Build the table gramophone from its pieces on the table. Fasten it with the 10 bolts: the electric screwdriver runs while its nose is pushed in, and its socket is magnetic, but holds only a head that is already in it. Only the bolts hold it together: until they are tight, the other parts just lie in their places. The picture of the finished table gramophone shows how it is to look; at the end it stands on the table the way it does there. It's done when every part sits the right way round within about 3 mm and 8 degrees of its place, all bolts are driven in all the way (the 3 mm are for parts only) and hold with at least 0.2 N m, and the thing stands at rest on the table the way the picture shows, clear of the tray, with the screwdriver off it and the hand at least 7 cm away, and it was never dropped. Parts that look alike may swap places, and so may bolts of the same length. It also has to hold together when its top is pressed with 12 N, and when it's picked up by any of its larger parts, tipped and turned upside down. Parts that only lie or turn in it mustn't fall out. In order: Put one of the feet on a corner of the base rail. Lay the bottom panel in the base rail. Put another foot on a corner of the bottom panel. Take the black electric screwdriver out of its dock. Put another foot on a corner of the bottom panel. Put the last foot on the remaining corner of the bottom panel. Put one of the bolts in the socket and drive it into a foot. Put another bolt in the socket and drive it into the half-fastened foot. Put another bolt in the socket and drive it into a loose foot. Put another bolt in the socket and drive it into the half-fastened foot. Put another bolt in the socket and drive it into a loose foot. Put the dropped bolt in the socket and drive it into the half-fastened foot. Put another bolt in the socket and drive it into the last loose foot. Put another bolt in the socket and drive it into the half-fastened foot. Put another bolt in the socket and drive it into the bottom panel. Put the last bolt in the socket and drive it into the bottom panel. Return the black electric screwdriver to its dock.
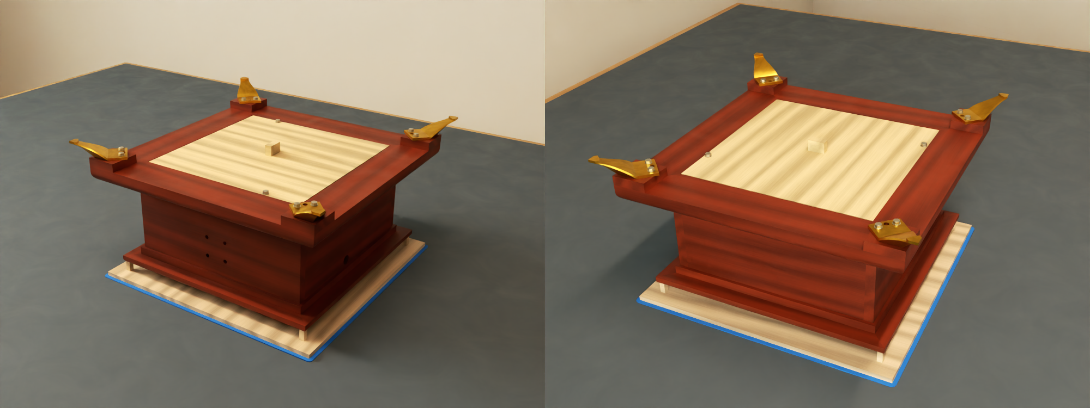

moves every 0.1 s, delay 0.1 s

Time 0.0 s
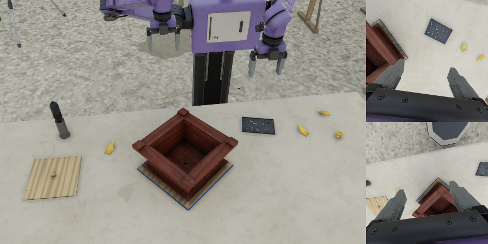C544 R485668522500600500599500514094e427645574 L579673487500600500599500514094e613614564

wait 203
R500499500 L500499500
R500495500 L500495500e500495500
R500488500 L500488500e500488500
R500480500 L500480500e500480500
R500474501e500474500 L500474501e500473500
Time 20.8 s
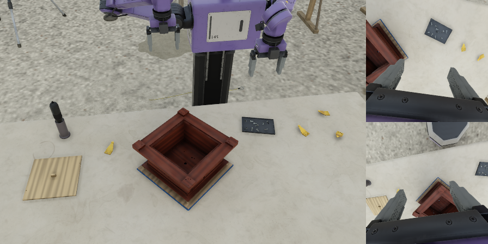C544 R485667522500600500599500514094e427643574 L579671487500600500599500514094e613613564

R500468501e500468500 L500468501e500467500
R500464501e500464500 L500464501e500462500
R500461500e499460499 L500461500e501458499
R501461500e498459499 L500461500e501455498
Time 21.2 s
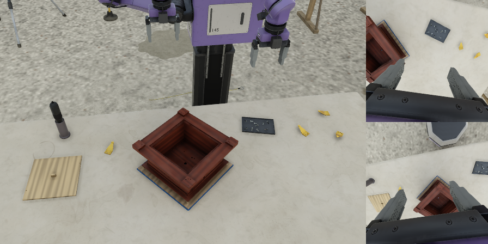C544 R485655522500600500599500514094e428633575 L579660487500600500599500514094e613603564

R501462500e497459499 L501463499e502453497
R500466500e495461499 L501466499e502453496
R500471500e494465499 L500471499e503455495
R499478500e494471499 L500478499e503459495
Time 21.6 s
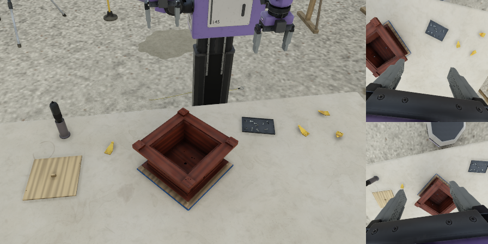C544 R485641522500600500599500514094e429620574 L579646487500600499599500514094e612592565

R500486500e493479499 L499486499e503466495
Re494488499 Le503476495
hold
R500500500
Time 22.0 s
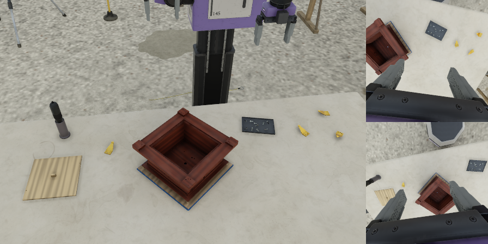C544 R485635522500600500599500514094e428613574 L579640487500600500599500514094e612583564

hold
hold
hold
hold
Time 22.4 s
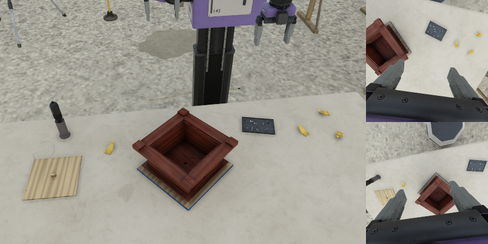C544 R485636522500600500599500514094e427612574 L579640487500600500599500514094e613582564

hold
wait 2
B499500498
R497500503500501500500 L496499500500501500500 B494500488
R490500508500503500500 L487499499500503500500 B487500472
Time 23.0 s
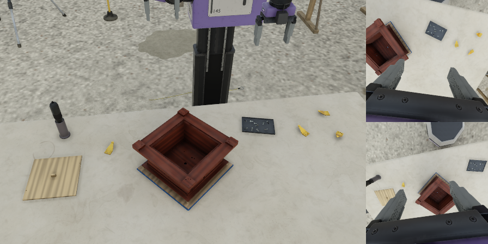C544 R485635523500600500599500513094e427612574 L578640487500600500599500514094e613582564

R480499516500505500500 L474498499500505500500 B480501456
R474498523499507500500 L463498501499507500500 B474501443
R478500520499507499500 L461498502499507499500 B469502434
R489502512499506499500 L468499503499506500500 B466502429
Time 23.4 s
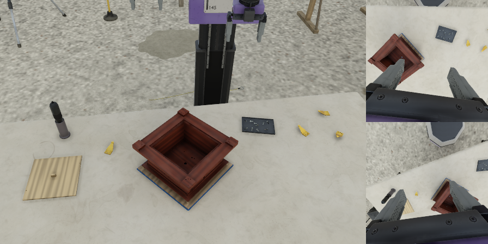C544 R466635547500600500600500493094e420620599 L550640493500600500600500494094e600584563

R499502504499504500500 L479499503500505500500 B466502430
B468502435
L505500499500500501500 B472502442
R502498498501498501500 L513501496500497501500 B478501453
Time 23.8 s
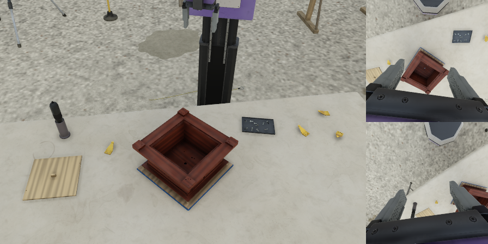C544 R451636583501600498595499468094e417625642 L517640513501600500595499468094e581588567

R501497497502496501500 L520501492500496500500 B485501468
R507497486502494500500 L528501488500494500500 B492500484
R513499476501493500500e504474489 L533501486501493500500 B501500492
R513500475 L529501488501494501500 B512500487
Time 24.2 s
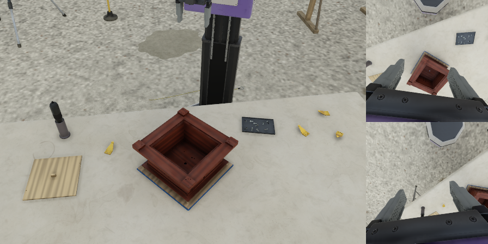C544 R448635595500600500594500465094e419623662 L514639520500600499594499466094e579585572

R506500487 L512502492501498500500 B522500472
R494502504500502500500 L489502500500502499500 B532499457
R486502518500505499500 L471501507500505499500 B540498445
R485503521499506499500 L467500511500506499500 B548497437
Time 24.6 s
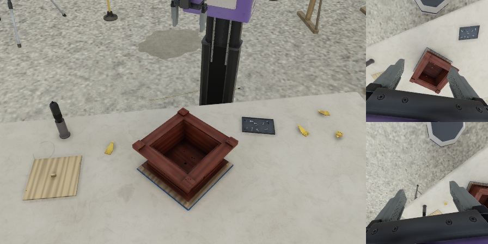C544 R444635592499600500591501458094e419618662 L504640512500600500591500459094e574583562

R493503513499506499500 L473501511500506499500 B553497431
R501502504499505500500 L483501508500505500500 B557496427
R504501499500504500500 L490500506500504501500 B558496424
R503501500 L493500505 B558496424
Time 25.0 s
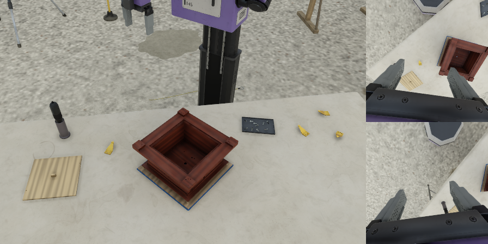C544 R424636600500600498576499435094e416624671 L459640509500600500576500435094e542586541

L495499505500501500500 B555496428
R498501503 L498500503 B551497433
R498499502500498500500 L504499498500499500500 B545497442
R500497500501497500500 L511499491500497500500 B538498451
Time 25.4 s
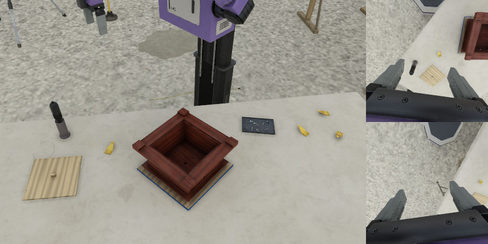C544 R407637607500600499560499420094e415625678 L422640512501600500560500420094e509587525

R502495499501496500500 L516498486500495501500 B529499463
R502496491501495500500 L519498481500494501500e515492489 B519499477
R500497482500494501500e498479491 L521498479500494500500
R499499475500493501500 L522498478500493500500 B503500503
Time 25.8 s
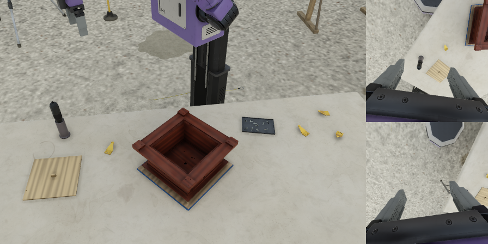C544 R400636609500600500556500417094e415623681 L410640509500600500557500418094e494585516

R500498473500493501500e502466488 L524498477499493500500 B504500514
R499499472500493500500e498475485 L523500476500493500500 B508500525
R497500471500494500500 L519501475500494500500 B512500536
R496502471499494500500 L518501476500494500500 B516500547
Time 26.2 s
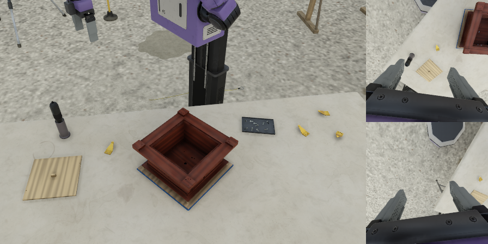C544 R398635593500600500567500426094e410612672 L421639496500600500568500426094e502581511

R498501473499494500500 L519501479500494500500 B519501556
R502500477499494500500 L521500483500495500500 B522501564
R505499480500495500500e500485486 L521499487500495500500 B524501570
R506499483500496501500 L518499490500496500500 B525501575
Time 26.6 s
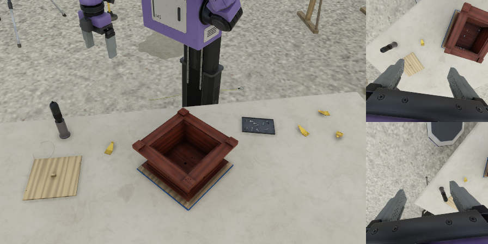C544 R394635558500600500583500444094e392607642 L440640469500600499583500444094e516578503

R504500485500497501500 L515500492500496499500 B527502581
R504500488499497500500 L513500493500497500500 B528502583
R504500491 L510500495501498500500 B528502583
B528502582
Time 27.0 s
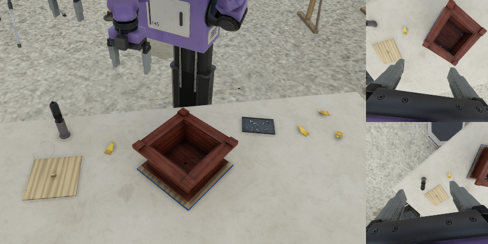C544 R400636518500600500595500469094e378603600 L469640445500600500595500470094e533577497

B527502580
R500499503 L500500502 B526502576
R498499505 L495500502499501500500 B524502570
R495499508500502500500 L490500502499502500500 B521502563
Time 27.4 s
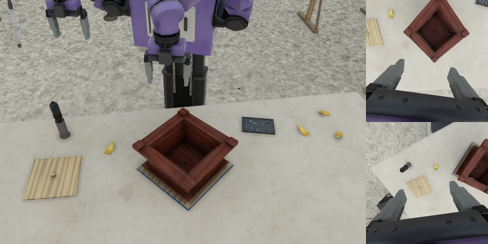C544 R413635485500600500600500492094e372602559 L497640430500600500600500492094e547576496

R492500510500503500500 L486499501500503499500 B518501554
R489500513500504500500 L482499501500504500500 B515501544
R486499515500505500500 L478499501500505500500 B512501534
R484500516500505500500 L476499500500505500500 B509501524
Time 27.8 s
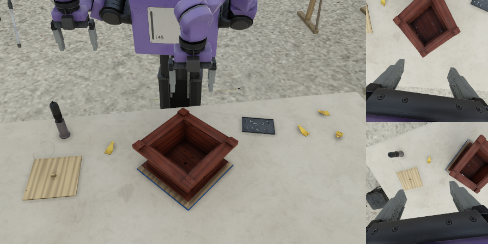C544 R422635468500600500600500503094e372604533 L511640423500600500600500504094e554578495

R483499517500505500500 L474500500500506500500 B505500512
R482500517500506500500 L473499499499506500500
R484500516500505500500 L474499501499505500500
R488500513500504500500 L481499502500503500500
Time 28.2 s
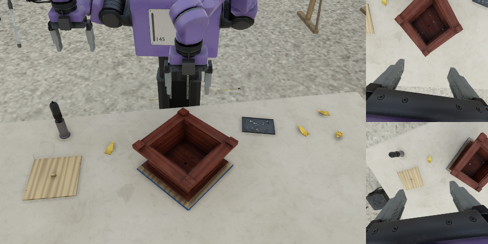C544 R418635469500600500600500500094e369609531 L506640421500600500600500500094e551580493

R494499507 L489500500500502500500
R498499502 Le500502496
hold
hold
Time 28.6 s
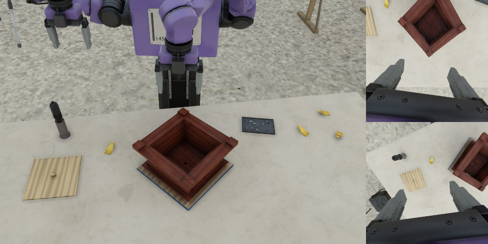C544 R415635472500600499600500497094e368612533 L502640421501600500600499497094e548582491

L500499501
hold
L499499501
hold
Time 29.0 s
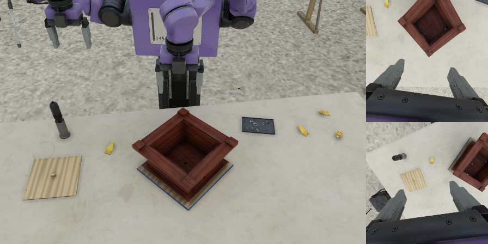C544 R415635472500600500600500497094e368612534 L502640421500600500600500497094e549581491

hold
hold
hold
hold
hold
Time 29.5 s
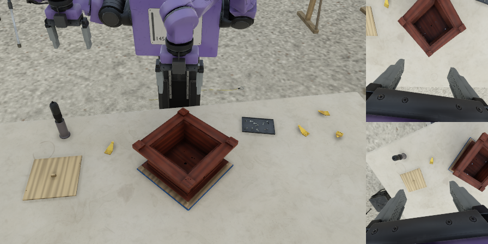C544 R416635472500600500600500497094e368612534 L502640421500600500600500497094e549581491

hold
hold
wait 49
R500501500500500500460 L502501500500500500460
R498507497500499500460 L507504502500500500460
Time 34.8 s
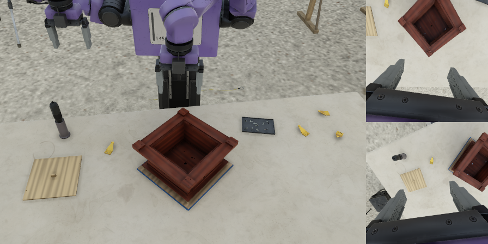C544 R416635472500600500600500497094e368612534 L502640421500600500600500497094e549581491

R495516494500498500460e495516495 L515509505500500500460
R490528490500493500467e492528492 L526516511500501500500
R485538487500489500500 L536523516
R483542485500484500500 L544526519500503500500
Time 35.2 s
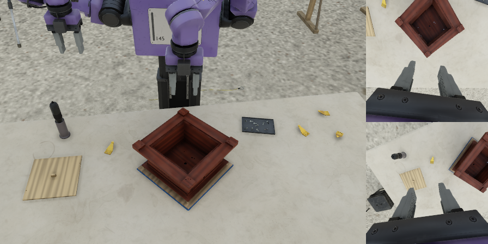C544 R414640470500600500600500500034e366617532 L507643423500600500600500497050e553579493

R484542484500481500500 L549527521500504500500
R486540485499479501500 L552526522500505500500
R487540486499478501500 L552527522501506500500e542498516
R486539487499478501500 L550529519501506500500
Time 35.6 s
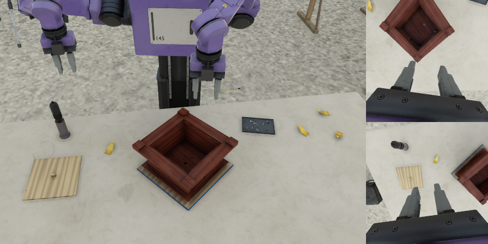C544 R408656465501600500597499522032e364626532 L524653430500600499600500492050e566575499

R485540486500478500500 L548531516501506500500
R484540485499479500500 L548531517500506499500
R484541484499479500500 L549530519500506499500
R485541485499479500500 L551530521500506499500e538508515
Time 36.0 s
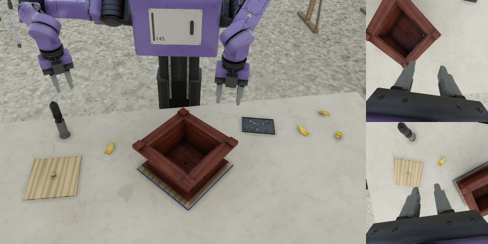C544 R402670459500600501588500548032e364630532 L542664437500600500599500485050e580576504

R486541486499478500500 L552531522500506500500
R486541486499478501500 L551533522500506500500
R485541485499478501500 L549533521500506500500
R484540484499478500500 L549532521501506499500e531515516
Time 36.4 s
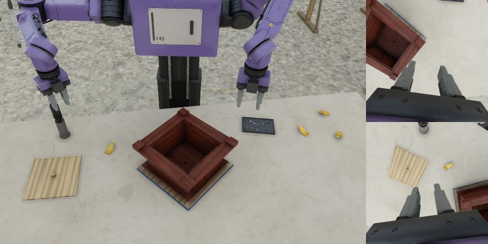C544 R397686454500600500572500570032e364632531 L560675445499600499597500477050e594579510

R484540484499478500500 L550531520501506499500
R484539484499479500500 L552531521501506499500e517507516
R484539484499479501500 L554530521500506499500e495492510
R483539484499478500500e504502482 L556529520500506499500e487488505
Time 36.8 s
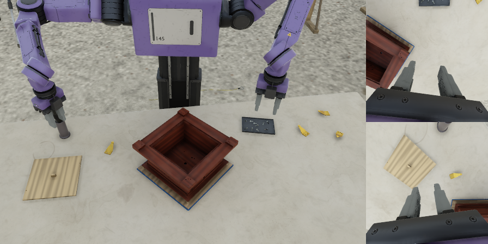C544 R391701448500600501550499586032e365631526 L578687453499600500595501469050e605585517

R483541485499478500500 L555527518500506499500e494494502
R483541485499478500500 L553527519500505499500e503502502
R485540484499479501500 L552527520500505499500e508505501
R486539484499479501500 L553529522500506499500e507507497
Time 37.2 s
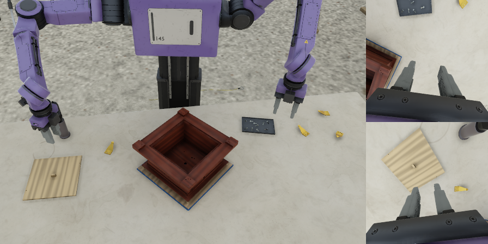C544 R385716443500600501525499597032e366632519 L598697460499600500592501462050e603583518

R486539485499479500500 L553531522500506499500e507509492
R485541484499480500500 L552531521500506499500e507511489
R484541483499483500500 L551529519500506499500e510514488
R486535485499489500500 L552529518500506499500e512518489
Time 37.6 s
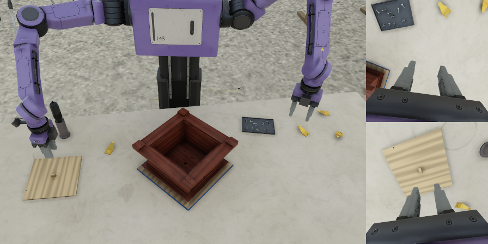C544 R380730438500600501499499600032e370635510 L617709468499600500589501455050e607586517

R490525488499494500500 L553530518500506499500e515521490
R495513493 L552530519500506499500e517524493
L551529519500506499500e521527499
L550529520500506500500e522530502
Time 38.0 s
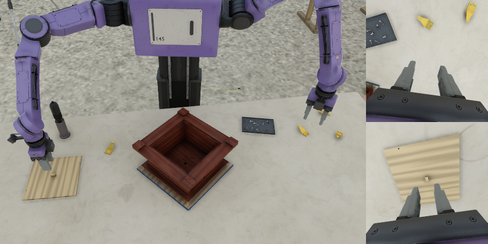C544 R376741433500600501488499599032e374639503 L636720475500600500586500448050e613594514

L550529519500506500500
L550530520499506499500e521535506
L549531520499506499500
L551532521500505499500
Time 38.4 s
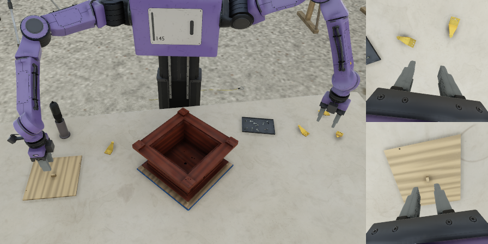C544 R376741433500600500488500599032e374639503 L654730482499600500581501442050e621606516

L551533521500504500500e519547512
L549534521500503499500
L543533519
L530529514
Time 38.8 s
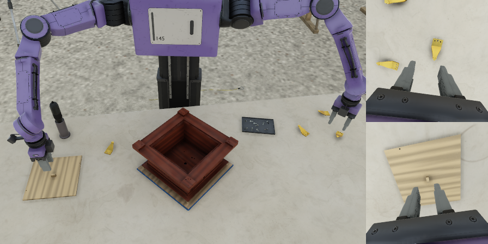C544 R376741433500600500488500599032e374639502 L672742490499600501578501437050e628623520

L518523508
L508514503
hold
hold
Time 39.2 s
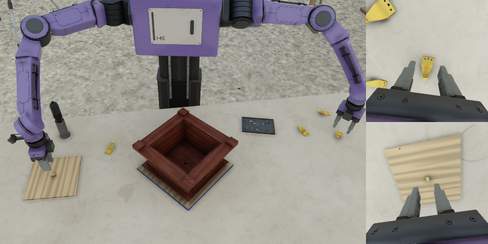C544 R376741433500600500488500599032e374639502 L680752494500600501577500436050e631637526

hold
hold
hold
hold
hold
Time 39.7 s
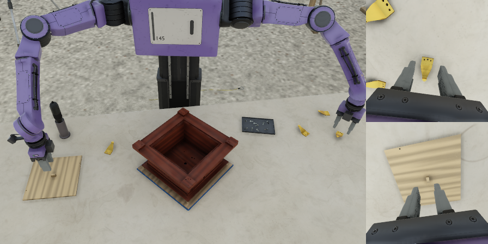C544 R376741433500600500488500599032e374639502 L680752494500600500577500437050e631638527

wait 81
R500502500 L500502500
R500508501 L500507500
R500516502 L500513501
R500525503 L499518501500499500500
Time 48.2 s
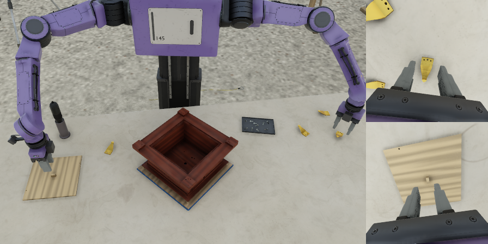C544 R376743433500600500488500599032e374639502 L680753494500600500577500436050e631639528

R501531502 L499518500
R502532502 L499515499
R501528501e507517493 L500509499500499500473
R500522500
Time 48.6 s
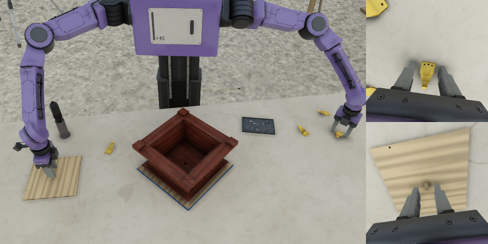C544 R376753434500600500488500599032e377644498 L680759494500600500578500437050e630650534

R499515499 L500501500
hold
hold
R500500500
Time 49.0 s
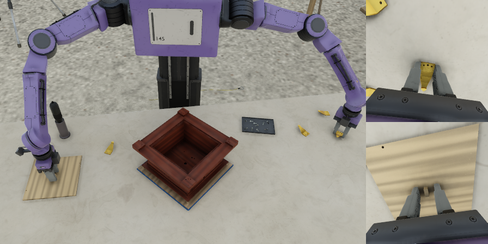C544 R376758434500600500488500599032e379648497 L680760494500600500578500438029e630651534

R500500500500500500468
hold
hold
hold
hold
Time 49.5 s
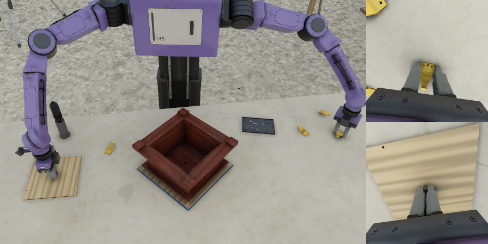C544 R376758434500600500488500599007e379648497 L680760494500600500578500438029e630651534

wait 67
R500496500
R500490500
R500478500500501500500
R501465501500503500500
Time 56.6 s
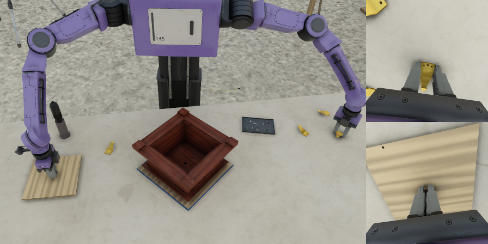C544 R376756434500600500489500599007e378647497 L680760494500600500578500438029e630651534

R502453501500507500500
R502447501500513500500
R501448500501518500500e488479519
R502454499501521500500
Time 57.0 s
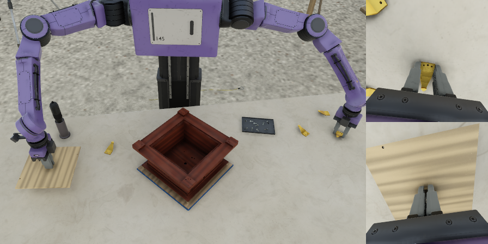C544 R376740434500600499500501600007e374639503 L680760494500600500578500438029e630651534

R504459499501521500500
R508461500500521500500
R514462502500521500500
R520464505501521500500
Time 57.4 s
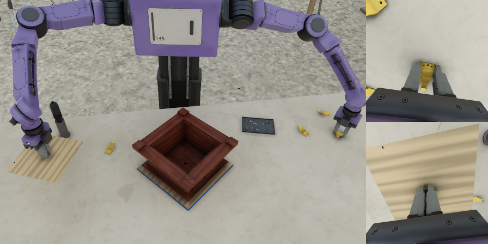C544 R378725434500600499526501597007e371633508 L680760494500600500578500438029e630651535

R525467506501521500500
R530472506501521500500
R533478507500522499500
R536483508500522499500e500493502
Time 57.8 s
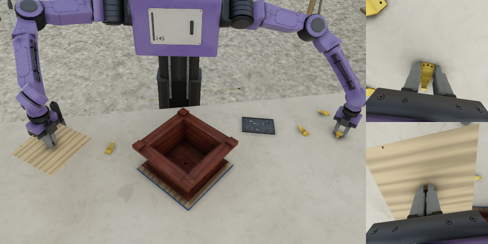C544 R388713436499600500551501586007e370628512 L680760494500600500578500438029e630651535

R537488509501521499500
R539492508501521500500
R539495507500521500500
R540497508500521500500
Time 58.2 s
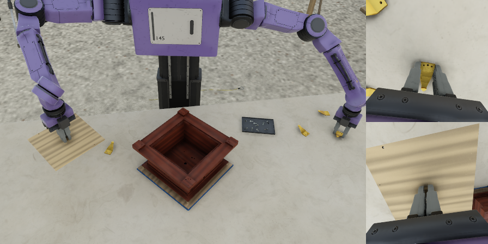C544 R401709439499600500572500569007e370625511 L680760494500600500578500438029e630652535

R540498509500521499500
R540499509500521499500e509492487
R540500508500521500500
R540500508500521500500
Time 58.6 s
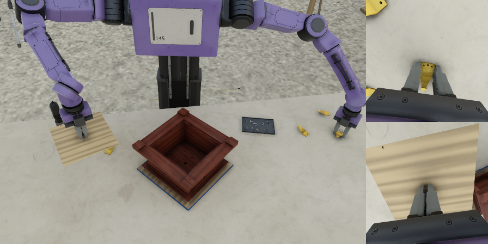C544 R416709442500600500588500547007e373621507 L680760494500600500578500438029e630651535

R541500508500521500500
R541500509500521499500e516489481
R541501509500520499500
R541501509500520499500
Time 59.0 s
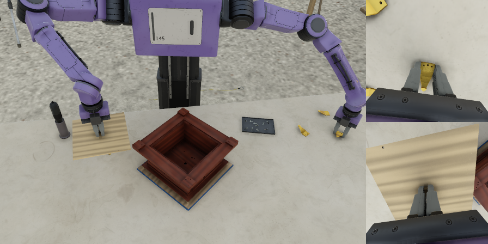C544 R431709445499600500597501522007e379616500 L680760494500600500578500438029e630651535

R541500508500521500500
R542499507500521500500e526488479
R542499506500521499500
R541499506500521499500
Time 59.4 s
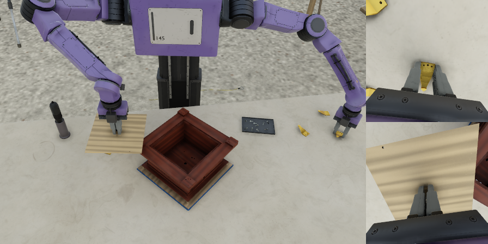C544 R446709448499600500600501496007e388611492 L680760494500600500578500438029e630651535

R541499507500521499500
R541498509500521500500e532489483
R541498510500521500500
R540499509500521499500
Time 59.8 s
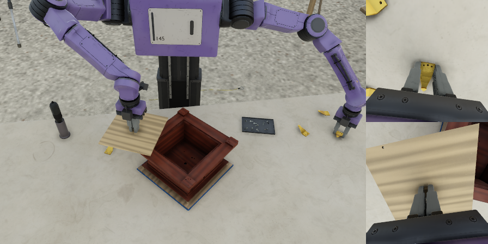C544 R462709451500600500595500469007e400607485 L680760494500600500578500438029e630651535

R540500508500521499500
R540501508500521499500e537493488
R543500509500519500500
R547500509500517500500e542497490
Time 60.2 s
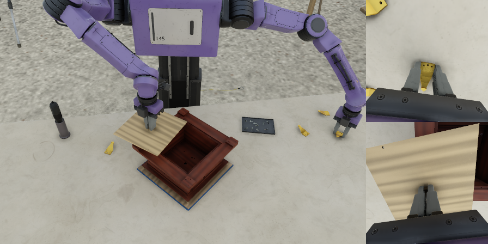C544 R476709454500600500584500445007e413603480 L680760494500600500578500438029e630651535

R545500508500512500500
R537502506500507499500
R524502504
hold
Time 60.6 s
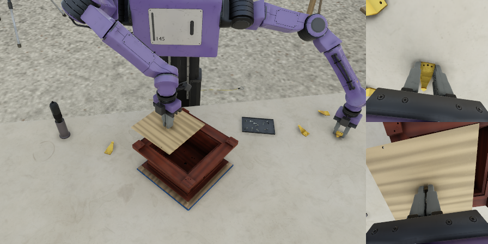C544 R492709457500600500575500434007e428603477 L680760494500600500578500438029e630651534

R503500501
hold
hold
hold
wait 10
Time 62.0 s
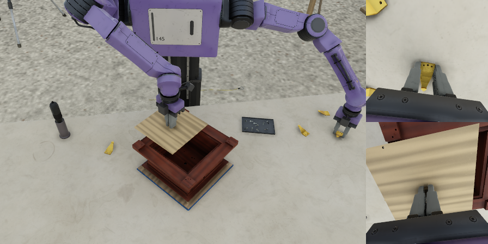C544 R493710457501600500575500434007e430603477 L680760494500600500578500438029e630651534

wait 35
R501500499
R506502495
R513506491
R521510484e519517490
R527514480
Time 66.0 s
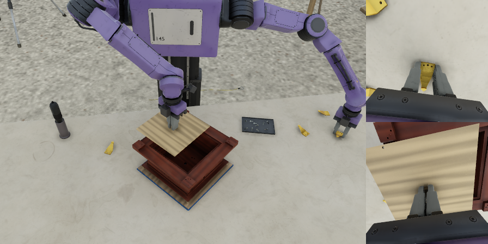C544 R496711455500600500575500434007e432604476 L680760494500600500578500438029e630651534

R528518479
R525521482
R516520488e516522494
R507517493
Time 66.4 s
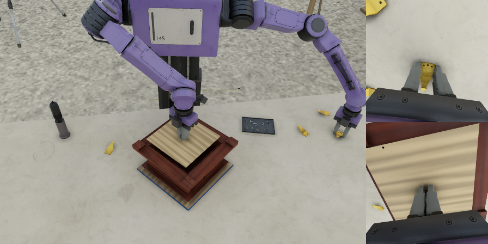C544 R506718448500600501575500434007e441613472 L680760494500600500578500438029e630651535

R501510497
hold
hold
hold
hold
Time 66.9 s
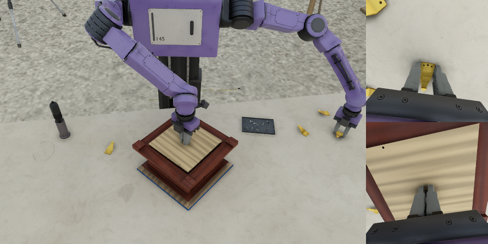C544 R507721447501600500575500434007e443617471 L680760494500600500578500438029e630651534

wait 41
R500500500500500500508
R498501500500500501500
R496503499499501503500
R496505499499501504500
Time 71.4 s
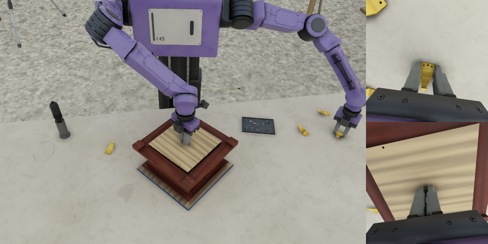C544 R506722447500600500575500434007e443617471 L680760494500600500578500438029e630651534

R499504499
R500503499500500502500
R500502500
R500502501
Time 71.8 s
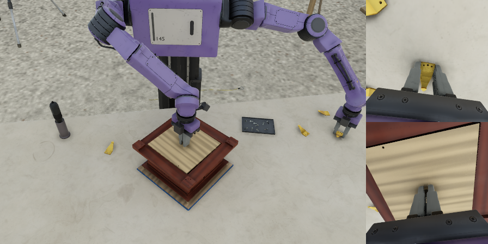C544 R506723447496600499574502433008e446617472 L680760494500600500578500438029e630651534

R501501501
R503500501500500500508
R505500500
R505500500
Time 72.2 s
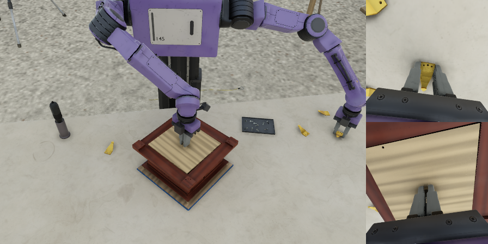C544 R506724447496600499574503433008e446618472 L680760494500600500578500438029e630651534

R504499499
R503500500500500499500
R504501500500500498500
R503502500500500497500
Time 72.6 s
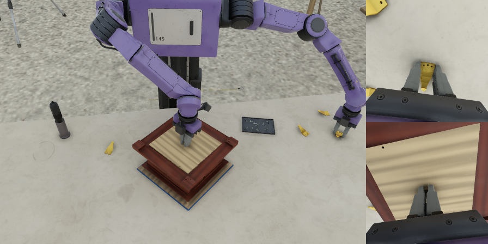C544 R507724447496600500574503433008e447618472 L680760494500600500578500438029e630651534

R503502499500500497500
R502502499500500497500
R501502499
R501502499500500498500
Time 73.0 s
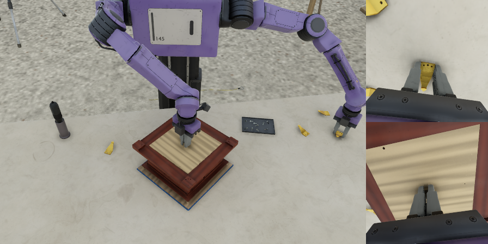C544 R507724447499600500574501433008e446618471 L680760494500600500578500438029e630651534

R500501499
R499500499
hold
hold
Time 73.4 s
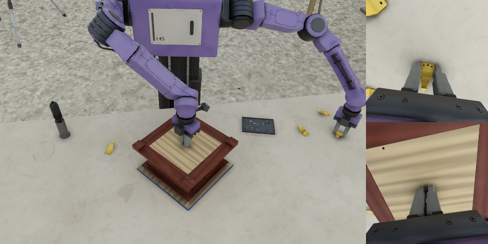C544 R507725447500600500574500433008e445619471 L680760494500600500578500438029e630651535

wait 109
L500496500
L500491500
L501485499
L500483499
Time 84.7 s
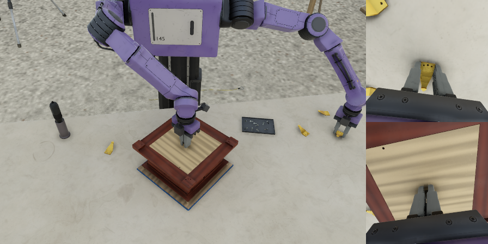C544 R507725447500600500574500433008e445619471 L680759494500600500578500438029e631649534

L500486499
hold
hold
hold
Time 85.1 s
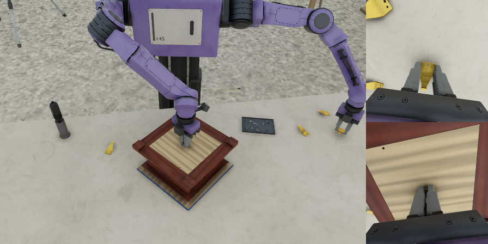C544 R507725447500600500574500433008e445619471 L680754494500600500578500438029e631641528

hold
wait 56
R500500499500500500490
L497494498
R500499499500500500518 L495487496
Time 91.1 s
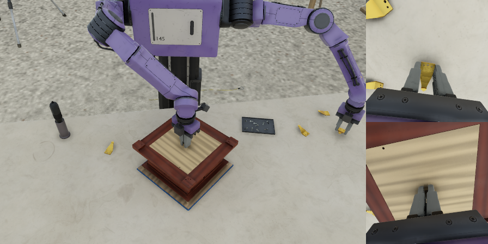C544 R507725447500600500574500433008e445619471 L681754494500600500578500438029e631641528

L486480488
L473478478500499500500
R499500500 L462479470500497500500
L456481467500495500500
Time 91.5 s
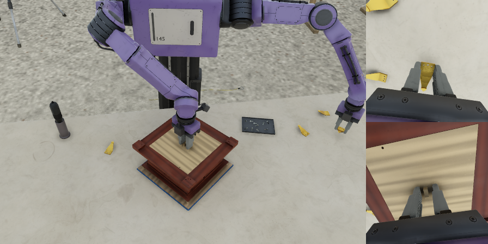C544 R507725446500600500574500433026e445619471 L676748490501600500579500438029e629630521

R498496501e495498500 L453484466500494501500
R497489502500500500524 L451488463500493501500
R488483505500496500500 L450490461500493501500
R474482508500488500500e472483503 L449490461500493501500
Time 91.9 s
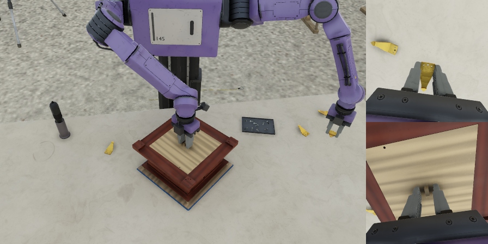C544 R507723447500600500574500433042e444618471 L660742477501600500583499444029e624619510

R462486511500476500500 L450489461500493500500
R455490512500465500500e451493504 L451489461500492500500
R454494512500458500500 L451489461500492500500
R456497511500456500500e450504507 L450489462500493501500
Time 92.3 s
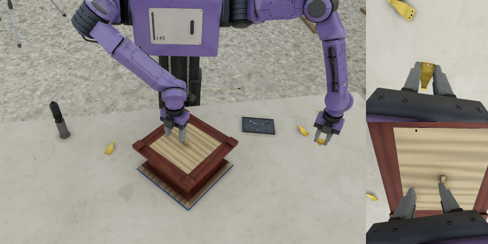C544 R495718450500600499589499454050e431612472 L642739463501600500588499452029e615612497

R458498510500455501500 L449489462500493501500
R459497511500455501500e454508512 L448489464500493501500
R459498511500454501500 L448488465500492500500
R458499511501455501500 L448487467500493500500
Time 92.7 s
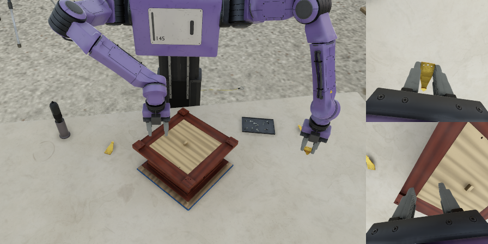C544 R479716454501600499600500509050e413613476 L623735448500600500592500461029e603608486

R459501511501455501500e458511518 L447487468499493500500
R461501510500455501500 L445488470499493500500
R461501510500454501500 L444489472500492500500
R460500510500455501500e461511527 L445490474500493500500
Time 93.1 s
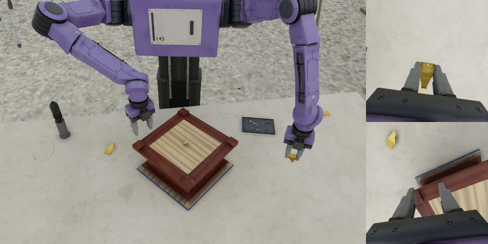C544 R464716457500600500578500562050e397617482 L604731436501600500595499469029e589605479

R459500511500455501500 L445490475500493501500
R460501511500455500500 L443489476500493501500
R460504510500455500500e467515534 L441488478500492500500
R460508510500455501500 L440488479500493500500
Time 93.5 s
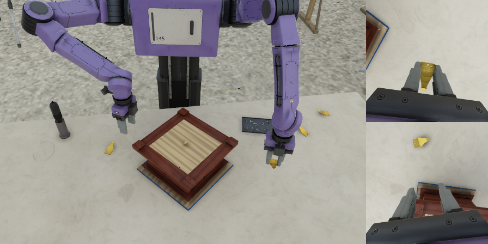C544 R449716461500600499532501595050e383621493 L583727427500600500598500479029e574603474

R459514510500455501500 L439489481499493500500
R461520510500454501500e477521533 L440489482500493500500
R466525508500454501500 L439489483500492501500
R472530506500454501500 L437489484500492501500
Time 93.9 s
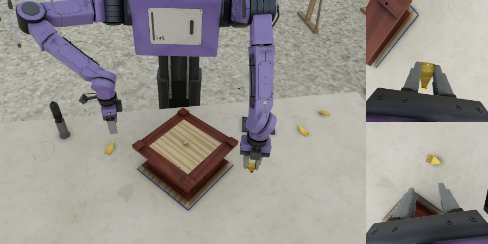C544 R435721464500600499475501597050e372628506 L561723419501600500599499488029e558603472

R479534504500455501500 L437489485499493501500
R486538503500455500500e500514499 L439489485500493500500
R491542502500459500500 L441489484500493500500e472512502
R494547501500465500500e507517485 L441489482500494500500e481515498
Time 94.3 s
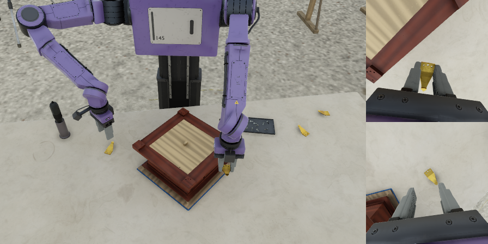C544 R426733466500600500427500568050e370633509 L539719413501600500600499498029e544605473

R497543502500476500500 L442490481500495501500e487517495
R499535502499487500500 L445495482500497501500e491524493
R500521501 L454500485e494526492
L467504489499499500500
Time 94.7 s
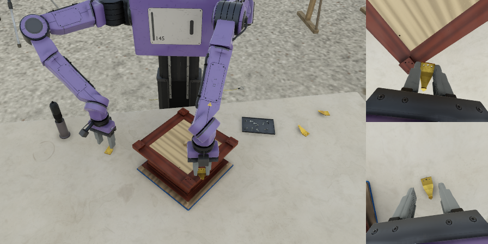C544 R424749466500600500408500539050e373639504 L517716407500600501600500504029e538612472

R500502501 L482506494
hold
L498501499
hold
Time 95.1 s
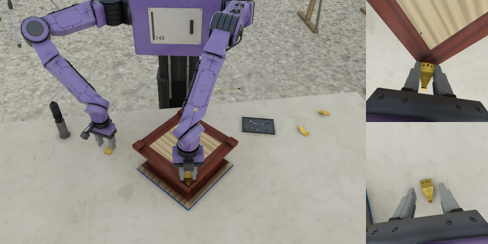C544 R424751467500600499408500538050e374640503 L508717404501600500600499505029e536619470

hold
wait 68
R500503500500499500500 L501502500
R501509501500498500500 L502506498
R502516501500497500500 L503511497
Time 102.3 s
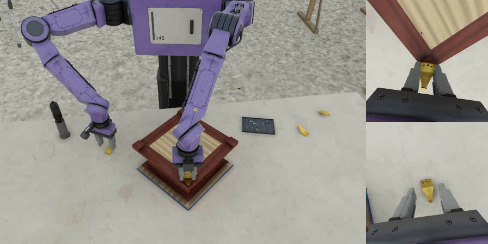C544 R424751467500600499408500538050e374640503 L508717404500600500600500505029e536619470

R502521501500497500500 L502512497
R502521500500497500500 L502511498
R501516501 L501508499
R500509500 L501505500
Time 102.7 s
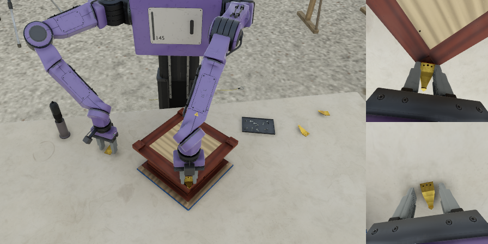C544 R425758467500600500406500535050e376643499 L509721403500600500600500505029e536622469

hold
hold
hold
R500503500500500500474
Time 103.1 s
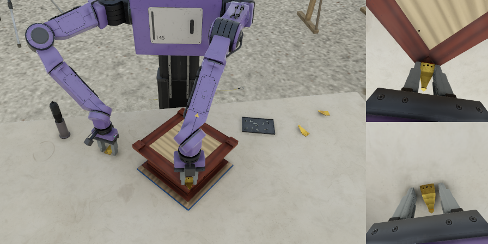C544 R425760467500600499406500534049e377644498 L509722403500600499600500505029e536623469

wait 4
R499503500500500500494
hold
hold
hold
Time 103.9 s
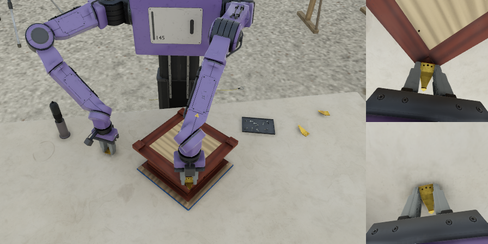C544 R425760467500600500406500534028e377644498 L509722403500600500600500505029e536623469

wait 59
L500501499
hold
L499501499
L498501500
hold
L499502500
hold
L500503499
hold
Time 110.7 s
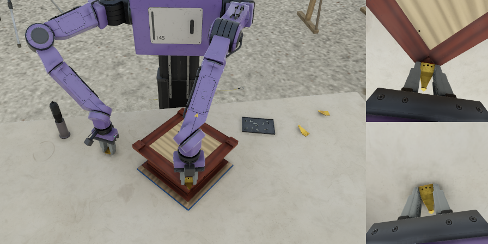C544 R425760467500600500406500534028e377644498 L509722403500600500600500505029e536623469

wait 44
L500502499
L500501499
L500501500
L500501501
hold
L499502500
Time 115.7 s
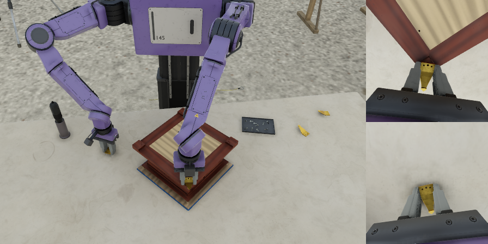C544 R425760467500600500406500534028e377644498 L509722403500600500600500505029e536623469

L499502499
hold
L500503499
hold
L500502499
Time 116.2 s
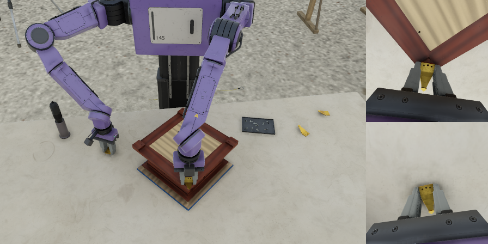C544 R425760467500600500406500534028e377644498 L509723403500600500600500505029e536624469

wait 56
R499502500
R500497500 L500501499
R500489501e494496508 L500499499500500500515
R500476500500509500500 L500498499
R499467501500522500500
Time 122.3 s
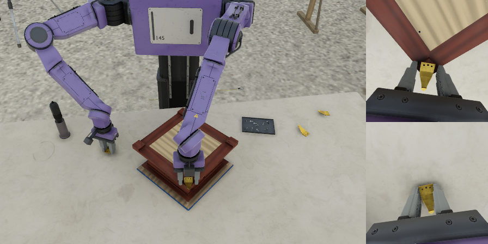C544 R425758467500600499406500534028e377643499 L509722403501600500600499505044e536623469

R499466501500534500500
R500470500501541500500e491491515
R502474498501545500500 L501495500
R504476497501546500500 L501489499500500500506
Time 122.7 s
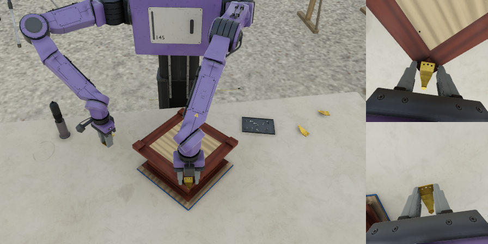C544 R425746467500600499429500570028e372639505 L509722403500600500600500505044e536623469

R505476497500546500500 L507480503
R505476497500546500500 L516472509500501500500e513467506
R506476497500546500500 L527467516500504500500
R508477496500546500500 L534464520500507500500
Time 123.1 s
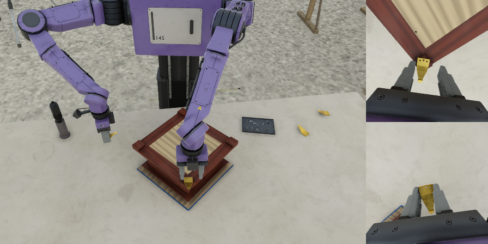C544 R426737466500600499480501598028e371636508 L512714404500600500600500505050e538616470

R510477495501546500500 L539463523500509500500
R512478494501546500500 L541464524501510500500
R513479493500546500500e505491492 L542466525501511500500
R513480492500546500500 L542468525501511500500
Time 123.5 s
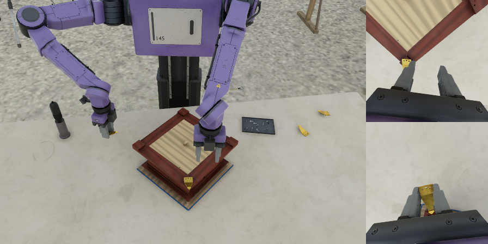C544 R430729464500600500537500593028e371632507 L526701413500600499600500493050e547598476

R514482492500546500500 L542469526501511499500
R514484491500546500500e509490488 L543470527501511499500
R515485490500546500500 L543470527501511499500
R516486490500546500500 L543470528501510500500
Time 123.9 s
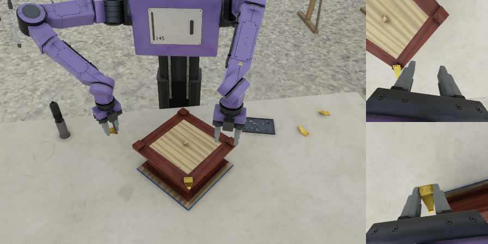C544 R435722461500600500582500557028e374628503 L541690422500600499598500480050e559585485

R517486489500546500500e512487485 L543469527501510500500
R517487489500546500500 L544470527501510500500
R518488489500546499500 L544470526501511499500
R519489489500546499500e516487484 L545469525501511499500
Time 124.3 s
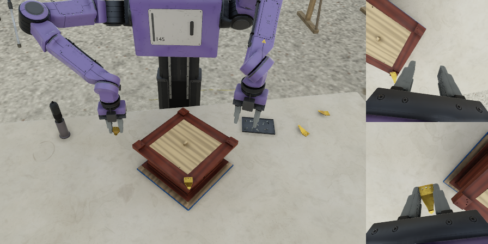C544 R441717457500600500600500502028e379624498 L557679432500600499595500467050e571577498

R520490489500546500500 L543470524501510499500
R520492489500546500500e519487483 L540473523501508500500
R520493488499546500500 L533479520501506500500e501490528
R521493488500546500500 L525485516e455483516
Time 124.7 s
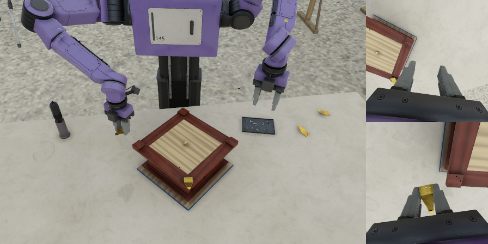C544 R449714453500600500584500446028e385618492 L572668441500600499590500457050e582573512

R521493487500546500500 L514489508e439484505
R520494487500546499500 L505493502
R522498486499544499500e527489485 L500497499500500499500
R527503484499542500500 L502500500
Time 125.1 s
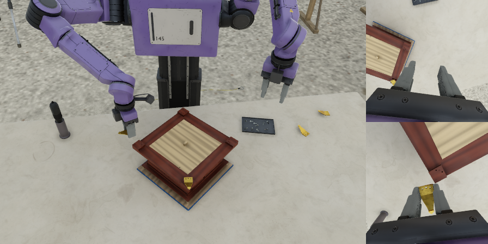C544 R456712449500600500541500409028e394613486 L576665444500600500589500455050e568568516

R524511487500531500500e535491483
R514518492500518500500
R503516496e518496492
R498509499
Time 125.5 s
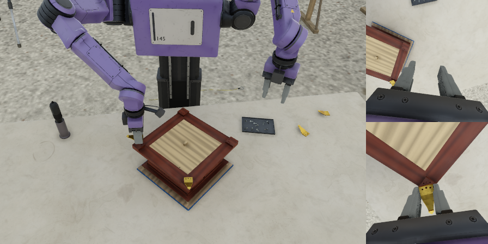C544 R464716444500600501507501400028e406610480 L577665444500600500589500455050e567568516

R498502500
hold
hold
hold
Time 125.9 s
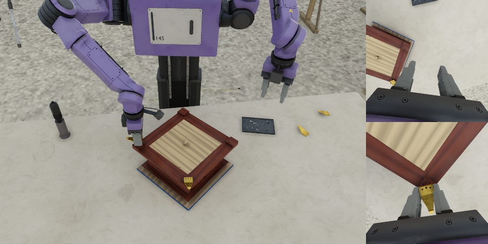C544 R463717444500600500506500400028e408610479 L577665444501600500589499455050e567568516

hold
hold
hold
hold
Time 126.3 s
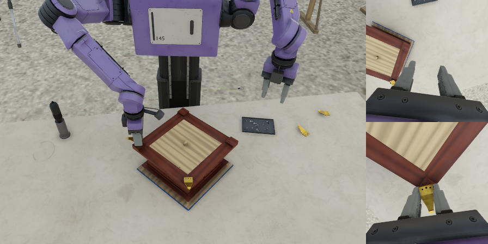C544 R464717444500600500506500400028e408610479 L577665444500600500589499455050e567568516

hold
hold
hold
hold
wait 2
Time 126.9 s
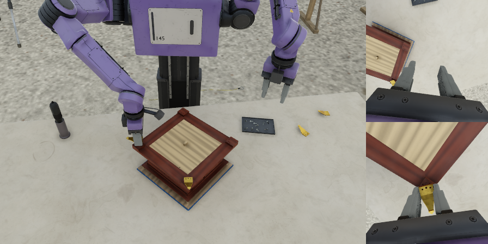C544 R464717444500600500506500400028e408610479 L577665444500600500589499455050e567568516

hold
hold
hold
hold
hold
hold
hold
hold
hold
L500500500
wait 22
R500502500
R500507501500501500500
R500512501e509500496
R500513501500501500500
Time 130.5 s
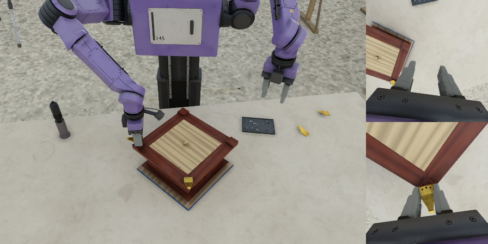C544 R464718444500600500506500400028e408610479 L577665444500600500589499455050e567568516

R499512500e512498497
R500509500499501500500
R500506500
R500504500
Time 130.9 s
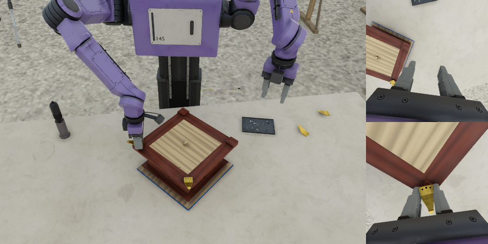C544 R463722444500600500505500400028e412610478 L577665444500600500589499455050e567568516

hold
hold
hold
hold
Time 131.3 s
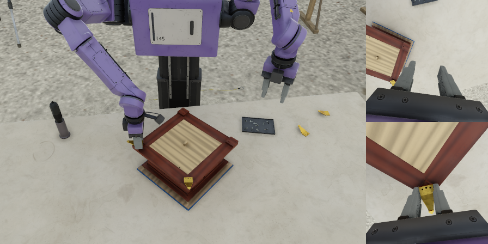C544 R463722444500600500505500400028e413610478 L577665444500600500589499455050e567568516

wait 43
Re505499499
R501503500
Re507496499
hold
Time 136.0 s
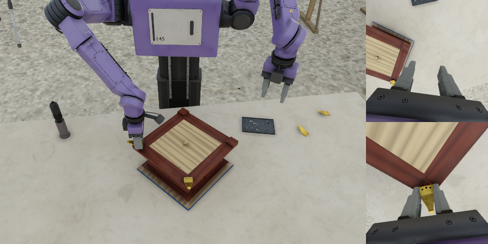C544 R463722444500600500505500400028e414609478 L577665444500600500589499455050e567568516

R501503500500500500516
hold
hold
hold
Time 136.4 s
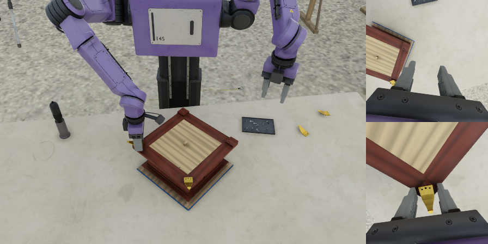C544 R464722444500600500505500400044e415608477 L577665444500600500589499455050e567568516

hold
hold
R500499501
R500493501e505490503
R500481500500500500506e508479508
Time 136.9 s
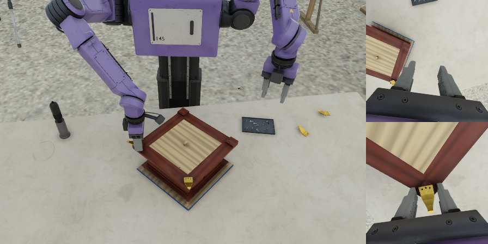C544 R464722444500600500505500400044e415608478 L577665444500600500589499455050e567568516

R500467499e510468514
R500455500e508463521
R500447501
R501443501
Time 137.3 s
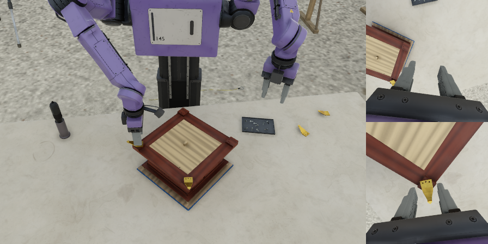C544 R464712444500600500505500400044e418598482 L577665444500600500589499455050e567568516

R501441500
R501441500e488478525
R499441500
R499443500
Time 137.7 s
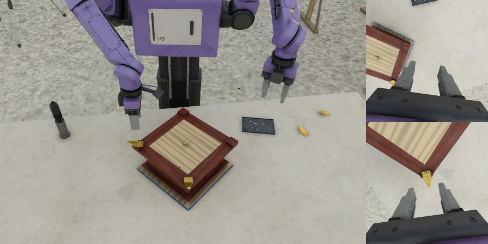C544 R464691444500600499505499400050e415587492 L577665444500600500589500455050e567568516

R499446498e492487521
R500455498
R500465498
R500478499
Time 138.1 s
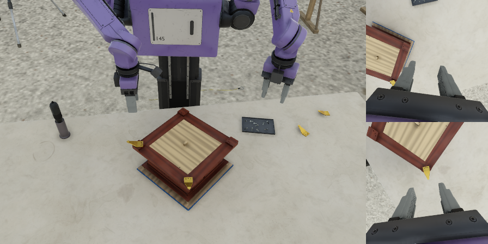C544 R464672444500600499505499400050e412582500 L577665444500600500589500455050e567568516

R500488499
hold
hold
hold
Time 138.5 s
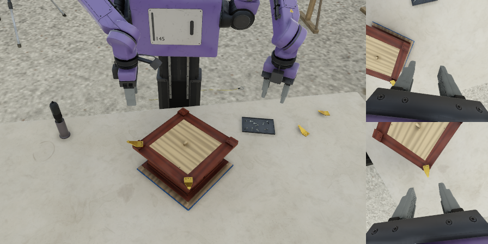C544 R464666444500600500505500400050e412580502 L577665444500600500589499455050e567568516

hold
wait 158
R502500499 L501500501 B494500506
R506500498500499499500 L506500505500498500500e493498502 B482500517
R515499498500497500500 L515499512500496500500e480497502 B468499531
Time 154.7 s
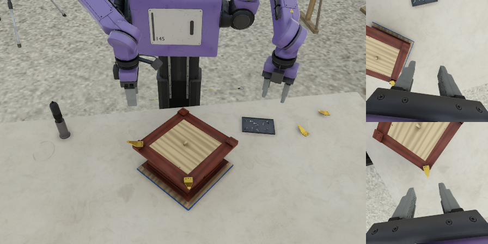C544 R465666444500600500506500400050e412580503 L578665445501600500590500456050e568568517

R523497501499495500500 L523497522499495500500e472497502 B456498542
R527497503499494500500 L525497526499495500500e474498501 B446498550
R524498502499494500500 L521498523499495500500e482499501 B440497555
R518499501 L514499516500495500500e488500499 B437497559
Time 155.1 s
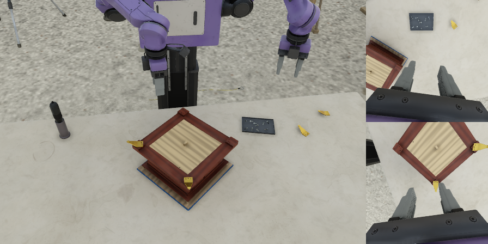C544 R487666460500600500525500403050e423581507 L598665484500600500596500474050e564567543

R511500499500497500500 L509499510 B439497558
R504500499 L503500504 B443497553
R496501498500500499500 L497500497 B451498546
R489501497500502499500 L492500489500502500500e502500499 B462499535
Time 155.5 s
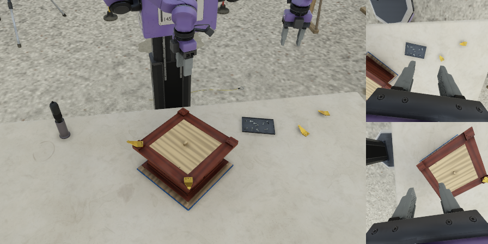C544 R507666486500600500544500410050e436582520 L610665531500600500600500494050e561567580

R481501494500504499500 L487500480500504500500e508500501 B475499523
R476502492501505500500 L484501473501506500500e515501503 B488500511
R473503491501506500500 L483502468501506500500e517502502 B498500495
R471502492501507500500 L482502466501507500500e514503497 B501500480
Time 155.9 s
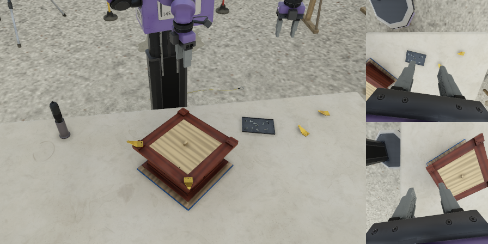C544 R503665495500600499545499410050e434581528 L607664541500600499600500494050e561567597

R469501495500508500500 L479501466500508500500e510504492 B501500466
R466499501500508500500 L475499471500508500500e506504489 B500500452
R466499504500508500500 L473497475499507499500 B500500441
R469499505500507500500e478500510 L475498478499507500500e501504489 B500500432
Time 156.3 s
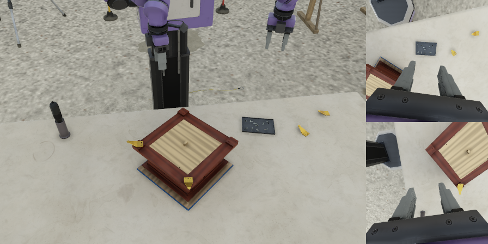C544 R479666493501600500525500403050e418580537 L590665517500600500596500474050e564569587

R476500504500506501500 L479500481499506500500 B500500428
R483500503500504501500 L484501485500505500500 B500500426
R491500503 L491501492 B500500428
R498499502 L497499499e503500499 B500500433
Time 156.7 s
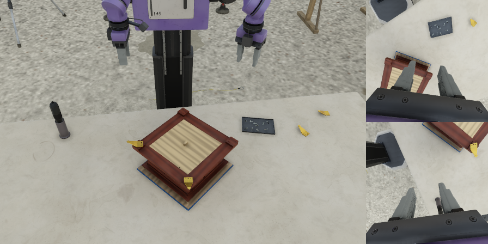C544 R446666501500600500497500400050e398580559 L559665492501600500585499448050e556570568

R504500500 L505499504499499501500 B500500442
R511500496500498500500 L513499507499497501500 B500500454
R518500491500495500500 L522501509500495500500 B500500467
R524499487500494500500e512502483 L528501511500494500500 B500500482
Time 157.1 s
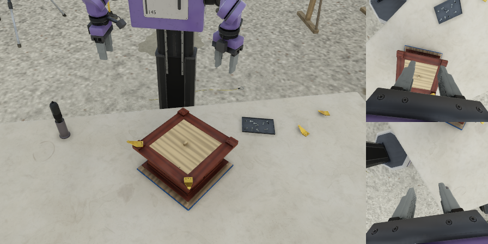C544 R431666509500600500482500402050e391580575 L541664484500600499577499436050e549570557

R526499486500493500500 L532501512500493500500
R526500487500493500500 L531500513500493500500
R520500491500494500500 L524500511500495500500
R512500494 L514499508500497500500
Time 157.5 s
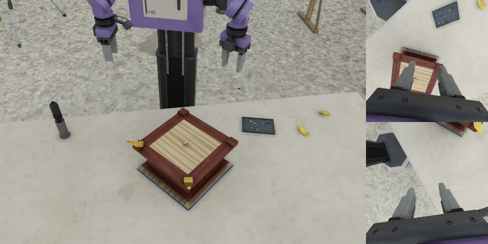C544 R438666505500600500488500401050e394580572 L549665487500600499581499441050e551568560

R505500497 L506499503
hold
hold
hold
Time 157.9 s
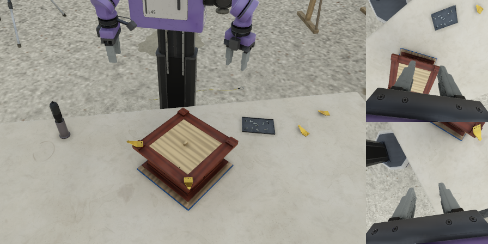C544 R440666504500600500490500400050e397580569 L552665488500600499582499443050e552568561

hold
hold
hold
hold
hold
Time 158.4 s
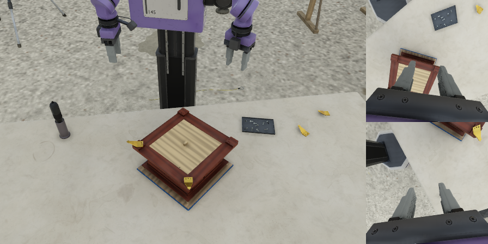C544 R440666504500600500490500400050e397580570 L552665488500600499582499443050e552568561

hold
hold
R500502500 L500502500
R500508500e500508500 L500508500e500508500
R500516500e500516500 L500516500e500516500
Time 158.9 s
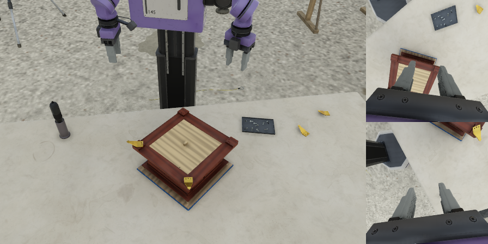C544 R440666504500600500490500400050e397580569 L552665488500600499582499443050e552568561

R500524500e500525501 L500523500e500525501
R500529500e500530501 L500529500e500530501
R500534500e500535501 L500534500e500535501
R500537500e500539501 L500538500e500540501
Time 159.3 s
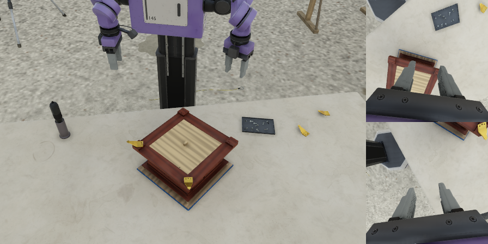C544 R440675504500600500490500400050e397588569 L552674488500600499582499443050e552575561

R500539500e501543503 L500539500e500544503
R500538500e502544505 L500538500e500547505
R500535500e504544507 L500535500e499548507
R500531500e505542509 L500531500e499547509
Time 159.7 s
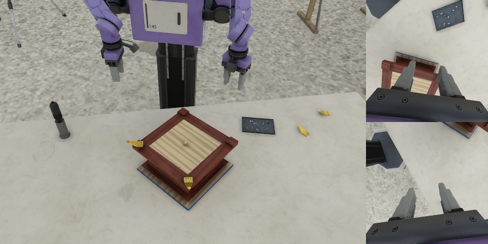C544 R440690504500600500490500400050e395599567 L552688488500600499582499443050e553586559

R500525500e506537510 L500525500e498543511
R500517500e507530511 L500518500e498537511
R500509500e507522510 Le498528511
Le499519509
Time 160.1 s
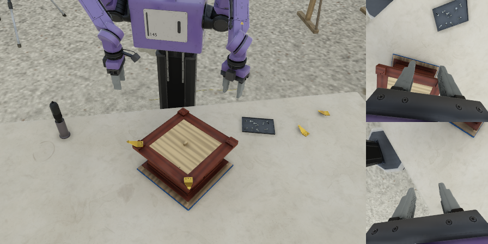C544 R440698504500600500490500400050e395609567 L552697488500600499582499443050e552596559

hold
hold
hold
R500501500
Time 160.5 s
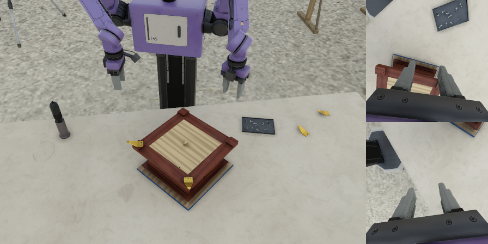C544 R440698504500600500490500400050e396613570 L552697488500600499582499443050e552601562

hold
hold
hold
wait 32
R496500499500499500508
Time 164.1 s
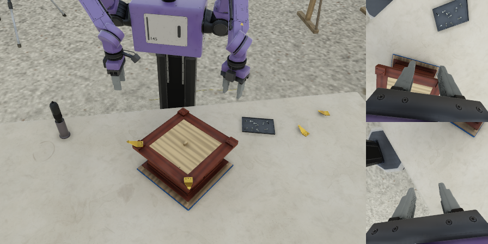C544 R440699504500600500490500400050e396613569 L552697488500600499582499443050e552601561

R489501498500497500500
R478501496500490500500
R468503494500478500500
R461503492500467500500
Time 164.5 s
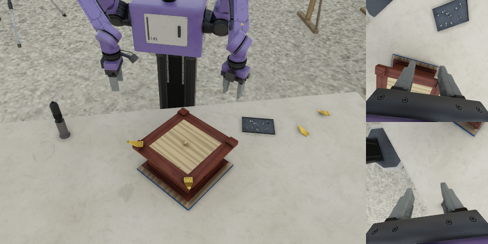C544 R436699503500600500495500400058e394614570 L552697488500600499582499443050e552601561

R458504491500460500500e465525502
R457503490500458500500
R458503490500457501500e468528503
R459502491500456501500
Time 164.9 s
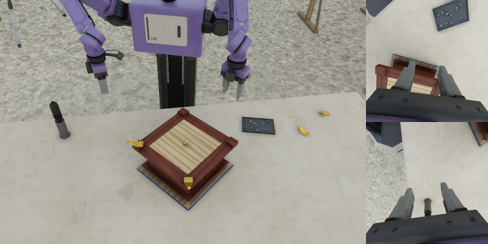C544 R422700500501600500540500408058e382622571 L552697488500600499582499443050e552600561

R459502492500456501500
R460502492500456500500
R460502492500457500500e480525505
R459502492499456500500
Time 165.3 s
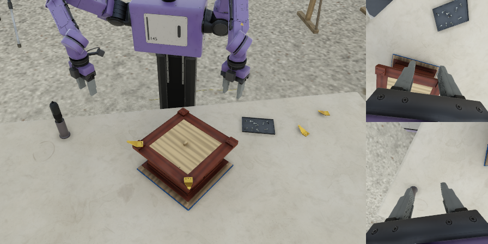C544 R407701497500600500582500443058e373631572 L552697488500600499582499443050e552600561

R457503492499456501500
R457503492500456501500
R459504492500457501500e489521501
R460506492500459500500
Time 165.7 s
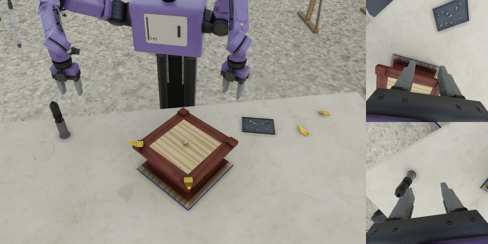C544 R391702494500600500600500495058e367640574 L552697488500600499582499443050e552600561

R458508493500462500500
R462510494500471501500
R471511495499484501500
R483510497499494501500
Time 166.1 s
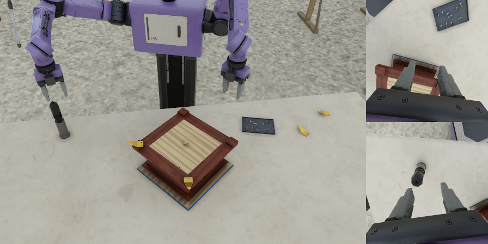C544 R376704491500600501591499542058e364646574 L552697488500600499582499443050e552600561

hold
hold
R500500500500500500500
hold
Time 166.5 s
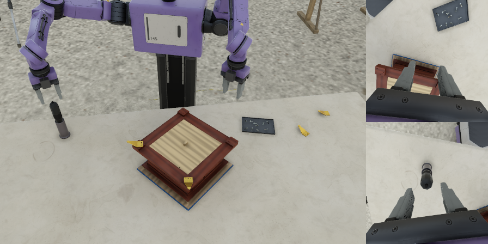C544 R372707490500600500588500547058e364648574 L552697488500600499582499443050e552600561

hold
hold
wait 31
R500501500
R500505500500498500500
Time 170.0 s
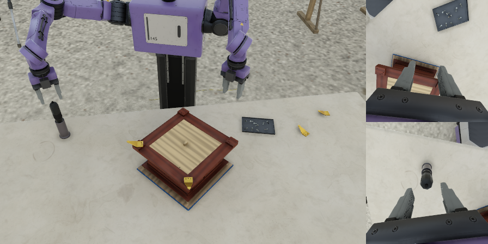C544 R371707490500600500588500547058e364648574 L552697488500600499582499443050e552600561

R499511501500495500500
R499518501500490500500
R499523501500486500500
R500527500500483500500e496514499
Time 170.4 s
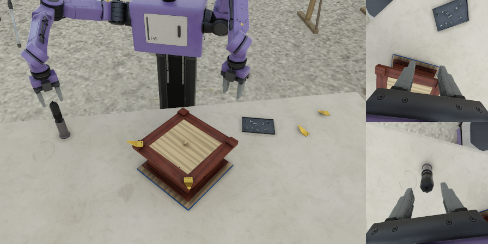C544 R371712491500600500584500554058e363649574 L552697488500600499582499443050e552600561

R500529500500483500500
R499533500500487500500
R498534501500492500500
R499529501
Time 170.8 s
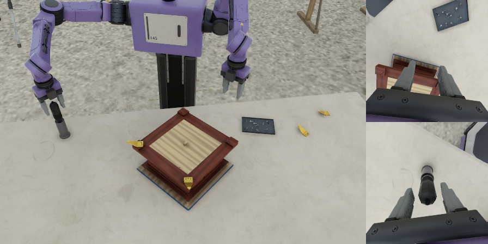C544 R371723490500600500573500569058e362654573 L552697488500600499582499443050e552600561

R500520501 L500500500
R501510500
hold
hold
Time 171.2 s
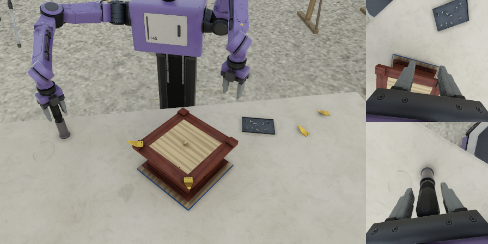C544 R371730491500600500571500570058e362657572 L552697488500600499582499443050e552600561

R500500500499500500460
R500500500499500500460
R500500500500500500460
R499500499500500500490
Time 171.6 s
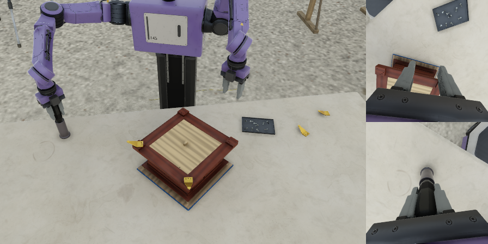C544 R371730491500600500571500570032e362657572 L552697488500600499582499443050e552600561

R499500499500500500490
R499500499500500501490
hold
hold
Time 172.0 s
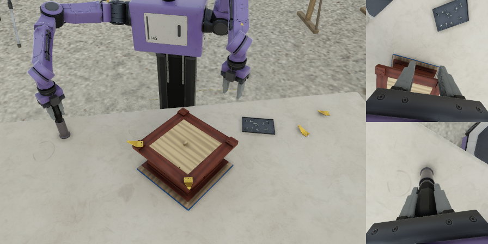C544 R371730491500600500571500570032e362657572 L552697488500600499582499443050e552600561

R499500499499500500500
hold
hold
hold
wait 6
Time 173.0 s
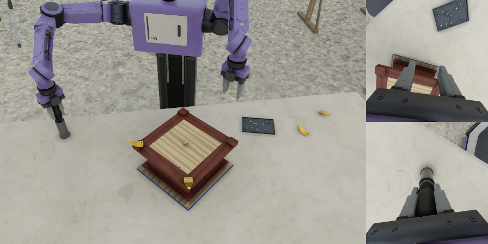C544 R371730491500600500571500570032e362657572 L552697488500600499582499443050e552600561

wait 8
R499498499
R499492499
R499483500
R500470500e500493504
R501457501
R502444501
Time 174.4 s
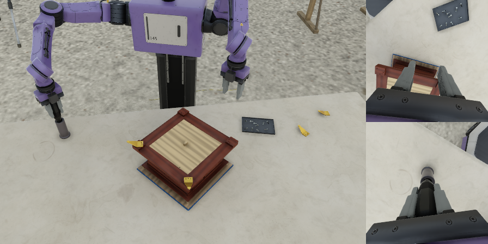C544 R371725491500600500571500570032e362655573 L552697488500600499582499443050e552600561

R502436502
R505435505e504480505
R509437509
R513441516
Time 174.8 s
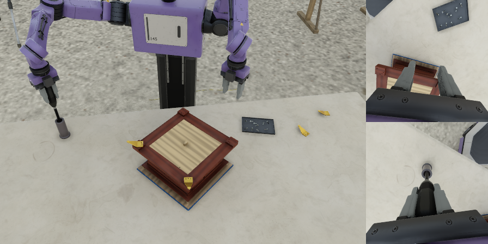C544 R371704492500600499571501570031e363649575 L552697488500600499582499443050e552601561

R517444523
R523451532
R528458539
R530467543e494493527
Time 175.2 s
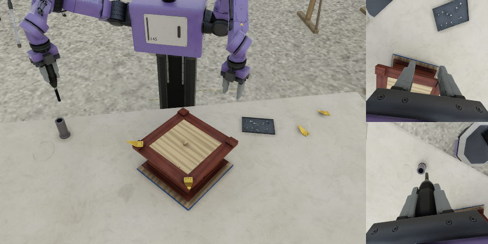C544 R377684499500600499571501570031e363642581 L552697488500600499582499443050e552601561

R528475541
R524484534
R517491525
R510496514
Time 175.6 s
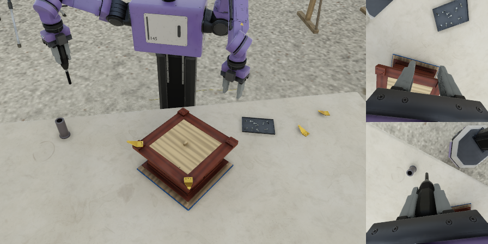C544 R387674513499600499571501570031e361640591 L552697488500600499582499443050e552600561

hold
hold
hold
hold
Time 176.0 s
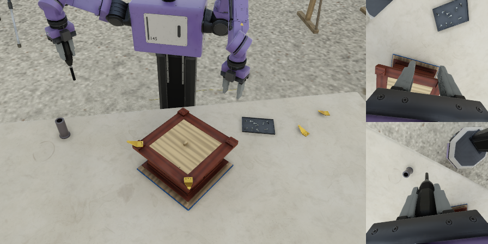C544 R389674517500600500571500570031e360640593 L552697488500600499582499443050e552600561

hold
hold
hold
hold
hold
R500499501
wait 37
R501499499 L501500501 B504500504
R504499496500499500500 L505500503500499500500 B514500513
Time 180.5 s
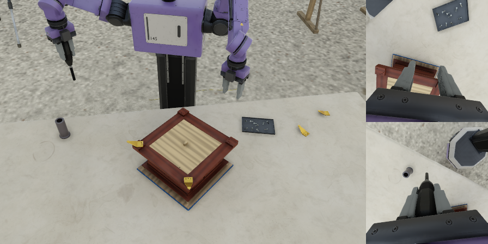C544 R389674517500600500571500570031e360640593 L552697488500600499582499443050e552600561

R510499489500497500500 L512501505500497500500e485499505 B528501527
R516500480501495500500 L520502507501495500500e473498506 B541501539
R521501475501494501500 L524503508501494500500e469499505 B551502549
R520501478501494500500 L522502511500494500500e476499503 B558503555
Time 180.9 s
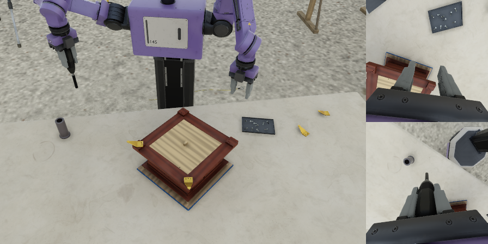C544 R397673498500600499564501577031e362638570 L562697486501600499587499451050e550600556

R518500485500495500500 L519501513500495500500e483500502 B562503559
R514498492 L513500511 B562503558
B558503555
R501498501 L500500501 B551503549
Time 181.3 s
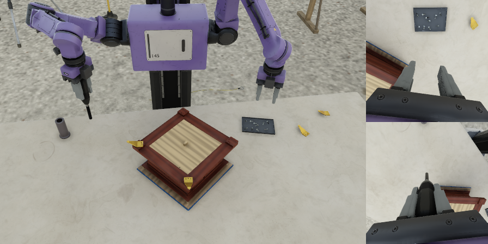C544 R423674453500600500544500590031e373635519 L586697479501600499596499473050e549600542

R494498506499501500500 L495499496500501500500 B541502538
R486497511499503500500 L490498491500503500500e509500500 B528501526
R477497515499505500500 L485498485499505500500e518500502 B514501512
R474497517500506500500 L482497484499506500500e522500503 B502500509
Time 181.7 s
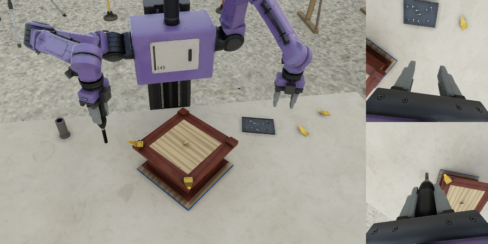C544 R439674428500600500534500594031e382636489 L598698471500600500599500483050e555600531

R482497513500504500500 L487497490e519501504 B493500519
R500498503500500500500 L500498503500500500500e502500502 B486500538
R522498494500496501500 L516500517500496500500e486499499 B481500554
R535498491500493501500 L524501527500494500500e478499496 B478499565
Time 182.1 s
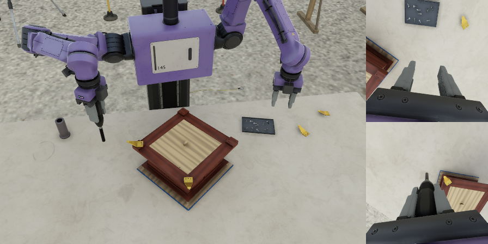C544 R439674431501600500534500594031e381638488 L598697475501600500599499484050e562600538

R534498493500493500500 L521501529499494500500e481499497 B476499570
R524498497499495499500 L512500523499495500500 B476499568
R509498499499498499500 L502499512 B479499561
R495499500499500499500 L496498498500500500500 B483499551
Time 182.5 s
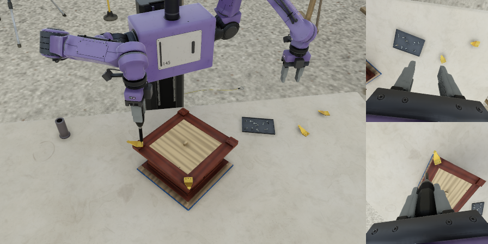C544 R473674432499600500508500600031e402634474 L615698517501600499599500510050e555600559

R483500499500503500500 L493500483501503500500e504501499 B488500534
R471500499501506500500 L490500470501506500500e512501503 B494500515
R462500499501508500500 L487500462501508500500e518501506
R463500500501508500500 L487499464500508500500e518501505
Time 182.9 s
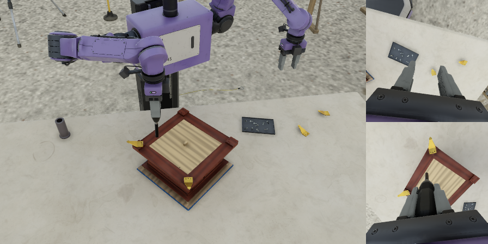C544 R481673436500600499499501600031e407636471 L615697532501600500598500518050e555600572

R473500501500506500500 L490500475e515502505
R485498503 L495500487499503500500e520501514
hold
hold
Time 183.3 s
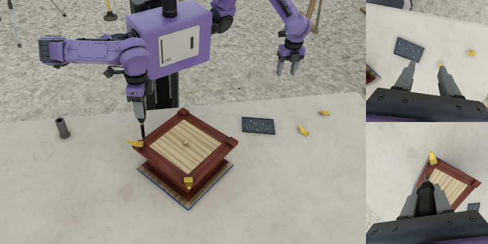C544 R470674436501600500507500600031e398640474 L611697521501600500599499511050e561600574

hold
hold
R499500499
hold
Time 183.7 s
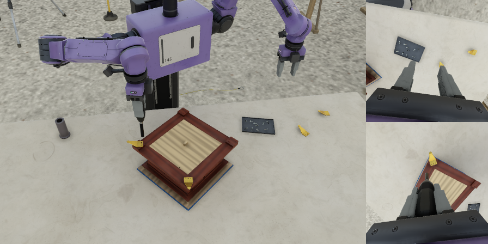C544 R469674436500600500508500600031e398640475 L611697521501600499599500510050e564600576

hold
hold
hold
hold
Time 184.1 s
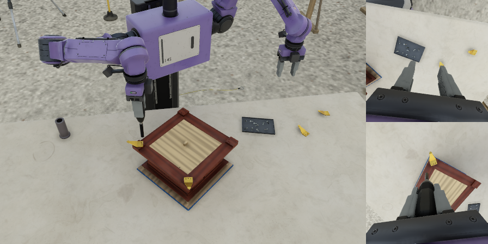C544 R469674436500600500508500600031e398640475 L611697521500600499599500510050e564600576

hold
hold
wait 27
L506504501500501500500
L513509502500503500500
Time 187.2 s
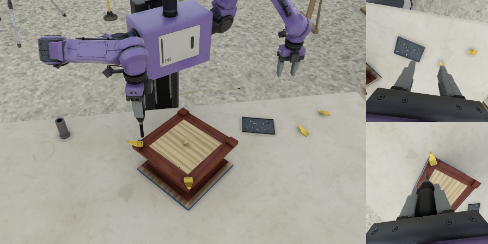C544 R469674436500600500508500600031e398640475 L611697521501600499599500510050e564600576

L522515503500508500500
L527520503500513500500
L529522504500518500500
L528522504500520500500
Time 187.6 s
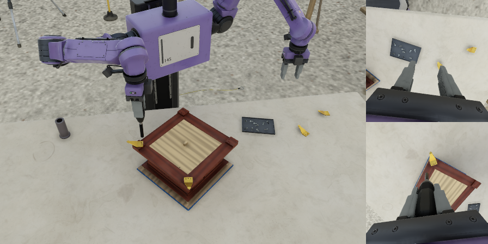C544 R469674436500600500508500600031e398640474 L618702521500600499600500501050e570603575

L527521504500521499500
L526520504500521499500
L526520504500521499500
L526520503500521500500
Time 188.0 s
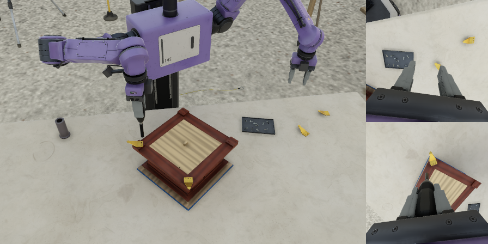C544 R469674436500600500508500600031e398640474 L628710523500600500597500476050e582608575

L527521502500521500500
L528520501500521500500
L528519502499521499500
L527518503499522499500
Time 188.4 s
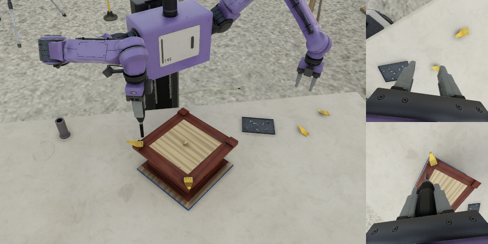C544 R469674436500600500508500600031e398640474 L638718524499600500587501451050e592615576

L526519504500522499500
L525520504500521499500
L525522503500521499500
L525522503500521500500
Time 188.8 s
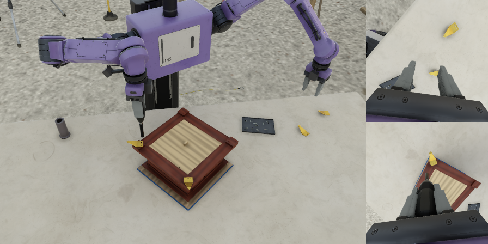C544 R469674436500600500508500600031e398640475 L647725525500600500570500429050e600624577

L525522503500521500500
L526521504499521500500
L527521504499521499500
L527522505499521499500
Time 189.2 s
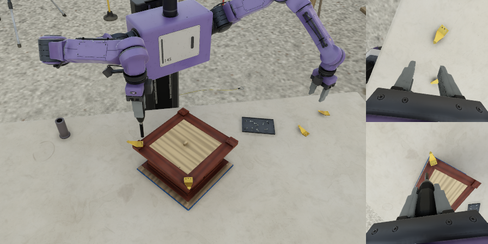C544 R469674436500600500508500600031e398640474 L657733526499600500548501413050e607634577

L527522505500521499500
L527522504500521500500
L529525503500520500500
L531528503499517500500
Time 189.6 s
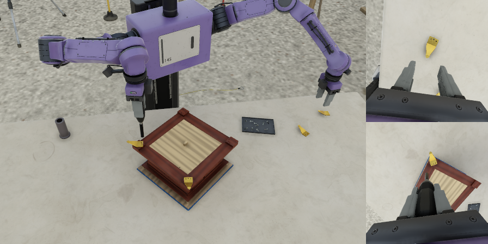C544 R469674436500600500508500600031e398640474 L667741528500600501523501403050e613645576

L525528503499511499500
L516523502
L506514500
hold
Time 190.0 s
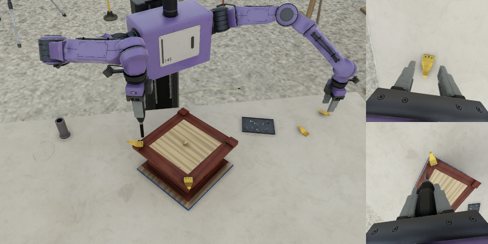C544 R470674436500600500508500600031e398640474 L676751529499600500507500400050e615657572

L500501499
L500500500500500500500
hold
hold
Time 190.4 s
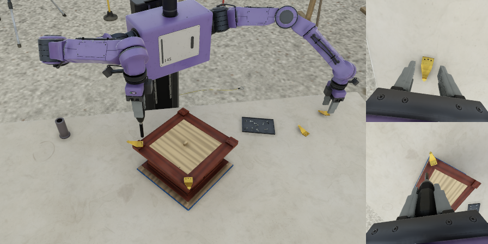C544 R469674436500600500508500600031e398640474 L676752529500600500507500400050e615659572

hold
hold
hold
hold
hold
hold
hold
hold
hold
L500500500
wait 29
L500502500
L500507500
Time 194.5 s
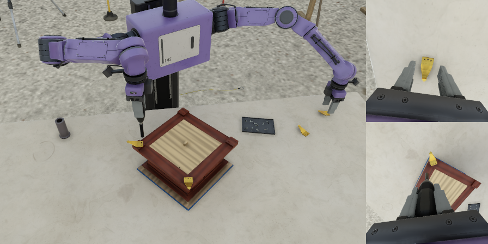C544 R469674436500600500508500600031e398640475 L676752529500600500507500400050e615659572

L500513500
L500517499500501500500
L500517499
L500514499
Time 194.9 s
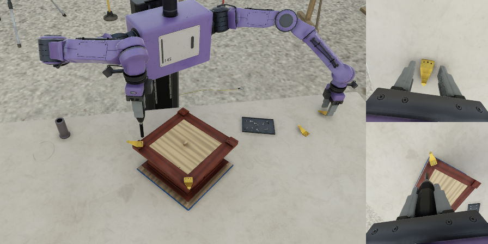C544 R469674436500600500508500600031e398640475 L676757529500600500507500400050e615662570

L499509500
hold
hold
hold
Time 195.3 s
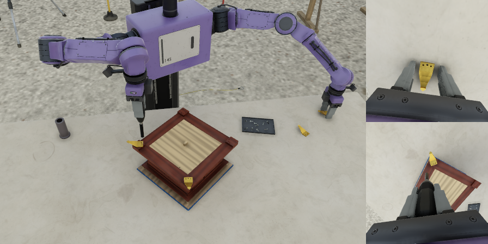C544 R469674436500600500508500600031e398640475 L676760529500600500506500400050e615664569

L501501500500500500473
hold
L500501501
hold
hold
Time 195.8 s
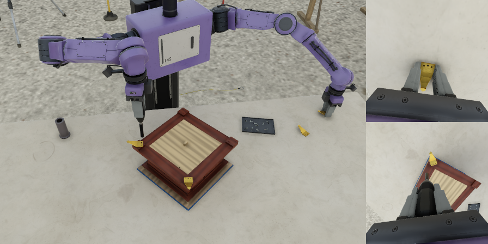C544 R469674436500600500508500600031e398640475 L676760529500600500506500400029e615665569

hold
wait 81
L500496501
L501491501
L501485500
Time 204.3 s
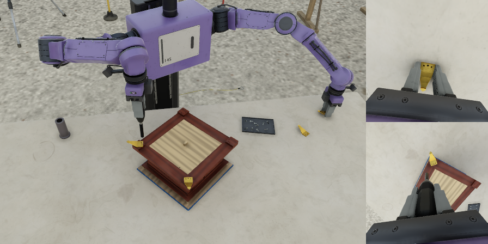C544 R469674436500600500508500600031e398640475 L676760529500600500506500400029e615664569

L500482500
L499485500
hold
hold
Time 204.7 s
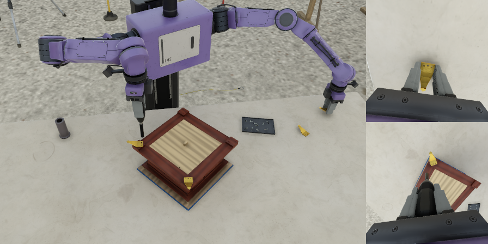C544 R469674436500600500508500600031e398640474 L676754529500600500506500400029e615660571

hold
hold
hold
hold
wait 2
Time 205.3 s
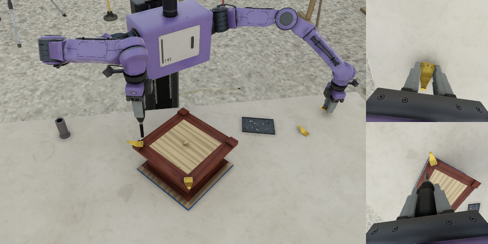C544 R469674436500600500508500600031e398640475 L676754529500600500506500400029e615660571

hold
Le503504509
Le505509514
Le505511517
L500500501e504513515
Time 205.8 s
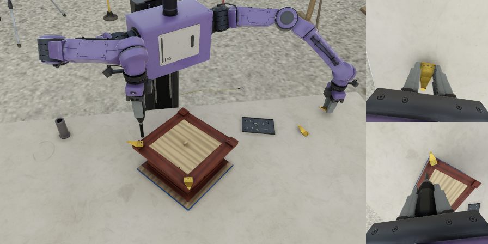C544 R469674436500600500508500600031e398639474 L676754529500600500506500400029e616661573

Le503513515
Le503514513
Le503514512
Le502514510
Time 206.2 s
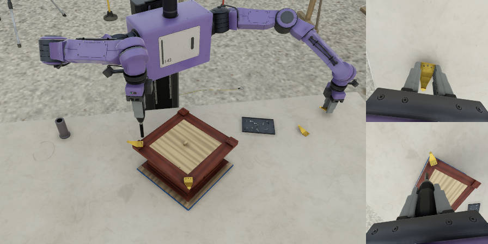C544 R469674436500600500508500600031e398640475 L676754529500600500506500400029e617666579

Re499499500 Le501514510
hold
L501499501
hold
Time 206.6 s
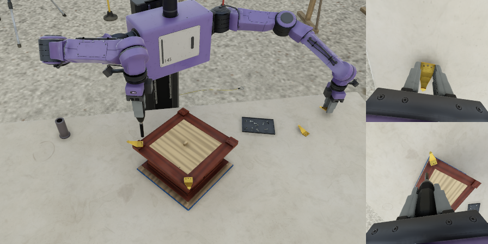C544 R469673436500600500508500600031e398640475 L676754529500600500506500400029e618671582

hold
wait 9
L499500500
L494498496500499500500
L487496492500498500500
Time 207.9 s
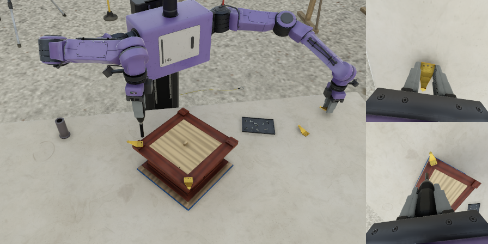C544 R469674436500600500508500600031e398640474 L676754529500600500506500400029e618671582

L476491485500494500500
L466486480500488500500e501489511
L457482475500479500500
L452482473500471500500
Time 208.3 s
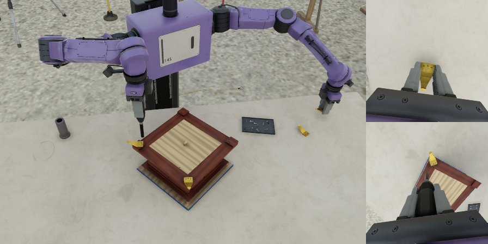C544 R469674436500600500508500600031e398640474 L667750523500600500517500401029e618668584

L450483470500465501500
L450484468500462501500
L450483467500461501500
L450483469500460501500e496484485
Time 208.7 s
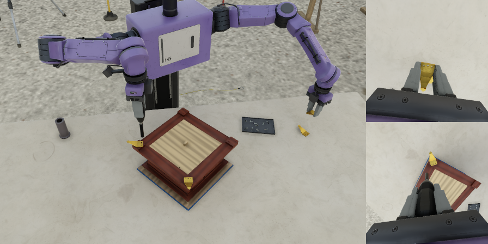C544 R469674436500600500508500600031e398640474 L649744511501600500557500418029e618662585

L449483471500460501500
L448484473501460501500
L448482472501461500500e492480479
L448480471500461500500
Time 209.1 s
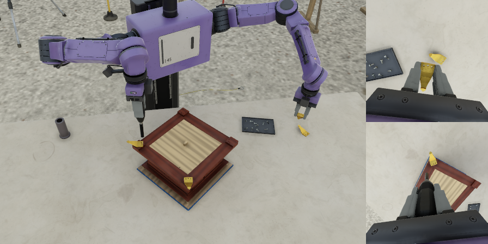C544 R469674436500600500508500600031e398640475 L630738500500600500590500455029e616656579

L449479471500461500500
L450480471500461501500
L451480470500460501500e482477469
L452480469500460500500
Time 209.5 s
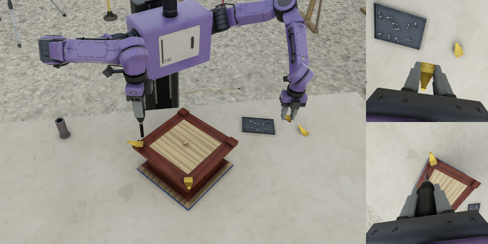C544 R469674436500600500508500600031e398640474 L612731490500600501600500503029e611647569

L452480469499461500500
L453481470499461500500
L453480471499461500500e470480470
L452479471500461500500
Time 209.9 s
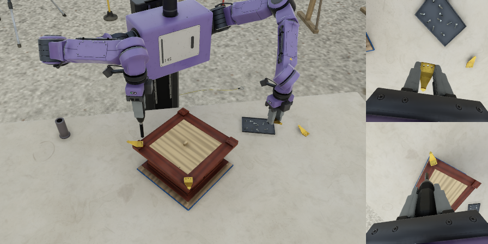C544 R469674436500600500508500600031e398640474 L595724478500600500586499551029e602638557

L451480470500461501500
L452482469500461501500e461486470
L453483469499460500500
L453483469499461500500
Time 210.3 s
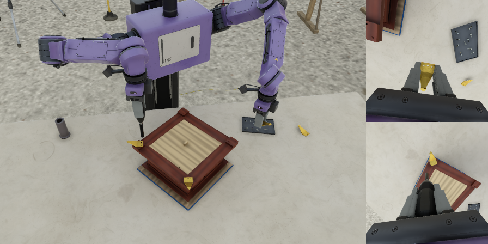C544 R469674436500600500508500600031e398640474 L577717467500600501551499586029e589632545

L452484469499462500500e457497474
L452487468499465500500
L453495470500473500500
L456502473499482500500
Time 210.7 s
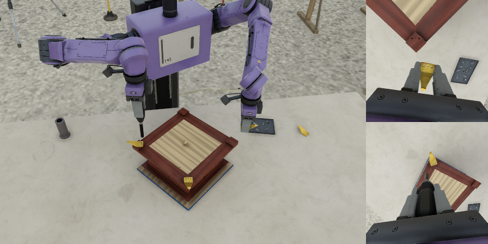C544 R469674436500600500508500600031e398640474 L560712455500600501507499600029e573630535

L469511482499490500500
L484516491
L496514498
hold
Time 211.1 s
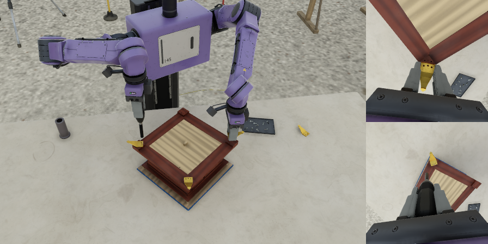C544 R469674436500600500508500600031e398640475 L549716448500600500494500600029e562635528

hold
hold
hold
hold
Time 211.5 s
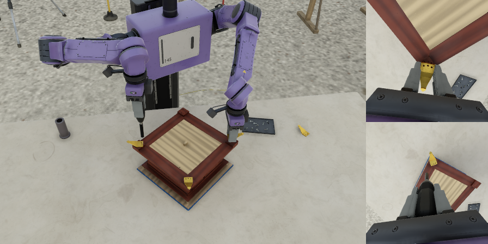C544 R469674436500600500508500600031e398640474 L549717448500600500494500600029e562636527

hold
hold
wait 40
L501504501
L501509502e505504498
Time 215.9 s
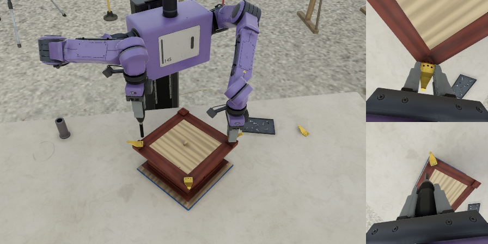C544 R469674436500600500508500600031e398640475 L549717448500600500494500600029e562636527

L502513502
L501513502
L501511501
L501507500
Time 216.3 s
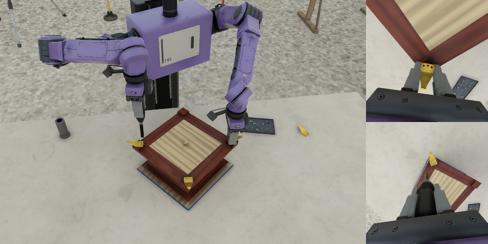C544 R469674436500600500508500600031e398640474 L550721449500600500494500600029e564637527

L501504500
hold
hold
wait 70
L500500500500500500515
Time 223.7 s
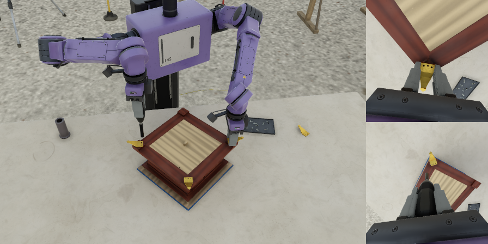C544 R469674436500600500508500600031e398640474 L550723449500600500494500600029e564638526

hold
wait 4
L500499501
L500493500
L501484500500501500506
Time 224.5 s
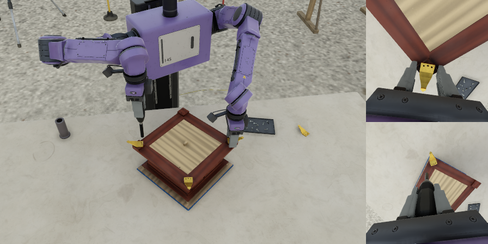C544 R469674436500600500508500600031e398640474 L550723449500600500494500600044e564638526

L506470502500507500500
L512462507500515500500
L523469512500528500500
L531483516500538500500e533493517
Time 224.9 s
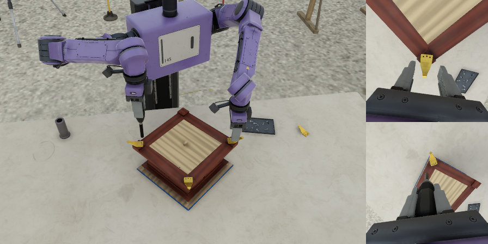C544 R469674436500600500508500600031e398640474 L553712450500600500506500600050e565634529

L536497518501544500500
L536504518501545500500
L535509517500545500500
L534512517500545500500e536513516
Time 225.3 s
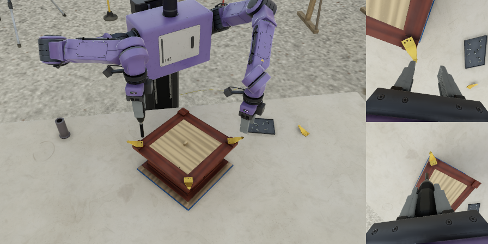C544 R469674436500600500508500600031e398640474 L565710456500600500557500582050e577632535

L533515517500546500500
L533516517501546500500
L533517516501546500500
L533517515500545500500e528520516
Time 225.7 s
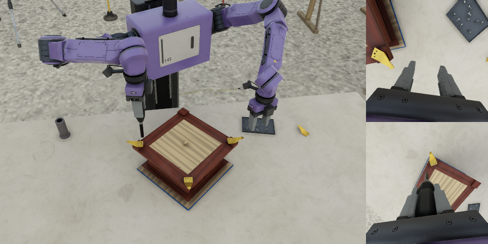C544 R469674436500600500508500600031e398640474 L577716463500600500593500537050e590637542

L533516515500545500500
L534515516500545500500
L534516517500546499500e524521519
L533517518500546500500
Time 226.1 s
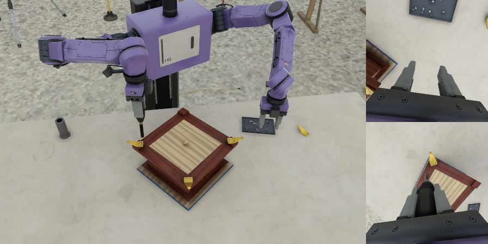C544 R469674436500600500508500600031e398640474 L590722468500600500598500480050e599644548

L534517518500546500500
L534517518500545500500e518521519
L534516517500545499500
L534516518500545499500
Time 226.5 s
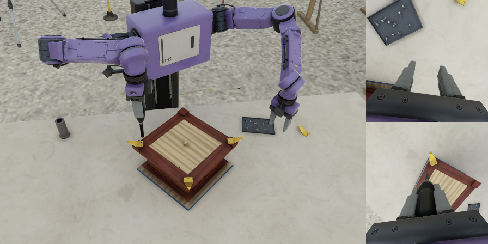C544 R469674436500600500508500600031e398640474 L602728475500600500571500430050e607652555

L534516518500546499500e513520520
L533516519500546500500
L533515518500546500500
L532514517500546500500
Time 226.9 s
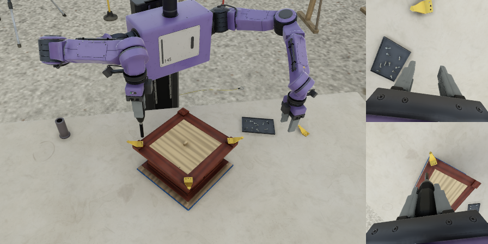C544 R469674436500600500508500600031e398640475 L614734481500600500521500402050e612659562

L532515516500546500500e507517516
L532515516500545500500
L533517516500545500500
L534518516499545500500
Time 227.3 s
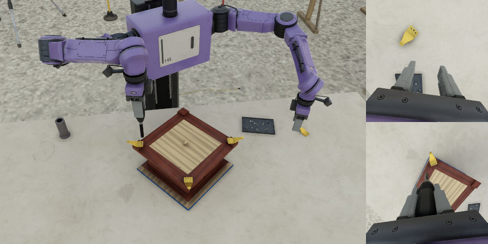C544 R469674436500600500508500600031e398640474 L626739487500600500464500407050e615665568

L537522518499540500500
L537525517499532500500e502518508
L529526515500519499500
L518522510500509499500
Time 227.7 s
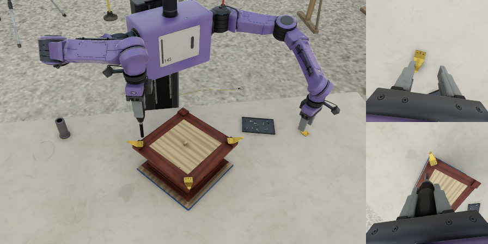C544 R469674436500600500508500600031e398640475 L639748494499600500426500433050e616671571

L508513505
hold
L500501500
hold
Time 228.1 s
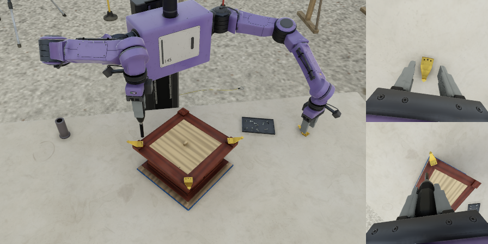C544 R469674436500600500508500600031e398640475 L642752495500600500423500437050e616674572

hold
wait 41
L500505501
L500510501
L500516501
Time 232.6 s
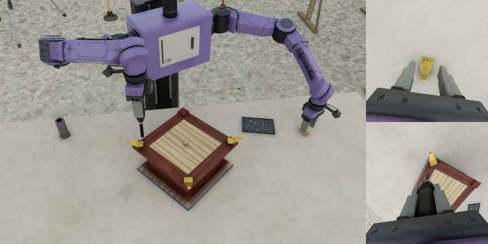C544 R469674436500600500508500600031e398640475 L642753495500600500423500437050e616674571

L500518500500501500500
L500516500
L500511501
hold
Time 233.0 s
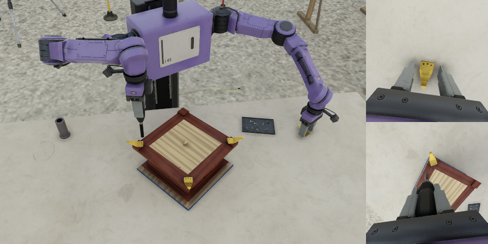C544 R469674436500600500508500600031e398640475 L642759495500600500422500437050e615676570

hold
hold
L500501501500500500473
hold
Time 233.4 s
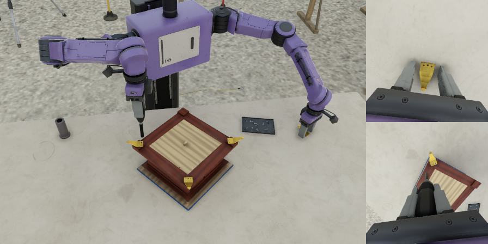C544 R469674436500600500508500600031e398640475 L642760495500600500422500437050e615677570

hold
hold
hold
L500501500
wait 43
L500500500
L500494499
L498485499
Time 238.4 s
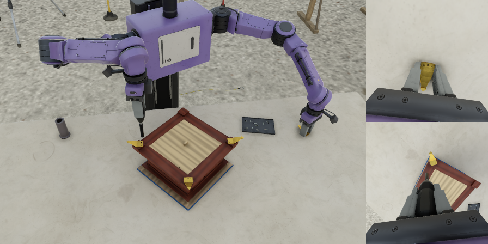C544 R469674436500600500508500600031e398640475 L642760496500600500422500437029e615677570

L489473499e503490510
L477466501500502500500
L462465500500504500500
L451469499500506501500
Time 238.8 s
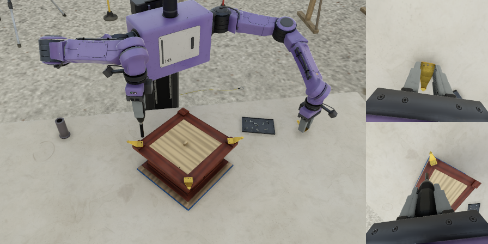C544 R469674436500600500508500600031e398640475 L637751495501600499421500438029e616674573

L445474498501507501500
L444477498501508501500e501490503
L443480498501509501500
L442483498500509501500
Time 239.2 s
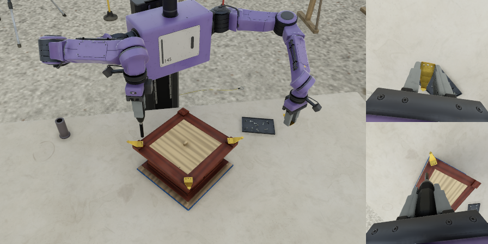C544 R469674436500600500508500600031e398640474 L618741494501600500416500446029e617668576

L441485498500509500500
L441485498500508500500e497493488
L440485498501508500500
L439486498500508501500
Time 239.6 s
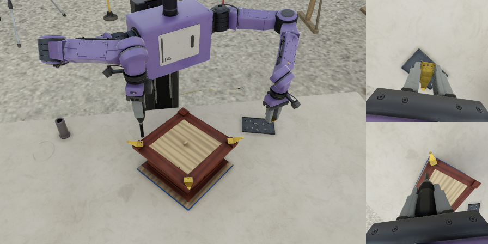C544 R469674436500600500508500600031e398640474 L597735493501600499411500455029e617665574

L438485499500509501500
L438485501500509501500e491490477
L439483501501509500500
L441483500500509500500
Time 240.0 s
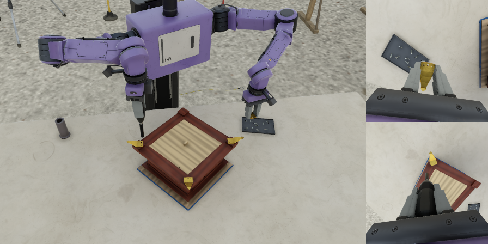C544 R469674436500600500508500600031e398640474 L574730493500600499406500465029e614661567

L441483500500508501500e484488470
L441486500500508501500
L440487499500509501500
L440487498500509500500e474489464
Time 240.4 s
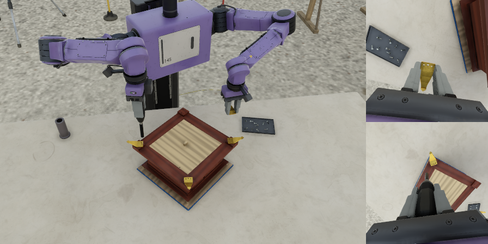C544 R469674436500600500508500600031e398640474 L552724492500600500403500475029e609656556

L440485498500509500500
L440484498500508501500
L440484499500508501500e466489468
L440486499500508501500
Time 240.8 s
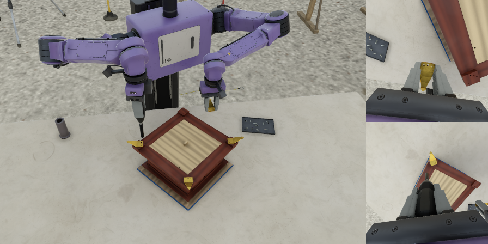C544 R469674436500600500508500600031e398640474 L530719491500600500401500486029e598651542

L442489499500506500500
L446492498499504500500
L457498498499502501500e469499480
L470503499
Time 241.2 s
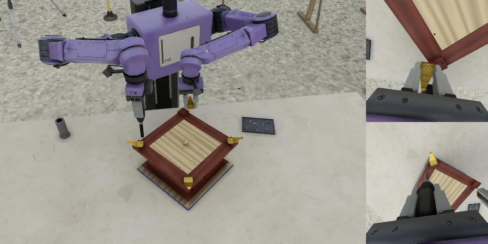C544 R469674436500600500508500600031e398640474 L510715491501600500400501493029e583647531

L485505500
hold
L500501500500500500500
hold
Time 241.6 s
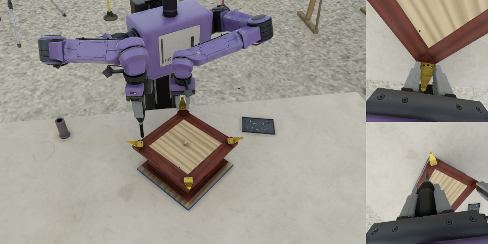C544 R469674436500600500508500600031e398640474 L504717490500600500400500494029e578648528

hold
hold
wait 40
L500501501
L501506501
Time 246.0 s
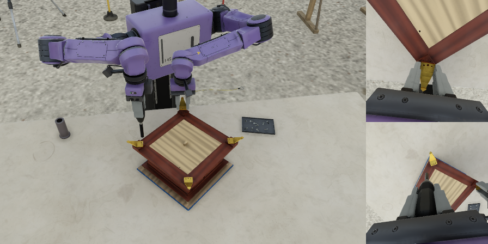C544 R469674436500600500508500600031e398640474 L504717490500600500400500494029e578648528

L502511502
L502513501
L501511501
L500509501
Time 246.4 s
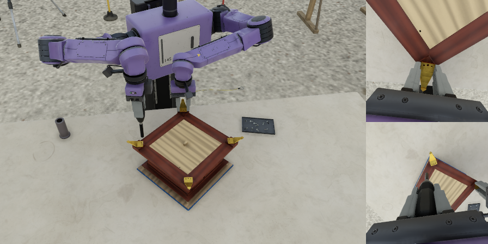C544 R469674436500600500508500600031e398640474 L504720491500600500400500494029e578650527

L500506501
hold
hold
hold
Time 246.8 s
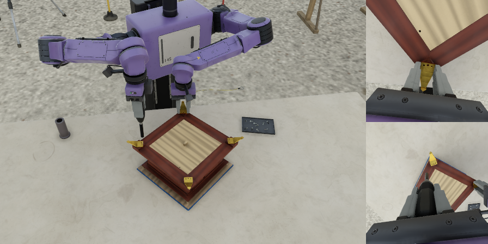C544 R469674436500600500508500600031e398640474 L504723491500600500400500494029e578651527

L500500501
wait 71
L500500501500500500515
hold
hold
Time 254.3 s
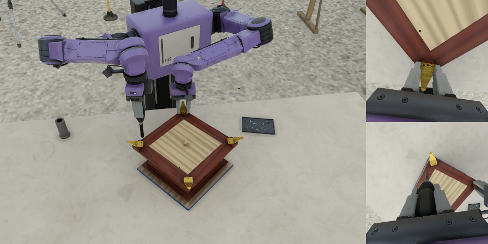C544 R469674436500600500508500600031e398640474 L504723491500600500400500494036e578651527

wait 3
L500497500
L500490501
L504482502
L515475505500501500500e514489512
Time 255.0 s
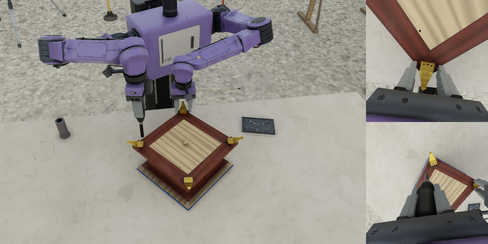C544 R469674436500600500508500600031e398640474 L504721491500600500400500494044e578650527

L530475508
L546485511500502500500
L557499514500503500465e546506533
L562511515500504500500
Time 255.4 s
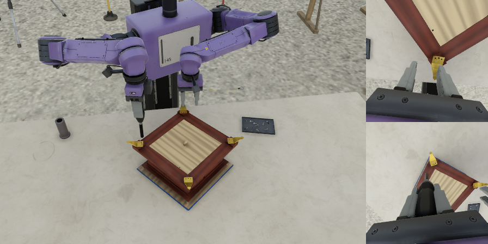C544 R469674436500600500508500600031e398640475 L513713493500600499400500495044e586647534

L563516516501504500500
L562516515501504499500e541519542
L560515515501504499500
L560517517501504499500
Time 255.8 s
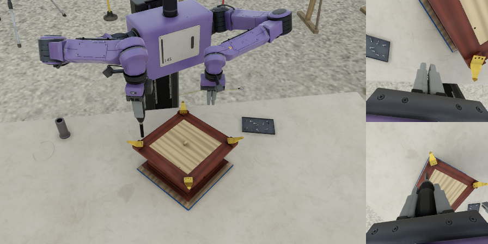C544 R469674436500600500508500600031e398640474 L536718498499600499400499500007e603652548

L561518518500503499500e529521551
L561518518500503500500
L561517518500504500500
L561516518501504499500
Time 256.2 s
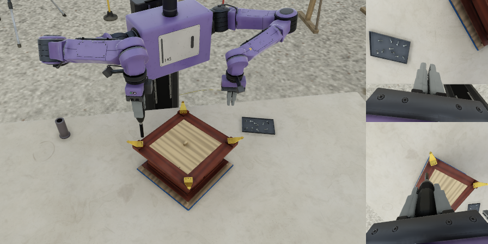C544 R469674436500600500508500600031e398640474 L558724504499600499400499504007e614660567

L560515517501504499500e509516548
L557516515
L551516513500502500500
L539513509
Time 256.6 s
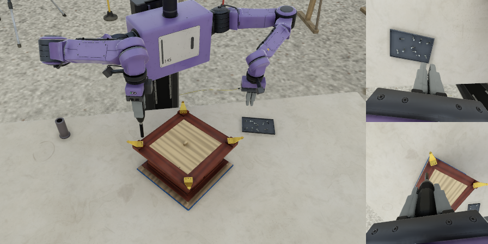C544 R469674436500600500508500600031e398641475 L579729510499600500400500509007e618666585

L526509506500501499500
L513504503
hold
hold
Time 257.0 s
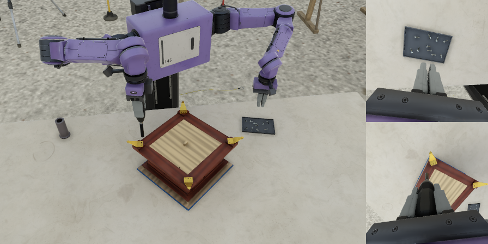C544 R469674436500600500508500600031e398641475 L591733513500600500401500510007e618668592

hold
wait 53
L500500500
L501501498500497500500
L503502496500492500500
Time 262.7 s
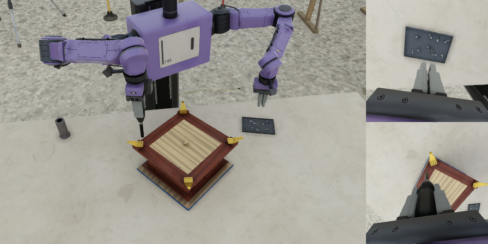C544 R469674436500600500508500600031e398641475 L591733513500600500401500510007e618668592

L503504496500482500500
L503506496499472501500
L502507497499463501500
L502507497499459501500
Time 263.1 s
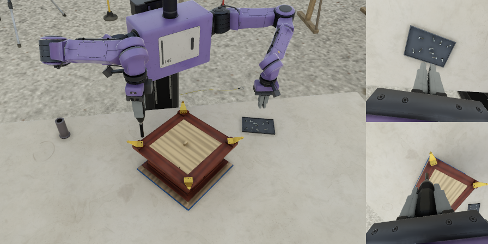C544 R469674436500600500508500600031e398641475 L592735512500600500400500491007e618667591

L503508497500457500500e500501497
L503508497500457500500
L503508497500457501500
L503508496499458501500
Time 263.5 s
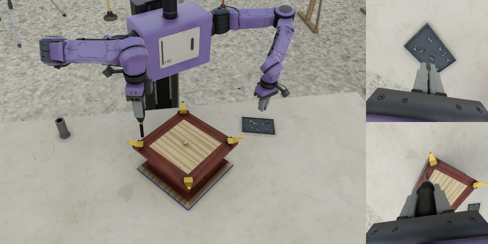C544 R469674436500600500508500600031e398641475 L593738511500600499419499441007e618667590

L502509497499457501500
L502508497499457501500e500501497
L502508497500457501500
L502508497500457502500
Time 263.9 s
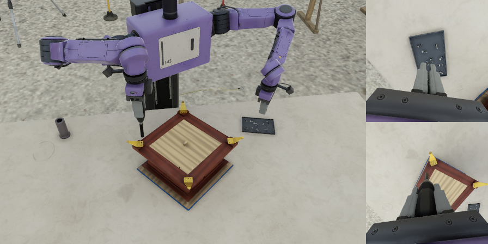C544 R469674436500600500508500600031e398641475 L593741509499600498461497408007e618667588

L502509498500457502500
L502508497500457501500
L502508497500458501500e500501497
L503508497500458502500
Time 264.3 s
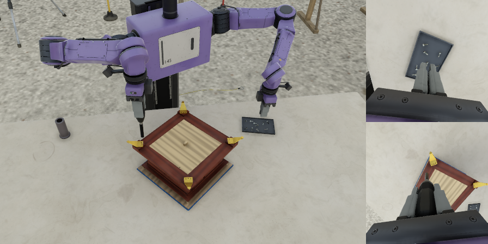C544 R469674436500600500508500600031e398641475 L594744508499600497515497401007e618666587

L503508497500457502500
L503508497500457502500
L502508497500459502500e500500496
L502508498500463502500
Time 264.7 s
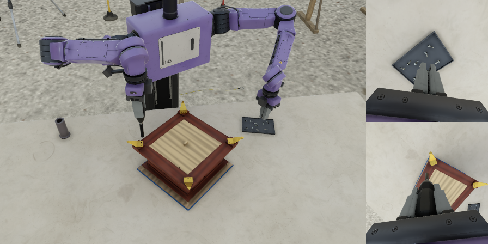C544 R469674436500600500508500600031e398641475 L595747507498600496564498423007e618666586

L501511499500474501500
L500512499500484501500
L500510500
hold
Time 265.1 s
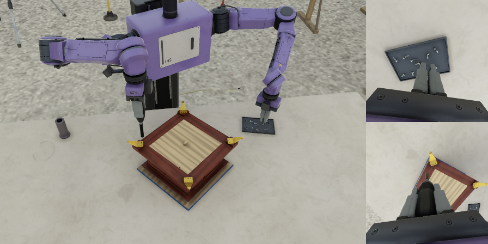C544 R469674436500600500508500600031e398641475 L595751506498600496587500451007e618667584

hold
L500499500
hold
hold
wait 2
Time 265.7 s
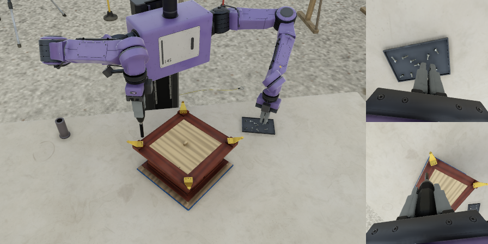C544 R469674436500600500508500600031e398641475 L595752506498600496588500453007e618667584

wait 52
L500502501500499500500
L500508502500497500500
L501514503500495500500
L501515502500495500500
L500513501
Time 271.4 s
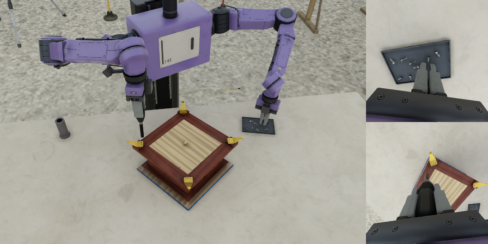C544 R469674436500600500508500600031e398641475 L596755506498600496590500456007e618668584

L500511501
L500509501
hold
hold
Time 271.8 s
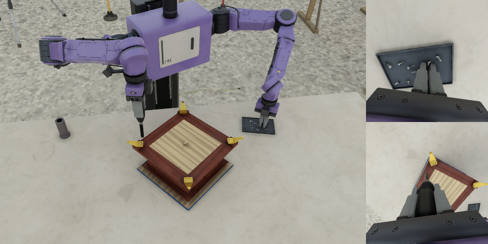C544 R469674436500600500508500600031e398641475 L596759507498600496591500458007e618669582

hold
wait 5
L500500500500499500493
Le500504502
Re500500500 L501500500
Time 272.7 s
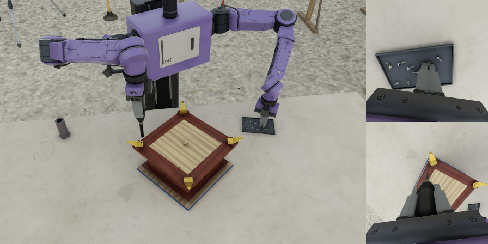C544 R469674436500600500508500600031e398641475 L596759507498600496591500458002e618669582

Le500503502
Re499497500
Le500503501
hold
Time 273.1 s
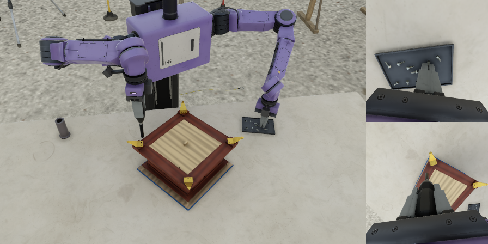C544 R469674436500600500508500600031e398642475 L596759507498600496591500459002e618669583

hold
hold
L500500500
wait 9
L500496500
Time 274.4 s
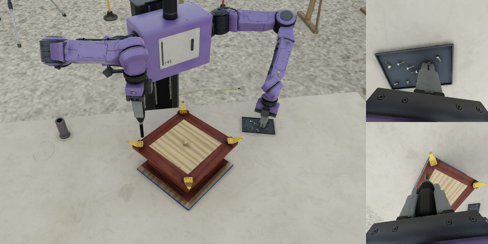C544 R469674436500600500508500600031e399641475 L596759507498600496591500459002e618670583

L499489500
L494479496499495503500
L486472490497488507500
L480470485496478513500
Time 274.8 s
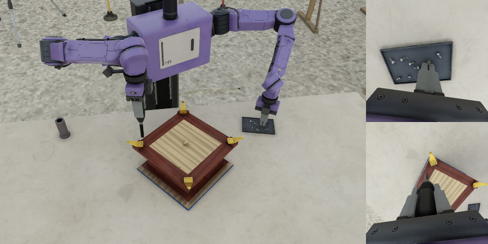C544 R469674436500600500508500600031e399641475 L595754506496600495592502462002e618668583

L477472483496470518500
L476475482497466522500e500500506
L475477481499465524500
L474479481501465526500
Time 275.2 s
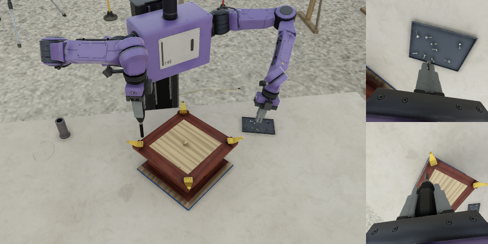C544 R469674436500600500508500600031e399641475 L586744499478596485598522497002e618666585

L474480481503465527500
L474480481505466528500
L475480480507468528500e501505499
L475480479508469529500
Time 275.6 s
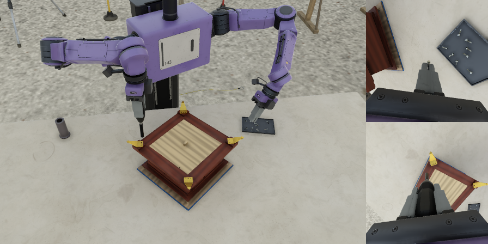C544 R469674436500600500508500600031e399642475 L577737492456586475577551539002e618666585

L474480480510470531500
L474480481512472532500
L475479481514474532500
L475479481516476533500
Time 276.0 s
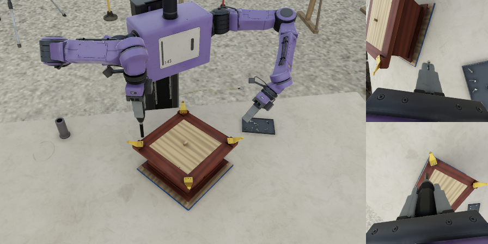C544 R469674436500600500508500600031e398641475 L568729485437569465534565568002e618668584

L475479481517478533500
L475478482518480534500e499513490
L476479482519482534500
L477479482520484535500
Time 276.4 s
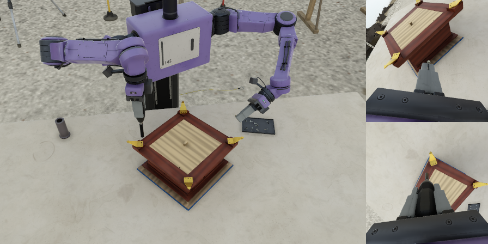C544 R469674436500600500508500600031e398641475 L558721477423548459487552585002e618670580

L478479482521487535500
L477478482521489534500
L474477481519492531500
L474479483514495523500
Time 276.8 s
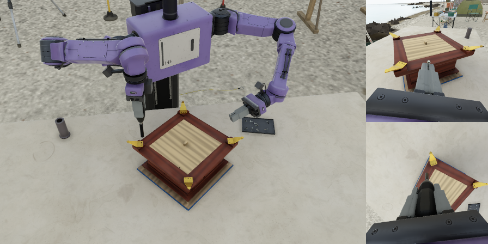C544 R469674436500600500508500600031e399641475 L550714471414524455457515589002e617675574

L478483486507498513500
L486490491503499505500
L493495496
hold
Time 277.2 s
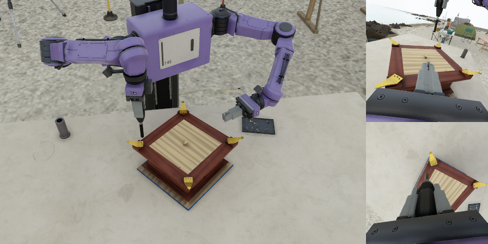C544 R469674436500600500508500600031e399641475 L543708466412514454453499588002e615677568

hold
hold
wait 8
R501496501
R505490502
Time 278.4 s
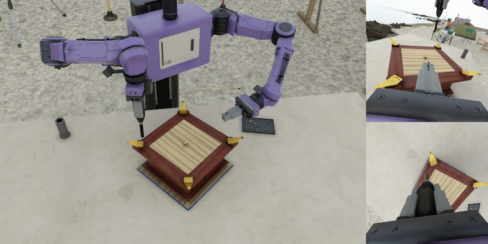C544 R469674436500600500508500600031e399642475 L543708466412514454453499588002e615677568

R513485505500502500500
R528485511500506500500
R541488516500512500500
R547491519500516500500
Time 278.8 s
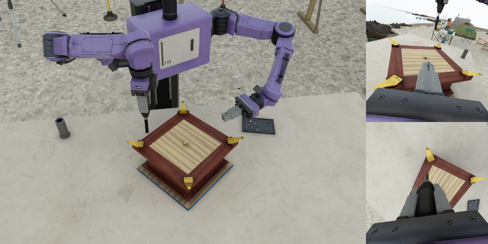C544 R476669438500600500512500599031e402637475 L542708466412514454453499588002e615677568

R547492519500520500500e533475499
R546494520500521499500 Le500504501
R545496521500521499500
R545497521500521499500 L500500500
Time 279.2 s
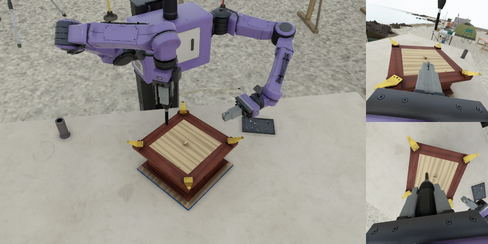C544 R493667445500600500536500593031e414627475 L543708466412514454453499588002e615677568

R545497520500522500500
R546497520500522500500
R547497519500522500500e541484508
R547496519500521499500
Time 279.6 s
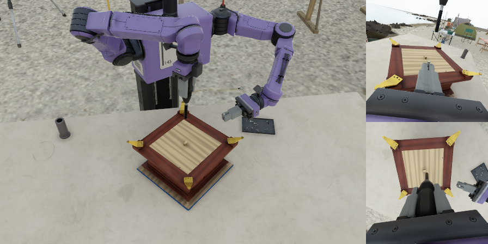C544 R509666453499600500559501580031e428619478 L543708466412514454453499588002e615678568

R547496519500521499500
R546496518500522499500
R546498518499521500500
R546499518499519499500e544498513
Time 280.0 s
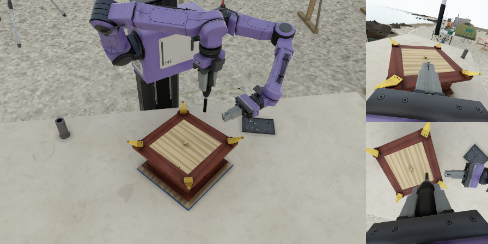C544 R526665460500600500579500561031e444614482 L543708466412514454453499588002e615678568

R543502517500515499500
R533506513500509499500
R521509508
hold
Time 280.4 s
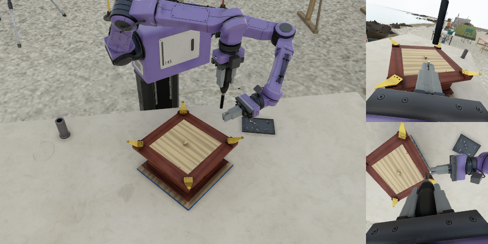C544 R541667465500600500588500548031e459614487 L543708466412514454453499588002e615678568

hold
R500499500
hold
hold
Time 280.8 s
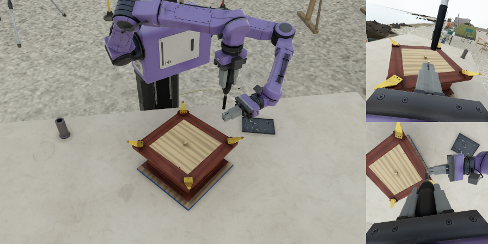C544 R542668466500600500588500547031e461615487 L543708466412514454453499588002e615678568

hold
hold
hold
hold
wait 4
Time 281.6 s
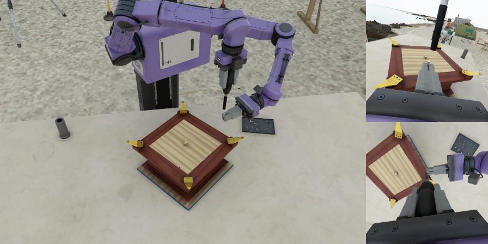C544 R542668466500600500588500547031e461615487 L543708466412514454453499588002e615678568

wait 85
R500504499
R501510498
R501514498
R502513499
R501510500
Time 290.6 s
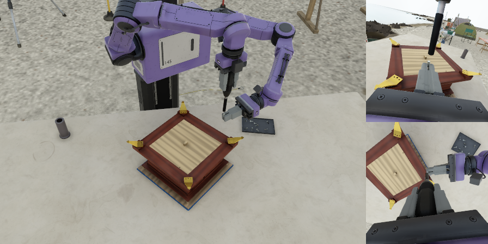C544 R543671465500600500588500547031e462616486 L543708466412514454453499588002e615678568

R500506500
R499504500
R499503500
R500504500
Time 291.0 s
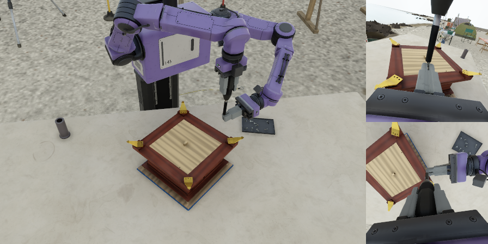C544 R543674465500600500588500547031e462616486 L543708466412514454453499588002e615678568

R501506500 L500498500
R501507501
R501507501
hold
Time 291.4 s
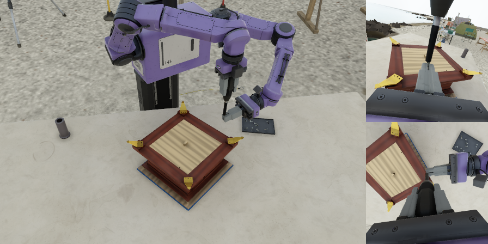C544 R543675465500600500588500547031e462616486 L543709466413515454453499588002e615678568

hold
hold
hold
hold
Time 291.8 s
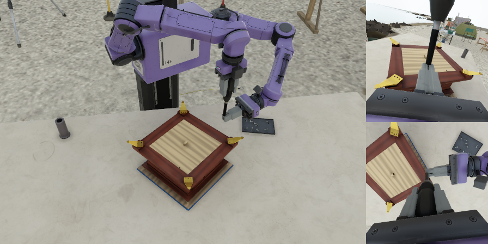C544 R543676465500600500588500548031e462617485 L543709465413515454453499588002e615677568

hold
R500499500
R499495501
R499494501
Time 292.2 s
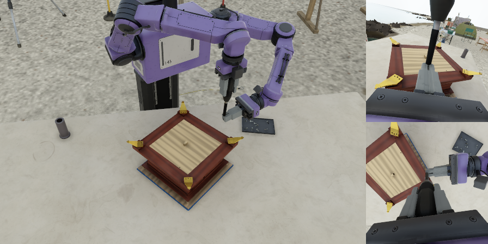C544 R543676465500600500588500548031e462617485 L543708465413514454453499588002e615677568

R500496501
hold
R500497500
hold
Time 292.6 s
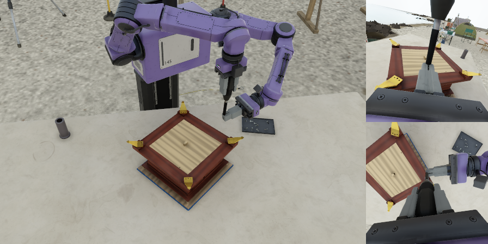C544 R543675465500600500588500547031e462616486 L543708466412514454453499588001e615678568

hold
hold
hold
hold
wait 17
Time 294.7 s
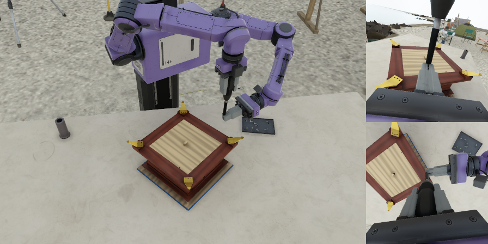C544 R543675465500600500588500547031e462616486 L543708465412513454453499588001e615678568

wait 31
R499499500
hold
hold
hold
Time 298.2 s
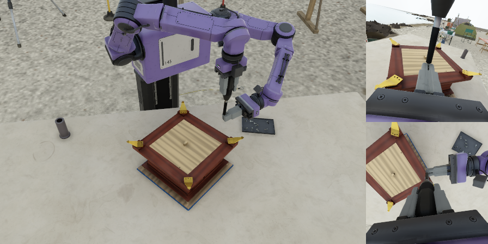C544 R543675465500600500588500547031e462616486 L543708466412514454453499588001e615678568

hold
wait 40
L500500501499500500514
L500500501499500500508
R500499501
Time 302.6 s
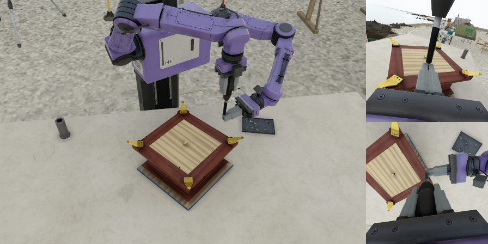C544 R543675465500600500588500547031e462616486 L543708466412514454453499588012e615678568

hold
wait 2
R500498500 L501500500
R500492500e499501498 L507499503
R500488497 L515499508500500498500
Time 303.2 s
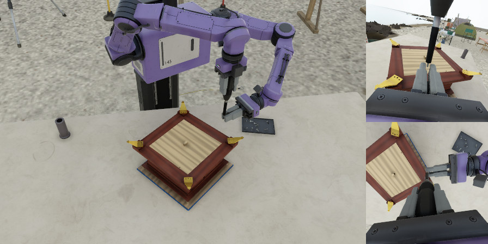C544 R543675465500600500588500547031e462616486 L543708466412513454453500588009e615678568

R504495485 L525504515496501492500
R508509472499501500500 L532511522492502483500
R511523465 L535518524487506473500
R511530466498500499500 L536522522484509465500
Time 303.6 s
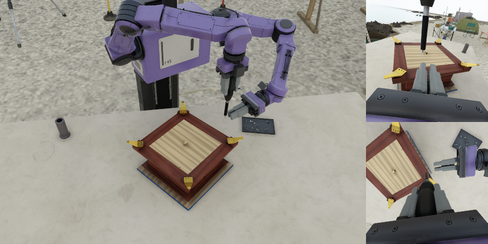C544 R544673461500600500588500547031e464618484 L551710471414519454454508589009e617675574

R508529476 L534524521483513461500
R503523486 L533524520483515460500e501485515
R501513494e501507493 L532525521484518460500
L533526521485521461500e500489511
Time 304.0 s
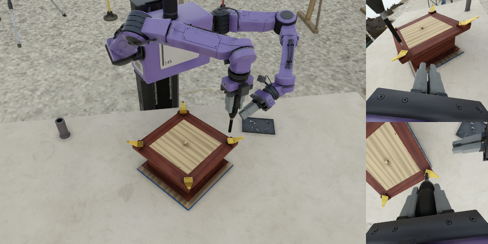C544 R548684451500600498588500547031e469624480 L563718478423548458478542588009e618669582

L532526522488524461500
L531528523490526462500
L531526523492528463500
R499498501 L532526524494529464500e500495504
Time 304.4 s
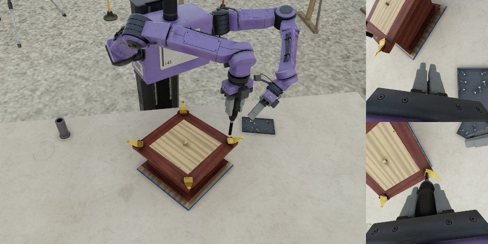C544 R548685450501600498588500547031e469626479 L575727486442574466526556579009e618665585

L533525524496531466500
L533525524499533467500
L533525523502534468500
L533525523505535469500
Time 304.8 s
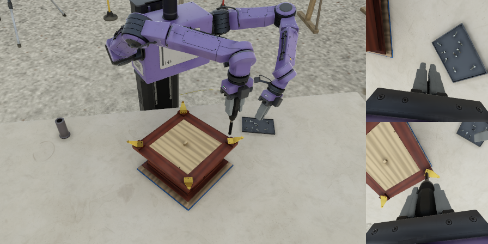C544 R548685450501600498588500547031e468625479 L587737495468592478573539556009e618663587

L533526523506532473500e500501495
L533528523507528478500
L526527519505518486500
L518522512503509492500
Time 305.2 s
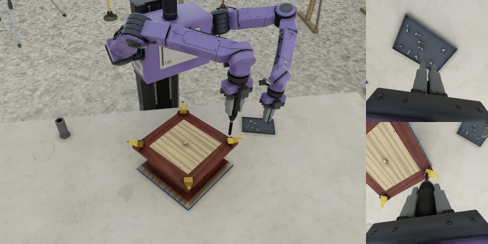C544 R548685450501600498588500547031e468625479 L598746503495600492597507522009e618663585

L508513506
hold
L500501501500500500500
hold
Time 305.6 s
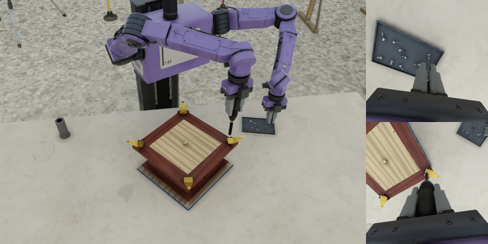C544 R548685450501600498588500547031e468625479 L603752507501600495599500514009e618665585

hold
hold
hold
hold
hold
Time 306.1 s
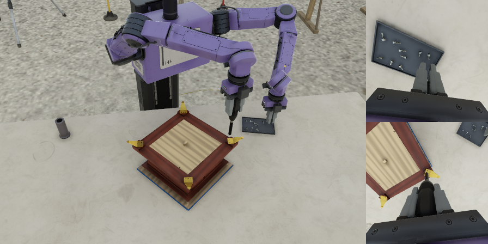C544 R548685450501600498588500547031e468625479 L603752507501600495599500514009e618665585

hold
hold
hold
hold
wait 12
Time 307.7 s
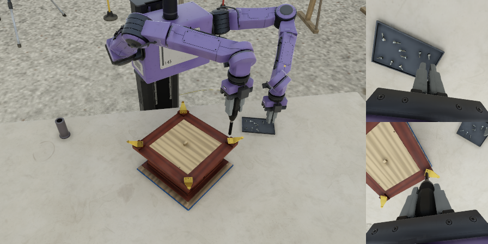C544 R548685450501600498588500547031e468625479 L603752507501600495599500514009e618665585

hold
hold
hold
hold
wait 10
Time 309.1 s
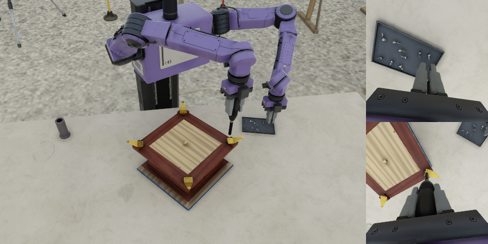C544 R548685450501600498588500547031e468625479 L603752507501600495599500514009e618665585

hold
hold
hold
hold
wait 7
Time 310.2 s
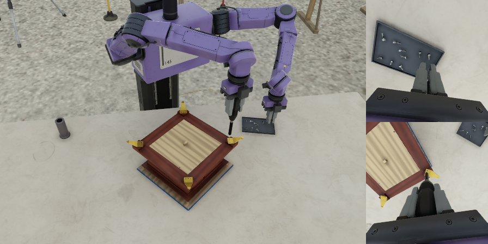C544 R548685450501600498588500547031e468625479 L603752507501600495599500514009e618665585

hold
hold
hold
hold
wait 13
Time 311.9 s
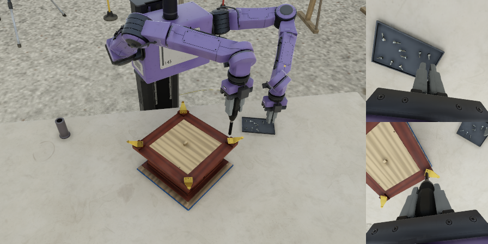C544 R548685450501600498588500547031e468625479 L603752507501600495599500514009e618665585

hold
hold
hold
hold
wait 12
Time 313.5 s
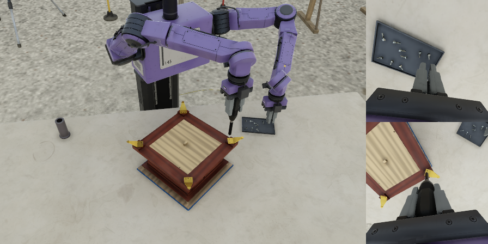C544 R548685450501600498588500547031e468625479 L603752507501600495599500514009e618665585

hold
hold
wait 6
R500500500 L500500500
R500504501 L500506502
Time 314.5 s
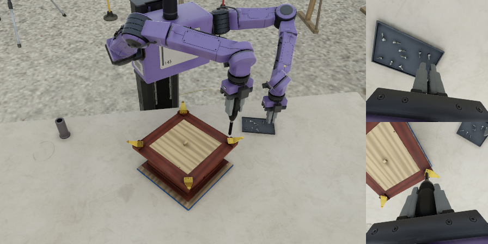C544 R548685450501600498588500547031e468625479 L603752507501600495599500514009e618665585

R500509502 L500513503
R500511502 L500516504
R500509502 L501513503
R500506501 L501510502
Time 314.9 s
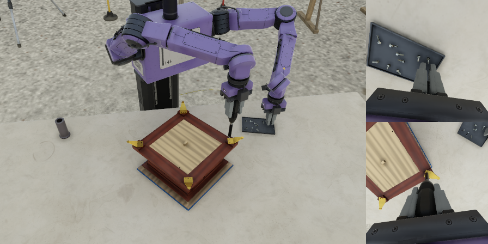C544 R548689451501600498588500547031e469625479 L603757508501600495599500514009e618666585

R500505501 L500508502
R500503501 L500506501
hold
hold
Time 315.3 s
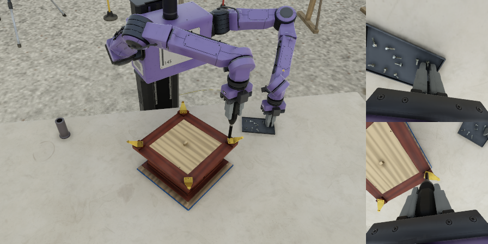C544 R548691451501600498588500547031e469626478 L603759508501600495599500514009e618667584

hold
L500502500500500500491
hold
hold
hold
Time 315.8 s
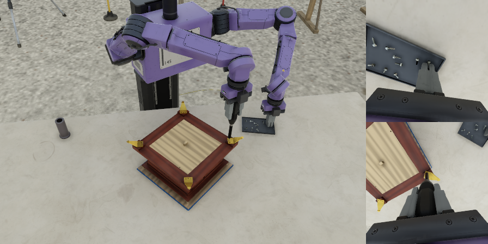C544 R548691451501600498588500547031e469626478 L603759508501600495599500514002e618667584

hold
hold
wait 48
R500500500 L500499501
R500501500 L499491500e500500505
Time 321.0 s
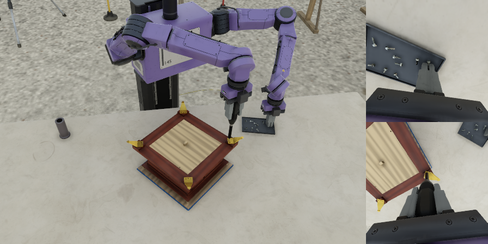C544 R548691451501600498588500547031e469626478 L603759508501600495599500514002e618667584

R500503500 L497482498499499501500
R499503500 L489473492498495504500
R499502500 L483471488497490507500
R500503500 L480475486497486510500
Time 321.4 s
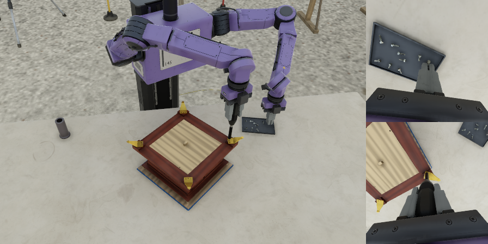C544 R548692451501600498588500547031e469627478 L602754507499600494599502516002e618666586

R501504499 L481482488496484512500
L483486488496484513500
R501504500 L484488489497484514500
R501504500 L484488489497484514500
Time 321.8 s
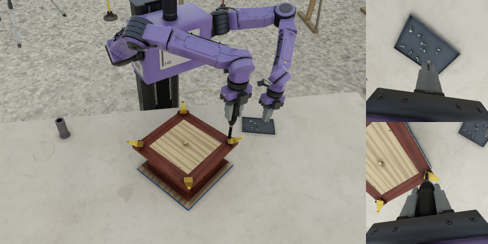C544 R548692451501600498588500547031e469627478 L595746502488598488593516534002e617664587

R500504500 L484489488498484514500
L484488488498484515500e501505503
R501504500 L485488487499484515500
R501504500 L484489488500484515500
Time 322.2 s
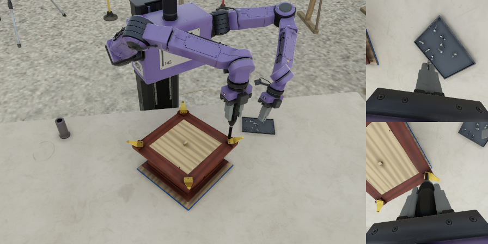C544 R548692451501600498588500547031e469627478 L589742498474595481580532551002e618664587

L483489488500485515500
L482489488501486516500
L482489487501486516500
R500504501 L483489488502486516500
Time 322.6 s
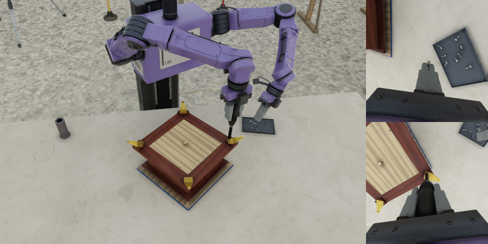C544 R548692451500600498588501547031e469627478 L583737494460588475561546565002e618665587

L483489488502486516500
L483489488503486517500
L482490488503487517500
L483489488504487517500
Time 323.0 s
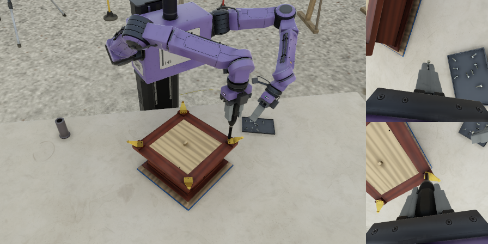C544 R548693451501600497588501547031e469626478 L577733490448580469538554575002e618665586

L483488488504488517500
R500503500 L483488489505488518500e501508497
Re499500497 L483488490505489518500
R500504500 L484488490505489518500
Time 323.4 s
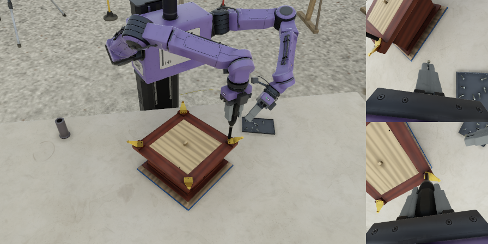C544 R548693451501600497588501547031e469626478 L570729485437569464513555582002e618667584

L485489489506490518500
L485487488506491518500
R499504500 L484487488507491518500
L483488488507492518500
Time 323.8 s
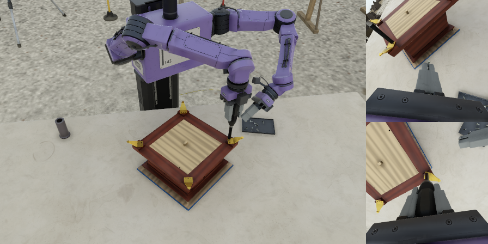C544 R548693451501600497588501547031e469626478 L565725481428556460490549586002e618670583

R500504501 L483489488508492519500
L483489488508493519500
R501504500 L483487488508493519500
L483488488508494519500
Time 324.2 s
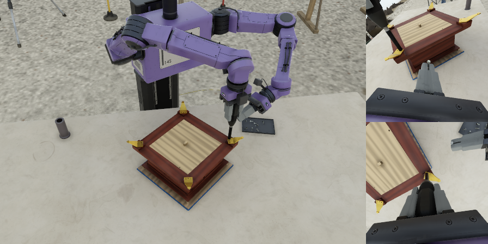C544 R548693451501600497588500547031e469626478 L558720477420543457471536589002e618672579

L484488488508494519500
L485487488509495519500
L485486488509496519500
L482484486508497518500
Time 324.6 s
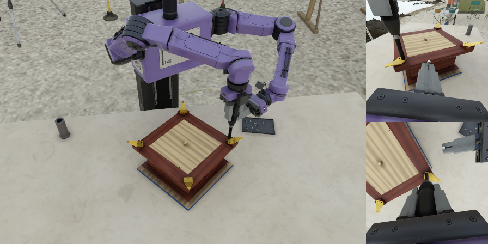C544 R548693451501600498588501547031e469626478 L552716473415527454458518589002e617675576

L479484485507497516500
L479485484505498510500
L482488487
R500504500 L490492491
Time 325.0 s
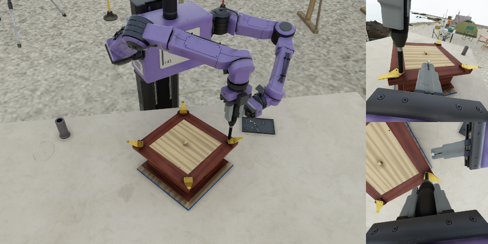C544 R548693451501600498588501547031e469626478 L545710467413515454453500588002e615678570

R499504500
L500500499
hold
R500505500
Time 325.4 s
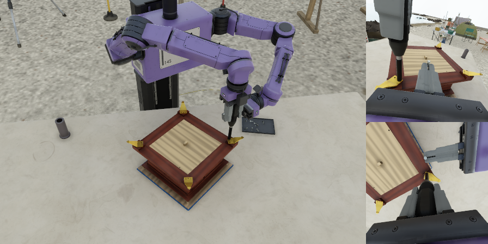C544 R548693451501600498588500547031e469626478 L543708465413514453453500588002e615677568

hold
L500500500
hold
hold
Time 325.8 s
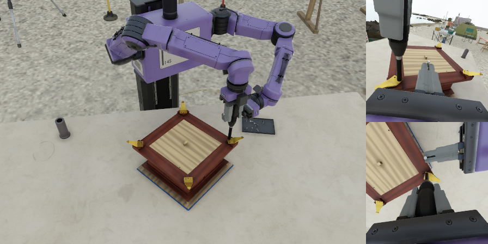C544 R548693451501600498588500547031e469626478 L543708465413514453453500588002e615677568

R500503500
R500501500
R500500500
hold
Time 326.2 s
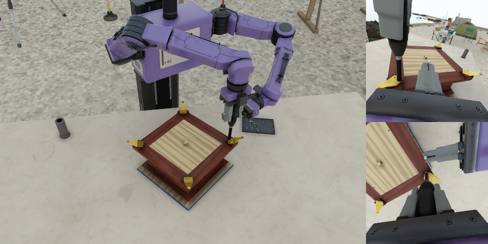C544 R548693451501600498588500547031e469626478 L543708465413514453453500588002e615677568

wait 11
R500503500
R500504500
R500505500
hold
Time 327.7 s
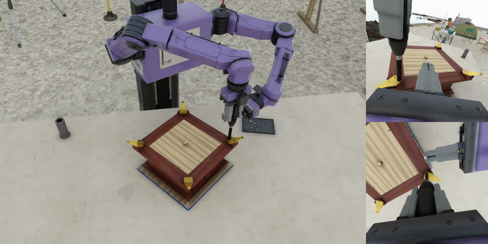C544 R548693451501600498588500547031e469626478 L543708465413514453453500588002e615677568

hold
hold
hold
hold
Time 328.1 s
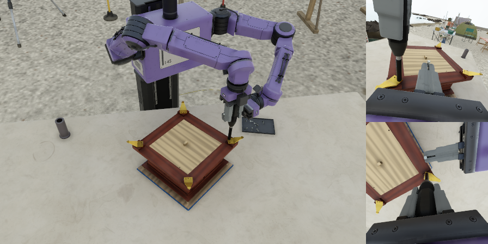C544 R548693451501600498588500548031e469626478 L543708465413514453453500588002e615677568

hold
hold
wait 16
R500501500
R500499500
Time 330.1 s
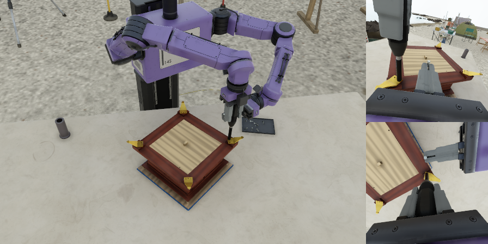C544 R548693451501600498588500547031e469626478 L543708465413514453453500588002e615677568

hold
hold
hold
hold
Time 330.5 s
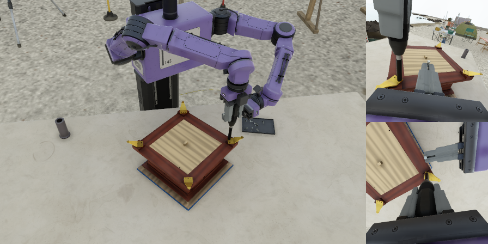C544 R548693451501600498588500547031e469626478 L543708465413514453453500588002e615677568

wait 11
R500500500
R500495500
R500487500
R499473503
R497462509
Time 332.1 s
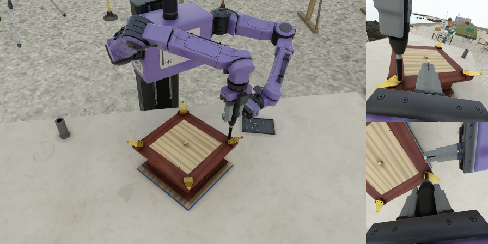C544 R548692451501600498588500547031e469626478 L543708465413514453453500588002e615677568

R493457518
R490458525
R488464530e483482514
R488472530
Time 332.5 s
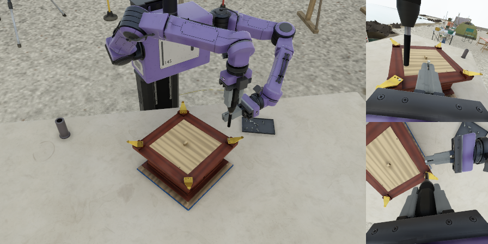C544 R546678456501600498588500547031e466620483 L543708465413514453453500588002e615677568

R491486524
R494496516
R497501508
hold
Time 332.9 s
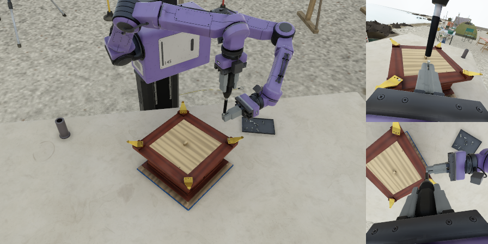C544 R543671465501600498588500547031e461615486 L543708465413514453453500588002e615677568

R499500501
hold
hold
hold
hold
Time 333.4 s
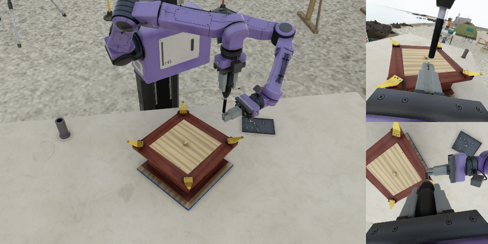C544 R542672466501600498588500547031e460615487 L543708465413514453453500588002e615677568

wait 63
R501501500
R501504499
R501506499
R500506499
R500505500
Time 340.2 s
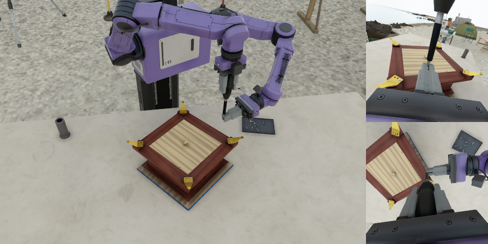C544 R543674466501600498588500547031e461615486 L543708465413514453453500588002e615677568

R500504500
R501504501
R501506501
R501507501
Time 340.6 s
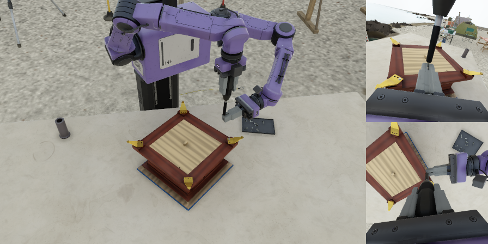C544 R543675466500600498588501547031e461616486 L543709465413515453453500588002e615677568

R500507501
R500506501
hold
hold
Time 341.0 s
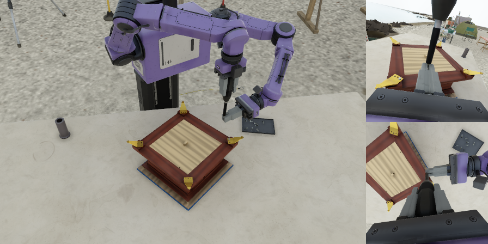C544 R543676466500600498588501547031e461616486 L543709465413515453453500588002e615677568

hold
hold
hold
R499499501
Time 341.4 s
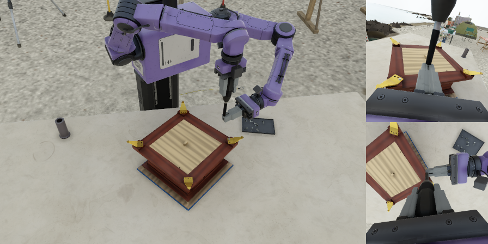C544 R543676466500600498588501547031e462616486 L543709465413515453453500588002e615677568

R499497501
R499496501
R499497501
L500499500500500501500
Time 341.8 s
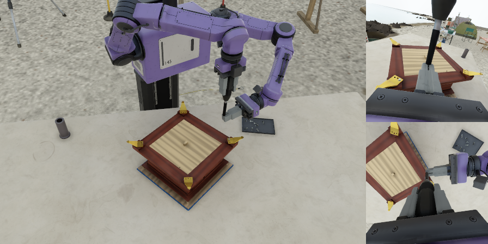C544 R543675466501600498588501547031e461616486 L543708465413514454453500588001e615677568

hold
hold
hold
hold
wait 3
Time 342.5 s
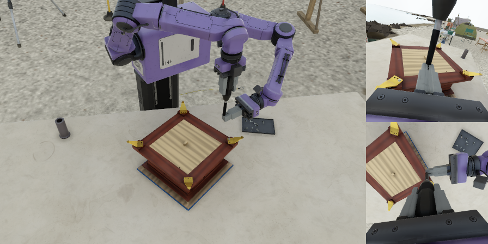C544 R543675466501600497588500547031e461615486 L543708465412514454453499588001e615678568

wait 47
R500498500
R500497500
hold
hold
hold
hold
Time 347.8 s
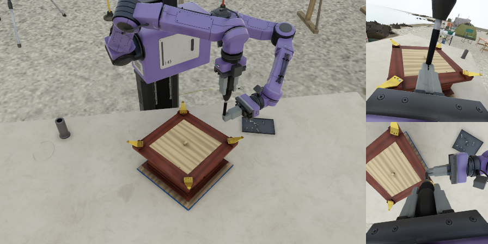C544 R543675466501600498588500547031e461616486 L543708465412514454453499588001e615678568

hold
hold
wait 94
L500501500500500500514
L500501500500500500508
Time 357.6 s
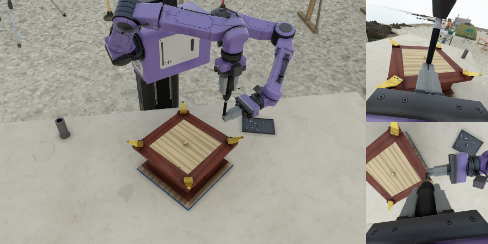C544 R543675466501600498588500547031e461616486 L543708465413514454453499588003e615678568

hold
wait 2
L499499501
R500496500 L503499503
R501488499 L510498507
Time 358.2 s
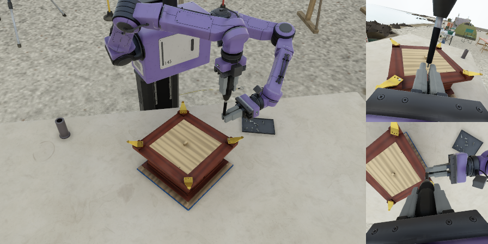C544 R543675466501600498588500547031e461616486 L543708465412514454453499588009e615678568

R503488491 L521501512498501496500
R507500476e510511490 L531508519494502488500
R509518464 L536516523489504478500
R510530459 L534520523485507469500e505486525
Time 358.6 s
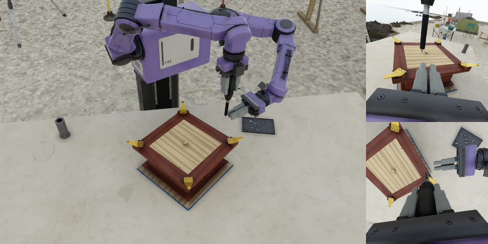C544 R544673461501600498588500547031e463617486 L551710470413519454454508589009e616676573

R508532464e514522483 L530523522483510463500
R506527474 L528524521482514461500
R503517485 L527525521483517460500e501484513
R501509494 L526526522485520460500
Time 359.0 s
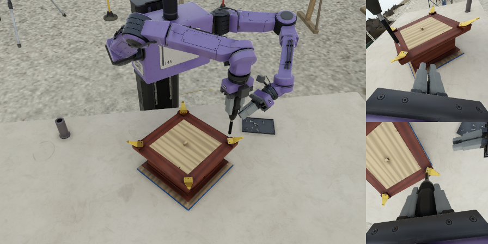C544 R548684448500600498588500547031e469625479 L562718478423547457478543588009e618670581

L527526522486522461500
L528526522488524462500
L529526521490526463500
L529526521493528464500
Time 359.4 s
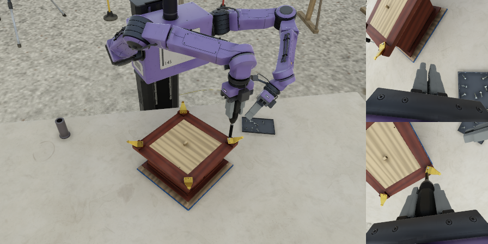C544 R548686447501600498588500547031e469627478 L572727486442574466526557578009e618666585

L530525521495531465500e499494499
L530524522498533466500
R500499501 L530523523500534467500
R500499501 L529523524502534468500
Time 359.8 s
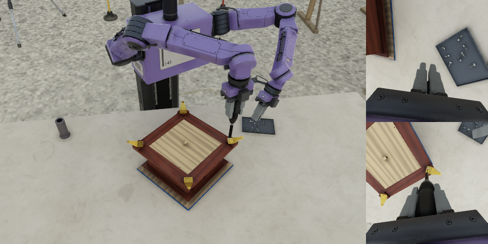C544 R548686447501600498588500547031e469627478 L583737494467592479574539555009e617663585

L528524525505534471500e500498495
L528526526507532475500
L526527524507525481500
L520526518504515488500
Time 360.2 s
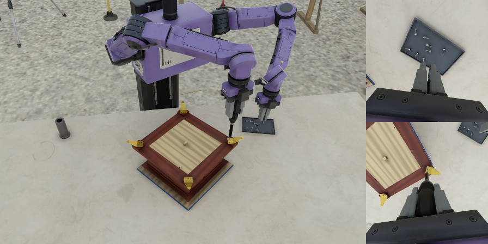C544 R548686448501600498588500547031e469626478 L593746503494600492598507520009e617662584

L513519511
L506510506
hold
hold
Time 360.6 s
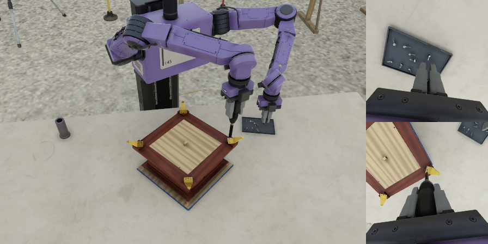C544 R548686448501600498588500547031e469626478 L598752507501600495599500512009e618664585

L499500500
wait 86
R500500500 L500501500
R500505500 L500508501
R501509500 L501514501
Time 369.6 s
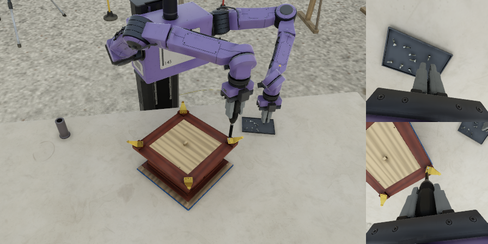C544 R548686447501600498588500547031e469626478 L597752507501600495599500512009e618664585

R501511500 L501516501
R501509499 L501513501
R501506500 L500510501
R501504500 L499507500
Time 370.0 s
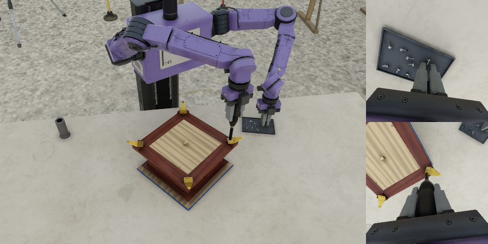C544 R548690447501600498588500547031e470627478 L598757507501600495599500512009e618666583

L499505500
L500502500
L500501500500500500491
hold
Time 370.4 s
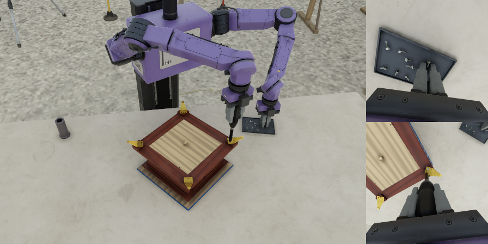C544 R549691447501600498588500547031e470628477 L598759507501600495599500512009e618666582

hold
hold
hold
hold
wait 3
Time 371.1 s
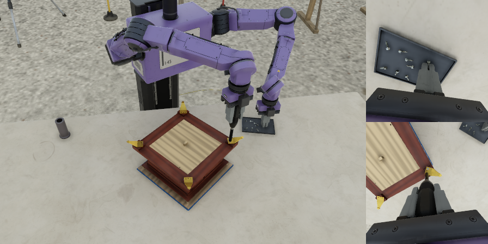C544 R549691447501600498588500547031e470628478 L598759507501600495599500512002e618666582

hold
hold
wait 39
R500501500 L500496500e501502503
R500502500e498500498 L500487499
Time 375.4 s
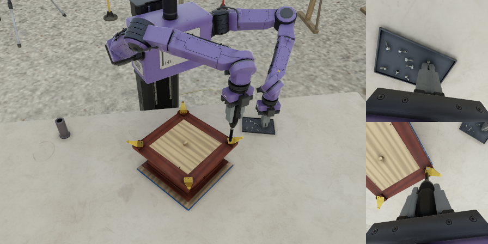C544 R549691447501600498588500547031e470628478 L598759507501600495599500512002e618666582

R500504500 L495478496499497502500
R499505501 L487473491498493505500
R500504500 L482473488497488509500
R500505500500500499500 L482479487497485512500
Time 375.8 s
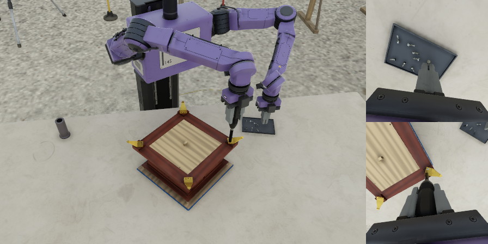C544 R548692447501600498588501547031e470628477 L595751505498600493598504517002e618666584

R501505500 L484484488496484513500
R501505500 L485486488496484514500
L485487489497484514500
L485487489498483514500
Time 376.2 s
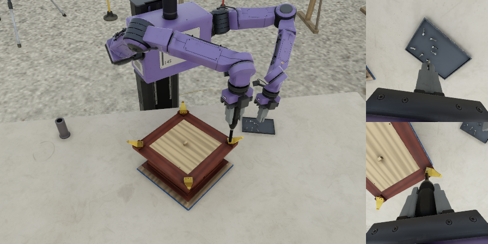C544 R548692447501600498588501547031e470628477 L589745501484598486591520536002e618664585

R501505500 L486488488498483514500
L486488487499484514500
L486488487499485515500
L485488487500485515500
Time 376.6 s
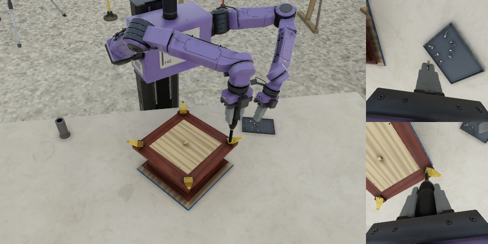C544 R548693447501600497588500547031e470628477 L584740497470593480577536553002e618664586

L485489488500485516500
R501505499 L485489488501485516500
L485490488502485516500
L485489487502486516500
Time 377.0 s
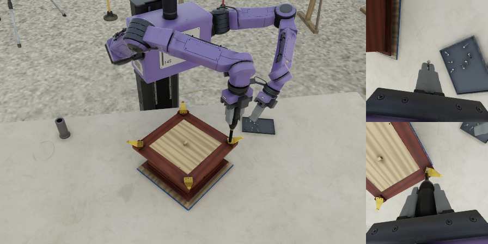C544 R548693447501600498588500547031e470628477 L578736492457586473557549566002e618664586

L485489487503486516500
L485489488503487517500e501507499
L485489488504487517500
R500505499 L484489488504487517500
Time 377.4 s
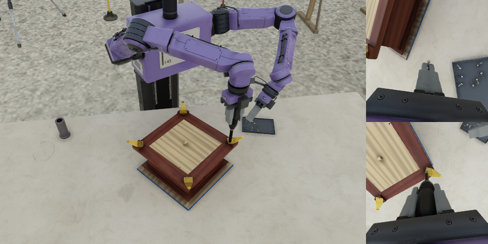C544 R548693447501600498588500547031e470628477 L572732488445577468533555576002e618665585

R500505499 L484489488504488517500
L484490489505489518500
L485489488506489518500
L486489488506489518500
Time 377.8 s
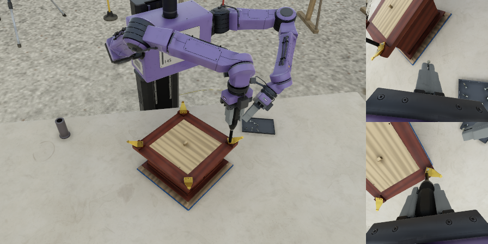C544 R548693447501600498588500547031e470627476 L567728484435566463509555583002e618667583

R501504500 L486489489506490518500
L485488489506490519500
L485487489507491519500
R501504499 L486487489507492519500
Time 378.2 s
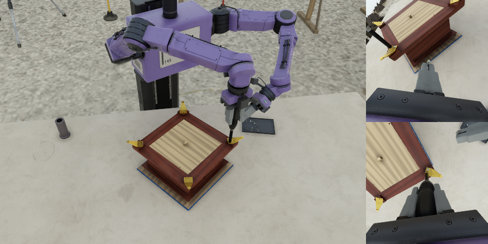C544 R548693447501600498588500547031e470627476 L561723480426553459485548587002e618669581

L486488490508493518500
L486488490508493519500e499512495
L485488489509493519500
R500504499 L486488488509494519500
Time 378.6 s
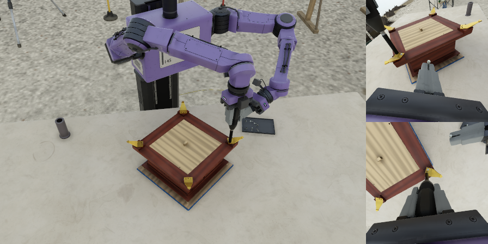C544 R548693447501600498588500547031e470628476 L556719476419539456468533589002e617672579

L486487487509495519500
L486487488508496519500
R501504499 L484487487509496519500
L482484485508497518500
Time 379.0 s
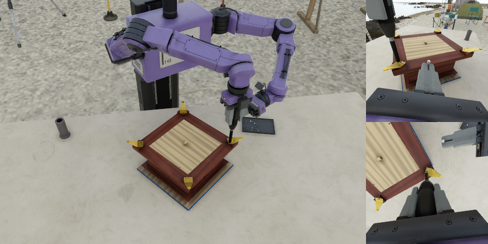C544 R548693447501600498588500547031e470628476 L550714472414524455457514589002e617676575

L481483485507498514500
L482485486
L488490490501499503500
L494495495
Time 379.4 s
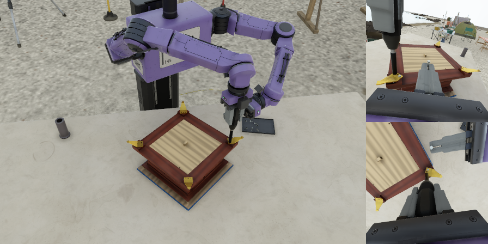C544 R548693447501600498588500547031e470628476 L544709466412514454454500589002e615678570

hold
hold
R501504500
hold
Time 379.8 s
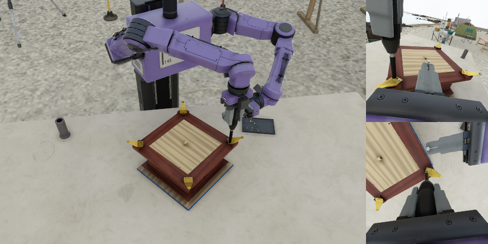C544 R548694447501600498588500547031e470628476 L543708466412514454453500588002e615678569

hold
hold
hold
hold
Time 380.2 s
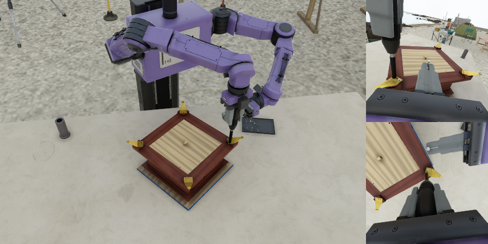C544 R548694447501600498588500548031e470628476 L543708466412514454453500588002e615678569

R501503500
R501501500
hold
R500501500
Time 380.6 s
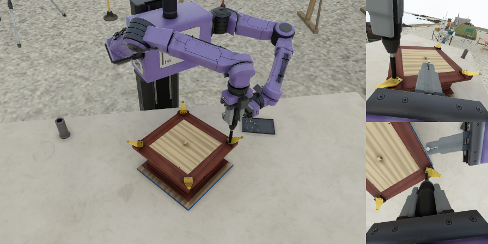C544 R548693447501600498588500547031e470628477 L543708466412514454453500588002e615678569

L500500499
hold
hold
hold
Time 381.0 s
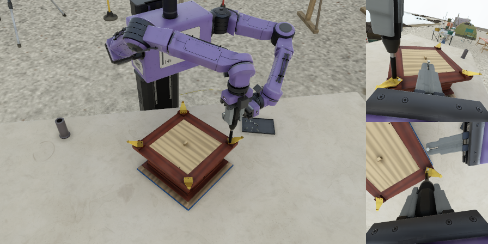C544 R548693447501600498588500547031e470627477 L543708466412514454453500588002e615678568

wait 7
R501502500
R500497500
R500490501
R499479507
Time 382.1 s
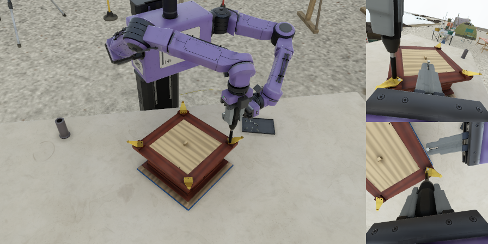C544 R548693447501600498588500547031e470627477 L543708466412514454453500588002e615678568

R497467515e493489510
R493461525
R489459531
R487461533
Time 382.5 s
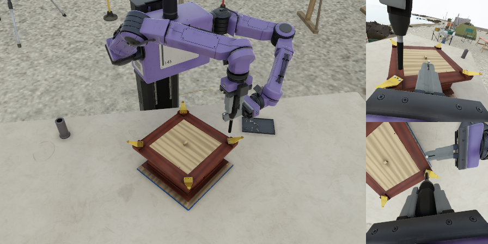C544 R547682453501600498588500547031e467624480 L543708466412514454453500588002e615678569

R488465533
R491477527
R494490520
R497499511
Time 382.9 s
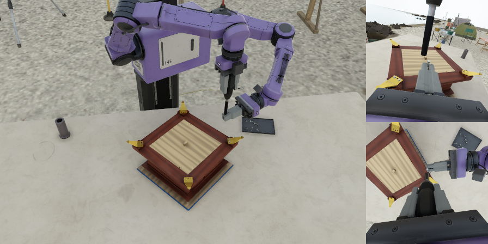C544 R543671464502600497588500547031e462616486 L543708466412514454453500588002e615678569

hold
L500500500
hold
hold
hold
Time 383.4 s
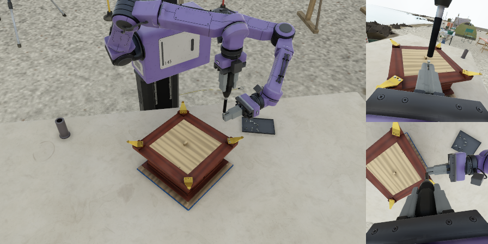C544 R543671466501600498588500547031e461615487 L543708466412514454453500588002e615678569

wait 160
R500501501
R501504501e501502496
R501506501
R501506501
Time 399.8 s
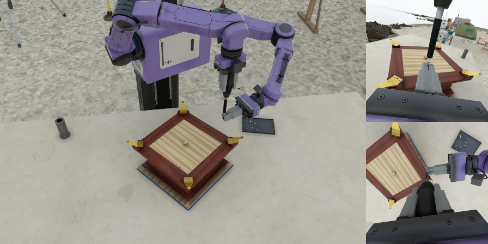C544 R543672466501600498588500547031e461615487 L543708466412514454453500588002e615678569

R500506501
R500505501
R500505501
R500506501
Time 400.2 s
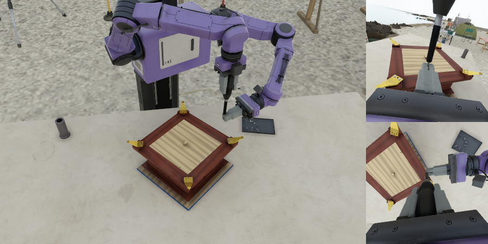C544 R543674466501600498588500547031e461615486 L543708466413514454453500588002e615678569

R500507501
R499507501
R499507500
R499505500
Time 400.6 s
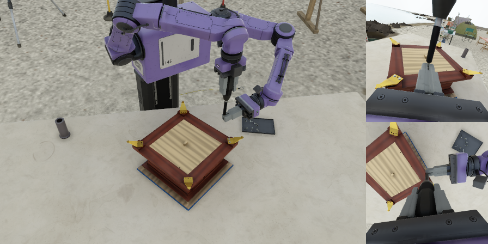C544 R543676466501600498588500547031e461615486 L543709466413515454453500588002e615678569

hold
hold
hold
R500502501
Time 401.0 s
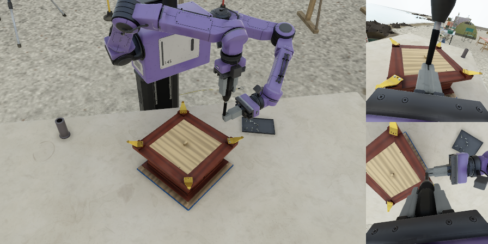C544 R543676466501600498588500547031e461616486 L543708466413514454453500588002e615678568

R500499501
R500496500
R500496500
R500497501
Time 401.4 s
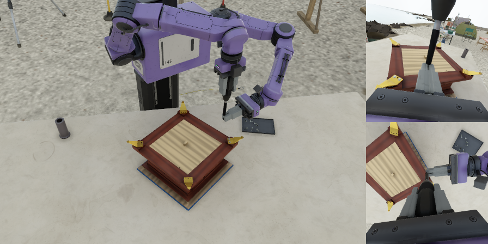C544 R543675466501600498588500547031e461615486 L543708466413514454453500588002e615678569

R500498501
hold
hold
hold
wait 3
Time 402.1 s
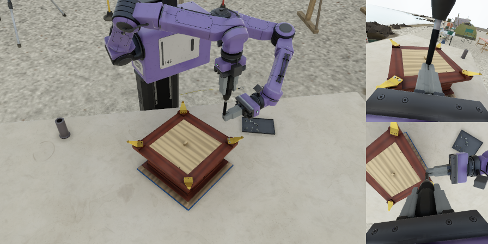C544 R543675466501600498588500547031e461615486 L543708466412513454453500588002e615678569

hold
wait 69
L500500500501500500514
L500500500501500500507
L499500500
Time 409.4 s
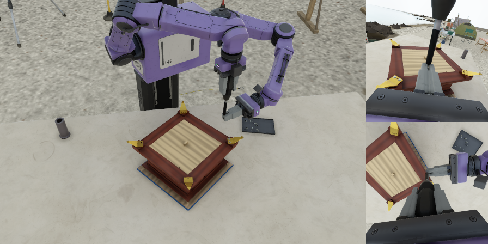C544 R543675466501600498588500547031e461615486 L543708466412514454453500588015e615678569

hold
L500500501
R498493501 L506499503
R496487503 L513498507499500499500
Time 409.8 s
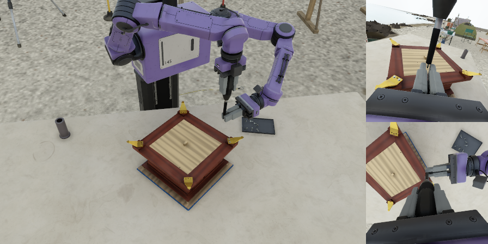C544 R543675466501600498588500547031e461615486 L543708466412514454453499588008e615678568

R484487510 L521502512495501493500
R471494520e469489505 L527510517490503484500
R458504527 L526516518485506474500
R451513530 L522519517481509467500
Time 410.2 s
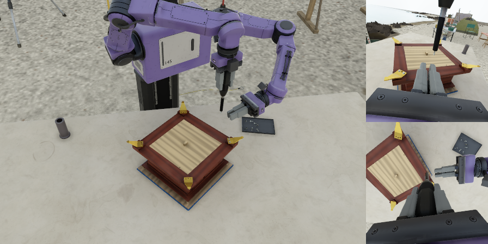C544 R538672469502600498588500547031e455612488 L550709469413518454454508589008e616676573

R449519530e450495501 L518520515479512464500e502486511
R450521530e451506490 L518521514479514463500
R453521529e453517480 L517522513481517463500
R456520527e456521479 L516522513482519463500
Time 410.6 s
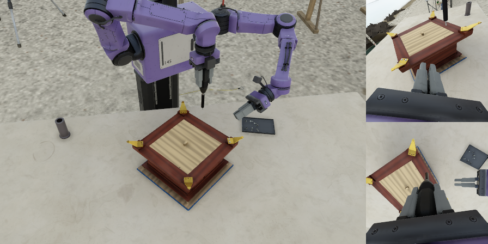C544 R521678480502600497588499547031e437611488 L557716475421543457478545586008e617671579

R464519520 L515522513484522464500
R475516514 L516522513485524465500
R487511508 L517523513487526466500
L517523514489528467500
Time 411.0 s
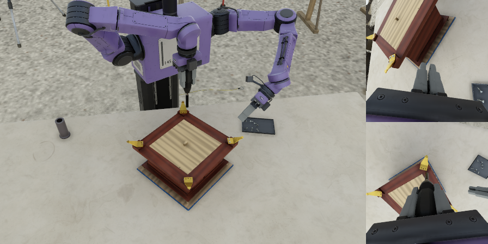C544 R507685487502600498588499547031e424616482 L563724480436568464525563574008e617667579

L517523514491530468500e498493493
L517522514493531469500
L517522514495533470500
L517522514497534471500
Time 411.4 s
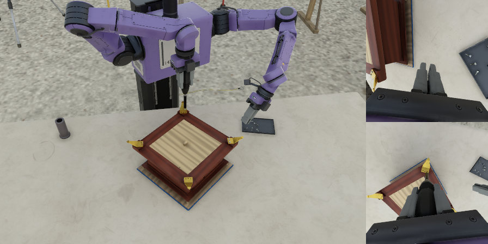C544 R506686488501600498588500547031e423617482 L569733485456586474572551547008e617664577

L517522514500535472500
L517522514502536473500e495496483
L518523515504535475500
L518525516505532478500
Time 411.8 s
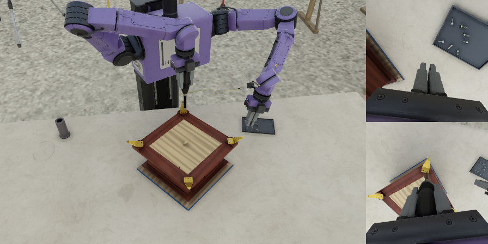C544 R506686488501600498588500547031e423617482 L575741490481597486598520507008e615661572

L515524513504522485500
L512523510503511493500e501509497
L507516506
hold
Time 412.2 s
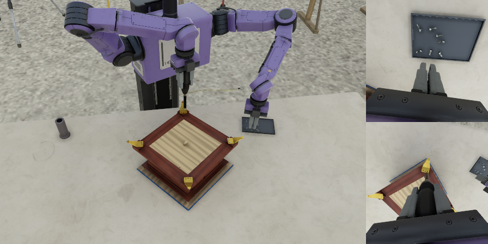C544 R506686488501600498588500547031e423617483 L581750495498600495597500477008e614662568

L500502501
hold
hold
hold
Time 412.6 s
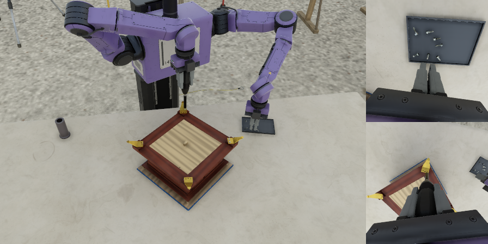C544 R506686488501600498588500547031e423617482 L582752496499600495597500477008e615664568

hold
hold
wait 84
R500503501e501503497 L500501501497501500500
R501508501 L501502502493501501500
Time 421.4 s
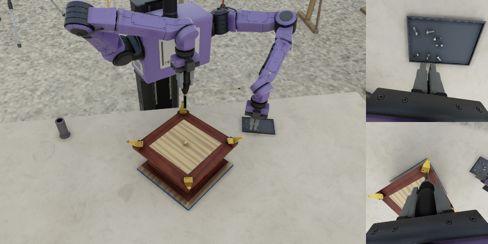C544 R506686488501600498588500547031e423617482 L582752496499600495597500477008e615664568

R502510501 L501504503489501503500
R502508501 L501504503485502505500
R501506501 L500504503482502505500
R500504500 L500503503481502505500
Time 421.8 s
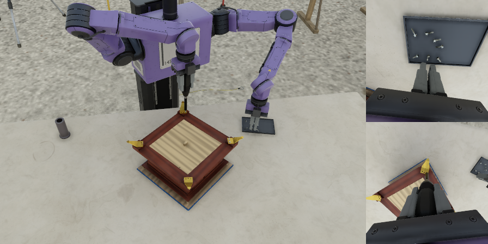C544 R507690488501600498588500547031e424618481 L582754497494598481597501475008e617666576

R500502500 L499503502483502505500
L499504500485502504500
R500502500 L499507500489501503500
L500509501
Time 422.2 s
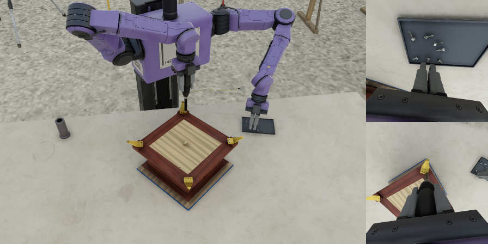C544 R507690489501600498588500547031e425618481 L582755497489591461596500473008e618671588

L500509501
L500507500
L500505500
hold
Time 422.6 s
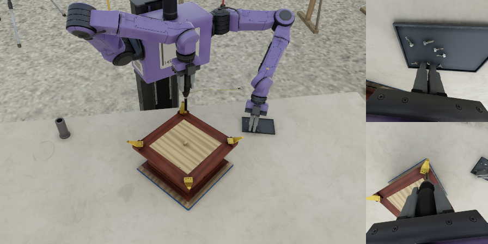C544 R507690489501600498588500547031e425618481 L582758497488590458596500473008e618673590

hold
hold
L500502500500500500492
hold
hold
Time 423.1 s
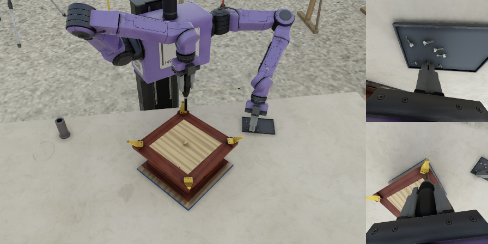C544 R507690489502600498588500547031e425618481 L582758498488590457596500473002e618673590

L500502500501500500500
hold
hold
hold
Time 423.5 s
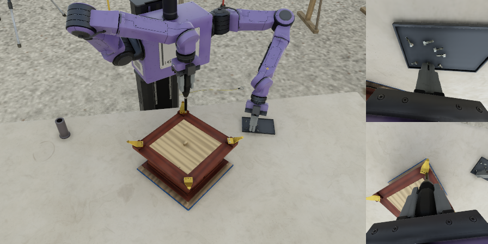C544 R507690489501600498588500547031e425618481 L582758498488590458596500472002e618673590

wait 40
R499500500
R499499500
R498500500
R498500499
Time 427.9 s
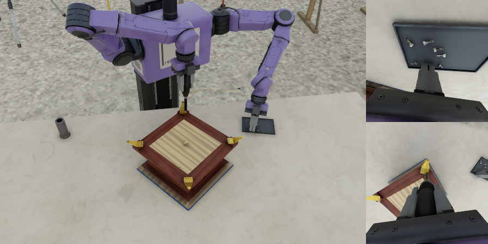C544 R507690489502600498588500547031e424618481 L582758498488590458596500472002e618673590

R500500499
R502499500
R502500500
hold
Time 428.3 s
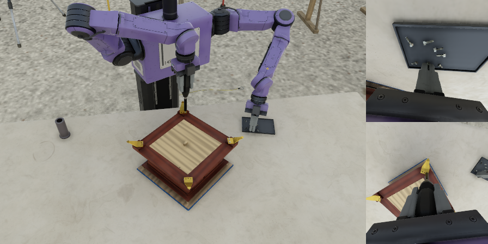C544 R506690488501600498588500547031e424618481 L582758498488590458596500472002e618673590

R501501500
hold
hold
hold
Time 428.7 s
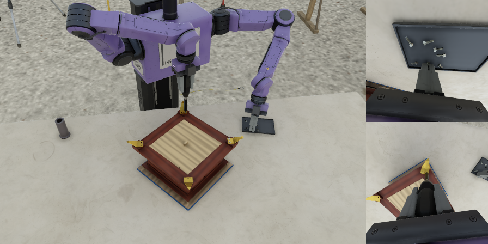C544 R507691488501600498588500547031e425617481 L582758498488590458596500472002e618673590

hold
hold
hold
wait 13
R500499500
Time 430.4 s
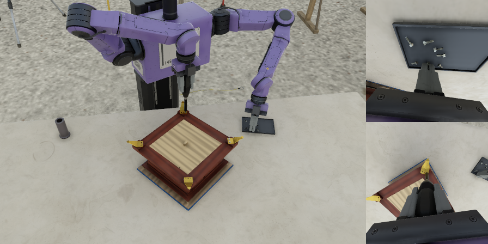C544 R507691488501600498588500547031e425617481 L582758498488590458596500472002e618673590

hold
hold
hold
hold
hold
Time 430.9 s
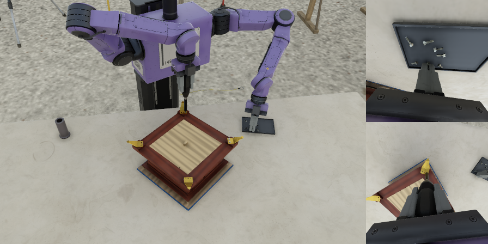C544 R507691488501600498588500547031e425618481 L582758498488590458596500472002e618673590

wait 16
R500500500 L500501502
R500502500 L501499506
R500503501 L501499509
R500503501 L502500511
R500503501 L501501510
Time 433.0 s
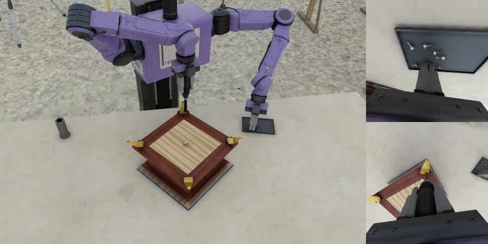C544 R507692488501600498588500547031e425618481 L582758500488590458596500473002e618673592

R500503501 L501501506
R500504500 L500500502500500500515
R500505500 L500500500500500500507
L500501500503500499500
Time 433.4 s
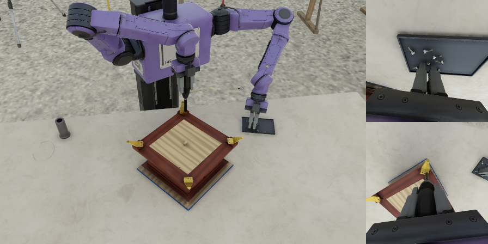C544 R506692489501600497588500547031e425617481 L582758502488590458596500473013e618673595

R501504500 L501501500510500497500
L501502500516500495500
L500502499520500494500e499491460
R500504500e499504496 L500502499521500494500
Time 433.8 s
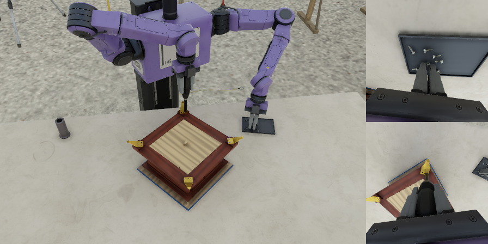C544 R507693489501600497588501547031e426617481 L583758502492595470596500473008e618671589

L500503499521500494500e494490456
R500504500 L500503500517500495500
L501502499510500497500
hold
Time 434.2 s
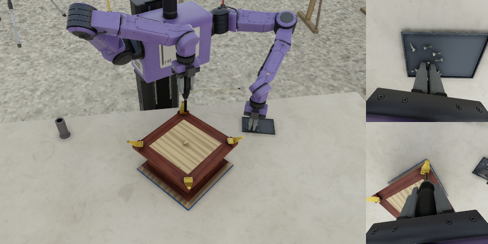C544 R506693489501600497588500547031e426617480 L582759502498600493596500473008e617668574

hold
L500501500500500500492
hold
R500504500
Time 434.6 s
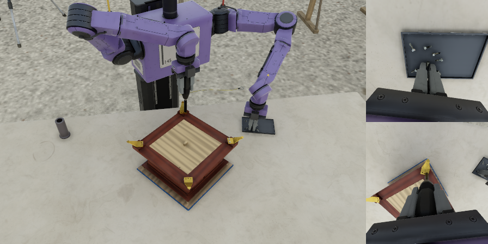C544 R507693489501600497588500547031e425617480 L583759502499600495596500473008e616667572

hold
hold
hold
hold
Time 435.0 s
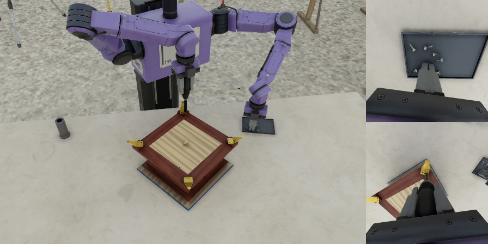C544 R506693489501600497588500547031e425617480 L582759502499600495596500472002e616667572

hold
L500497499
L499490499
L495480497499496503500
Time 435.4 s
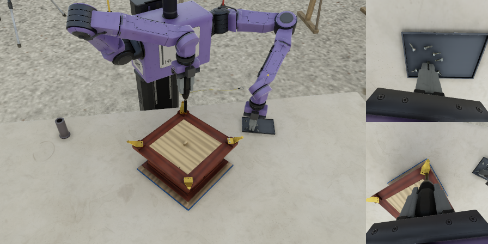C544 R506693489501600497588500547031e425617480 L582759502499600495596500473002e616667572

L489471492497487508500
R500504500 L483468487496477514500
R500504501 L481471484496469520500e502499514
L481476482497465524500
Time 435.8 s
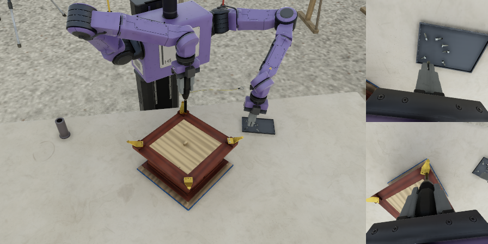C544 R506693489501600497588500547031e425617480 L578748499489599490599510491002e616663574

L481478482498464527500
L481478481500464528500
R500503500 L479478481503465529500
L478479481505467530500e502508505
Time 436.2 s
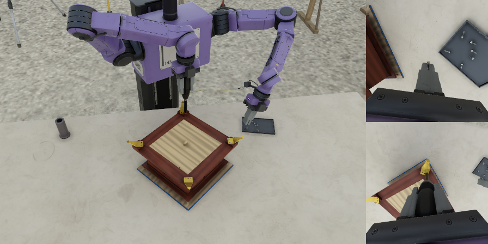C544 R506693489501600497588500547031e425619480 L571740492464591478585541534002e617664579

R500504499 L478480481507468531500
L479480481509470532500
L480479481512471533500
L480478481514473534500
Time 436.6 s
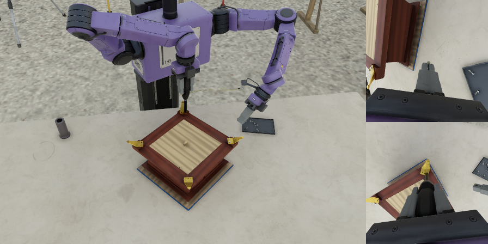C544 R506693488501600498588500547031e425618480 L563732485443575467544562566002e617667580

L479477481515475535500
L479478482516478536500e500517496
L479478482518480536500
L480478482519483537500
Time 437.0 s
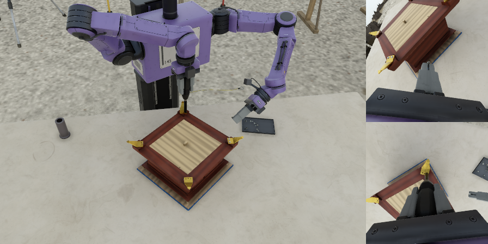C544 R506694488501600498588500547031e425618480 L556724478425553459493555584002e617670578

R500504500 L480477482521485537500
R500504501 L481476481521488537500
L481475480521490535500e496519486
R501504501 L482476481517493529500
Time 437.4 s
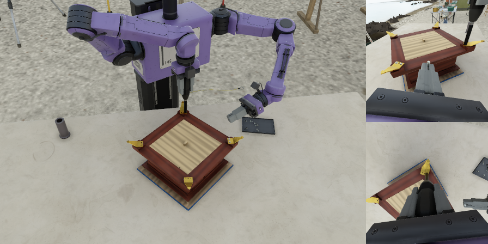C544 R506694489501600497588500547031e425618480 L549716471415527455459520589002e617676574

L483480484510496517500
L487485489503499508500
L493493494
hold
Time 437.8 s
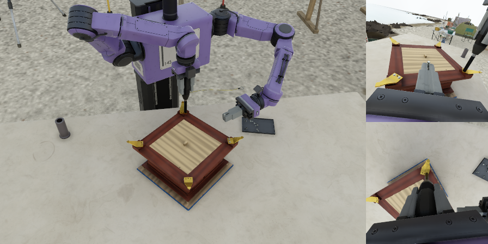C544 R507694489501600497588501548032e426619480 L543709466412514454453500588002e615680569

hold
R500502501 L501500500
R500501501
R500500501
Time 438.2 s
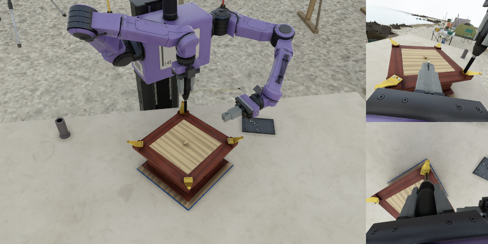C544 R507694489501600497588501547032e426619480 L543708466412513454453500588002e615680569

hold
L500500500
hold
hold
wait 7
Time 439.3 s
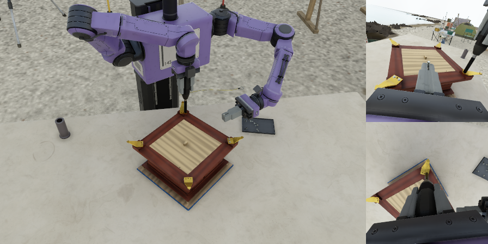C544 R507693489501600497588501547032e425619481 L543708466412513454453500588002e615680569

R501500500
R503493499
R507485496
R519476489e513493500
R530471482
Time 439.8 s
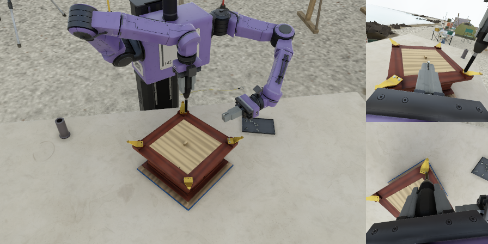C544 R508690488501600498588500547032e426618481 L543709465412513454453500588002e615680569

R539470475
R544470471e539497499
R547472470
R547474470
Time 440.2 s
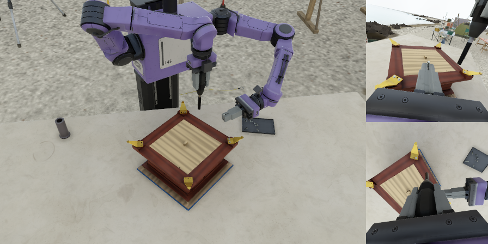C544 R522679479501600498588500547032e436615481 L543709466412513454453500588002e615679568

R546476472e546505500
R542479475
R533489481
R521497487
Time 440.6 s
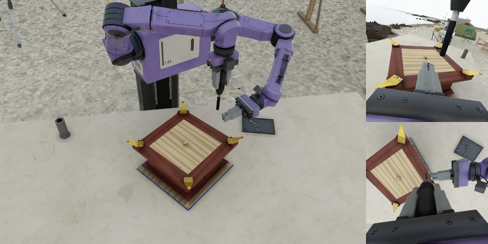C544 R539671469501600498588500547032e453617481 L543709465412513454453500588002e615679568

R510501494
hold
hold
hold
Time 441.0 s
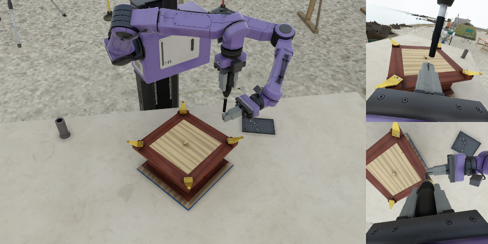C544 R543671466501600498588500547032e459619481 L543708465412513454453500588002e615679568

R500499500
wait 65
R500500500
R500505499
R500508499
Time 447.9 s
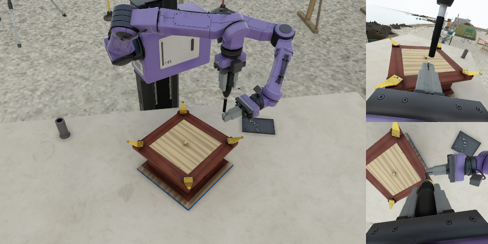C544 R543672466501600498588500547032e459619481 L543709465412513454453500588002e615679568

R500508499
R500506500
R500505500
R500504500
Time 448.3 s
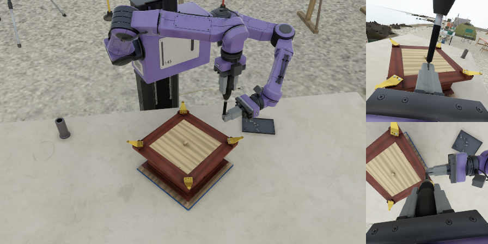C544 R543675466501600498588500547032e459619480 L543709465412513454453500588002e615679568

R500505500
R500506500 L500498500500500500500
R500507500
R500506500e500503496
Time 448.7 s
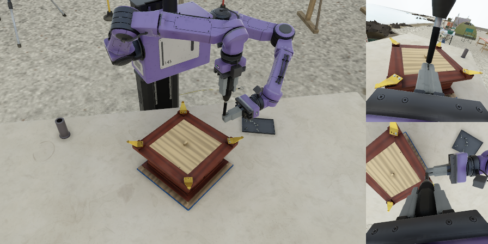C544 R543676466501600498588500547032e459620480 L543709466412514454453500588002e615679568

hold
R500504500
R500505500
R500503500
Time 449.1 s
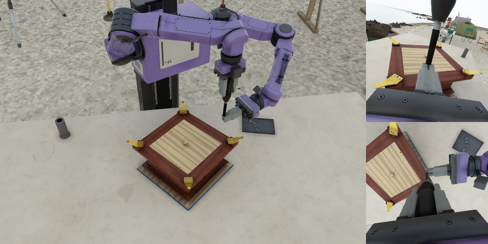C544 R543677466501600498588500547032e460620479 L543709465413515454453500588002e615679568

hold
R500501500
R500498501
R500496501
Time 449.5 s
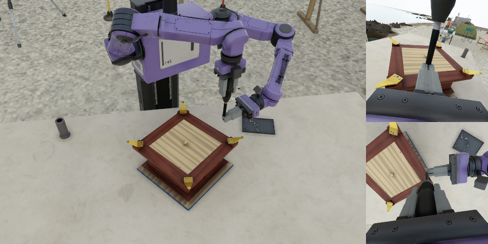C544 R543677466501600498588500547032e460620479 L543709465412514454453500588002e615679568

R500496501
hold
hold
R500499501
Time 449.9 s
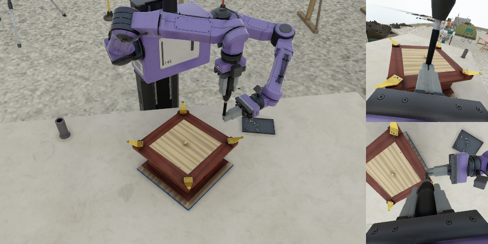C544 R543676466501600498588500547032e460620480 L543708466412514454453500588001e615679568

hold
hold
hold
hold
L499500500
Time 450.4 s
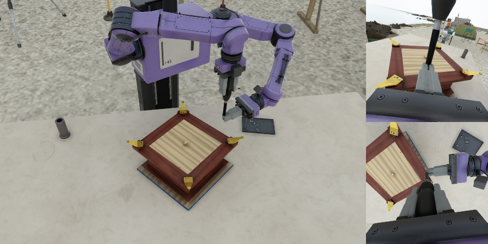C544 R543676466501600498588500547032e460620480 L543708466412514454453500588001e615679569

hold
hold
hold
hold
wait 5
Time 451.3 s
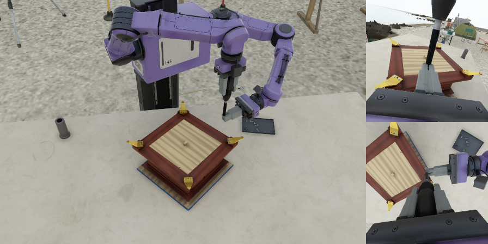C544 R543676466501600498588500547032e460620480 L543708466412514454453500588001e615679569

hold
hold
hold
hold
hold
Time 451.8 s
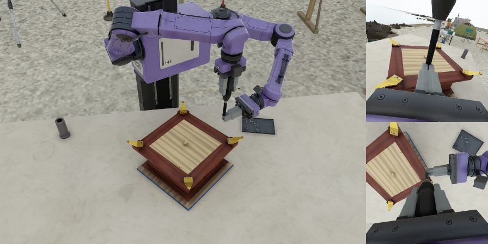C544 R543676466501600498588500547032e460620480 L543708466412514454453500588001e615679569

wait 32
R500498500
hold
R501497500
hold
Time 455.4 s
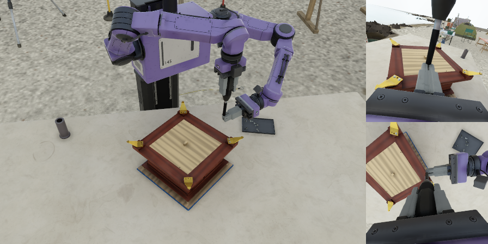C544 R543676466501600498588500547032e460620480 L543708465412514454453500588002e615679568

hold
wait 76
L499501500500500500515
L499501500500500500507
hold
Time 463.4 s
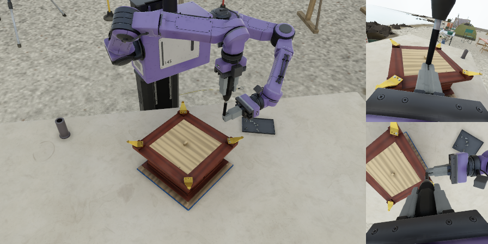C544 R543676466501600498588501547032e460620480 L543708465412513454453500588002e615679569

hold
hold
hold
hold
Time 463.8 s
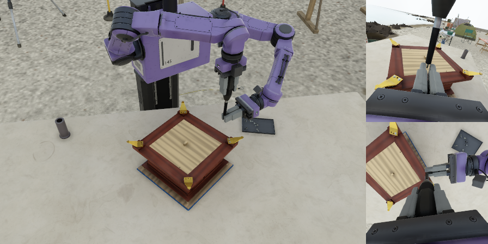C544 R543675466501600498588500547032e460620480 L543709465412513454453500588008e615679568

hold
R498496501 L503499503500500499504
R496490502 L510498506
R487487507 L519502513502500496500
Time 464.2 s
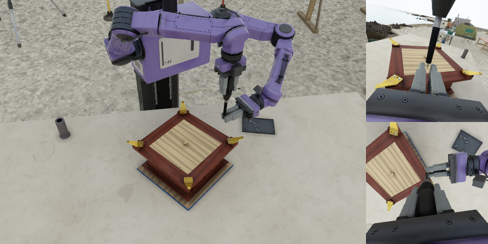C544 R543675466501600498588500547032e460620480 L543708466412514454453500588012e615679569

R472491516e471490502 L527510521506500490500e506486522
R458500525 L531521527510500481500
R448508530e448492501 L530531530515500471500
R445513532 L530537530519501464500
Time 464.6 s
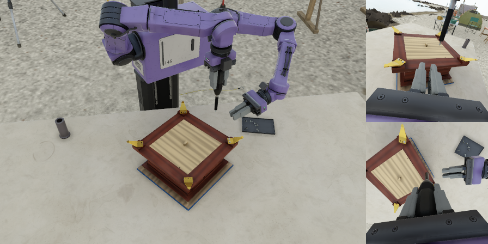C544 R533673472502600497588500547032e450616481 L553713473416531455453500588012e617674576

R446517532 L531540530521500460500
R448518531e452502504 L532541531522500459500
R451519529e455510498 L532542533522500459500e483446484
R458518524e462516492 L531541534522500459500
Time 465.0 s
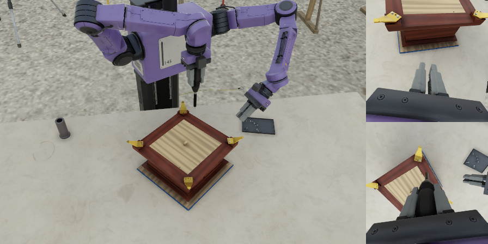C544 R513679483502600497588499547032e431615482 L564728485442575469453499588012e615657577

R469518516 L531540533521500459500
R481514509 L531539532520500460500
R491508504 L531539531518500464500
L526534528514500472500e452471451
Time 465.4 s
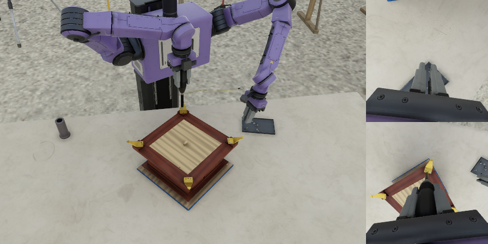C544 R503685488502600498588500547032e420620480 L574742497485599492452500588012e605638566

L518527520508500484500e463483464
L510518512504500493500
L504509506
hold
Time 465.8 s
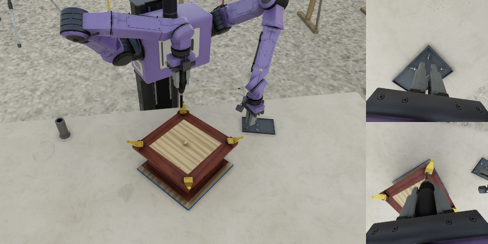C544 R502686489501600498588500547032e419620480 L580752503504600503452500588012e592631552

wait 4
L500500500
hold
hold
hold
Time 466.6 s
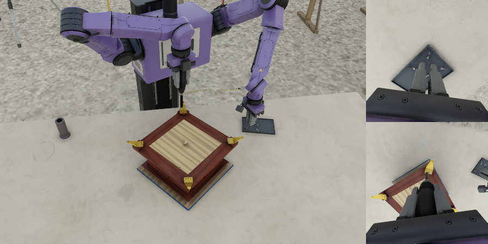C544 R502686489501600498588500547032e419620480 L581752503504600503452500588012e592631552

hold
hold
hold
hold
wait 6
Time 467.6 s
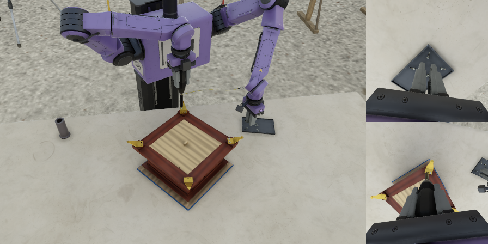C544 R502686489501600498588500547032e419620480 L581752503504600503452500588012e592631552

hold
hold
hold
hold
hold
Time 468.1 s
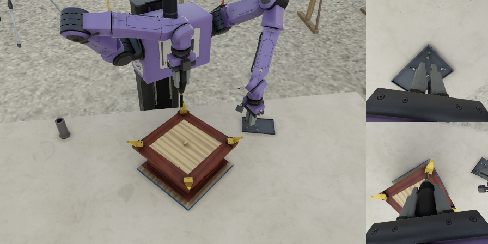C544 R502686489501600498588500547032e419620480 L581752503504600503452500588012e592631552

hold
hold
hold
hold
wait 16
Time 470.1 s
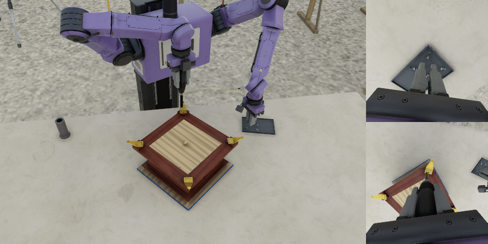C544 R502686489501600498588500547032e419620480 L581752503504600503452500588012e592631552

hold
hold
hold
hold
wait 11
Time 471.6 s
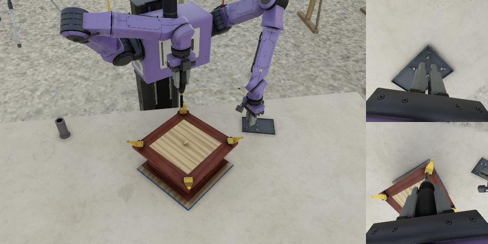C544 R502686489501600498588500547032e419620480 L581752503504600503452500588012e592631552

hold
hold
hold
hold
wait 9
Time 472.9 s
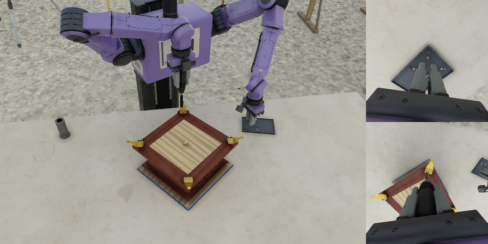C544 R502686489501600498588500547032e419620480 L581752503504600503452500588012e592631552

hold
hold
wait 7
R500503500 L499506499500502500500
R500509500 L498513498500505500500
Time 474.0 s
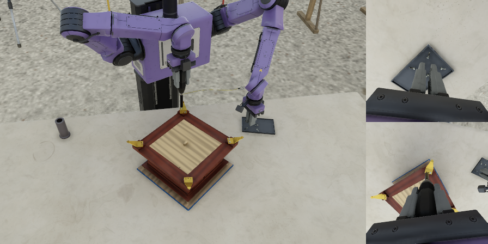C544 R503686489501600498588500547032e419620480 L581752503504600503452500588012e592631552

R500511499 L498516498500505500500
R500509499 L499514498500504500500
R500506499 L499511499
R500504500 L499509500
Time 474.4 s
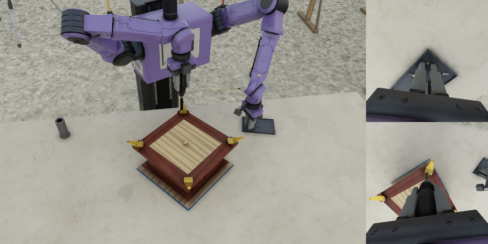C544 R503689488501600498588500547032e420621479 L580757503504600503457499590012e592634548

L500506500
L500503500
hold
L500502500500500500489
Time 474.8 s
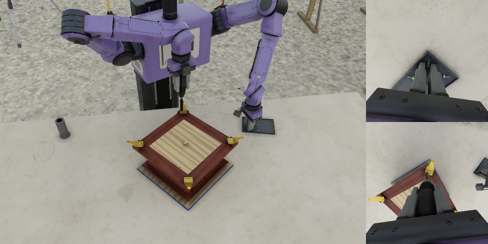C544 R502690488501600498588500547032e420621479 L580759503504600503457500590011e591635547

hold
hold
hold
hold
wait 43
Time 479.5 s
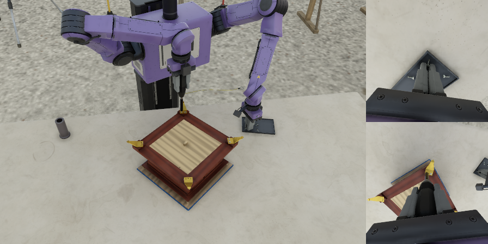C544 R503690488501600498588500547032e420621479 L580759503504600502457500591006e591635547

hold
L500501500
R500500500 L501498500
R500501500 L502494500
L506492501500502500500
L511493503500503500500
R500499501 L517495504500505500500
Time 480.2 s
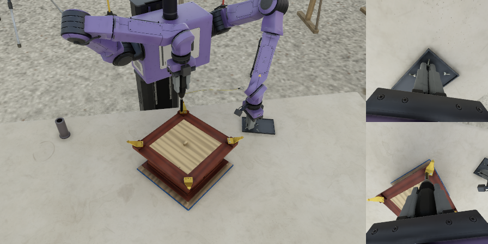C544 R503691488501600498588500547032e420621478 L581757503504600502459500591006e592634548

L521497504500506500500
L522499503500507500500
L522500503500508499500e514506513
L522500504500508499500
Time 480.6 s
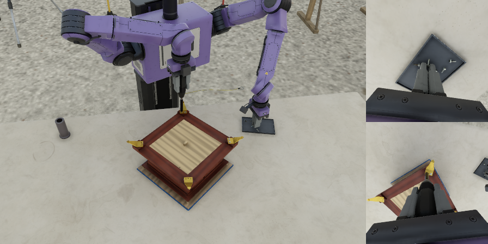C544 R503691488501600498588500547032e420621479 L588756504504600502466500594006e596635553

L522499505500508500500
L523499505500508500500
L523500505500507500500
L522501504500507499500
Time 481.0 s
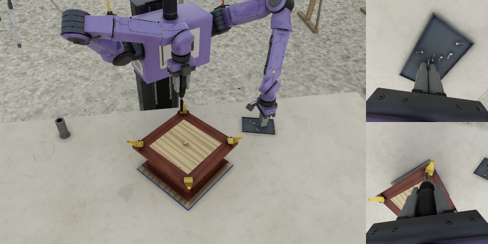C544 R503691488501600498588500547032e420621479 L596756506505600502476500597006e601637558

L519503504500506500500
L512507503
L505509501500502500500
L501508500e503506498
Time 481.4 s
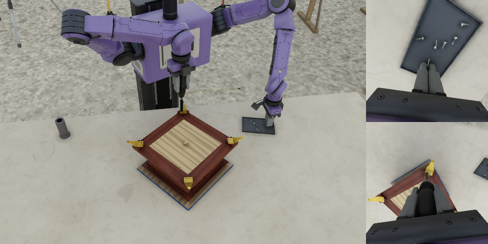C544 R503691488501600498588500547032e420621479 L603758507505600501482500598006e604639562

Re500502497 L500503500
hold
hold
hold
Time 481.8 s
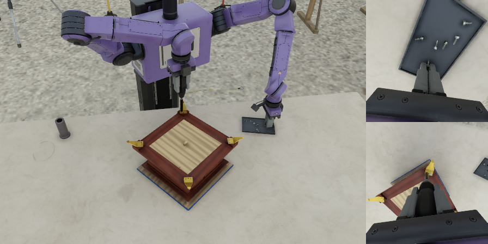C544 R503691488501600498588500547032e420621478 L603759507505600501483500598006e605641561

hold
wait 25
L500500500500500500515
L500500500500500500505
R500501500
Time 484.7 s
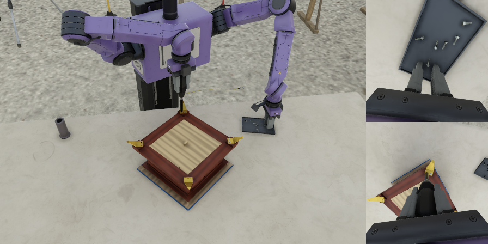C544 R503691488501600498588500547032e420621478 L603759507505600501483500598021e605641561

R500502500 L500499500
R500504500
R500504500 L500495500
R500504500 L500488501
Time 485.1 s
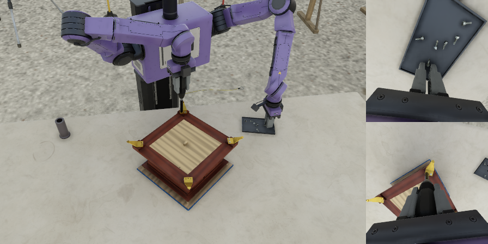C544 R503692488501600498588500547032e420622478 L603759507505600501483500598011e604641561

R501504500 L500485500500508500500
R500504501 L500487499500520501500
R500504501 L499492499501533502500e510508515
L499495500502540502500
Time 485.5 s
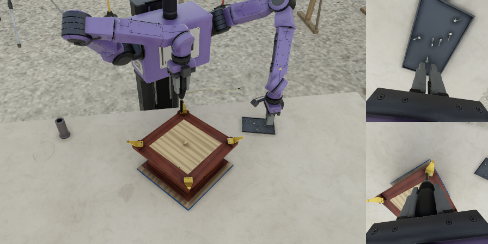C544 R502692488501600497588500547032e421621477 L602754507505600500498500600011e605639564

L499496500502544502500e512513515
R501503500 L498497500501545501503
L498497499501545501500e510514513
L498497500501545501495
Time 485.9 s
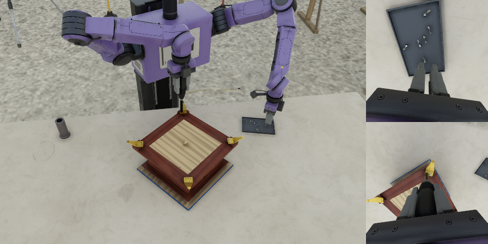C544 R503693488501600497588501547032e421621478 L602753507503600500551498586014e609643569

L498497500501545502500
R501503500 L497496500501545502500e507511510
L496496499501545502500
L496497499500545501500
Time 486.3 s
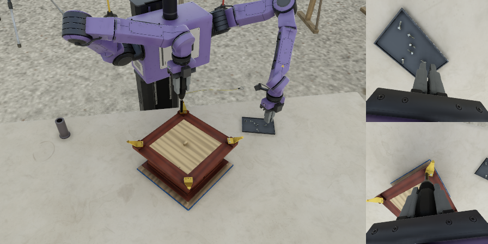C544 R503693488501600497588501547032e421622478 L601751507501600500589499545008e612647574

L496498499500545502500e506512508
L496498499500546502500
L496498499499546502500
R500503500 L496499499499545501500
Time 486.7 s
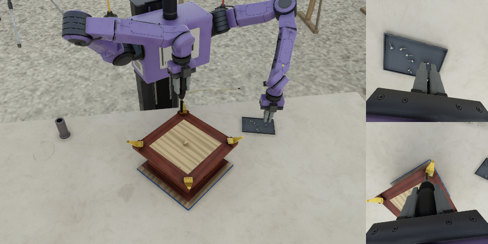C544 R503693488501600498588501547032e421622478 L599750507499600500599501489008e614651576

L496499499499545501500e504510506
R500503499 L496499499499545501500
L495499499498545501500
R501503499 L495500499498545501500
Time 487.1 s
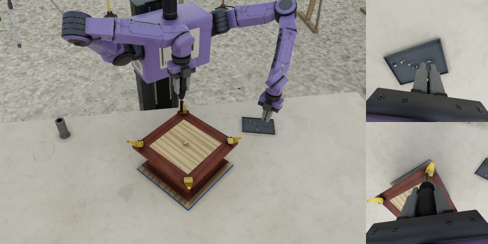C544 R503693488501600498588500547032e421622477 L598750507498600500577502437008e615654578

L495501499498544501500e503510504
L496501499498542501500
R501503500 L496504499498534501500
L496508499499523501500
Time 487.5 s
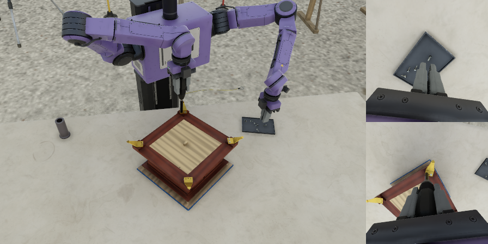C544 R503693488501600498588500547032e421622477 L596750506496600499533500406008e616658580

L497508499500512501500
R501503500 L498505499500505500500
hold
R501504500
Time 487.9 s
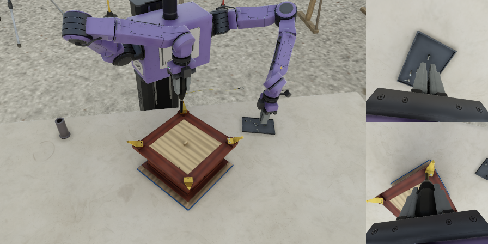C544 R503693488500600498588501547032e421622477 L595752506495600499517500402008e616659579

hold
hold
hold
hold
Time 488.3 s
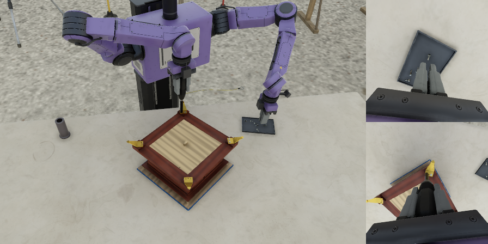C544 R503693488500600498588501547032e421622477 L595752506495600499517500402008e616659579

hold
R500503501
hold
hold
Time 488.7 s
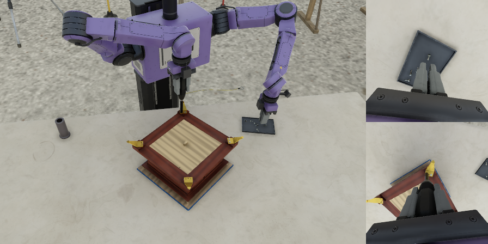C544 R503694488501600497588501547032e421622477 L595752506495600499518500402008e616659579

hold
R501504500
hold
hold
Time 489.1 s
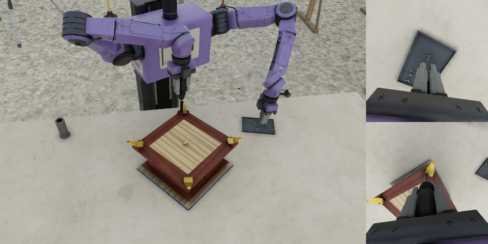C544 R503694488501600497588501547032e421622477 L595752506495600499518500402008e616659579

hold
hold
hold
hold
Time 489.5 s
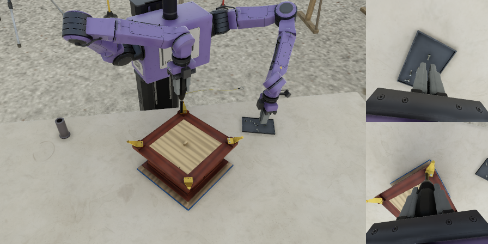C544 R503694488501600498588501548032e421622477 L595752506495600499518500402008e616659579

R501502500
R501500500
hold
hold
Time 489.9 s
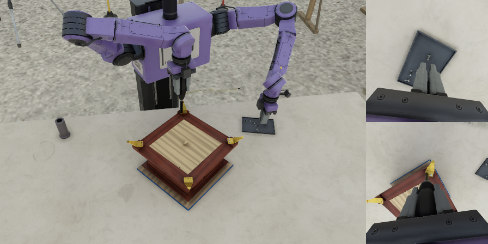C544 R503693488501600498588501547032e421622477 L595752506495600499518500402008e616659579

R500501500
hold
hold
hold
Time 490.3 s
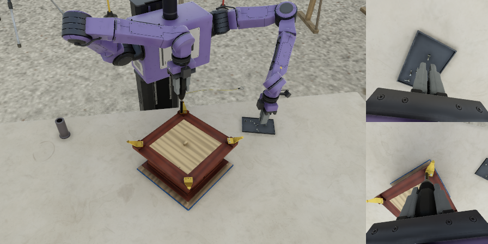C544 R503693488501600498588500547032e421622477 L595752506495600499518500402008e616659579

hold
hold
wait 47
R501499500 L501504500
R501492501 L501511500
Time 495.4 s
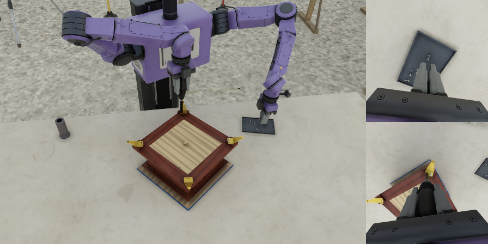C544 R503693488501600498588500547032e421622477 L595752506495600499518500402008e616659579

R501485501 L502515500
R501479500 L502514501
R500481500e497498503 L501511501
R499488500 L500509501
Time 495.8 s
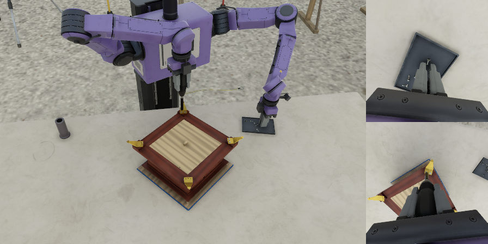C544 R503688488501600498588500547032e420621479 L595757506495600499518500402008e616661577

L500507500e501506500
L500504499
hold
hold
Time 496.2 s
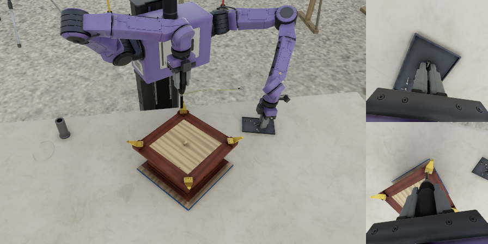C544 R503686488501600498588500547032e419621479 L595759506495600499518500402008e616662577

hold
L500501500500500500492
hold
hold
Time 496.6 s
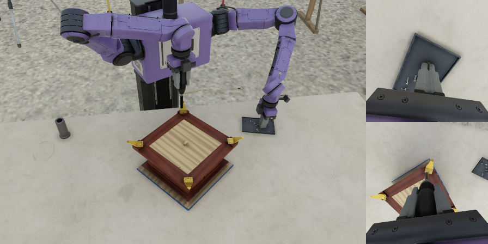C544 R503686488501600498588500547032e419621479 L595759506496600499518500402002e616662577

hold
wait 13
L500495500
L499487498
L493476493499492504500
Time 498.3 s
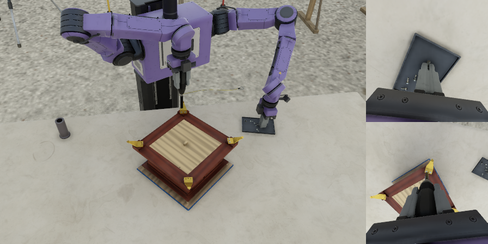C544 R503686488501600498588500547032e419621479 L595758506496600499518500402002e616662577

L485469487498481508500
L479469485498470512500
L478474485499463515500e500495506
L479480486500459518500
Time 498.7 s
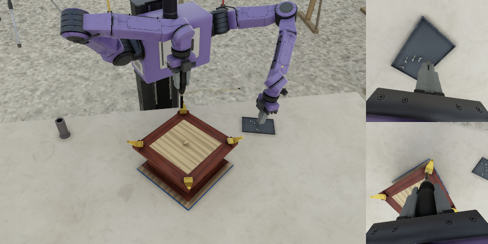C544 R503686488501600498588500547032e419621479 L590748502486599494542501409002e616658578

L480482485502458520500
L480483486504459521500
L480484486506460522500
L480484486507461523500
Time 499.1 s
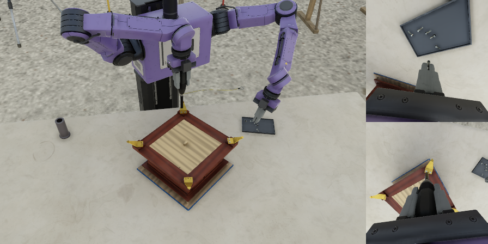C544 R503686488501600498588500547032e419621479 L583741496468593485580518443002e616657580

L480484485509462523500e501503503
L481483485511463524500
L481484485513464526500
L480483485514466527500
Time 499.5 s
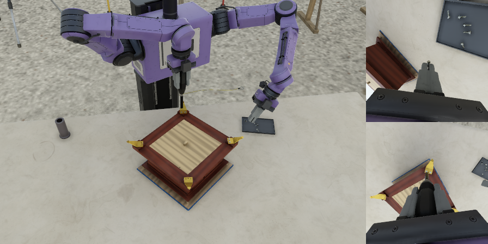C544 R503686488501600498588500547032e419621479 L575735491451584476587548489002e616658580

L480484484516467527500
L479484484518469528500
L479485485519470529500
L479484485520471530500
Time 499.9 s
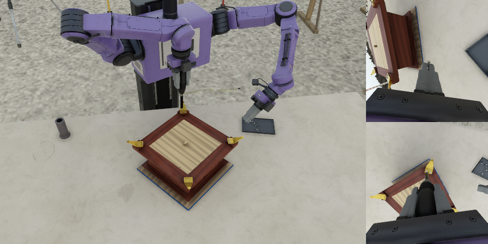C544 R503686488501600498588500547032e419621479 L568729485436570468561572535002e616658579

L480483486521473530500e501509496
L480482486523476531500
L480481486524478532500
L480481485525479532500
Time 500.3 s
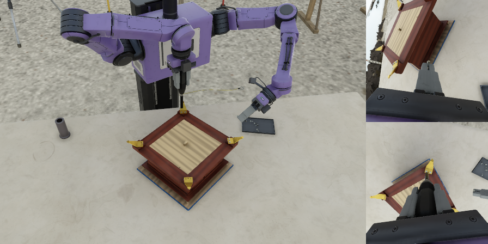C544 R503686488501600498588500547032e419621479 L561723479424552461514571568002e616660576

L481482484526481532500
L480483485527483533500
L479483486527485534500
L479481486527488533500
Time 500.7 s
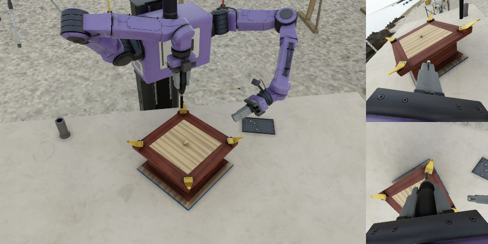C544 R503686488501600498588500547032e419621479 L553717473416533457471541587002e615663572

L478480485525491531500
L478480484519494523500e497509486
Re501499500 L480485485510497513500
L487490490504498505500
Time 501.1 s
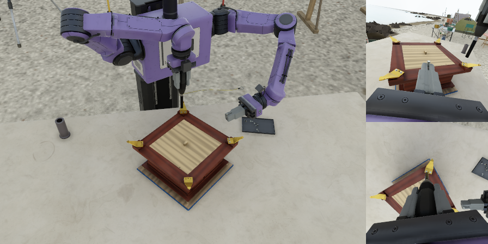C544 R503686488501600498588500547032e419620479 L545710468412515454454502589002e614666567

L494496495
hold
hold
hold
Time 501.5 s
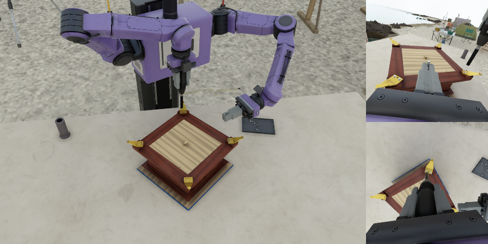C544 R503686488501600498588500547032e419621479 L543708466413514453453499588002e614667565

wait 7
R502495499
R505489498
R514482493
R526478486
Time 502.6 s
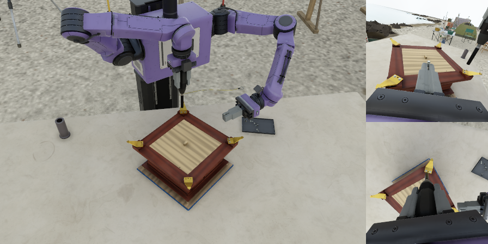C544 R503685488501600498588500547032e420620480 L543708466413514453453499588002e614667565

R539477479e536492498
R548478474
R552481471
R554483471e552500498
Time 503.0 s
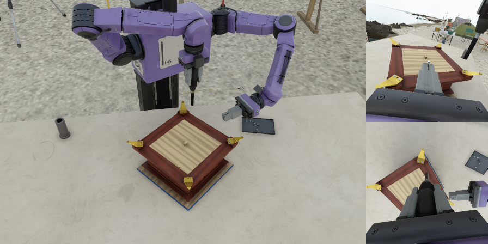C544 R516677481501600498588500547032e432617480 L543708466413514453453499588002e614667565

R553485472
R552486473
R543491476e545510500
R531498482
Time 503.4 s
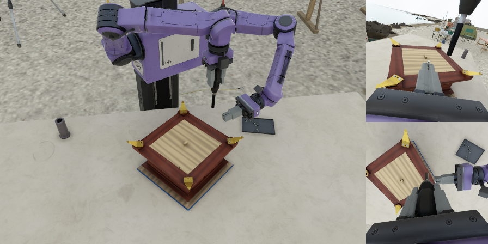C544 R535671471501600498588500547032e451618480 L543708466413514453453499588002e614667565

R517503489
hold
hold
hold
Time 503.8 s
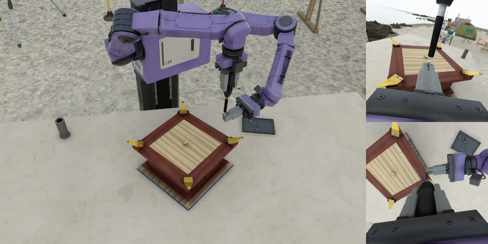C544 R544671466501600498588500547032e460621479 L543708465413514453453499588002e614667565

hold
hold
hold
hold
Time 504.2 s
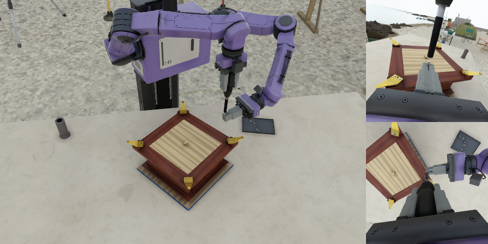C544 R544672466501600498588500547032e460621479 L543708466413514453453499588002e614667565

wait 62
R500500500
R500503500
R500506500
R500507500
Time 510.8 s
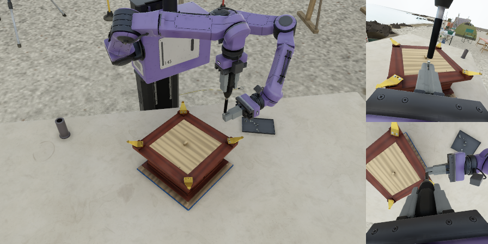C544 R544672466501600498588500547032e460621479 L543708466413514453453499588002e614667565

R499506500
R499505500
R499504501 L499499501
R499504501
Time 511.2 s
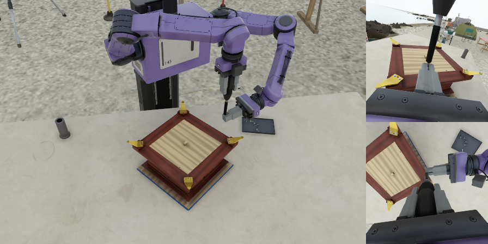C544 R543675466501600498588500547032e460621479 L543709466413514453453499588002e614667565

R499506501
R500507500
R500508500
hold
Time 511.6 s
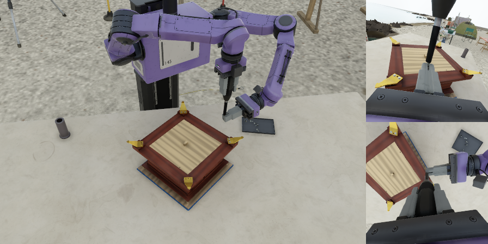C544 R543676466501600498588500547032e460621478 L543709466413515454453499588002e614667565

hold
hold
hold
hold
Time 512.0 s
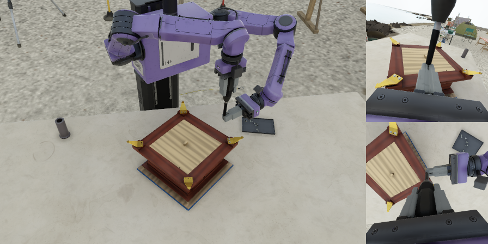C544 R543677466501600498588500547031e460621478 L543709466413515454453499588002e614667565

R500502500
R500499500 L500498500
R500496500
R500495500
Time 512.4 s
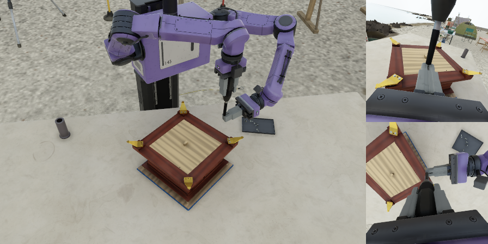C544 R543676466501600498588500547031e460621478 L543708466413514454453499588002e614667565

hold
R500498501
hold
hold
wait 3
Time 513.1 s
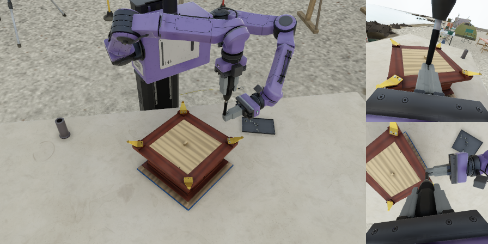C544 R543675466501600498588500547031e460621479 L543708466413514454453499588002e614667565

hold
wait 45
R499498500
hold
R499497501
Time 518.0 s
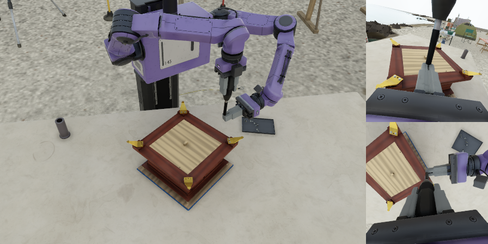C544 R543675466501600498588500547031e460621479 L543708466413514453453499588002e614667565

hold
hold
hold
hold
hold
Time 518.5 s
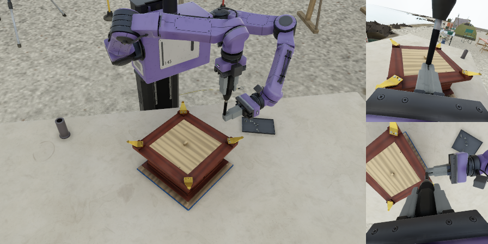C544 R543675466501600498588500547031e459621479 L543708466412513454453499588002e614667565

hold
hold
hold
hold
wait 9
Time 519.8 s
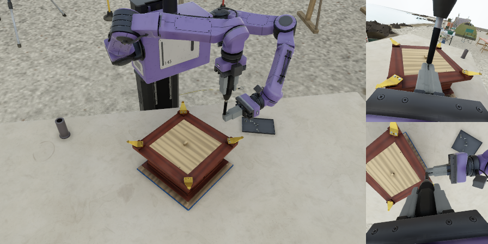C544 R543675466501600498588500547031e460621479 L543708466413514453453499588002e614667565

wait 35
R499500500
Re499502497
hold
hold
hold
hold
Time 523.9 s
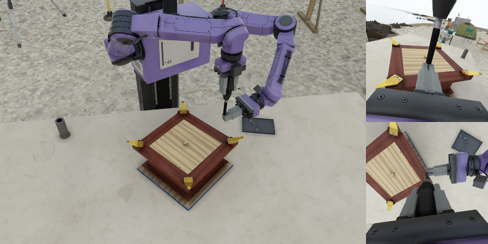C544 R543675466502600498588500547031e459621478 L543708466413514454453499588002e614667565

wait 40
L500500500500500500514
L500500500500500500507
hold
hold
hold
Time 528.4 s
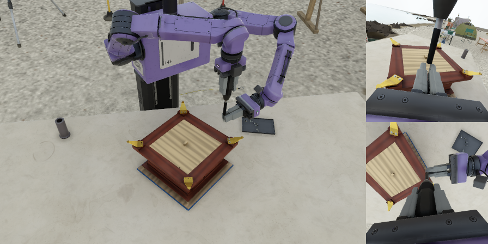C544 R543675466501600498588500547031e459621478 L543708466413514454453499588008e614667565

hold
L500500501500500500505
R498492498 L506499504
R496486494 L514500508499500499500
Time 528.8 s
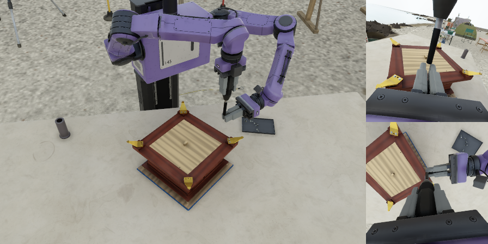C544 R543675466501600498588500547031e459621478 L543708466413514454453499588013e614667565

R489485480 L526506516499501492500
R481490466 L534514523499502484500
R473497453e482509485 L537522526498504472500
R470504448 L536529525498506463500
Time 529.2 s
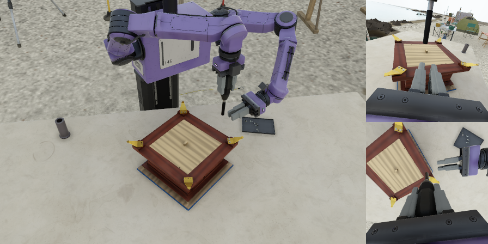C544 R540671460501600498588500547031e457621477 L551710471414521454454504589013e615664571

R469508446 L535532525498509458500
R470511447e485516483 L534533526500511457500
R471511446 L535534529501514457500
R471513445 L536535530503516457500
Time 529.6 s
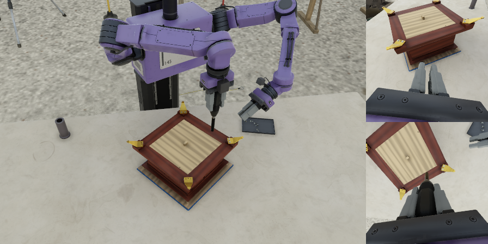C544 R529673440501600498588500547031e450626471 L564721480429558461469525592013e614651576

R472513445 L536536531505518458500
R473514447e497519486 L536535531507519458500
R475514451 L537534532510521460500
R477514456 L538533532511521462500
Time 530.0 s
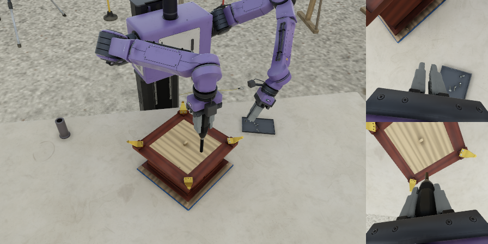C544 R519679420501600498588500547031e448633466 L577734491461589476504528596013e605635571

R482513466 L536532531512520466500
R488512477 L533530527511517472500
R494508489 L525527520508511482500
L516522513
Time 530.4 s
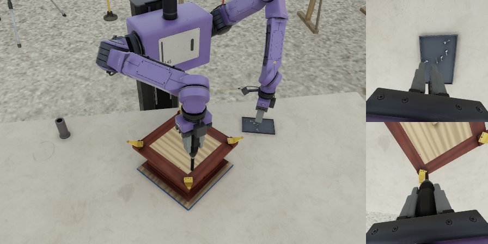C544 R512684406501600498588500547031e449638462 L589746502498600494535506593013e591625557

L508514507
hold
L501501501
hold
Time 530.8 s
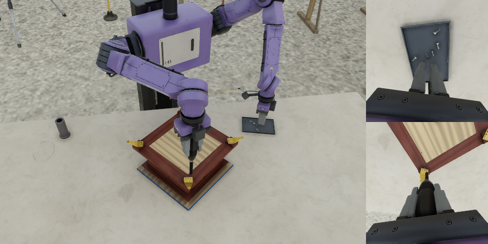C544 R511685405501600498588500547031e448639462 L593752505505600498539500592013e588627552

hold
hold
hold
hold
hold
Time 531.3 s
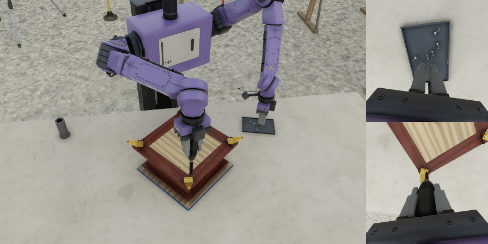C544 R511685405501600498588500547031e449639462 L594752505505600498539500592013e588627552

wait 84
R500501500 L499503500
R499506500 L498509500
R499511501 L498514500
R499512501 L498514500
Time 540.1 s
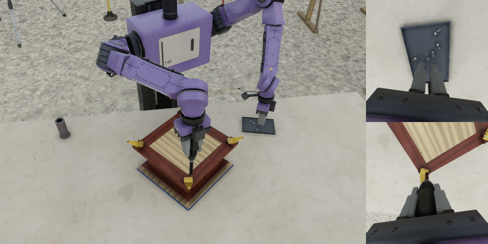C544 R511686405501600498588500547031e448639462 L593753505505600498539500592013e588627551

R500509500 L499512500
R500506500 L500510500
R500504501 L500507500
L500504500
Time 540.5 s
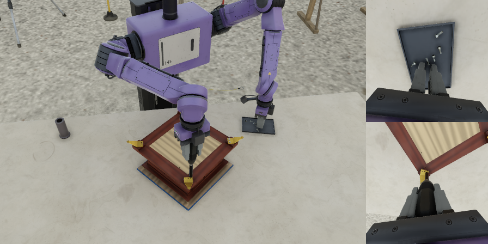C544 R511690405501600498588500547031e448640461 L593758505505600498539500592013e587630547

hold
hold
L500500500500500500487
hold
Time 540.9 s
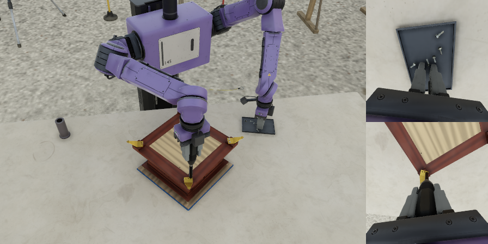C544 R511691405501600498588500547031e447640461 L593759505505600498539500592013e587631547

hold
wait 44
L500498501
R500501500e498504498 L500494502
R500503500 L503491501
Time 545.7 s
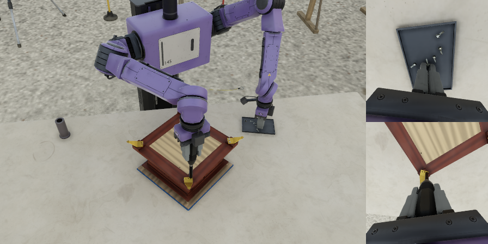C544 R511691405501600498588500547031e447640461 L593759505505600498539500592006e587631547

R499504500 L509491498500499500500
R500503501 L514494494500498500500e511504509
R500503501 L518498493500497500500
R500502500 L517503494
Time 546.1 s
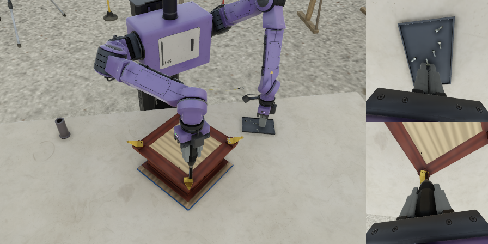C544 R511692405501600498588500547031e447642460 L595756504505600498538500592006e589630550

R500502500 L511507497500498500500
L505509499
R500501501
hold
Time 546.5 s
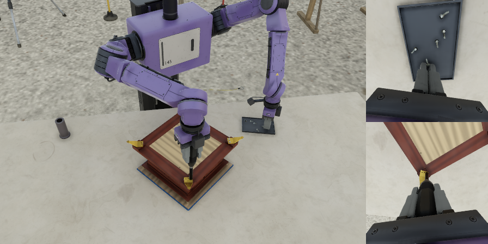C544 R511693405501600498588500547031e447642460 L600758503505600498536500593006e592633550

hold
R499502500
hold
hold
R499502500
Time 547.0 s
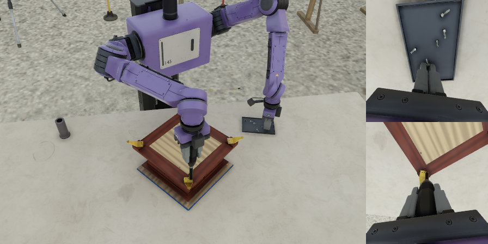C544 R511693405501600498588500547031e446642460 L600759503505600498536500593006e592633549

hold
hold
R500502501
hold
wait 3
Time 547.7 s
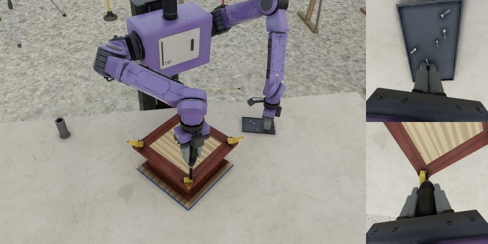C544 R511693406501600497588500547031e446642460 L600759503505600498536500593006e592633549

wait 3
R500503501
hold
R500503500
hold
hold
R500503500
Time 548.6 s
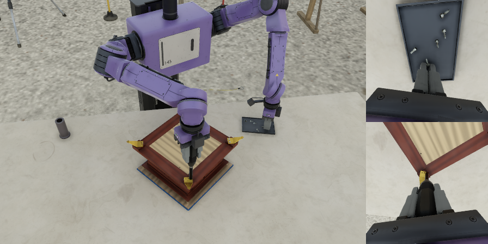C544 R511694406501600497588500547031e446642460 L600759503505600498536500593006e592633549

hold
R499503500
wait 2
R500504499
hold
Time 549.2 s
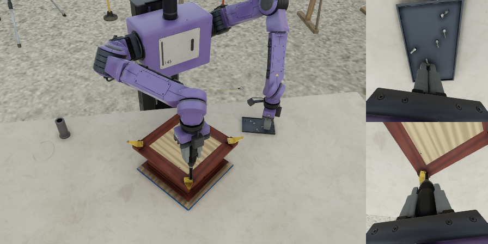C544 R511694406502600497588500547031e446642460 L600759503505600498536500593006e592633549

hold
R500503499
hold
hold
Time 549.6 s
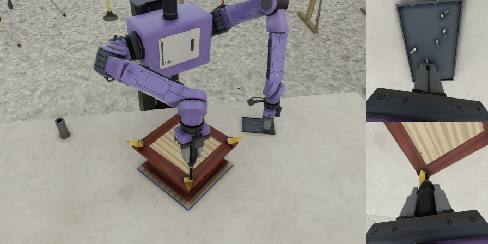C544 R511694405501600498588500547031e446642460 L600759503505600498536500593006e592633549

hold
hold
R501504500
hold
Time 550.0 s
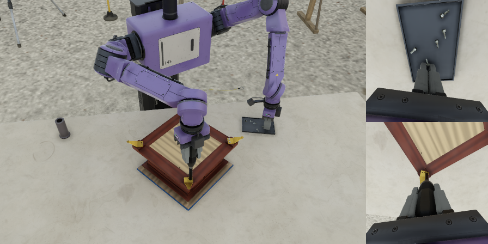C544 R511694405501600497588500547031e446642460 L600759503505600498536500593006e592633549

hold
hold
hold
hold
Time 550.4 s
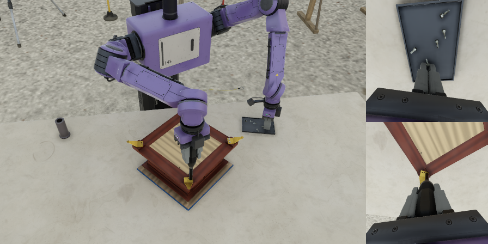C544 R511694405501600497588500547031e447642460 L600759503505600498536500593006e592633549

hold
R500502501
R500501500
R500501500
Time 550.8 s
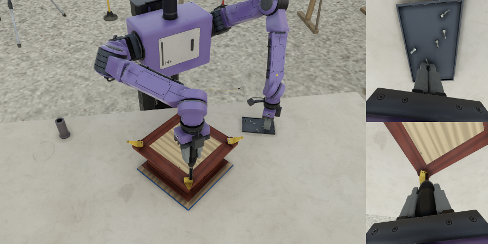C544 R511694405501600497588500547031e447642460 L600759503505600498536500593006e592633549

hold
hold
hold
hold
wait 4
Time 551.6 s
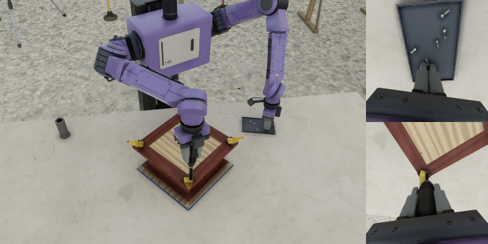C544 R511693405501600498588500547031e447642460 L600759503505600498536500593006e592633549

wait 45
L500499499
L500499499500500500514
L500499499500500500507
hold
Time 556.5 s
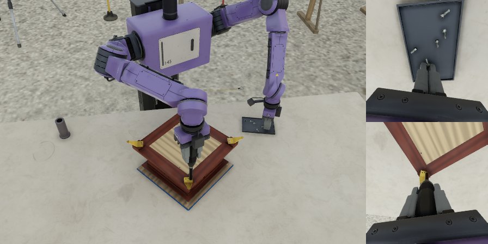C544 R511693405501600498588500547031e447642460 L600758503505600498536500593007e592633549

hold
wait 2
L500497500
L500491500
L500484500
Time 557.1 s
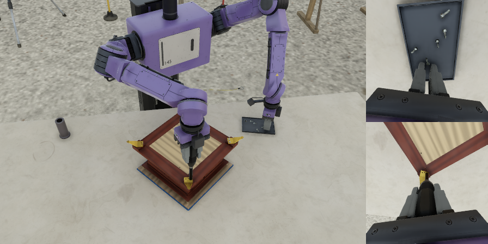C544 R511693405501600498588500547031e447642460 L600758503505600498536500593013e592633550

L500479500
L500481500
L500488499
hold
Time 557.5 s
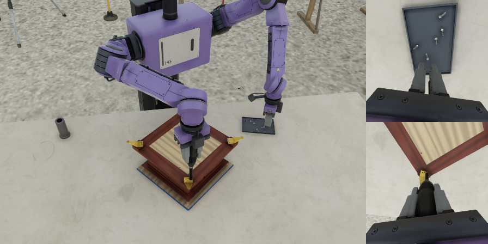C544 R511693405501600497588500547031e447642460 L600751503505600498536500593013e591629553

hold
L500500500
hold
hold
hold
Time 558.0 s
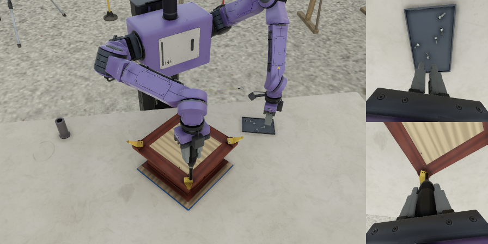C544 R511693405501600497588500547031e447642460 L600750503505600498536500593013e591628554

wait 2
Le512506508
Le524513517
Le533520524
Le534526527
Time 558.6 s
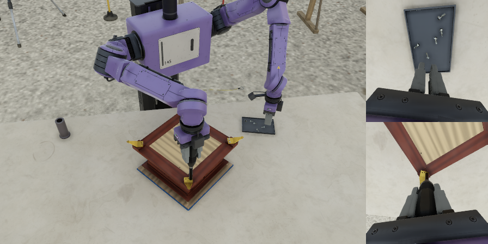C544 R511693405501600498588500547031e446642460 L600750503505600498536500593013e595630556

Le534531528
Le532535528
Le529538527
Le525540525
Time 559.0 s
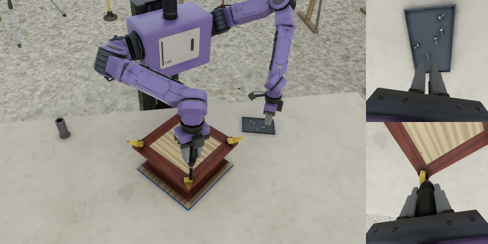C544 R511693405501600498588500547031e446642460 L600750503505600498536500593013e607641566

Le520541523
Le516539520
hold
hold
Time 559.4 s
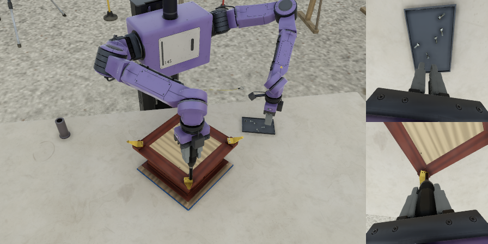C544 R511694405501600498588500547031e446642460 L600750502505600498536500593013e615655575

hold
hold
hold
hold
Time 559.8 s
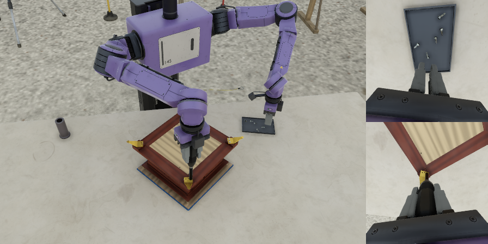C544 R511693405501600498588500547031e446642460 L600750503505600498536500593013e616658576

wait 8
R500503500 L499500501500499500500
R501504500 L498500503500498500500
R501505500 L496500504500495500500e501502504
R500505500 L495500504500493500500
R500505500 L494500505500490500500
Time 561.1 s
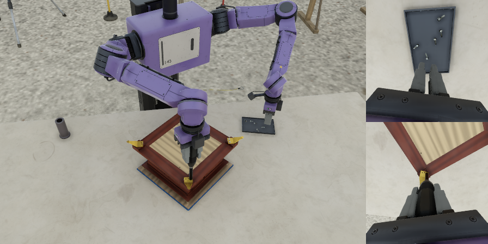C544 R511694405501600498588500547031e447642460 L599750503505600498533500594013e616658577

L493499505500486500500
L491499507500483500500
R500504500 L490499509500481500500
L490500509500481500496
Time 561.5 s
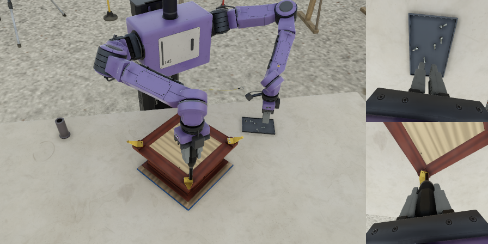C544 R511694405501600497588500547031e446642460 L597750506505600499518500598013e616657578

L491501509501481500500e500498502
L492504508501485500500
L493508507501490500500
L495509505500495500500
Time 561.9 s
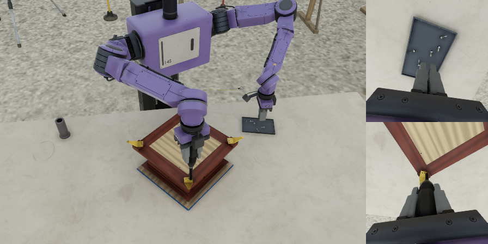C544 R511694406501600497588500547031e446642460 L593750509506600500495500600008e615656578

hold
L499502500
hold
hold
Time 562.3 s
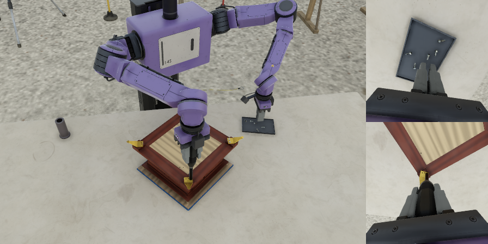C544 R511694406501600497588500547031e446642460 L592752510506600500490500600008e615656578

hold
hold
hold
hold
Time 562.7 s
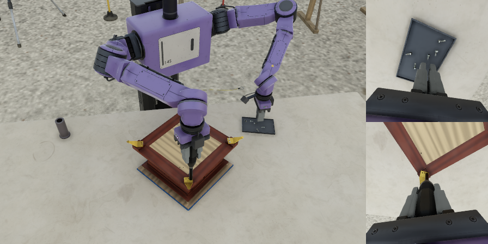C544 R511694405501600497588501547031e446642460 L592752510506600500490500600008e615656578

hold
hold
hold
hold
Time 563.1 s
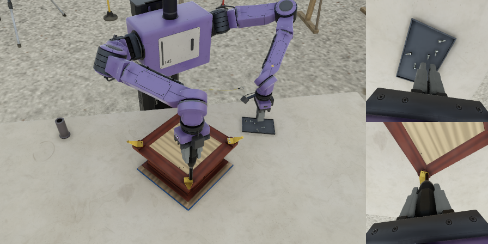C544 R511694406501600497588500547031e446642460 L592752510506600500490500600008e615656578

hold
R500503500
R501501500
R501500500
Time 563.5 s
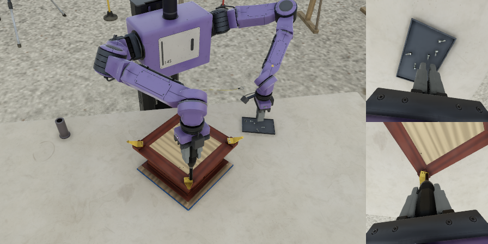C544 R511694406501600497588500547031e446642460 L592752510506600500490500600008e615656578

R501500500
L500500500
hold
hold
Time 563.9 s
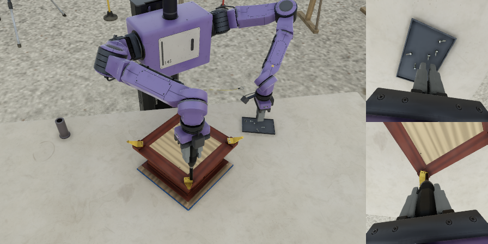C544 R511693406501600498588500547031e447642460 L592752510506600500490500600008e615656578

hold
hold
hold
hold
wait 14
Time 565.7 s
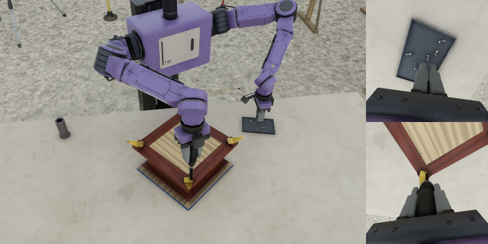C544 R511693406501600498588500547031e447642460 L592752510506600500490500600008e615656578

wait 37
R500502500 L499503499500502500500
R499504499 L497509498500505500500
R499505500 L497514498500507500500
R500505500 L497514499500506500500
R500505500 L499512500500504500500
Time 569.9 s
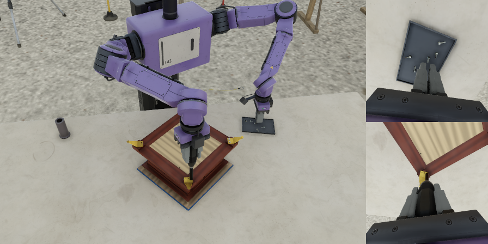C544 R511694406501600498588500547031e446642460 L591755510506600500495500600008e615657576

L499510500
L500507500
hold
hold
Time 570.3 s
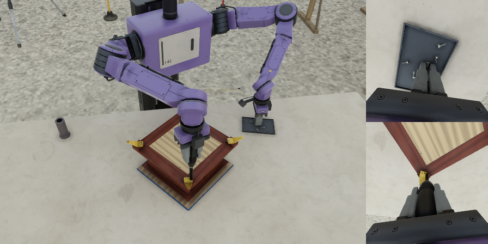C544 R511694406501600497588500547031e446642460 L591759510506600500499500600008e615658575

hold
L500500499500500500492
hold
hold
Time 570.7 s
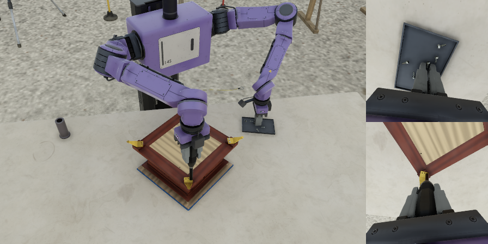C544 R511694406501600497588500547031e446642460 L591759510506600500499500600002e615658575

hold
hold
hold
hold
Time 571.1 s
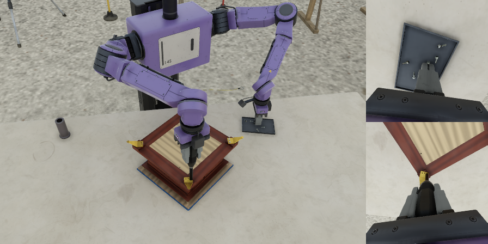C544 R511694406501600497588500547031e446642460 L591759510506600500499500600002e615658574

hold
hold
hold
hold
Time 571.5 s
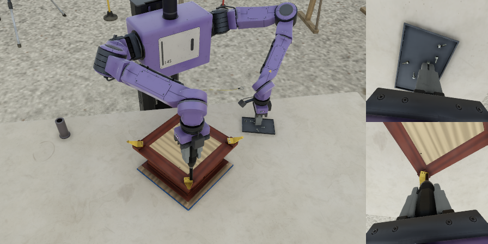C544 R511694406501600497588500547031e446642460 L591759510506600500499500600002e615658574

hold
hold
hold
hold
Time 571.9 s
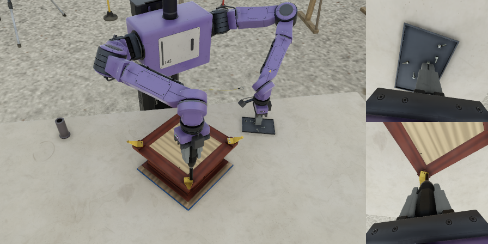C544 R511694406501600497588500547031e446642460 L591759510506600500499500600002e615658574

hold
hold
hold
hold
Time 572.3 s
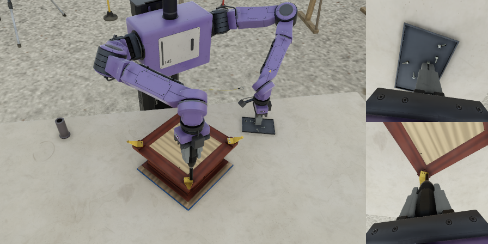C544 R511694406501600497588500547031e446642460 L591759510506600500499500600002e615658574

hold
hold
R500501500
R500500500
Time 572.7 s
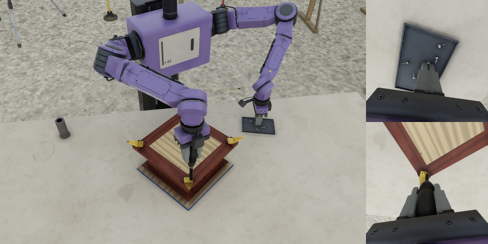C544 R511694406501600497588500547031e446642460 L591759510506600500499500600002e615658574

R500500500
hold
hold
hold
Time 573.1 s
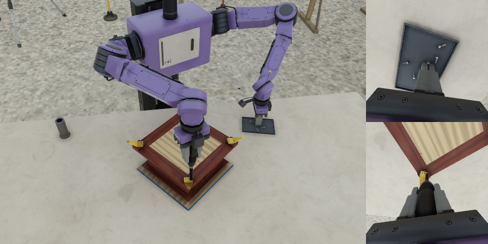C544 R511693406501600498588500547031e446641460 L591759510506600500499500600002e615658574

hold
hold
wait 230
R501498501
R502492503
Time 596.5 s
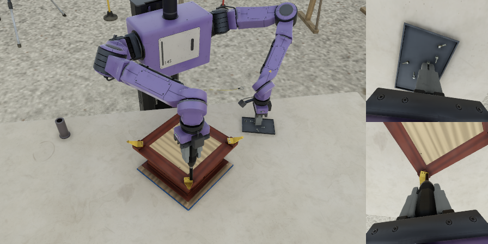C544 R511693406501600498588500547031e446641460 L591759510506600500499500600002e615658574

R506484509
R511476521
R516472533e499484509
R520472542
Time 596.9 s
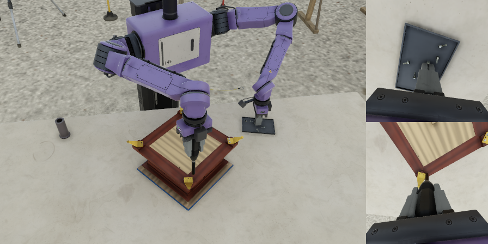C544 R514688410501600498588500547031e447639462 L591759509506600500499500600002e615658574

R522473546
R524475547
R524476547e507482513
R525476547
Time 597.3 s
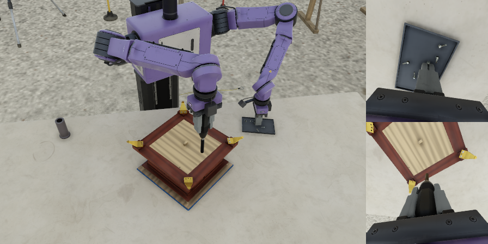C544 R522679426501600498588500547031e447632466 L591759510506600500499500600002e615658575

R525476546
R524476547
R524476547e515484517
R526476547
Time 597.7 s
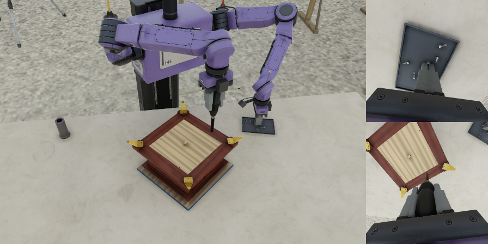C544 R530670443501600498588500547031e451625472 L591759510506600500499500600002e615658574

R526476544
R525477541
R520479536
R515484529e513494513
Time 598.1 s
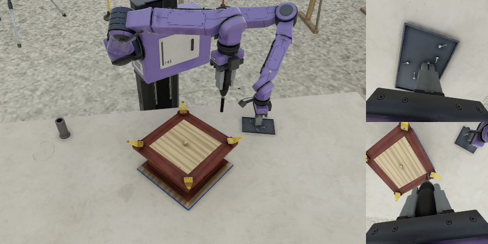C544 R540662459501600498588500547031e457620479 L591759510506600500499500600002e615658574

R509490519
R504495509
hold
R500499500
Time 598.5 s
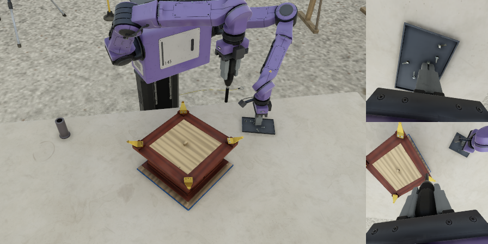C544 R543659466501600498588500547031e461618483 L591759510506600500499500600002e615659575

hold
hold
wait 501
L500496500
L499488500
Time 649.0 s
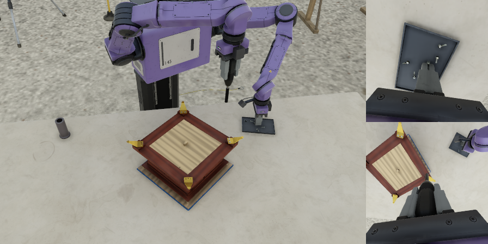C544 R543659466501600498588500547031e461618483 L591759510506600500499500600002e615658575

L494477495498499504500
L482468485495496511500e502496512
L470463474491493521500
L461461466487490531500
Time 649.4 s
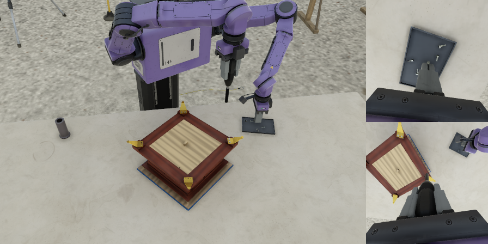C544 R543659466501600498588500547031e461618483 L589752507501600497497503600002e615656577

L457460461484488538500
L456459458484487542500e505522514
L455459458485488543500
L455459458487489545500
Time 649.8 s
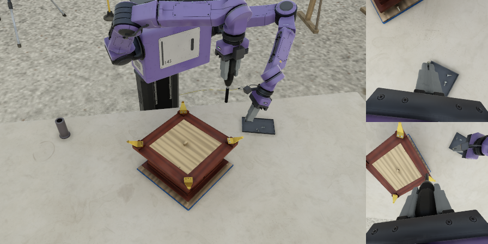C544 R543659466501600498588500547031e461618483 L574738494461590478480515597002e617660582

L454458458488490545500
L454456459489491546500e500539488
Re500499499 L456455462491493544500
L460458464492495541500e494543480
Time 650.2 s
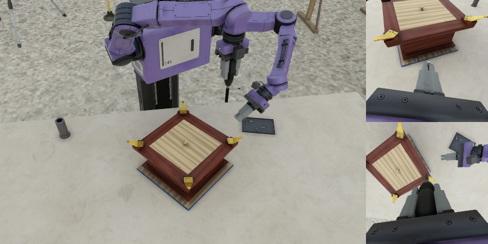C544 R543659466501600498588500547031e461618483 L557723479425553460460511591002e617671579

L466464469494497532500
L474478477496498519500
L483486485
L490494493
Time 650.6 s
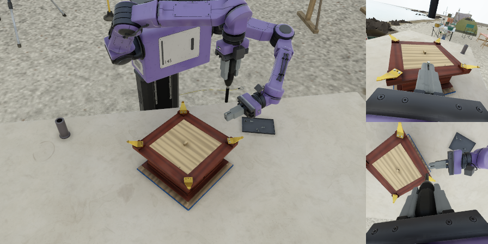C544 R543659466501600498588500547031e461617483 L544710468412516454454501589002e615682572

hold
hold
hold
hold
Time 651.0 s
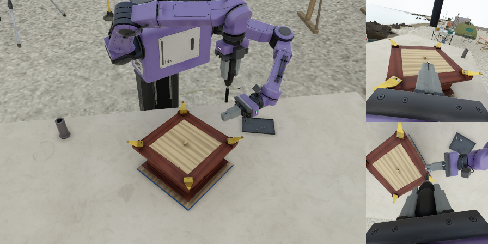C544 R543659466501600498588500547031e461617483 L542708466412514454453501588002e615683570

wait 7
R499495501
R499491501
R499498501
R498513501
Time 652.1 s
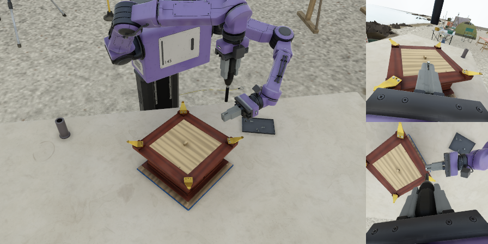C544 R543658466501600498588500547031e461617483 L542708466412514454453500588002e615683570

R498528500e494508492
R499535499
R500531499
R500523499 L500499500
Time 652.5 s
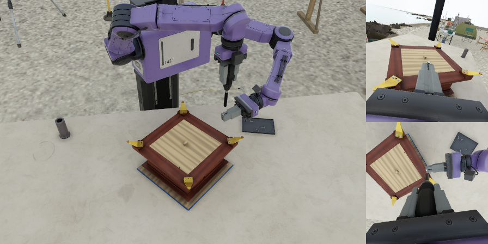C544 R542666466501600498588500547031e459619481 L542708466412514454453500588002e615683570

R500513501
hold
hold
R499499500
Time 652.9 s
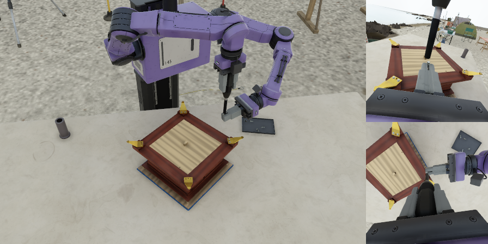C544 R543672466501600498588500547031e459620479 L542708466412514454453500588002e615683570

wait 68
R500500501
R499503502
R498506503
R498506503
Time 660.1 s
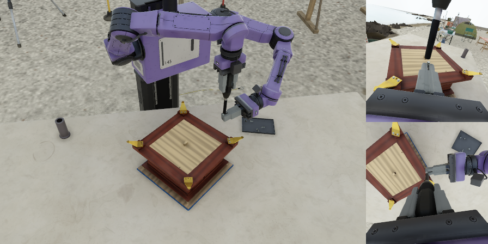C544 R542673466501600498588500547031e459620479 L542708466412514454453500588002e615683570

R498504502 L500499500
R499503501
R500503501
R500503500
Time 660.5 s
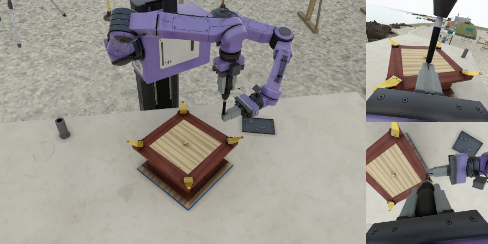C544 R542675467501600498588500547031e458620479 L542708466412514454453500588002e615683570

R500504500e500503496 L499498501500500501500
R500505500
R499506501
hold
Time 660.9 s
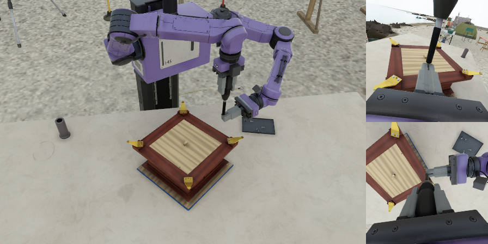C544 R542676467501600498588500547031e458621478 L542709466413514454453500588002e615683570

L500497500
R500503500
R500502500
hold
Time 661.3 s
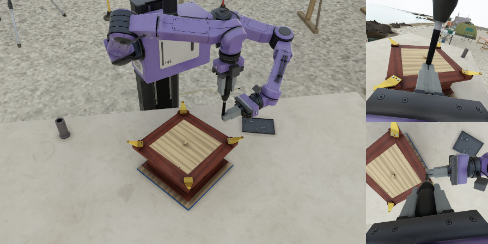C544 R542676467501600498588500547031e458621478 L542708466412514454453500588002e615683570

R500501501
R500498501
R501495501
R501495501
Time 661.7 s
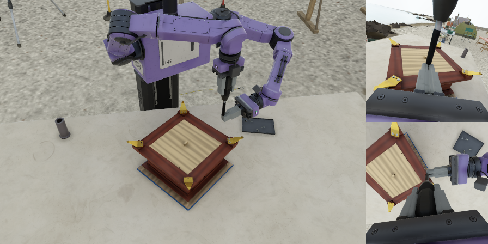C544 R542676467501600498588500547031e458621478 L542708466412514454453500588001e615683570

hold
R500498500
R500498500
hold
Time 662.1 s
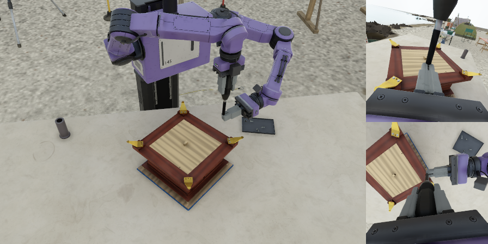C544 R542675467501600498588500547031e458620479 L542708466412513454453500588002e615683570

hold
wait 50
R500499501
R500500501
hold
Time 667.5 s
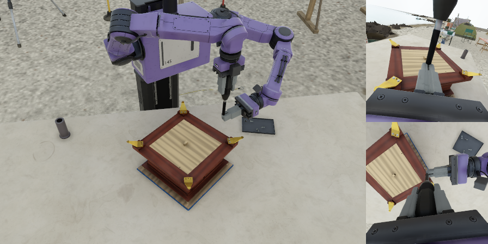C544 R542675467501600498588500547031e458621478 L542708466412513454453500588002e615683570

hold
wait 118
L499500500500500500515
L499500500500500500507
R500499500
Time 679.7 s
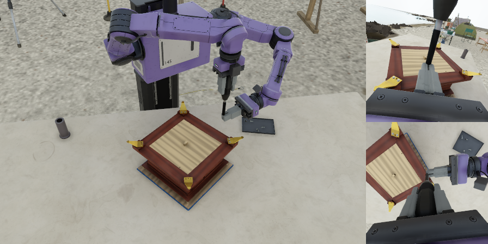C544 R542675467501600498588500547031e458620478 L542708466412514454453500588012e615683570

hold
L500500501500500500504
R499494499 L505500503
R497487496 L511500506
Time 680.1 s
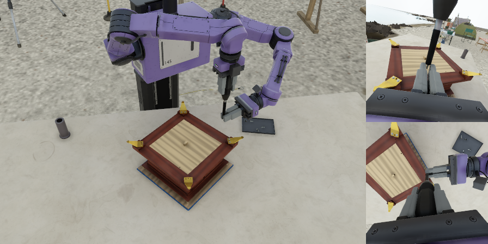C544 R542676467501600498588500547031e458621478 L542708466412514454453500588012e615683570

R491484484 L517508507501498498500
R483488469e489504492 L520519507502496497500
R476496455 L516533503504492494500
R473503448 L507545499506489492500
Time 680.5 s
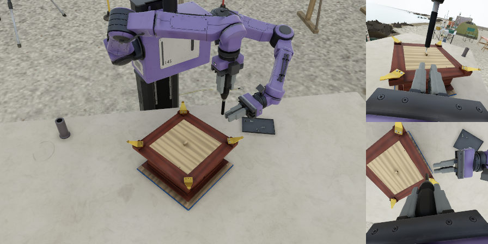C544 R539671462501600498588500547031e456620478 L547711468414516452451500587012e616683573

R471508446e483515482 L499551495508487491500
R470511447 L495553493508486490500
R470512447 L495552492508485490500
R472513447500500501500 L495551492507485490500
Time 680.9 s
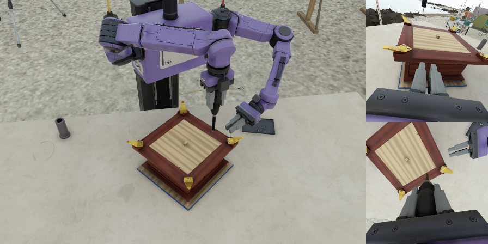C544 R529674442501600498588500547031e450626471 L549728467424528442439498579012e616684574

R474513447e495519485 L496546493506487491500
R475513447 L496540495504491494500
R475513448 L497531497503495496500
R476514451 L498523499
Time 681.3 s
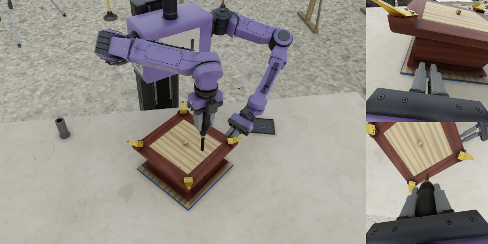C544 R520679423501600499588500547031e448632466 L547745464437541433427500568012e614686569

R481514461 L499513500
R487513473
R493509486
hold
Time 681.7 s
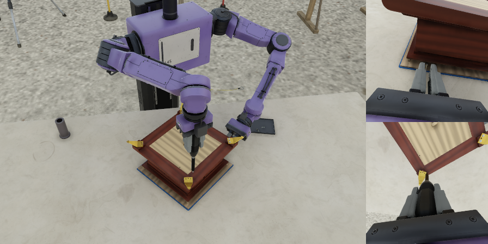C544 R512684407500600499588500547031e449638462 L546752463439543433426500567012e613689567

hold
hold
hold
hold
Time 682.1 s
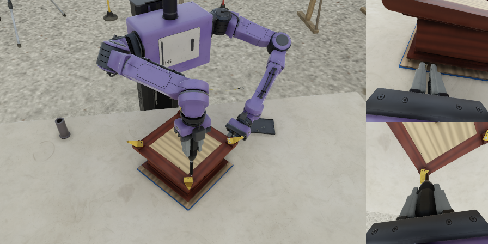C544 R511686406500600498588500547031e449639462 L546752464439543433426500567012e613689567

hold
hold
hold
hold
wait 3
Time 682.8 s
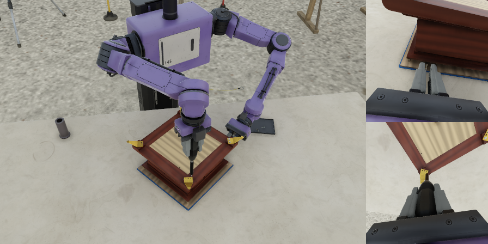C544 R512686406500600498588500547031e449639462 L546752464439543433426500567012e613689567

hold
hold
hold
hold
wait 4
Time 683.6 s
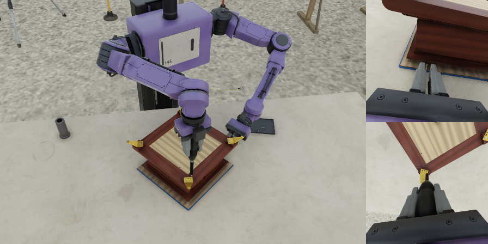C544 R512686406500600498588500547031e449639462 L546752464439543433426500567012e613689567

hold
hold
hold
hold
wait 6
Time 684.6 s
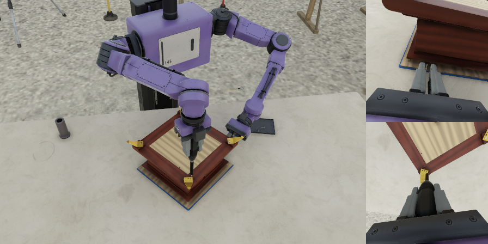C544 R512686406500600498588500547031e449639462 L546752464439543433426500567012e613689567

hold
hold
hold
hold
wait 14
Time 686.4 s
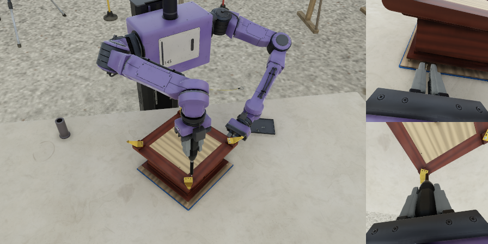C544 R512686406500600498588500547031e449639462 L546752464439543433426500567012e613689567

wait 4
R499501500
R499505500
R499510500
R499510501
R500509501
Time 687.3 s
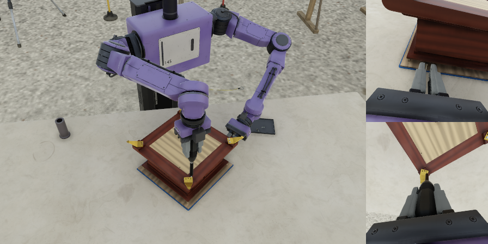C544 R511688406500600498588500547031e448639462 L546752464439543433426500567012e613689567

R500506501
R499504500
hold
hold
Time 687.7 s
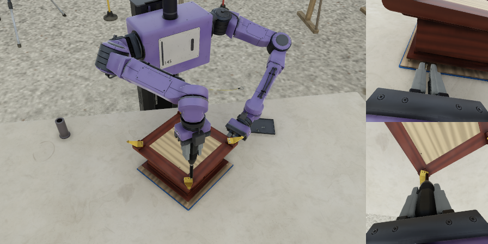C544 R511690406501600498588500547031e448640461 L546752464439543433426500567012e613689567

hold
hold
hold
hold
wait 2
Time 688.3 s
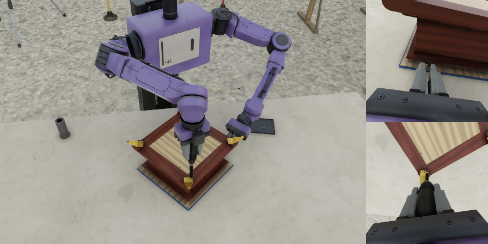C544 R511690406501600498588500547031e448640461 L546752464439543433426500567012e613689567

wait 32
R499500500
R498500500e498504498
hold
R498501500
R499501500
R500501500
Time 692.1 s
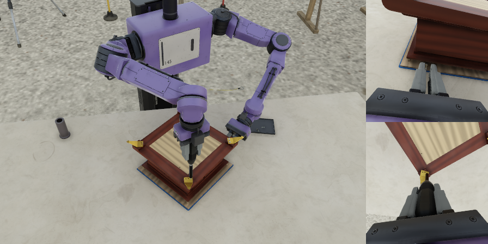C544 R511690406501600498588500547031e447641461 L546752464439543433426500567012e613689567

R501502500
hold
R500503500
hold
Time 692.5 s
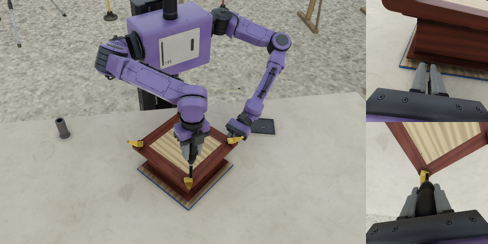C544 R511690406501600498588500547031e447641461 L546752464439543433426500567012e613689567

hold
hold
hold
hold
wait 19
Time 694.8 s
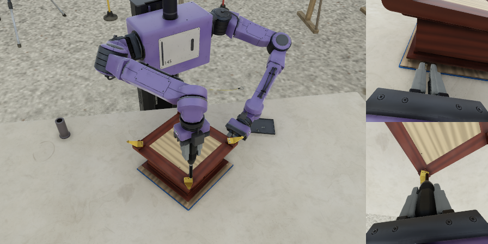C544 R511691406501600498588500547031e447641461 L546752464439543433426500567012e613689567

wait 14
R500501500
R501499500
R502498500
R503499500
hold
R500499501
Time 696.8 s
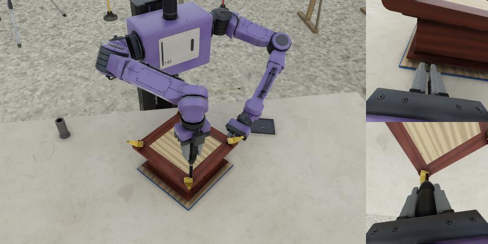C544 R511690406500600498588501547031e448641461 L546752464439543433426500567012e613689567

R498499501
R498500500
R499501500
hold
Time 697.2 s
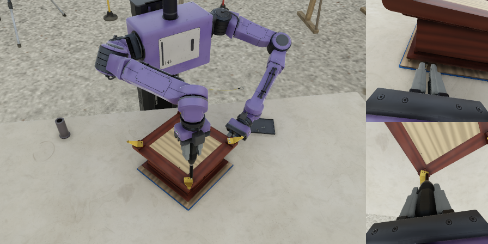C544 R511690406501600498588500547031e447641461 L546752464439543433426500567012e613689567

hold
hold
hold
hold
hold
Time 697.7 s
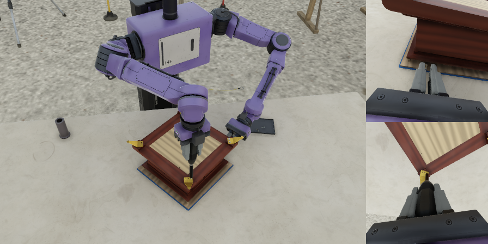C544 R511690406501600498588500547031e447641461 L546752464439543433426500567012e613689567

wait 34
R500500500
R501500499
hold
R502500499
R500500500
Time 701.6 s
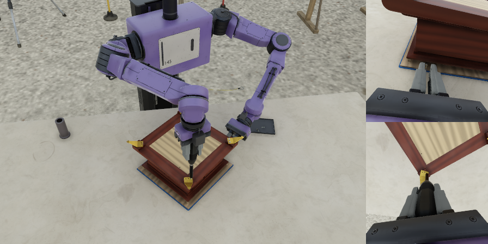C544 R511690406500600499588501547031e448641461 L546752464439543433426500567012e613689567

hold
R499501501
hold
hold
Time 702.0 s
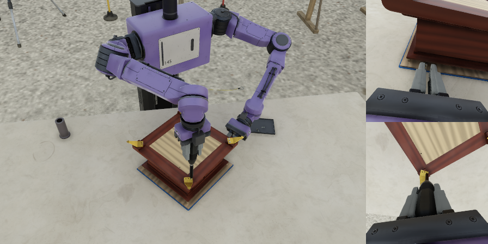C544 R511690406501600498588500547031e448641461 L546752464439543433426500567012e613689567

R500501500
hold
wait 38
R499501501
hold
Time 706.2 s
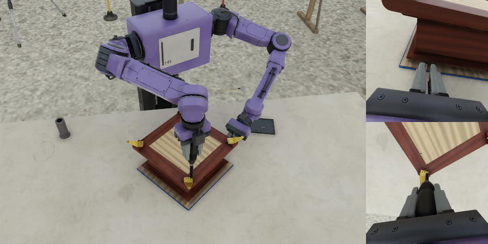C544 R511690406501600498588500547031e448641461 L546752464439543433426500567012e613689567

R499500502
hold
R500501500
R500501499
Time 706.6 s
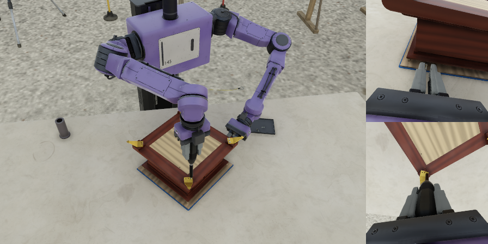C544 R511690406501600498588500547031e447640461 L546752464439543433426500567012e613689567

R500502499
hold
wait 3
R499502500
hold
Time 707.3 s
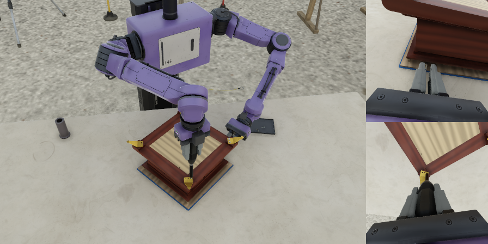C544 R511690406501600498588500547031e447641461 L546752464439543433426500567012e613689567

hold
hold
R500502499
hold
hold
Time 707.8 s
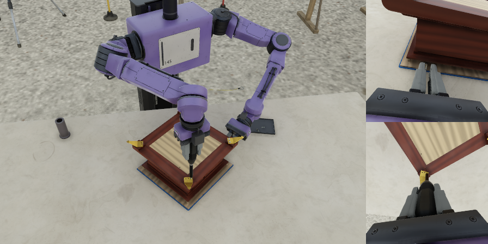C544 R511690406501600498588500547031e447641461 L546752464439543433426500567012e613689567

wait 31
R500501500
R500500499
R500500500
R500501501
R500502500
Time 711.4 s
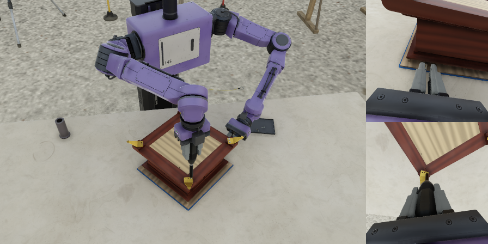C544 R511690406501600499588500547031e447641461 L546752464439543433426500567012e613689567

hold
R499503499
R500503499
hold
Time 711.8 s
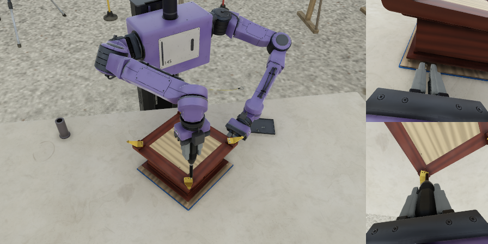C544 R511690406501600498588500547031e447641461 L546752464439543433426500567012e613689567

hold
hold
hold
hold
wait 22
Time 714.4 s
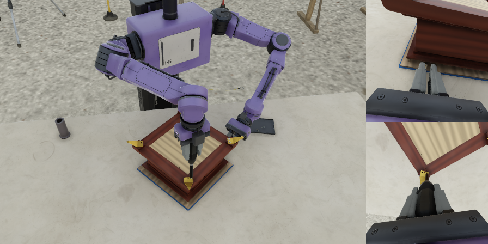C544 R511691406501600498588500547031e447641461 L546752464439543433426500567012e613689567

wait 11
R500500499
R500499498
R500499497
hold
R499500499
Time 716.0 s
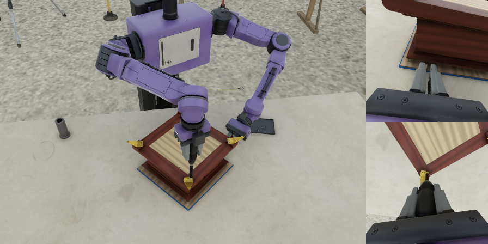C544 R511690405500600499588500547031e448641461 L546752464439543433426500567012e613689567

R499500501
R499501501
R499502501
hold
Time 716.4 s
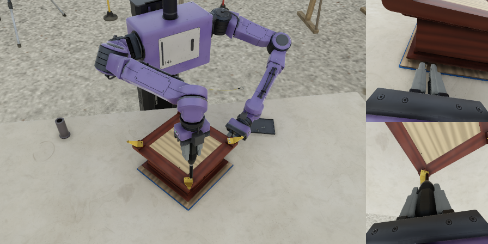C544 R511690405501600498588500547031e447641461 L546752464439543433426500567012e613689567

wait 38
R500501501
hold
R499500502
hold
hold
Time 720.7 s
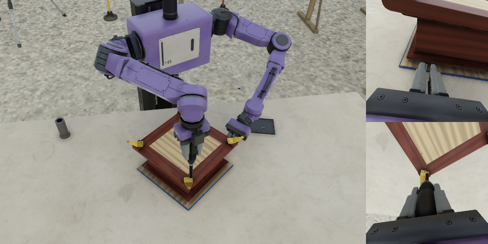C544 R511690406501600498588500547031e447640461 L546752464439543433426500567012e613689567

R501501500
R501501499
R501500499
R501500500
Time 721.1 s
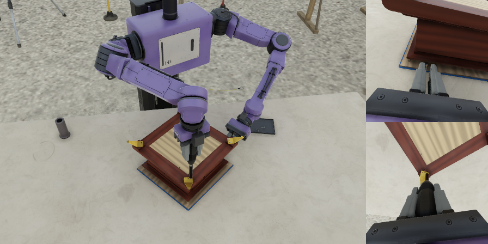C544 R511691406500600499588500547031e447641461 L546752464439543433426500567012e613689567

hold
R500499500
hold
hold
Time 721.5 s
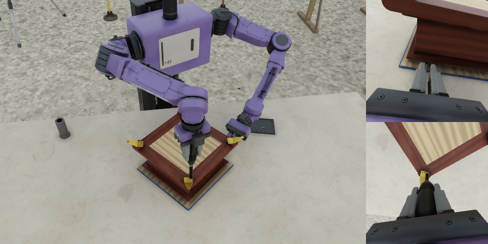C544 R511691406500600499588500547031e448641461 L546752464439543433426500567012e613689567

hold
hold
hold
hold
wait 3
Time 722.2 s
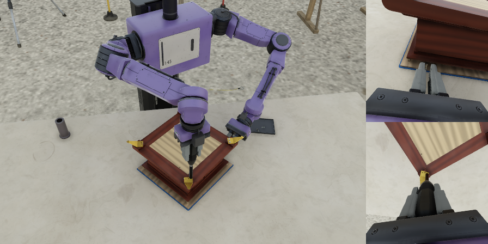C544 R511691406500600499588500547031e448641461 L546752464439543433426500567012e613689567

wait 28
R500500500
R500501500
R500503500
R501503500
R501503500
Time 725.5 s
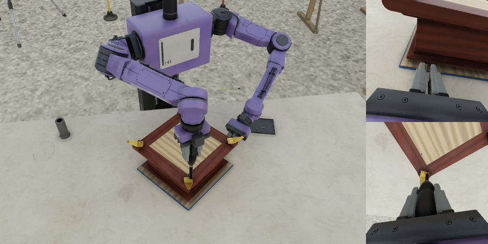C544 R511692406500600499588500547031e447641461 L546752464439543433426500567012e613689567

R501504500
R501505500
R500505499
hold
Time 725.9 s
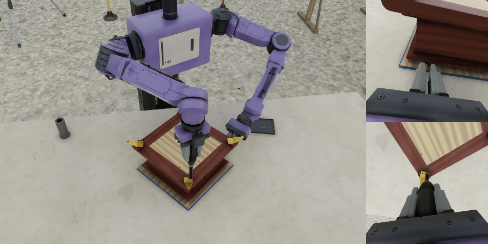C544 R511693406500600498588501547031e448641461 L546752464439543433426500567012e613689567

R501504499
hold
hold
hold
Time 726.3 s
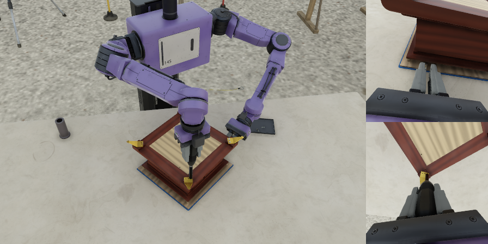C544 R511693406500600498588501547031e448641461 L546752464439543433426500567012e613689567

hold
hold
hold
hold
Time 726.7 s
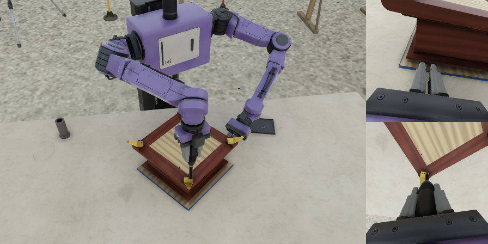C544 R511693406500600498588501547031e448641461 L546752464439543433426500567012e613689567

hold
hold
hold
hold
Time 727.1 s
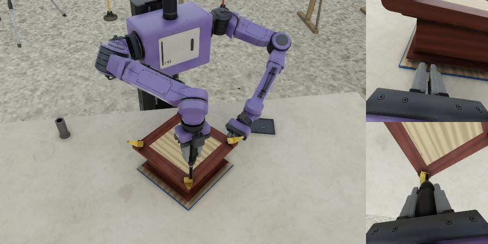C544 R511693406500600498588501547031e448641461 L546752464439543433426500567012e613689567

R501504500
hold
R501503499
hold
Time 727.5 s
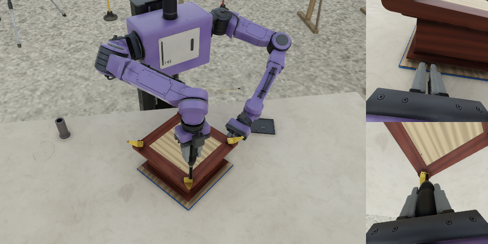C544 R511693406500600498588501547031e447641461 L546751464439543433426500567012e613689567

R501504499
hold
R500504499
hold
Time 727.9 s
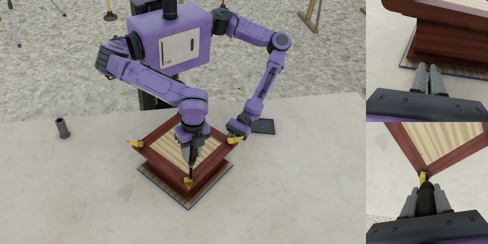C544 R511693406500600498588501547031e448641461 L546751464439543433426500567012e613689567

hold
R501504499
hold
hold
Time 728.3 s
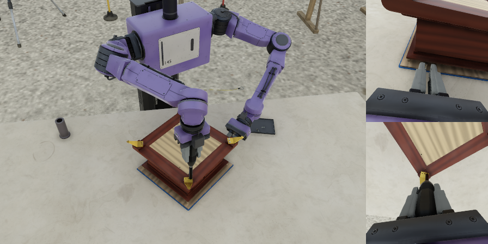C544 R511693406500600498588501547031e447641461 L546751464439543433426500567012e613689567

hold
hold
R501504499
hold
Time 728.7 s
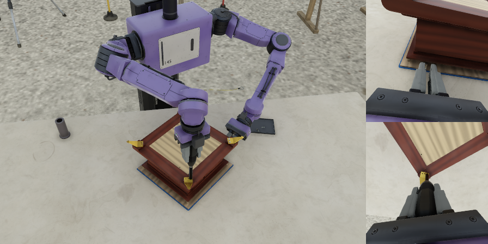C544 R511693406500600498588501547031e447641461 L546751464439543433426500567012e613689567

hold
hold
hold
hold
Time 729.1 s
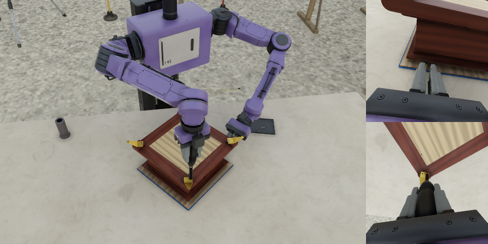C544 R511694406500600498588501547031e447641461 L546751464439543433426500567012e613689567

hold
hold
hold
R500503500
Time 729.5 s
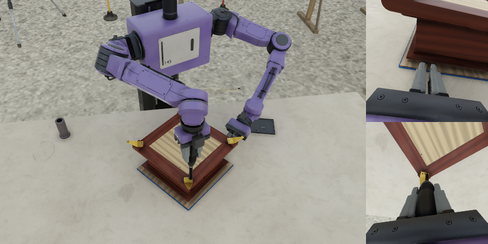C544 R511694406500600498588501547031e447641461 L546751464439543433426500567012e613689567

hold
hold
hold
hold
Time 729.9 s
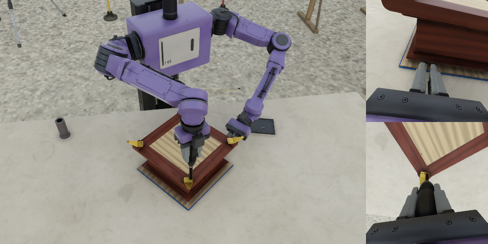C544 R511694406500600498588501548032e447641461 L546752464439543433426500567012e613689567

hold
R501502499
R501500499
hold
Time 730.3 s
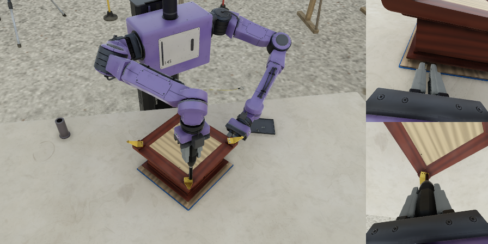C544 R511693406500600498588501547032e447641461 L546752464439543433426500567012e613689567

R501500500
hold
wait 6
R501495499
R501488499
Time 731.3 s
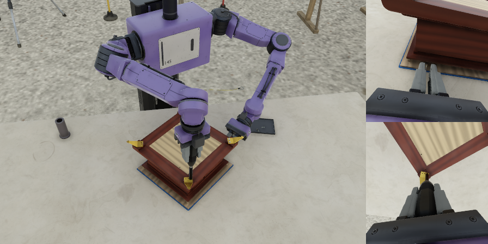C544 R511693406500600498588501547032e447641461 L546752464439543433426500567012e613689567

R501480499
R500477501
R499483502
R500492501
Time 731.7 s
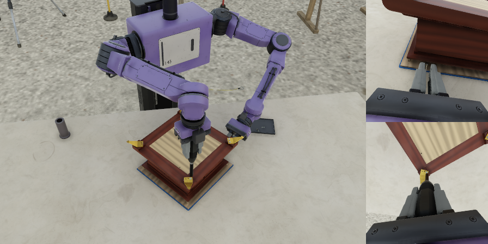C544 R511687406501600498588500547032e448639462 L546752464439543433426500567012e613689567

hold
hold
hold
hold
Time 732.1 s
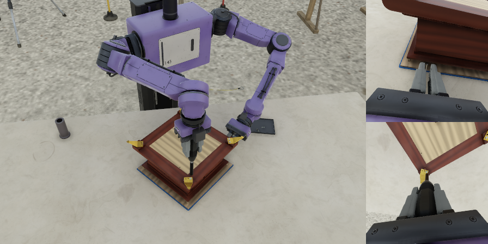C544 R511686406500600498588500547032e449639462 L546752463439543433426500567012e613689567

hold
hold
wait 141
L497502497
L494504493
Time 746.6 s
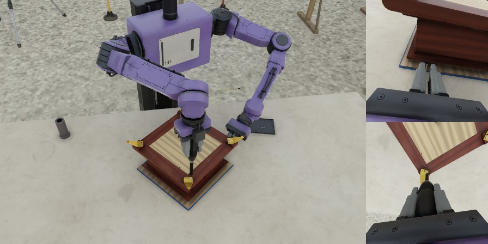C544 R511686406500600498588500547032e449639462 L546752464439543433426500567012e613689567

L492505492
L492504493
L493503494
L495503495
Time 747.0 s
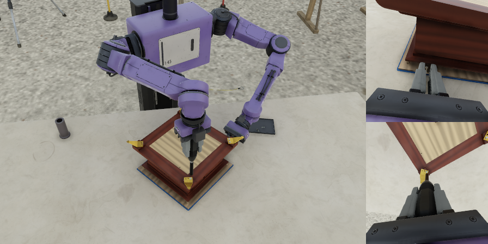C544 R511686406500600498588500547032e449639462 L544753461439543433426500567012e611691564

L497502496
hold
hold
hold
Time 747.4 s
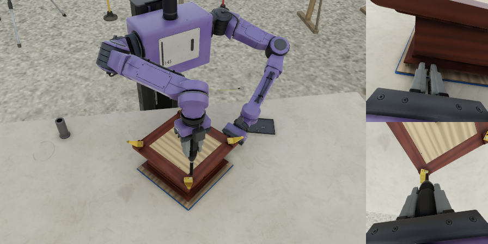C544 R511686406500600498588500547032e449639462 L543754459439543433426500567012e610692562

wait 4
L499500501
hold
L499501500
hold
L499501499
hold
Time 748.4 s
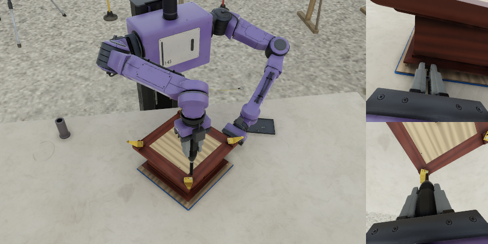C544 R511686406500600498588500547032e449639462 L542754459439543433426500567012e610692562

L499501500
hold
L499501501
L498501500
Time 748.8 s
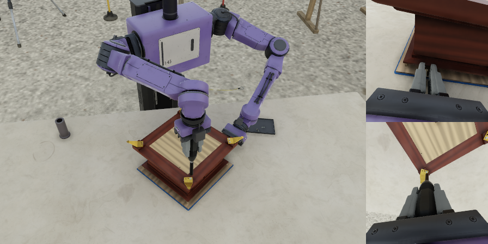C544 R511686406500600498588500547032e449639462 L542755459439543433426500567012e610692562

hold
L499501499
L499502499
hold
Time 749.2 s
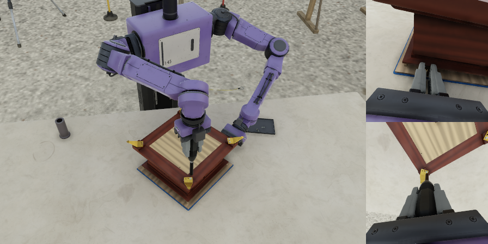C544 R511686406500600498588500547032e449639462 L542755459439543433426500567012e610693562

L499502499
L500500500
hold
hold
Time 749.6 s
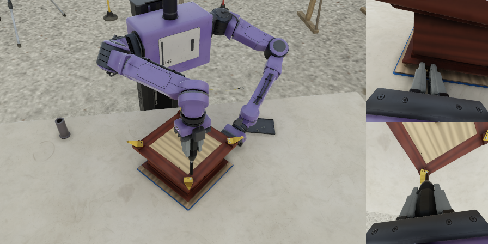C544 R511686406500600498588500547032e449639462 L542755459439542433426500567012e609693561

hold
hold
hold
hold
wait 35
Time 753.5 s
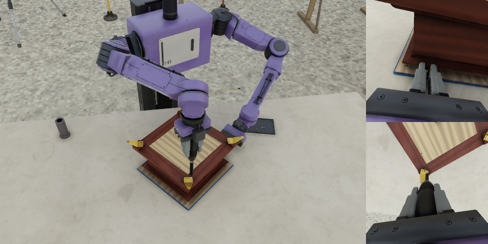C544 R511686406500600498588500547032e449639462 L542755459439543433426500567012e609693561

hold
hold
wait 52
L500500500500500500488
hold
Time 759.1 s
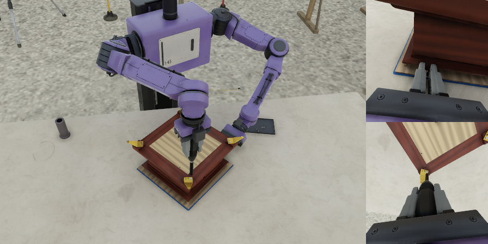C544 R511686406500600498588500547032e449639462 L542755459439543433426500567012e609693561

hold
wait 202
L501499501
L503497503
L506494507
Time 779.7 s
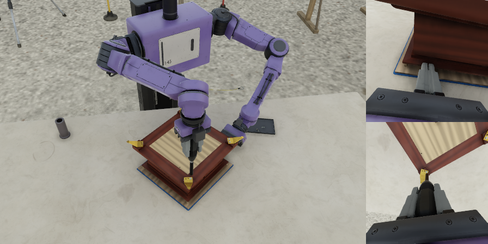C544 R511686406500600498588500547032e449639462 L542755459439542433426500567002e609693561

L510490511
L518487519
L525485528500501500500
L530486535501506499500
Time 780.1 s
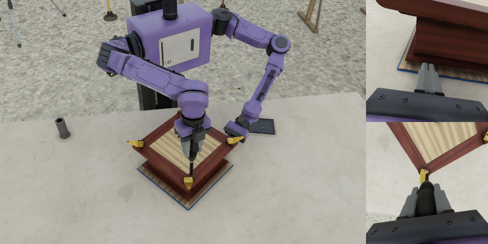C544 R511686406500600498588500547032e449639462 L545752462440543433426500567002e612690566

L531489540502513497500
L531492540502518496500
L531496540503520496500e506484524
L531497540503520496500
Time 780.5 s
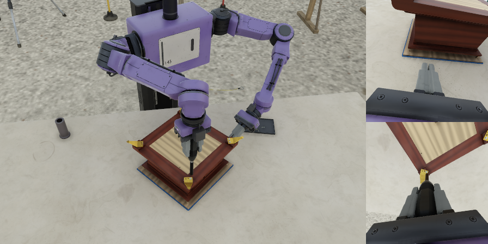C544 R511686406500600498588500547032e449639462 L556748476433546441434501575002e617682577

L532498541503521497500
L534497541503521497500
L535497541503522498500
L534502539502520498500
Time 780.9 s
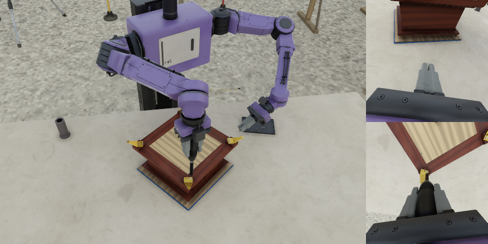C544 R511686406500600498588500547032e449639462 L568747490423550460455501589002e618678585

L531508536501518499500
L523514528501513499500e500506501
L513517517
L505516508
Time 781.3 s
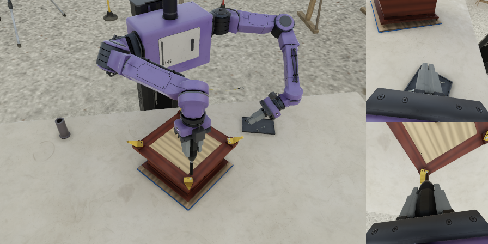C544 R511686406500600498588500547032e449639462 L579749503417552479475500597002e618677587

L502512503
L501509501
L500508500
hold
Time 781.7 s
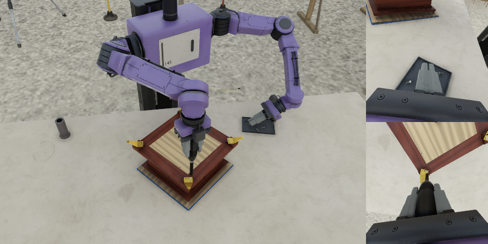C544 R511686406500600498588500547032e449639462 L581754505417553481477500597002e618680586

hold
L500500500
L500500500
hold
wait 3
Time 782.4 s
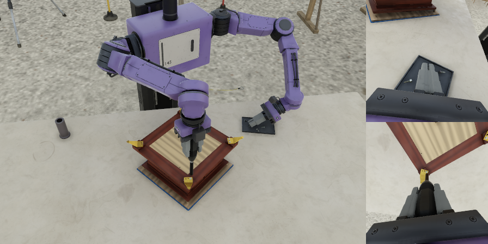C544 R511686406500600498588500547032e449639462 L580756505417553481477500597002e618680585

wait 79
L500501500
L500502500
hold
L500501501
L500501501
hold
hold
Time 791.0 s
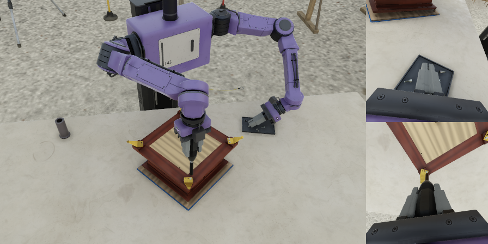C544 R511686406500600498588500547032e449639462 L580756505417552481477500597002e618680585

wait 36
L500501500500500500515
L500501500500500500508
hold
hold
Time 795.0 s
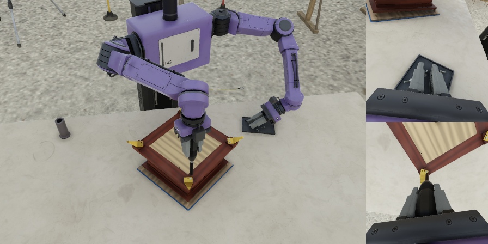C544 R511686406500600498588500547032e449639462 L581756505417552481477500597017e618680585

hold
hold
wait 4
L500500501
L505497502
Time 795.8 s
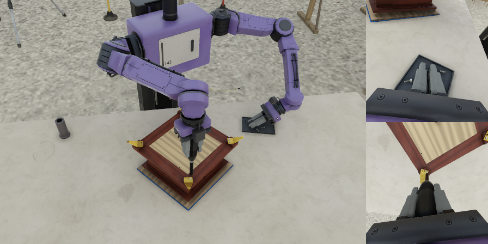C544 R511686406500600498588500547032e449639462 L580756505417552481477500597010e618680585

L512494504500500499500
L518491505502500490500
L519491505505500478500
L515491504508500467500e501472512
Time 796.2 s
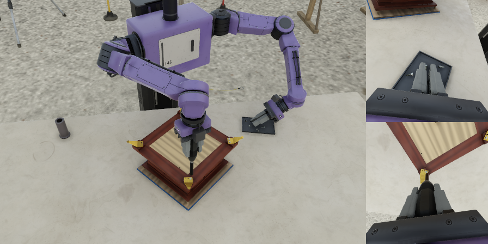C544 R511686406500600498588500547032e449639462 L585754506421558482477500597010e618679587

L510492502509500460500
L505494500510500457500
L501495498510500456500e496464478
L498496498510500457500
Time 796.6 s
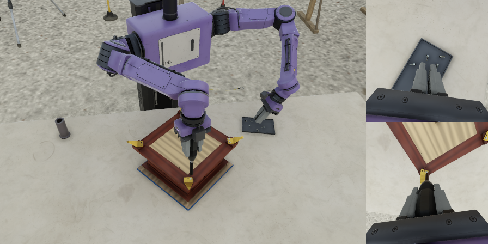C544 R511686406500600498588500547032e449639462 L588752507458590491477499597010e618668589

L497495498508500459500e488463455
L494498498506501469500
L491502498503501483500
L491505499502500494500
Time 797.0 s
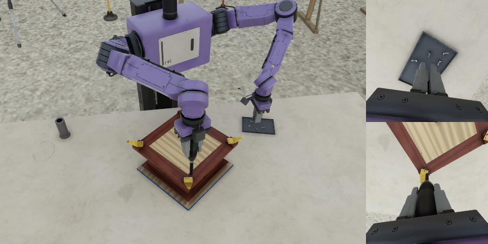C544 R511686406501600498588500547032e449638462 L587751506502600500477500597010e615655575

hold
hold
hold
hold
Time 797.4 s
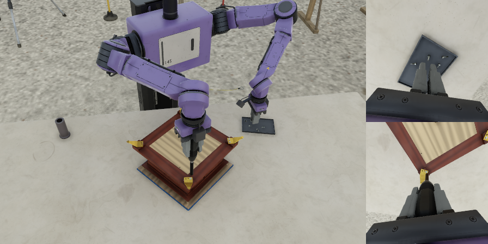C544 R511686406500600498588500547032e449638462 L585752506504600501477500597010e613653570

hold
hold
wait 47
L500501501
L500507501
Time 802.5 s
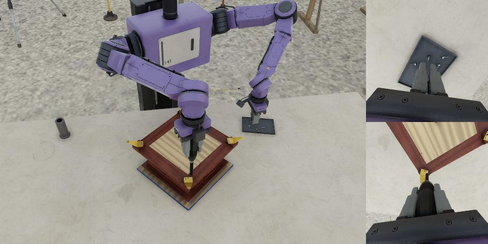C544 R511686406500600498588500547032e449638462 L585752506504600501477500597010e613653570

L499514501
L499516500
L499514500e500508495
L500511500
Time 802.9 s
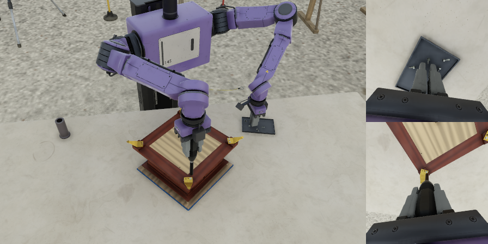C544 R511686406500600498588500547032e449638462 L585756506504600502477500597010e613655569

L501509500
L501505500
hold
hold
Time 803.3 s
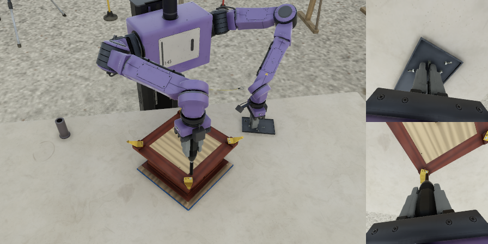C544 R511686406500600498588500547032e449639462 L585759506504600501477500597010e613657568

hold
L500501501500500500490
hold
hold
hold
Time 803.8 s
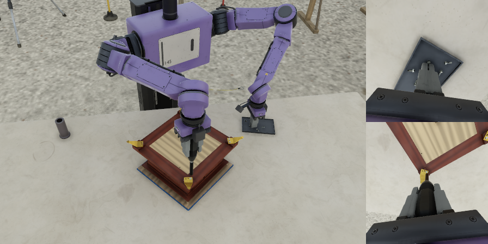C544 R511686406500600498588500547032e449639462 L585759506504600501477500597002e613657568

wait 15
L500496500
L499488499
L493476492497499504500
L484465484494498512500e504496517
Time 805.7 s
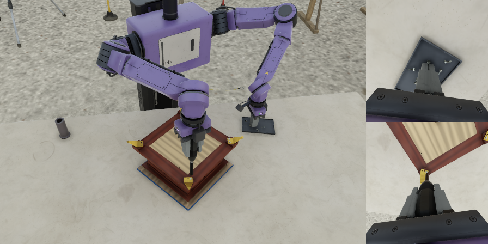C544 R511686406500600498588500547032e449639462 L585757505504600501477500597002e613656568

L473460476489496522500
L464458469485494532500
L460458465483493538500e510522526
L461457462482493541500
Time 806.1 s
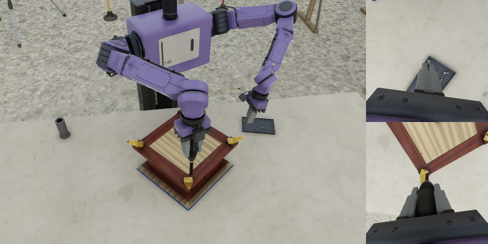C544 R511686406500600498588500547032e449639462 L575743496476596487471506595002e615656575

L462457462482493542500
L461458462483494543500
L461459463484495544500e502540498
Re500500500 L462459463484495544500
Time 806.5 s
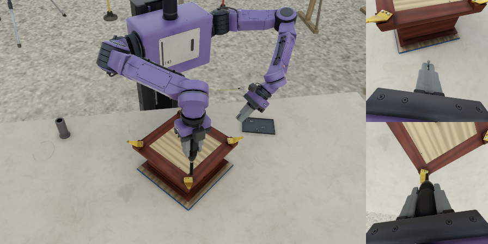C544 R511686406500600498588500547032e449639462 L560727483435567466460507591002e617666580

L464460464486496541500e497547487
L466460467488497537500
L471469473491498527500
L478476479495498516500
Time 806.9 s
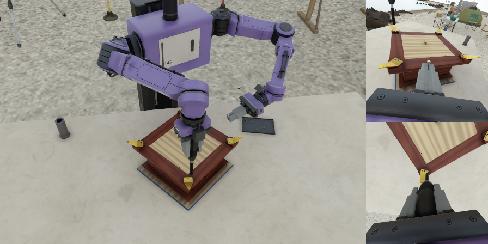C544 R511686406500600498588500547032e449640462 L547713470414523455454501589002e616681575

L487486487
L493493495
hold
hold
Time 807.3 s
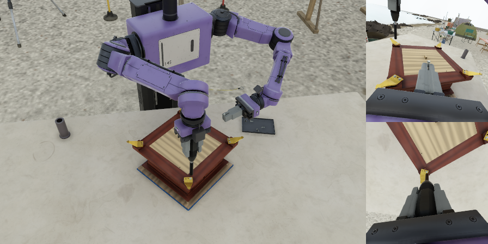C544 R511686406500600498588500547032e449640462 L543708465413514453453499588002e615685570

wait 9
R500497502
R502491505
R506485511
R513481524
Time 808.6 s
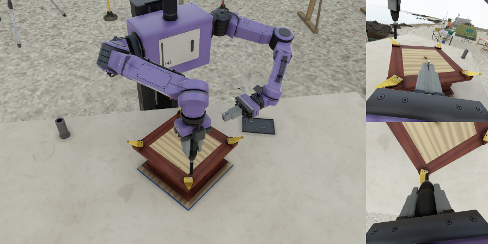C544 R511686406500600498588500547032e449639463 L543708466413514453453499588002e615685570

R519481537
R525483548
R527486553e500480511 L500500501
R528487554
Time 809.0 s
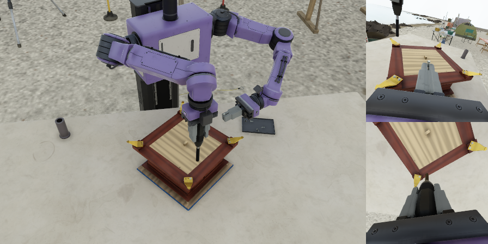C544 R518679417501600498588501547032e449633466 L543708466413514453453499588002e615685570

R527486554
R527486554
R527487556e511484516
R528489557
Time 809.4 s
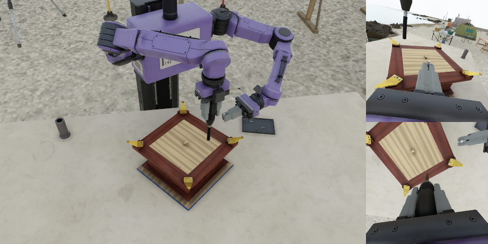C544 R528675437501600498588500547032e451626471 L543708466413514453453499588002e615684570

R528490556
R526492552
R522494546e515491514
R516499533
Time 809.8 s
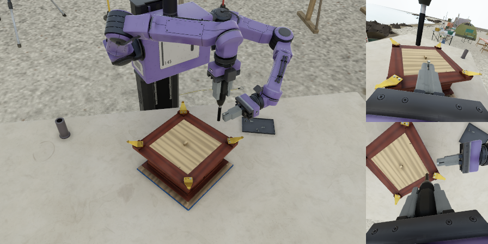C544 R538671457500600498588501547032e456620478 L543708466413514453453499588002e615684570

R510503521
hold
R502501503
L500499500
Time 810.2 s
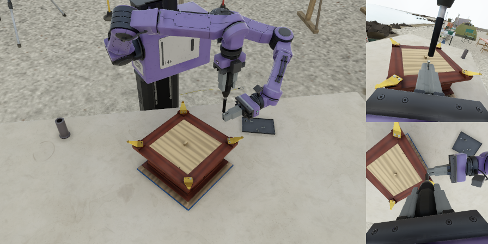C544 R542672467500600498588500547032e459619480 L543708466413514453453499588002e615684570

hold
hold
R499499500
hold
hold
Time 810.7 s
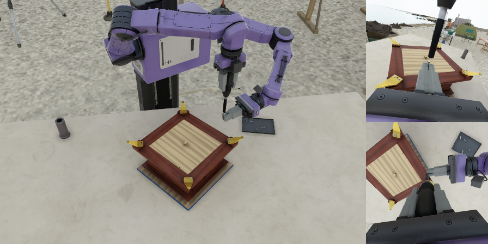C544 R542672467501600498588500547032e459619480 L543708466413514453453499588002e615684570

hold
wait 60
R500502500
R501505501
R502506500
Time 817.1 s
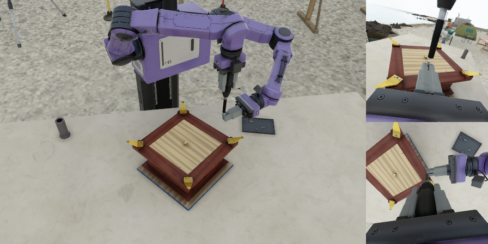C544 R542673467501600498588500547032e459619480 L543708466413514453453499588002e615684570

R503505500
R502504500
R501504500
R500505500
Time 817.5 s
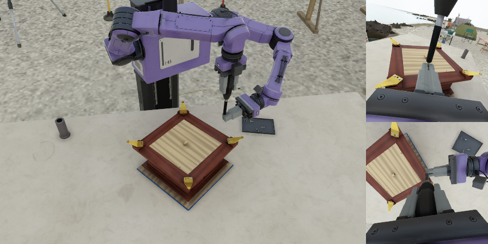C544 R543675466500600498588501547032e460620480 L543708466413514453453499588002e615684570

R500506499
R500507499
R500507499
hold
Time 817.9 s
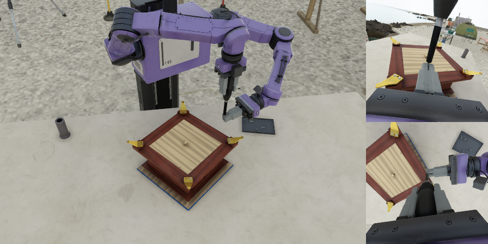C544 R543676466500600499588501547032e460620480 L543709466413515453453499588002e615684570

hold
hold
L499498501499500501500
R500503499
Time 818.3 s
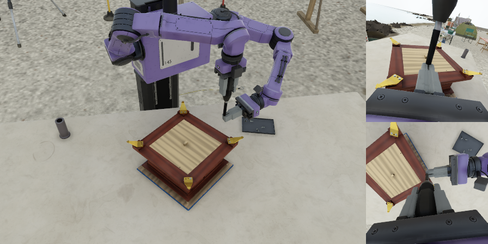C544 R543677466500600499588501547032e460620480 L543709466413514453453499588002e615684570

hold
R500499499
R500495499
R499495500
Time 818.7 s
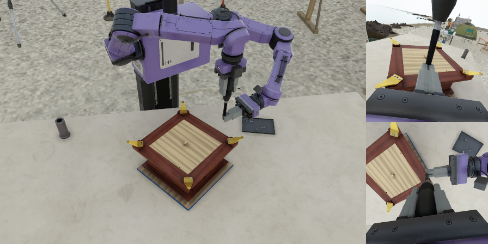C544 R543676466500600499588500547032e460621479 L543708466413514453453499588002e615684570

R500497500
hold
hold
hold
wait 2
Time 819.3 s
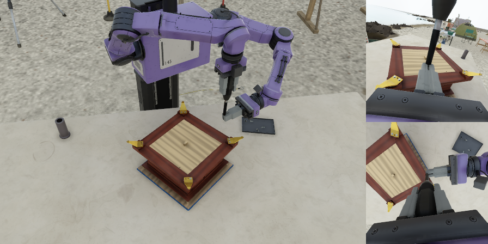C544 R543675466500600499588500547032e460620480 L543708466413513453453499588002e615684570

hold
hold
hold
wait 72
L500501500500500500515
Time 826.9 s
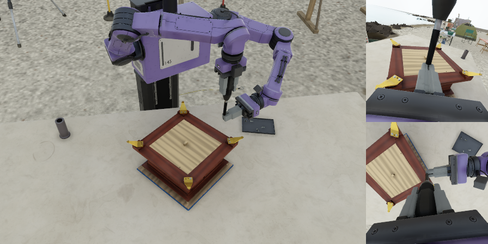C544 R543676466500600499588500547032e460620480 L543708466413513453453499588002e615684570

L500501500500500500507
L500500500
R499499501
R499498500 L501499501
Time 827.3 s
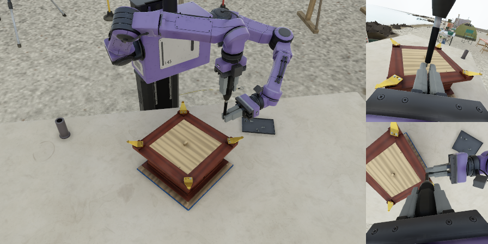C544 R543675466501600498588500547032e460620480 L543708466413513453453499588008e615685570

R498492498 L507498504
R496486493 L515498509500500498500e503498512
R487486480e490502494 L527506520502501491500
R478491466 L535517530504501483500
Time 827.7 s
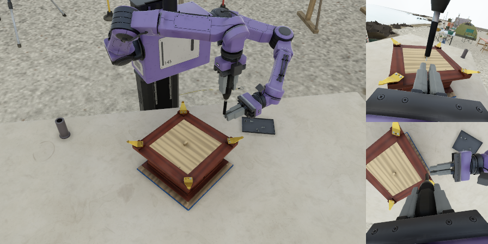C544 R542672464501600498588500547032e460619480 L546708468413514453453500588008e615684572

R469499454 L537528538507502471500
R466503449e477511483 L536534541509504462500
R466507447 L536538542511506456500
R468509447 L537540543512507455500e500470516
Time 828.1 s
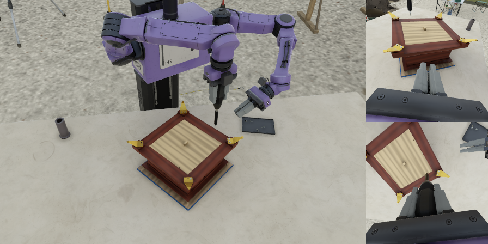C544 R532672448501600499588500547032e453622475 L559718481423549458457509590008e618675583

R469511447 L537541542514508455500
R469511447 L538542541515509455500
R468512448e489518485 L537541540516510455500e497480490
R467513449 L537539539517511457500
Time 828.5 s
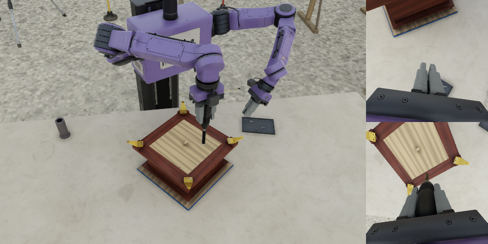C544 R520676428501600499588500547032e447628469 L572733497458588477473513595008e618665588

R468514450 L536538538517510462500
R471513453 L534536536515509468500e497492482
R479513463 L526531529510505479500
R488513477 L517524520505503490500
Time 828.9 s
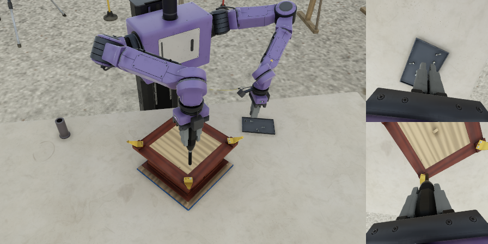C544 R509682410501600499588500547032e445635464 L585747510500600498488502599008e617660583

R495509489 L508515511
R499503497
R500499500500500500500
hold
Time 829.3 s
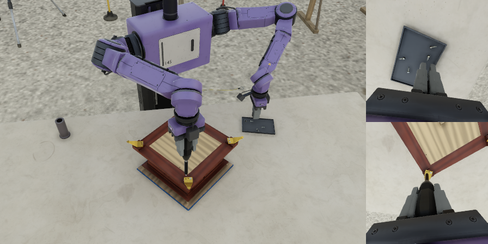C544 R507685406500600498588500547032e445638463 L588752514504600500490500599008e617661583

hold
hold
hold
hold
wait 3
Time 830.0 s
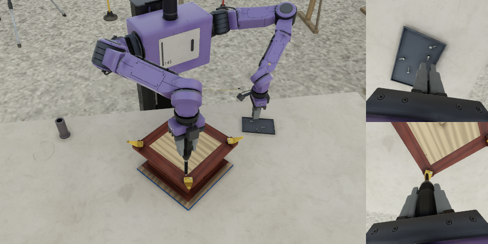C544 R507685406500600499588500547032e445638463 L588752514504600500490500599008e617661583

hold
hold
R500499501
hold
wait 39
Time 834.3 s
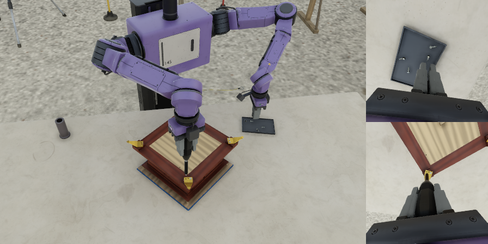C544 R507685406500600499588500547032e445638463 L588752514504600500490500599008e617661583

hold
hold
hold
hold
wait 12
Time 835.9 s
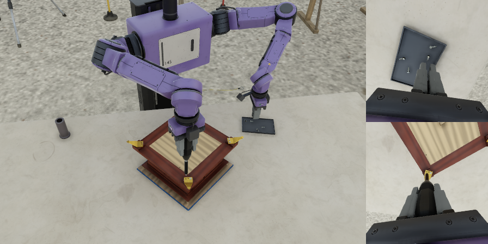C544 R507685406500600499588500547032e445638463 L588752514504600500490500599008e617661583

hold
hold
hold
hold
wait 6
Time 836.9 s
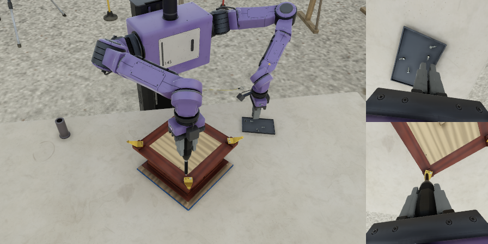C544 R507685406500600499588500547032e445638463 L588752514504600500490500599008e617661583

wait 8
L500501500
R500505501 L500507500
R500510501 L500513501
R500513501 L500515501
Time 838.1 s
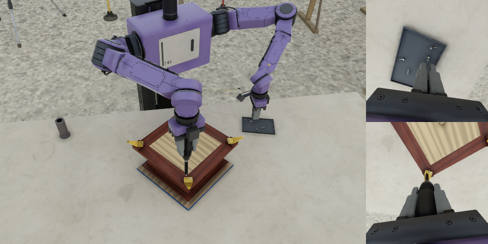C544 R507686406500600499588500547032e445638463 L588753514504600500490500599008e617662582

R500510500 L500514500
R500507500 L501512500
R501504500 L501510500
R501502501
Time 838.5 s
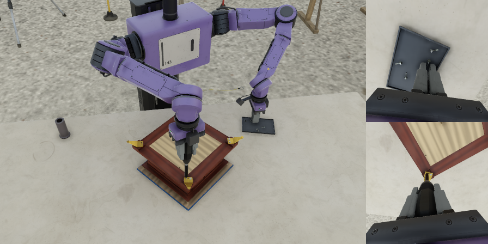C544 R507690406500600499588500547032e444639462 L588759513504600501490500599008e617663580

hold
hold
hold
L500502500500500500492
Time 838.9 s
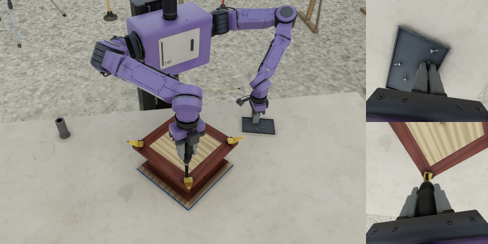C544 R507690406500600498588500547032e444639462 L588759514504600500490500599008e617664580

hold
hold
hold
hold
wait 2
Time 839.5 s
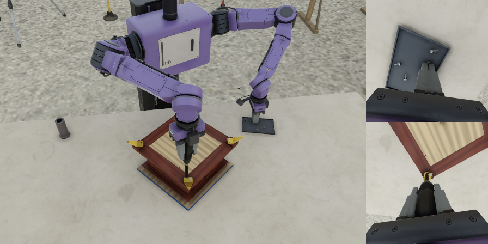C544 R507690406500600498588500547032e444639462 L588759514504600500490500599002e617664580

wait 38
R500500499
R499501499
R498501498
R498501498
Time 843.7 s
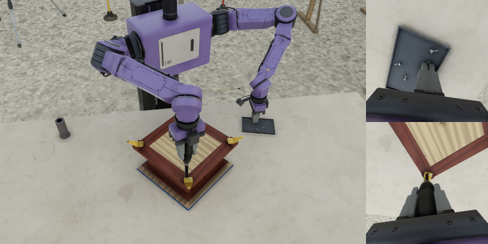C544 R507690406500600499588500547032e445639462 L588759513504600500490500599002e617664580

R498501498
R500500499
R501499500
R501500501e499502498
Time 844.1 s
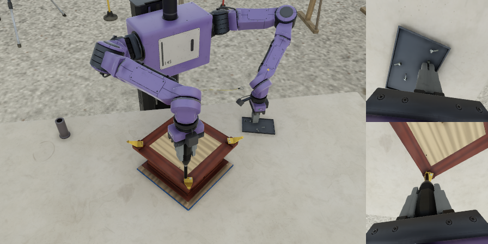C544 R507691405501600499588500547032e444639462 L588759513504600500490500599002e617664580

Le501504501
hold
hold
hold
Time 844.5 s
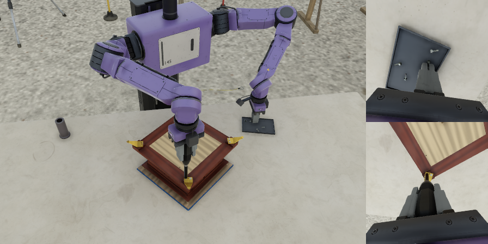C544 R507691406500600499588500547032e444640461 L588759513504600500490500599002e617664580

hold
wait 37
R500500500 L500497501
R501501500 L500490500
R501502500 L496480495499499502500
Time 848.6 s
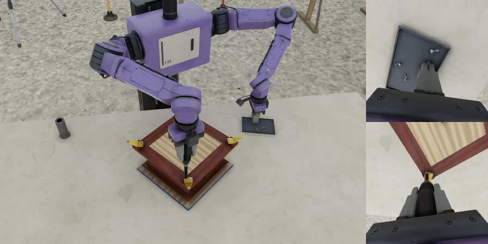C544 R507691406500600499588500547032e444640461 L588759514504600500490500599002e617664580

R500502500 L489472489497498506500
R500503500 L483471483494497511500
R500503501 L481474481492496516500
R501504501 L481478480492495518500e502506513
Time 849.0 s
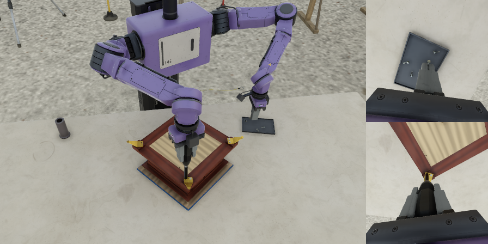C544 R507692406500600499588500547032e444640461 L585750510498600497488503599002e617661582

R501505500 L480480481492495519500
R500505500 L479481480492495519500
L479480479492495519500
R500504499 L480481478492495519500
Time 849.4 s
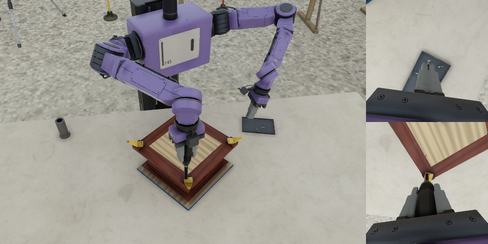C544 R507693406500600498588501547032e444640461 L577743503476596486480509598002e618663586

L480482478492495520500
R500504498 L481483478492495520500
L480482478493496520500
L480482478493496520500
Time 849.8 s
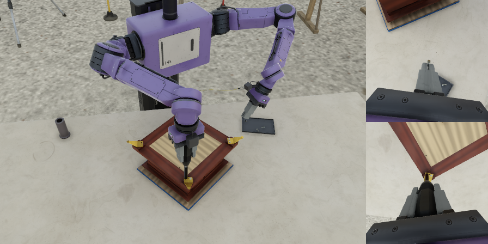C544 R507693406500600499588500547032e444640461 L570736495455586475471513595002e618665587

R501504499 L479482478494496520500
L480482478494496520500e501515495
L480482479494497520500
L481482480494497520500
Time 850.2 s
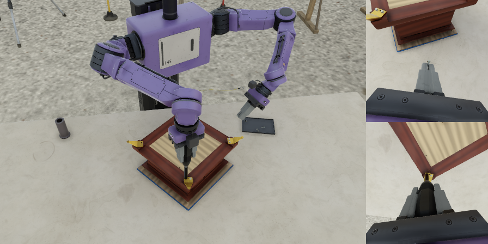C544 R507693406500600499588501547032e444640461 L563729487437570466463512592002e618669585

L481481481494497520500
L481481480495497520500
R501504499 L482481479495497521500
L482482479495498521500
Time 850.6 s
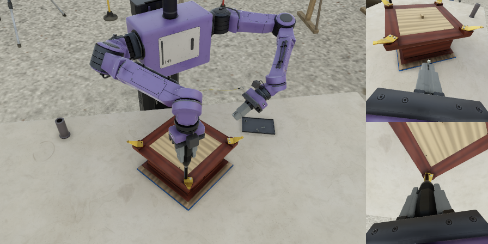C544 R507693406500600499588501547032e444640461 L556722480424550459457509590002e618674582

R501505499 L482481480495498521500
L482480480495499520500
R500505500 L481478477496499519500e494524483
L482479477497499514500
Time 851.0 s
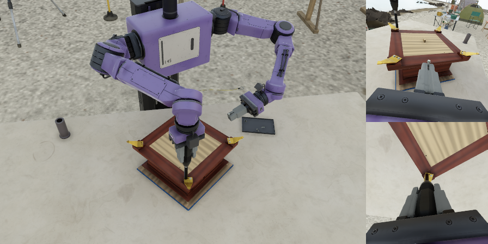C544 R507693406500600499588501547032e444640461 L549715473415526455454503589002e616682577

L484483480498499508500
L489489487
L495495493
R500504500
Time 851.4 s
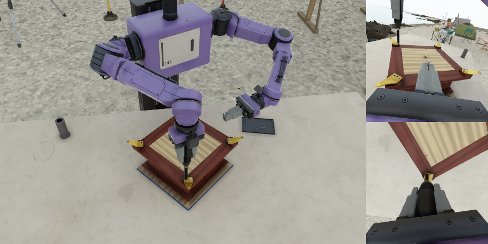C544 R507693406500600499588501547032e444641461 L543708466412513454453500588002e615686571

hold
hold
R500504499
hold
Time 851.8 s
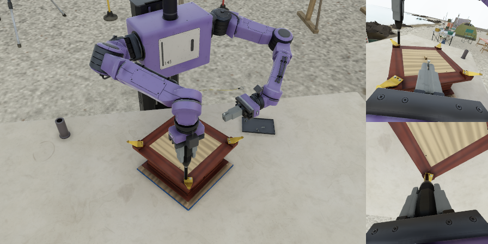C544 R507693406500600498588501547032e443641461 L543708465413513453453500588002e614686570

hold
hold
hold
hold
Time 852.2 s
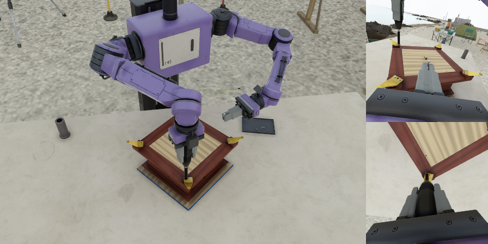C544 R507693406500600498588500547032e444641461 L543708465413513453453500588002e614686570

hold
hold
R501504499
hold
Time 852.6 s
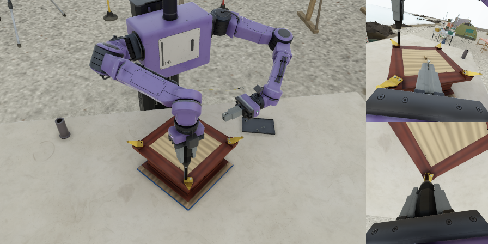C544 R507694406500600499588500547032e444641461 L543708465413513453453500588002e614686570

hold
R501504499
hold
R500504499
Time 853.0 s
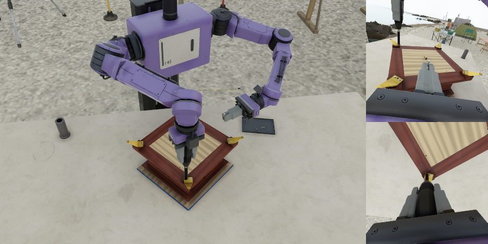C544 R507694406500600499588501547032e444641461 L543708465413513453453500588002e614686570

hold
R500504500
hold
R501503500
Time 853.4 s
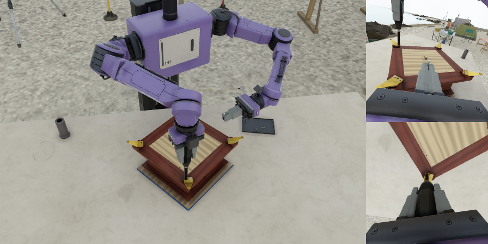C544 R507694406500600499588500548032e444641461 L543708465413513453453500588002e614686570

R500501499
R500500499
hold
hold
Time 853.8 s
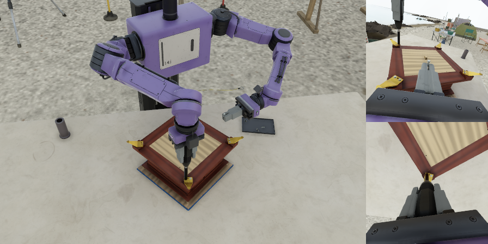C544 R507693406500600499588500547032e444641461 L543708465413513453453500588002e614686570

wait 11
R501501500
R502495502
R505489506
R512481518
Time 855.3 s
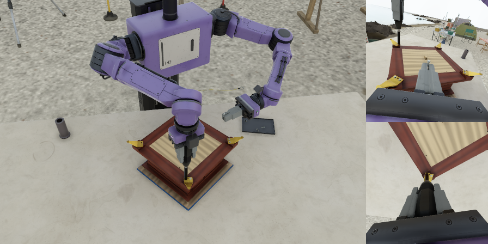C544 R507693406500600499588501547032e444640461 L543708465413513453453500588002e614686570

R520476532
R525478541e502483508
R527481544
R527482545
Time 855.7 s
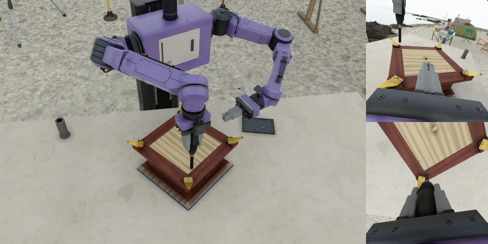C544 R513686415500600498588501547032e444635464 L543708465413513453453500588002e615686570

R527482547 L499501500
R527481550e510484514
R528481551
R528482550
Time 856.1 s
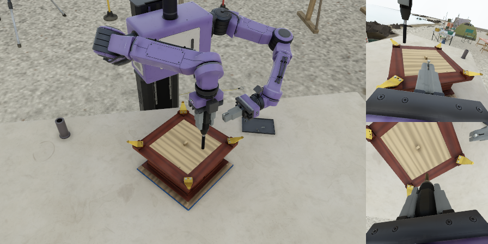C544 R523680432500600498588501547032e447629468 L543708465413513453453499588002e614685570

R528482548
R528484547e518487515
R528484546
R526487544
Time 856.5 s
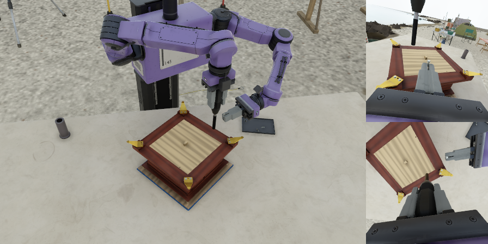C544 R533674450500600498588501547032e453623475 L543708465413513453453500588002e614686570

R522491539
R517498529
R511502517
R505503507
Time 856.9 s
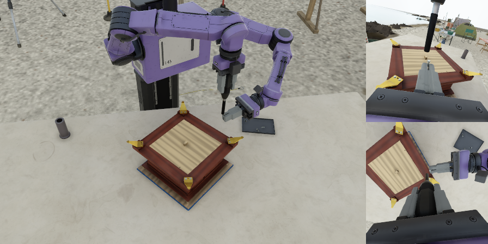C544 R542671464500600498588501547032e459619480 L543708465413513453453500588002e614686570

R502501502
L500499500
hold
hold
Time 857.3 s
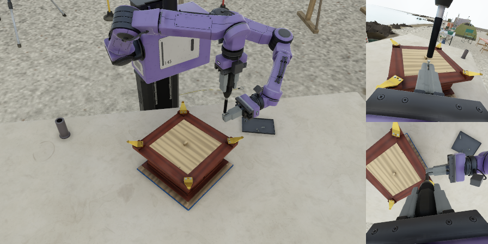C544 R543672466500600499588500547032e460619481 L543708465413513453453500588002e614686570

hold
R499499500
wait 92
R500502500
R500505501
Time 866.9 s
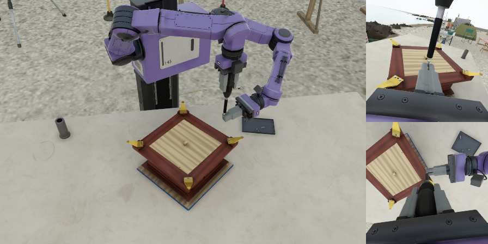C544 R543672466500600499588500547032e460619481 L543708465413513453453500588002e614685570

R499507501e499504495
R499506501
R499505501
R500505501
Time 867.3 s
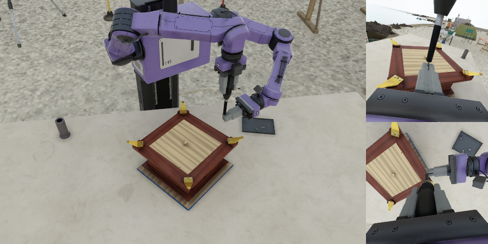C544 R543674466501600499588500547032e460620479 L543708465413514453453499588002e614685570

R500505501
R501506501
R501507501
R501507501
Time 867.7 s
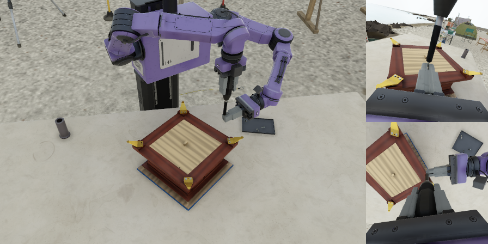C544 R543675466500600498588501547032e460621479 L543709465413514453453499588002e614685570

R500506501 L499497500
hold
hold
hold
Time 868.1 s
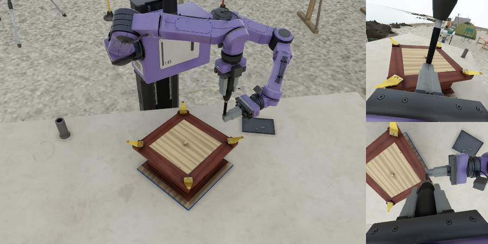C544 R543676466501600498588500547031e460621479 L543709465412514454453500588001e614685570

hold
hold
R500501502
R500497502
R500497502
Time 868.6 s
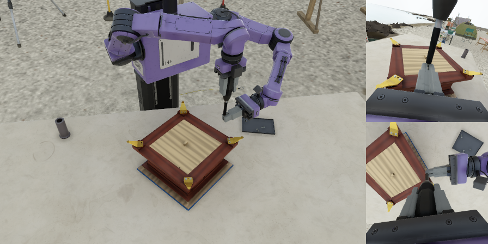C544 R543676466501600498588501547031e460621479 L543708465413514454453500588002e614685570

R500498502
hold
R500500501
hold
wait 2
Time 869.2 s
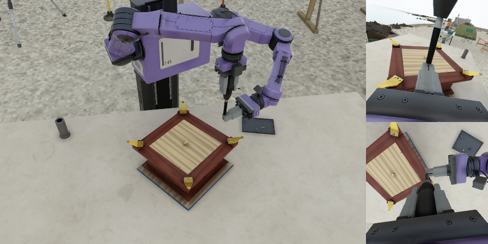C544 R543675466500600498588501547031e460620480 L543708465412514454453500588002e614685570

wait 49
R500498500
R500497500
hold
hold
hold
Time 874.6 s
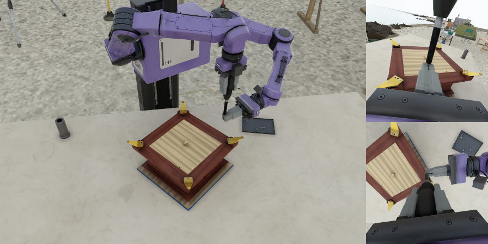C544 R543675466500600498588501547031e460620480 L543708465413513453453500588002e614685570

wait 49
R499498500
R499495500
R499493500
R499491500
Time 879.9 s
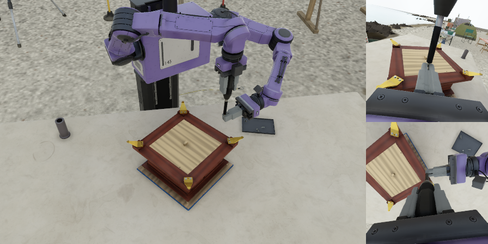C544 R543674466500600499588500547031e460620480 L543708465413513453453500588002e614685570

R499492500
hold
R500497501
hold
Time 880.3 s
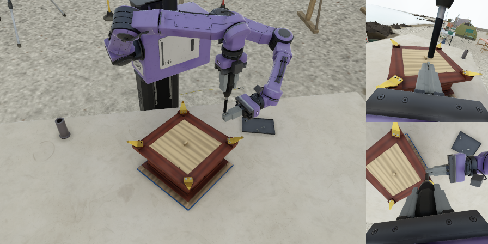C544 R543672466500600499588500547031e460620480 L543708465413513453453500588002e614685570

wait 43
L500500500501500499500
L500500501502500497500
L500500501503500494500
L500500501503500493500
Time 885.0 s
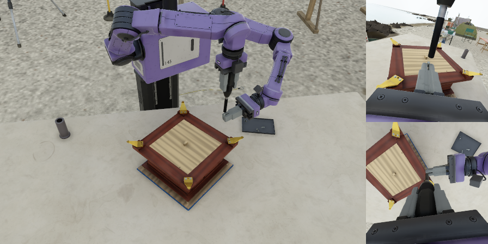C544 R543672466500600499588500547031e460620481 L543708465413515454453499588002e615685570

L500500501503500493500
hold
hold
L500500500
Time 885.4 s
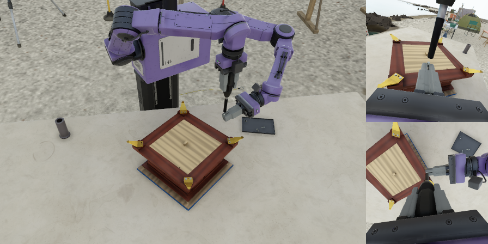C544 R543672466500600499588500547031e460620481 L543708465414523454453500588002e615680569

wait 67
R499500500
R499504500
R499508499
R499508499
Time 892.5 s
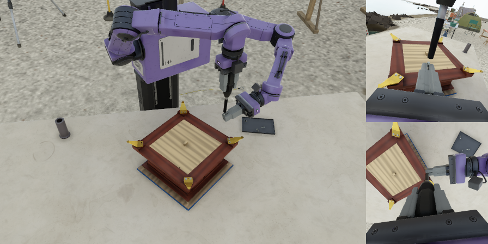C544 R543672466500600499588500547031e460620480 L543708465414524454453500588002e615680569

R500506499 L500499500
R500504499
R499504500
R499504500
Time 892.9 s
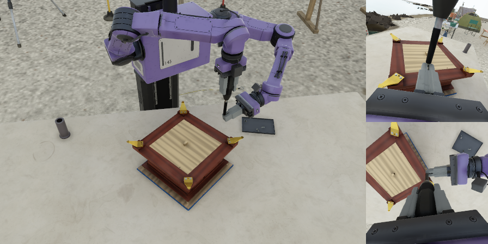C544 R543675466500600499588500547031e460620480 L543708465414524454453500588002e615680569

R499504500
R500505500
R500506500
R500506500
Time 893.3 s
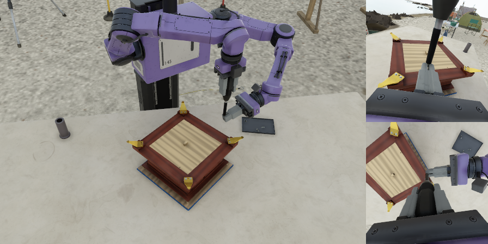C544 R543676466501600499588500547031e460620479 L543709465414524454453500588002e615680569

hold
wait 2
L500497501
R500503501
R500500500
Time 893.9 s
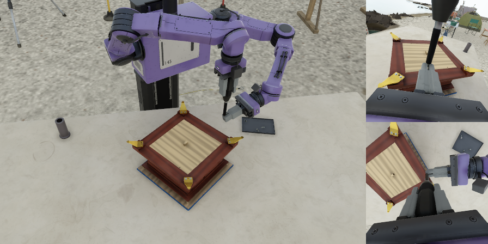C544 R543676466501600499588500547031e460621479 L543709465415525454453500588002e615680569

R500497500e501502498
R500497500
R500498500
hold
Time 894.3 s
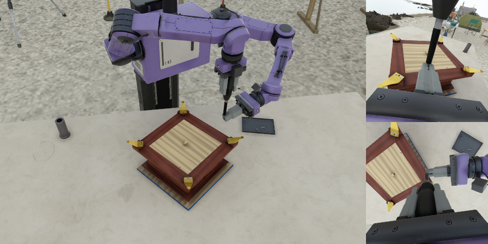C544 R543675466500600499588500547031e460621479 L543708465414524454453500588002e615680569

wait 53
R500499500
R500498501
R500497501
hold
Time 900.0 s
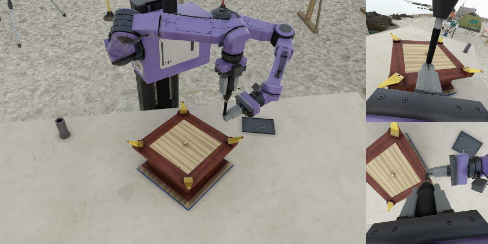C544 R543675466500600499588500547031e460621479 L543708465414524454453500588002e615680569

hold
hold
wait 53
R500497500
R499494500
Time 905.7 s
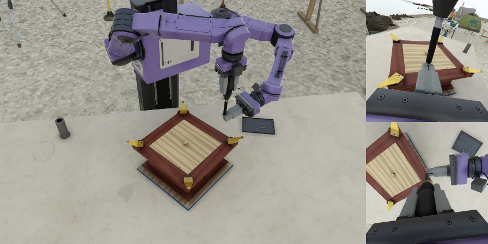C544 R543675466500600499588500547031e460621479 L543708465414524454453500588002e615680569

R499491500
R499491501
R499493501
hold
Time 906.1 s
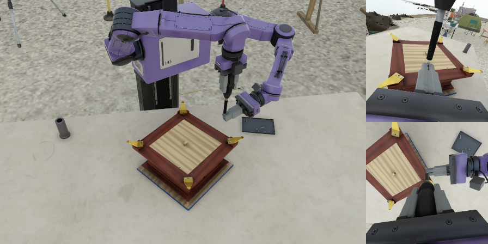C544 R543672466500600499588500547031e460620480 L543708465414524454453500588002e615680569

R500498500
hold
hold
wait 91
R500503500
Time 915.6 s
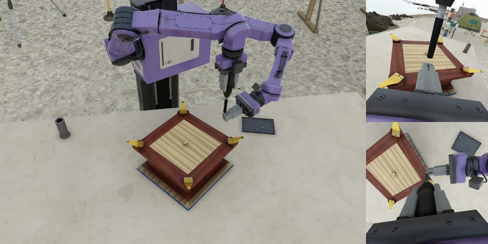C544 R543672466500600499588500547031e460620480 L543708465414524454453500588002e615680569

R500507500
R499509500
R499507500
R499506501
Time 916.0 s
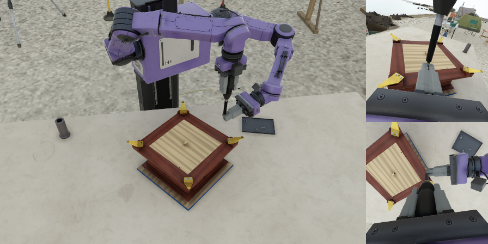C544 R543674466500600499588500547031e460620480 L543708465414524454453500588002e615680570

R499506501
R499506500
R499507500
hold
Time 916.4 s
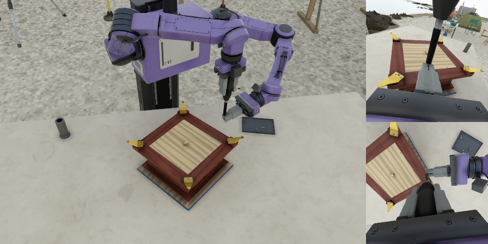C544 R543676466501600499588500547031e460621479 L543709465414524454453500588002e615680569

hold
hold
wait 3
R500501500
R499498499
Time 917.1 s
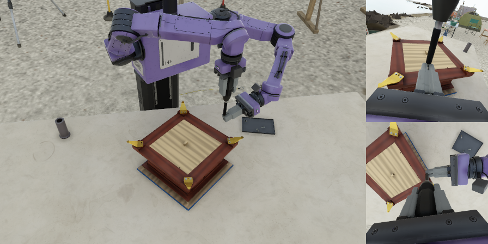C544 R543676466501600499588500547031e460621479 L543709465414525454453500588002e615680569

R499497499
R499497500
hold
hold
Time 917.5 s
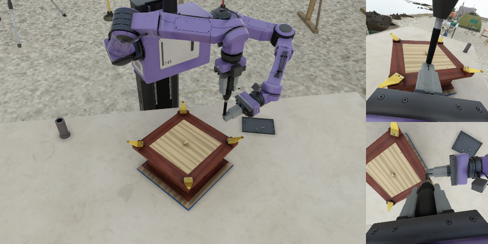C544 R543675466501600499588500547031e460620479 L543708465414524454453500588002e615680569

hold
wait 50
R500499500
R500498500
hold
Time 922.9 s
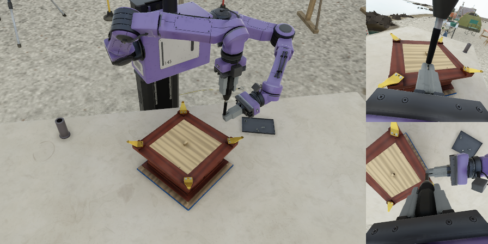C544 R543675466501600499588500547031e460620480 L543708465414524454453500588002e615680569

hold
hold
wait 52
R500496500
R499490500
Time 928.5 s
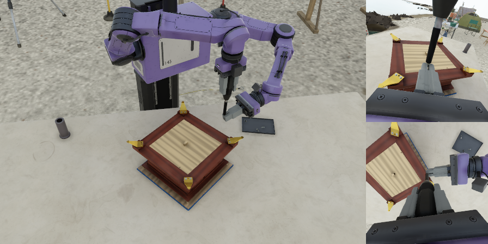C544 R543675466500600499588500547031e460620480 L543708465414524454453500588002e615680569

R499485500
R500482500e501499502
R500481501
R500481501
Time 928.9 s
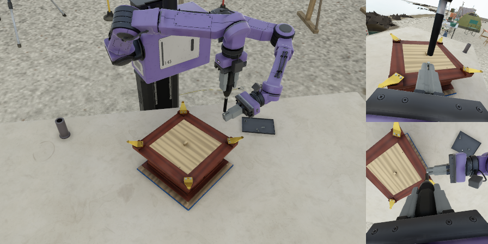C544 R543670466500600499588500547031e460619481 L543708466414524454453500588002e615680569

R500481501
R500482501
R500486501
R500491500
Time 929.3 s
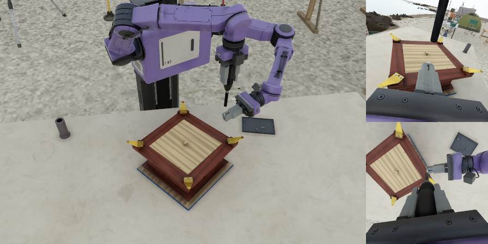C544 R543663466500600499588500547031e461618483 L543708465414524454453500588002e615680570

hold
hold
hold
hold
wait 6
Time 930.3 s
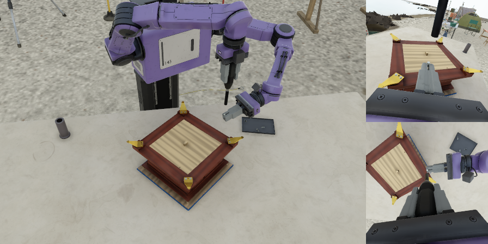C544 R543662466500600499588500547031e461618483 L543708465414524454453500588002e615680570

hold
L503500502
L507499505
L513498508
L518499511501500499500
L523505517503500495500e505495519
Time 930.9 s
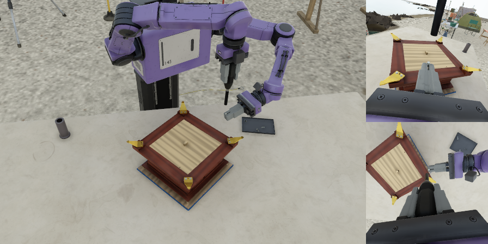C544 R543662466500600499588500547031e461618483 L546708467414524454453500588002e616679571

L526512521505500490500
L526517522508501485500
L524519521509501483500
L523520519510501481500
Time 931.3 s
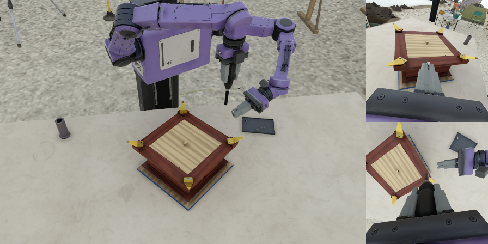C544 R543662466500600499588500547031e462619484 L555711474417535456453500588002e617676579

L523521519510500481500
L523521519510500481500
L523522520510500481500e500486508
L522522521510500481500
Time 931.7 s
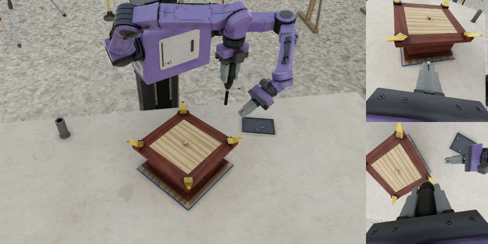C544 R543662466500600499588500547031e462619484 L563719481428558462453500588002e618669583

L521522521510500481500
L520522519510500481500
L521522518510500481500
L521522518510500481500e499491498
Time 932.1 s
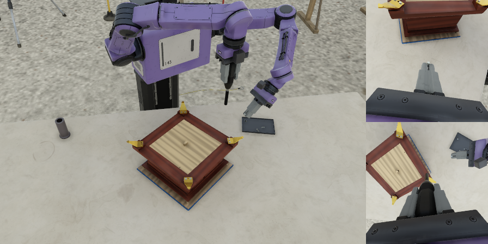C544 R543662466500600499588500547031e462618483 L571727488444577470453500588002e618664585

L522521520510500481500
L522521520510500481500
L523521519510500481500
L522522518510500481500
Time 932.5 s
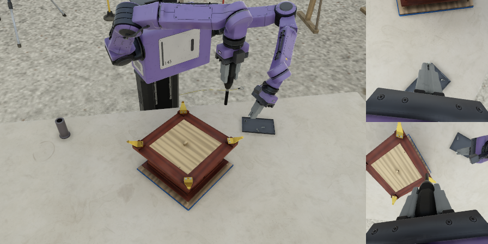C544 R543662466500600499588500547031e461618483 L579735495464591480452500588002e617661584

L522523518510500481500
L520523518510500481500e497494487
L520523518510501482500
L520526518509500484500
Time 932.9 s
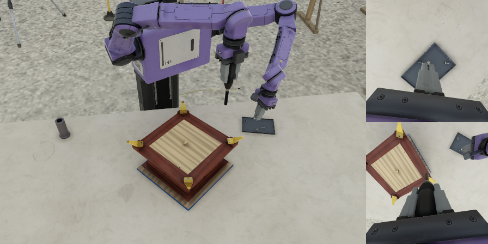C544 R543662466500600499588500547031e461618483 L587743502486599493452500588002e616658581

L519530517507500487500
L514529513504500492500
L508523508e501509496
L503516503
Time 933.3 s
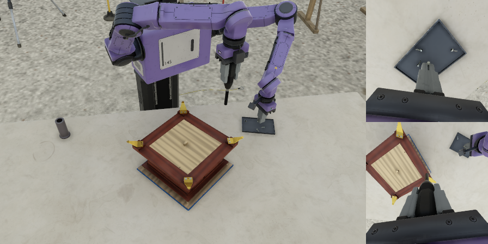C544 R543662466500600499588500547031e461618483 L594754508503600502453500588002e615658576

L500510501
L499505500
L500502500
hold
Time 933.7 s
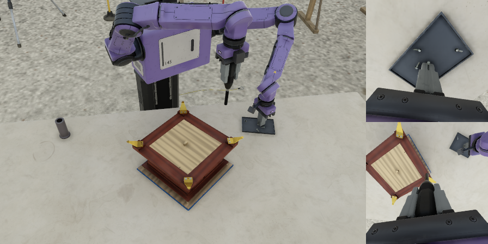C544 R543662466500600499588500547031e461618483 L594759509504600502453500588002e616660575

L500500500
hold
hold
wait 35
L500500500500500499514
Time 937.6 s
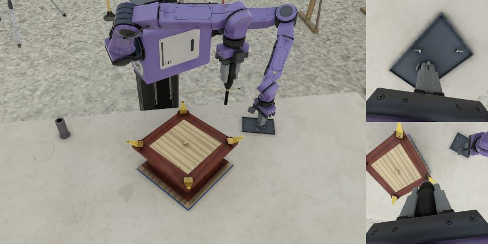C544 R543662466500600499588500547031e461618483 L594759508504600502453500588002e616660575

L500500500500500499507
hold
L500499501
hold
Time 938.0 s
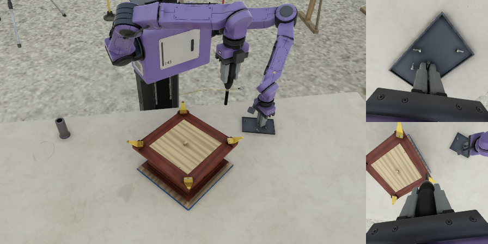C544 R543662466500600499588500547031e461618483 L594759508505600502453500588008e616660575

hold
hold
L501496500
L501491500
L501483500
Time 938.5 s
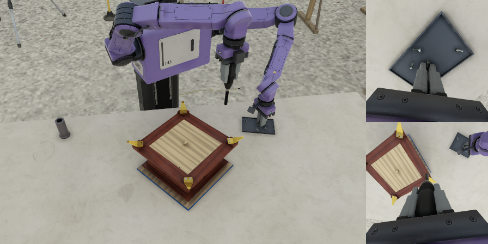C544 R543662466500600499588500547031e461618483 L595758509505600502453500588008e616660575

L500476500e501493510
L501480501
L502493502
L502503501
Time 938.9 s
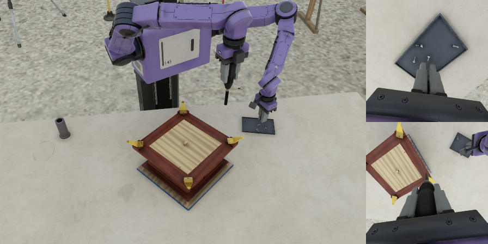C544 R543662466500600499588500547031e461618483 L595751509505600502453500588008e616657578

L502504500
hold
hold
hold
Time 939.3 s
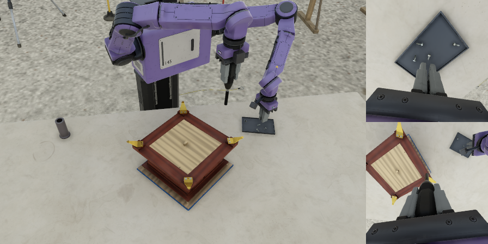C544 R543662466500600499588500547031e461618483 L596752509505600502453500588008e616658578

hold
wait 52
L499504500
L497511500
L497515500
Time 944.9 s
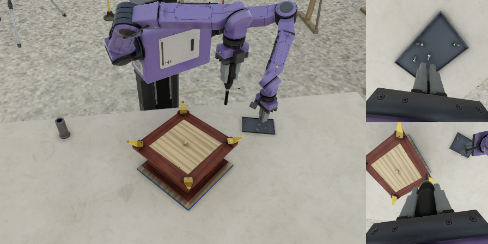C544 R543662466500600499588500547031e461618483 L596752509505600502453500588008e616658578

L498514500
L499511499
L500510500
L500508500
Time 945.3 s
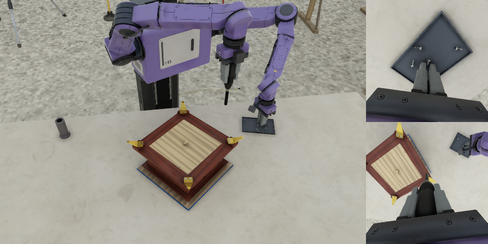C544 R543662466500600499588500547031e461618483 L595757509505600503453500588008e616659576

hold
hold
hold
L500502500500500500492
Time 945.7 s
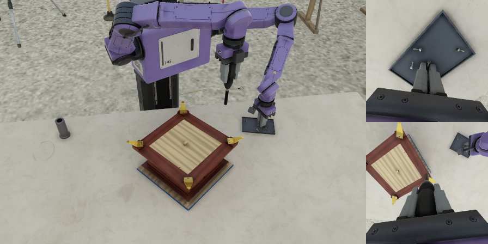C544 R543662466500600499588500547031e461618483 L595759509505600502453500588008e616660575

hold
hold
hold
hold
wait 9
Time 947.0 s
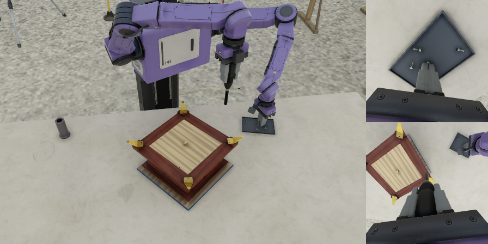C544 R543662466500600499588500547031e461618483 L595759509504600502453500588002e616660575

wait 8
L500498500
L499491499
L495481496499500502500e500495507
L488471490497500506500
R499499501 L482469486495500510500
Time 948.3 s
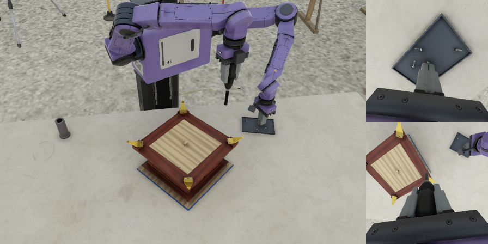C544 R543662465500600499588500547031e461618483 L594755508503600501453500588002e616659576

L479472484493500514500
L477477483491500517500
L476480482491500519500
L476481482490500519500e504511511
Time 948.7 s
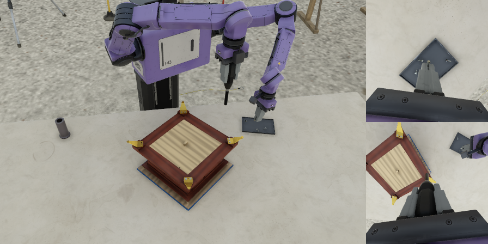C544 R543662466500600499588500547031e461618483 L586745502486599492453500588002e616658580

L477482482490500518500
L477482482490500518500
L477482482490500518500
L477482481490500519500
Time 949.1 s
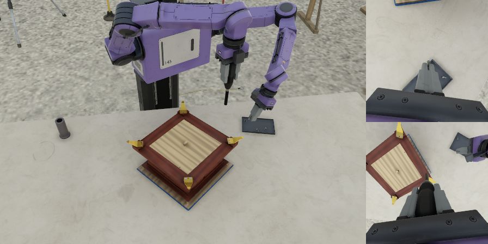C544 R543662466500600499588500547031e461618483 L578738495464591481453500588002e617661583

L476481481490500519500
L476481481491500519500e502515500
L476481481491500518500
L477482482490500518500
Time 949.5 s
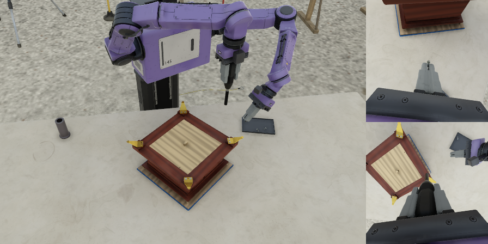C544 R543662466500600499588500547031e461618483 L569731488444578471453499588002e618665583

L478482482490499518500
L479482482490499519500
L478481482490500519500
L478481483490500519500
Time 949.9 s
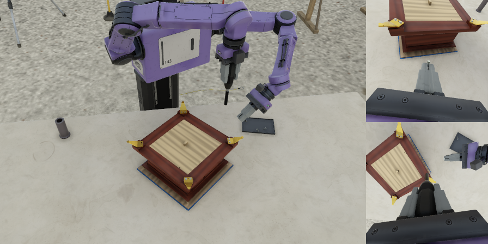C544 R543662466500600499588500547031e461617483 L561725481429559462453499588002e618670582

L478481483490500518500
L478481483490500518500
L479480482490500518500e496526490
L478479481491500518500
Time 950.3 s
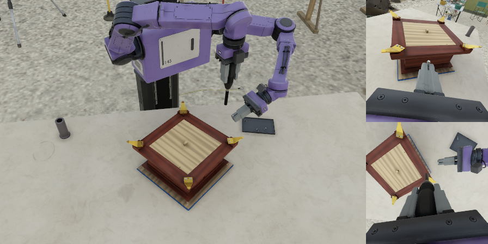C544 R543662466500600499588500547031e461617483 L553718475417536456453500588002e617677578

L477477480492499517500
L476478481493499513500
L479483486496499508500
L485489491498500503500
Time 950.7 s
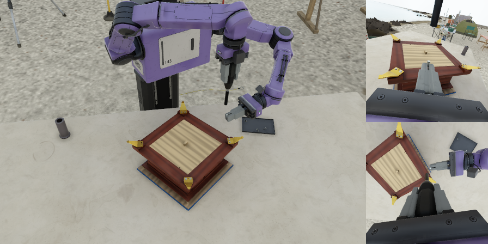C544 R543662466500600499588500547031e461617483 L545710467413515454453500588002e615685573

hold
hold
hold
hold
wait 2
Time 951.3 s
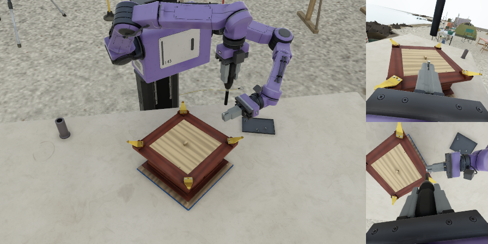C544 R543662466500600499588500547031e461617483 L543708466413514453453500588002e614685570

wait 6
R500497500
R500493500
R500497500
R500515501e498506495
R500530501
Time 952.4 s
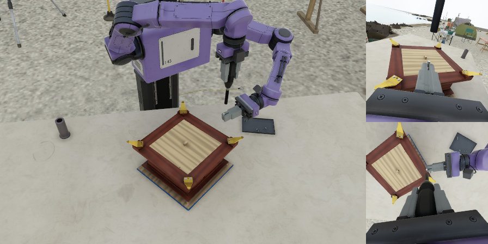C544 R543661465500600499588500547031e461617483 L543708466413514453453500588002e614685570

R499532501
R499522500
R499511501
hold
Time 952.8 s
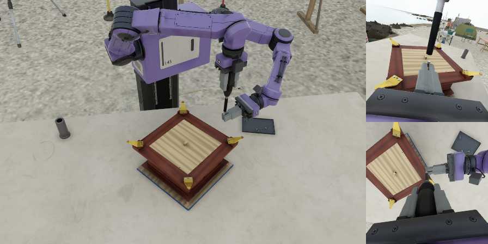C544 R543671466500600499588500547031e460620481 L543708465413514453453500588002e615686570

hold
hold
hold
hold
hold
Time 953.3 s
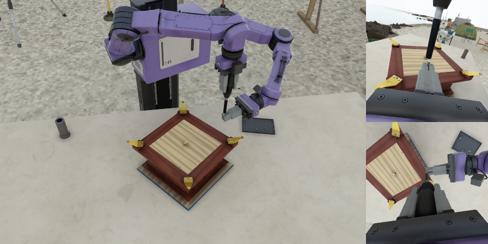C544 R543672466500600499588500547031e460620480 L543708466413514453453500588002e614686570

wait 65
R499501501
R499503502
R499505502
R500505502
R500505501
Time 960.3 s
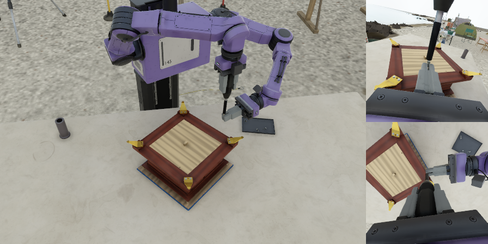C544 R543674466500600499588500547031e460620480 L543708466413514453453500588002e614686570

R499504500
R499505500
R499506500
R499507501
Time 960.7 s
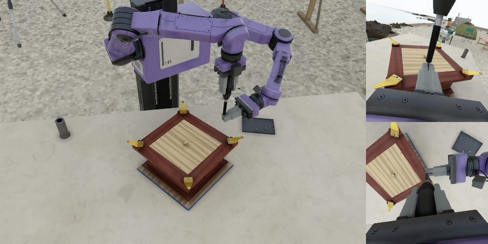C544 R543675466501600499588500547031e460620480 L543709466413514454453500588002e615686570

R499508501
hold
hold
hold
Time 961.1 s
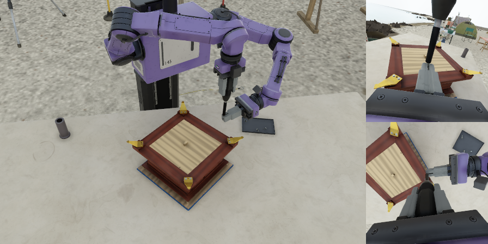C544 R543677466500600498588501547031e459620480 L543709466413515454453500588002e615686570

R500504500
R500503500
hold
R500500501
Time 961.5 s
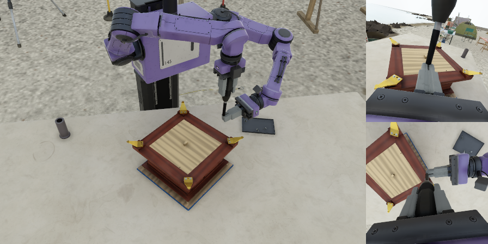C544 R543677466500600499588500547031e460620479 L543709466413514454453500588002e615686570

R499497501e499502498
R499495501
hold
R500498500
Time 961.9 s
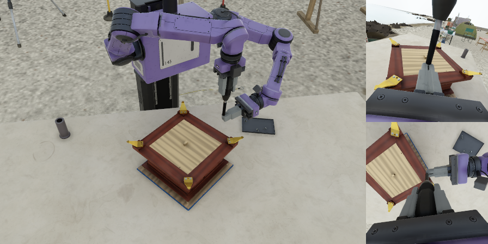C544 R542676466500600498588501547031e459620479 L543708466413514454453500588001e615686570

L500500500
R500498501
hold
hold
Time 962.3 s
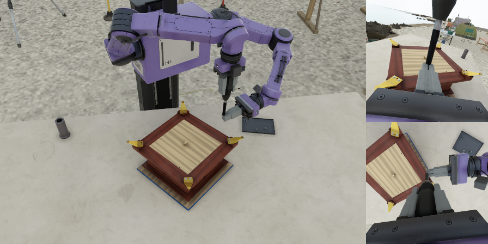C544 R542676466500600498588500547031e459620479 L543708466413514454453500588001e615686570

hold
hold
hold
hold
hold
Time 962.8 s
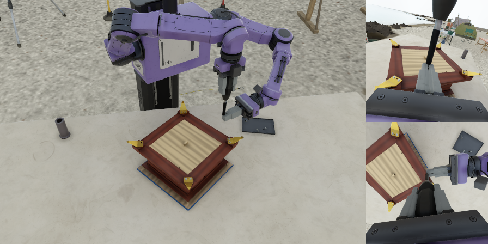C544 R542676466500600498588500547031e459620479 L543708466412514454453500588001e615686570

hold
hold
hold
hold
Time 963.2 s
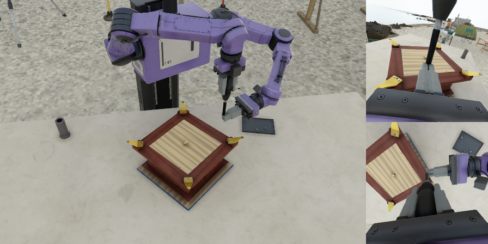C544 R542676466500600498588500547031e459620479 L543708466412514454453500588001e615686570

hold
hold
hold
hold
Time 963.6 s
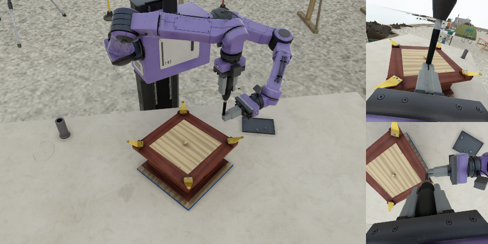C544 R542676466500600498588500547031e459620479 L543708466412514454453500588002e615686570

hold
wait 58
L500500500500500500515
L500500500500500500507
hold
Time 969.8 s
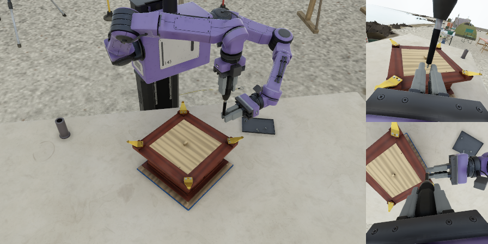C544 R542675466500600498588500547031e459620479 L543708466412514454453500588017e615686570

hold
hold
L499500501
R499497500 L502500502500500500504
R496490500 L509499506
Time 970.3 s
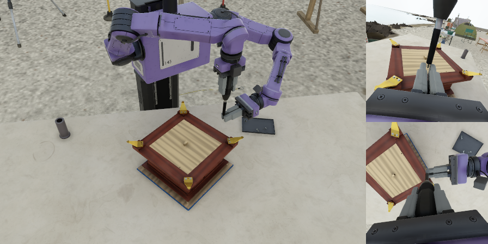C544 R542675466500600499588500547031e459620479 L543708466412514454453500588008e614686570

R488485498 L518501511499500497500
R472486494 L526508519497501489500
R456492490e458496493 L529516525494503480500
R444499486 L526521527491506469500
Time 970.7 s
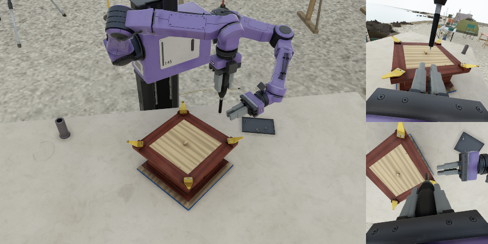C544 R537672465501600498588500547031e455619480 L550710470414519454454505588012e616684575

R440505485 L522525526489509463500
R439510485e444508493 L520528526489512459500e503479517
R440512486 L521530527490515459500
R440512487 L522530528492517459500
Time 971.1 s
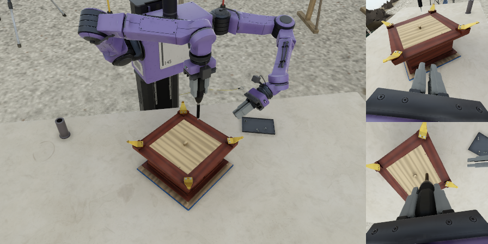C544 R515674459501600498588500547031e435619477 L558719480425551458473534590012e618676583

R440512487e445520499 L523529527493520460500
R440512487 L522529527496522461500
R441512487 L522529527498524462500
R442511488e450534504 L522529528500526463500e499491496
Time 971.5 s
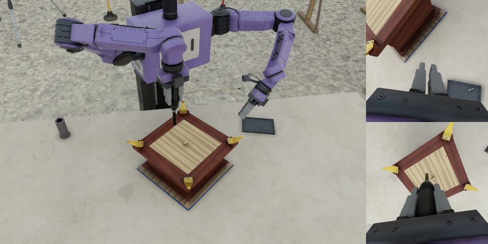C544 R493678454501600498588500547031e414626476 L566730490448580469516545588012e618671586

R443510488e453545501 L522528530503528464500
R445511487e458551500 L521527529505529465500
R452512487 L521527528507528467500
R464513489 L520529528509526471500
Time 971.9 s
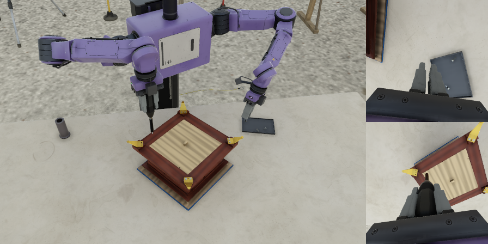C544 R473682449501600498588500547031e396642477 L573740501480597485561525575012e618668584

R478511493e487523502 L518529527509521477500
L514525521506513487500
R497502499 L509519513
hold
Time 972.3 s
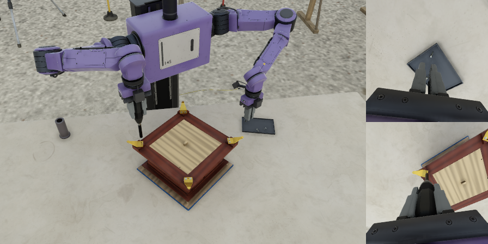C544 R465686447501600499588500547031e390652478 L579750509502600496580501560012e617667581

hold
hold
L500500500
hold
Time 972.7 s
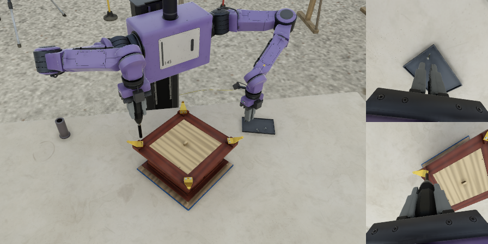C544 R465686447500600499588500547031e390652478 L579752510502600496580500560012e618668581

hold
hold
hold
hold
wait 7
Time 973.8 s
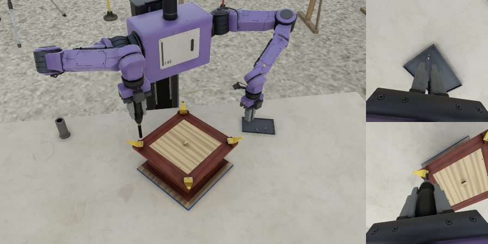C544 R465686447500600499588500547031e390652478 L580752510502600496580500560012e618668581

hold
hold
hold
hold
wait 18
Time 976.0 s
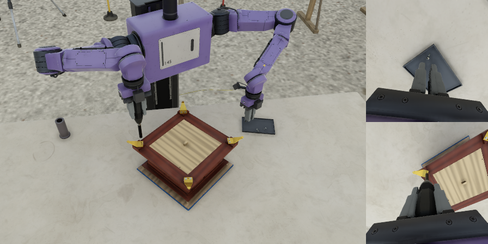C544 R465686447500600499588500547031e390652478 L580752510502600496580500560012e618668581

hold
hold
hold
hold
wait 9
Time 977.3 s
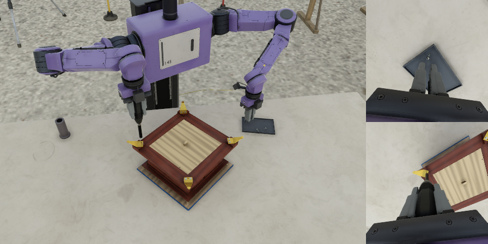C544 R465686447500600499588500547031e390652478 L580752510502600496580500560012e618668581

hold
hold
hold
hold
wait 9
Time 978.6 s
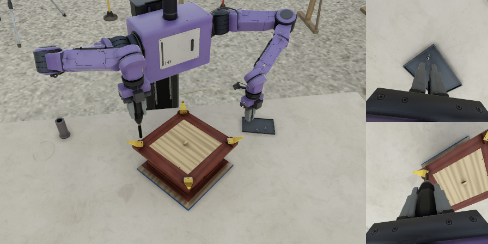C544 R465686447500600499588500547031e390652478 L580752510502600496580500560012e618668581

hold
hold
hold
hold
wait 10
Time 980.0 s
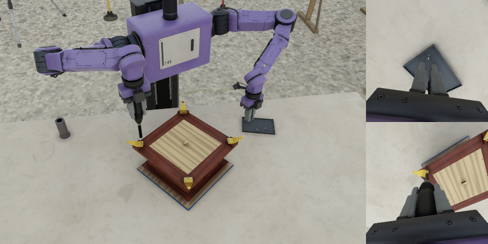C544 R465686447500600499588500547031e390652478 L580752510502600496580500560012e618668581

hold
hold
hold
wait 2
R500502501 L499505501
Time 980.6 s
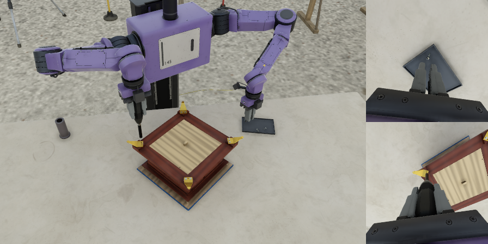C544 R465686447500600499588500547031e390652478 L580752510502600496580500560012e618668581

R500507500 L498512503
R500510500 L497516503e500509497
R500509500 L498514502
R500507500 L499511500
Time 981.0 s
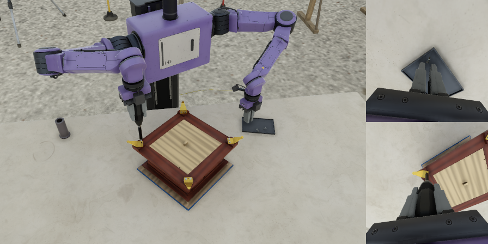C544 R465689447500600499588500547031e389653477 L579756511502600496580500560012e618669580

R499505500 L500509500
R499503500 L500507500
hold
hold
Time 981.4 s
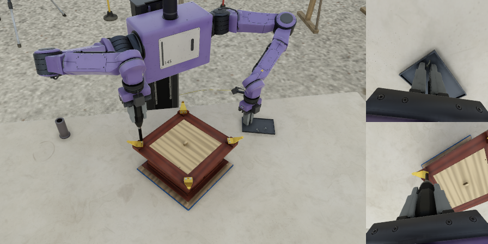C544 R465690447501600498588500547031e389654478 L579759511502600496580500560012e618671579

L500500500500500499488
R500502500
hold
hold
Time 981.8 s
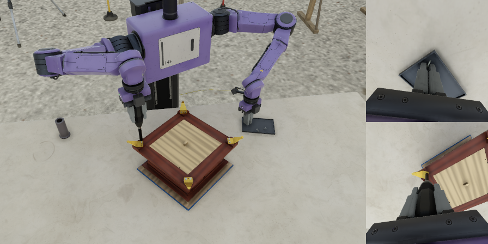C544 R465691447501600498588500547031e389654478 L579759511503600496580500560006e617671579

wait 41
R499501501 L500498499
R499500501 L500495499
R498499502 L502493497
L506492495500499500500
L511494492500498500500
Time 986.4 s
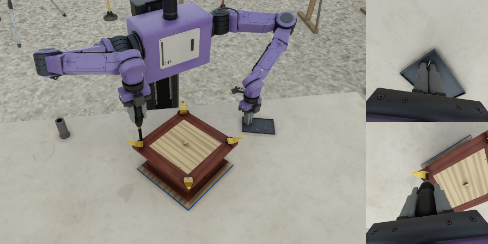C544 R465691447501600498588500547031e389654478 L579758511503600496580500560006e617671579

R501499500 L515499490500497500500
R502500500 L513504491
R502501500 L508509494
L503508498
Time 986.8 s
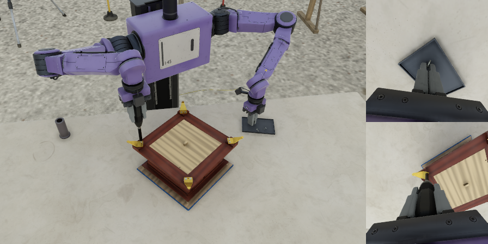C544 R465691447500600498588500547031e389654478 L584757507503600496578500562006e617670579

R500500501501500500500 L501505500
hold
hold
hold
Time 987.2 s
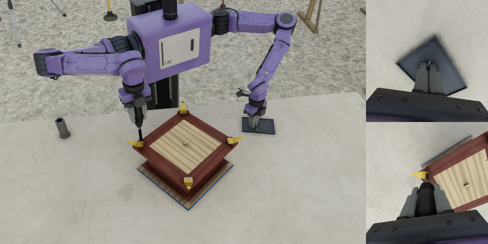C544 R465691447500600499588500547031e389654477 L584759507503600496578500562006e617671578

hold
hold
hold
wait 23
R500500501
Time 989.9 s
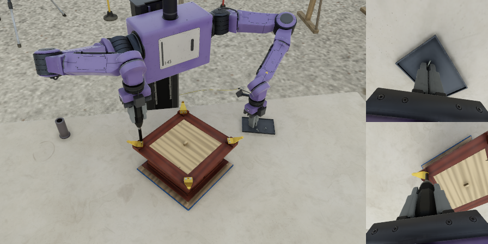C544 R465691447500600499588500547031e389654477 L584759507503600496578500562006e617671578

R500502500
R500503500 L500499500500500500515
R500503500 L500499500500500500506
R500503501
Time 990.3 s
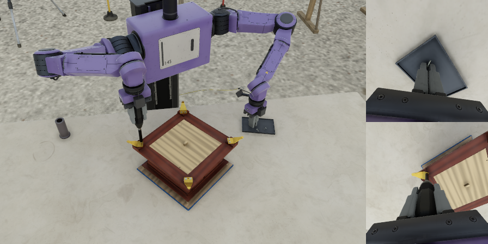C544 R465692447500600499588500547031e389655477 L584759507503600496578500562013e617671578

R500503501
R500504501 L500497500
R500504500 L501490500e501500505
R500505500 L501486500500506500500
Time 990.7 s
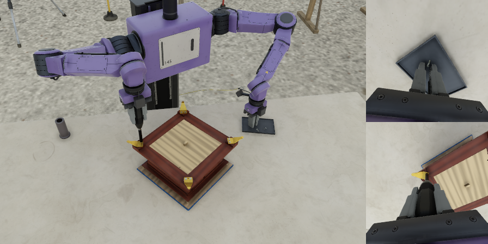C544 R465693447500600498588501547031e389655477 L584758507503600496578500562012e617670578

L500488501501517500500
R500504500 L499491501502530500500
L498494501503539500500
L498495501503543499500e500503502
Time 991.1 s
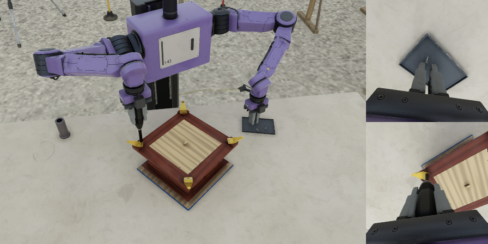C544 R465693447500600498588501547031e389655477 L584754507502600497591499541012e618670580

R500503501 L499496501502545499500
L499496502502545500497
R500503501 L499495502502546500506
L499496503502545500500
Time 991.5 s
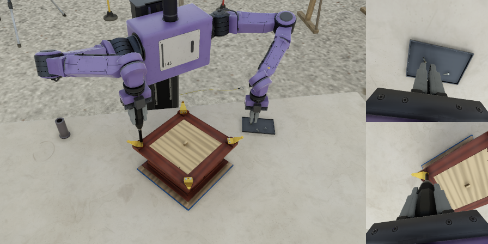C544 R465693447500600498588501547031e389656477 L584752508502600498599498485008e618671580

L499496503502545500500e501504503
L499497503502545500500
L498498503502546501500
L497498503501546501500
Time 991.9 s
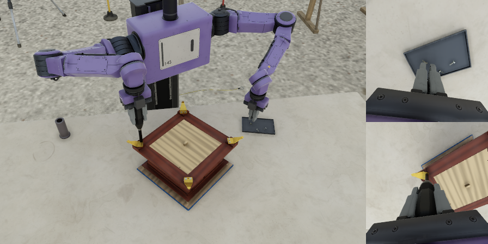C544 R465693447500600498588501547031e389655477 L583751509501600500575499434008e618671581

L497498503501545501500e500504503
Re499502499 L497498503501545501500
R500504500 L497499503501545501500e500506503
Re498499500 L497498503501545502500
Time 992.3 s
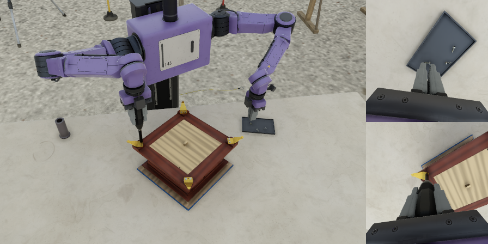C544 R465693447500600499588501547031e389656477 L582750510500600501527501404008e618672582

L497501504501545502500e500508503
Re498497500 L497498502500545502500
L496501503500546502500e500508503
L497499503500545502500
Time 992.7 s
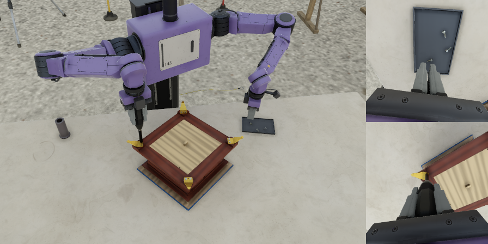C544 R465693447500600499588501547031e389656477 L581750512498600502470502405008e618673583

R499504501 L497502505500543502500
L497502503500536502500
L497506503500525502500
R500504500 L497508502500514501500
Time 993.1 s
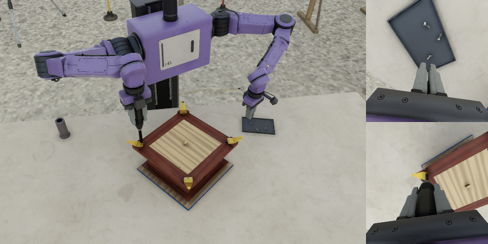C544 R465693447500600498588501547031e389657477 L580750513497600503427500432008e618675584

R500504500
hold
R500504501
hold
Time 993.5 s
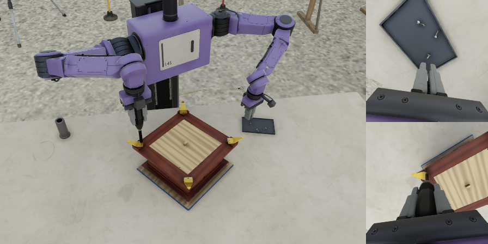C544 R465694447500600498588501547031e389656477 L580752513497600504422500438008e618676583

hold
hold
hold
hold
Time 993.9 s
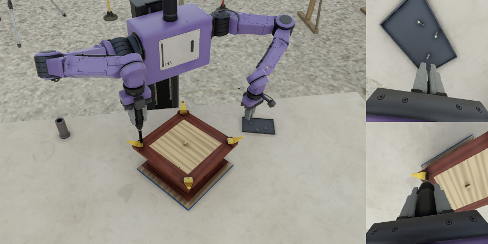C544 R465694447500600498588501547031e389657477 L580752513497600504422500438008e618676583

R499504501
hold
hold
hold
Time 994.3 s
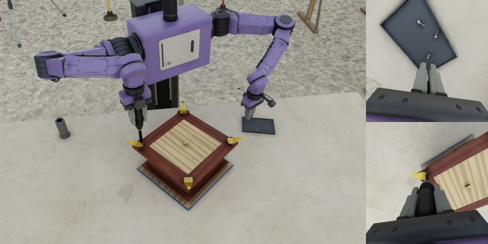C544 R465694447500600498588501547031e389657477 L580752513497600503422500438008e618676583

hold
hold
R500503500
hold
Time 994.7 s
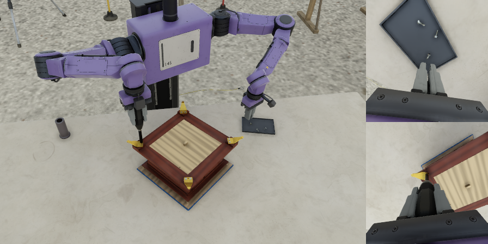C544 R465694447500600498588501547031e388657477 L580752513497600504422500438008e618676583

hold
hold
R500501500
R500500500
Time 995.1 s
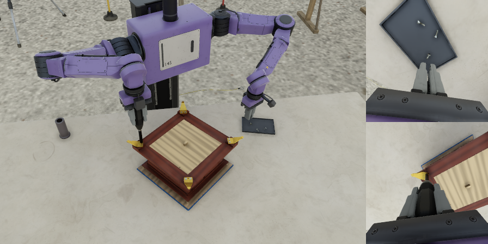C544 R465694447500600498588501547031e389657477 L580752513497600504422500438008e618676583

hold
hold
hold
hold
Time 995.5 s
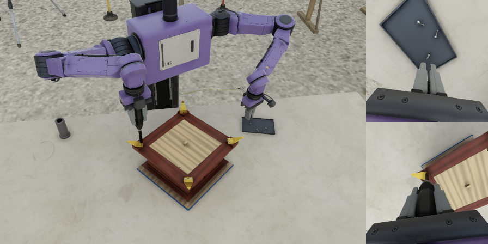C544 R465694447500600499588500547031e389656477 L580752513497600504422500438008e618676583

hold
hold
hold
hold
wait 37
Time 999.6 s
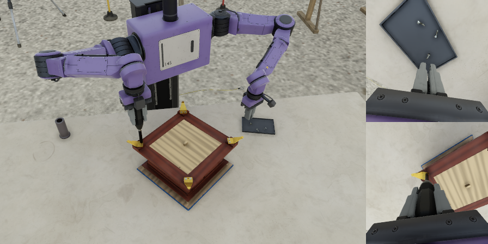C544 R465694447500600499588500547031e389656477 L580752513497600504422500438008e618676583

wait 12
R500499501 L500501500500502500500
R500493501 L502504499500506500500
R500486501 L503507498500511500500
R499479501 L504510499500515500500
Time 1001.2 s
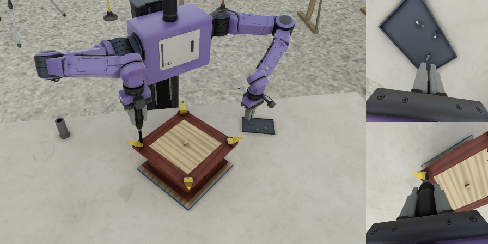C544 R465693447500600499588500547031e389656477 L580753513497600504419500441008e618676583

R499480501 L503512501500516500500
R499487501 L502512501500511500500
L501510500500506500500
L501509500
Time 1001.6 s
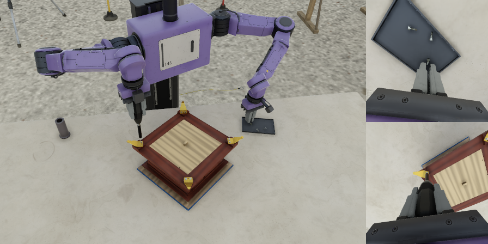C544 R465687447500600499588500547031e390653478 L581757513498600504410500455008e618678582

L500507500
L500505500
L500502500
hold
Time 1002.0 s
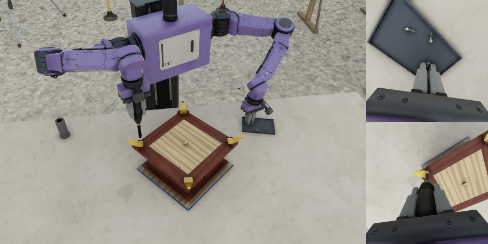C544 R465687447500600499588500547031e390653478 L581759513498600504410500456008e618678582

hold
L500502500500500500492
hold
hold
hold
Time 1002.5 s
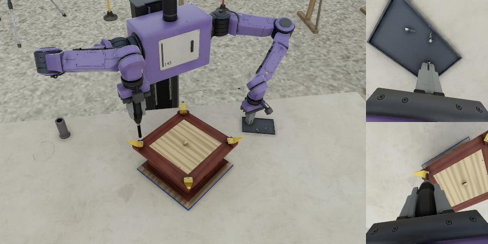C544 R465687447500600499588500547031e390653478 L581759513498600504410500456002e618678582

hold
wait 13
L501501501
L500494501
L500485500500499500500
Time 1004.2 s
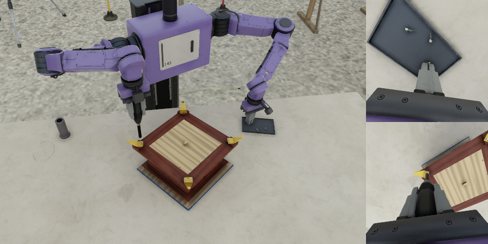C544 R465687447500600499588500547031e390653478 L581759513498600504410500457002e618678582

L495476494499489503500e500493502
Re500501500 L490473488498476506500
L487476486498465509500
L488481487499459510500
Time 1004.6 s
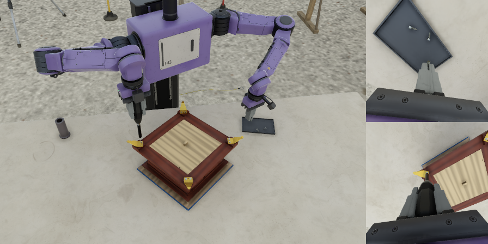C544 R465687447500600499588500547031e389653478 L579751510493600502420495441002e618676582

L488484487500457512500
L488487488501456513500
L489487488503456515500
L489486487504456515500
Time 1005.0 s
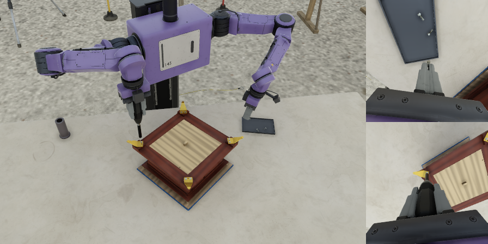C544 R465687447500600499588500547031e390653478 L574745505479598494464487408002e618675584

L489487487506457516500
L488488487508458517500
L488488487509459518500e500500502
L488487488511460519500
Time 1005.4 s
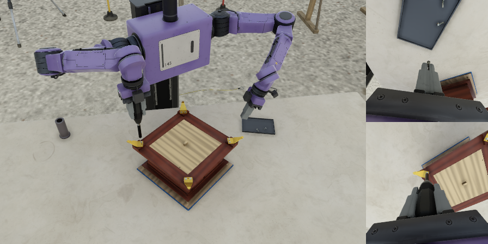C544 R465687447500600499588500547031e390653478 L570741501465593486520493402002e618673585

L488487488512460519500
L489487487514461520500
L488488486515462521500
L488488486516463522500e500502498
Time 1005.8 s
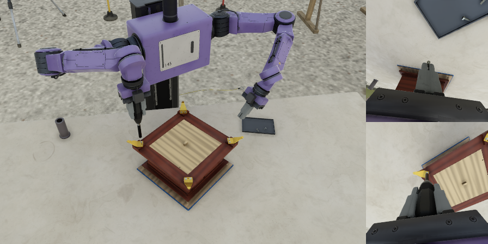C544 R465687447500600499588500547031e390654478 L566736496452585479563518425002e618672585

L488488486517464523500
L489488486519465523500
L489487486520467524500
L488486487521468525500
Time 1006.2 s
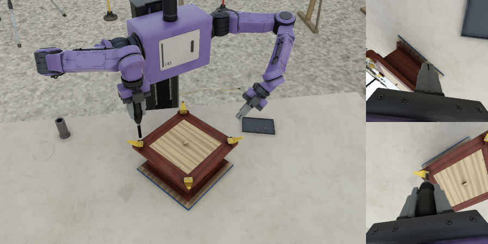C544 R465687447500600499588500547031e390653478 L561731490439575472579552467002e618672584

L489486487522469525500
L489486487524470526500e500503496
L490487486525472527500
L489488485526473527500
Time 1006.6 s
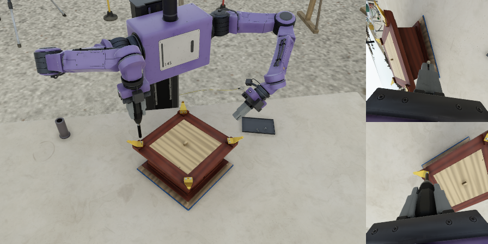C544 R465687447500600499588500547031e390653478 L557726485429562466561578515002e618672583

L489488485526475528500
L489487486527477528500
L490487487528478529500
L490487488529480529500
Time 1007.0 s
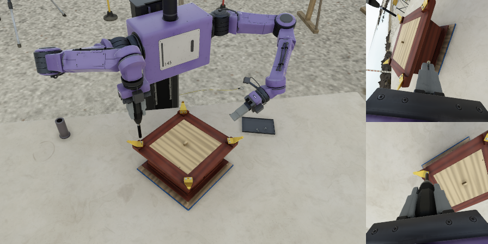C544 R465687447500600499588500547031e390653478 L553722480421548461521580556002e618673579

L490487488529481530500e499507493
L489487488529483530500
L489487487530485530500
L490486487531487531500
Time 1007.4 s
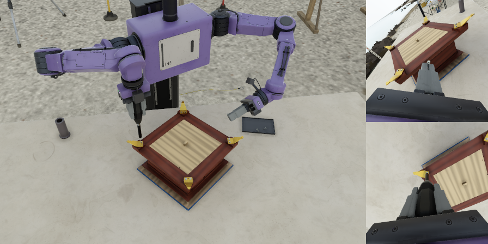C544 R465687447500600499588500547031e390653478 L550717475416532457478553582002e617674577

L488485485530489530500
L487483482528490528500
L486482481520494520500e496504484
L487484483511497511500
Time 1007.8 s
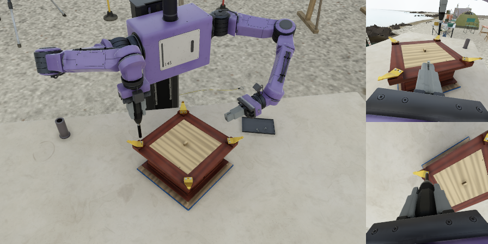C544 R465687447500600499588500547031e390653478 L545712469413516454455508589002e616675571

L491489489
hold
hold
hold
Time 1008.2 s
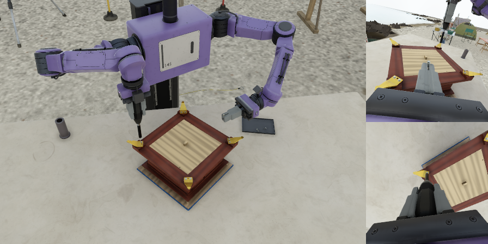C544 R465687447500600499588500547031e390654478 L542708465412514454453500588002e615675567

hold
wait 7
R503494501
R507487502
R519482505
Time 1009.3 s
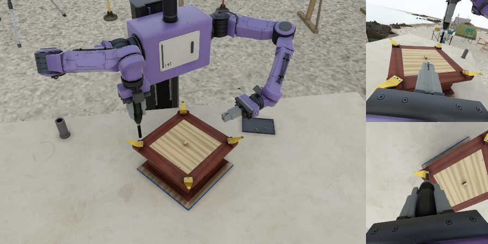C544 R465686447500600499588500547031e390653478 L542708465412514454453500588002e615675567

R533482509
R546484512
R553485513e539466490
R557487513
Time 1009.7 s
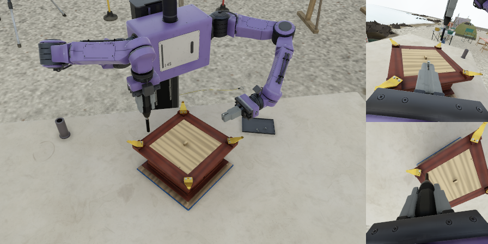C544 R475680450500600500588501547031e398643476 L542708465412514454453500588002e615675567

R559490515
R561492515e551474494
R563491515499500499500
R564490514e557482497
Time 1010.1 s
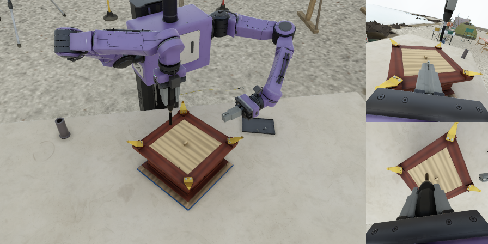C544 R496677455499600500588501547031e415632473 L542708465412514454453500588002e615675567

R562490515
R561491515
R560491515e557492506
R559491516
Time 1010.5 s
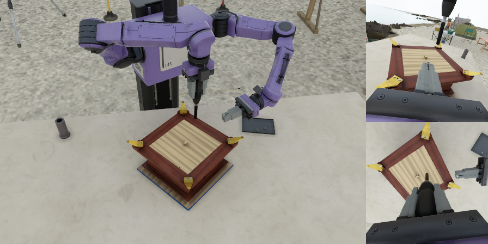C544 R519674460499600499588501547031e436625474 L543708465412514454453500588002e615675567

R557491515
R546495513
R531501508
R515504504e514505499
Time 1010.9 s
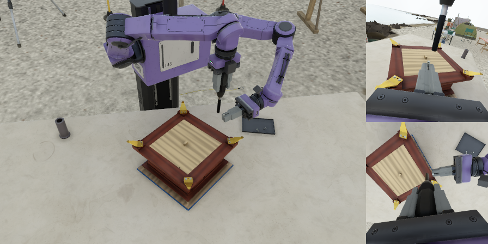C544 R539671465499600499588501547031e457624478 L543708465412514454453500588002e615676567

hold
hold
R500499500
hold
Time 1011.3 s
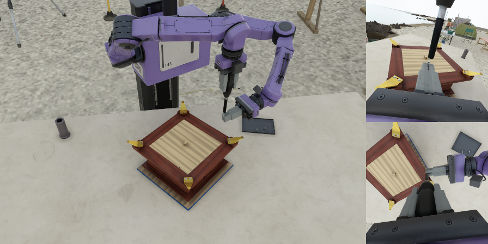C544 R543672466500600499588500547031e460625478 L543708465412514454453500588002e615675567

hold
hold
hold
hold
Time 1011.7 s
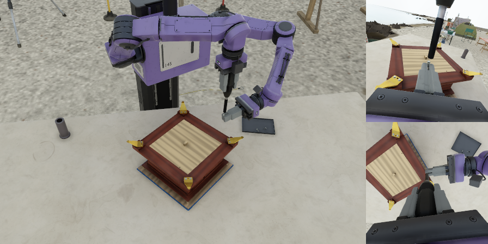C544 R543672466500600499588500547031e460625478 L543708465412514454453500588002e615675567

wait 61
R499501500
R498504499
R498506498
R499506498
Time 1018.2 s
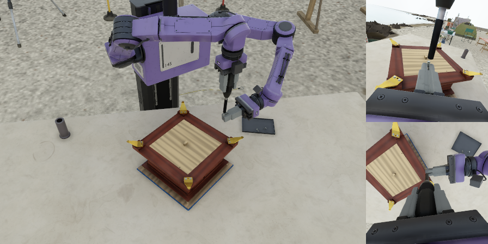C544 R543673466500600499588500547031e460625477 L543708465412514454453500588002e615675567

R500505499
R500504500
R499504501
R499505501
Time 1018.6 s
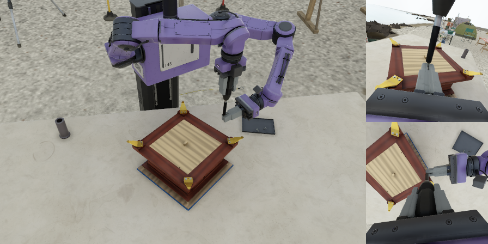C544 R543675466500600499588500547031e460626477 L543709465413514454453500588002e615675567

R499506500 L500498500500500501500
R500507500 L500497500
L500497500
hold
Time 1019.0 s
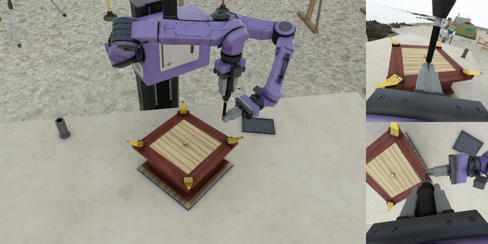C544 R543676466501600499588500547031e459626476 L543709465412514454453499588002e615675567

hold
R500504500
hold
hold
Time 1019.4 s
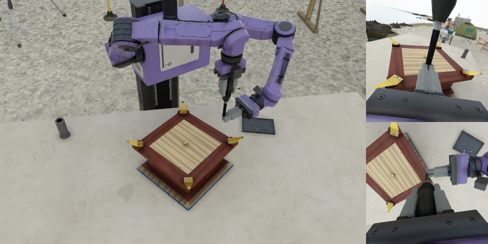C544 R543677466500600499588500547031e459626476 L543709465412514454453499588001e615675567

R500500500
R500496501
R500494501
R500496501
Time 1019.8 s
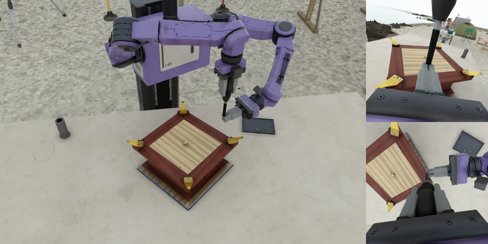C544 R543676466500600499588500547031e460626477 L543709465412514454453499588002e615675567

hold
R500498500
hold
hold
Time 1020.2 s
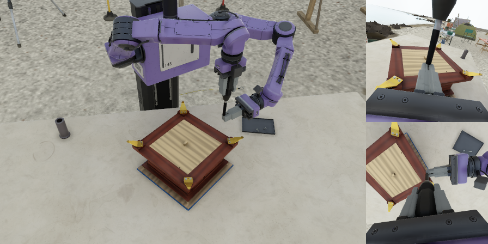C544 R543676466500600499588501547031e460626477 L543708465412513454453499588002e615676567

hold
hold
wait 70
L499501500500500499515
L499501500500500499507
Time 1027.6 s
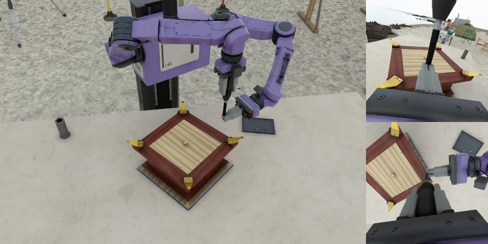C544 R543676466500600499588501547031e460626477 L543708465412513454453499588002e615676567

hold
L500500501500500500500
hold
hold
R499498500 L501500500500500500513
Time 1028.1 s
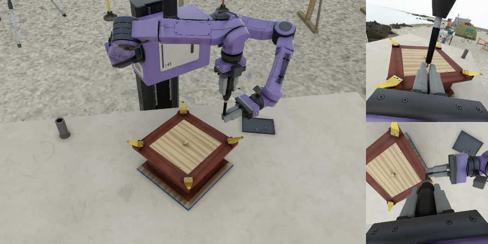C544 R543675466500600499588500547031e460626477 L543708465412514454453500588008e615676567

R497492499 L506499504
R493485497 L514499508500500499500
R479484494e481496498 L524503515497501494500
R463489490 L532509520494502487500
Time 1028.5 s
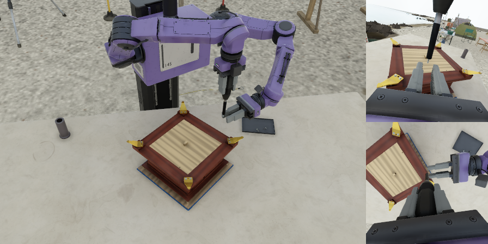C544 R542673465500600499588500547031e459625477 L545708466412514454453500588021e615675569

R450497486 L533516520491504476500
R443504483e446504489 L532520517488506468500
R440508482 L530523516486510463500
R439510483 L530525517487513461500
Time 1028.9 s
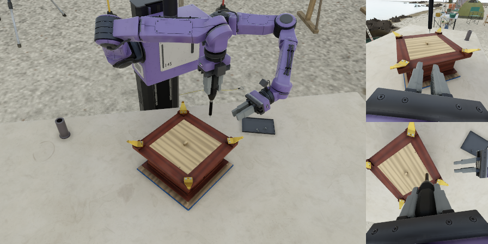C544 R526671460501600498588500547031e444624475 L556713473416531455459520589021e617670577

R439510483e444515496 L530526519488515461500
R439510484 L531526520489517461500
R439510484 L530526519491520462500e498485504
R440511484 L530527517493522463500
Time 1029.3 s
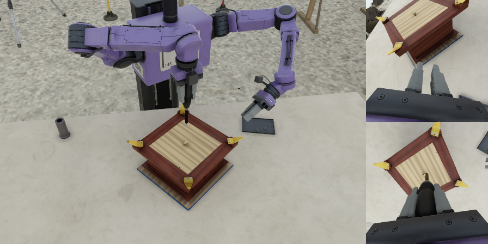C544 R504675454501600499588500547031e422630472 L567722480431561461491547588021e617663581

R440512485e450529505 L530527516495524464500
R440512485 L530527515497526465500
R442511486 L530526516499528466500
R446511486 L530525516501529467500
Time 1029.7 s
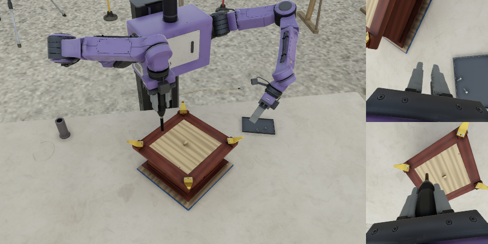C544 R483680448501600499588500547031e404640474 L578732486454584472538547580021e615658580

R459513489 L530525518503530468500
R473512492 L531526518506530469500
R487509496 L533526519507528473500e495495486
L533527520508524478500
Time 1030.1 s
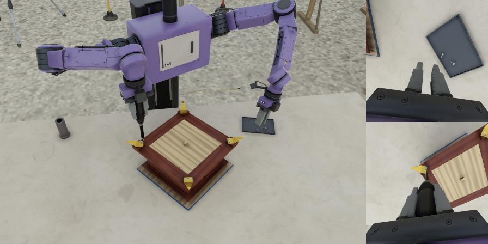C544 R466684444501600499588500547031e392650477 L588741492483598486578522559021e613653575

L526525517506516486500
L517521511
L508514505
L503507501500500499500
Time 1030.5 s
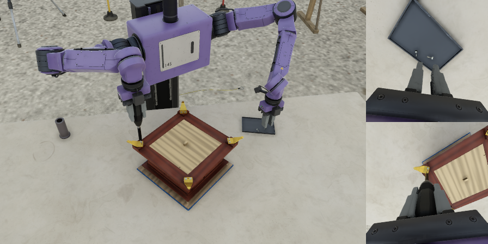C544 R465686443500600499588500547031e391652477 L598750498501600496591501540021e613654572

hold
hold
hold
hold
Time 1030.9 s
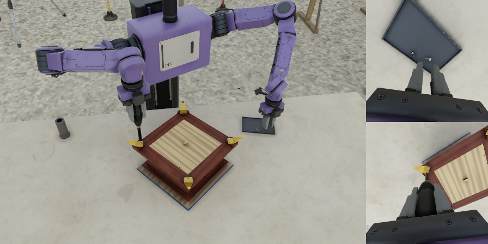C544 R465686443500600499588500547031e391652477 L599752498502600496592500540021e613655572

hold
hold
hold
hold
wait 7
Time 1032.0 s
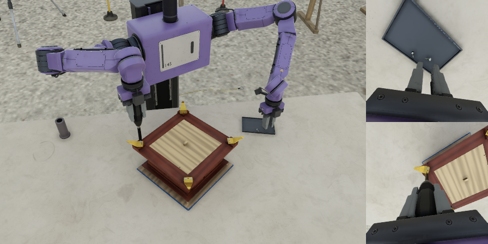C544 R465686443500600499588500547031e391652477 L599752498502600496592500540021e613655572

hold
hold
hold
hold
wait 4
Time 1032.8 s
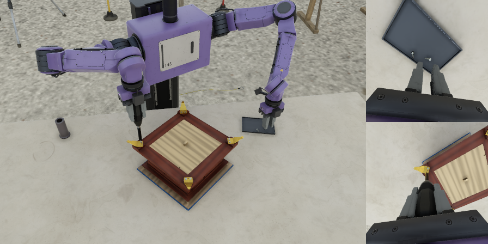C544 R465686443500600499588500547031e391652477 L599752498502600496591500540021e613655572

hold
hold
hold
hold
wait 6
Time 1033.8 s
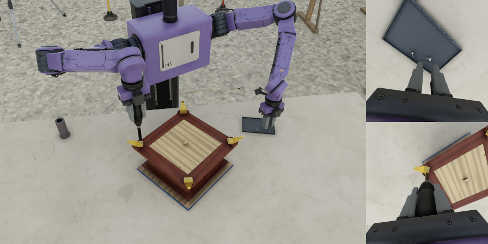C544 R465686443500600499588500547031e391652477 L599752498502600496592500540021e613655572

hold
hold
hold
hold
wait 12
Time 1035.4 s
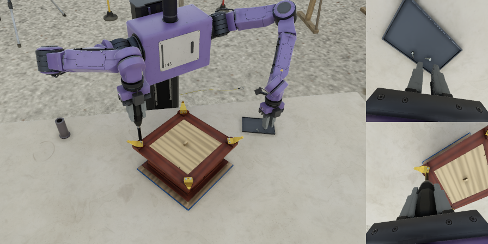C544 R465686443500600499588500547031e391652477 L599752498502600496591500540021e613655572

hold
hold
hold
hold
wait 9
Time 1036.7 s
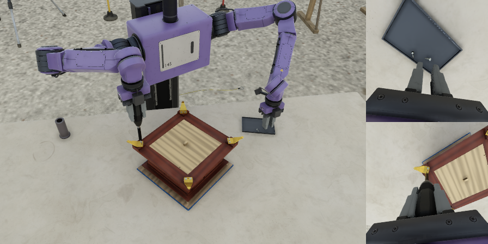C544 R465686443500600499588500547031e391652477 L599752498502600496591500540021e613655572

hold
hold
hold
hold
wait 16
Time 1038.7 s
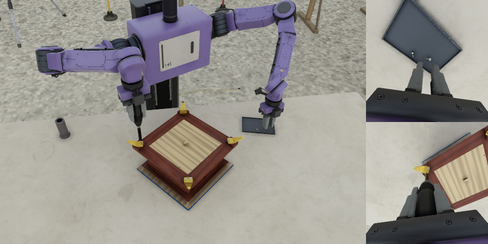C544 R465686443500600499588500547031e391652477 L599752498502600496591500540021e613655572

hold
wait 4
R500500500 L500498501500501500489
R501505500 L499495500500504500500
R501510500 L498492500500510500500
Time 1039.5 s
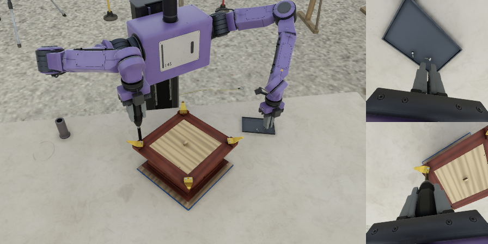C544 R465686443500600499588500547031e391652477 L599752499502600496592500540009e613655572

R501512500 L497493500500521500500e502504504
R500509500 L496496501501532500500
R500506501 L496499501501540500500
R500503501 L496499501501543500500e503510503
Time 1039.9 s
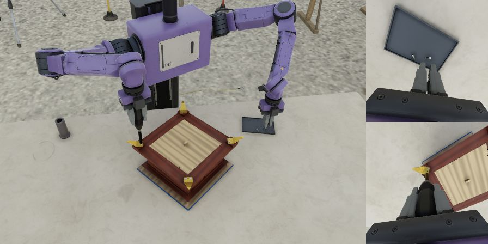C544 R466690443500600499588500547031e391653477 L597750499501600496599500512009e613655573

L496499501501543500500
L495499501501544500500
L495499501500544500500e503509503
L495500502500544501500
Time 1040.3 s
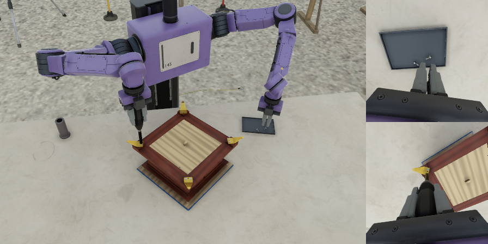C544 R466690443500600499588501547031e391654477 L596749499499600497590500457009e614658574

L495500502500544501500
L496500502500543501500
L496501501499541501500e503510503
L496503501499536501500
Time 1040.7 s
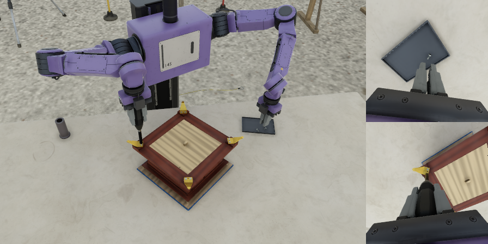C544 R466690443500600499588501547031e391654477 L594749500497600499555501416009e615661575

L497507501499526500500
L498509500499516500500
hold
L499503500
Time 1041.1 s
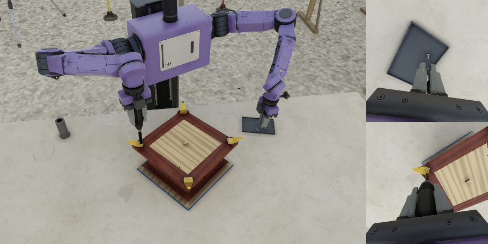C544 R466690443500600499588501547031e391654477 L593752500496600499526500403009e616664575

R500501500
hold
hold
hold
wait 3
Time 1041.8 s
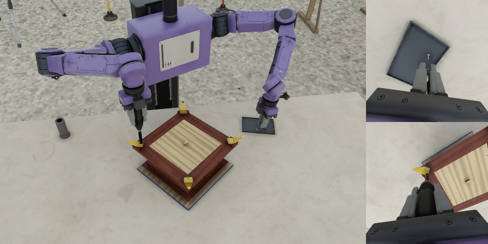C544 R466690443500600499588500547031e391653477 L593752500496600498526500403009e616665575

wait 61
L501502500
L503508500
R499501499 L504514501
R499500498 L503515501
L502513501
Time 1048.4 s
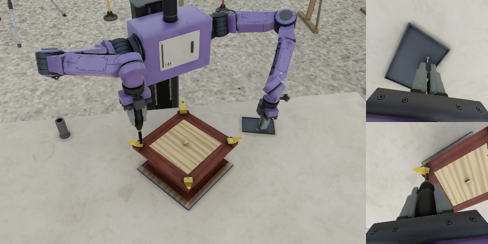C544 R466690443500600499588500547031e391654477 L594755500496600499526500403009e616666575

R500501499 L501510500
L501508500
R501500501
R501500501
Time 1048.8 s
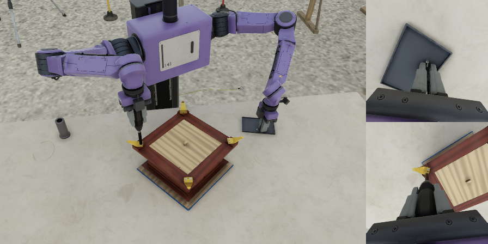C544 R465691443500600499588500547031e391654477 L595759500496600499526500403009e616667574

hold
hold
L500501500500500500491
R501499500
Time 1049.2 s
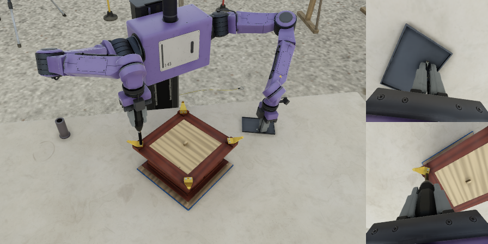C544 R466691443500600499588501547031e391654477 L595759500496600499526500403007e616667574

hold
hold
R500499500500500499500
hold
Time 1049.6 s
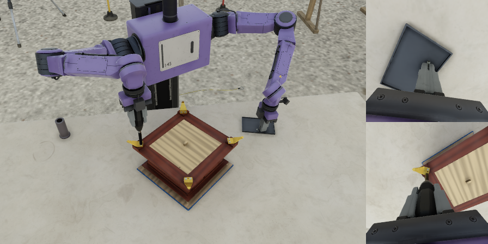C544 R466691443500600499588501547031e391653477 L595759500496600499526500403002e616667574

hold
R501499500
hold
hold
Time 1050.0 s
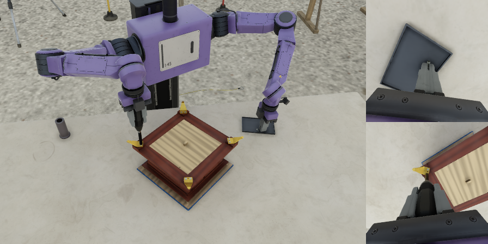C544 R465691443500600499588500547031e391654477 L595759500496600499526500403002e616667574

hold
hold
hold
hold
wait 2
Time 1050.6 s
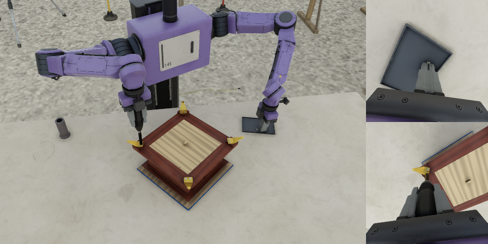C544 R466691443500600499588500547031e391654477 L595759500496600499526500403002e616667574

hold
hold
hold
hold
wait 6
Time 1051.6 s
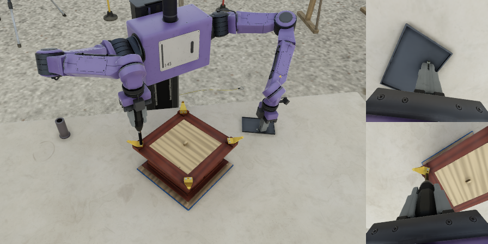C544 R466691443500600499588500547031e391654477 L595759500496600499526500403002e616667574

hold
hold
hold
hold
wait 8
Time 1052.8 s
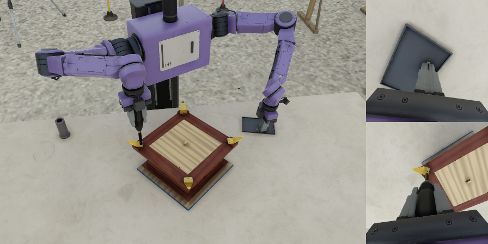C544 R466691443500600499588500547031e391654477 L595759500496600499526500403002e616667574

hold
hold
hold
hold
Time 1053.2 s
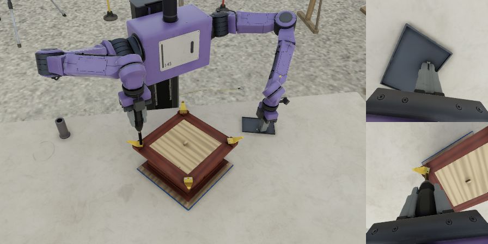C544 R466691443500600499588500547031e391654477 L595759500496600499526500403002e616667574

hold
hold
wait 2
L500499501
R500500500 L499491501
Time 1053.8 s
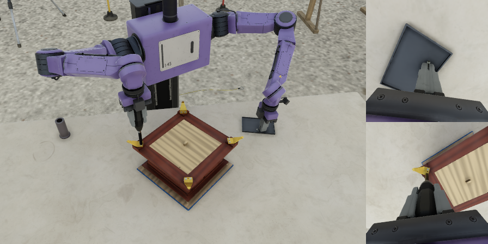C544 R466691443500600499588500547031e391654477 L595759500496600499526500403002e616667574

R500501500 L497483500500499501500e501496506
R500502500e500505498 L493476496499493503500
R500503500 L488475492499486506500
R500504500 L486478490498479508500
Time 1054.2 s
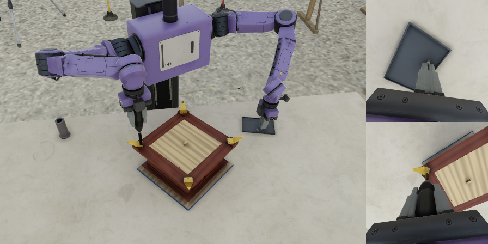C544 R465692443500600499588500547031e391654477 L594754500494600498528500404002e616666575

R500504499 L486483491499476510500
R500504500 L487487492499475511500
R500504500 L488489492500475512500
R500504500 L488490492500475512500
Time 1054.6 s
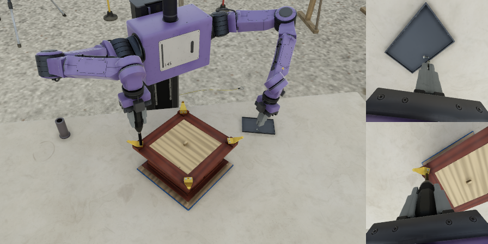C544 R465693443500600499588500547031e390655476 L588747497485599493554503416002e616663576

R500504500 L488490491501475512500
L488490491502476512500e501502504
L488490491502476513500
L488491491503476514500
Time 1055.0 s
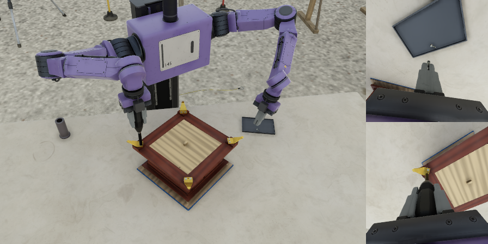C544 R465693443500600499588500547031e390656477 L584743494473595487576513437002e616663578

R500504500 L487491491504476514500
L487490491505477514500
L487490492505478514500
L488489492506478515500
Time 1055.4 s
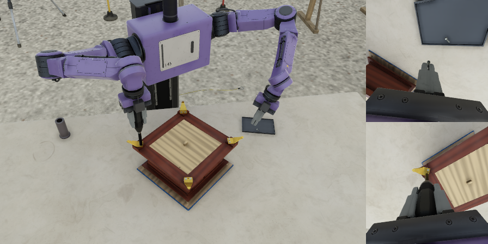C544 R465693443500600499588500547031e390656477 L579740491462590481588530463002e616663578

L488489491506478515500
L488489491507478515500
R501504500 L487490491507479515500e501503501
L487490491508479516500
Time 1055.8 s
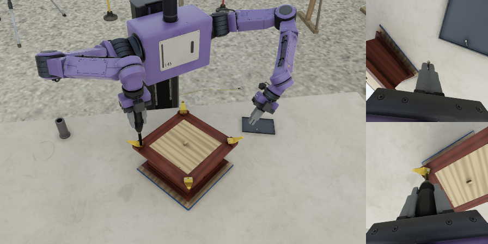C544 R465693443501600499588500547031e390656477 L575736488451584476587548491002e616662579

L487491492509480517500
R500504500 L488491491510480517500
L488491491510481517500
L488490490510482517500
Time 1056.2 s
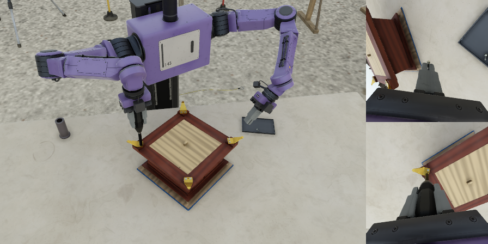C544 R465693443500600498588501547031e390656476 L570732485442576471574564519002e616663579

R500504499 L487491491511482518500
L488490491512483518500
L488490492512483518500
R500504500 L489490492512484518500
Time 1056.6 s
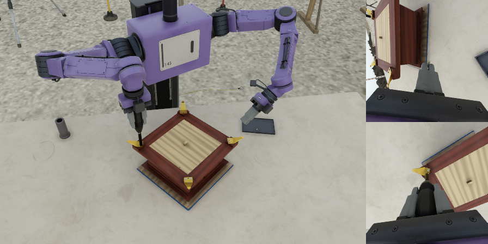C544 R465693443500600499588500547031e390656476 L566729481433566466551574544002e616664577

R500504500 L488490492513484519500e500507499
L487490492514485519500
L487490491514486519500
L487489491514487519500
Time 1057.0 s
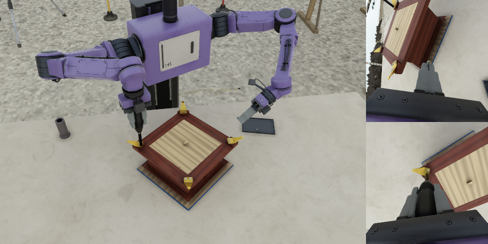C544 R465694443500600499588500547031e390657477 L561725479426556462523574564002e616665577

R501504500 L488490492514488519500
L488490492515488520500
L488490492515489520500
L489489492516489520500
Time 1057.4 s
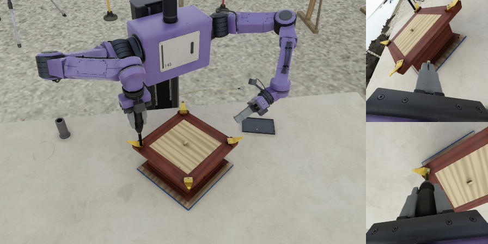C544 R465694443500600499588500547031e390656476 L557721476420544459495563578002e616667575

R500503500 L489489492516490520500
L488489492516491520500
L488489492516492521500
L489489491517493521500
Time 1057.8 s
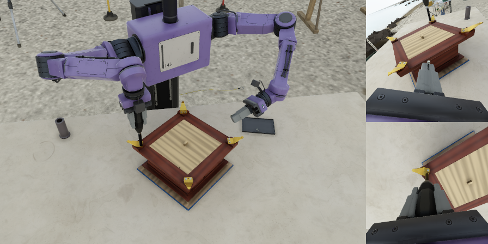C544 R465694443500600499588500547031e390657477 L553717473416532456470541586002e616668573

R500504500 L489489491517494521500e499510493
L487487490516495520500
L484486488514496517500
L483486488510497512500
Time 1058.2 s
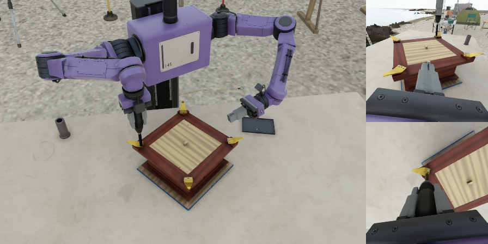C544 R465694443500600499588500547031e390657477 L548713469413519454456512589002e615671570

L484489489
L489494493
hold
R500503500
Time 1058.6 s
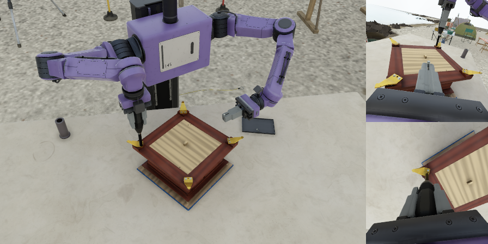C544 R465694443501600499588500547031e390657477 L543709466412514454453500588002e614671566

hold
R500502500
R500501500
R500500499
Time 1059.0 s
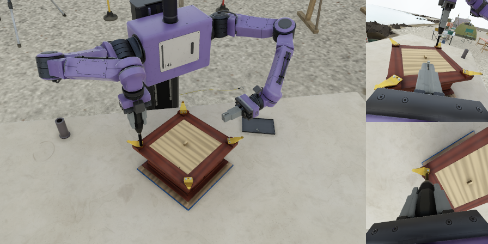C544 R465694443501600499588500547031e390657477 L543709466412514454453500588002e614671566

hold
R500502500
hold
hold
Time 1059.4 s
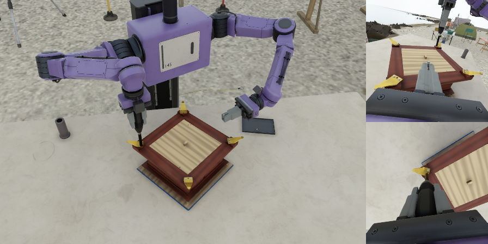C544 R465693443501600499588500547031e390657477 L543709465412514454453500588002e614671566

hold
hold
hold
hold
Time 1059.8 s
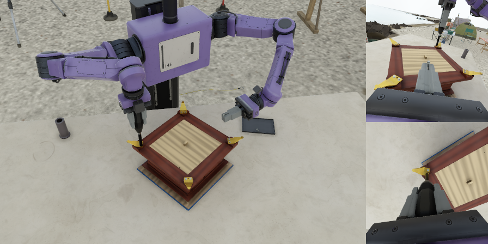C544 R465694443501600499588500547031e390657477 L543709465412514454453500588002e614671566

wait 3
R502498500
R505492501
R515485504
R530477508
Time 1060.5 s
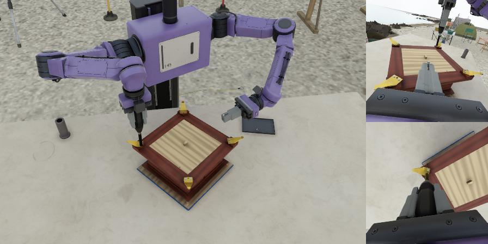C544 R466693443499600499588501547031e391656476 L542709465412514454453500588002e614671566

R545476513
R554479516
R558482517e545463489
R558483517
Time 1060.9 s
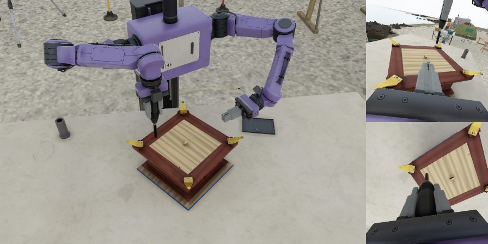C544 R482685447500600499588501547031e401644474 L543709465413514454453500588002e614671566

R557483516
R557484517e550475497
R559484518
R561483520
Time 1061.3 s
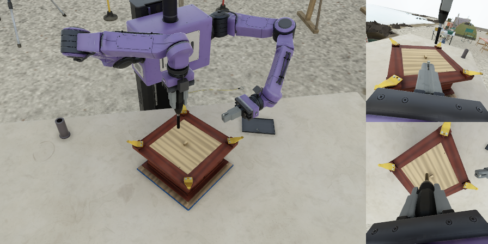C544 R503679453500600499588500547031e419632472 L542709465412514454453500588002e614671566

R562484520e558483505
R562484520
R560487519
R558488517e558496511
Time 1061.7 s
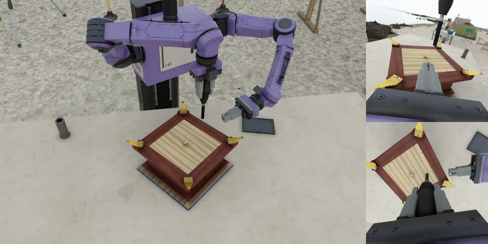C544 R525673460500600499588500547031e440625474 L543709465412514454453500588002e614671566

R550494514
R537500510
R521504506
hold
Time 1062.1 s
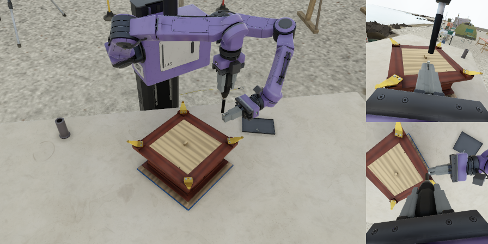C544 R542672465500600499588500547031e458625478 L543709465412514454453500588002e614671566

R501500500
hold
hold
hold
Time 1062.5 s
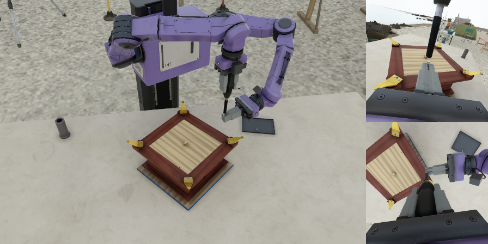C544 R543672465501600499588500547031e460625478 L542709465412514454453500588002e614671566

hold
hold
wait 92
R499503501
R499507501
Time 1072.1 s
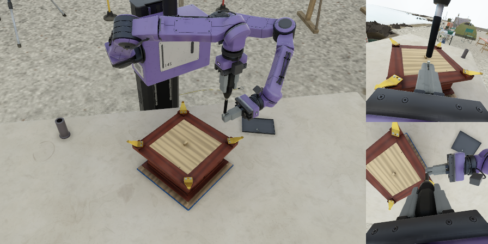C544 R543672465501600499588500547031e460625478 L543709465412514454453500588002e614671566

R499508501
R499506500 L500499500
R499505500
R499505501
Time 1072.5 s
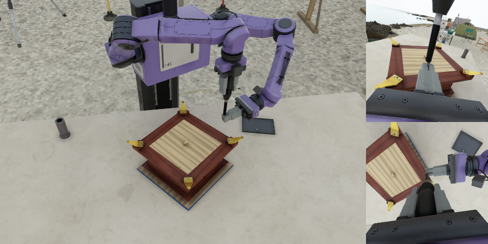C544 R543675466501600499588500547031e460625477 L543709465412514454453500588002e614671566

R498505501
R498505501
R498506501
R499507501e501504495
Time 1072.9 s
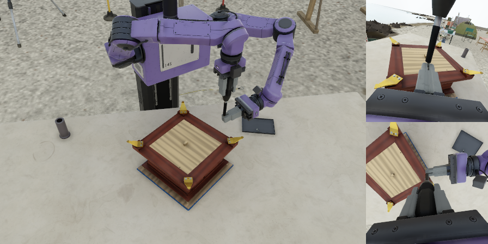C544 R543676466501600499588500547031e459625477 L543709465413515454453500588002e614671565

R500507501
hold
hold
hold
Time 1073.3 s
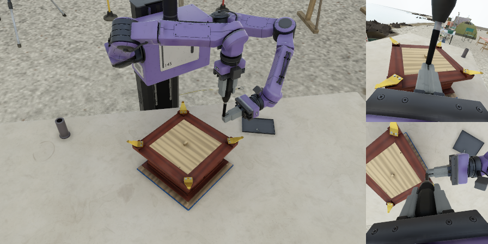C544 R543678466501600499588500547031e459626476 L543709465413515454453500588002e614670565

hold
R500502501
R500499501
R500496502
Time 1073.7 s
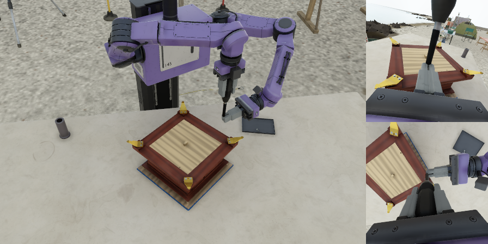C544 R542677466501600499588500547031e459626476 L543709465413514454453500588002e614671565

R500495502500500500500
R500496502
hold
hold
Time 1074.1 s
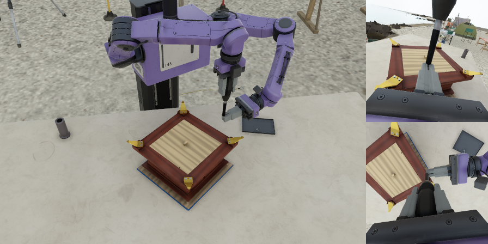C544 R542676466500600498588501547031e459626477 L543708465412514454453500588002e614671566

hold
hold
hold
hold
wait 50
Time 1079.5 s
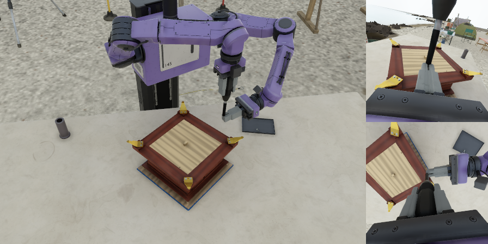C544 R543676466500600498588500547031e459626477 L543709465412513454453500588002e614671566

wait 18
L499501500500500500514
L499501500500500500507
hold
hold
hold
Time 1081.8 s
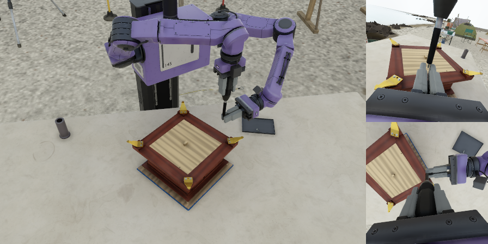C544 R543676466501600499588500547031e459626477 L543709465412513454453500588008e614671565

hold
L500499501500500500504
R498494500 L505499504
R495488501 L512499508
R483489504 L520502513494501494500e505500517
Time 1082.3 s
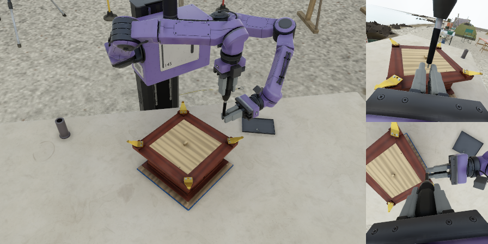C544 R542676466500600499588500547031e459626477 L543709466412513454453500588012e614671566

R467499508 L524506517486503486500
R454512511e453498492 L522509517478507478500
R447522513 L517510513473509472500
R448528514 L513512510470512470500e502495510
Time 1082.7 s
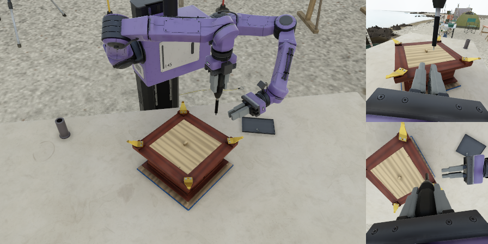C544 R533675468501600498588500547031e449624476 L551710471413519454457519588012e616670573

R452531514 L512512509469514469500
R463527512 L512512509469516469500
R474522509 L512512509470517470500
R485514505 L512513510471519470500
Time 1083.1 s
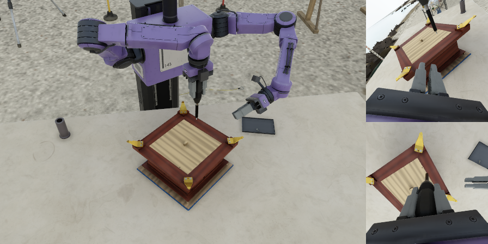C544 R516686473501600499588500547031e431626474 L556715475417536458488563577012e617668576

L513512509472520471500e501499506
R498501501 L513513510473522471500
L513513510473524472500
L511513510474526472500
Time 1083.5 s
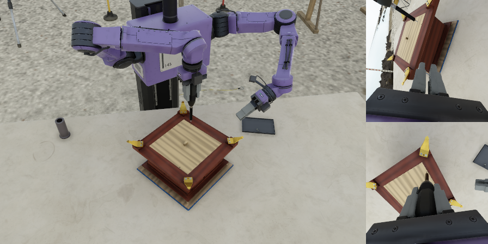C544 R512689474501600499588500547031e428627473 L560719478423551462532583547012e617668578

L510513510475527473500
L509513510476528474500
L510513510477529474500
R500499500 L510513510478531475500e500502501
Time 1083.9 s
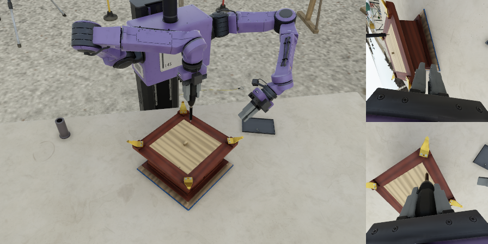C544 R512689474501600499588500547031e428627473 L564724482431565468568573503012e617667579

L511512510479532475500
L511512510481534476500
L512511510482535477500
L511512510483536478500
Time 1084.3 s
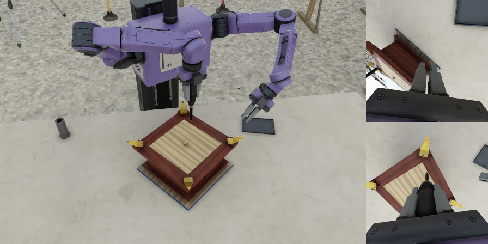C544 R512689474501600499588500547031e428628473 L568729486442577474578543456012e617667580

L511513510484537478500
L511513510485538479500e501504497
Re500500496 L512512509487539480500
L512512510489540481500
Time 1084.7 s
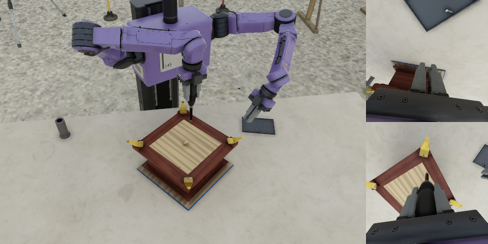C544 R512689474501600499588500547031e428628473 L572734489455587481555510417012e617668579

L511513511490541481500
L510511510491541483500
L510511510493542484500
L512511510495542484500
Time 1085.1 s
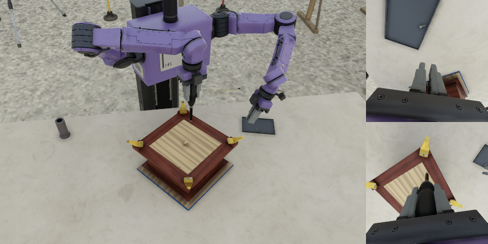C544 R512689474501600499588500547031e428628472 L576738493469594489507490401012e617669578

L512511510496543485500
L512511511497543486500
L512512512499544487500e500506496
L513514513501543488500
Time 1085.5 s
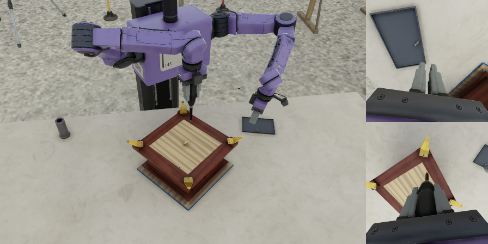C544 R512689474501600499588500547031e428628472 L581742496483598496452489413012e617669576

L513517514502540490500
L512520513502529493500
L510520511501516496500
L507515508
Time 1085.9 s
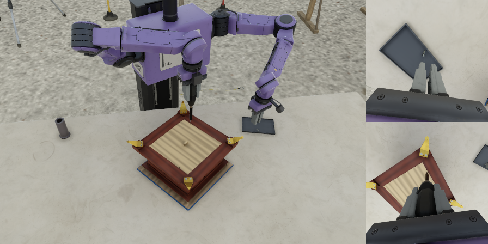C544 R512689474501600499588500547031e428627472 L585748501496600503416498446012e617672575

L503508504
hold
hold
hold
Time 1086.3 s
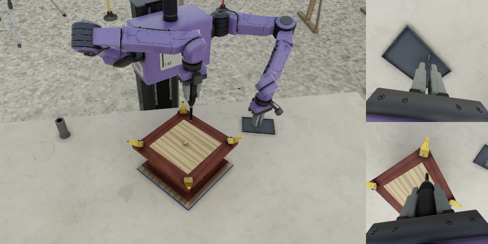C544 R512689474501600499588500547031e428627472 L587752503498600504413500451012e617673576

hold
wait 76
R500501500 L500503500
R500506501 L501509498
R500509501 L502514497e499509495
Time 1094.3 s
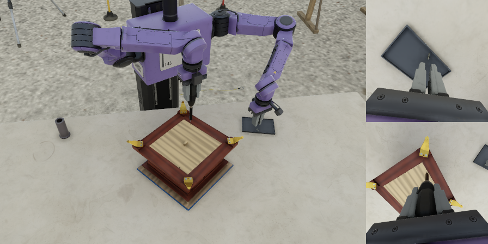C544 R512689474501600499588500547031e428627472 L587752503498600504413500450012e617673576

R500510501 L501515497
R499508500 L501513499
R499505500 L500509500
R499504499 L500507501
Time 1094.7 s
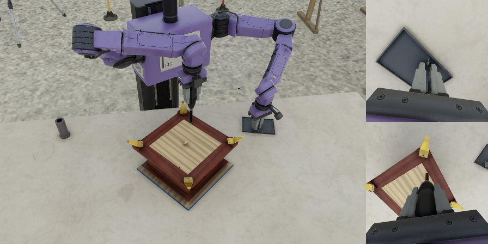C544 R512693474501600499588500547031e428629471 L588757502497600504413500450012e617676574

hold
L500502500
L500501500
L500501500500500500488
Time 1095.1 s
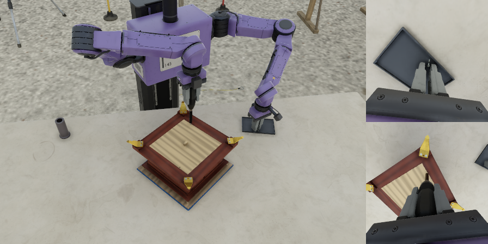C544 R512694474501600499588500547031e428629471 L588759502498600504413500450012e617677574

hold
hold
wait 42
R500501500 L500498500
R501500500 L500494500501501500500
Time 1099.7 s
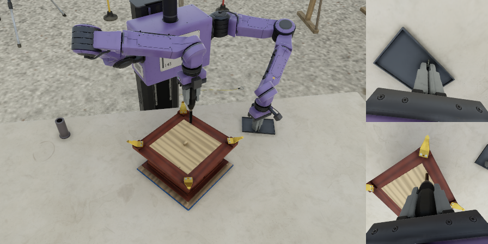C544 R512694474501600499588500547031e428629471 L588759502498600503413500450006e617677574

R501499499 L502492503500505500500
R502499499 L503493508500510500500
R501499500 L504496514500514500500
R499499501 L504499518500517500500
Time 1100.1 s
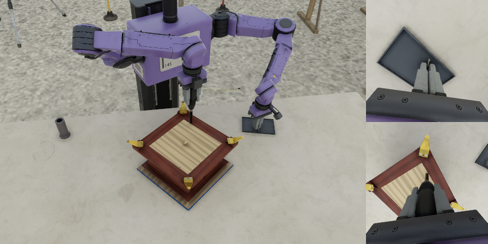C544 R512694474500600499588500547031e429629471 L588757503498600504410500455006e617676576

L504504515500514500500
R499501501 L502509509500509500500
L500509503
hold
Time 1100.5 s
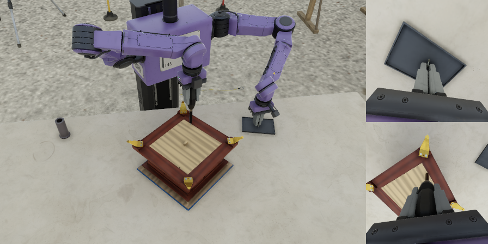C544 R512694474501600499588500547031e428629471 L589758509499600504404500472006e618676581

hold
hold
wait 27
R500501500
R500504500 L500500500501500500515
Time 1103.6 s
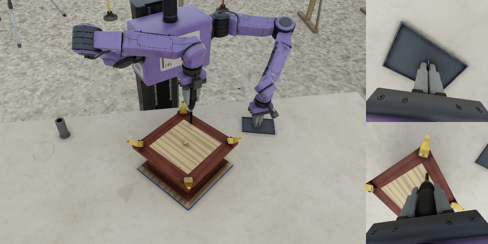C544 R512694474501600499588500547031e428629471 L589759509499600504404500472006e618677580

R500505501 L500500500501500500505
R500505501 L500500500500500500500
R500504500
R500505500
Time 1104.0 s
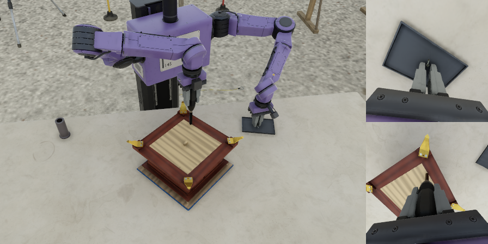C544 R512696474501600498588500547031e429629471 L589759509499600505404500472011e618677580

R500505499 L500496500
R500505500 L500489499e500499503
L501486499500492499500
L501487499500480499500
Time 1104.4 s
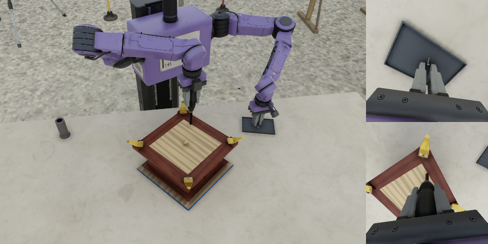C544 R512696474500600499588500547031e429630471 L589757509499600504404500472011e618676581

R501503500 L500491499500467498500
L500494499499460498500
R501504499 L500495498499456498500e500496501
R500504500 L500495498499455498503
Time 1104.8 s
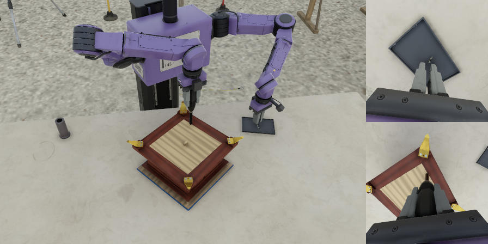C544 R512696474500600498588501547031e429630471 L589754508500600503423502436011e618674581

R500504500 L500496498499455499500
L501496498499455499500
L501496497499455499495e500495500
L501497497499454499500
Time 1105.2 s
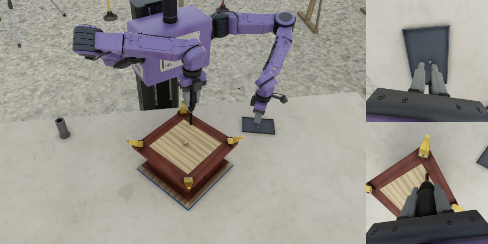C544 R512696474500600498588500547031e429630471 L589752508500600501470501404012e618672582

L501497496499454499500
R500505499 L501497496499455499500
L501497495499455500500e499495498
L501497495499455500500
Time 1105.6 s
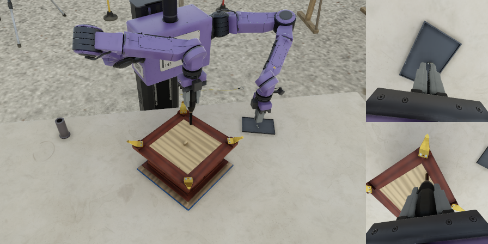C544 R512697474500600499588500547031e429630471 L589751507501600500527500404008e617669581

L501498495499454500500
L501498495498455500500e500495497
Re501500495 L501499495498455500500
L501500495498455501500
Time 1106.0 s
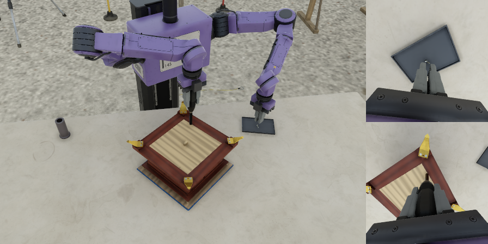C544 R512697474501600499588500547031e429630471 L590750505501600498575498434008e617667580

L502501495498455501500
R501503500 L502499494498455501500
L502500495498456501500
L501501495498457502500
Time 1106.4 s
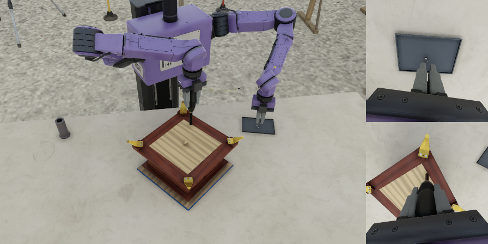C544 R512697474500600499588501547031e429630470 L590750503501600496599498486008e617666579

L501504496499466502500e499499497
L501507496499477501500
R501504500 L501507497500488500500
L501504498500495500500
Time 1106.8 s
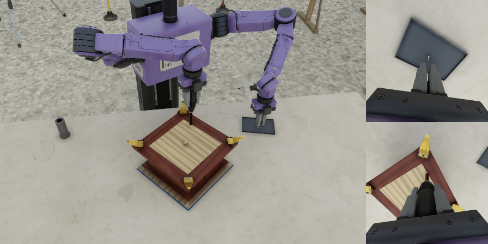C544 R512697474500600499588501547031e429630470 L590751502502600495597500525008e616665577

L500502499
hold
hold
hold
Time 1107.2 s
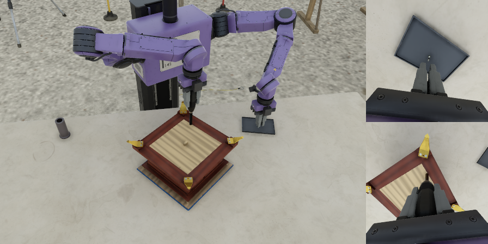C544 R512697474500600498588501547031e429630470 L590752501502600496596500528008e616665576

hold
R500504500
hold
hold
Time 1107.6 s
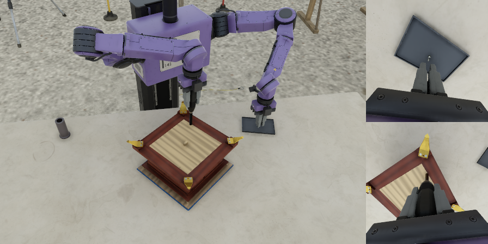C544 R512697474500600498588501547031e429630470 L590752501502600496596500528008e616665576

hold
R500503499
hold
R500504500
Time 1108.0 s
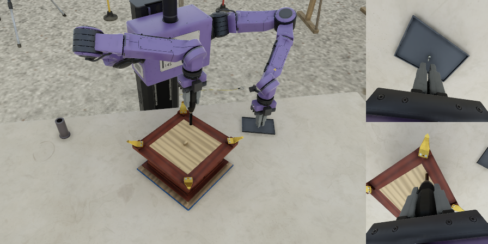C544 R512697474500600499588500547031e429631470 L590752501502600496596500528008e616665576

hold
R500504500
hold
hold
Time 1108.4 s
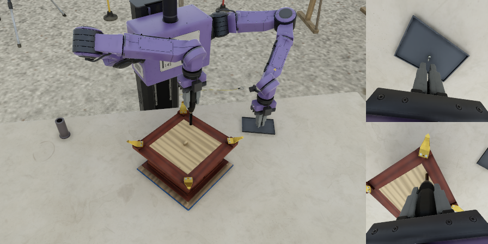C544 R512697474500600499588500548031e429631470 L590752501502600496596500528008e616665576

R500502500
R500501500
R500500500
hold
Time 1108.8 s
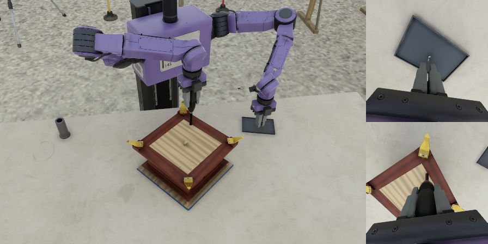C544 R512697474500600499588500547031e429631470 L590752501502600496596500528008e616665576

hold
hold
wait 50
R500498501 L501504500
R500491502 L501511500
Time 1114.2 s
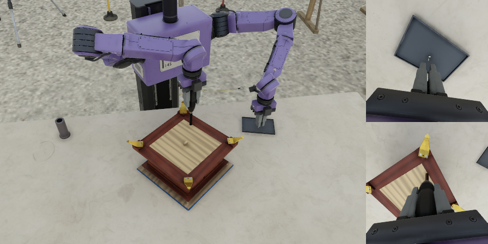C544 R512697474500600499588500547031e429630470 L590752501502600496596500528008e616665576

R500485502 L501515501
R500479502 L500514502
R500483502 L500511503
R500491501 L500510502
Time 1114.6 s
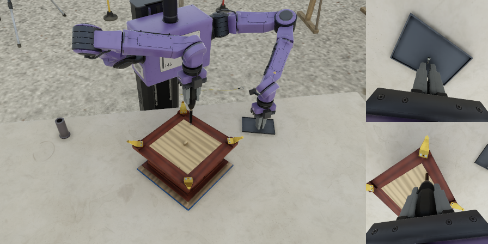C544 R512692474501600499588500547031e428629472 L591756501501600496596500528008e616666575

L500507501
L501504500
L500501500500500500492
hold
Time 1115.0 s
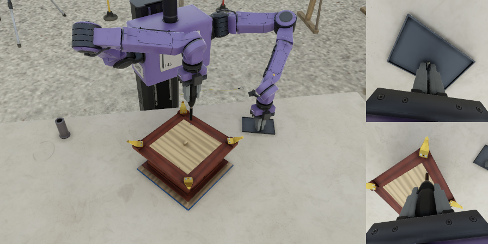C544 R512690474501600499588500547031e428628473 L591759502501600496596500527008e616667575

hold
hold
hold
hold
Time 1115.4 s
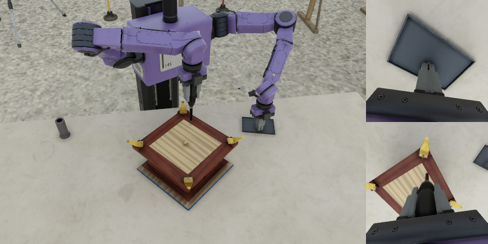C544 R512690474501600499588500547031e428628473 L591759502501600496596500527002e616667575

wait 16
L500497500
L500490500
L495479497498496503500
L487470491496490508500e501494510
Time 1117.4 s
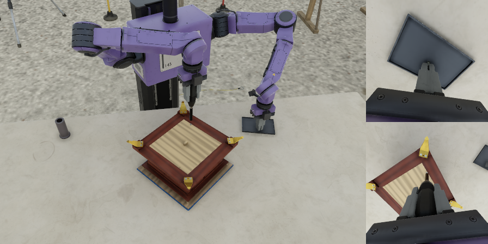C544 R512691474501600499588500547031e428628473 L591758502501600496596500528002e616667575

L479466485494481515500
L475468481494474522500
L473472478494470527500
L471474478496469530500
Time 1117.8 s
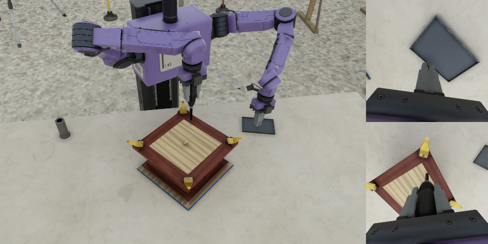C544 R512690474501600499588500547031e428628473 L585747497488599488587516546002e616664579

L471475479498469531500e503509509
L470475479500470532500
L470476479502472534500
L470477478504473535500
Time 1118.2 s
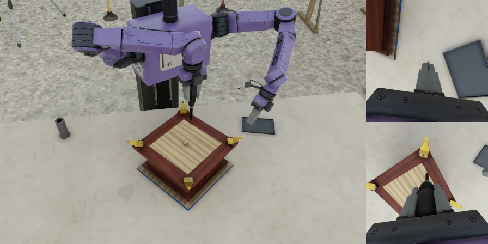C544 R512690474501600499588500547031e428627472 L574737489459588475552545573002e617666581

L471476478507475536500
L472475479509477536500
L471474480511479537500
L471474480512481538500e500520493
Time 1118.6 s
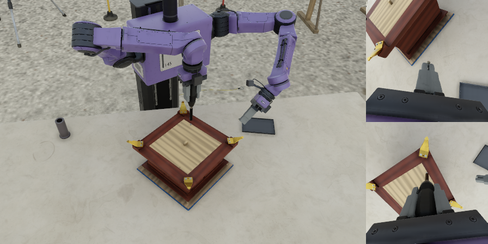C544 R512691474501600499588500547031e428627472 L564729481435566464504551586002e617670580

L471473480513484539500
L473474480515486539500
L473473479515489538500
L473473479515492535500
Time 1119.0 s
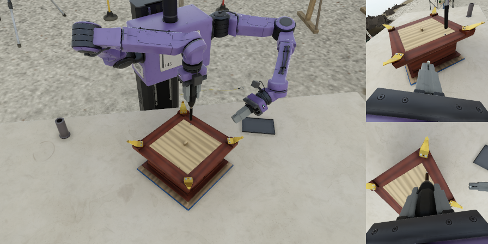C544 R512690474501600499588500547031e428628473 L554719474418538456465528589002e617676577

L474475481511495527500
L478480484506497515500
L485487489502499506500
hold
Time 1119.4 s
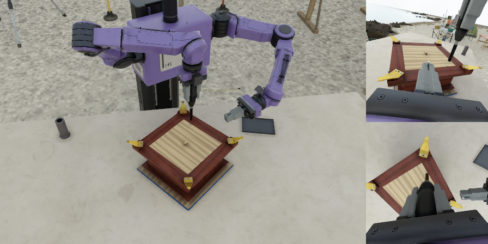C544 R512691474501600499588500547031e428628473 L545710467413514454453500588002e615681570

hold
hold
hold
hold
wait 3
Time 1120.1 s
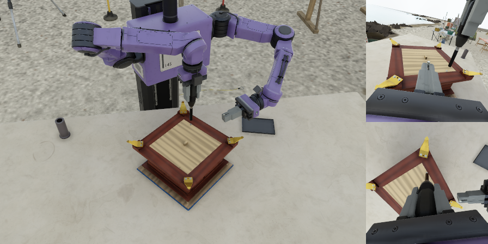C544 R512691474501600499588500547031e428628473 L543709465412513454453500588002e615681569

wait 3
R501496500
R503489500
R509480498
R521473494e520492503
R534469490 Le500504501
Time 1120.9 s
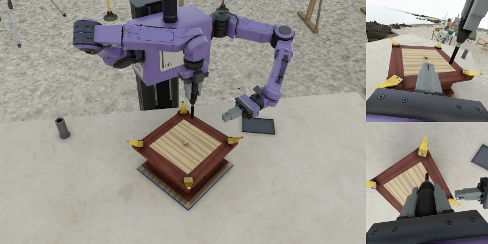C544 R514686474501600499588500547031e429626474 L543709465412514454453500588002e615681569

R545470487
R550472486
R551473487
R546478488
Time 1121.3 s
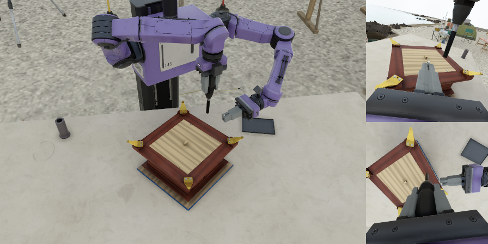C544 R530675469500600499588501547031e444624476 L543709465412513454453500588002e615682569

R534489491
R521499494e522506500
R509502497
hold
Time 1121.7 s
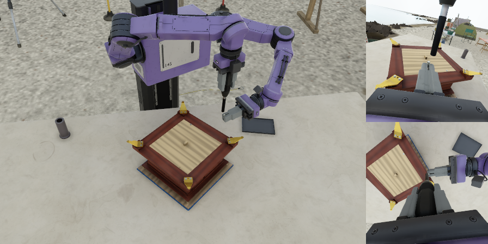C544 R542672466500600499588500547031e458624478 L543709465412513454453500588002e615682569

hold
hold
R500499501
hold
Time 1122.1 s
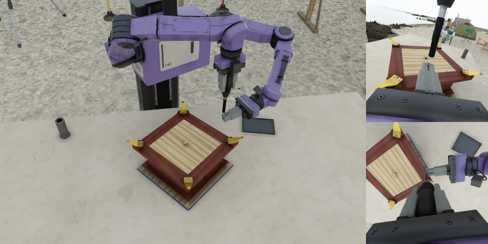C544 R542672466501600499588500547031e459625478 L543709465412513454453500588002e615682569

hold
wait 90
R500501500
R501505500
R501508499
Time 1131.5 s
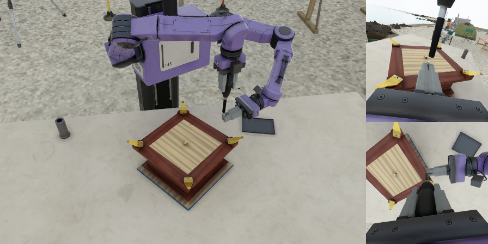C544 R542672466501600499588500547031e459625478 L543709465412513454453500588002e615682569

R501507499
R501505499
R501504499
R501505500
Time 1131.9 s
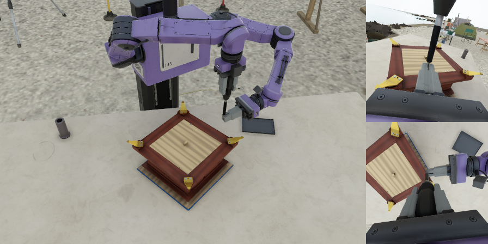C544 R543675466500600499588500547031e459625477 L543709465412513454453500588002e615682569

R500505500
R500505500
R500506500
hold
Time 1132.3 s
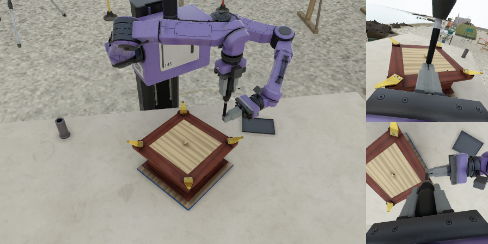C544 R543677466500600499588500547031e460626477 L543709465413514454453499588002e615682569

R500504500
hold
hold
hold
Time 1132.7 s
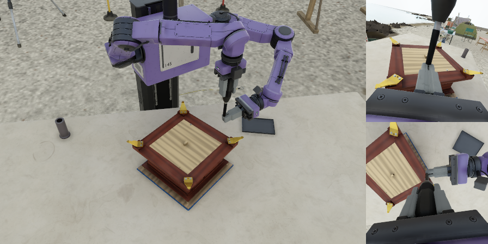C544 R543677466500600499588500547031e460626477 L543709465412514454453500588002e615682569

hold
R500501500
R499497500
R499495500
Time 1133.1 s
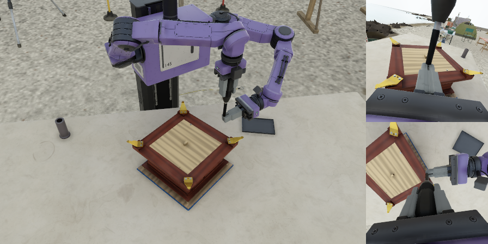C544 R543677466500600499588500547031e460626477 L543709465412514454453500588002e615682569

R499495500
R499497500
hold
hold
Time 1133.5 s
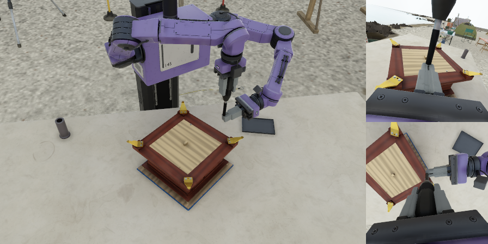C544 R543676466501600499588500547031e460625477 L543708465412513454453500588002e615682569

R500498500
hold
hold
hold
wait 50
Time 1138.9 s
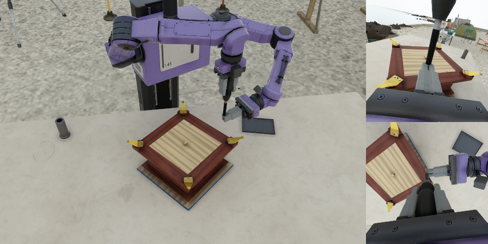C544 R543676466501600499588500547031e459625477 L543708465412513454453500588002e615682569

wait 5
L499501501500500500514
L499501501500500500507
hold
L500499500
hold
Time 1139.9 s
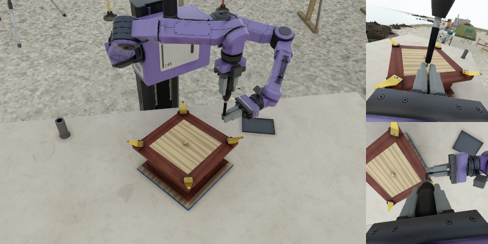C544 R543676466501600499588500547031e460625477 L543709465412513454453500588008e615682569

hold
R499496500 L503499502500500500540
R498491499 L510498506500500500540
R492488492e494500498 L519496513501500498529
R482490481 L529495520503500494500
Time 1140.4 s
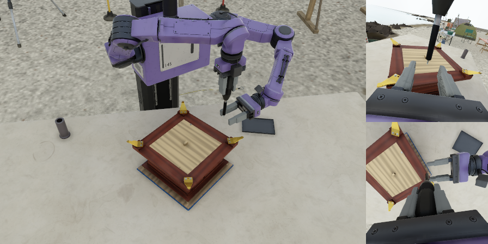C544 R542674465501600499588500547031e459625477 L545708466412513454453500588048e615682570

R471496470 L534494524506500489500
R464504464e470507485 L533496523508500485500
R461509461 L529497522509501482500
R462513460 L528499522510501481500
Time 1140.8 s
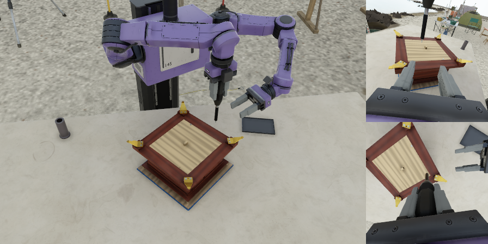C544 R532674454501600499588500547031e452626474 L557707475416528455453500588051e618675580

R464515459e473514486 L528498523510501480500
R465515459 L528497524511500480500
R465515458 L528496524511500480500e498482517
R463515458 L527496523511500480500
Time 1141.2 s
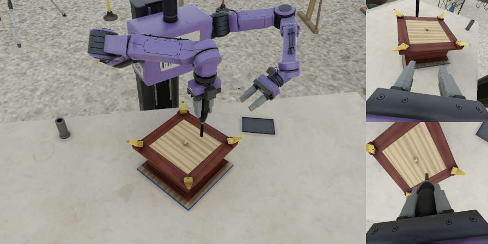C544 R519679439501600499588500547031e441631468 L567706483425553460453500588051e617665587

R463516460e478518489 L528498523510500480500
R466517463 L529499523510500480500
R472516469 L530499523511500480500
R480514478 L530498524511501480500
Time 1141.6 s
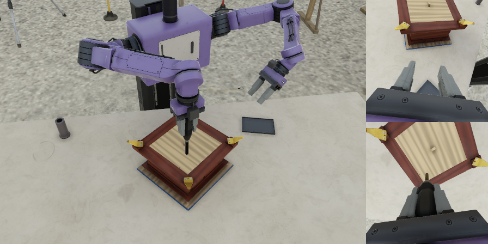C544 R506686424501600499588500547031e433637465 L577705492441574468452500588051e616660593

R488510488 L530498525511501480500
R494505496 L530497526511500480500
L531495526511500480500
L531494526511500480500e497490506
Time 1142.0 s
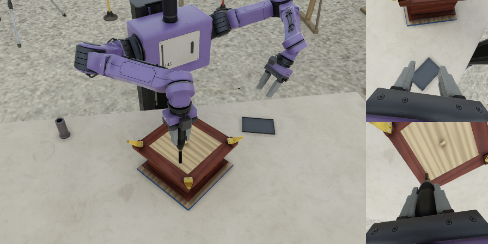C544 R502689420500600499588500547031e430640463 L588704500461590479452500588051e615655596

L531494526511501479500
L532495525511500479500
L533494525510500480500
L535492528509500482500
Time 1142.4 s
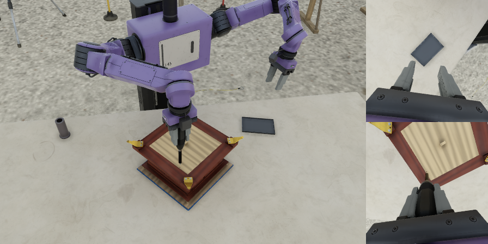C544 R502689420500600499588500547031e430640463 L599702510484598491452500588051e614652598

L533492528508500486500e498502513
L528493524
L519496517
L510497509
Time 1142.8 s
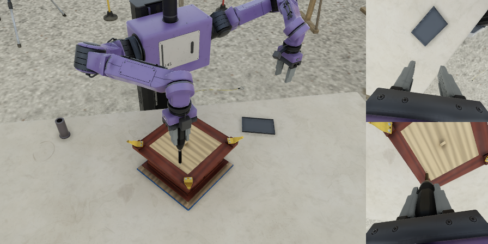C544 R502689420500600499588500547031e430640463 L610699519499600499452500588051e613652603

hold
hold
hold
L500500500
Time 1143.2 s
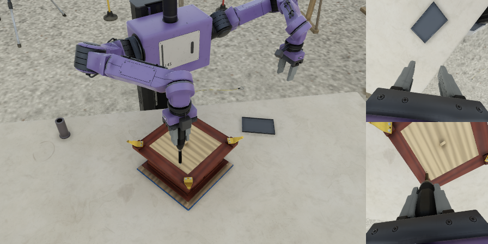C544 R502689420500600499588500547031e430640463 L611699520499600500452500588051e613653604

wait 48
R500502500
R499506501
R499509501
R499509501
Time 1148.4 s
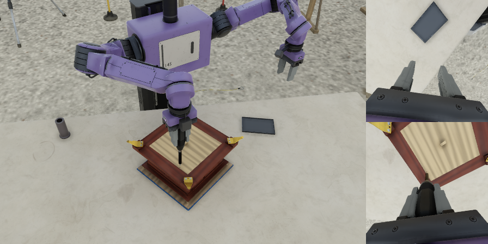C544 R502691420500600499588500547031e430641463 L611699520499600500452500588051e613653604

R500507500
R499505500
R500503500
hold
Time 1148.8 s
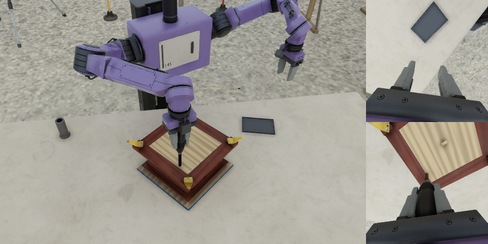C544 R502693420500600499588500547031e429642463 L611699520499600500452500588051e613653604

hold
hold
hold
hold
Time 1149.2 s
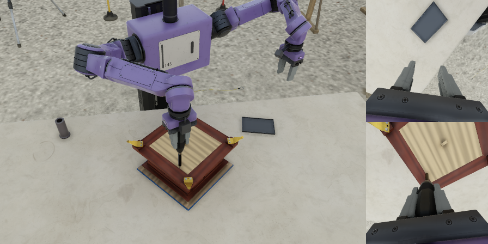C544 R502694420500600499588500547031e429642463 L611699520499600500452500588051e613653604

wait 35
R499501501
R499501502
R498501503
hold
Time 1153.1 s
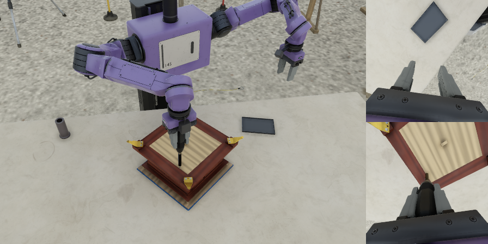C544 R502694420500600498588500547031e429642463 L611699520499600500452500588051e613653604

R500499500
R500499499
R501500499
R501501500
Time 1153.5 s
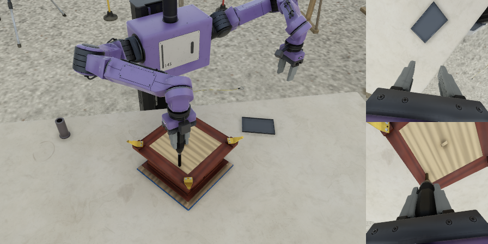C544 R501694420500600499588500547031e429642463 L611699520499600500452500588051e613653604

hold
hold
hold
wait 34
R500501500e499504498
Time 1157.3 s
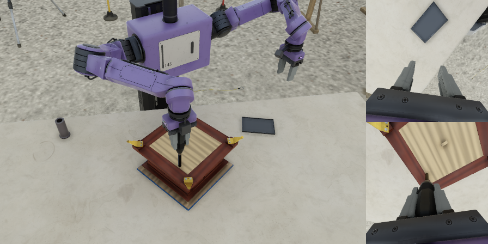C544 R502695420500600499588500547031e429642463 L611699520499600500452500588051e613653604

R500502500
R499503500
R499503501
R500504500
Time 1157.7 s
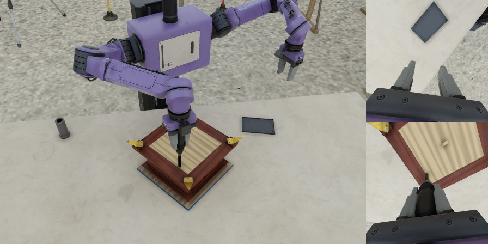C544 R502695420500600499588500547031e429643462 L611699520499600500452500588051e613653604

R500505500
R500505499
R499505499
R499505500
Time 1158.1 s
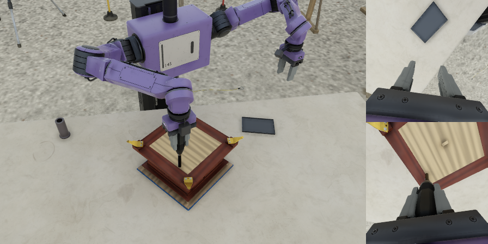C544 R501696420500600499588500547031e428643462 L611699521499600500452500588051e613653604

hold
hold
R500504500
hold
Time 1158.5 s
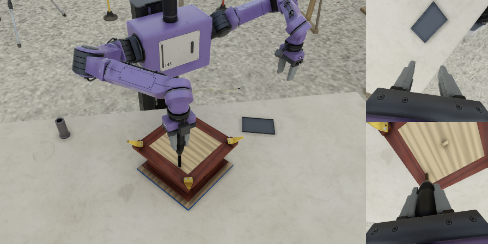C544 R501696420501600498588500547031e428643462 L611699521499600500452500588051e613653604

hold
R500504500
hold
R500505500
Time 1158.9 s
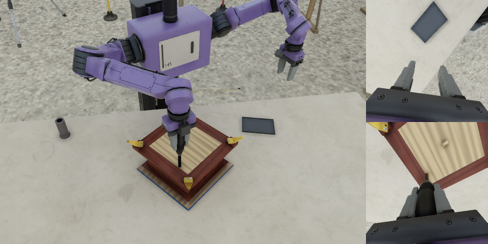C544 R501696420501600498588500547031e428643462 L611699521499600500452500588051e613653604

hold
R500505500
R500505500
hold
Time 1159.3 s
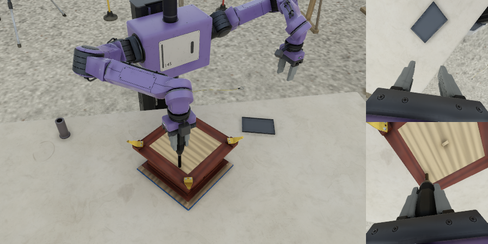C544 R501696420501600498588500547031e428643462 L611699521499600500452500588051e613653604

R500506500
hold
R499506501
hold
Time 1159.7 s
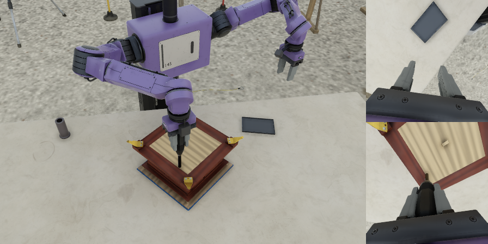C544 R501697420501600498588500547031e428643462 L611699521499600500452500588051e613653604

hold
hold
hold
hold
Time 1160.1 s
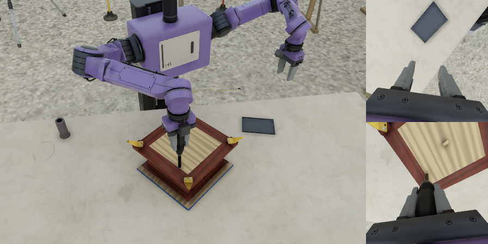C544 R501697420501600498588500547031e428643462 L611699521499600500452500588051e613653604

hold
hold
hold
R499504500
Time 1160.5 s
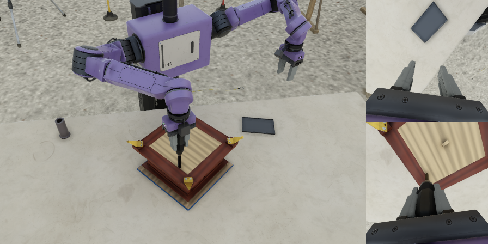C544 R501697420501600498588500547031e428643462 L611699521499600500452500588051e613653604

hold
hold
hold
R500505500
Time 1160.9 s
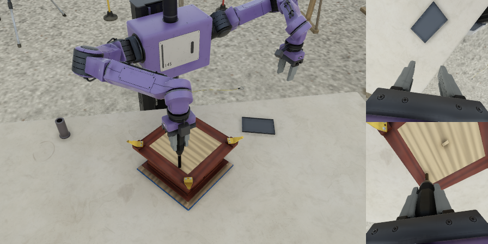C544 R501697420501600498588500547031e428643462 L611699521499600500452500588051e613653604

hold
R499505500
hold
hold
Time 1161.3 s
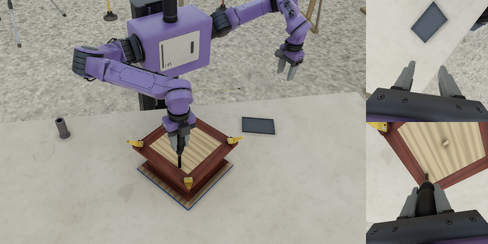C544 R501697420501600498588500547031e428643462 L611699521499600500452500588051e613653604

hold
hold
R500505500
hold
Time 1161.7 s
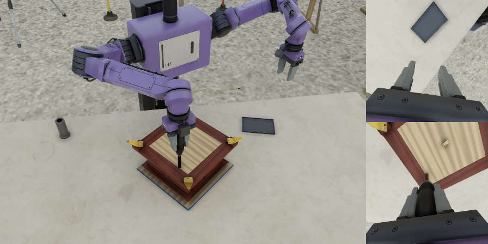C544 R501697420501600498588500547031e428643462 L611699521499600500452500588051e613653604

hold
hold
hold
hold
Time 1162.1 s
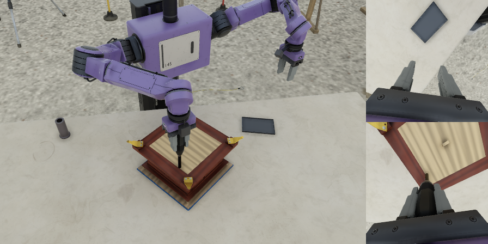C544 R501697420501600498588500548032e428644462 L611699521499600500452500588051e613653604

hold
R500503500
R499502500
R499502500
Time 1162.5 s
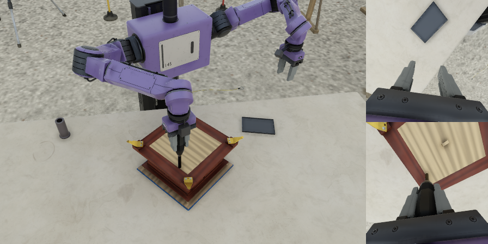C544 R501697420501600498588500547032e428643462 L611699521499600500452500588051e613653604

R499502500
hold
hold
hold
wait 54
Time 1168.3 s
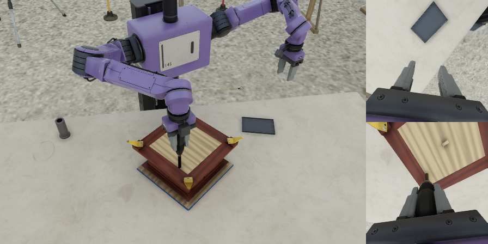C544 R501697420501600498588500547032e428643462 L611699520499600500452500588051e613653604

hold
hold
hold
hold
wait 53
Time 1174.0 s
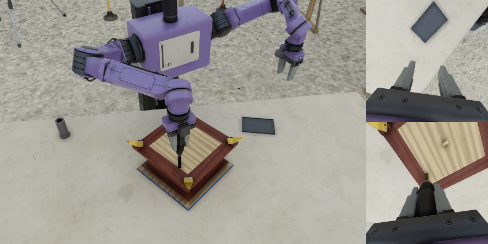C544 R501697420501600498588500547032e428643462 L611699520499600500452500588051e613653604

hold
hold
hold
hold
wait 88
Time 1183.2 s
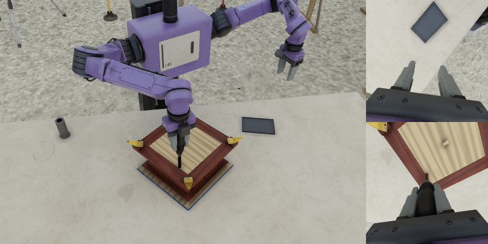C544 R501697420501600498588500547032e428643462 L611699520499600500452500588051e613653604

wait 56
R500501500
R500494500
R499484500
R499469501
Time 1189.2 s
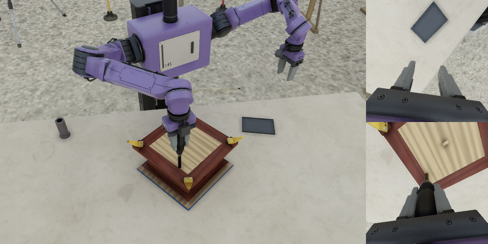C544 R501696420501600499588500547032e428643462 L611699520499600500452500588051e613653604

R499456503e506485506
R501447502
R502450501
R501471499501500501500
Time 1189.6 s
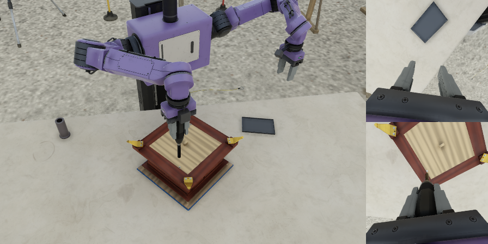C544 R501680421501600499588500547032e430638464 L611699520499600500452500588051e613653604

R500495499
R500512500
R500515500
R500511501
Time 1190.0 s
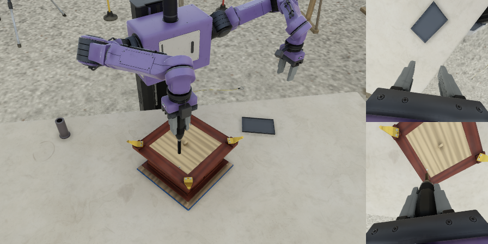C544 R502678420500600500588500547032e432636466 L611699520499600500452500588051e613653604

hold
hold
hold
hold
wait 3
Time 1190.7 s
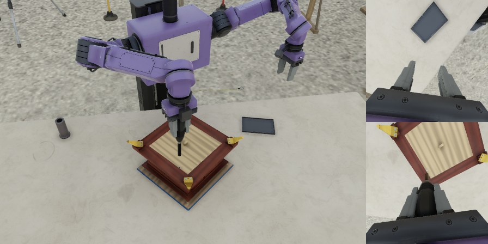C544 R502680420500600500588500547032e432636465 L611699520499600500452500588051e613653604

B500500499
R496499500 L499500498500501500500 B500500493
R490499499500502500500e491504499 L496500493500502500500 B500500482
R481499498500504500500 L492500485500504500500 B500500471
R473499498500505499500 L488499479500505499500 B500500461
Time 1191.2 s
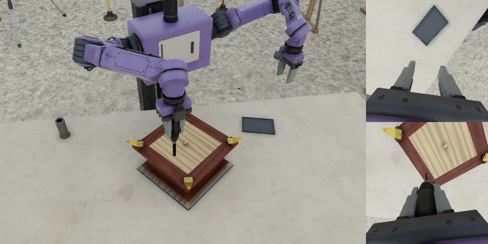C544 R495680420499600500590501543032e428637466 L609699515499600500457500590051e614652600

R470499499500505499500 L487499477500505499500 B500500452
R471499501500505500500 L487499479500505500500 B500500444
R474498503500505500500 L487499482500505500500e496494480 B500500437
R478498504500504500500 L487500484499504500500 B500500431
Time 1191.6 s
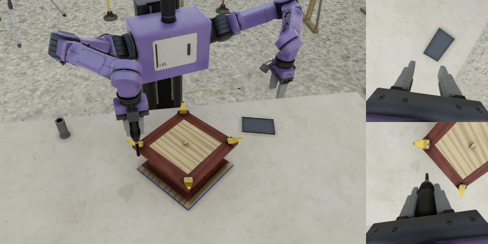C544 R462681421500600499597500523032e406638477 L594699489500600501477499597051e614647575

R480499505501504500500 L488500486499504500500 B500500425
R482499505501503500500 L488499489499503500500 B500500422
R485499506500503500500 L489499492500503500500 B500500419
R490498505 L492500495 B500500418
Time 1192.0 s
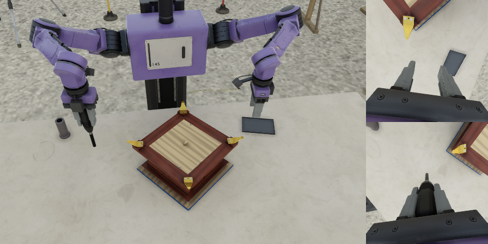C544 R422681432500600500600500496032e382639500 L567699463500600500503500600051e609646541

R495498505 L496500498 B500500418
R499498502 B501500421
R502499500 L502499501 B501500424
R505498497 L505500502 B500500428
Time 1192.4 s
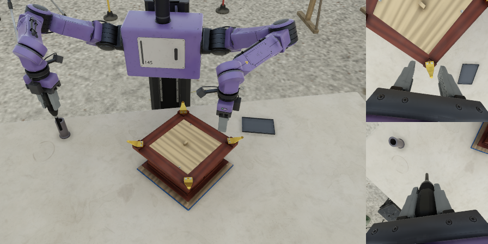C544 R389680452500600499596500471032e366640529 L537699445500600501528499596051e596644510

R507499495500499500500 L508500503499499500500 B500500433
R510498493500498500500 L512500505499498500500 B500500441
R513498489500497500500e505499487 L515500505500497501500 B500500449
R516498485500496501500 L519500504500496501500e515508508 B500500458
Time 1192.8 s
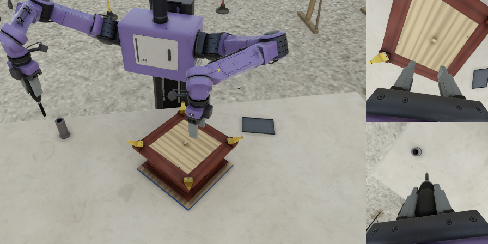C544 R369681470500600500589500455032e361639551 L515699438500600500545500589051e583645491

R517499482500495501500 L521500504500495500500 B500500467
R518499480500495500500 L523500505500495500500 B500500477
R519499480500495500500 L525500505500495500500 B500500488
R520498479500495500500 L526500505500495500500
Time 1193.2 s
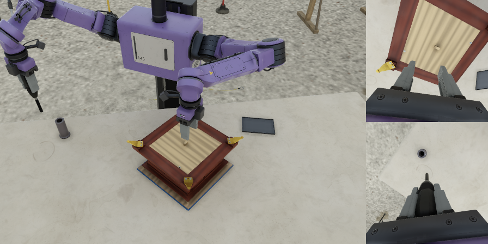C544 R366680474500600500588500452032e362638557 L510699437499600500547501588051e580648484

R519499480500495501500 L525500505501495500500
R514499485499496500500 L519500504501496500500
R508499491 L511500503
L503500502500499499500
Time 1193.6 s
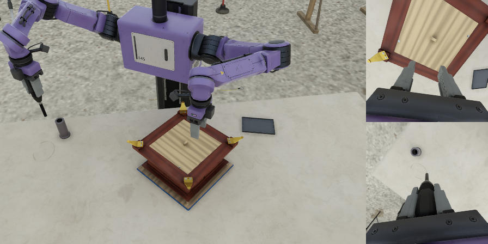C544 R373680468500600500590500457032e366637551 L518699439499600500542500591051e586652488

R500499500500500500500 L500499502
hold
hold
hold
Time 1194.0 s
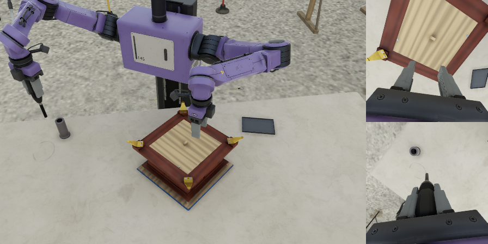C544 R373681467500600500590500457032e366636550 L518699439500600500542500591051e587652488

hold
hold
hold
hold
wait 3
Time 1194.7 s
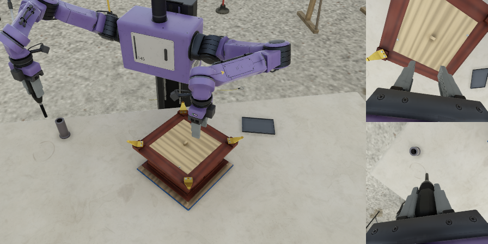C544 R373680467500600500590500457032e366636550 L518699439500600500542500591051e587652488

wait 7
R500495502
R500488505
R500494515
R500512527
R498530538
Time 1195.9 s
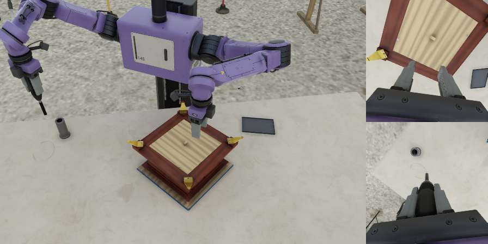C544 R373678469500600500591500458032e366635552 L519699439500600500542500591051e586652488

R496540543e473522541
R496543541
R497544536500500500500
R499538528
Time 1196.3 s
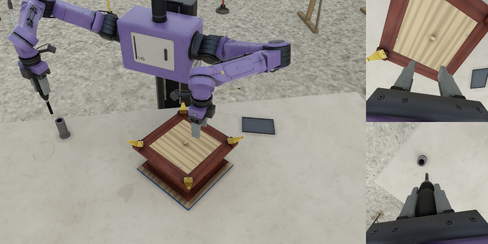C544 R371691483499600499590500457032e357642566 L518699439500600500542500591051e587652488

R500529519
R501517510
R500508504
R500502501
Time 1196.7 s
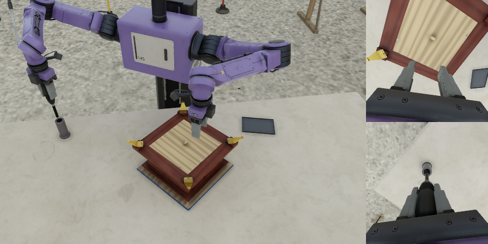C544 R371703491499600499590500457032e353648573 L518699439500600500542500591051e587652488

hold
hold
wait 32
R501503500
R501510499
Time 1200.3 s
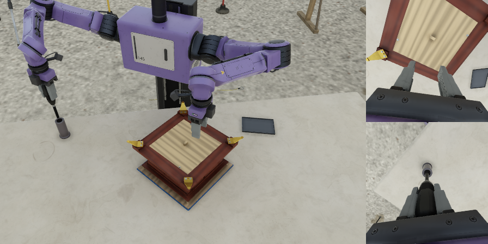C544 R371704491499600499590500457032e353648573 L518699439500600500542500591051e586652488

R501519499e496510498
R501526500
R501531501
R502532501
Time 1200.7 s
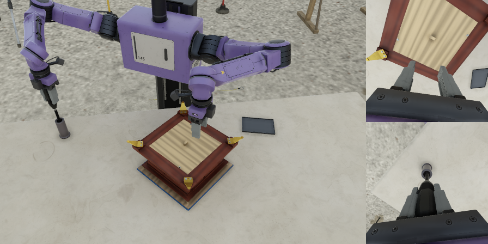C544 R371710491499600499590501457032e352651572 L519699439500600500542500591051e587652488

R502532501
R501531501
R499526500
R499519500
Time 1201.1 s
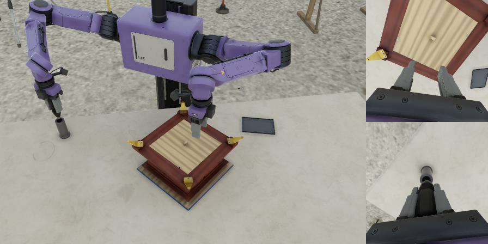C544 R372723491499600500591501458032e351655571 L519699439500600500542500591051e587652488

R500513500
R501510501
R501507500
R500503500
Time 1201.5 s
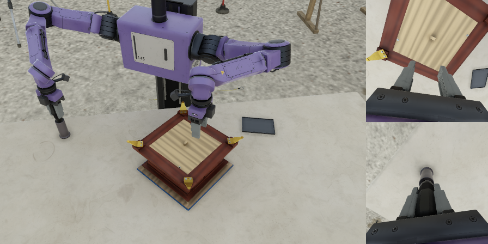C544 R371729491499600499590500457032e350656570 L518699439500600500542500591051e587652488

hold
hold
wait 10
R501499500
R501499499500500499520
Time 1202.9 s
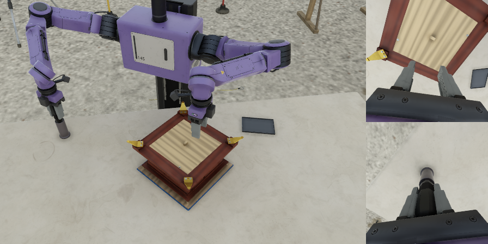C544 R371730491499600499591501457032e350656570 L518699439500600500542500591051e587652488

hold
hold
hold
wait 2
R500497500
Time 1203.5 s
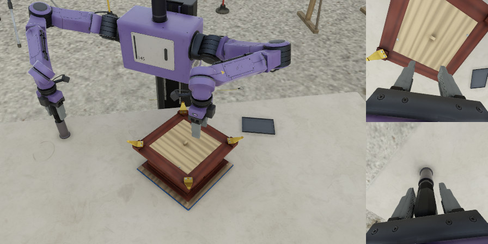C544 R371730491500600499591500458052e350656570 L519699439500600500542500591051e587652488

R501491500e500501502
R500480500
R500467500
R500457501
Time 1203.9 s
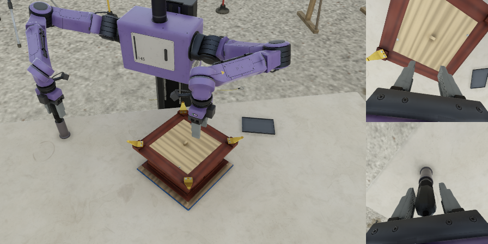C544 R371725491500600499591500458052e350656571 L519699439500600500542500591051e586653488

R501451502
R501453503e504486505
R499462501
R498475500
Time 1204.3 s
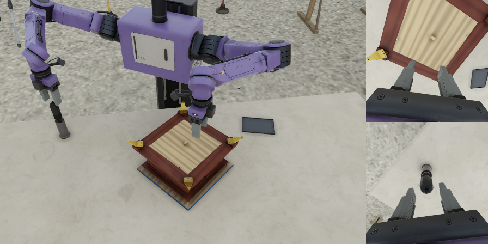C544 R372708491500600499591500457052e352651573 L519699439500600500542500591051e586652488

R498488500
R500496500
hold
hold
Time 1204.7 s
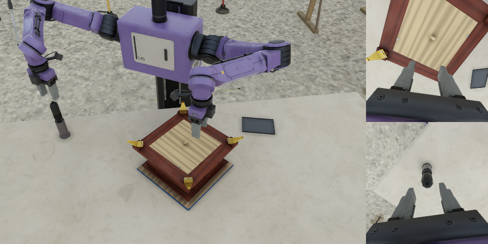C544 R371704491500600499591500458052e353649573 L519699439500600500542500591051e586652488

hold
hold
hold
hold
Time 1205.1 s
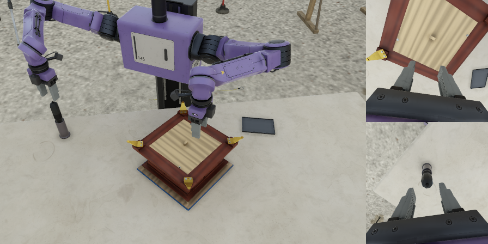C544 R371704491500600499590500457052e353649573 L519699439500600500542500591051e586652488

hold
hold
hold
hold
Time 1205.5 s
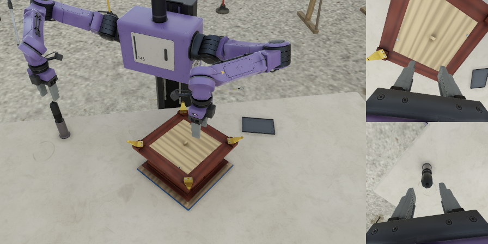C544 R371704491500600499590500457052e353649573 L519699439500600500542500591051e586652488

done
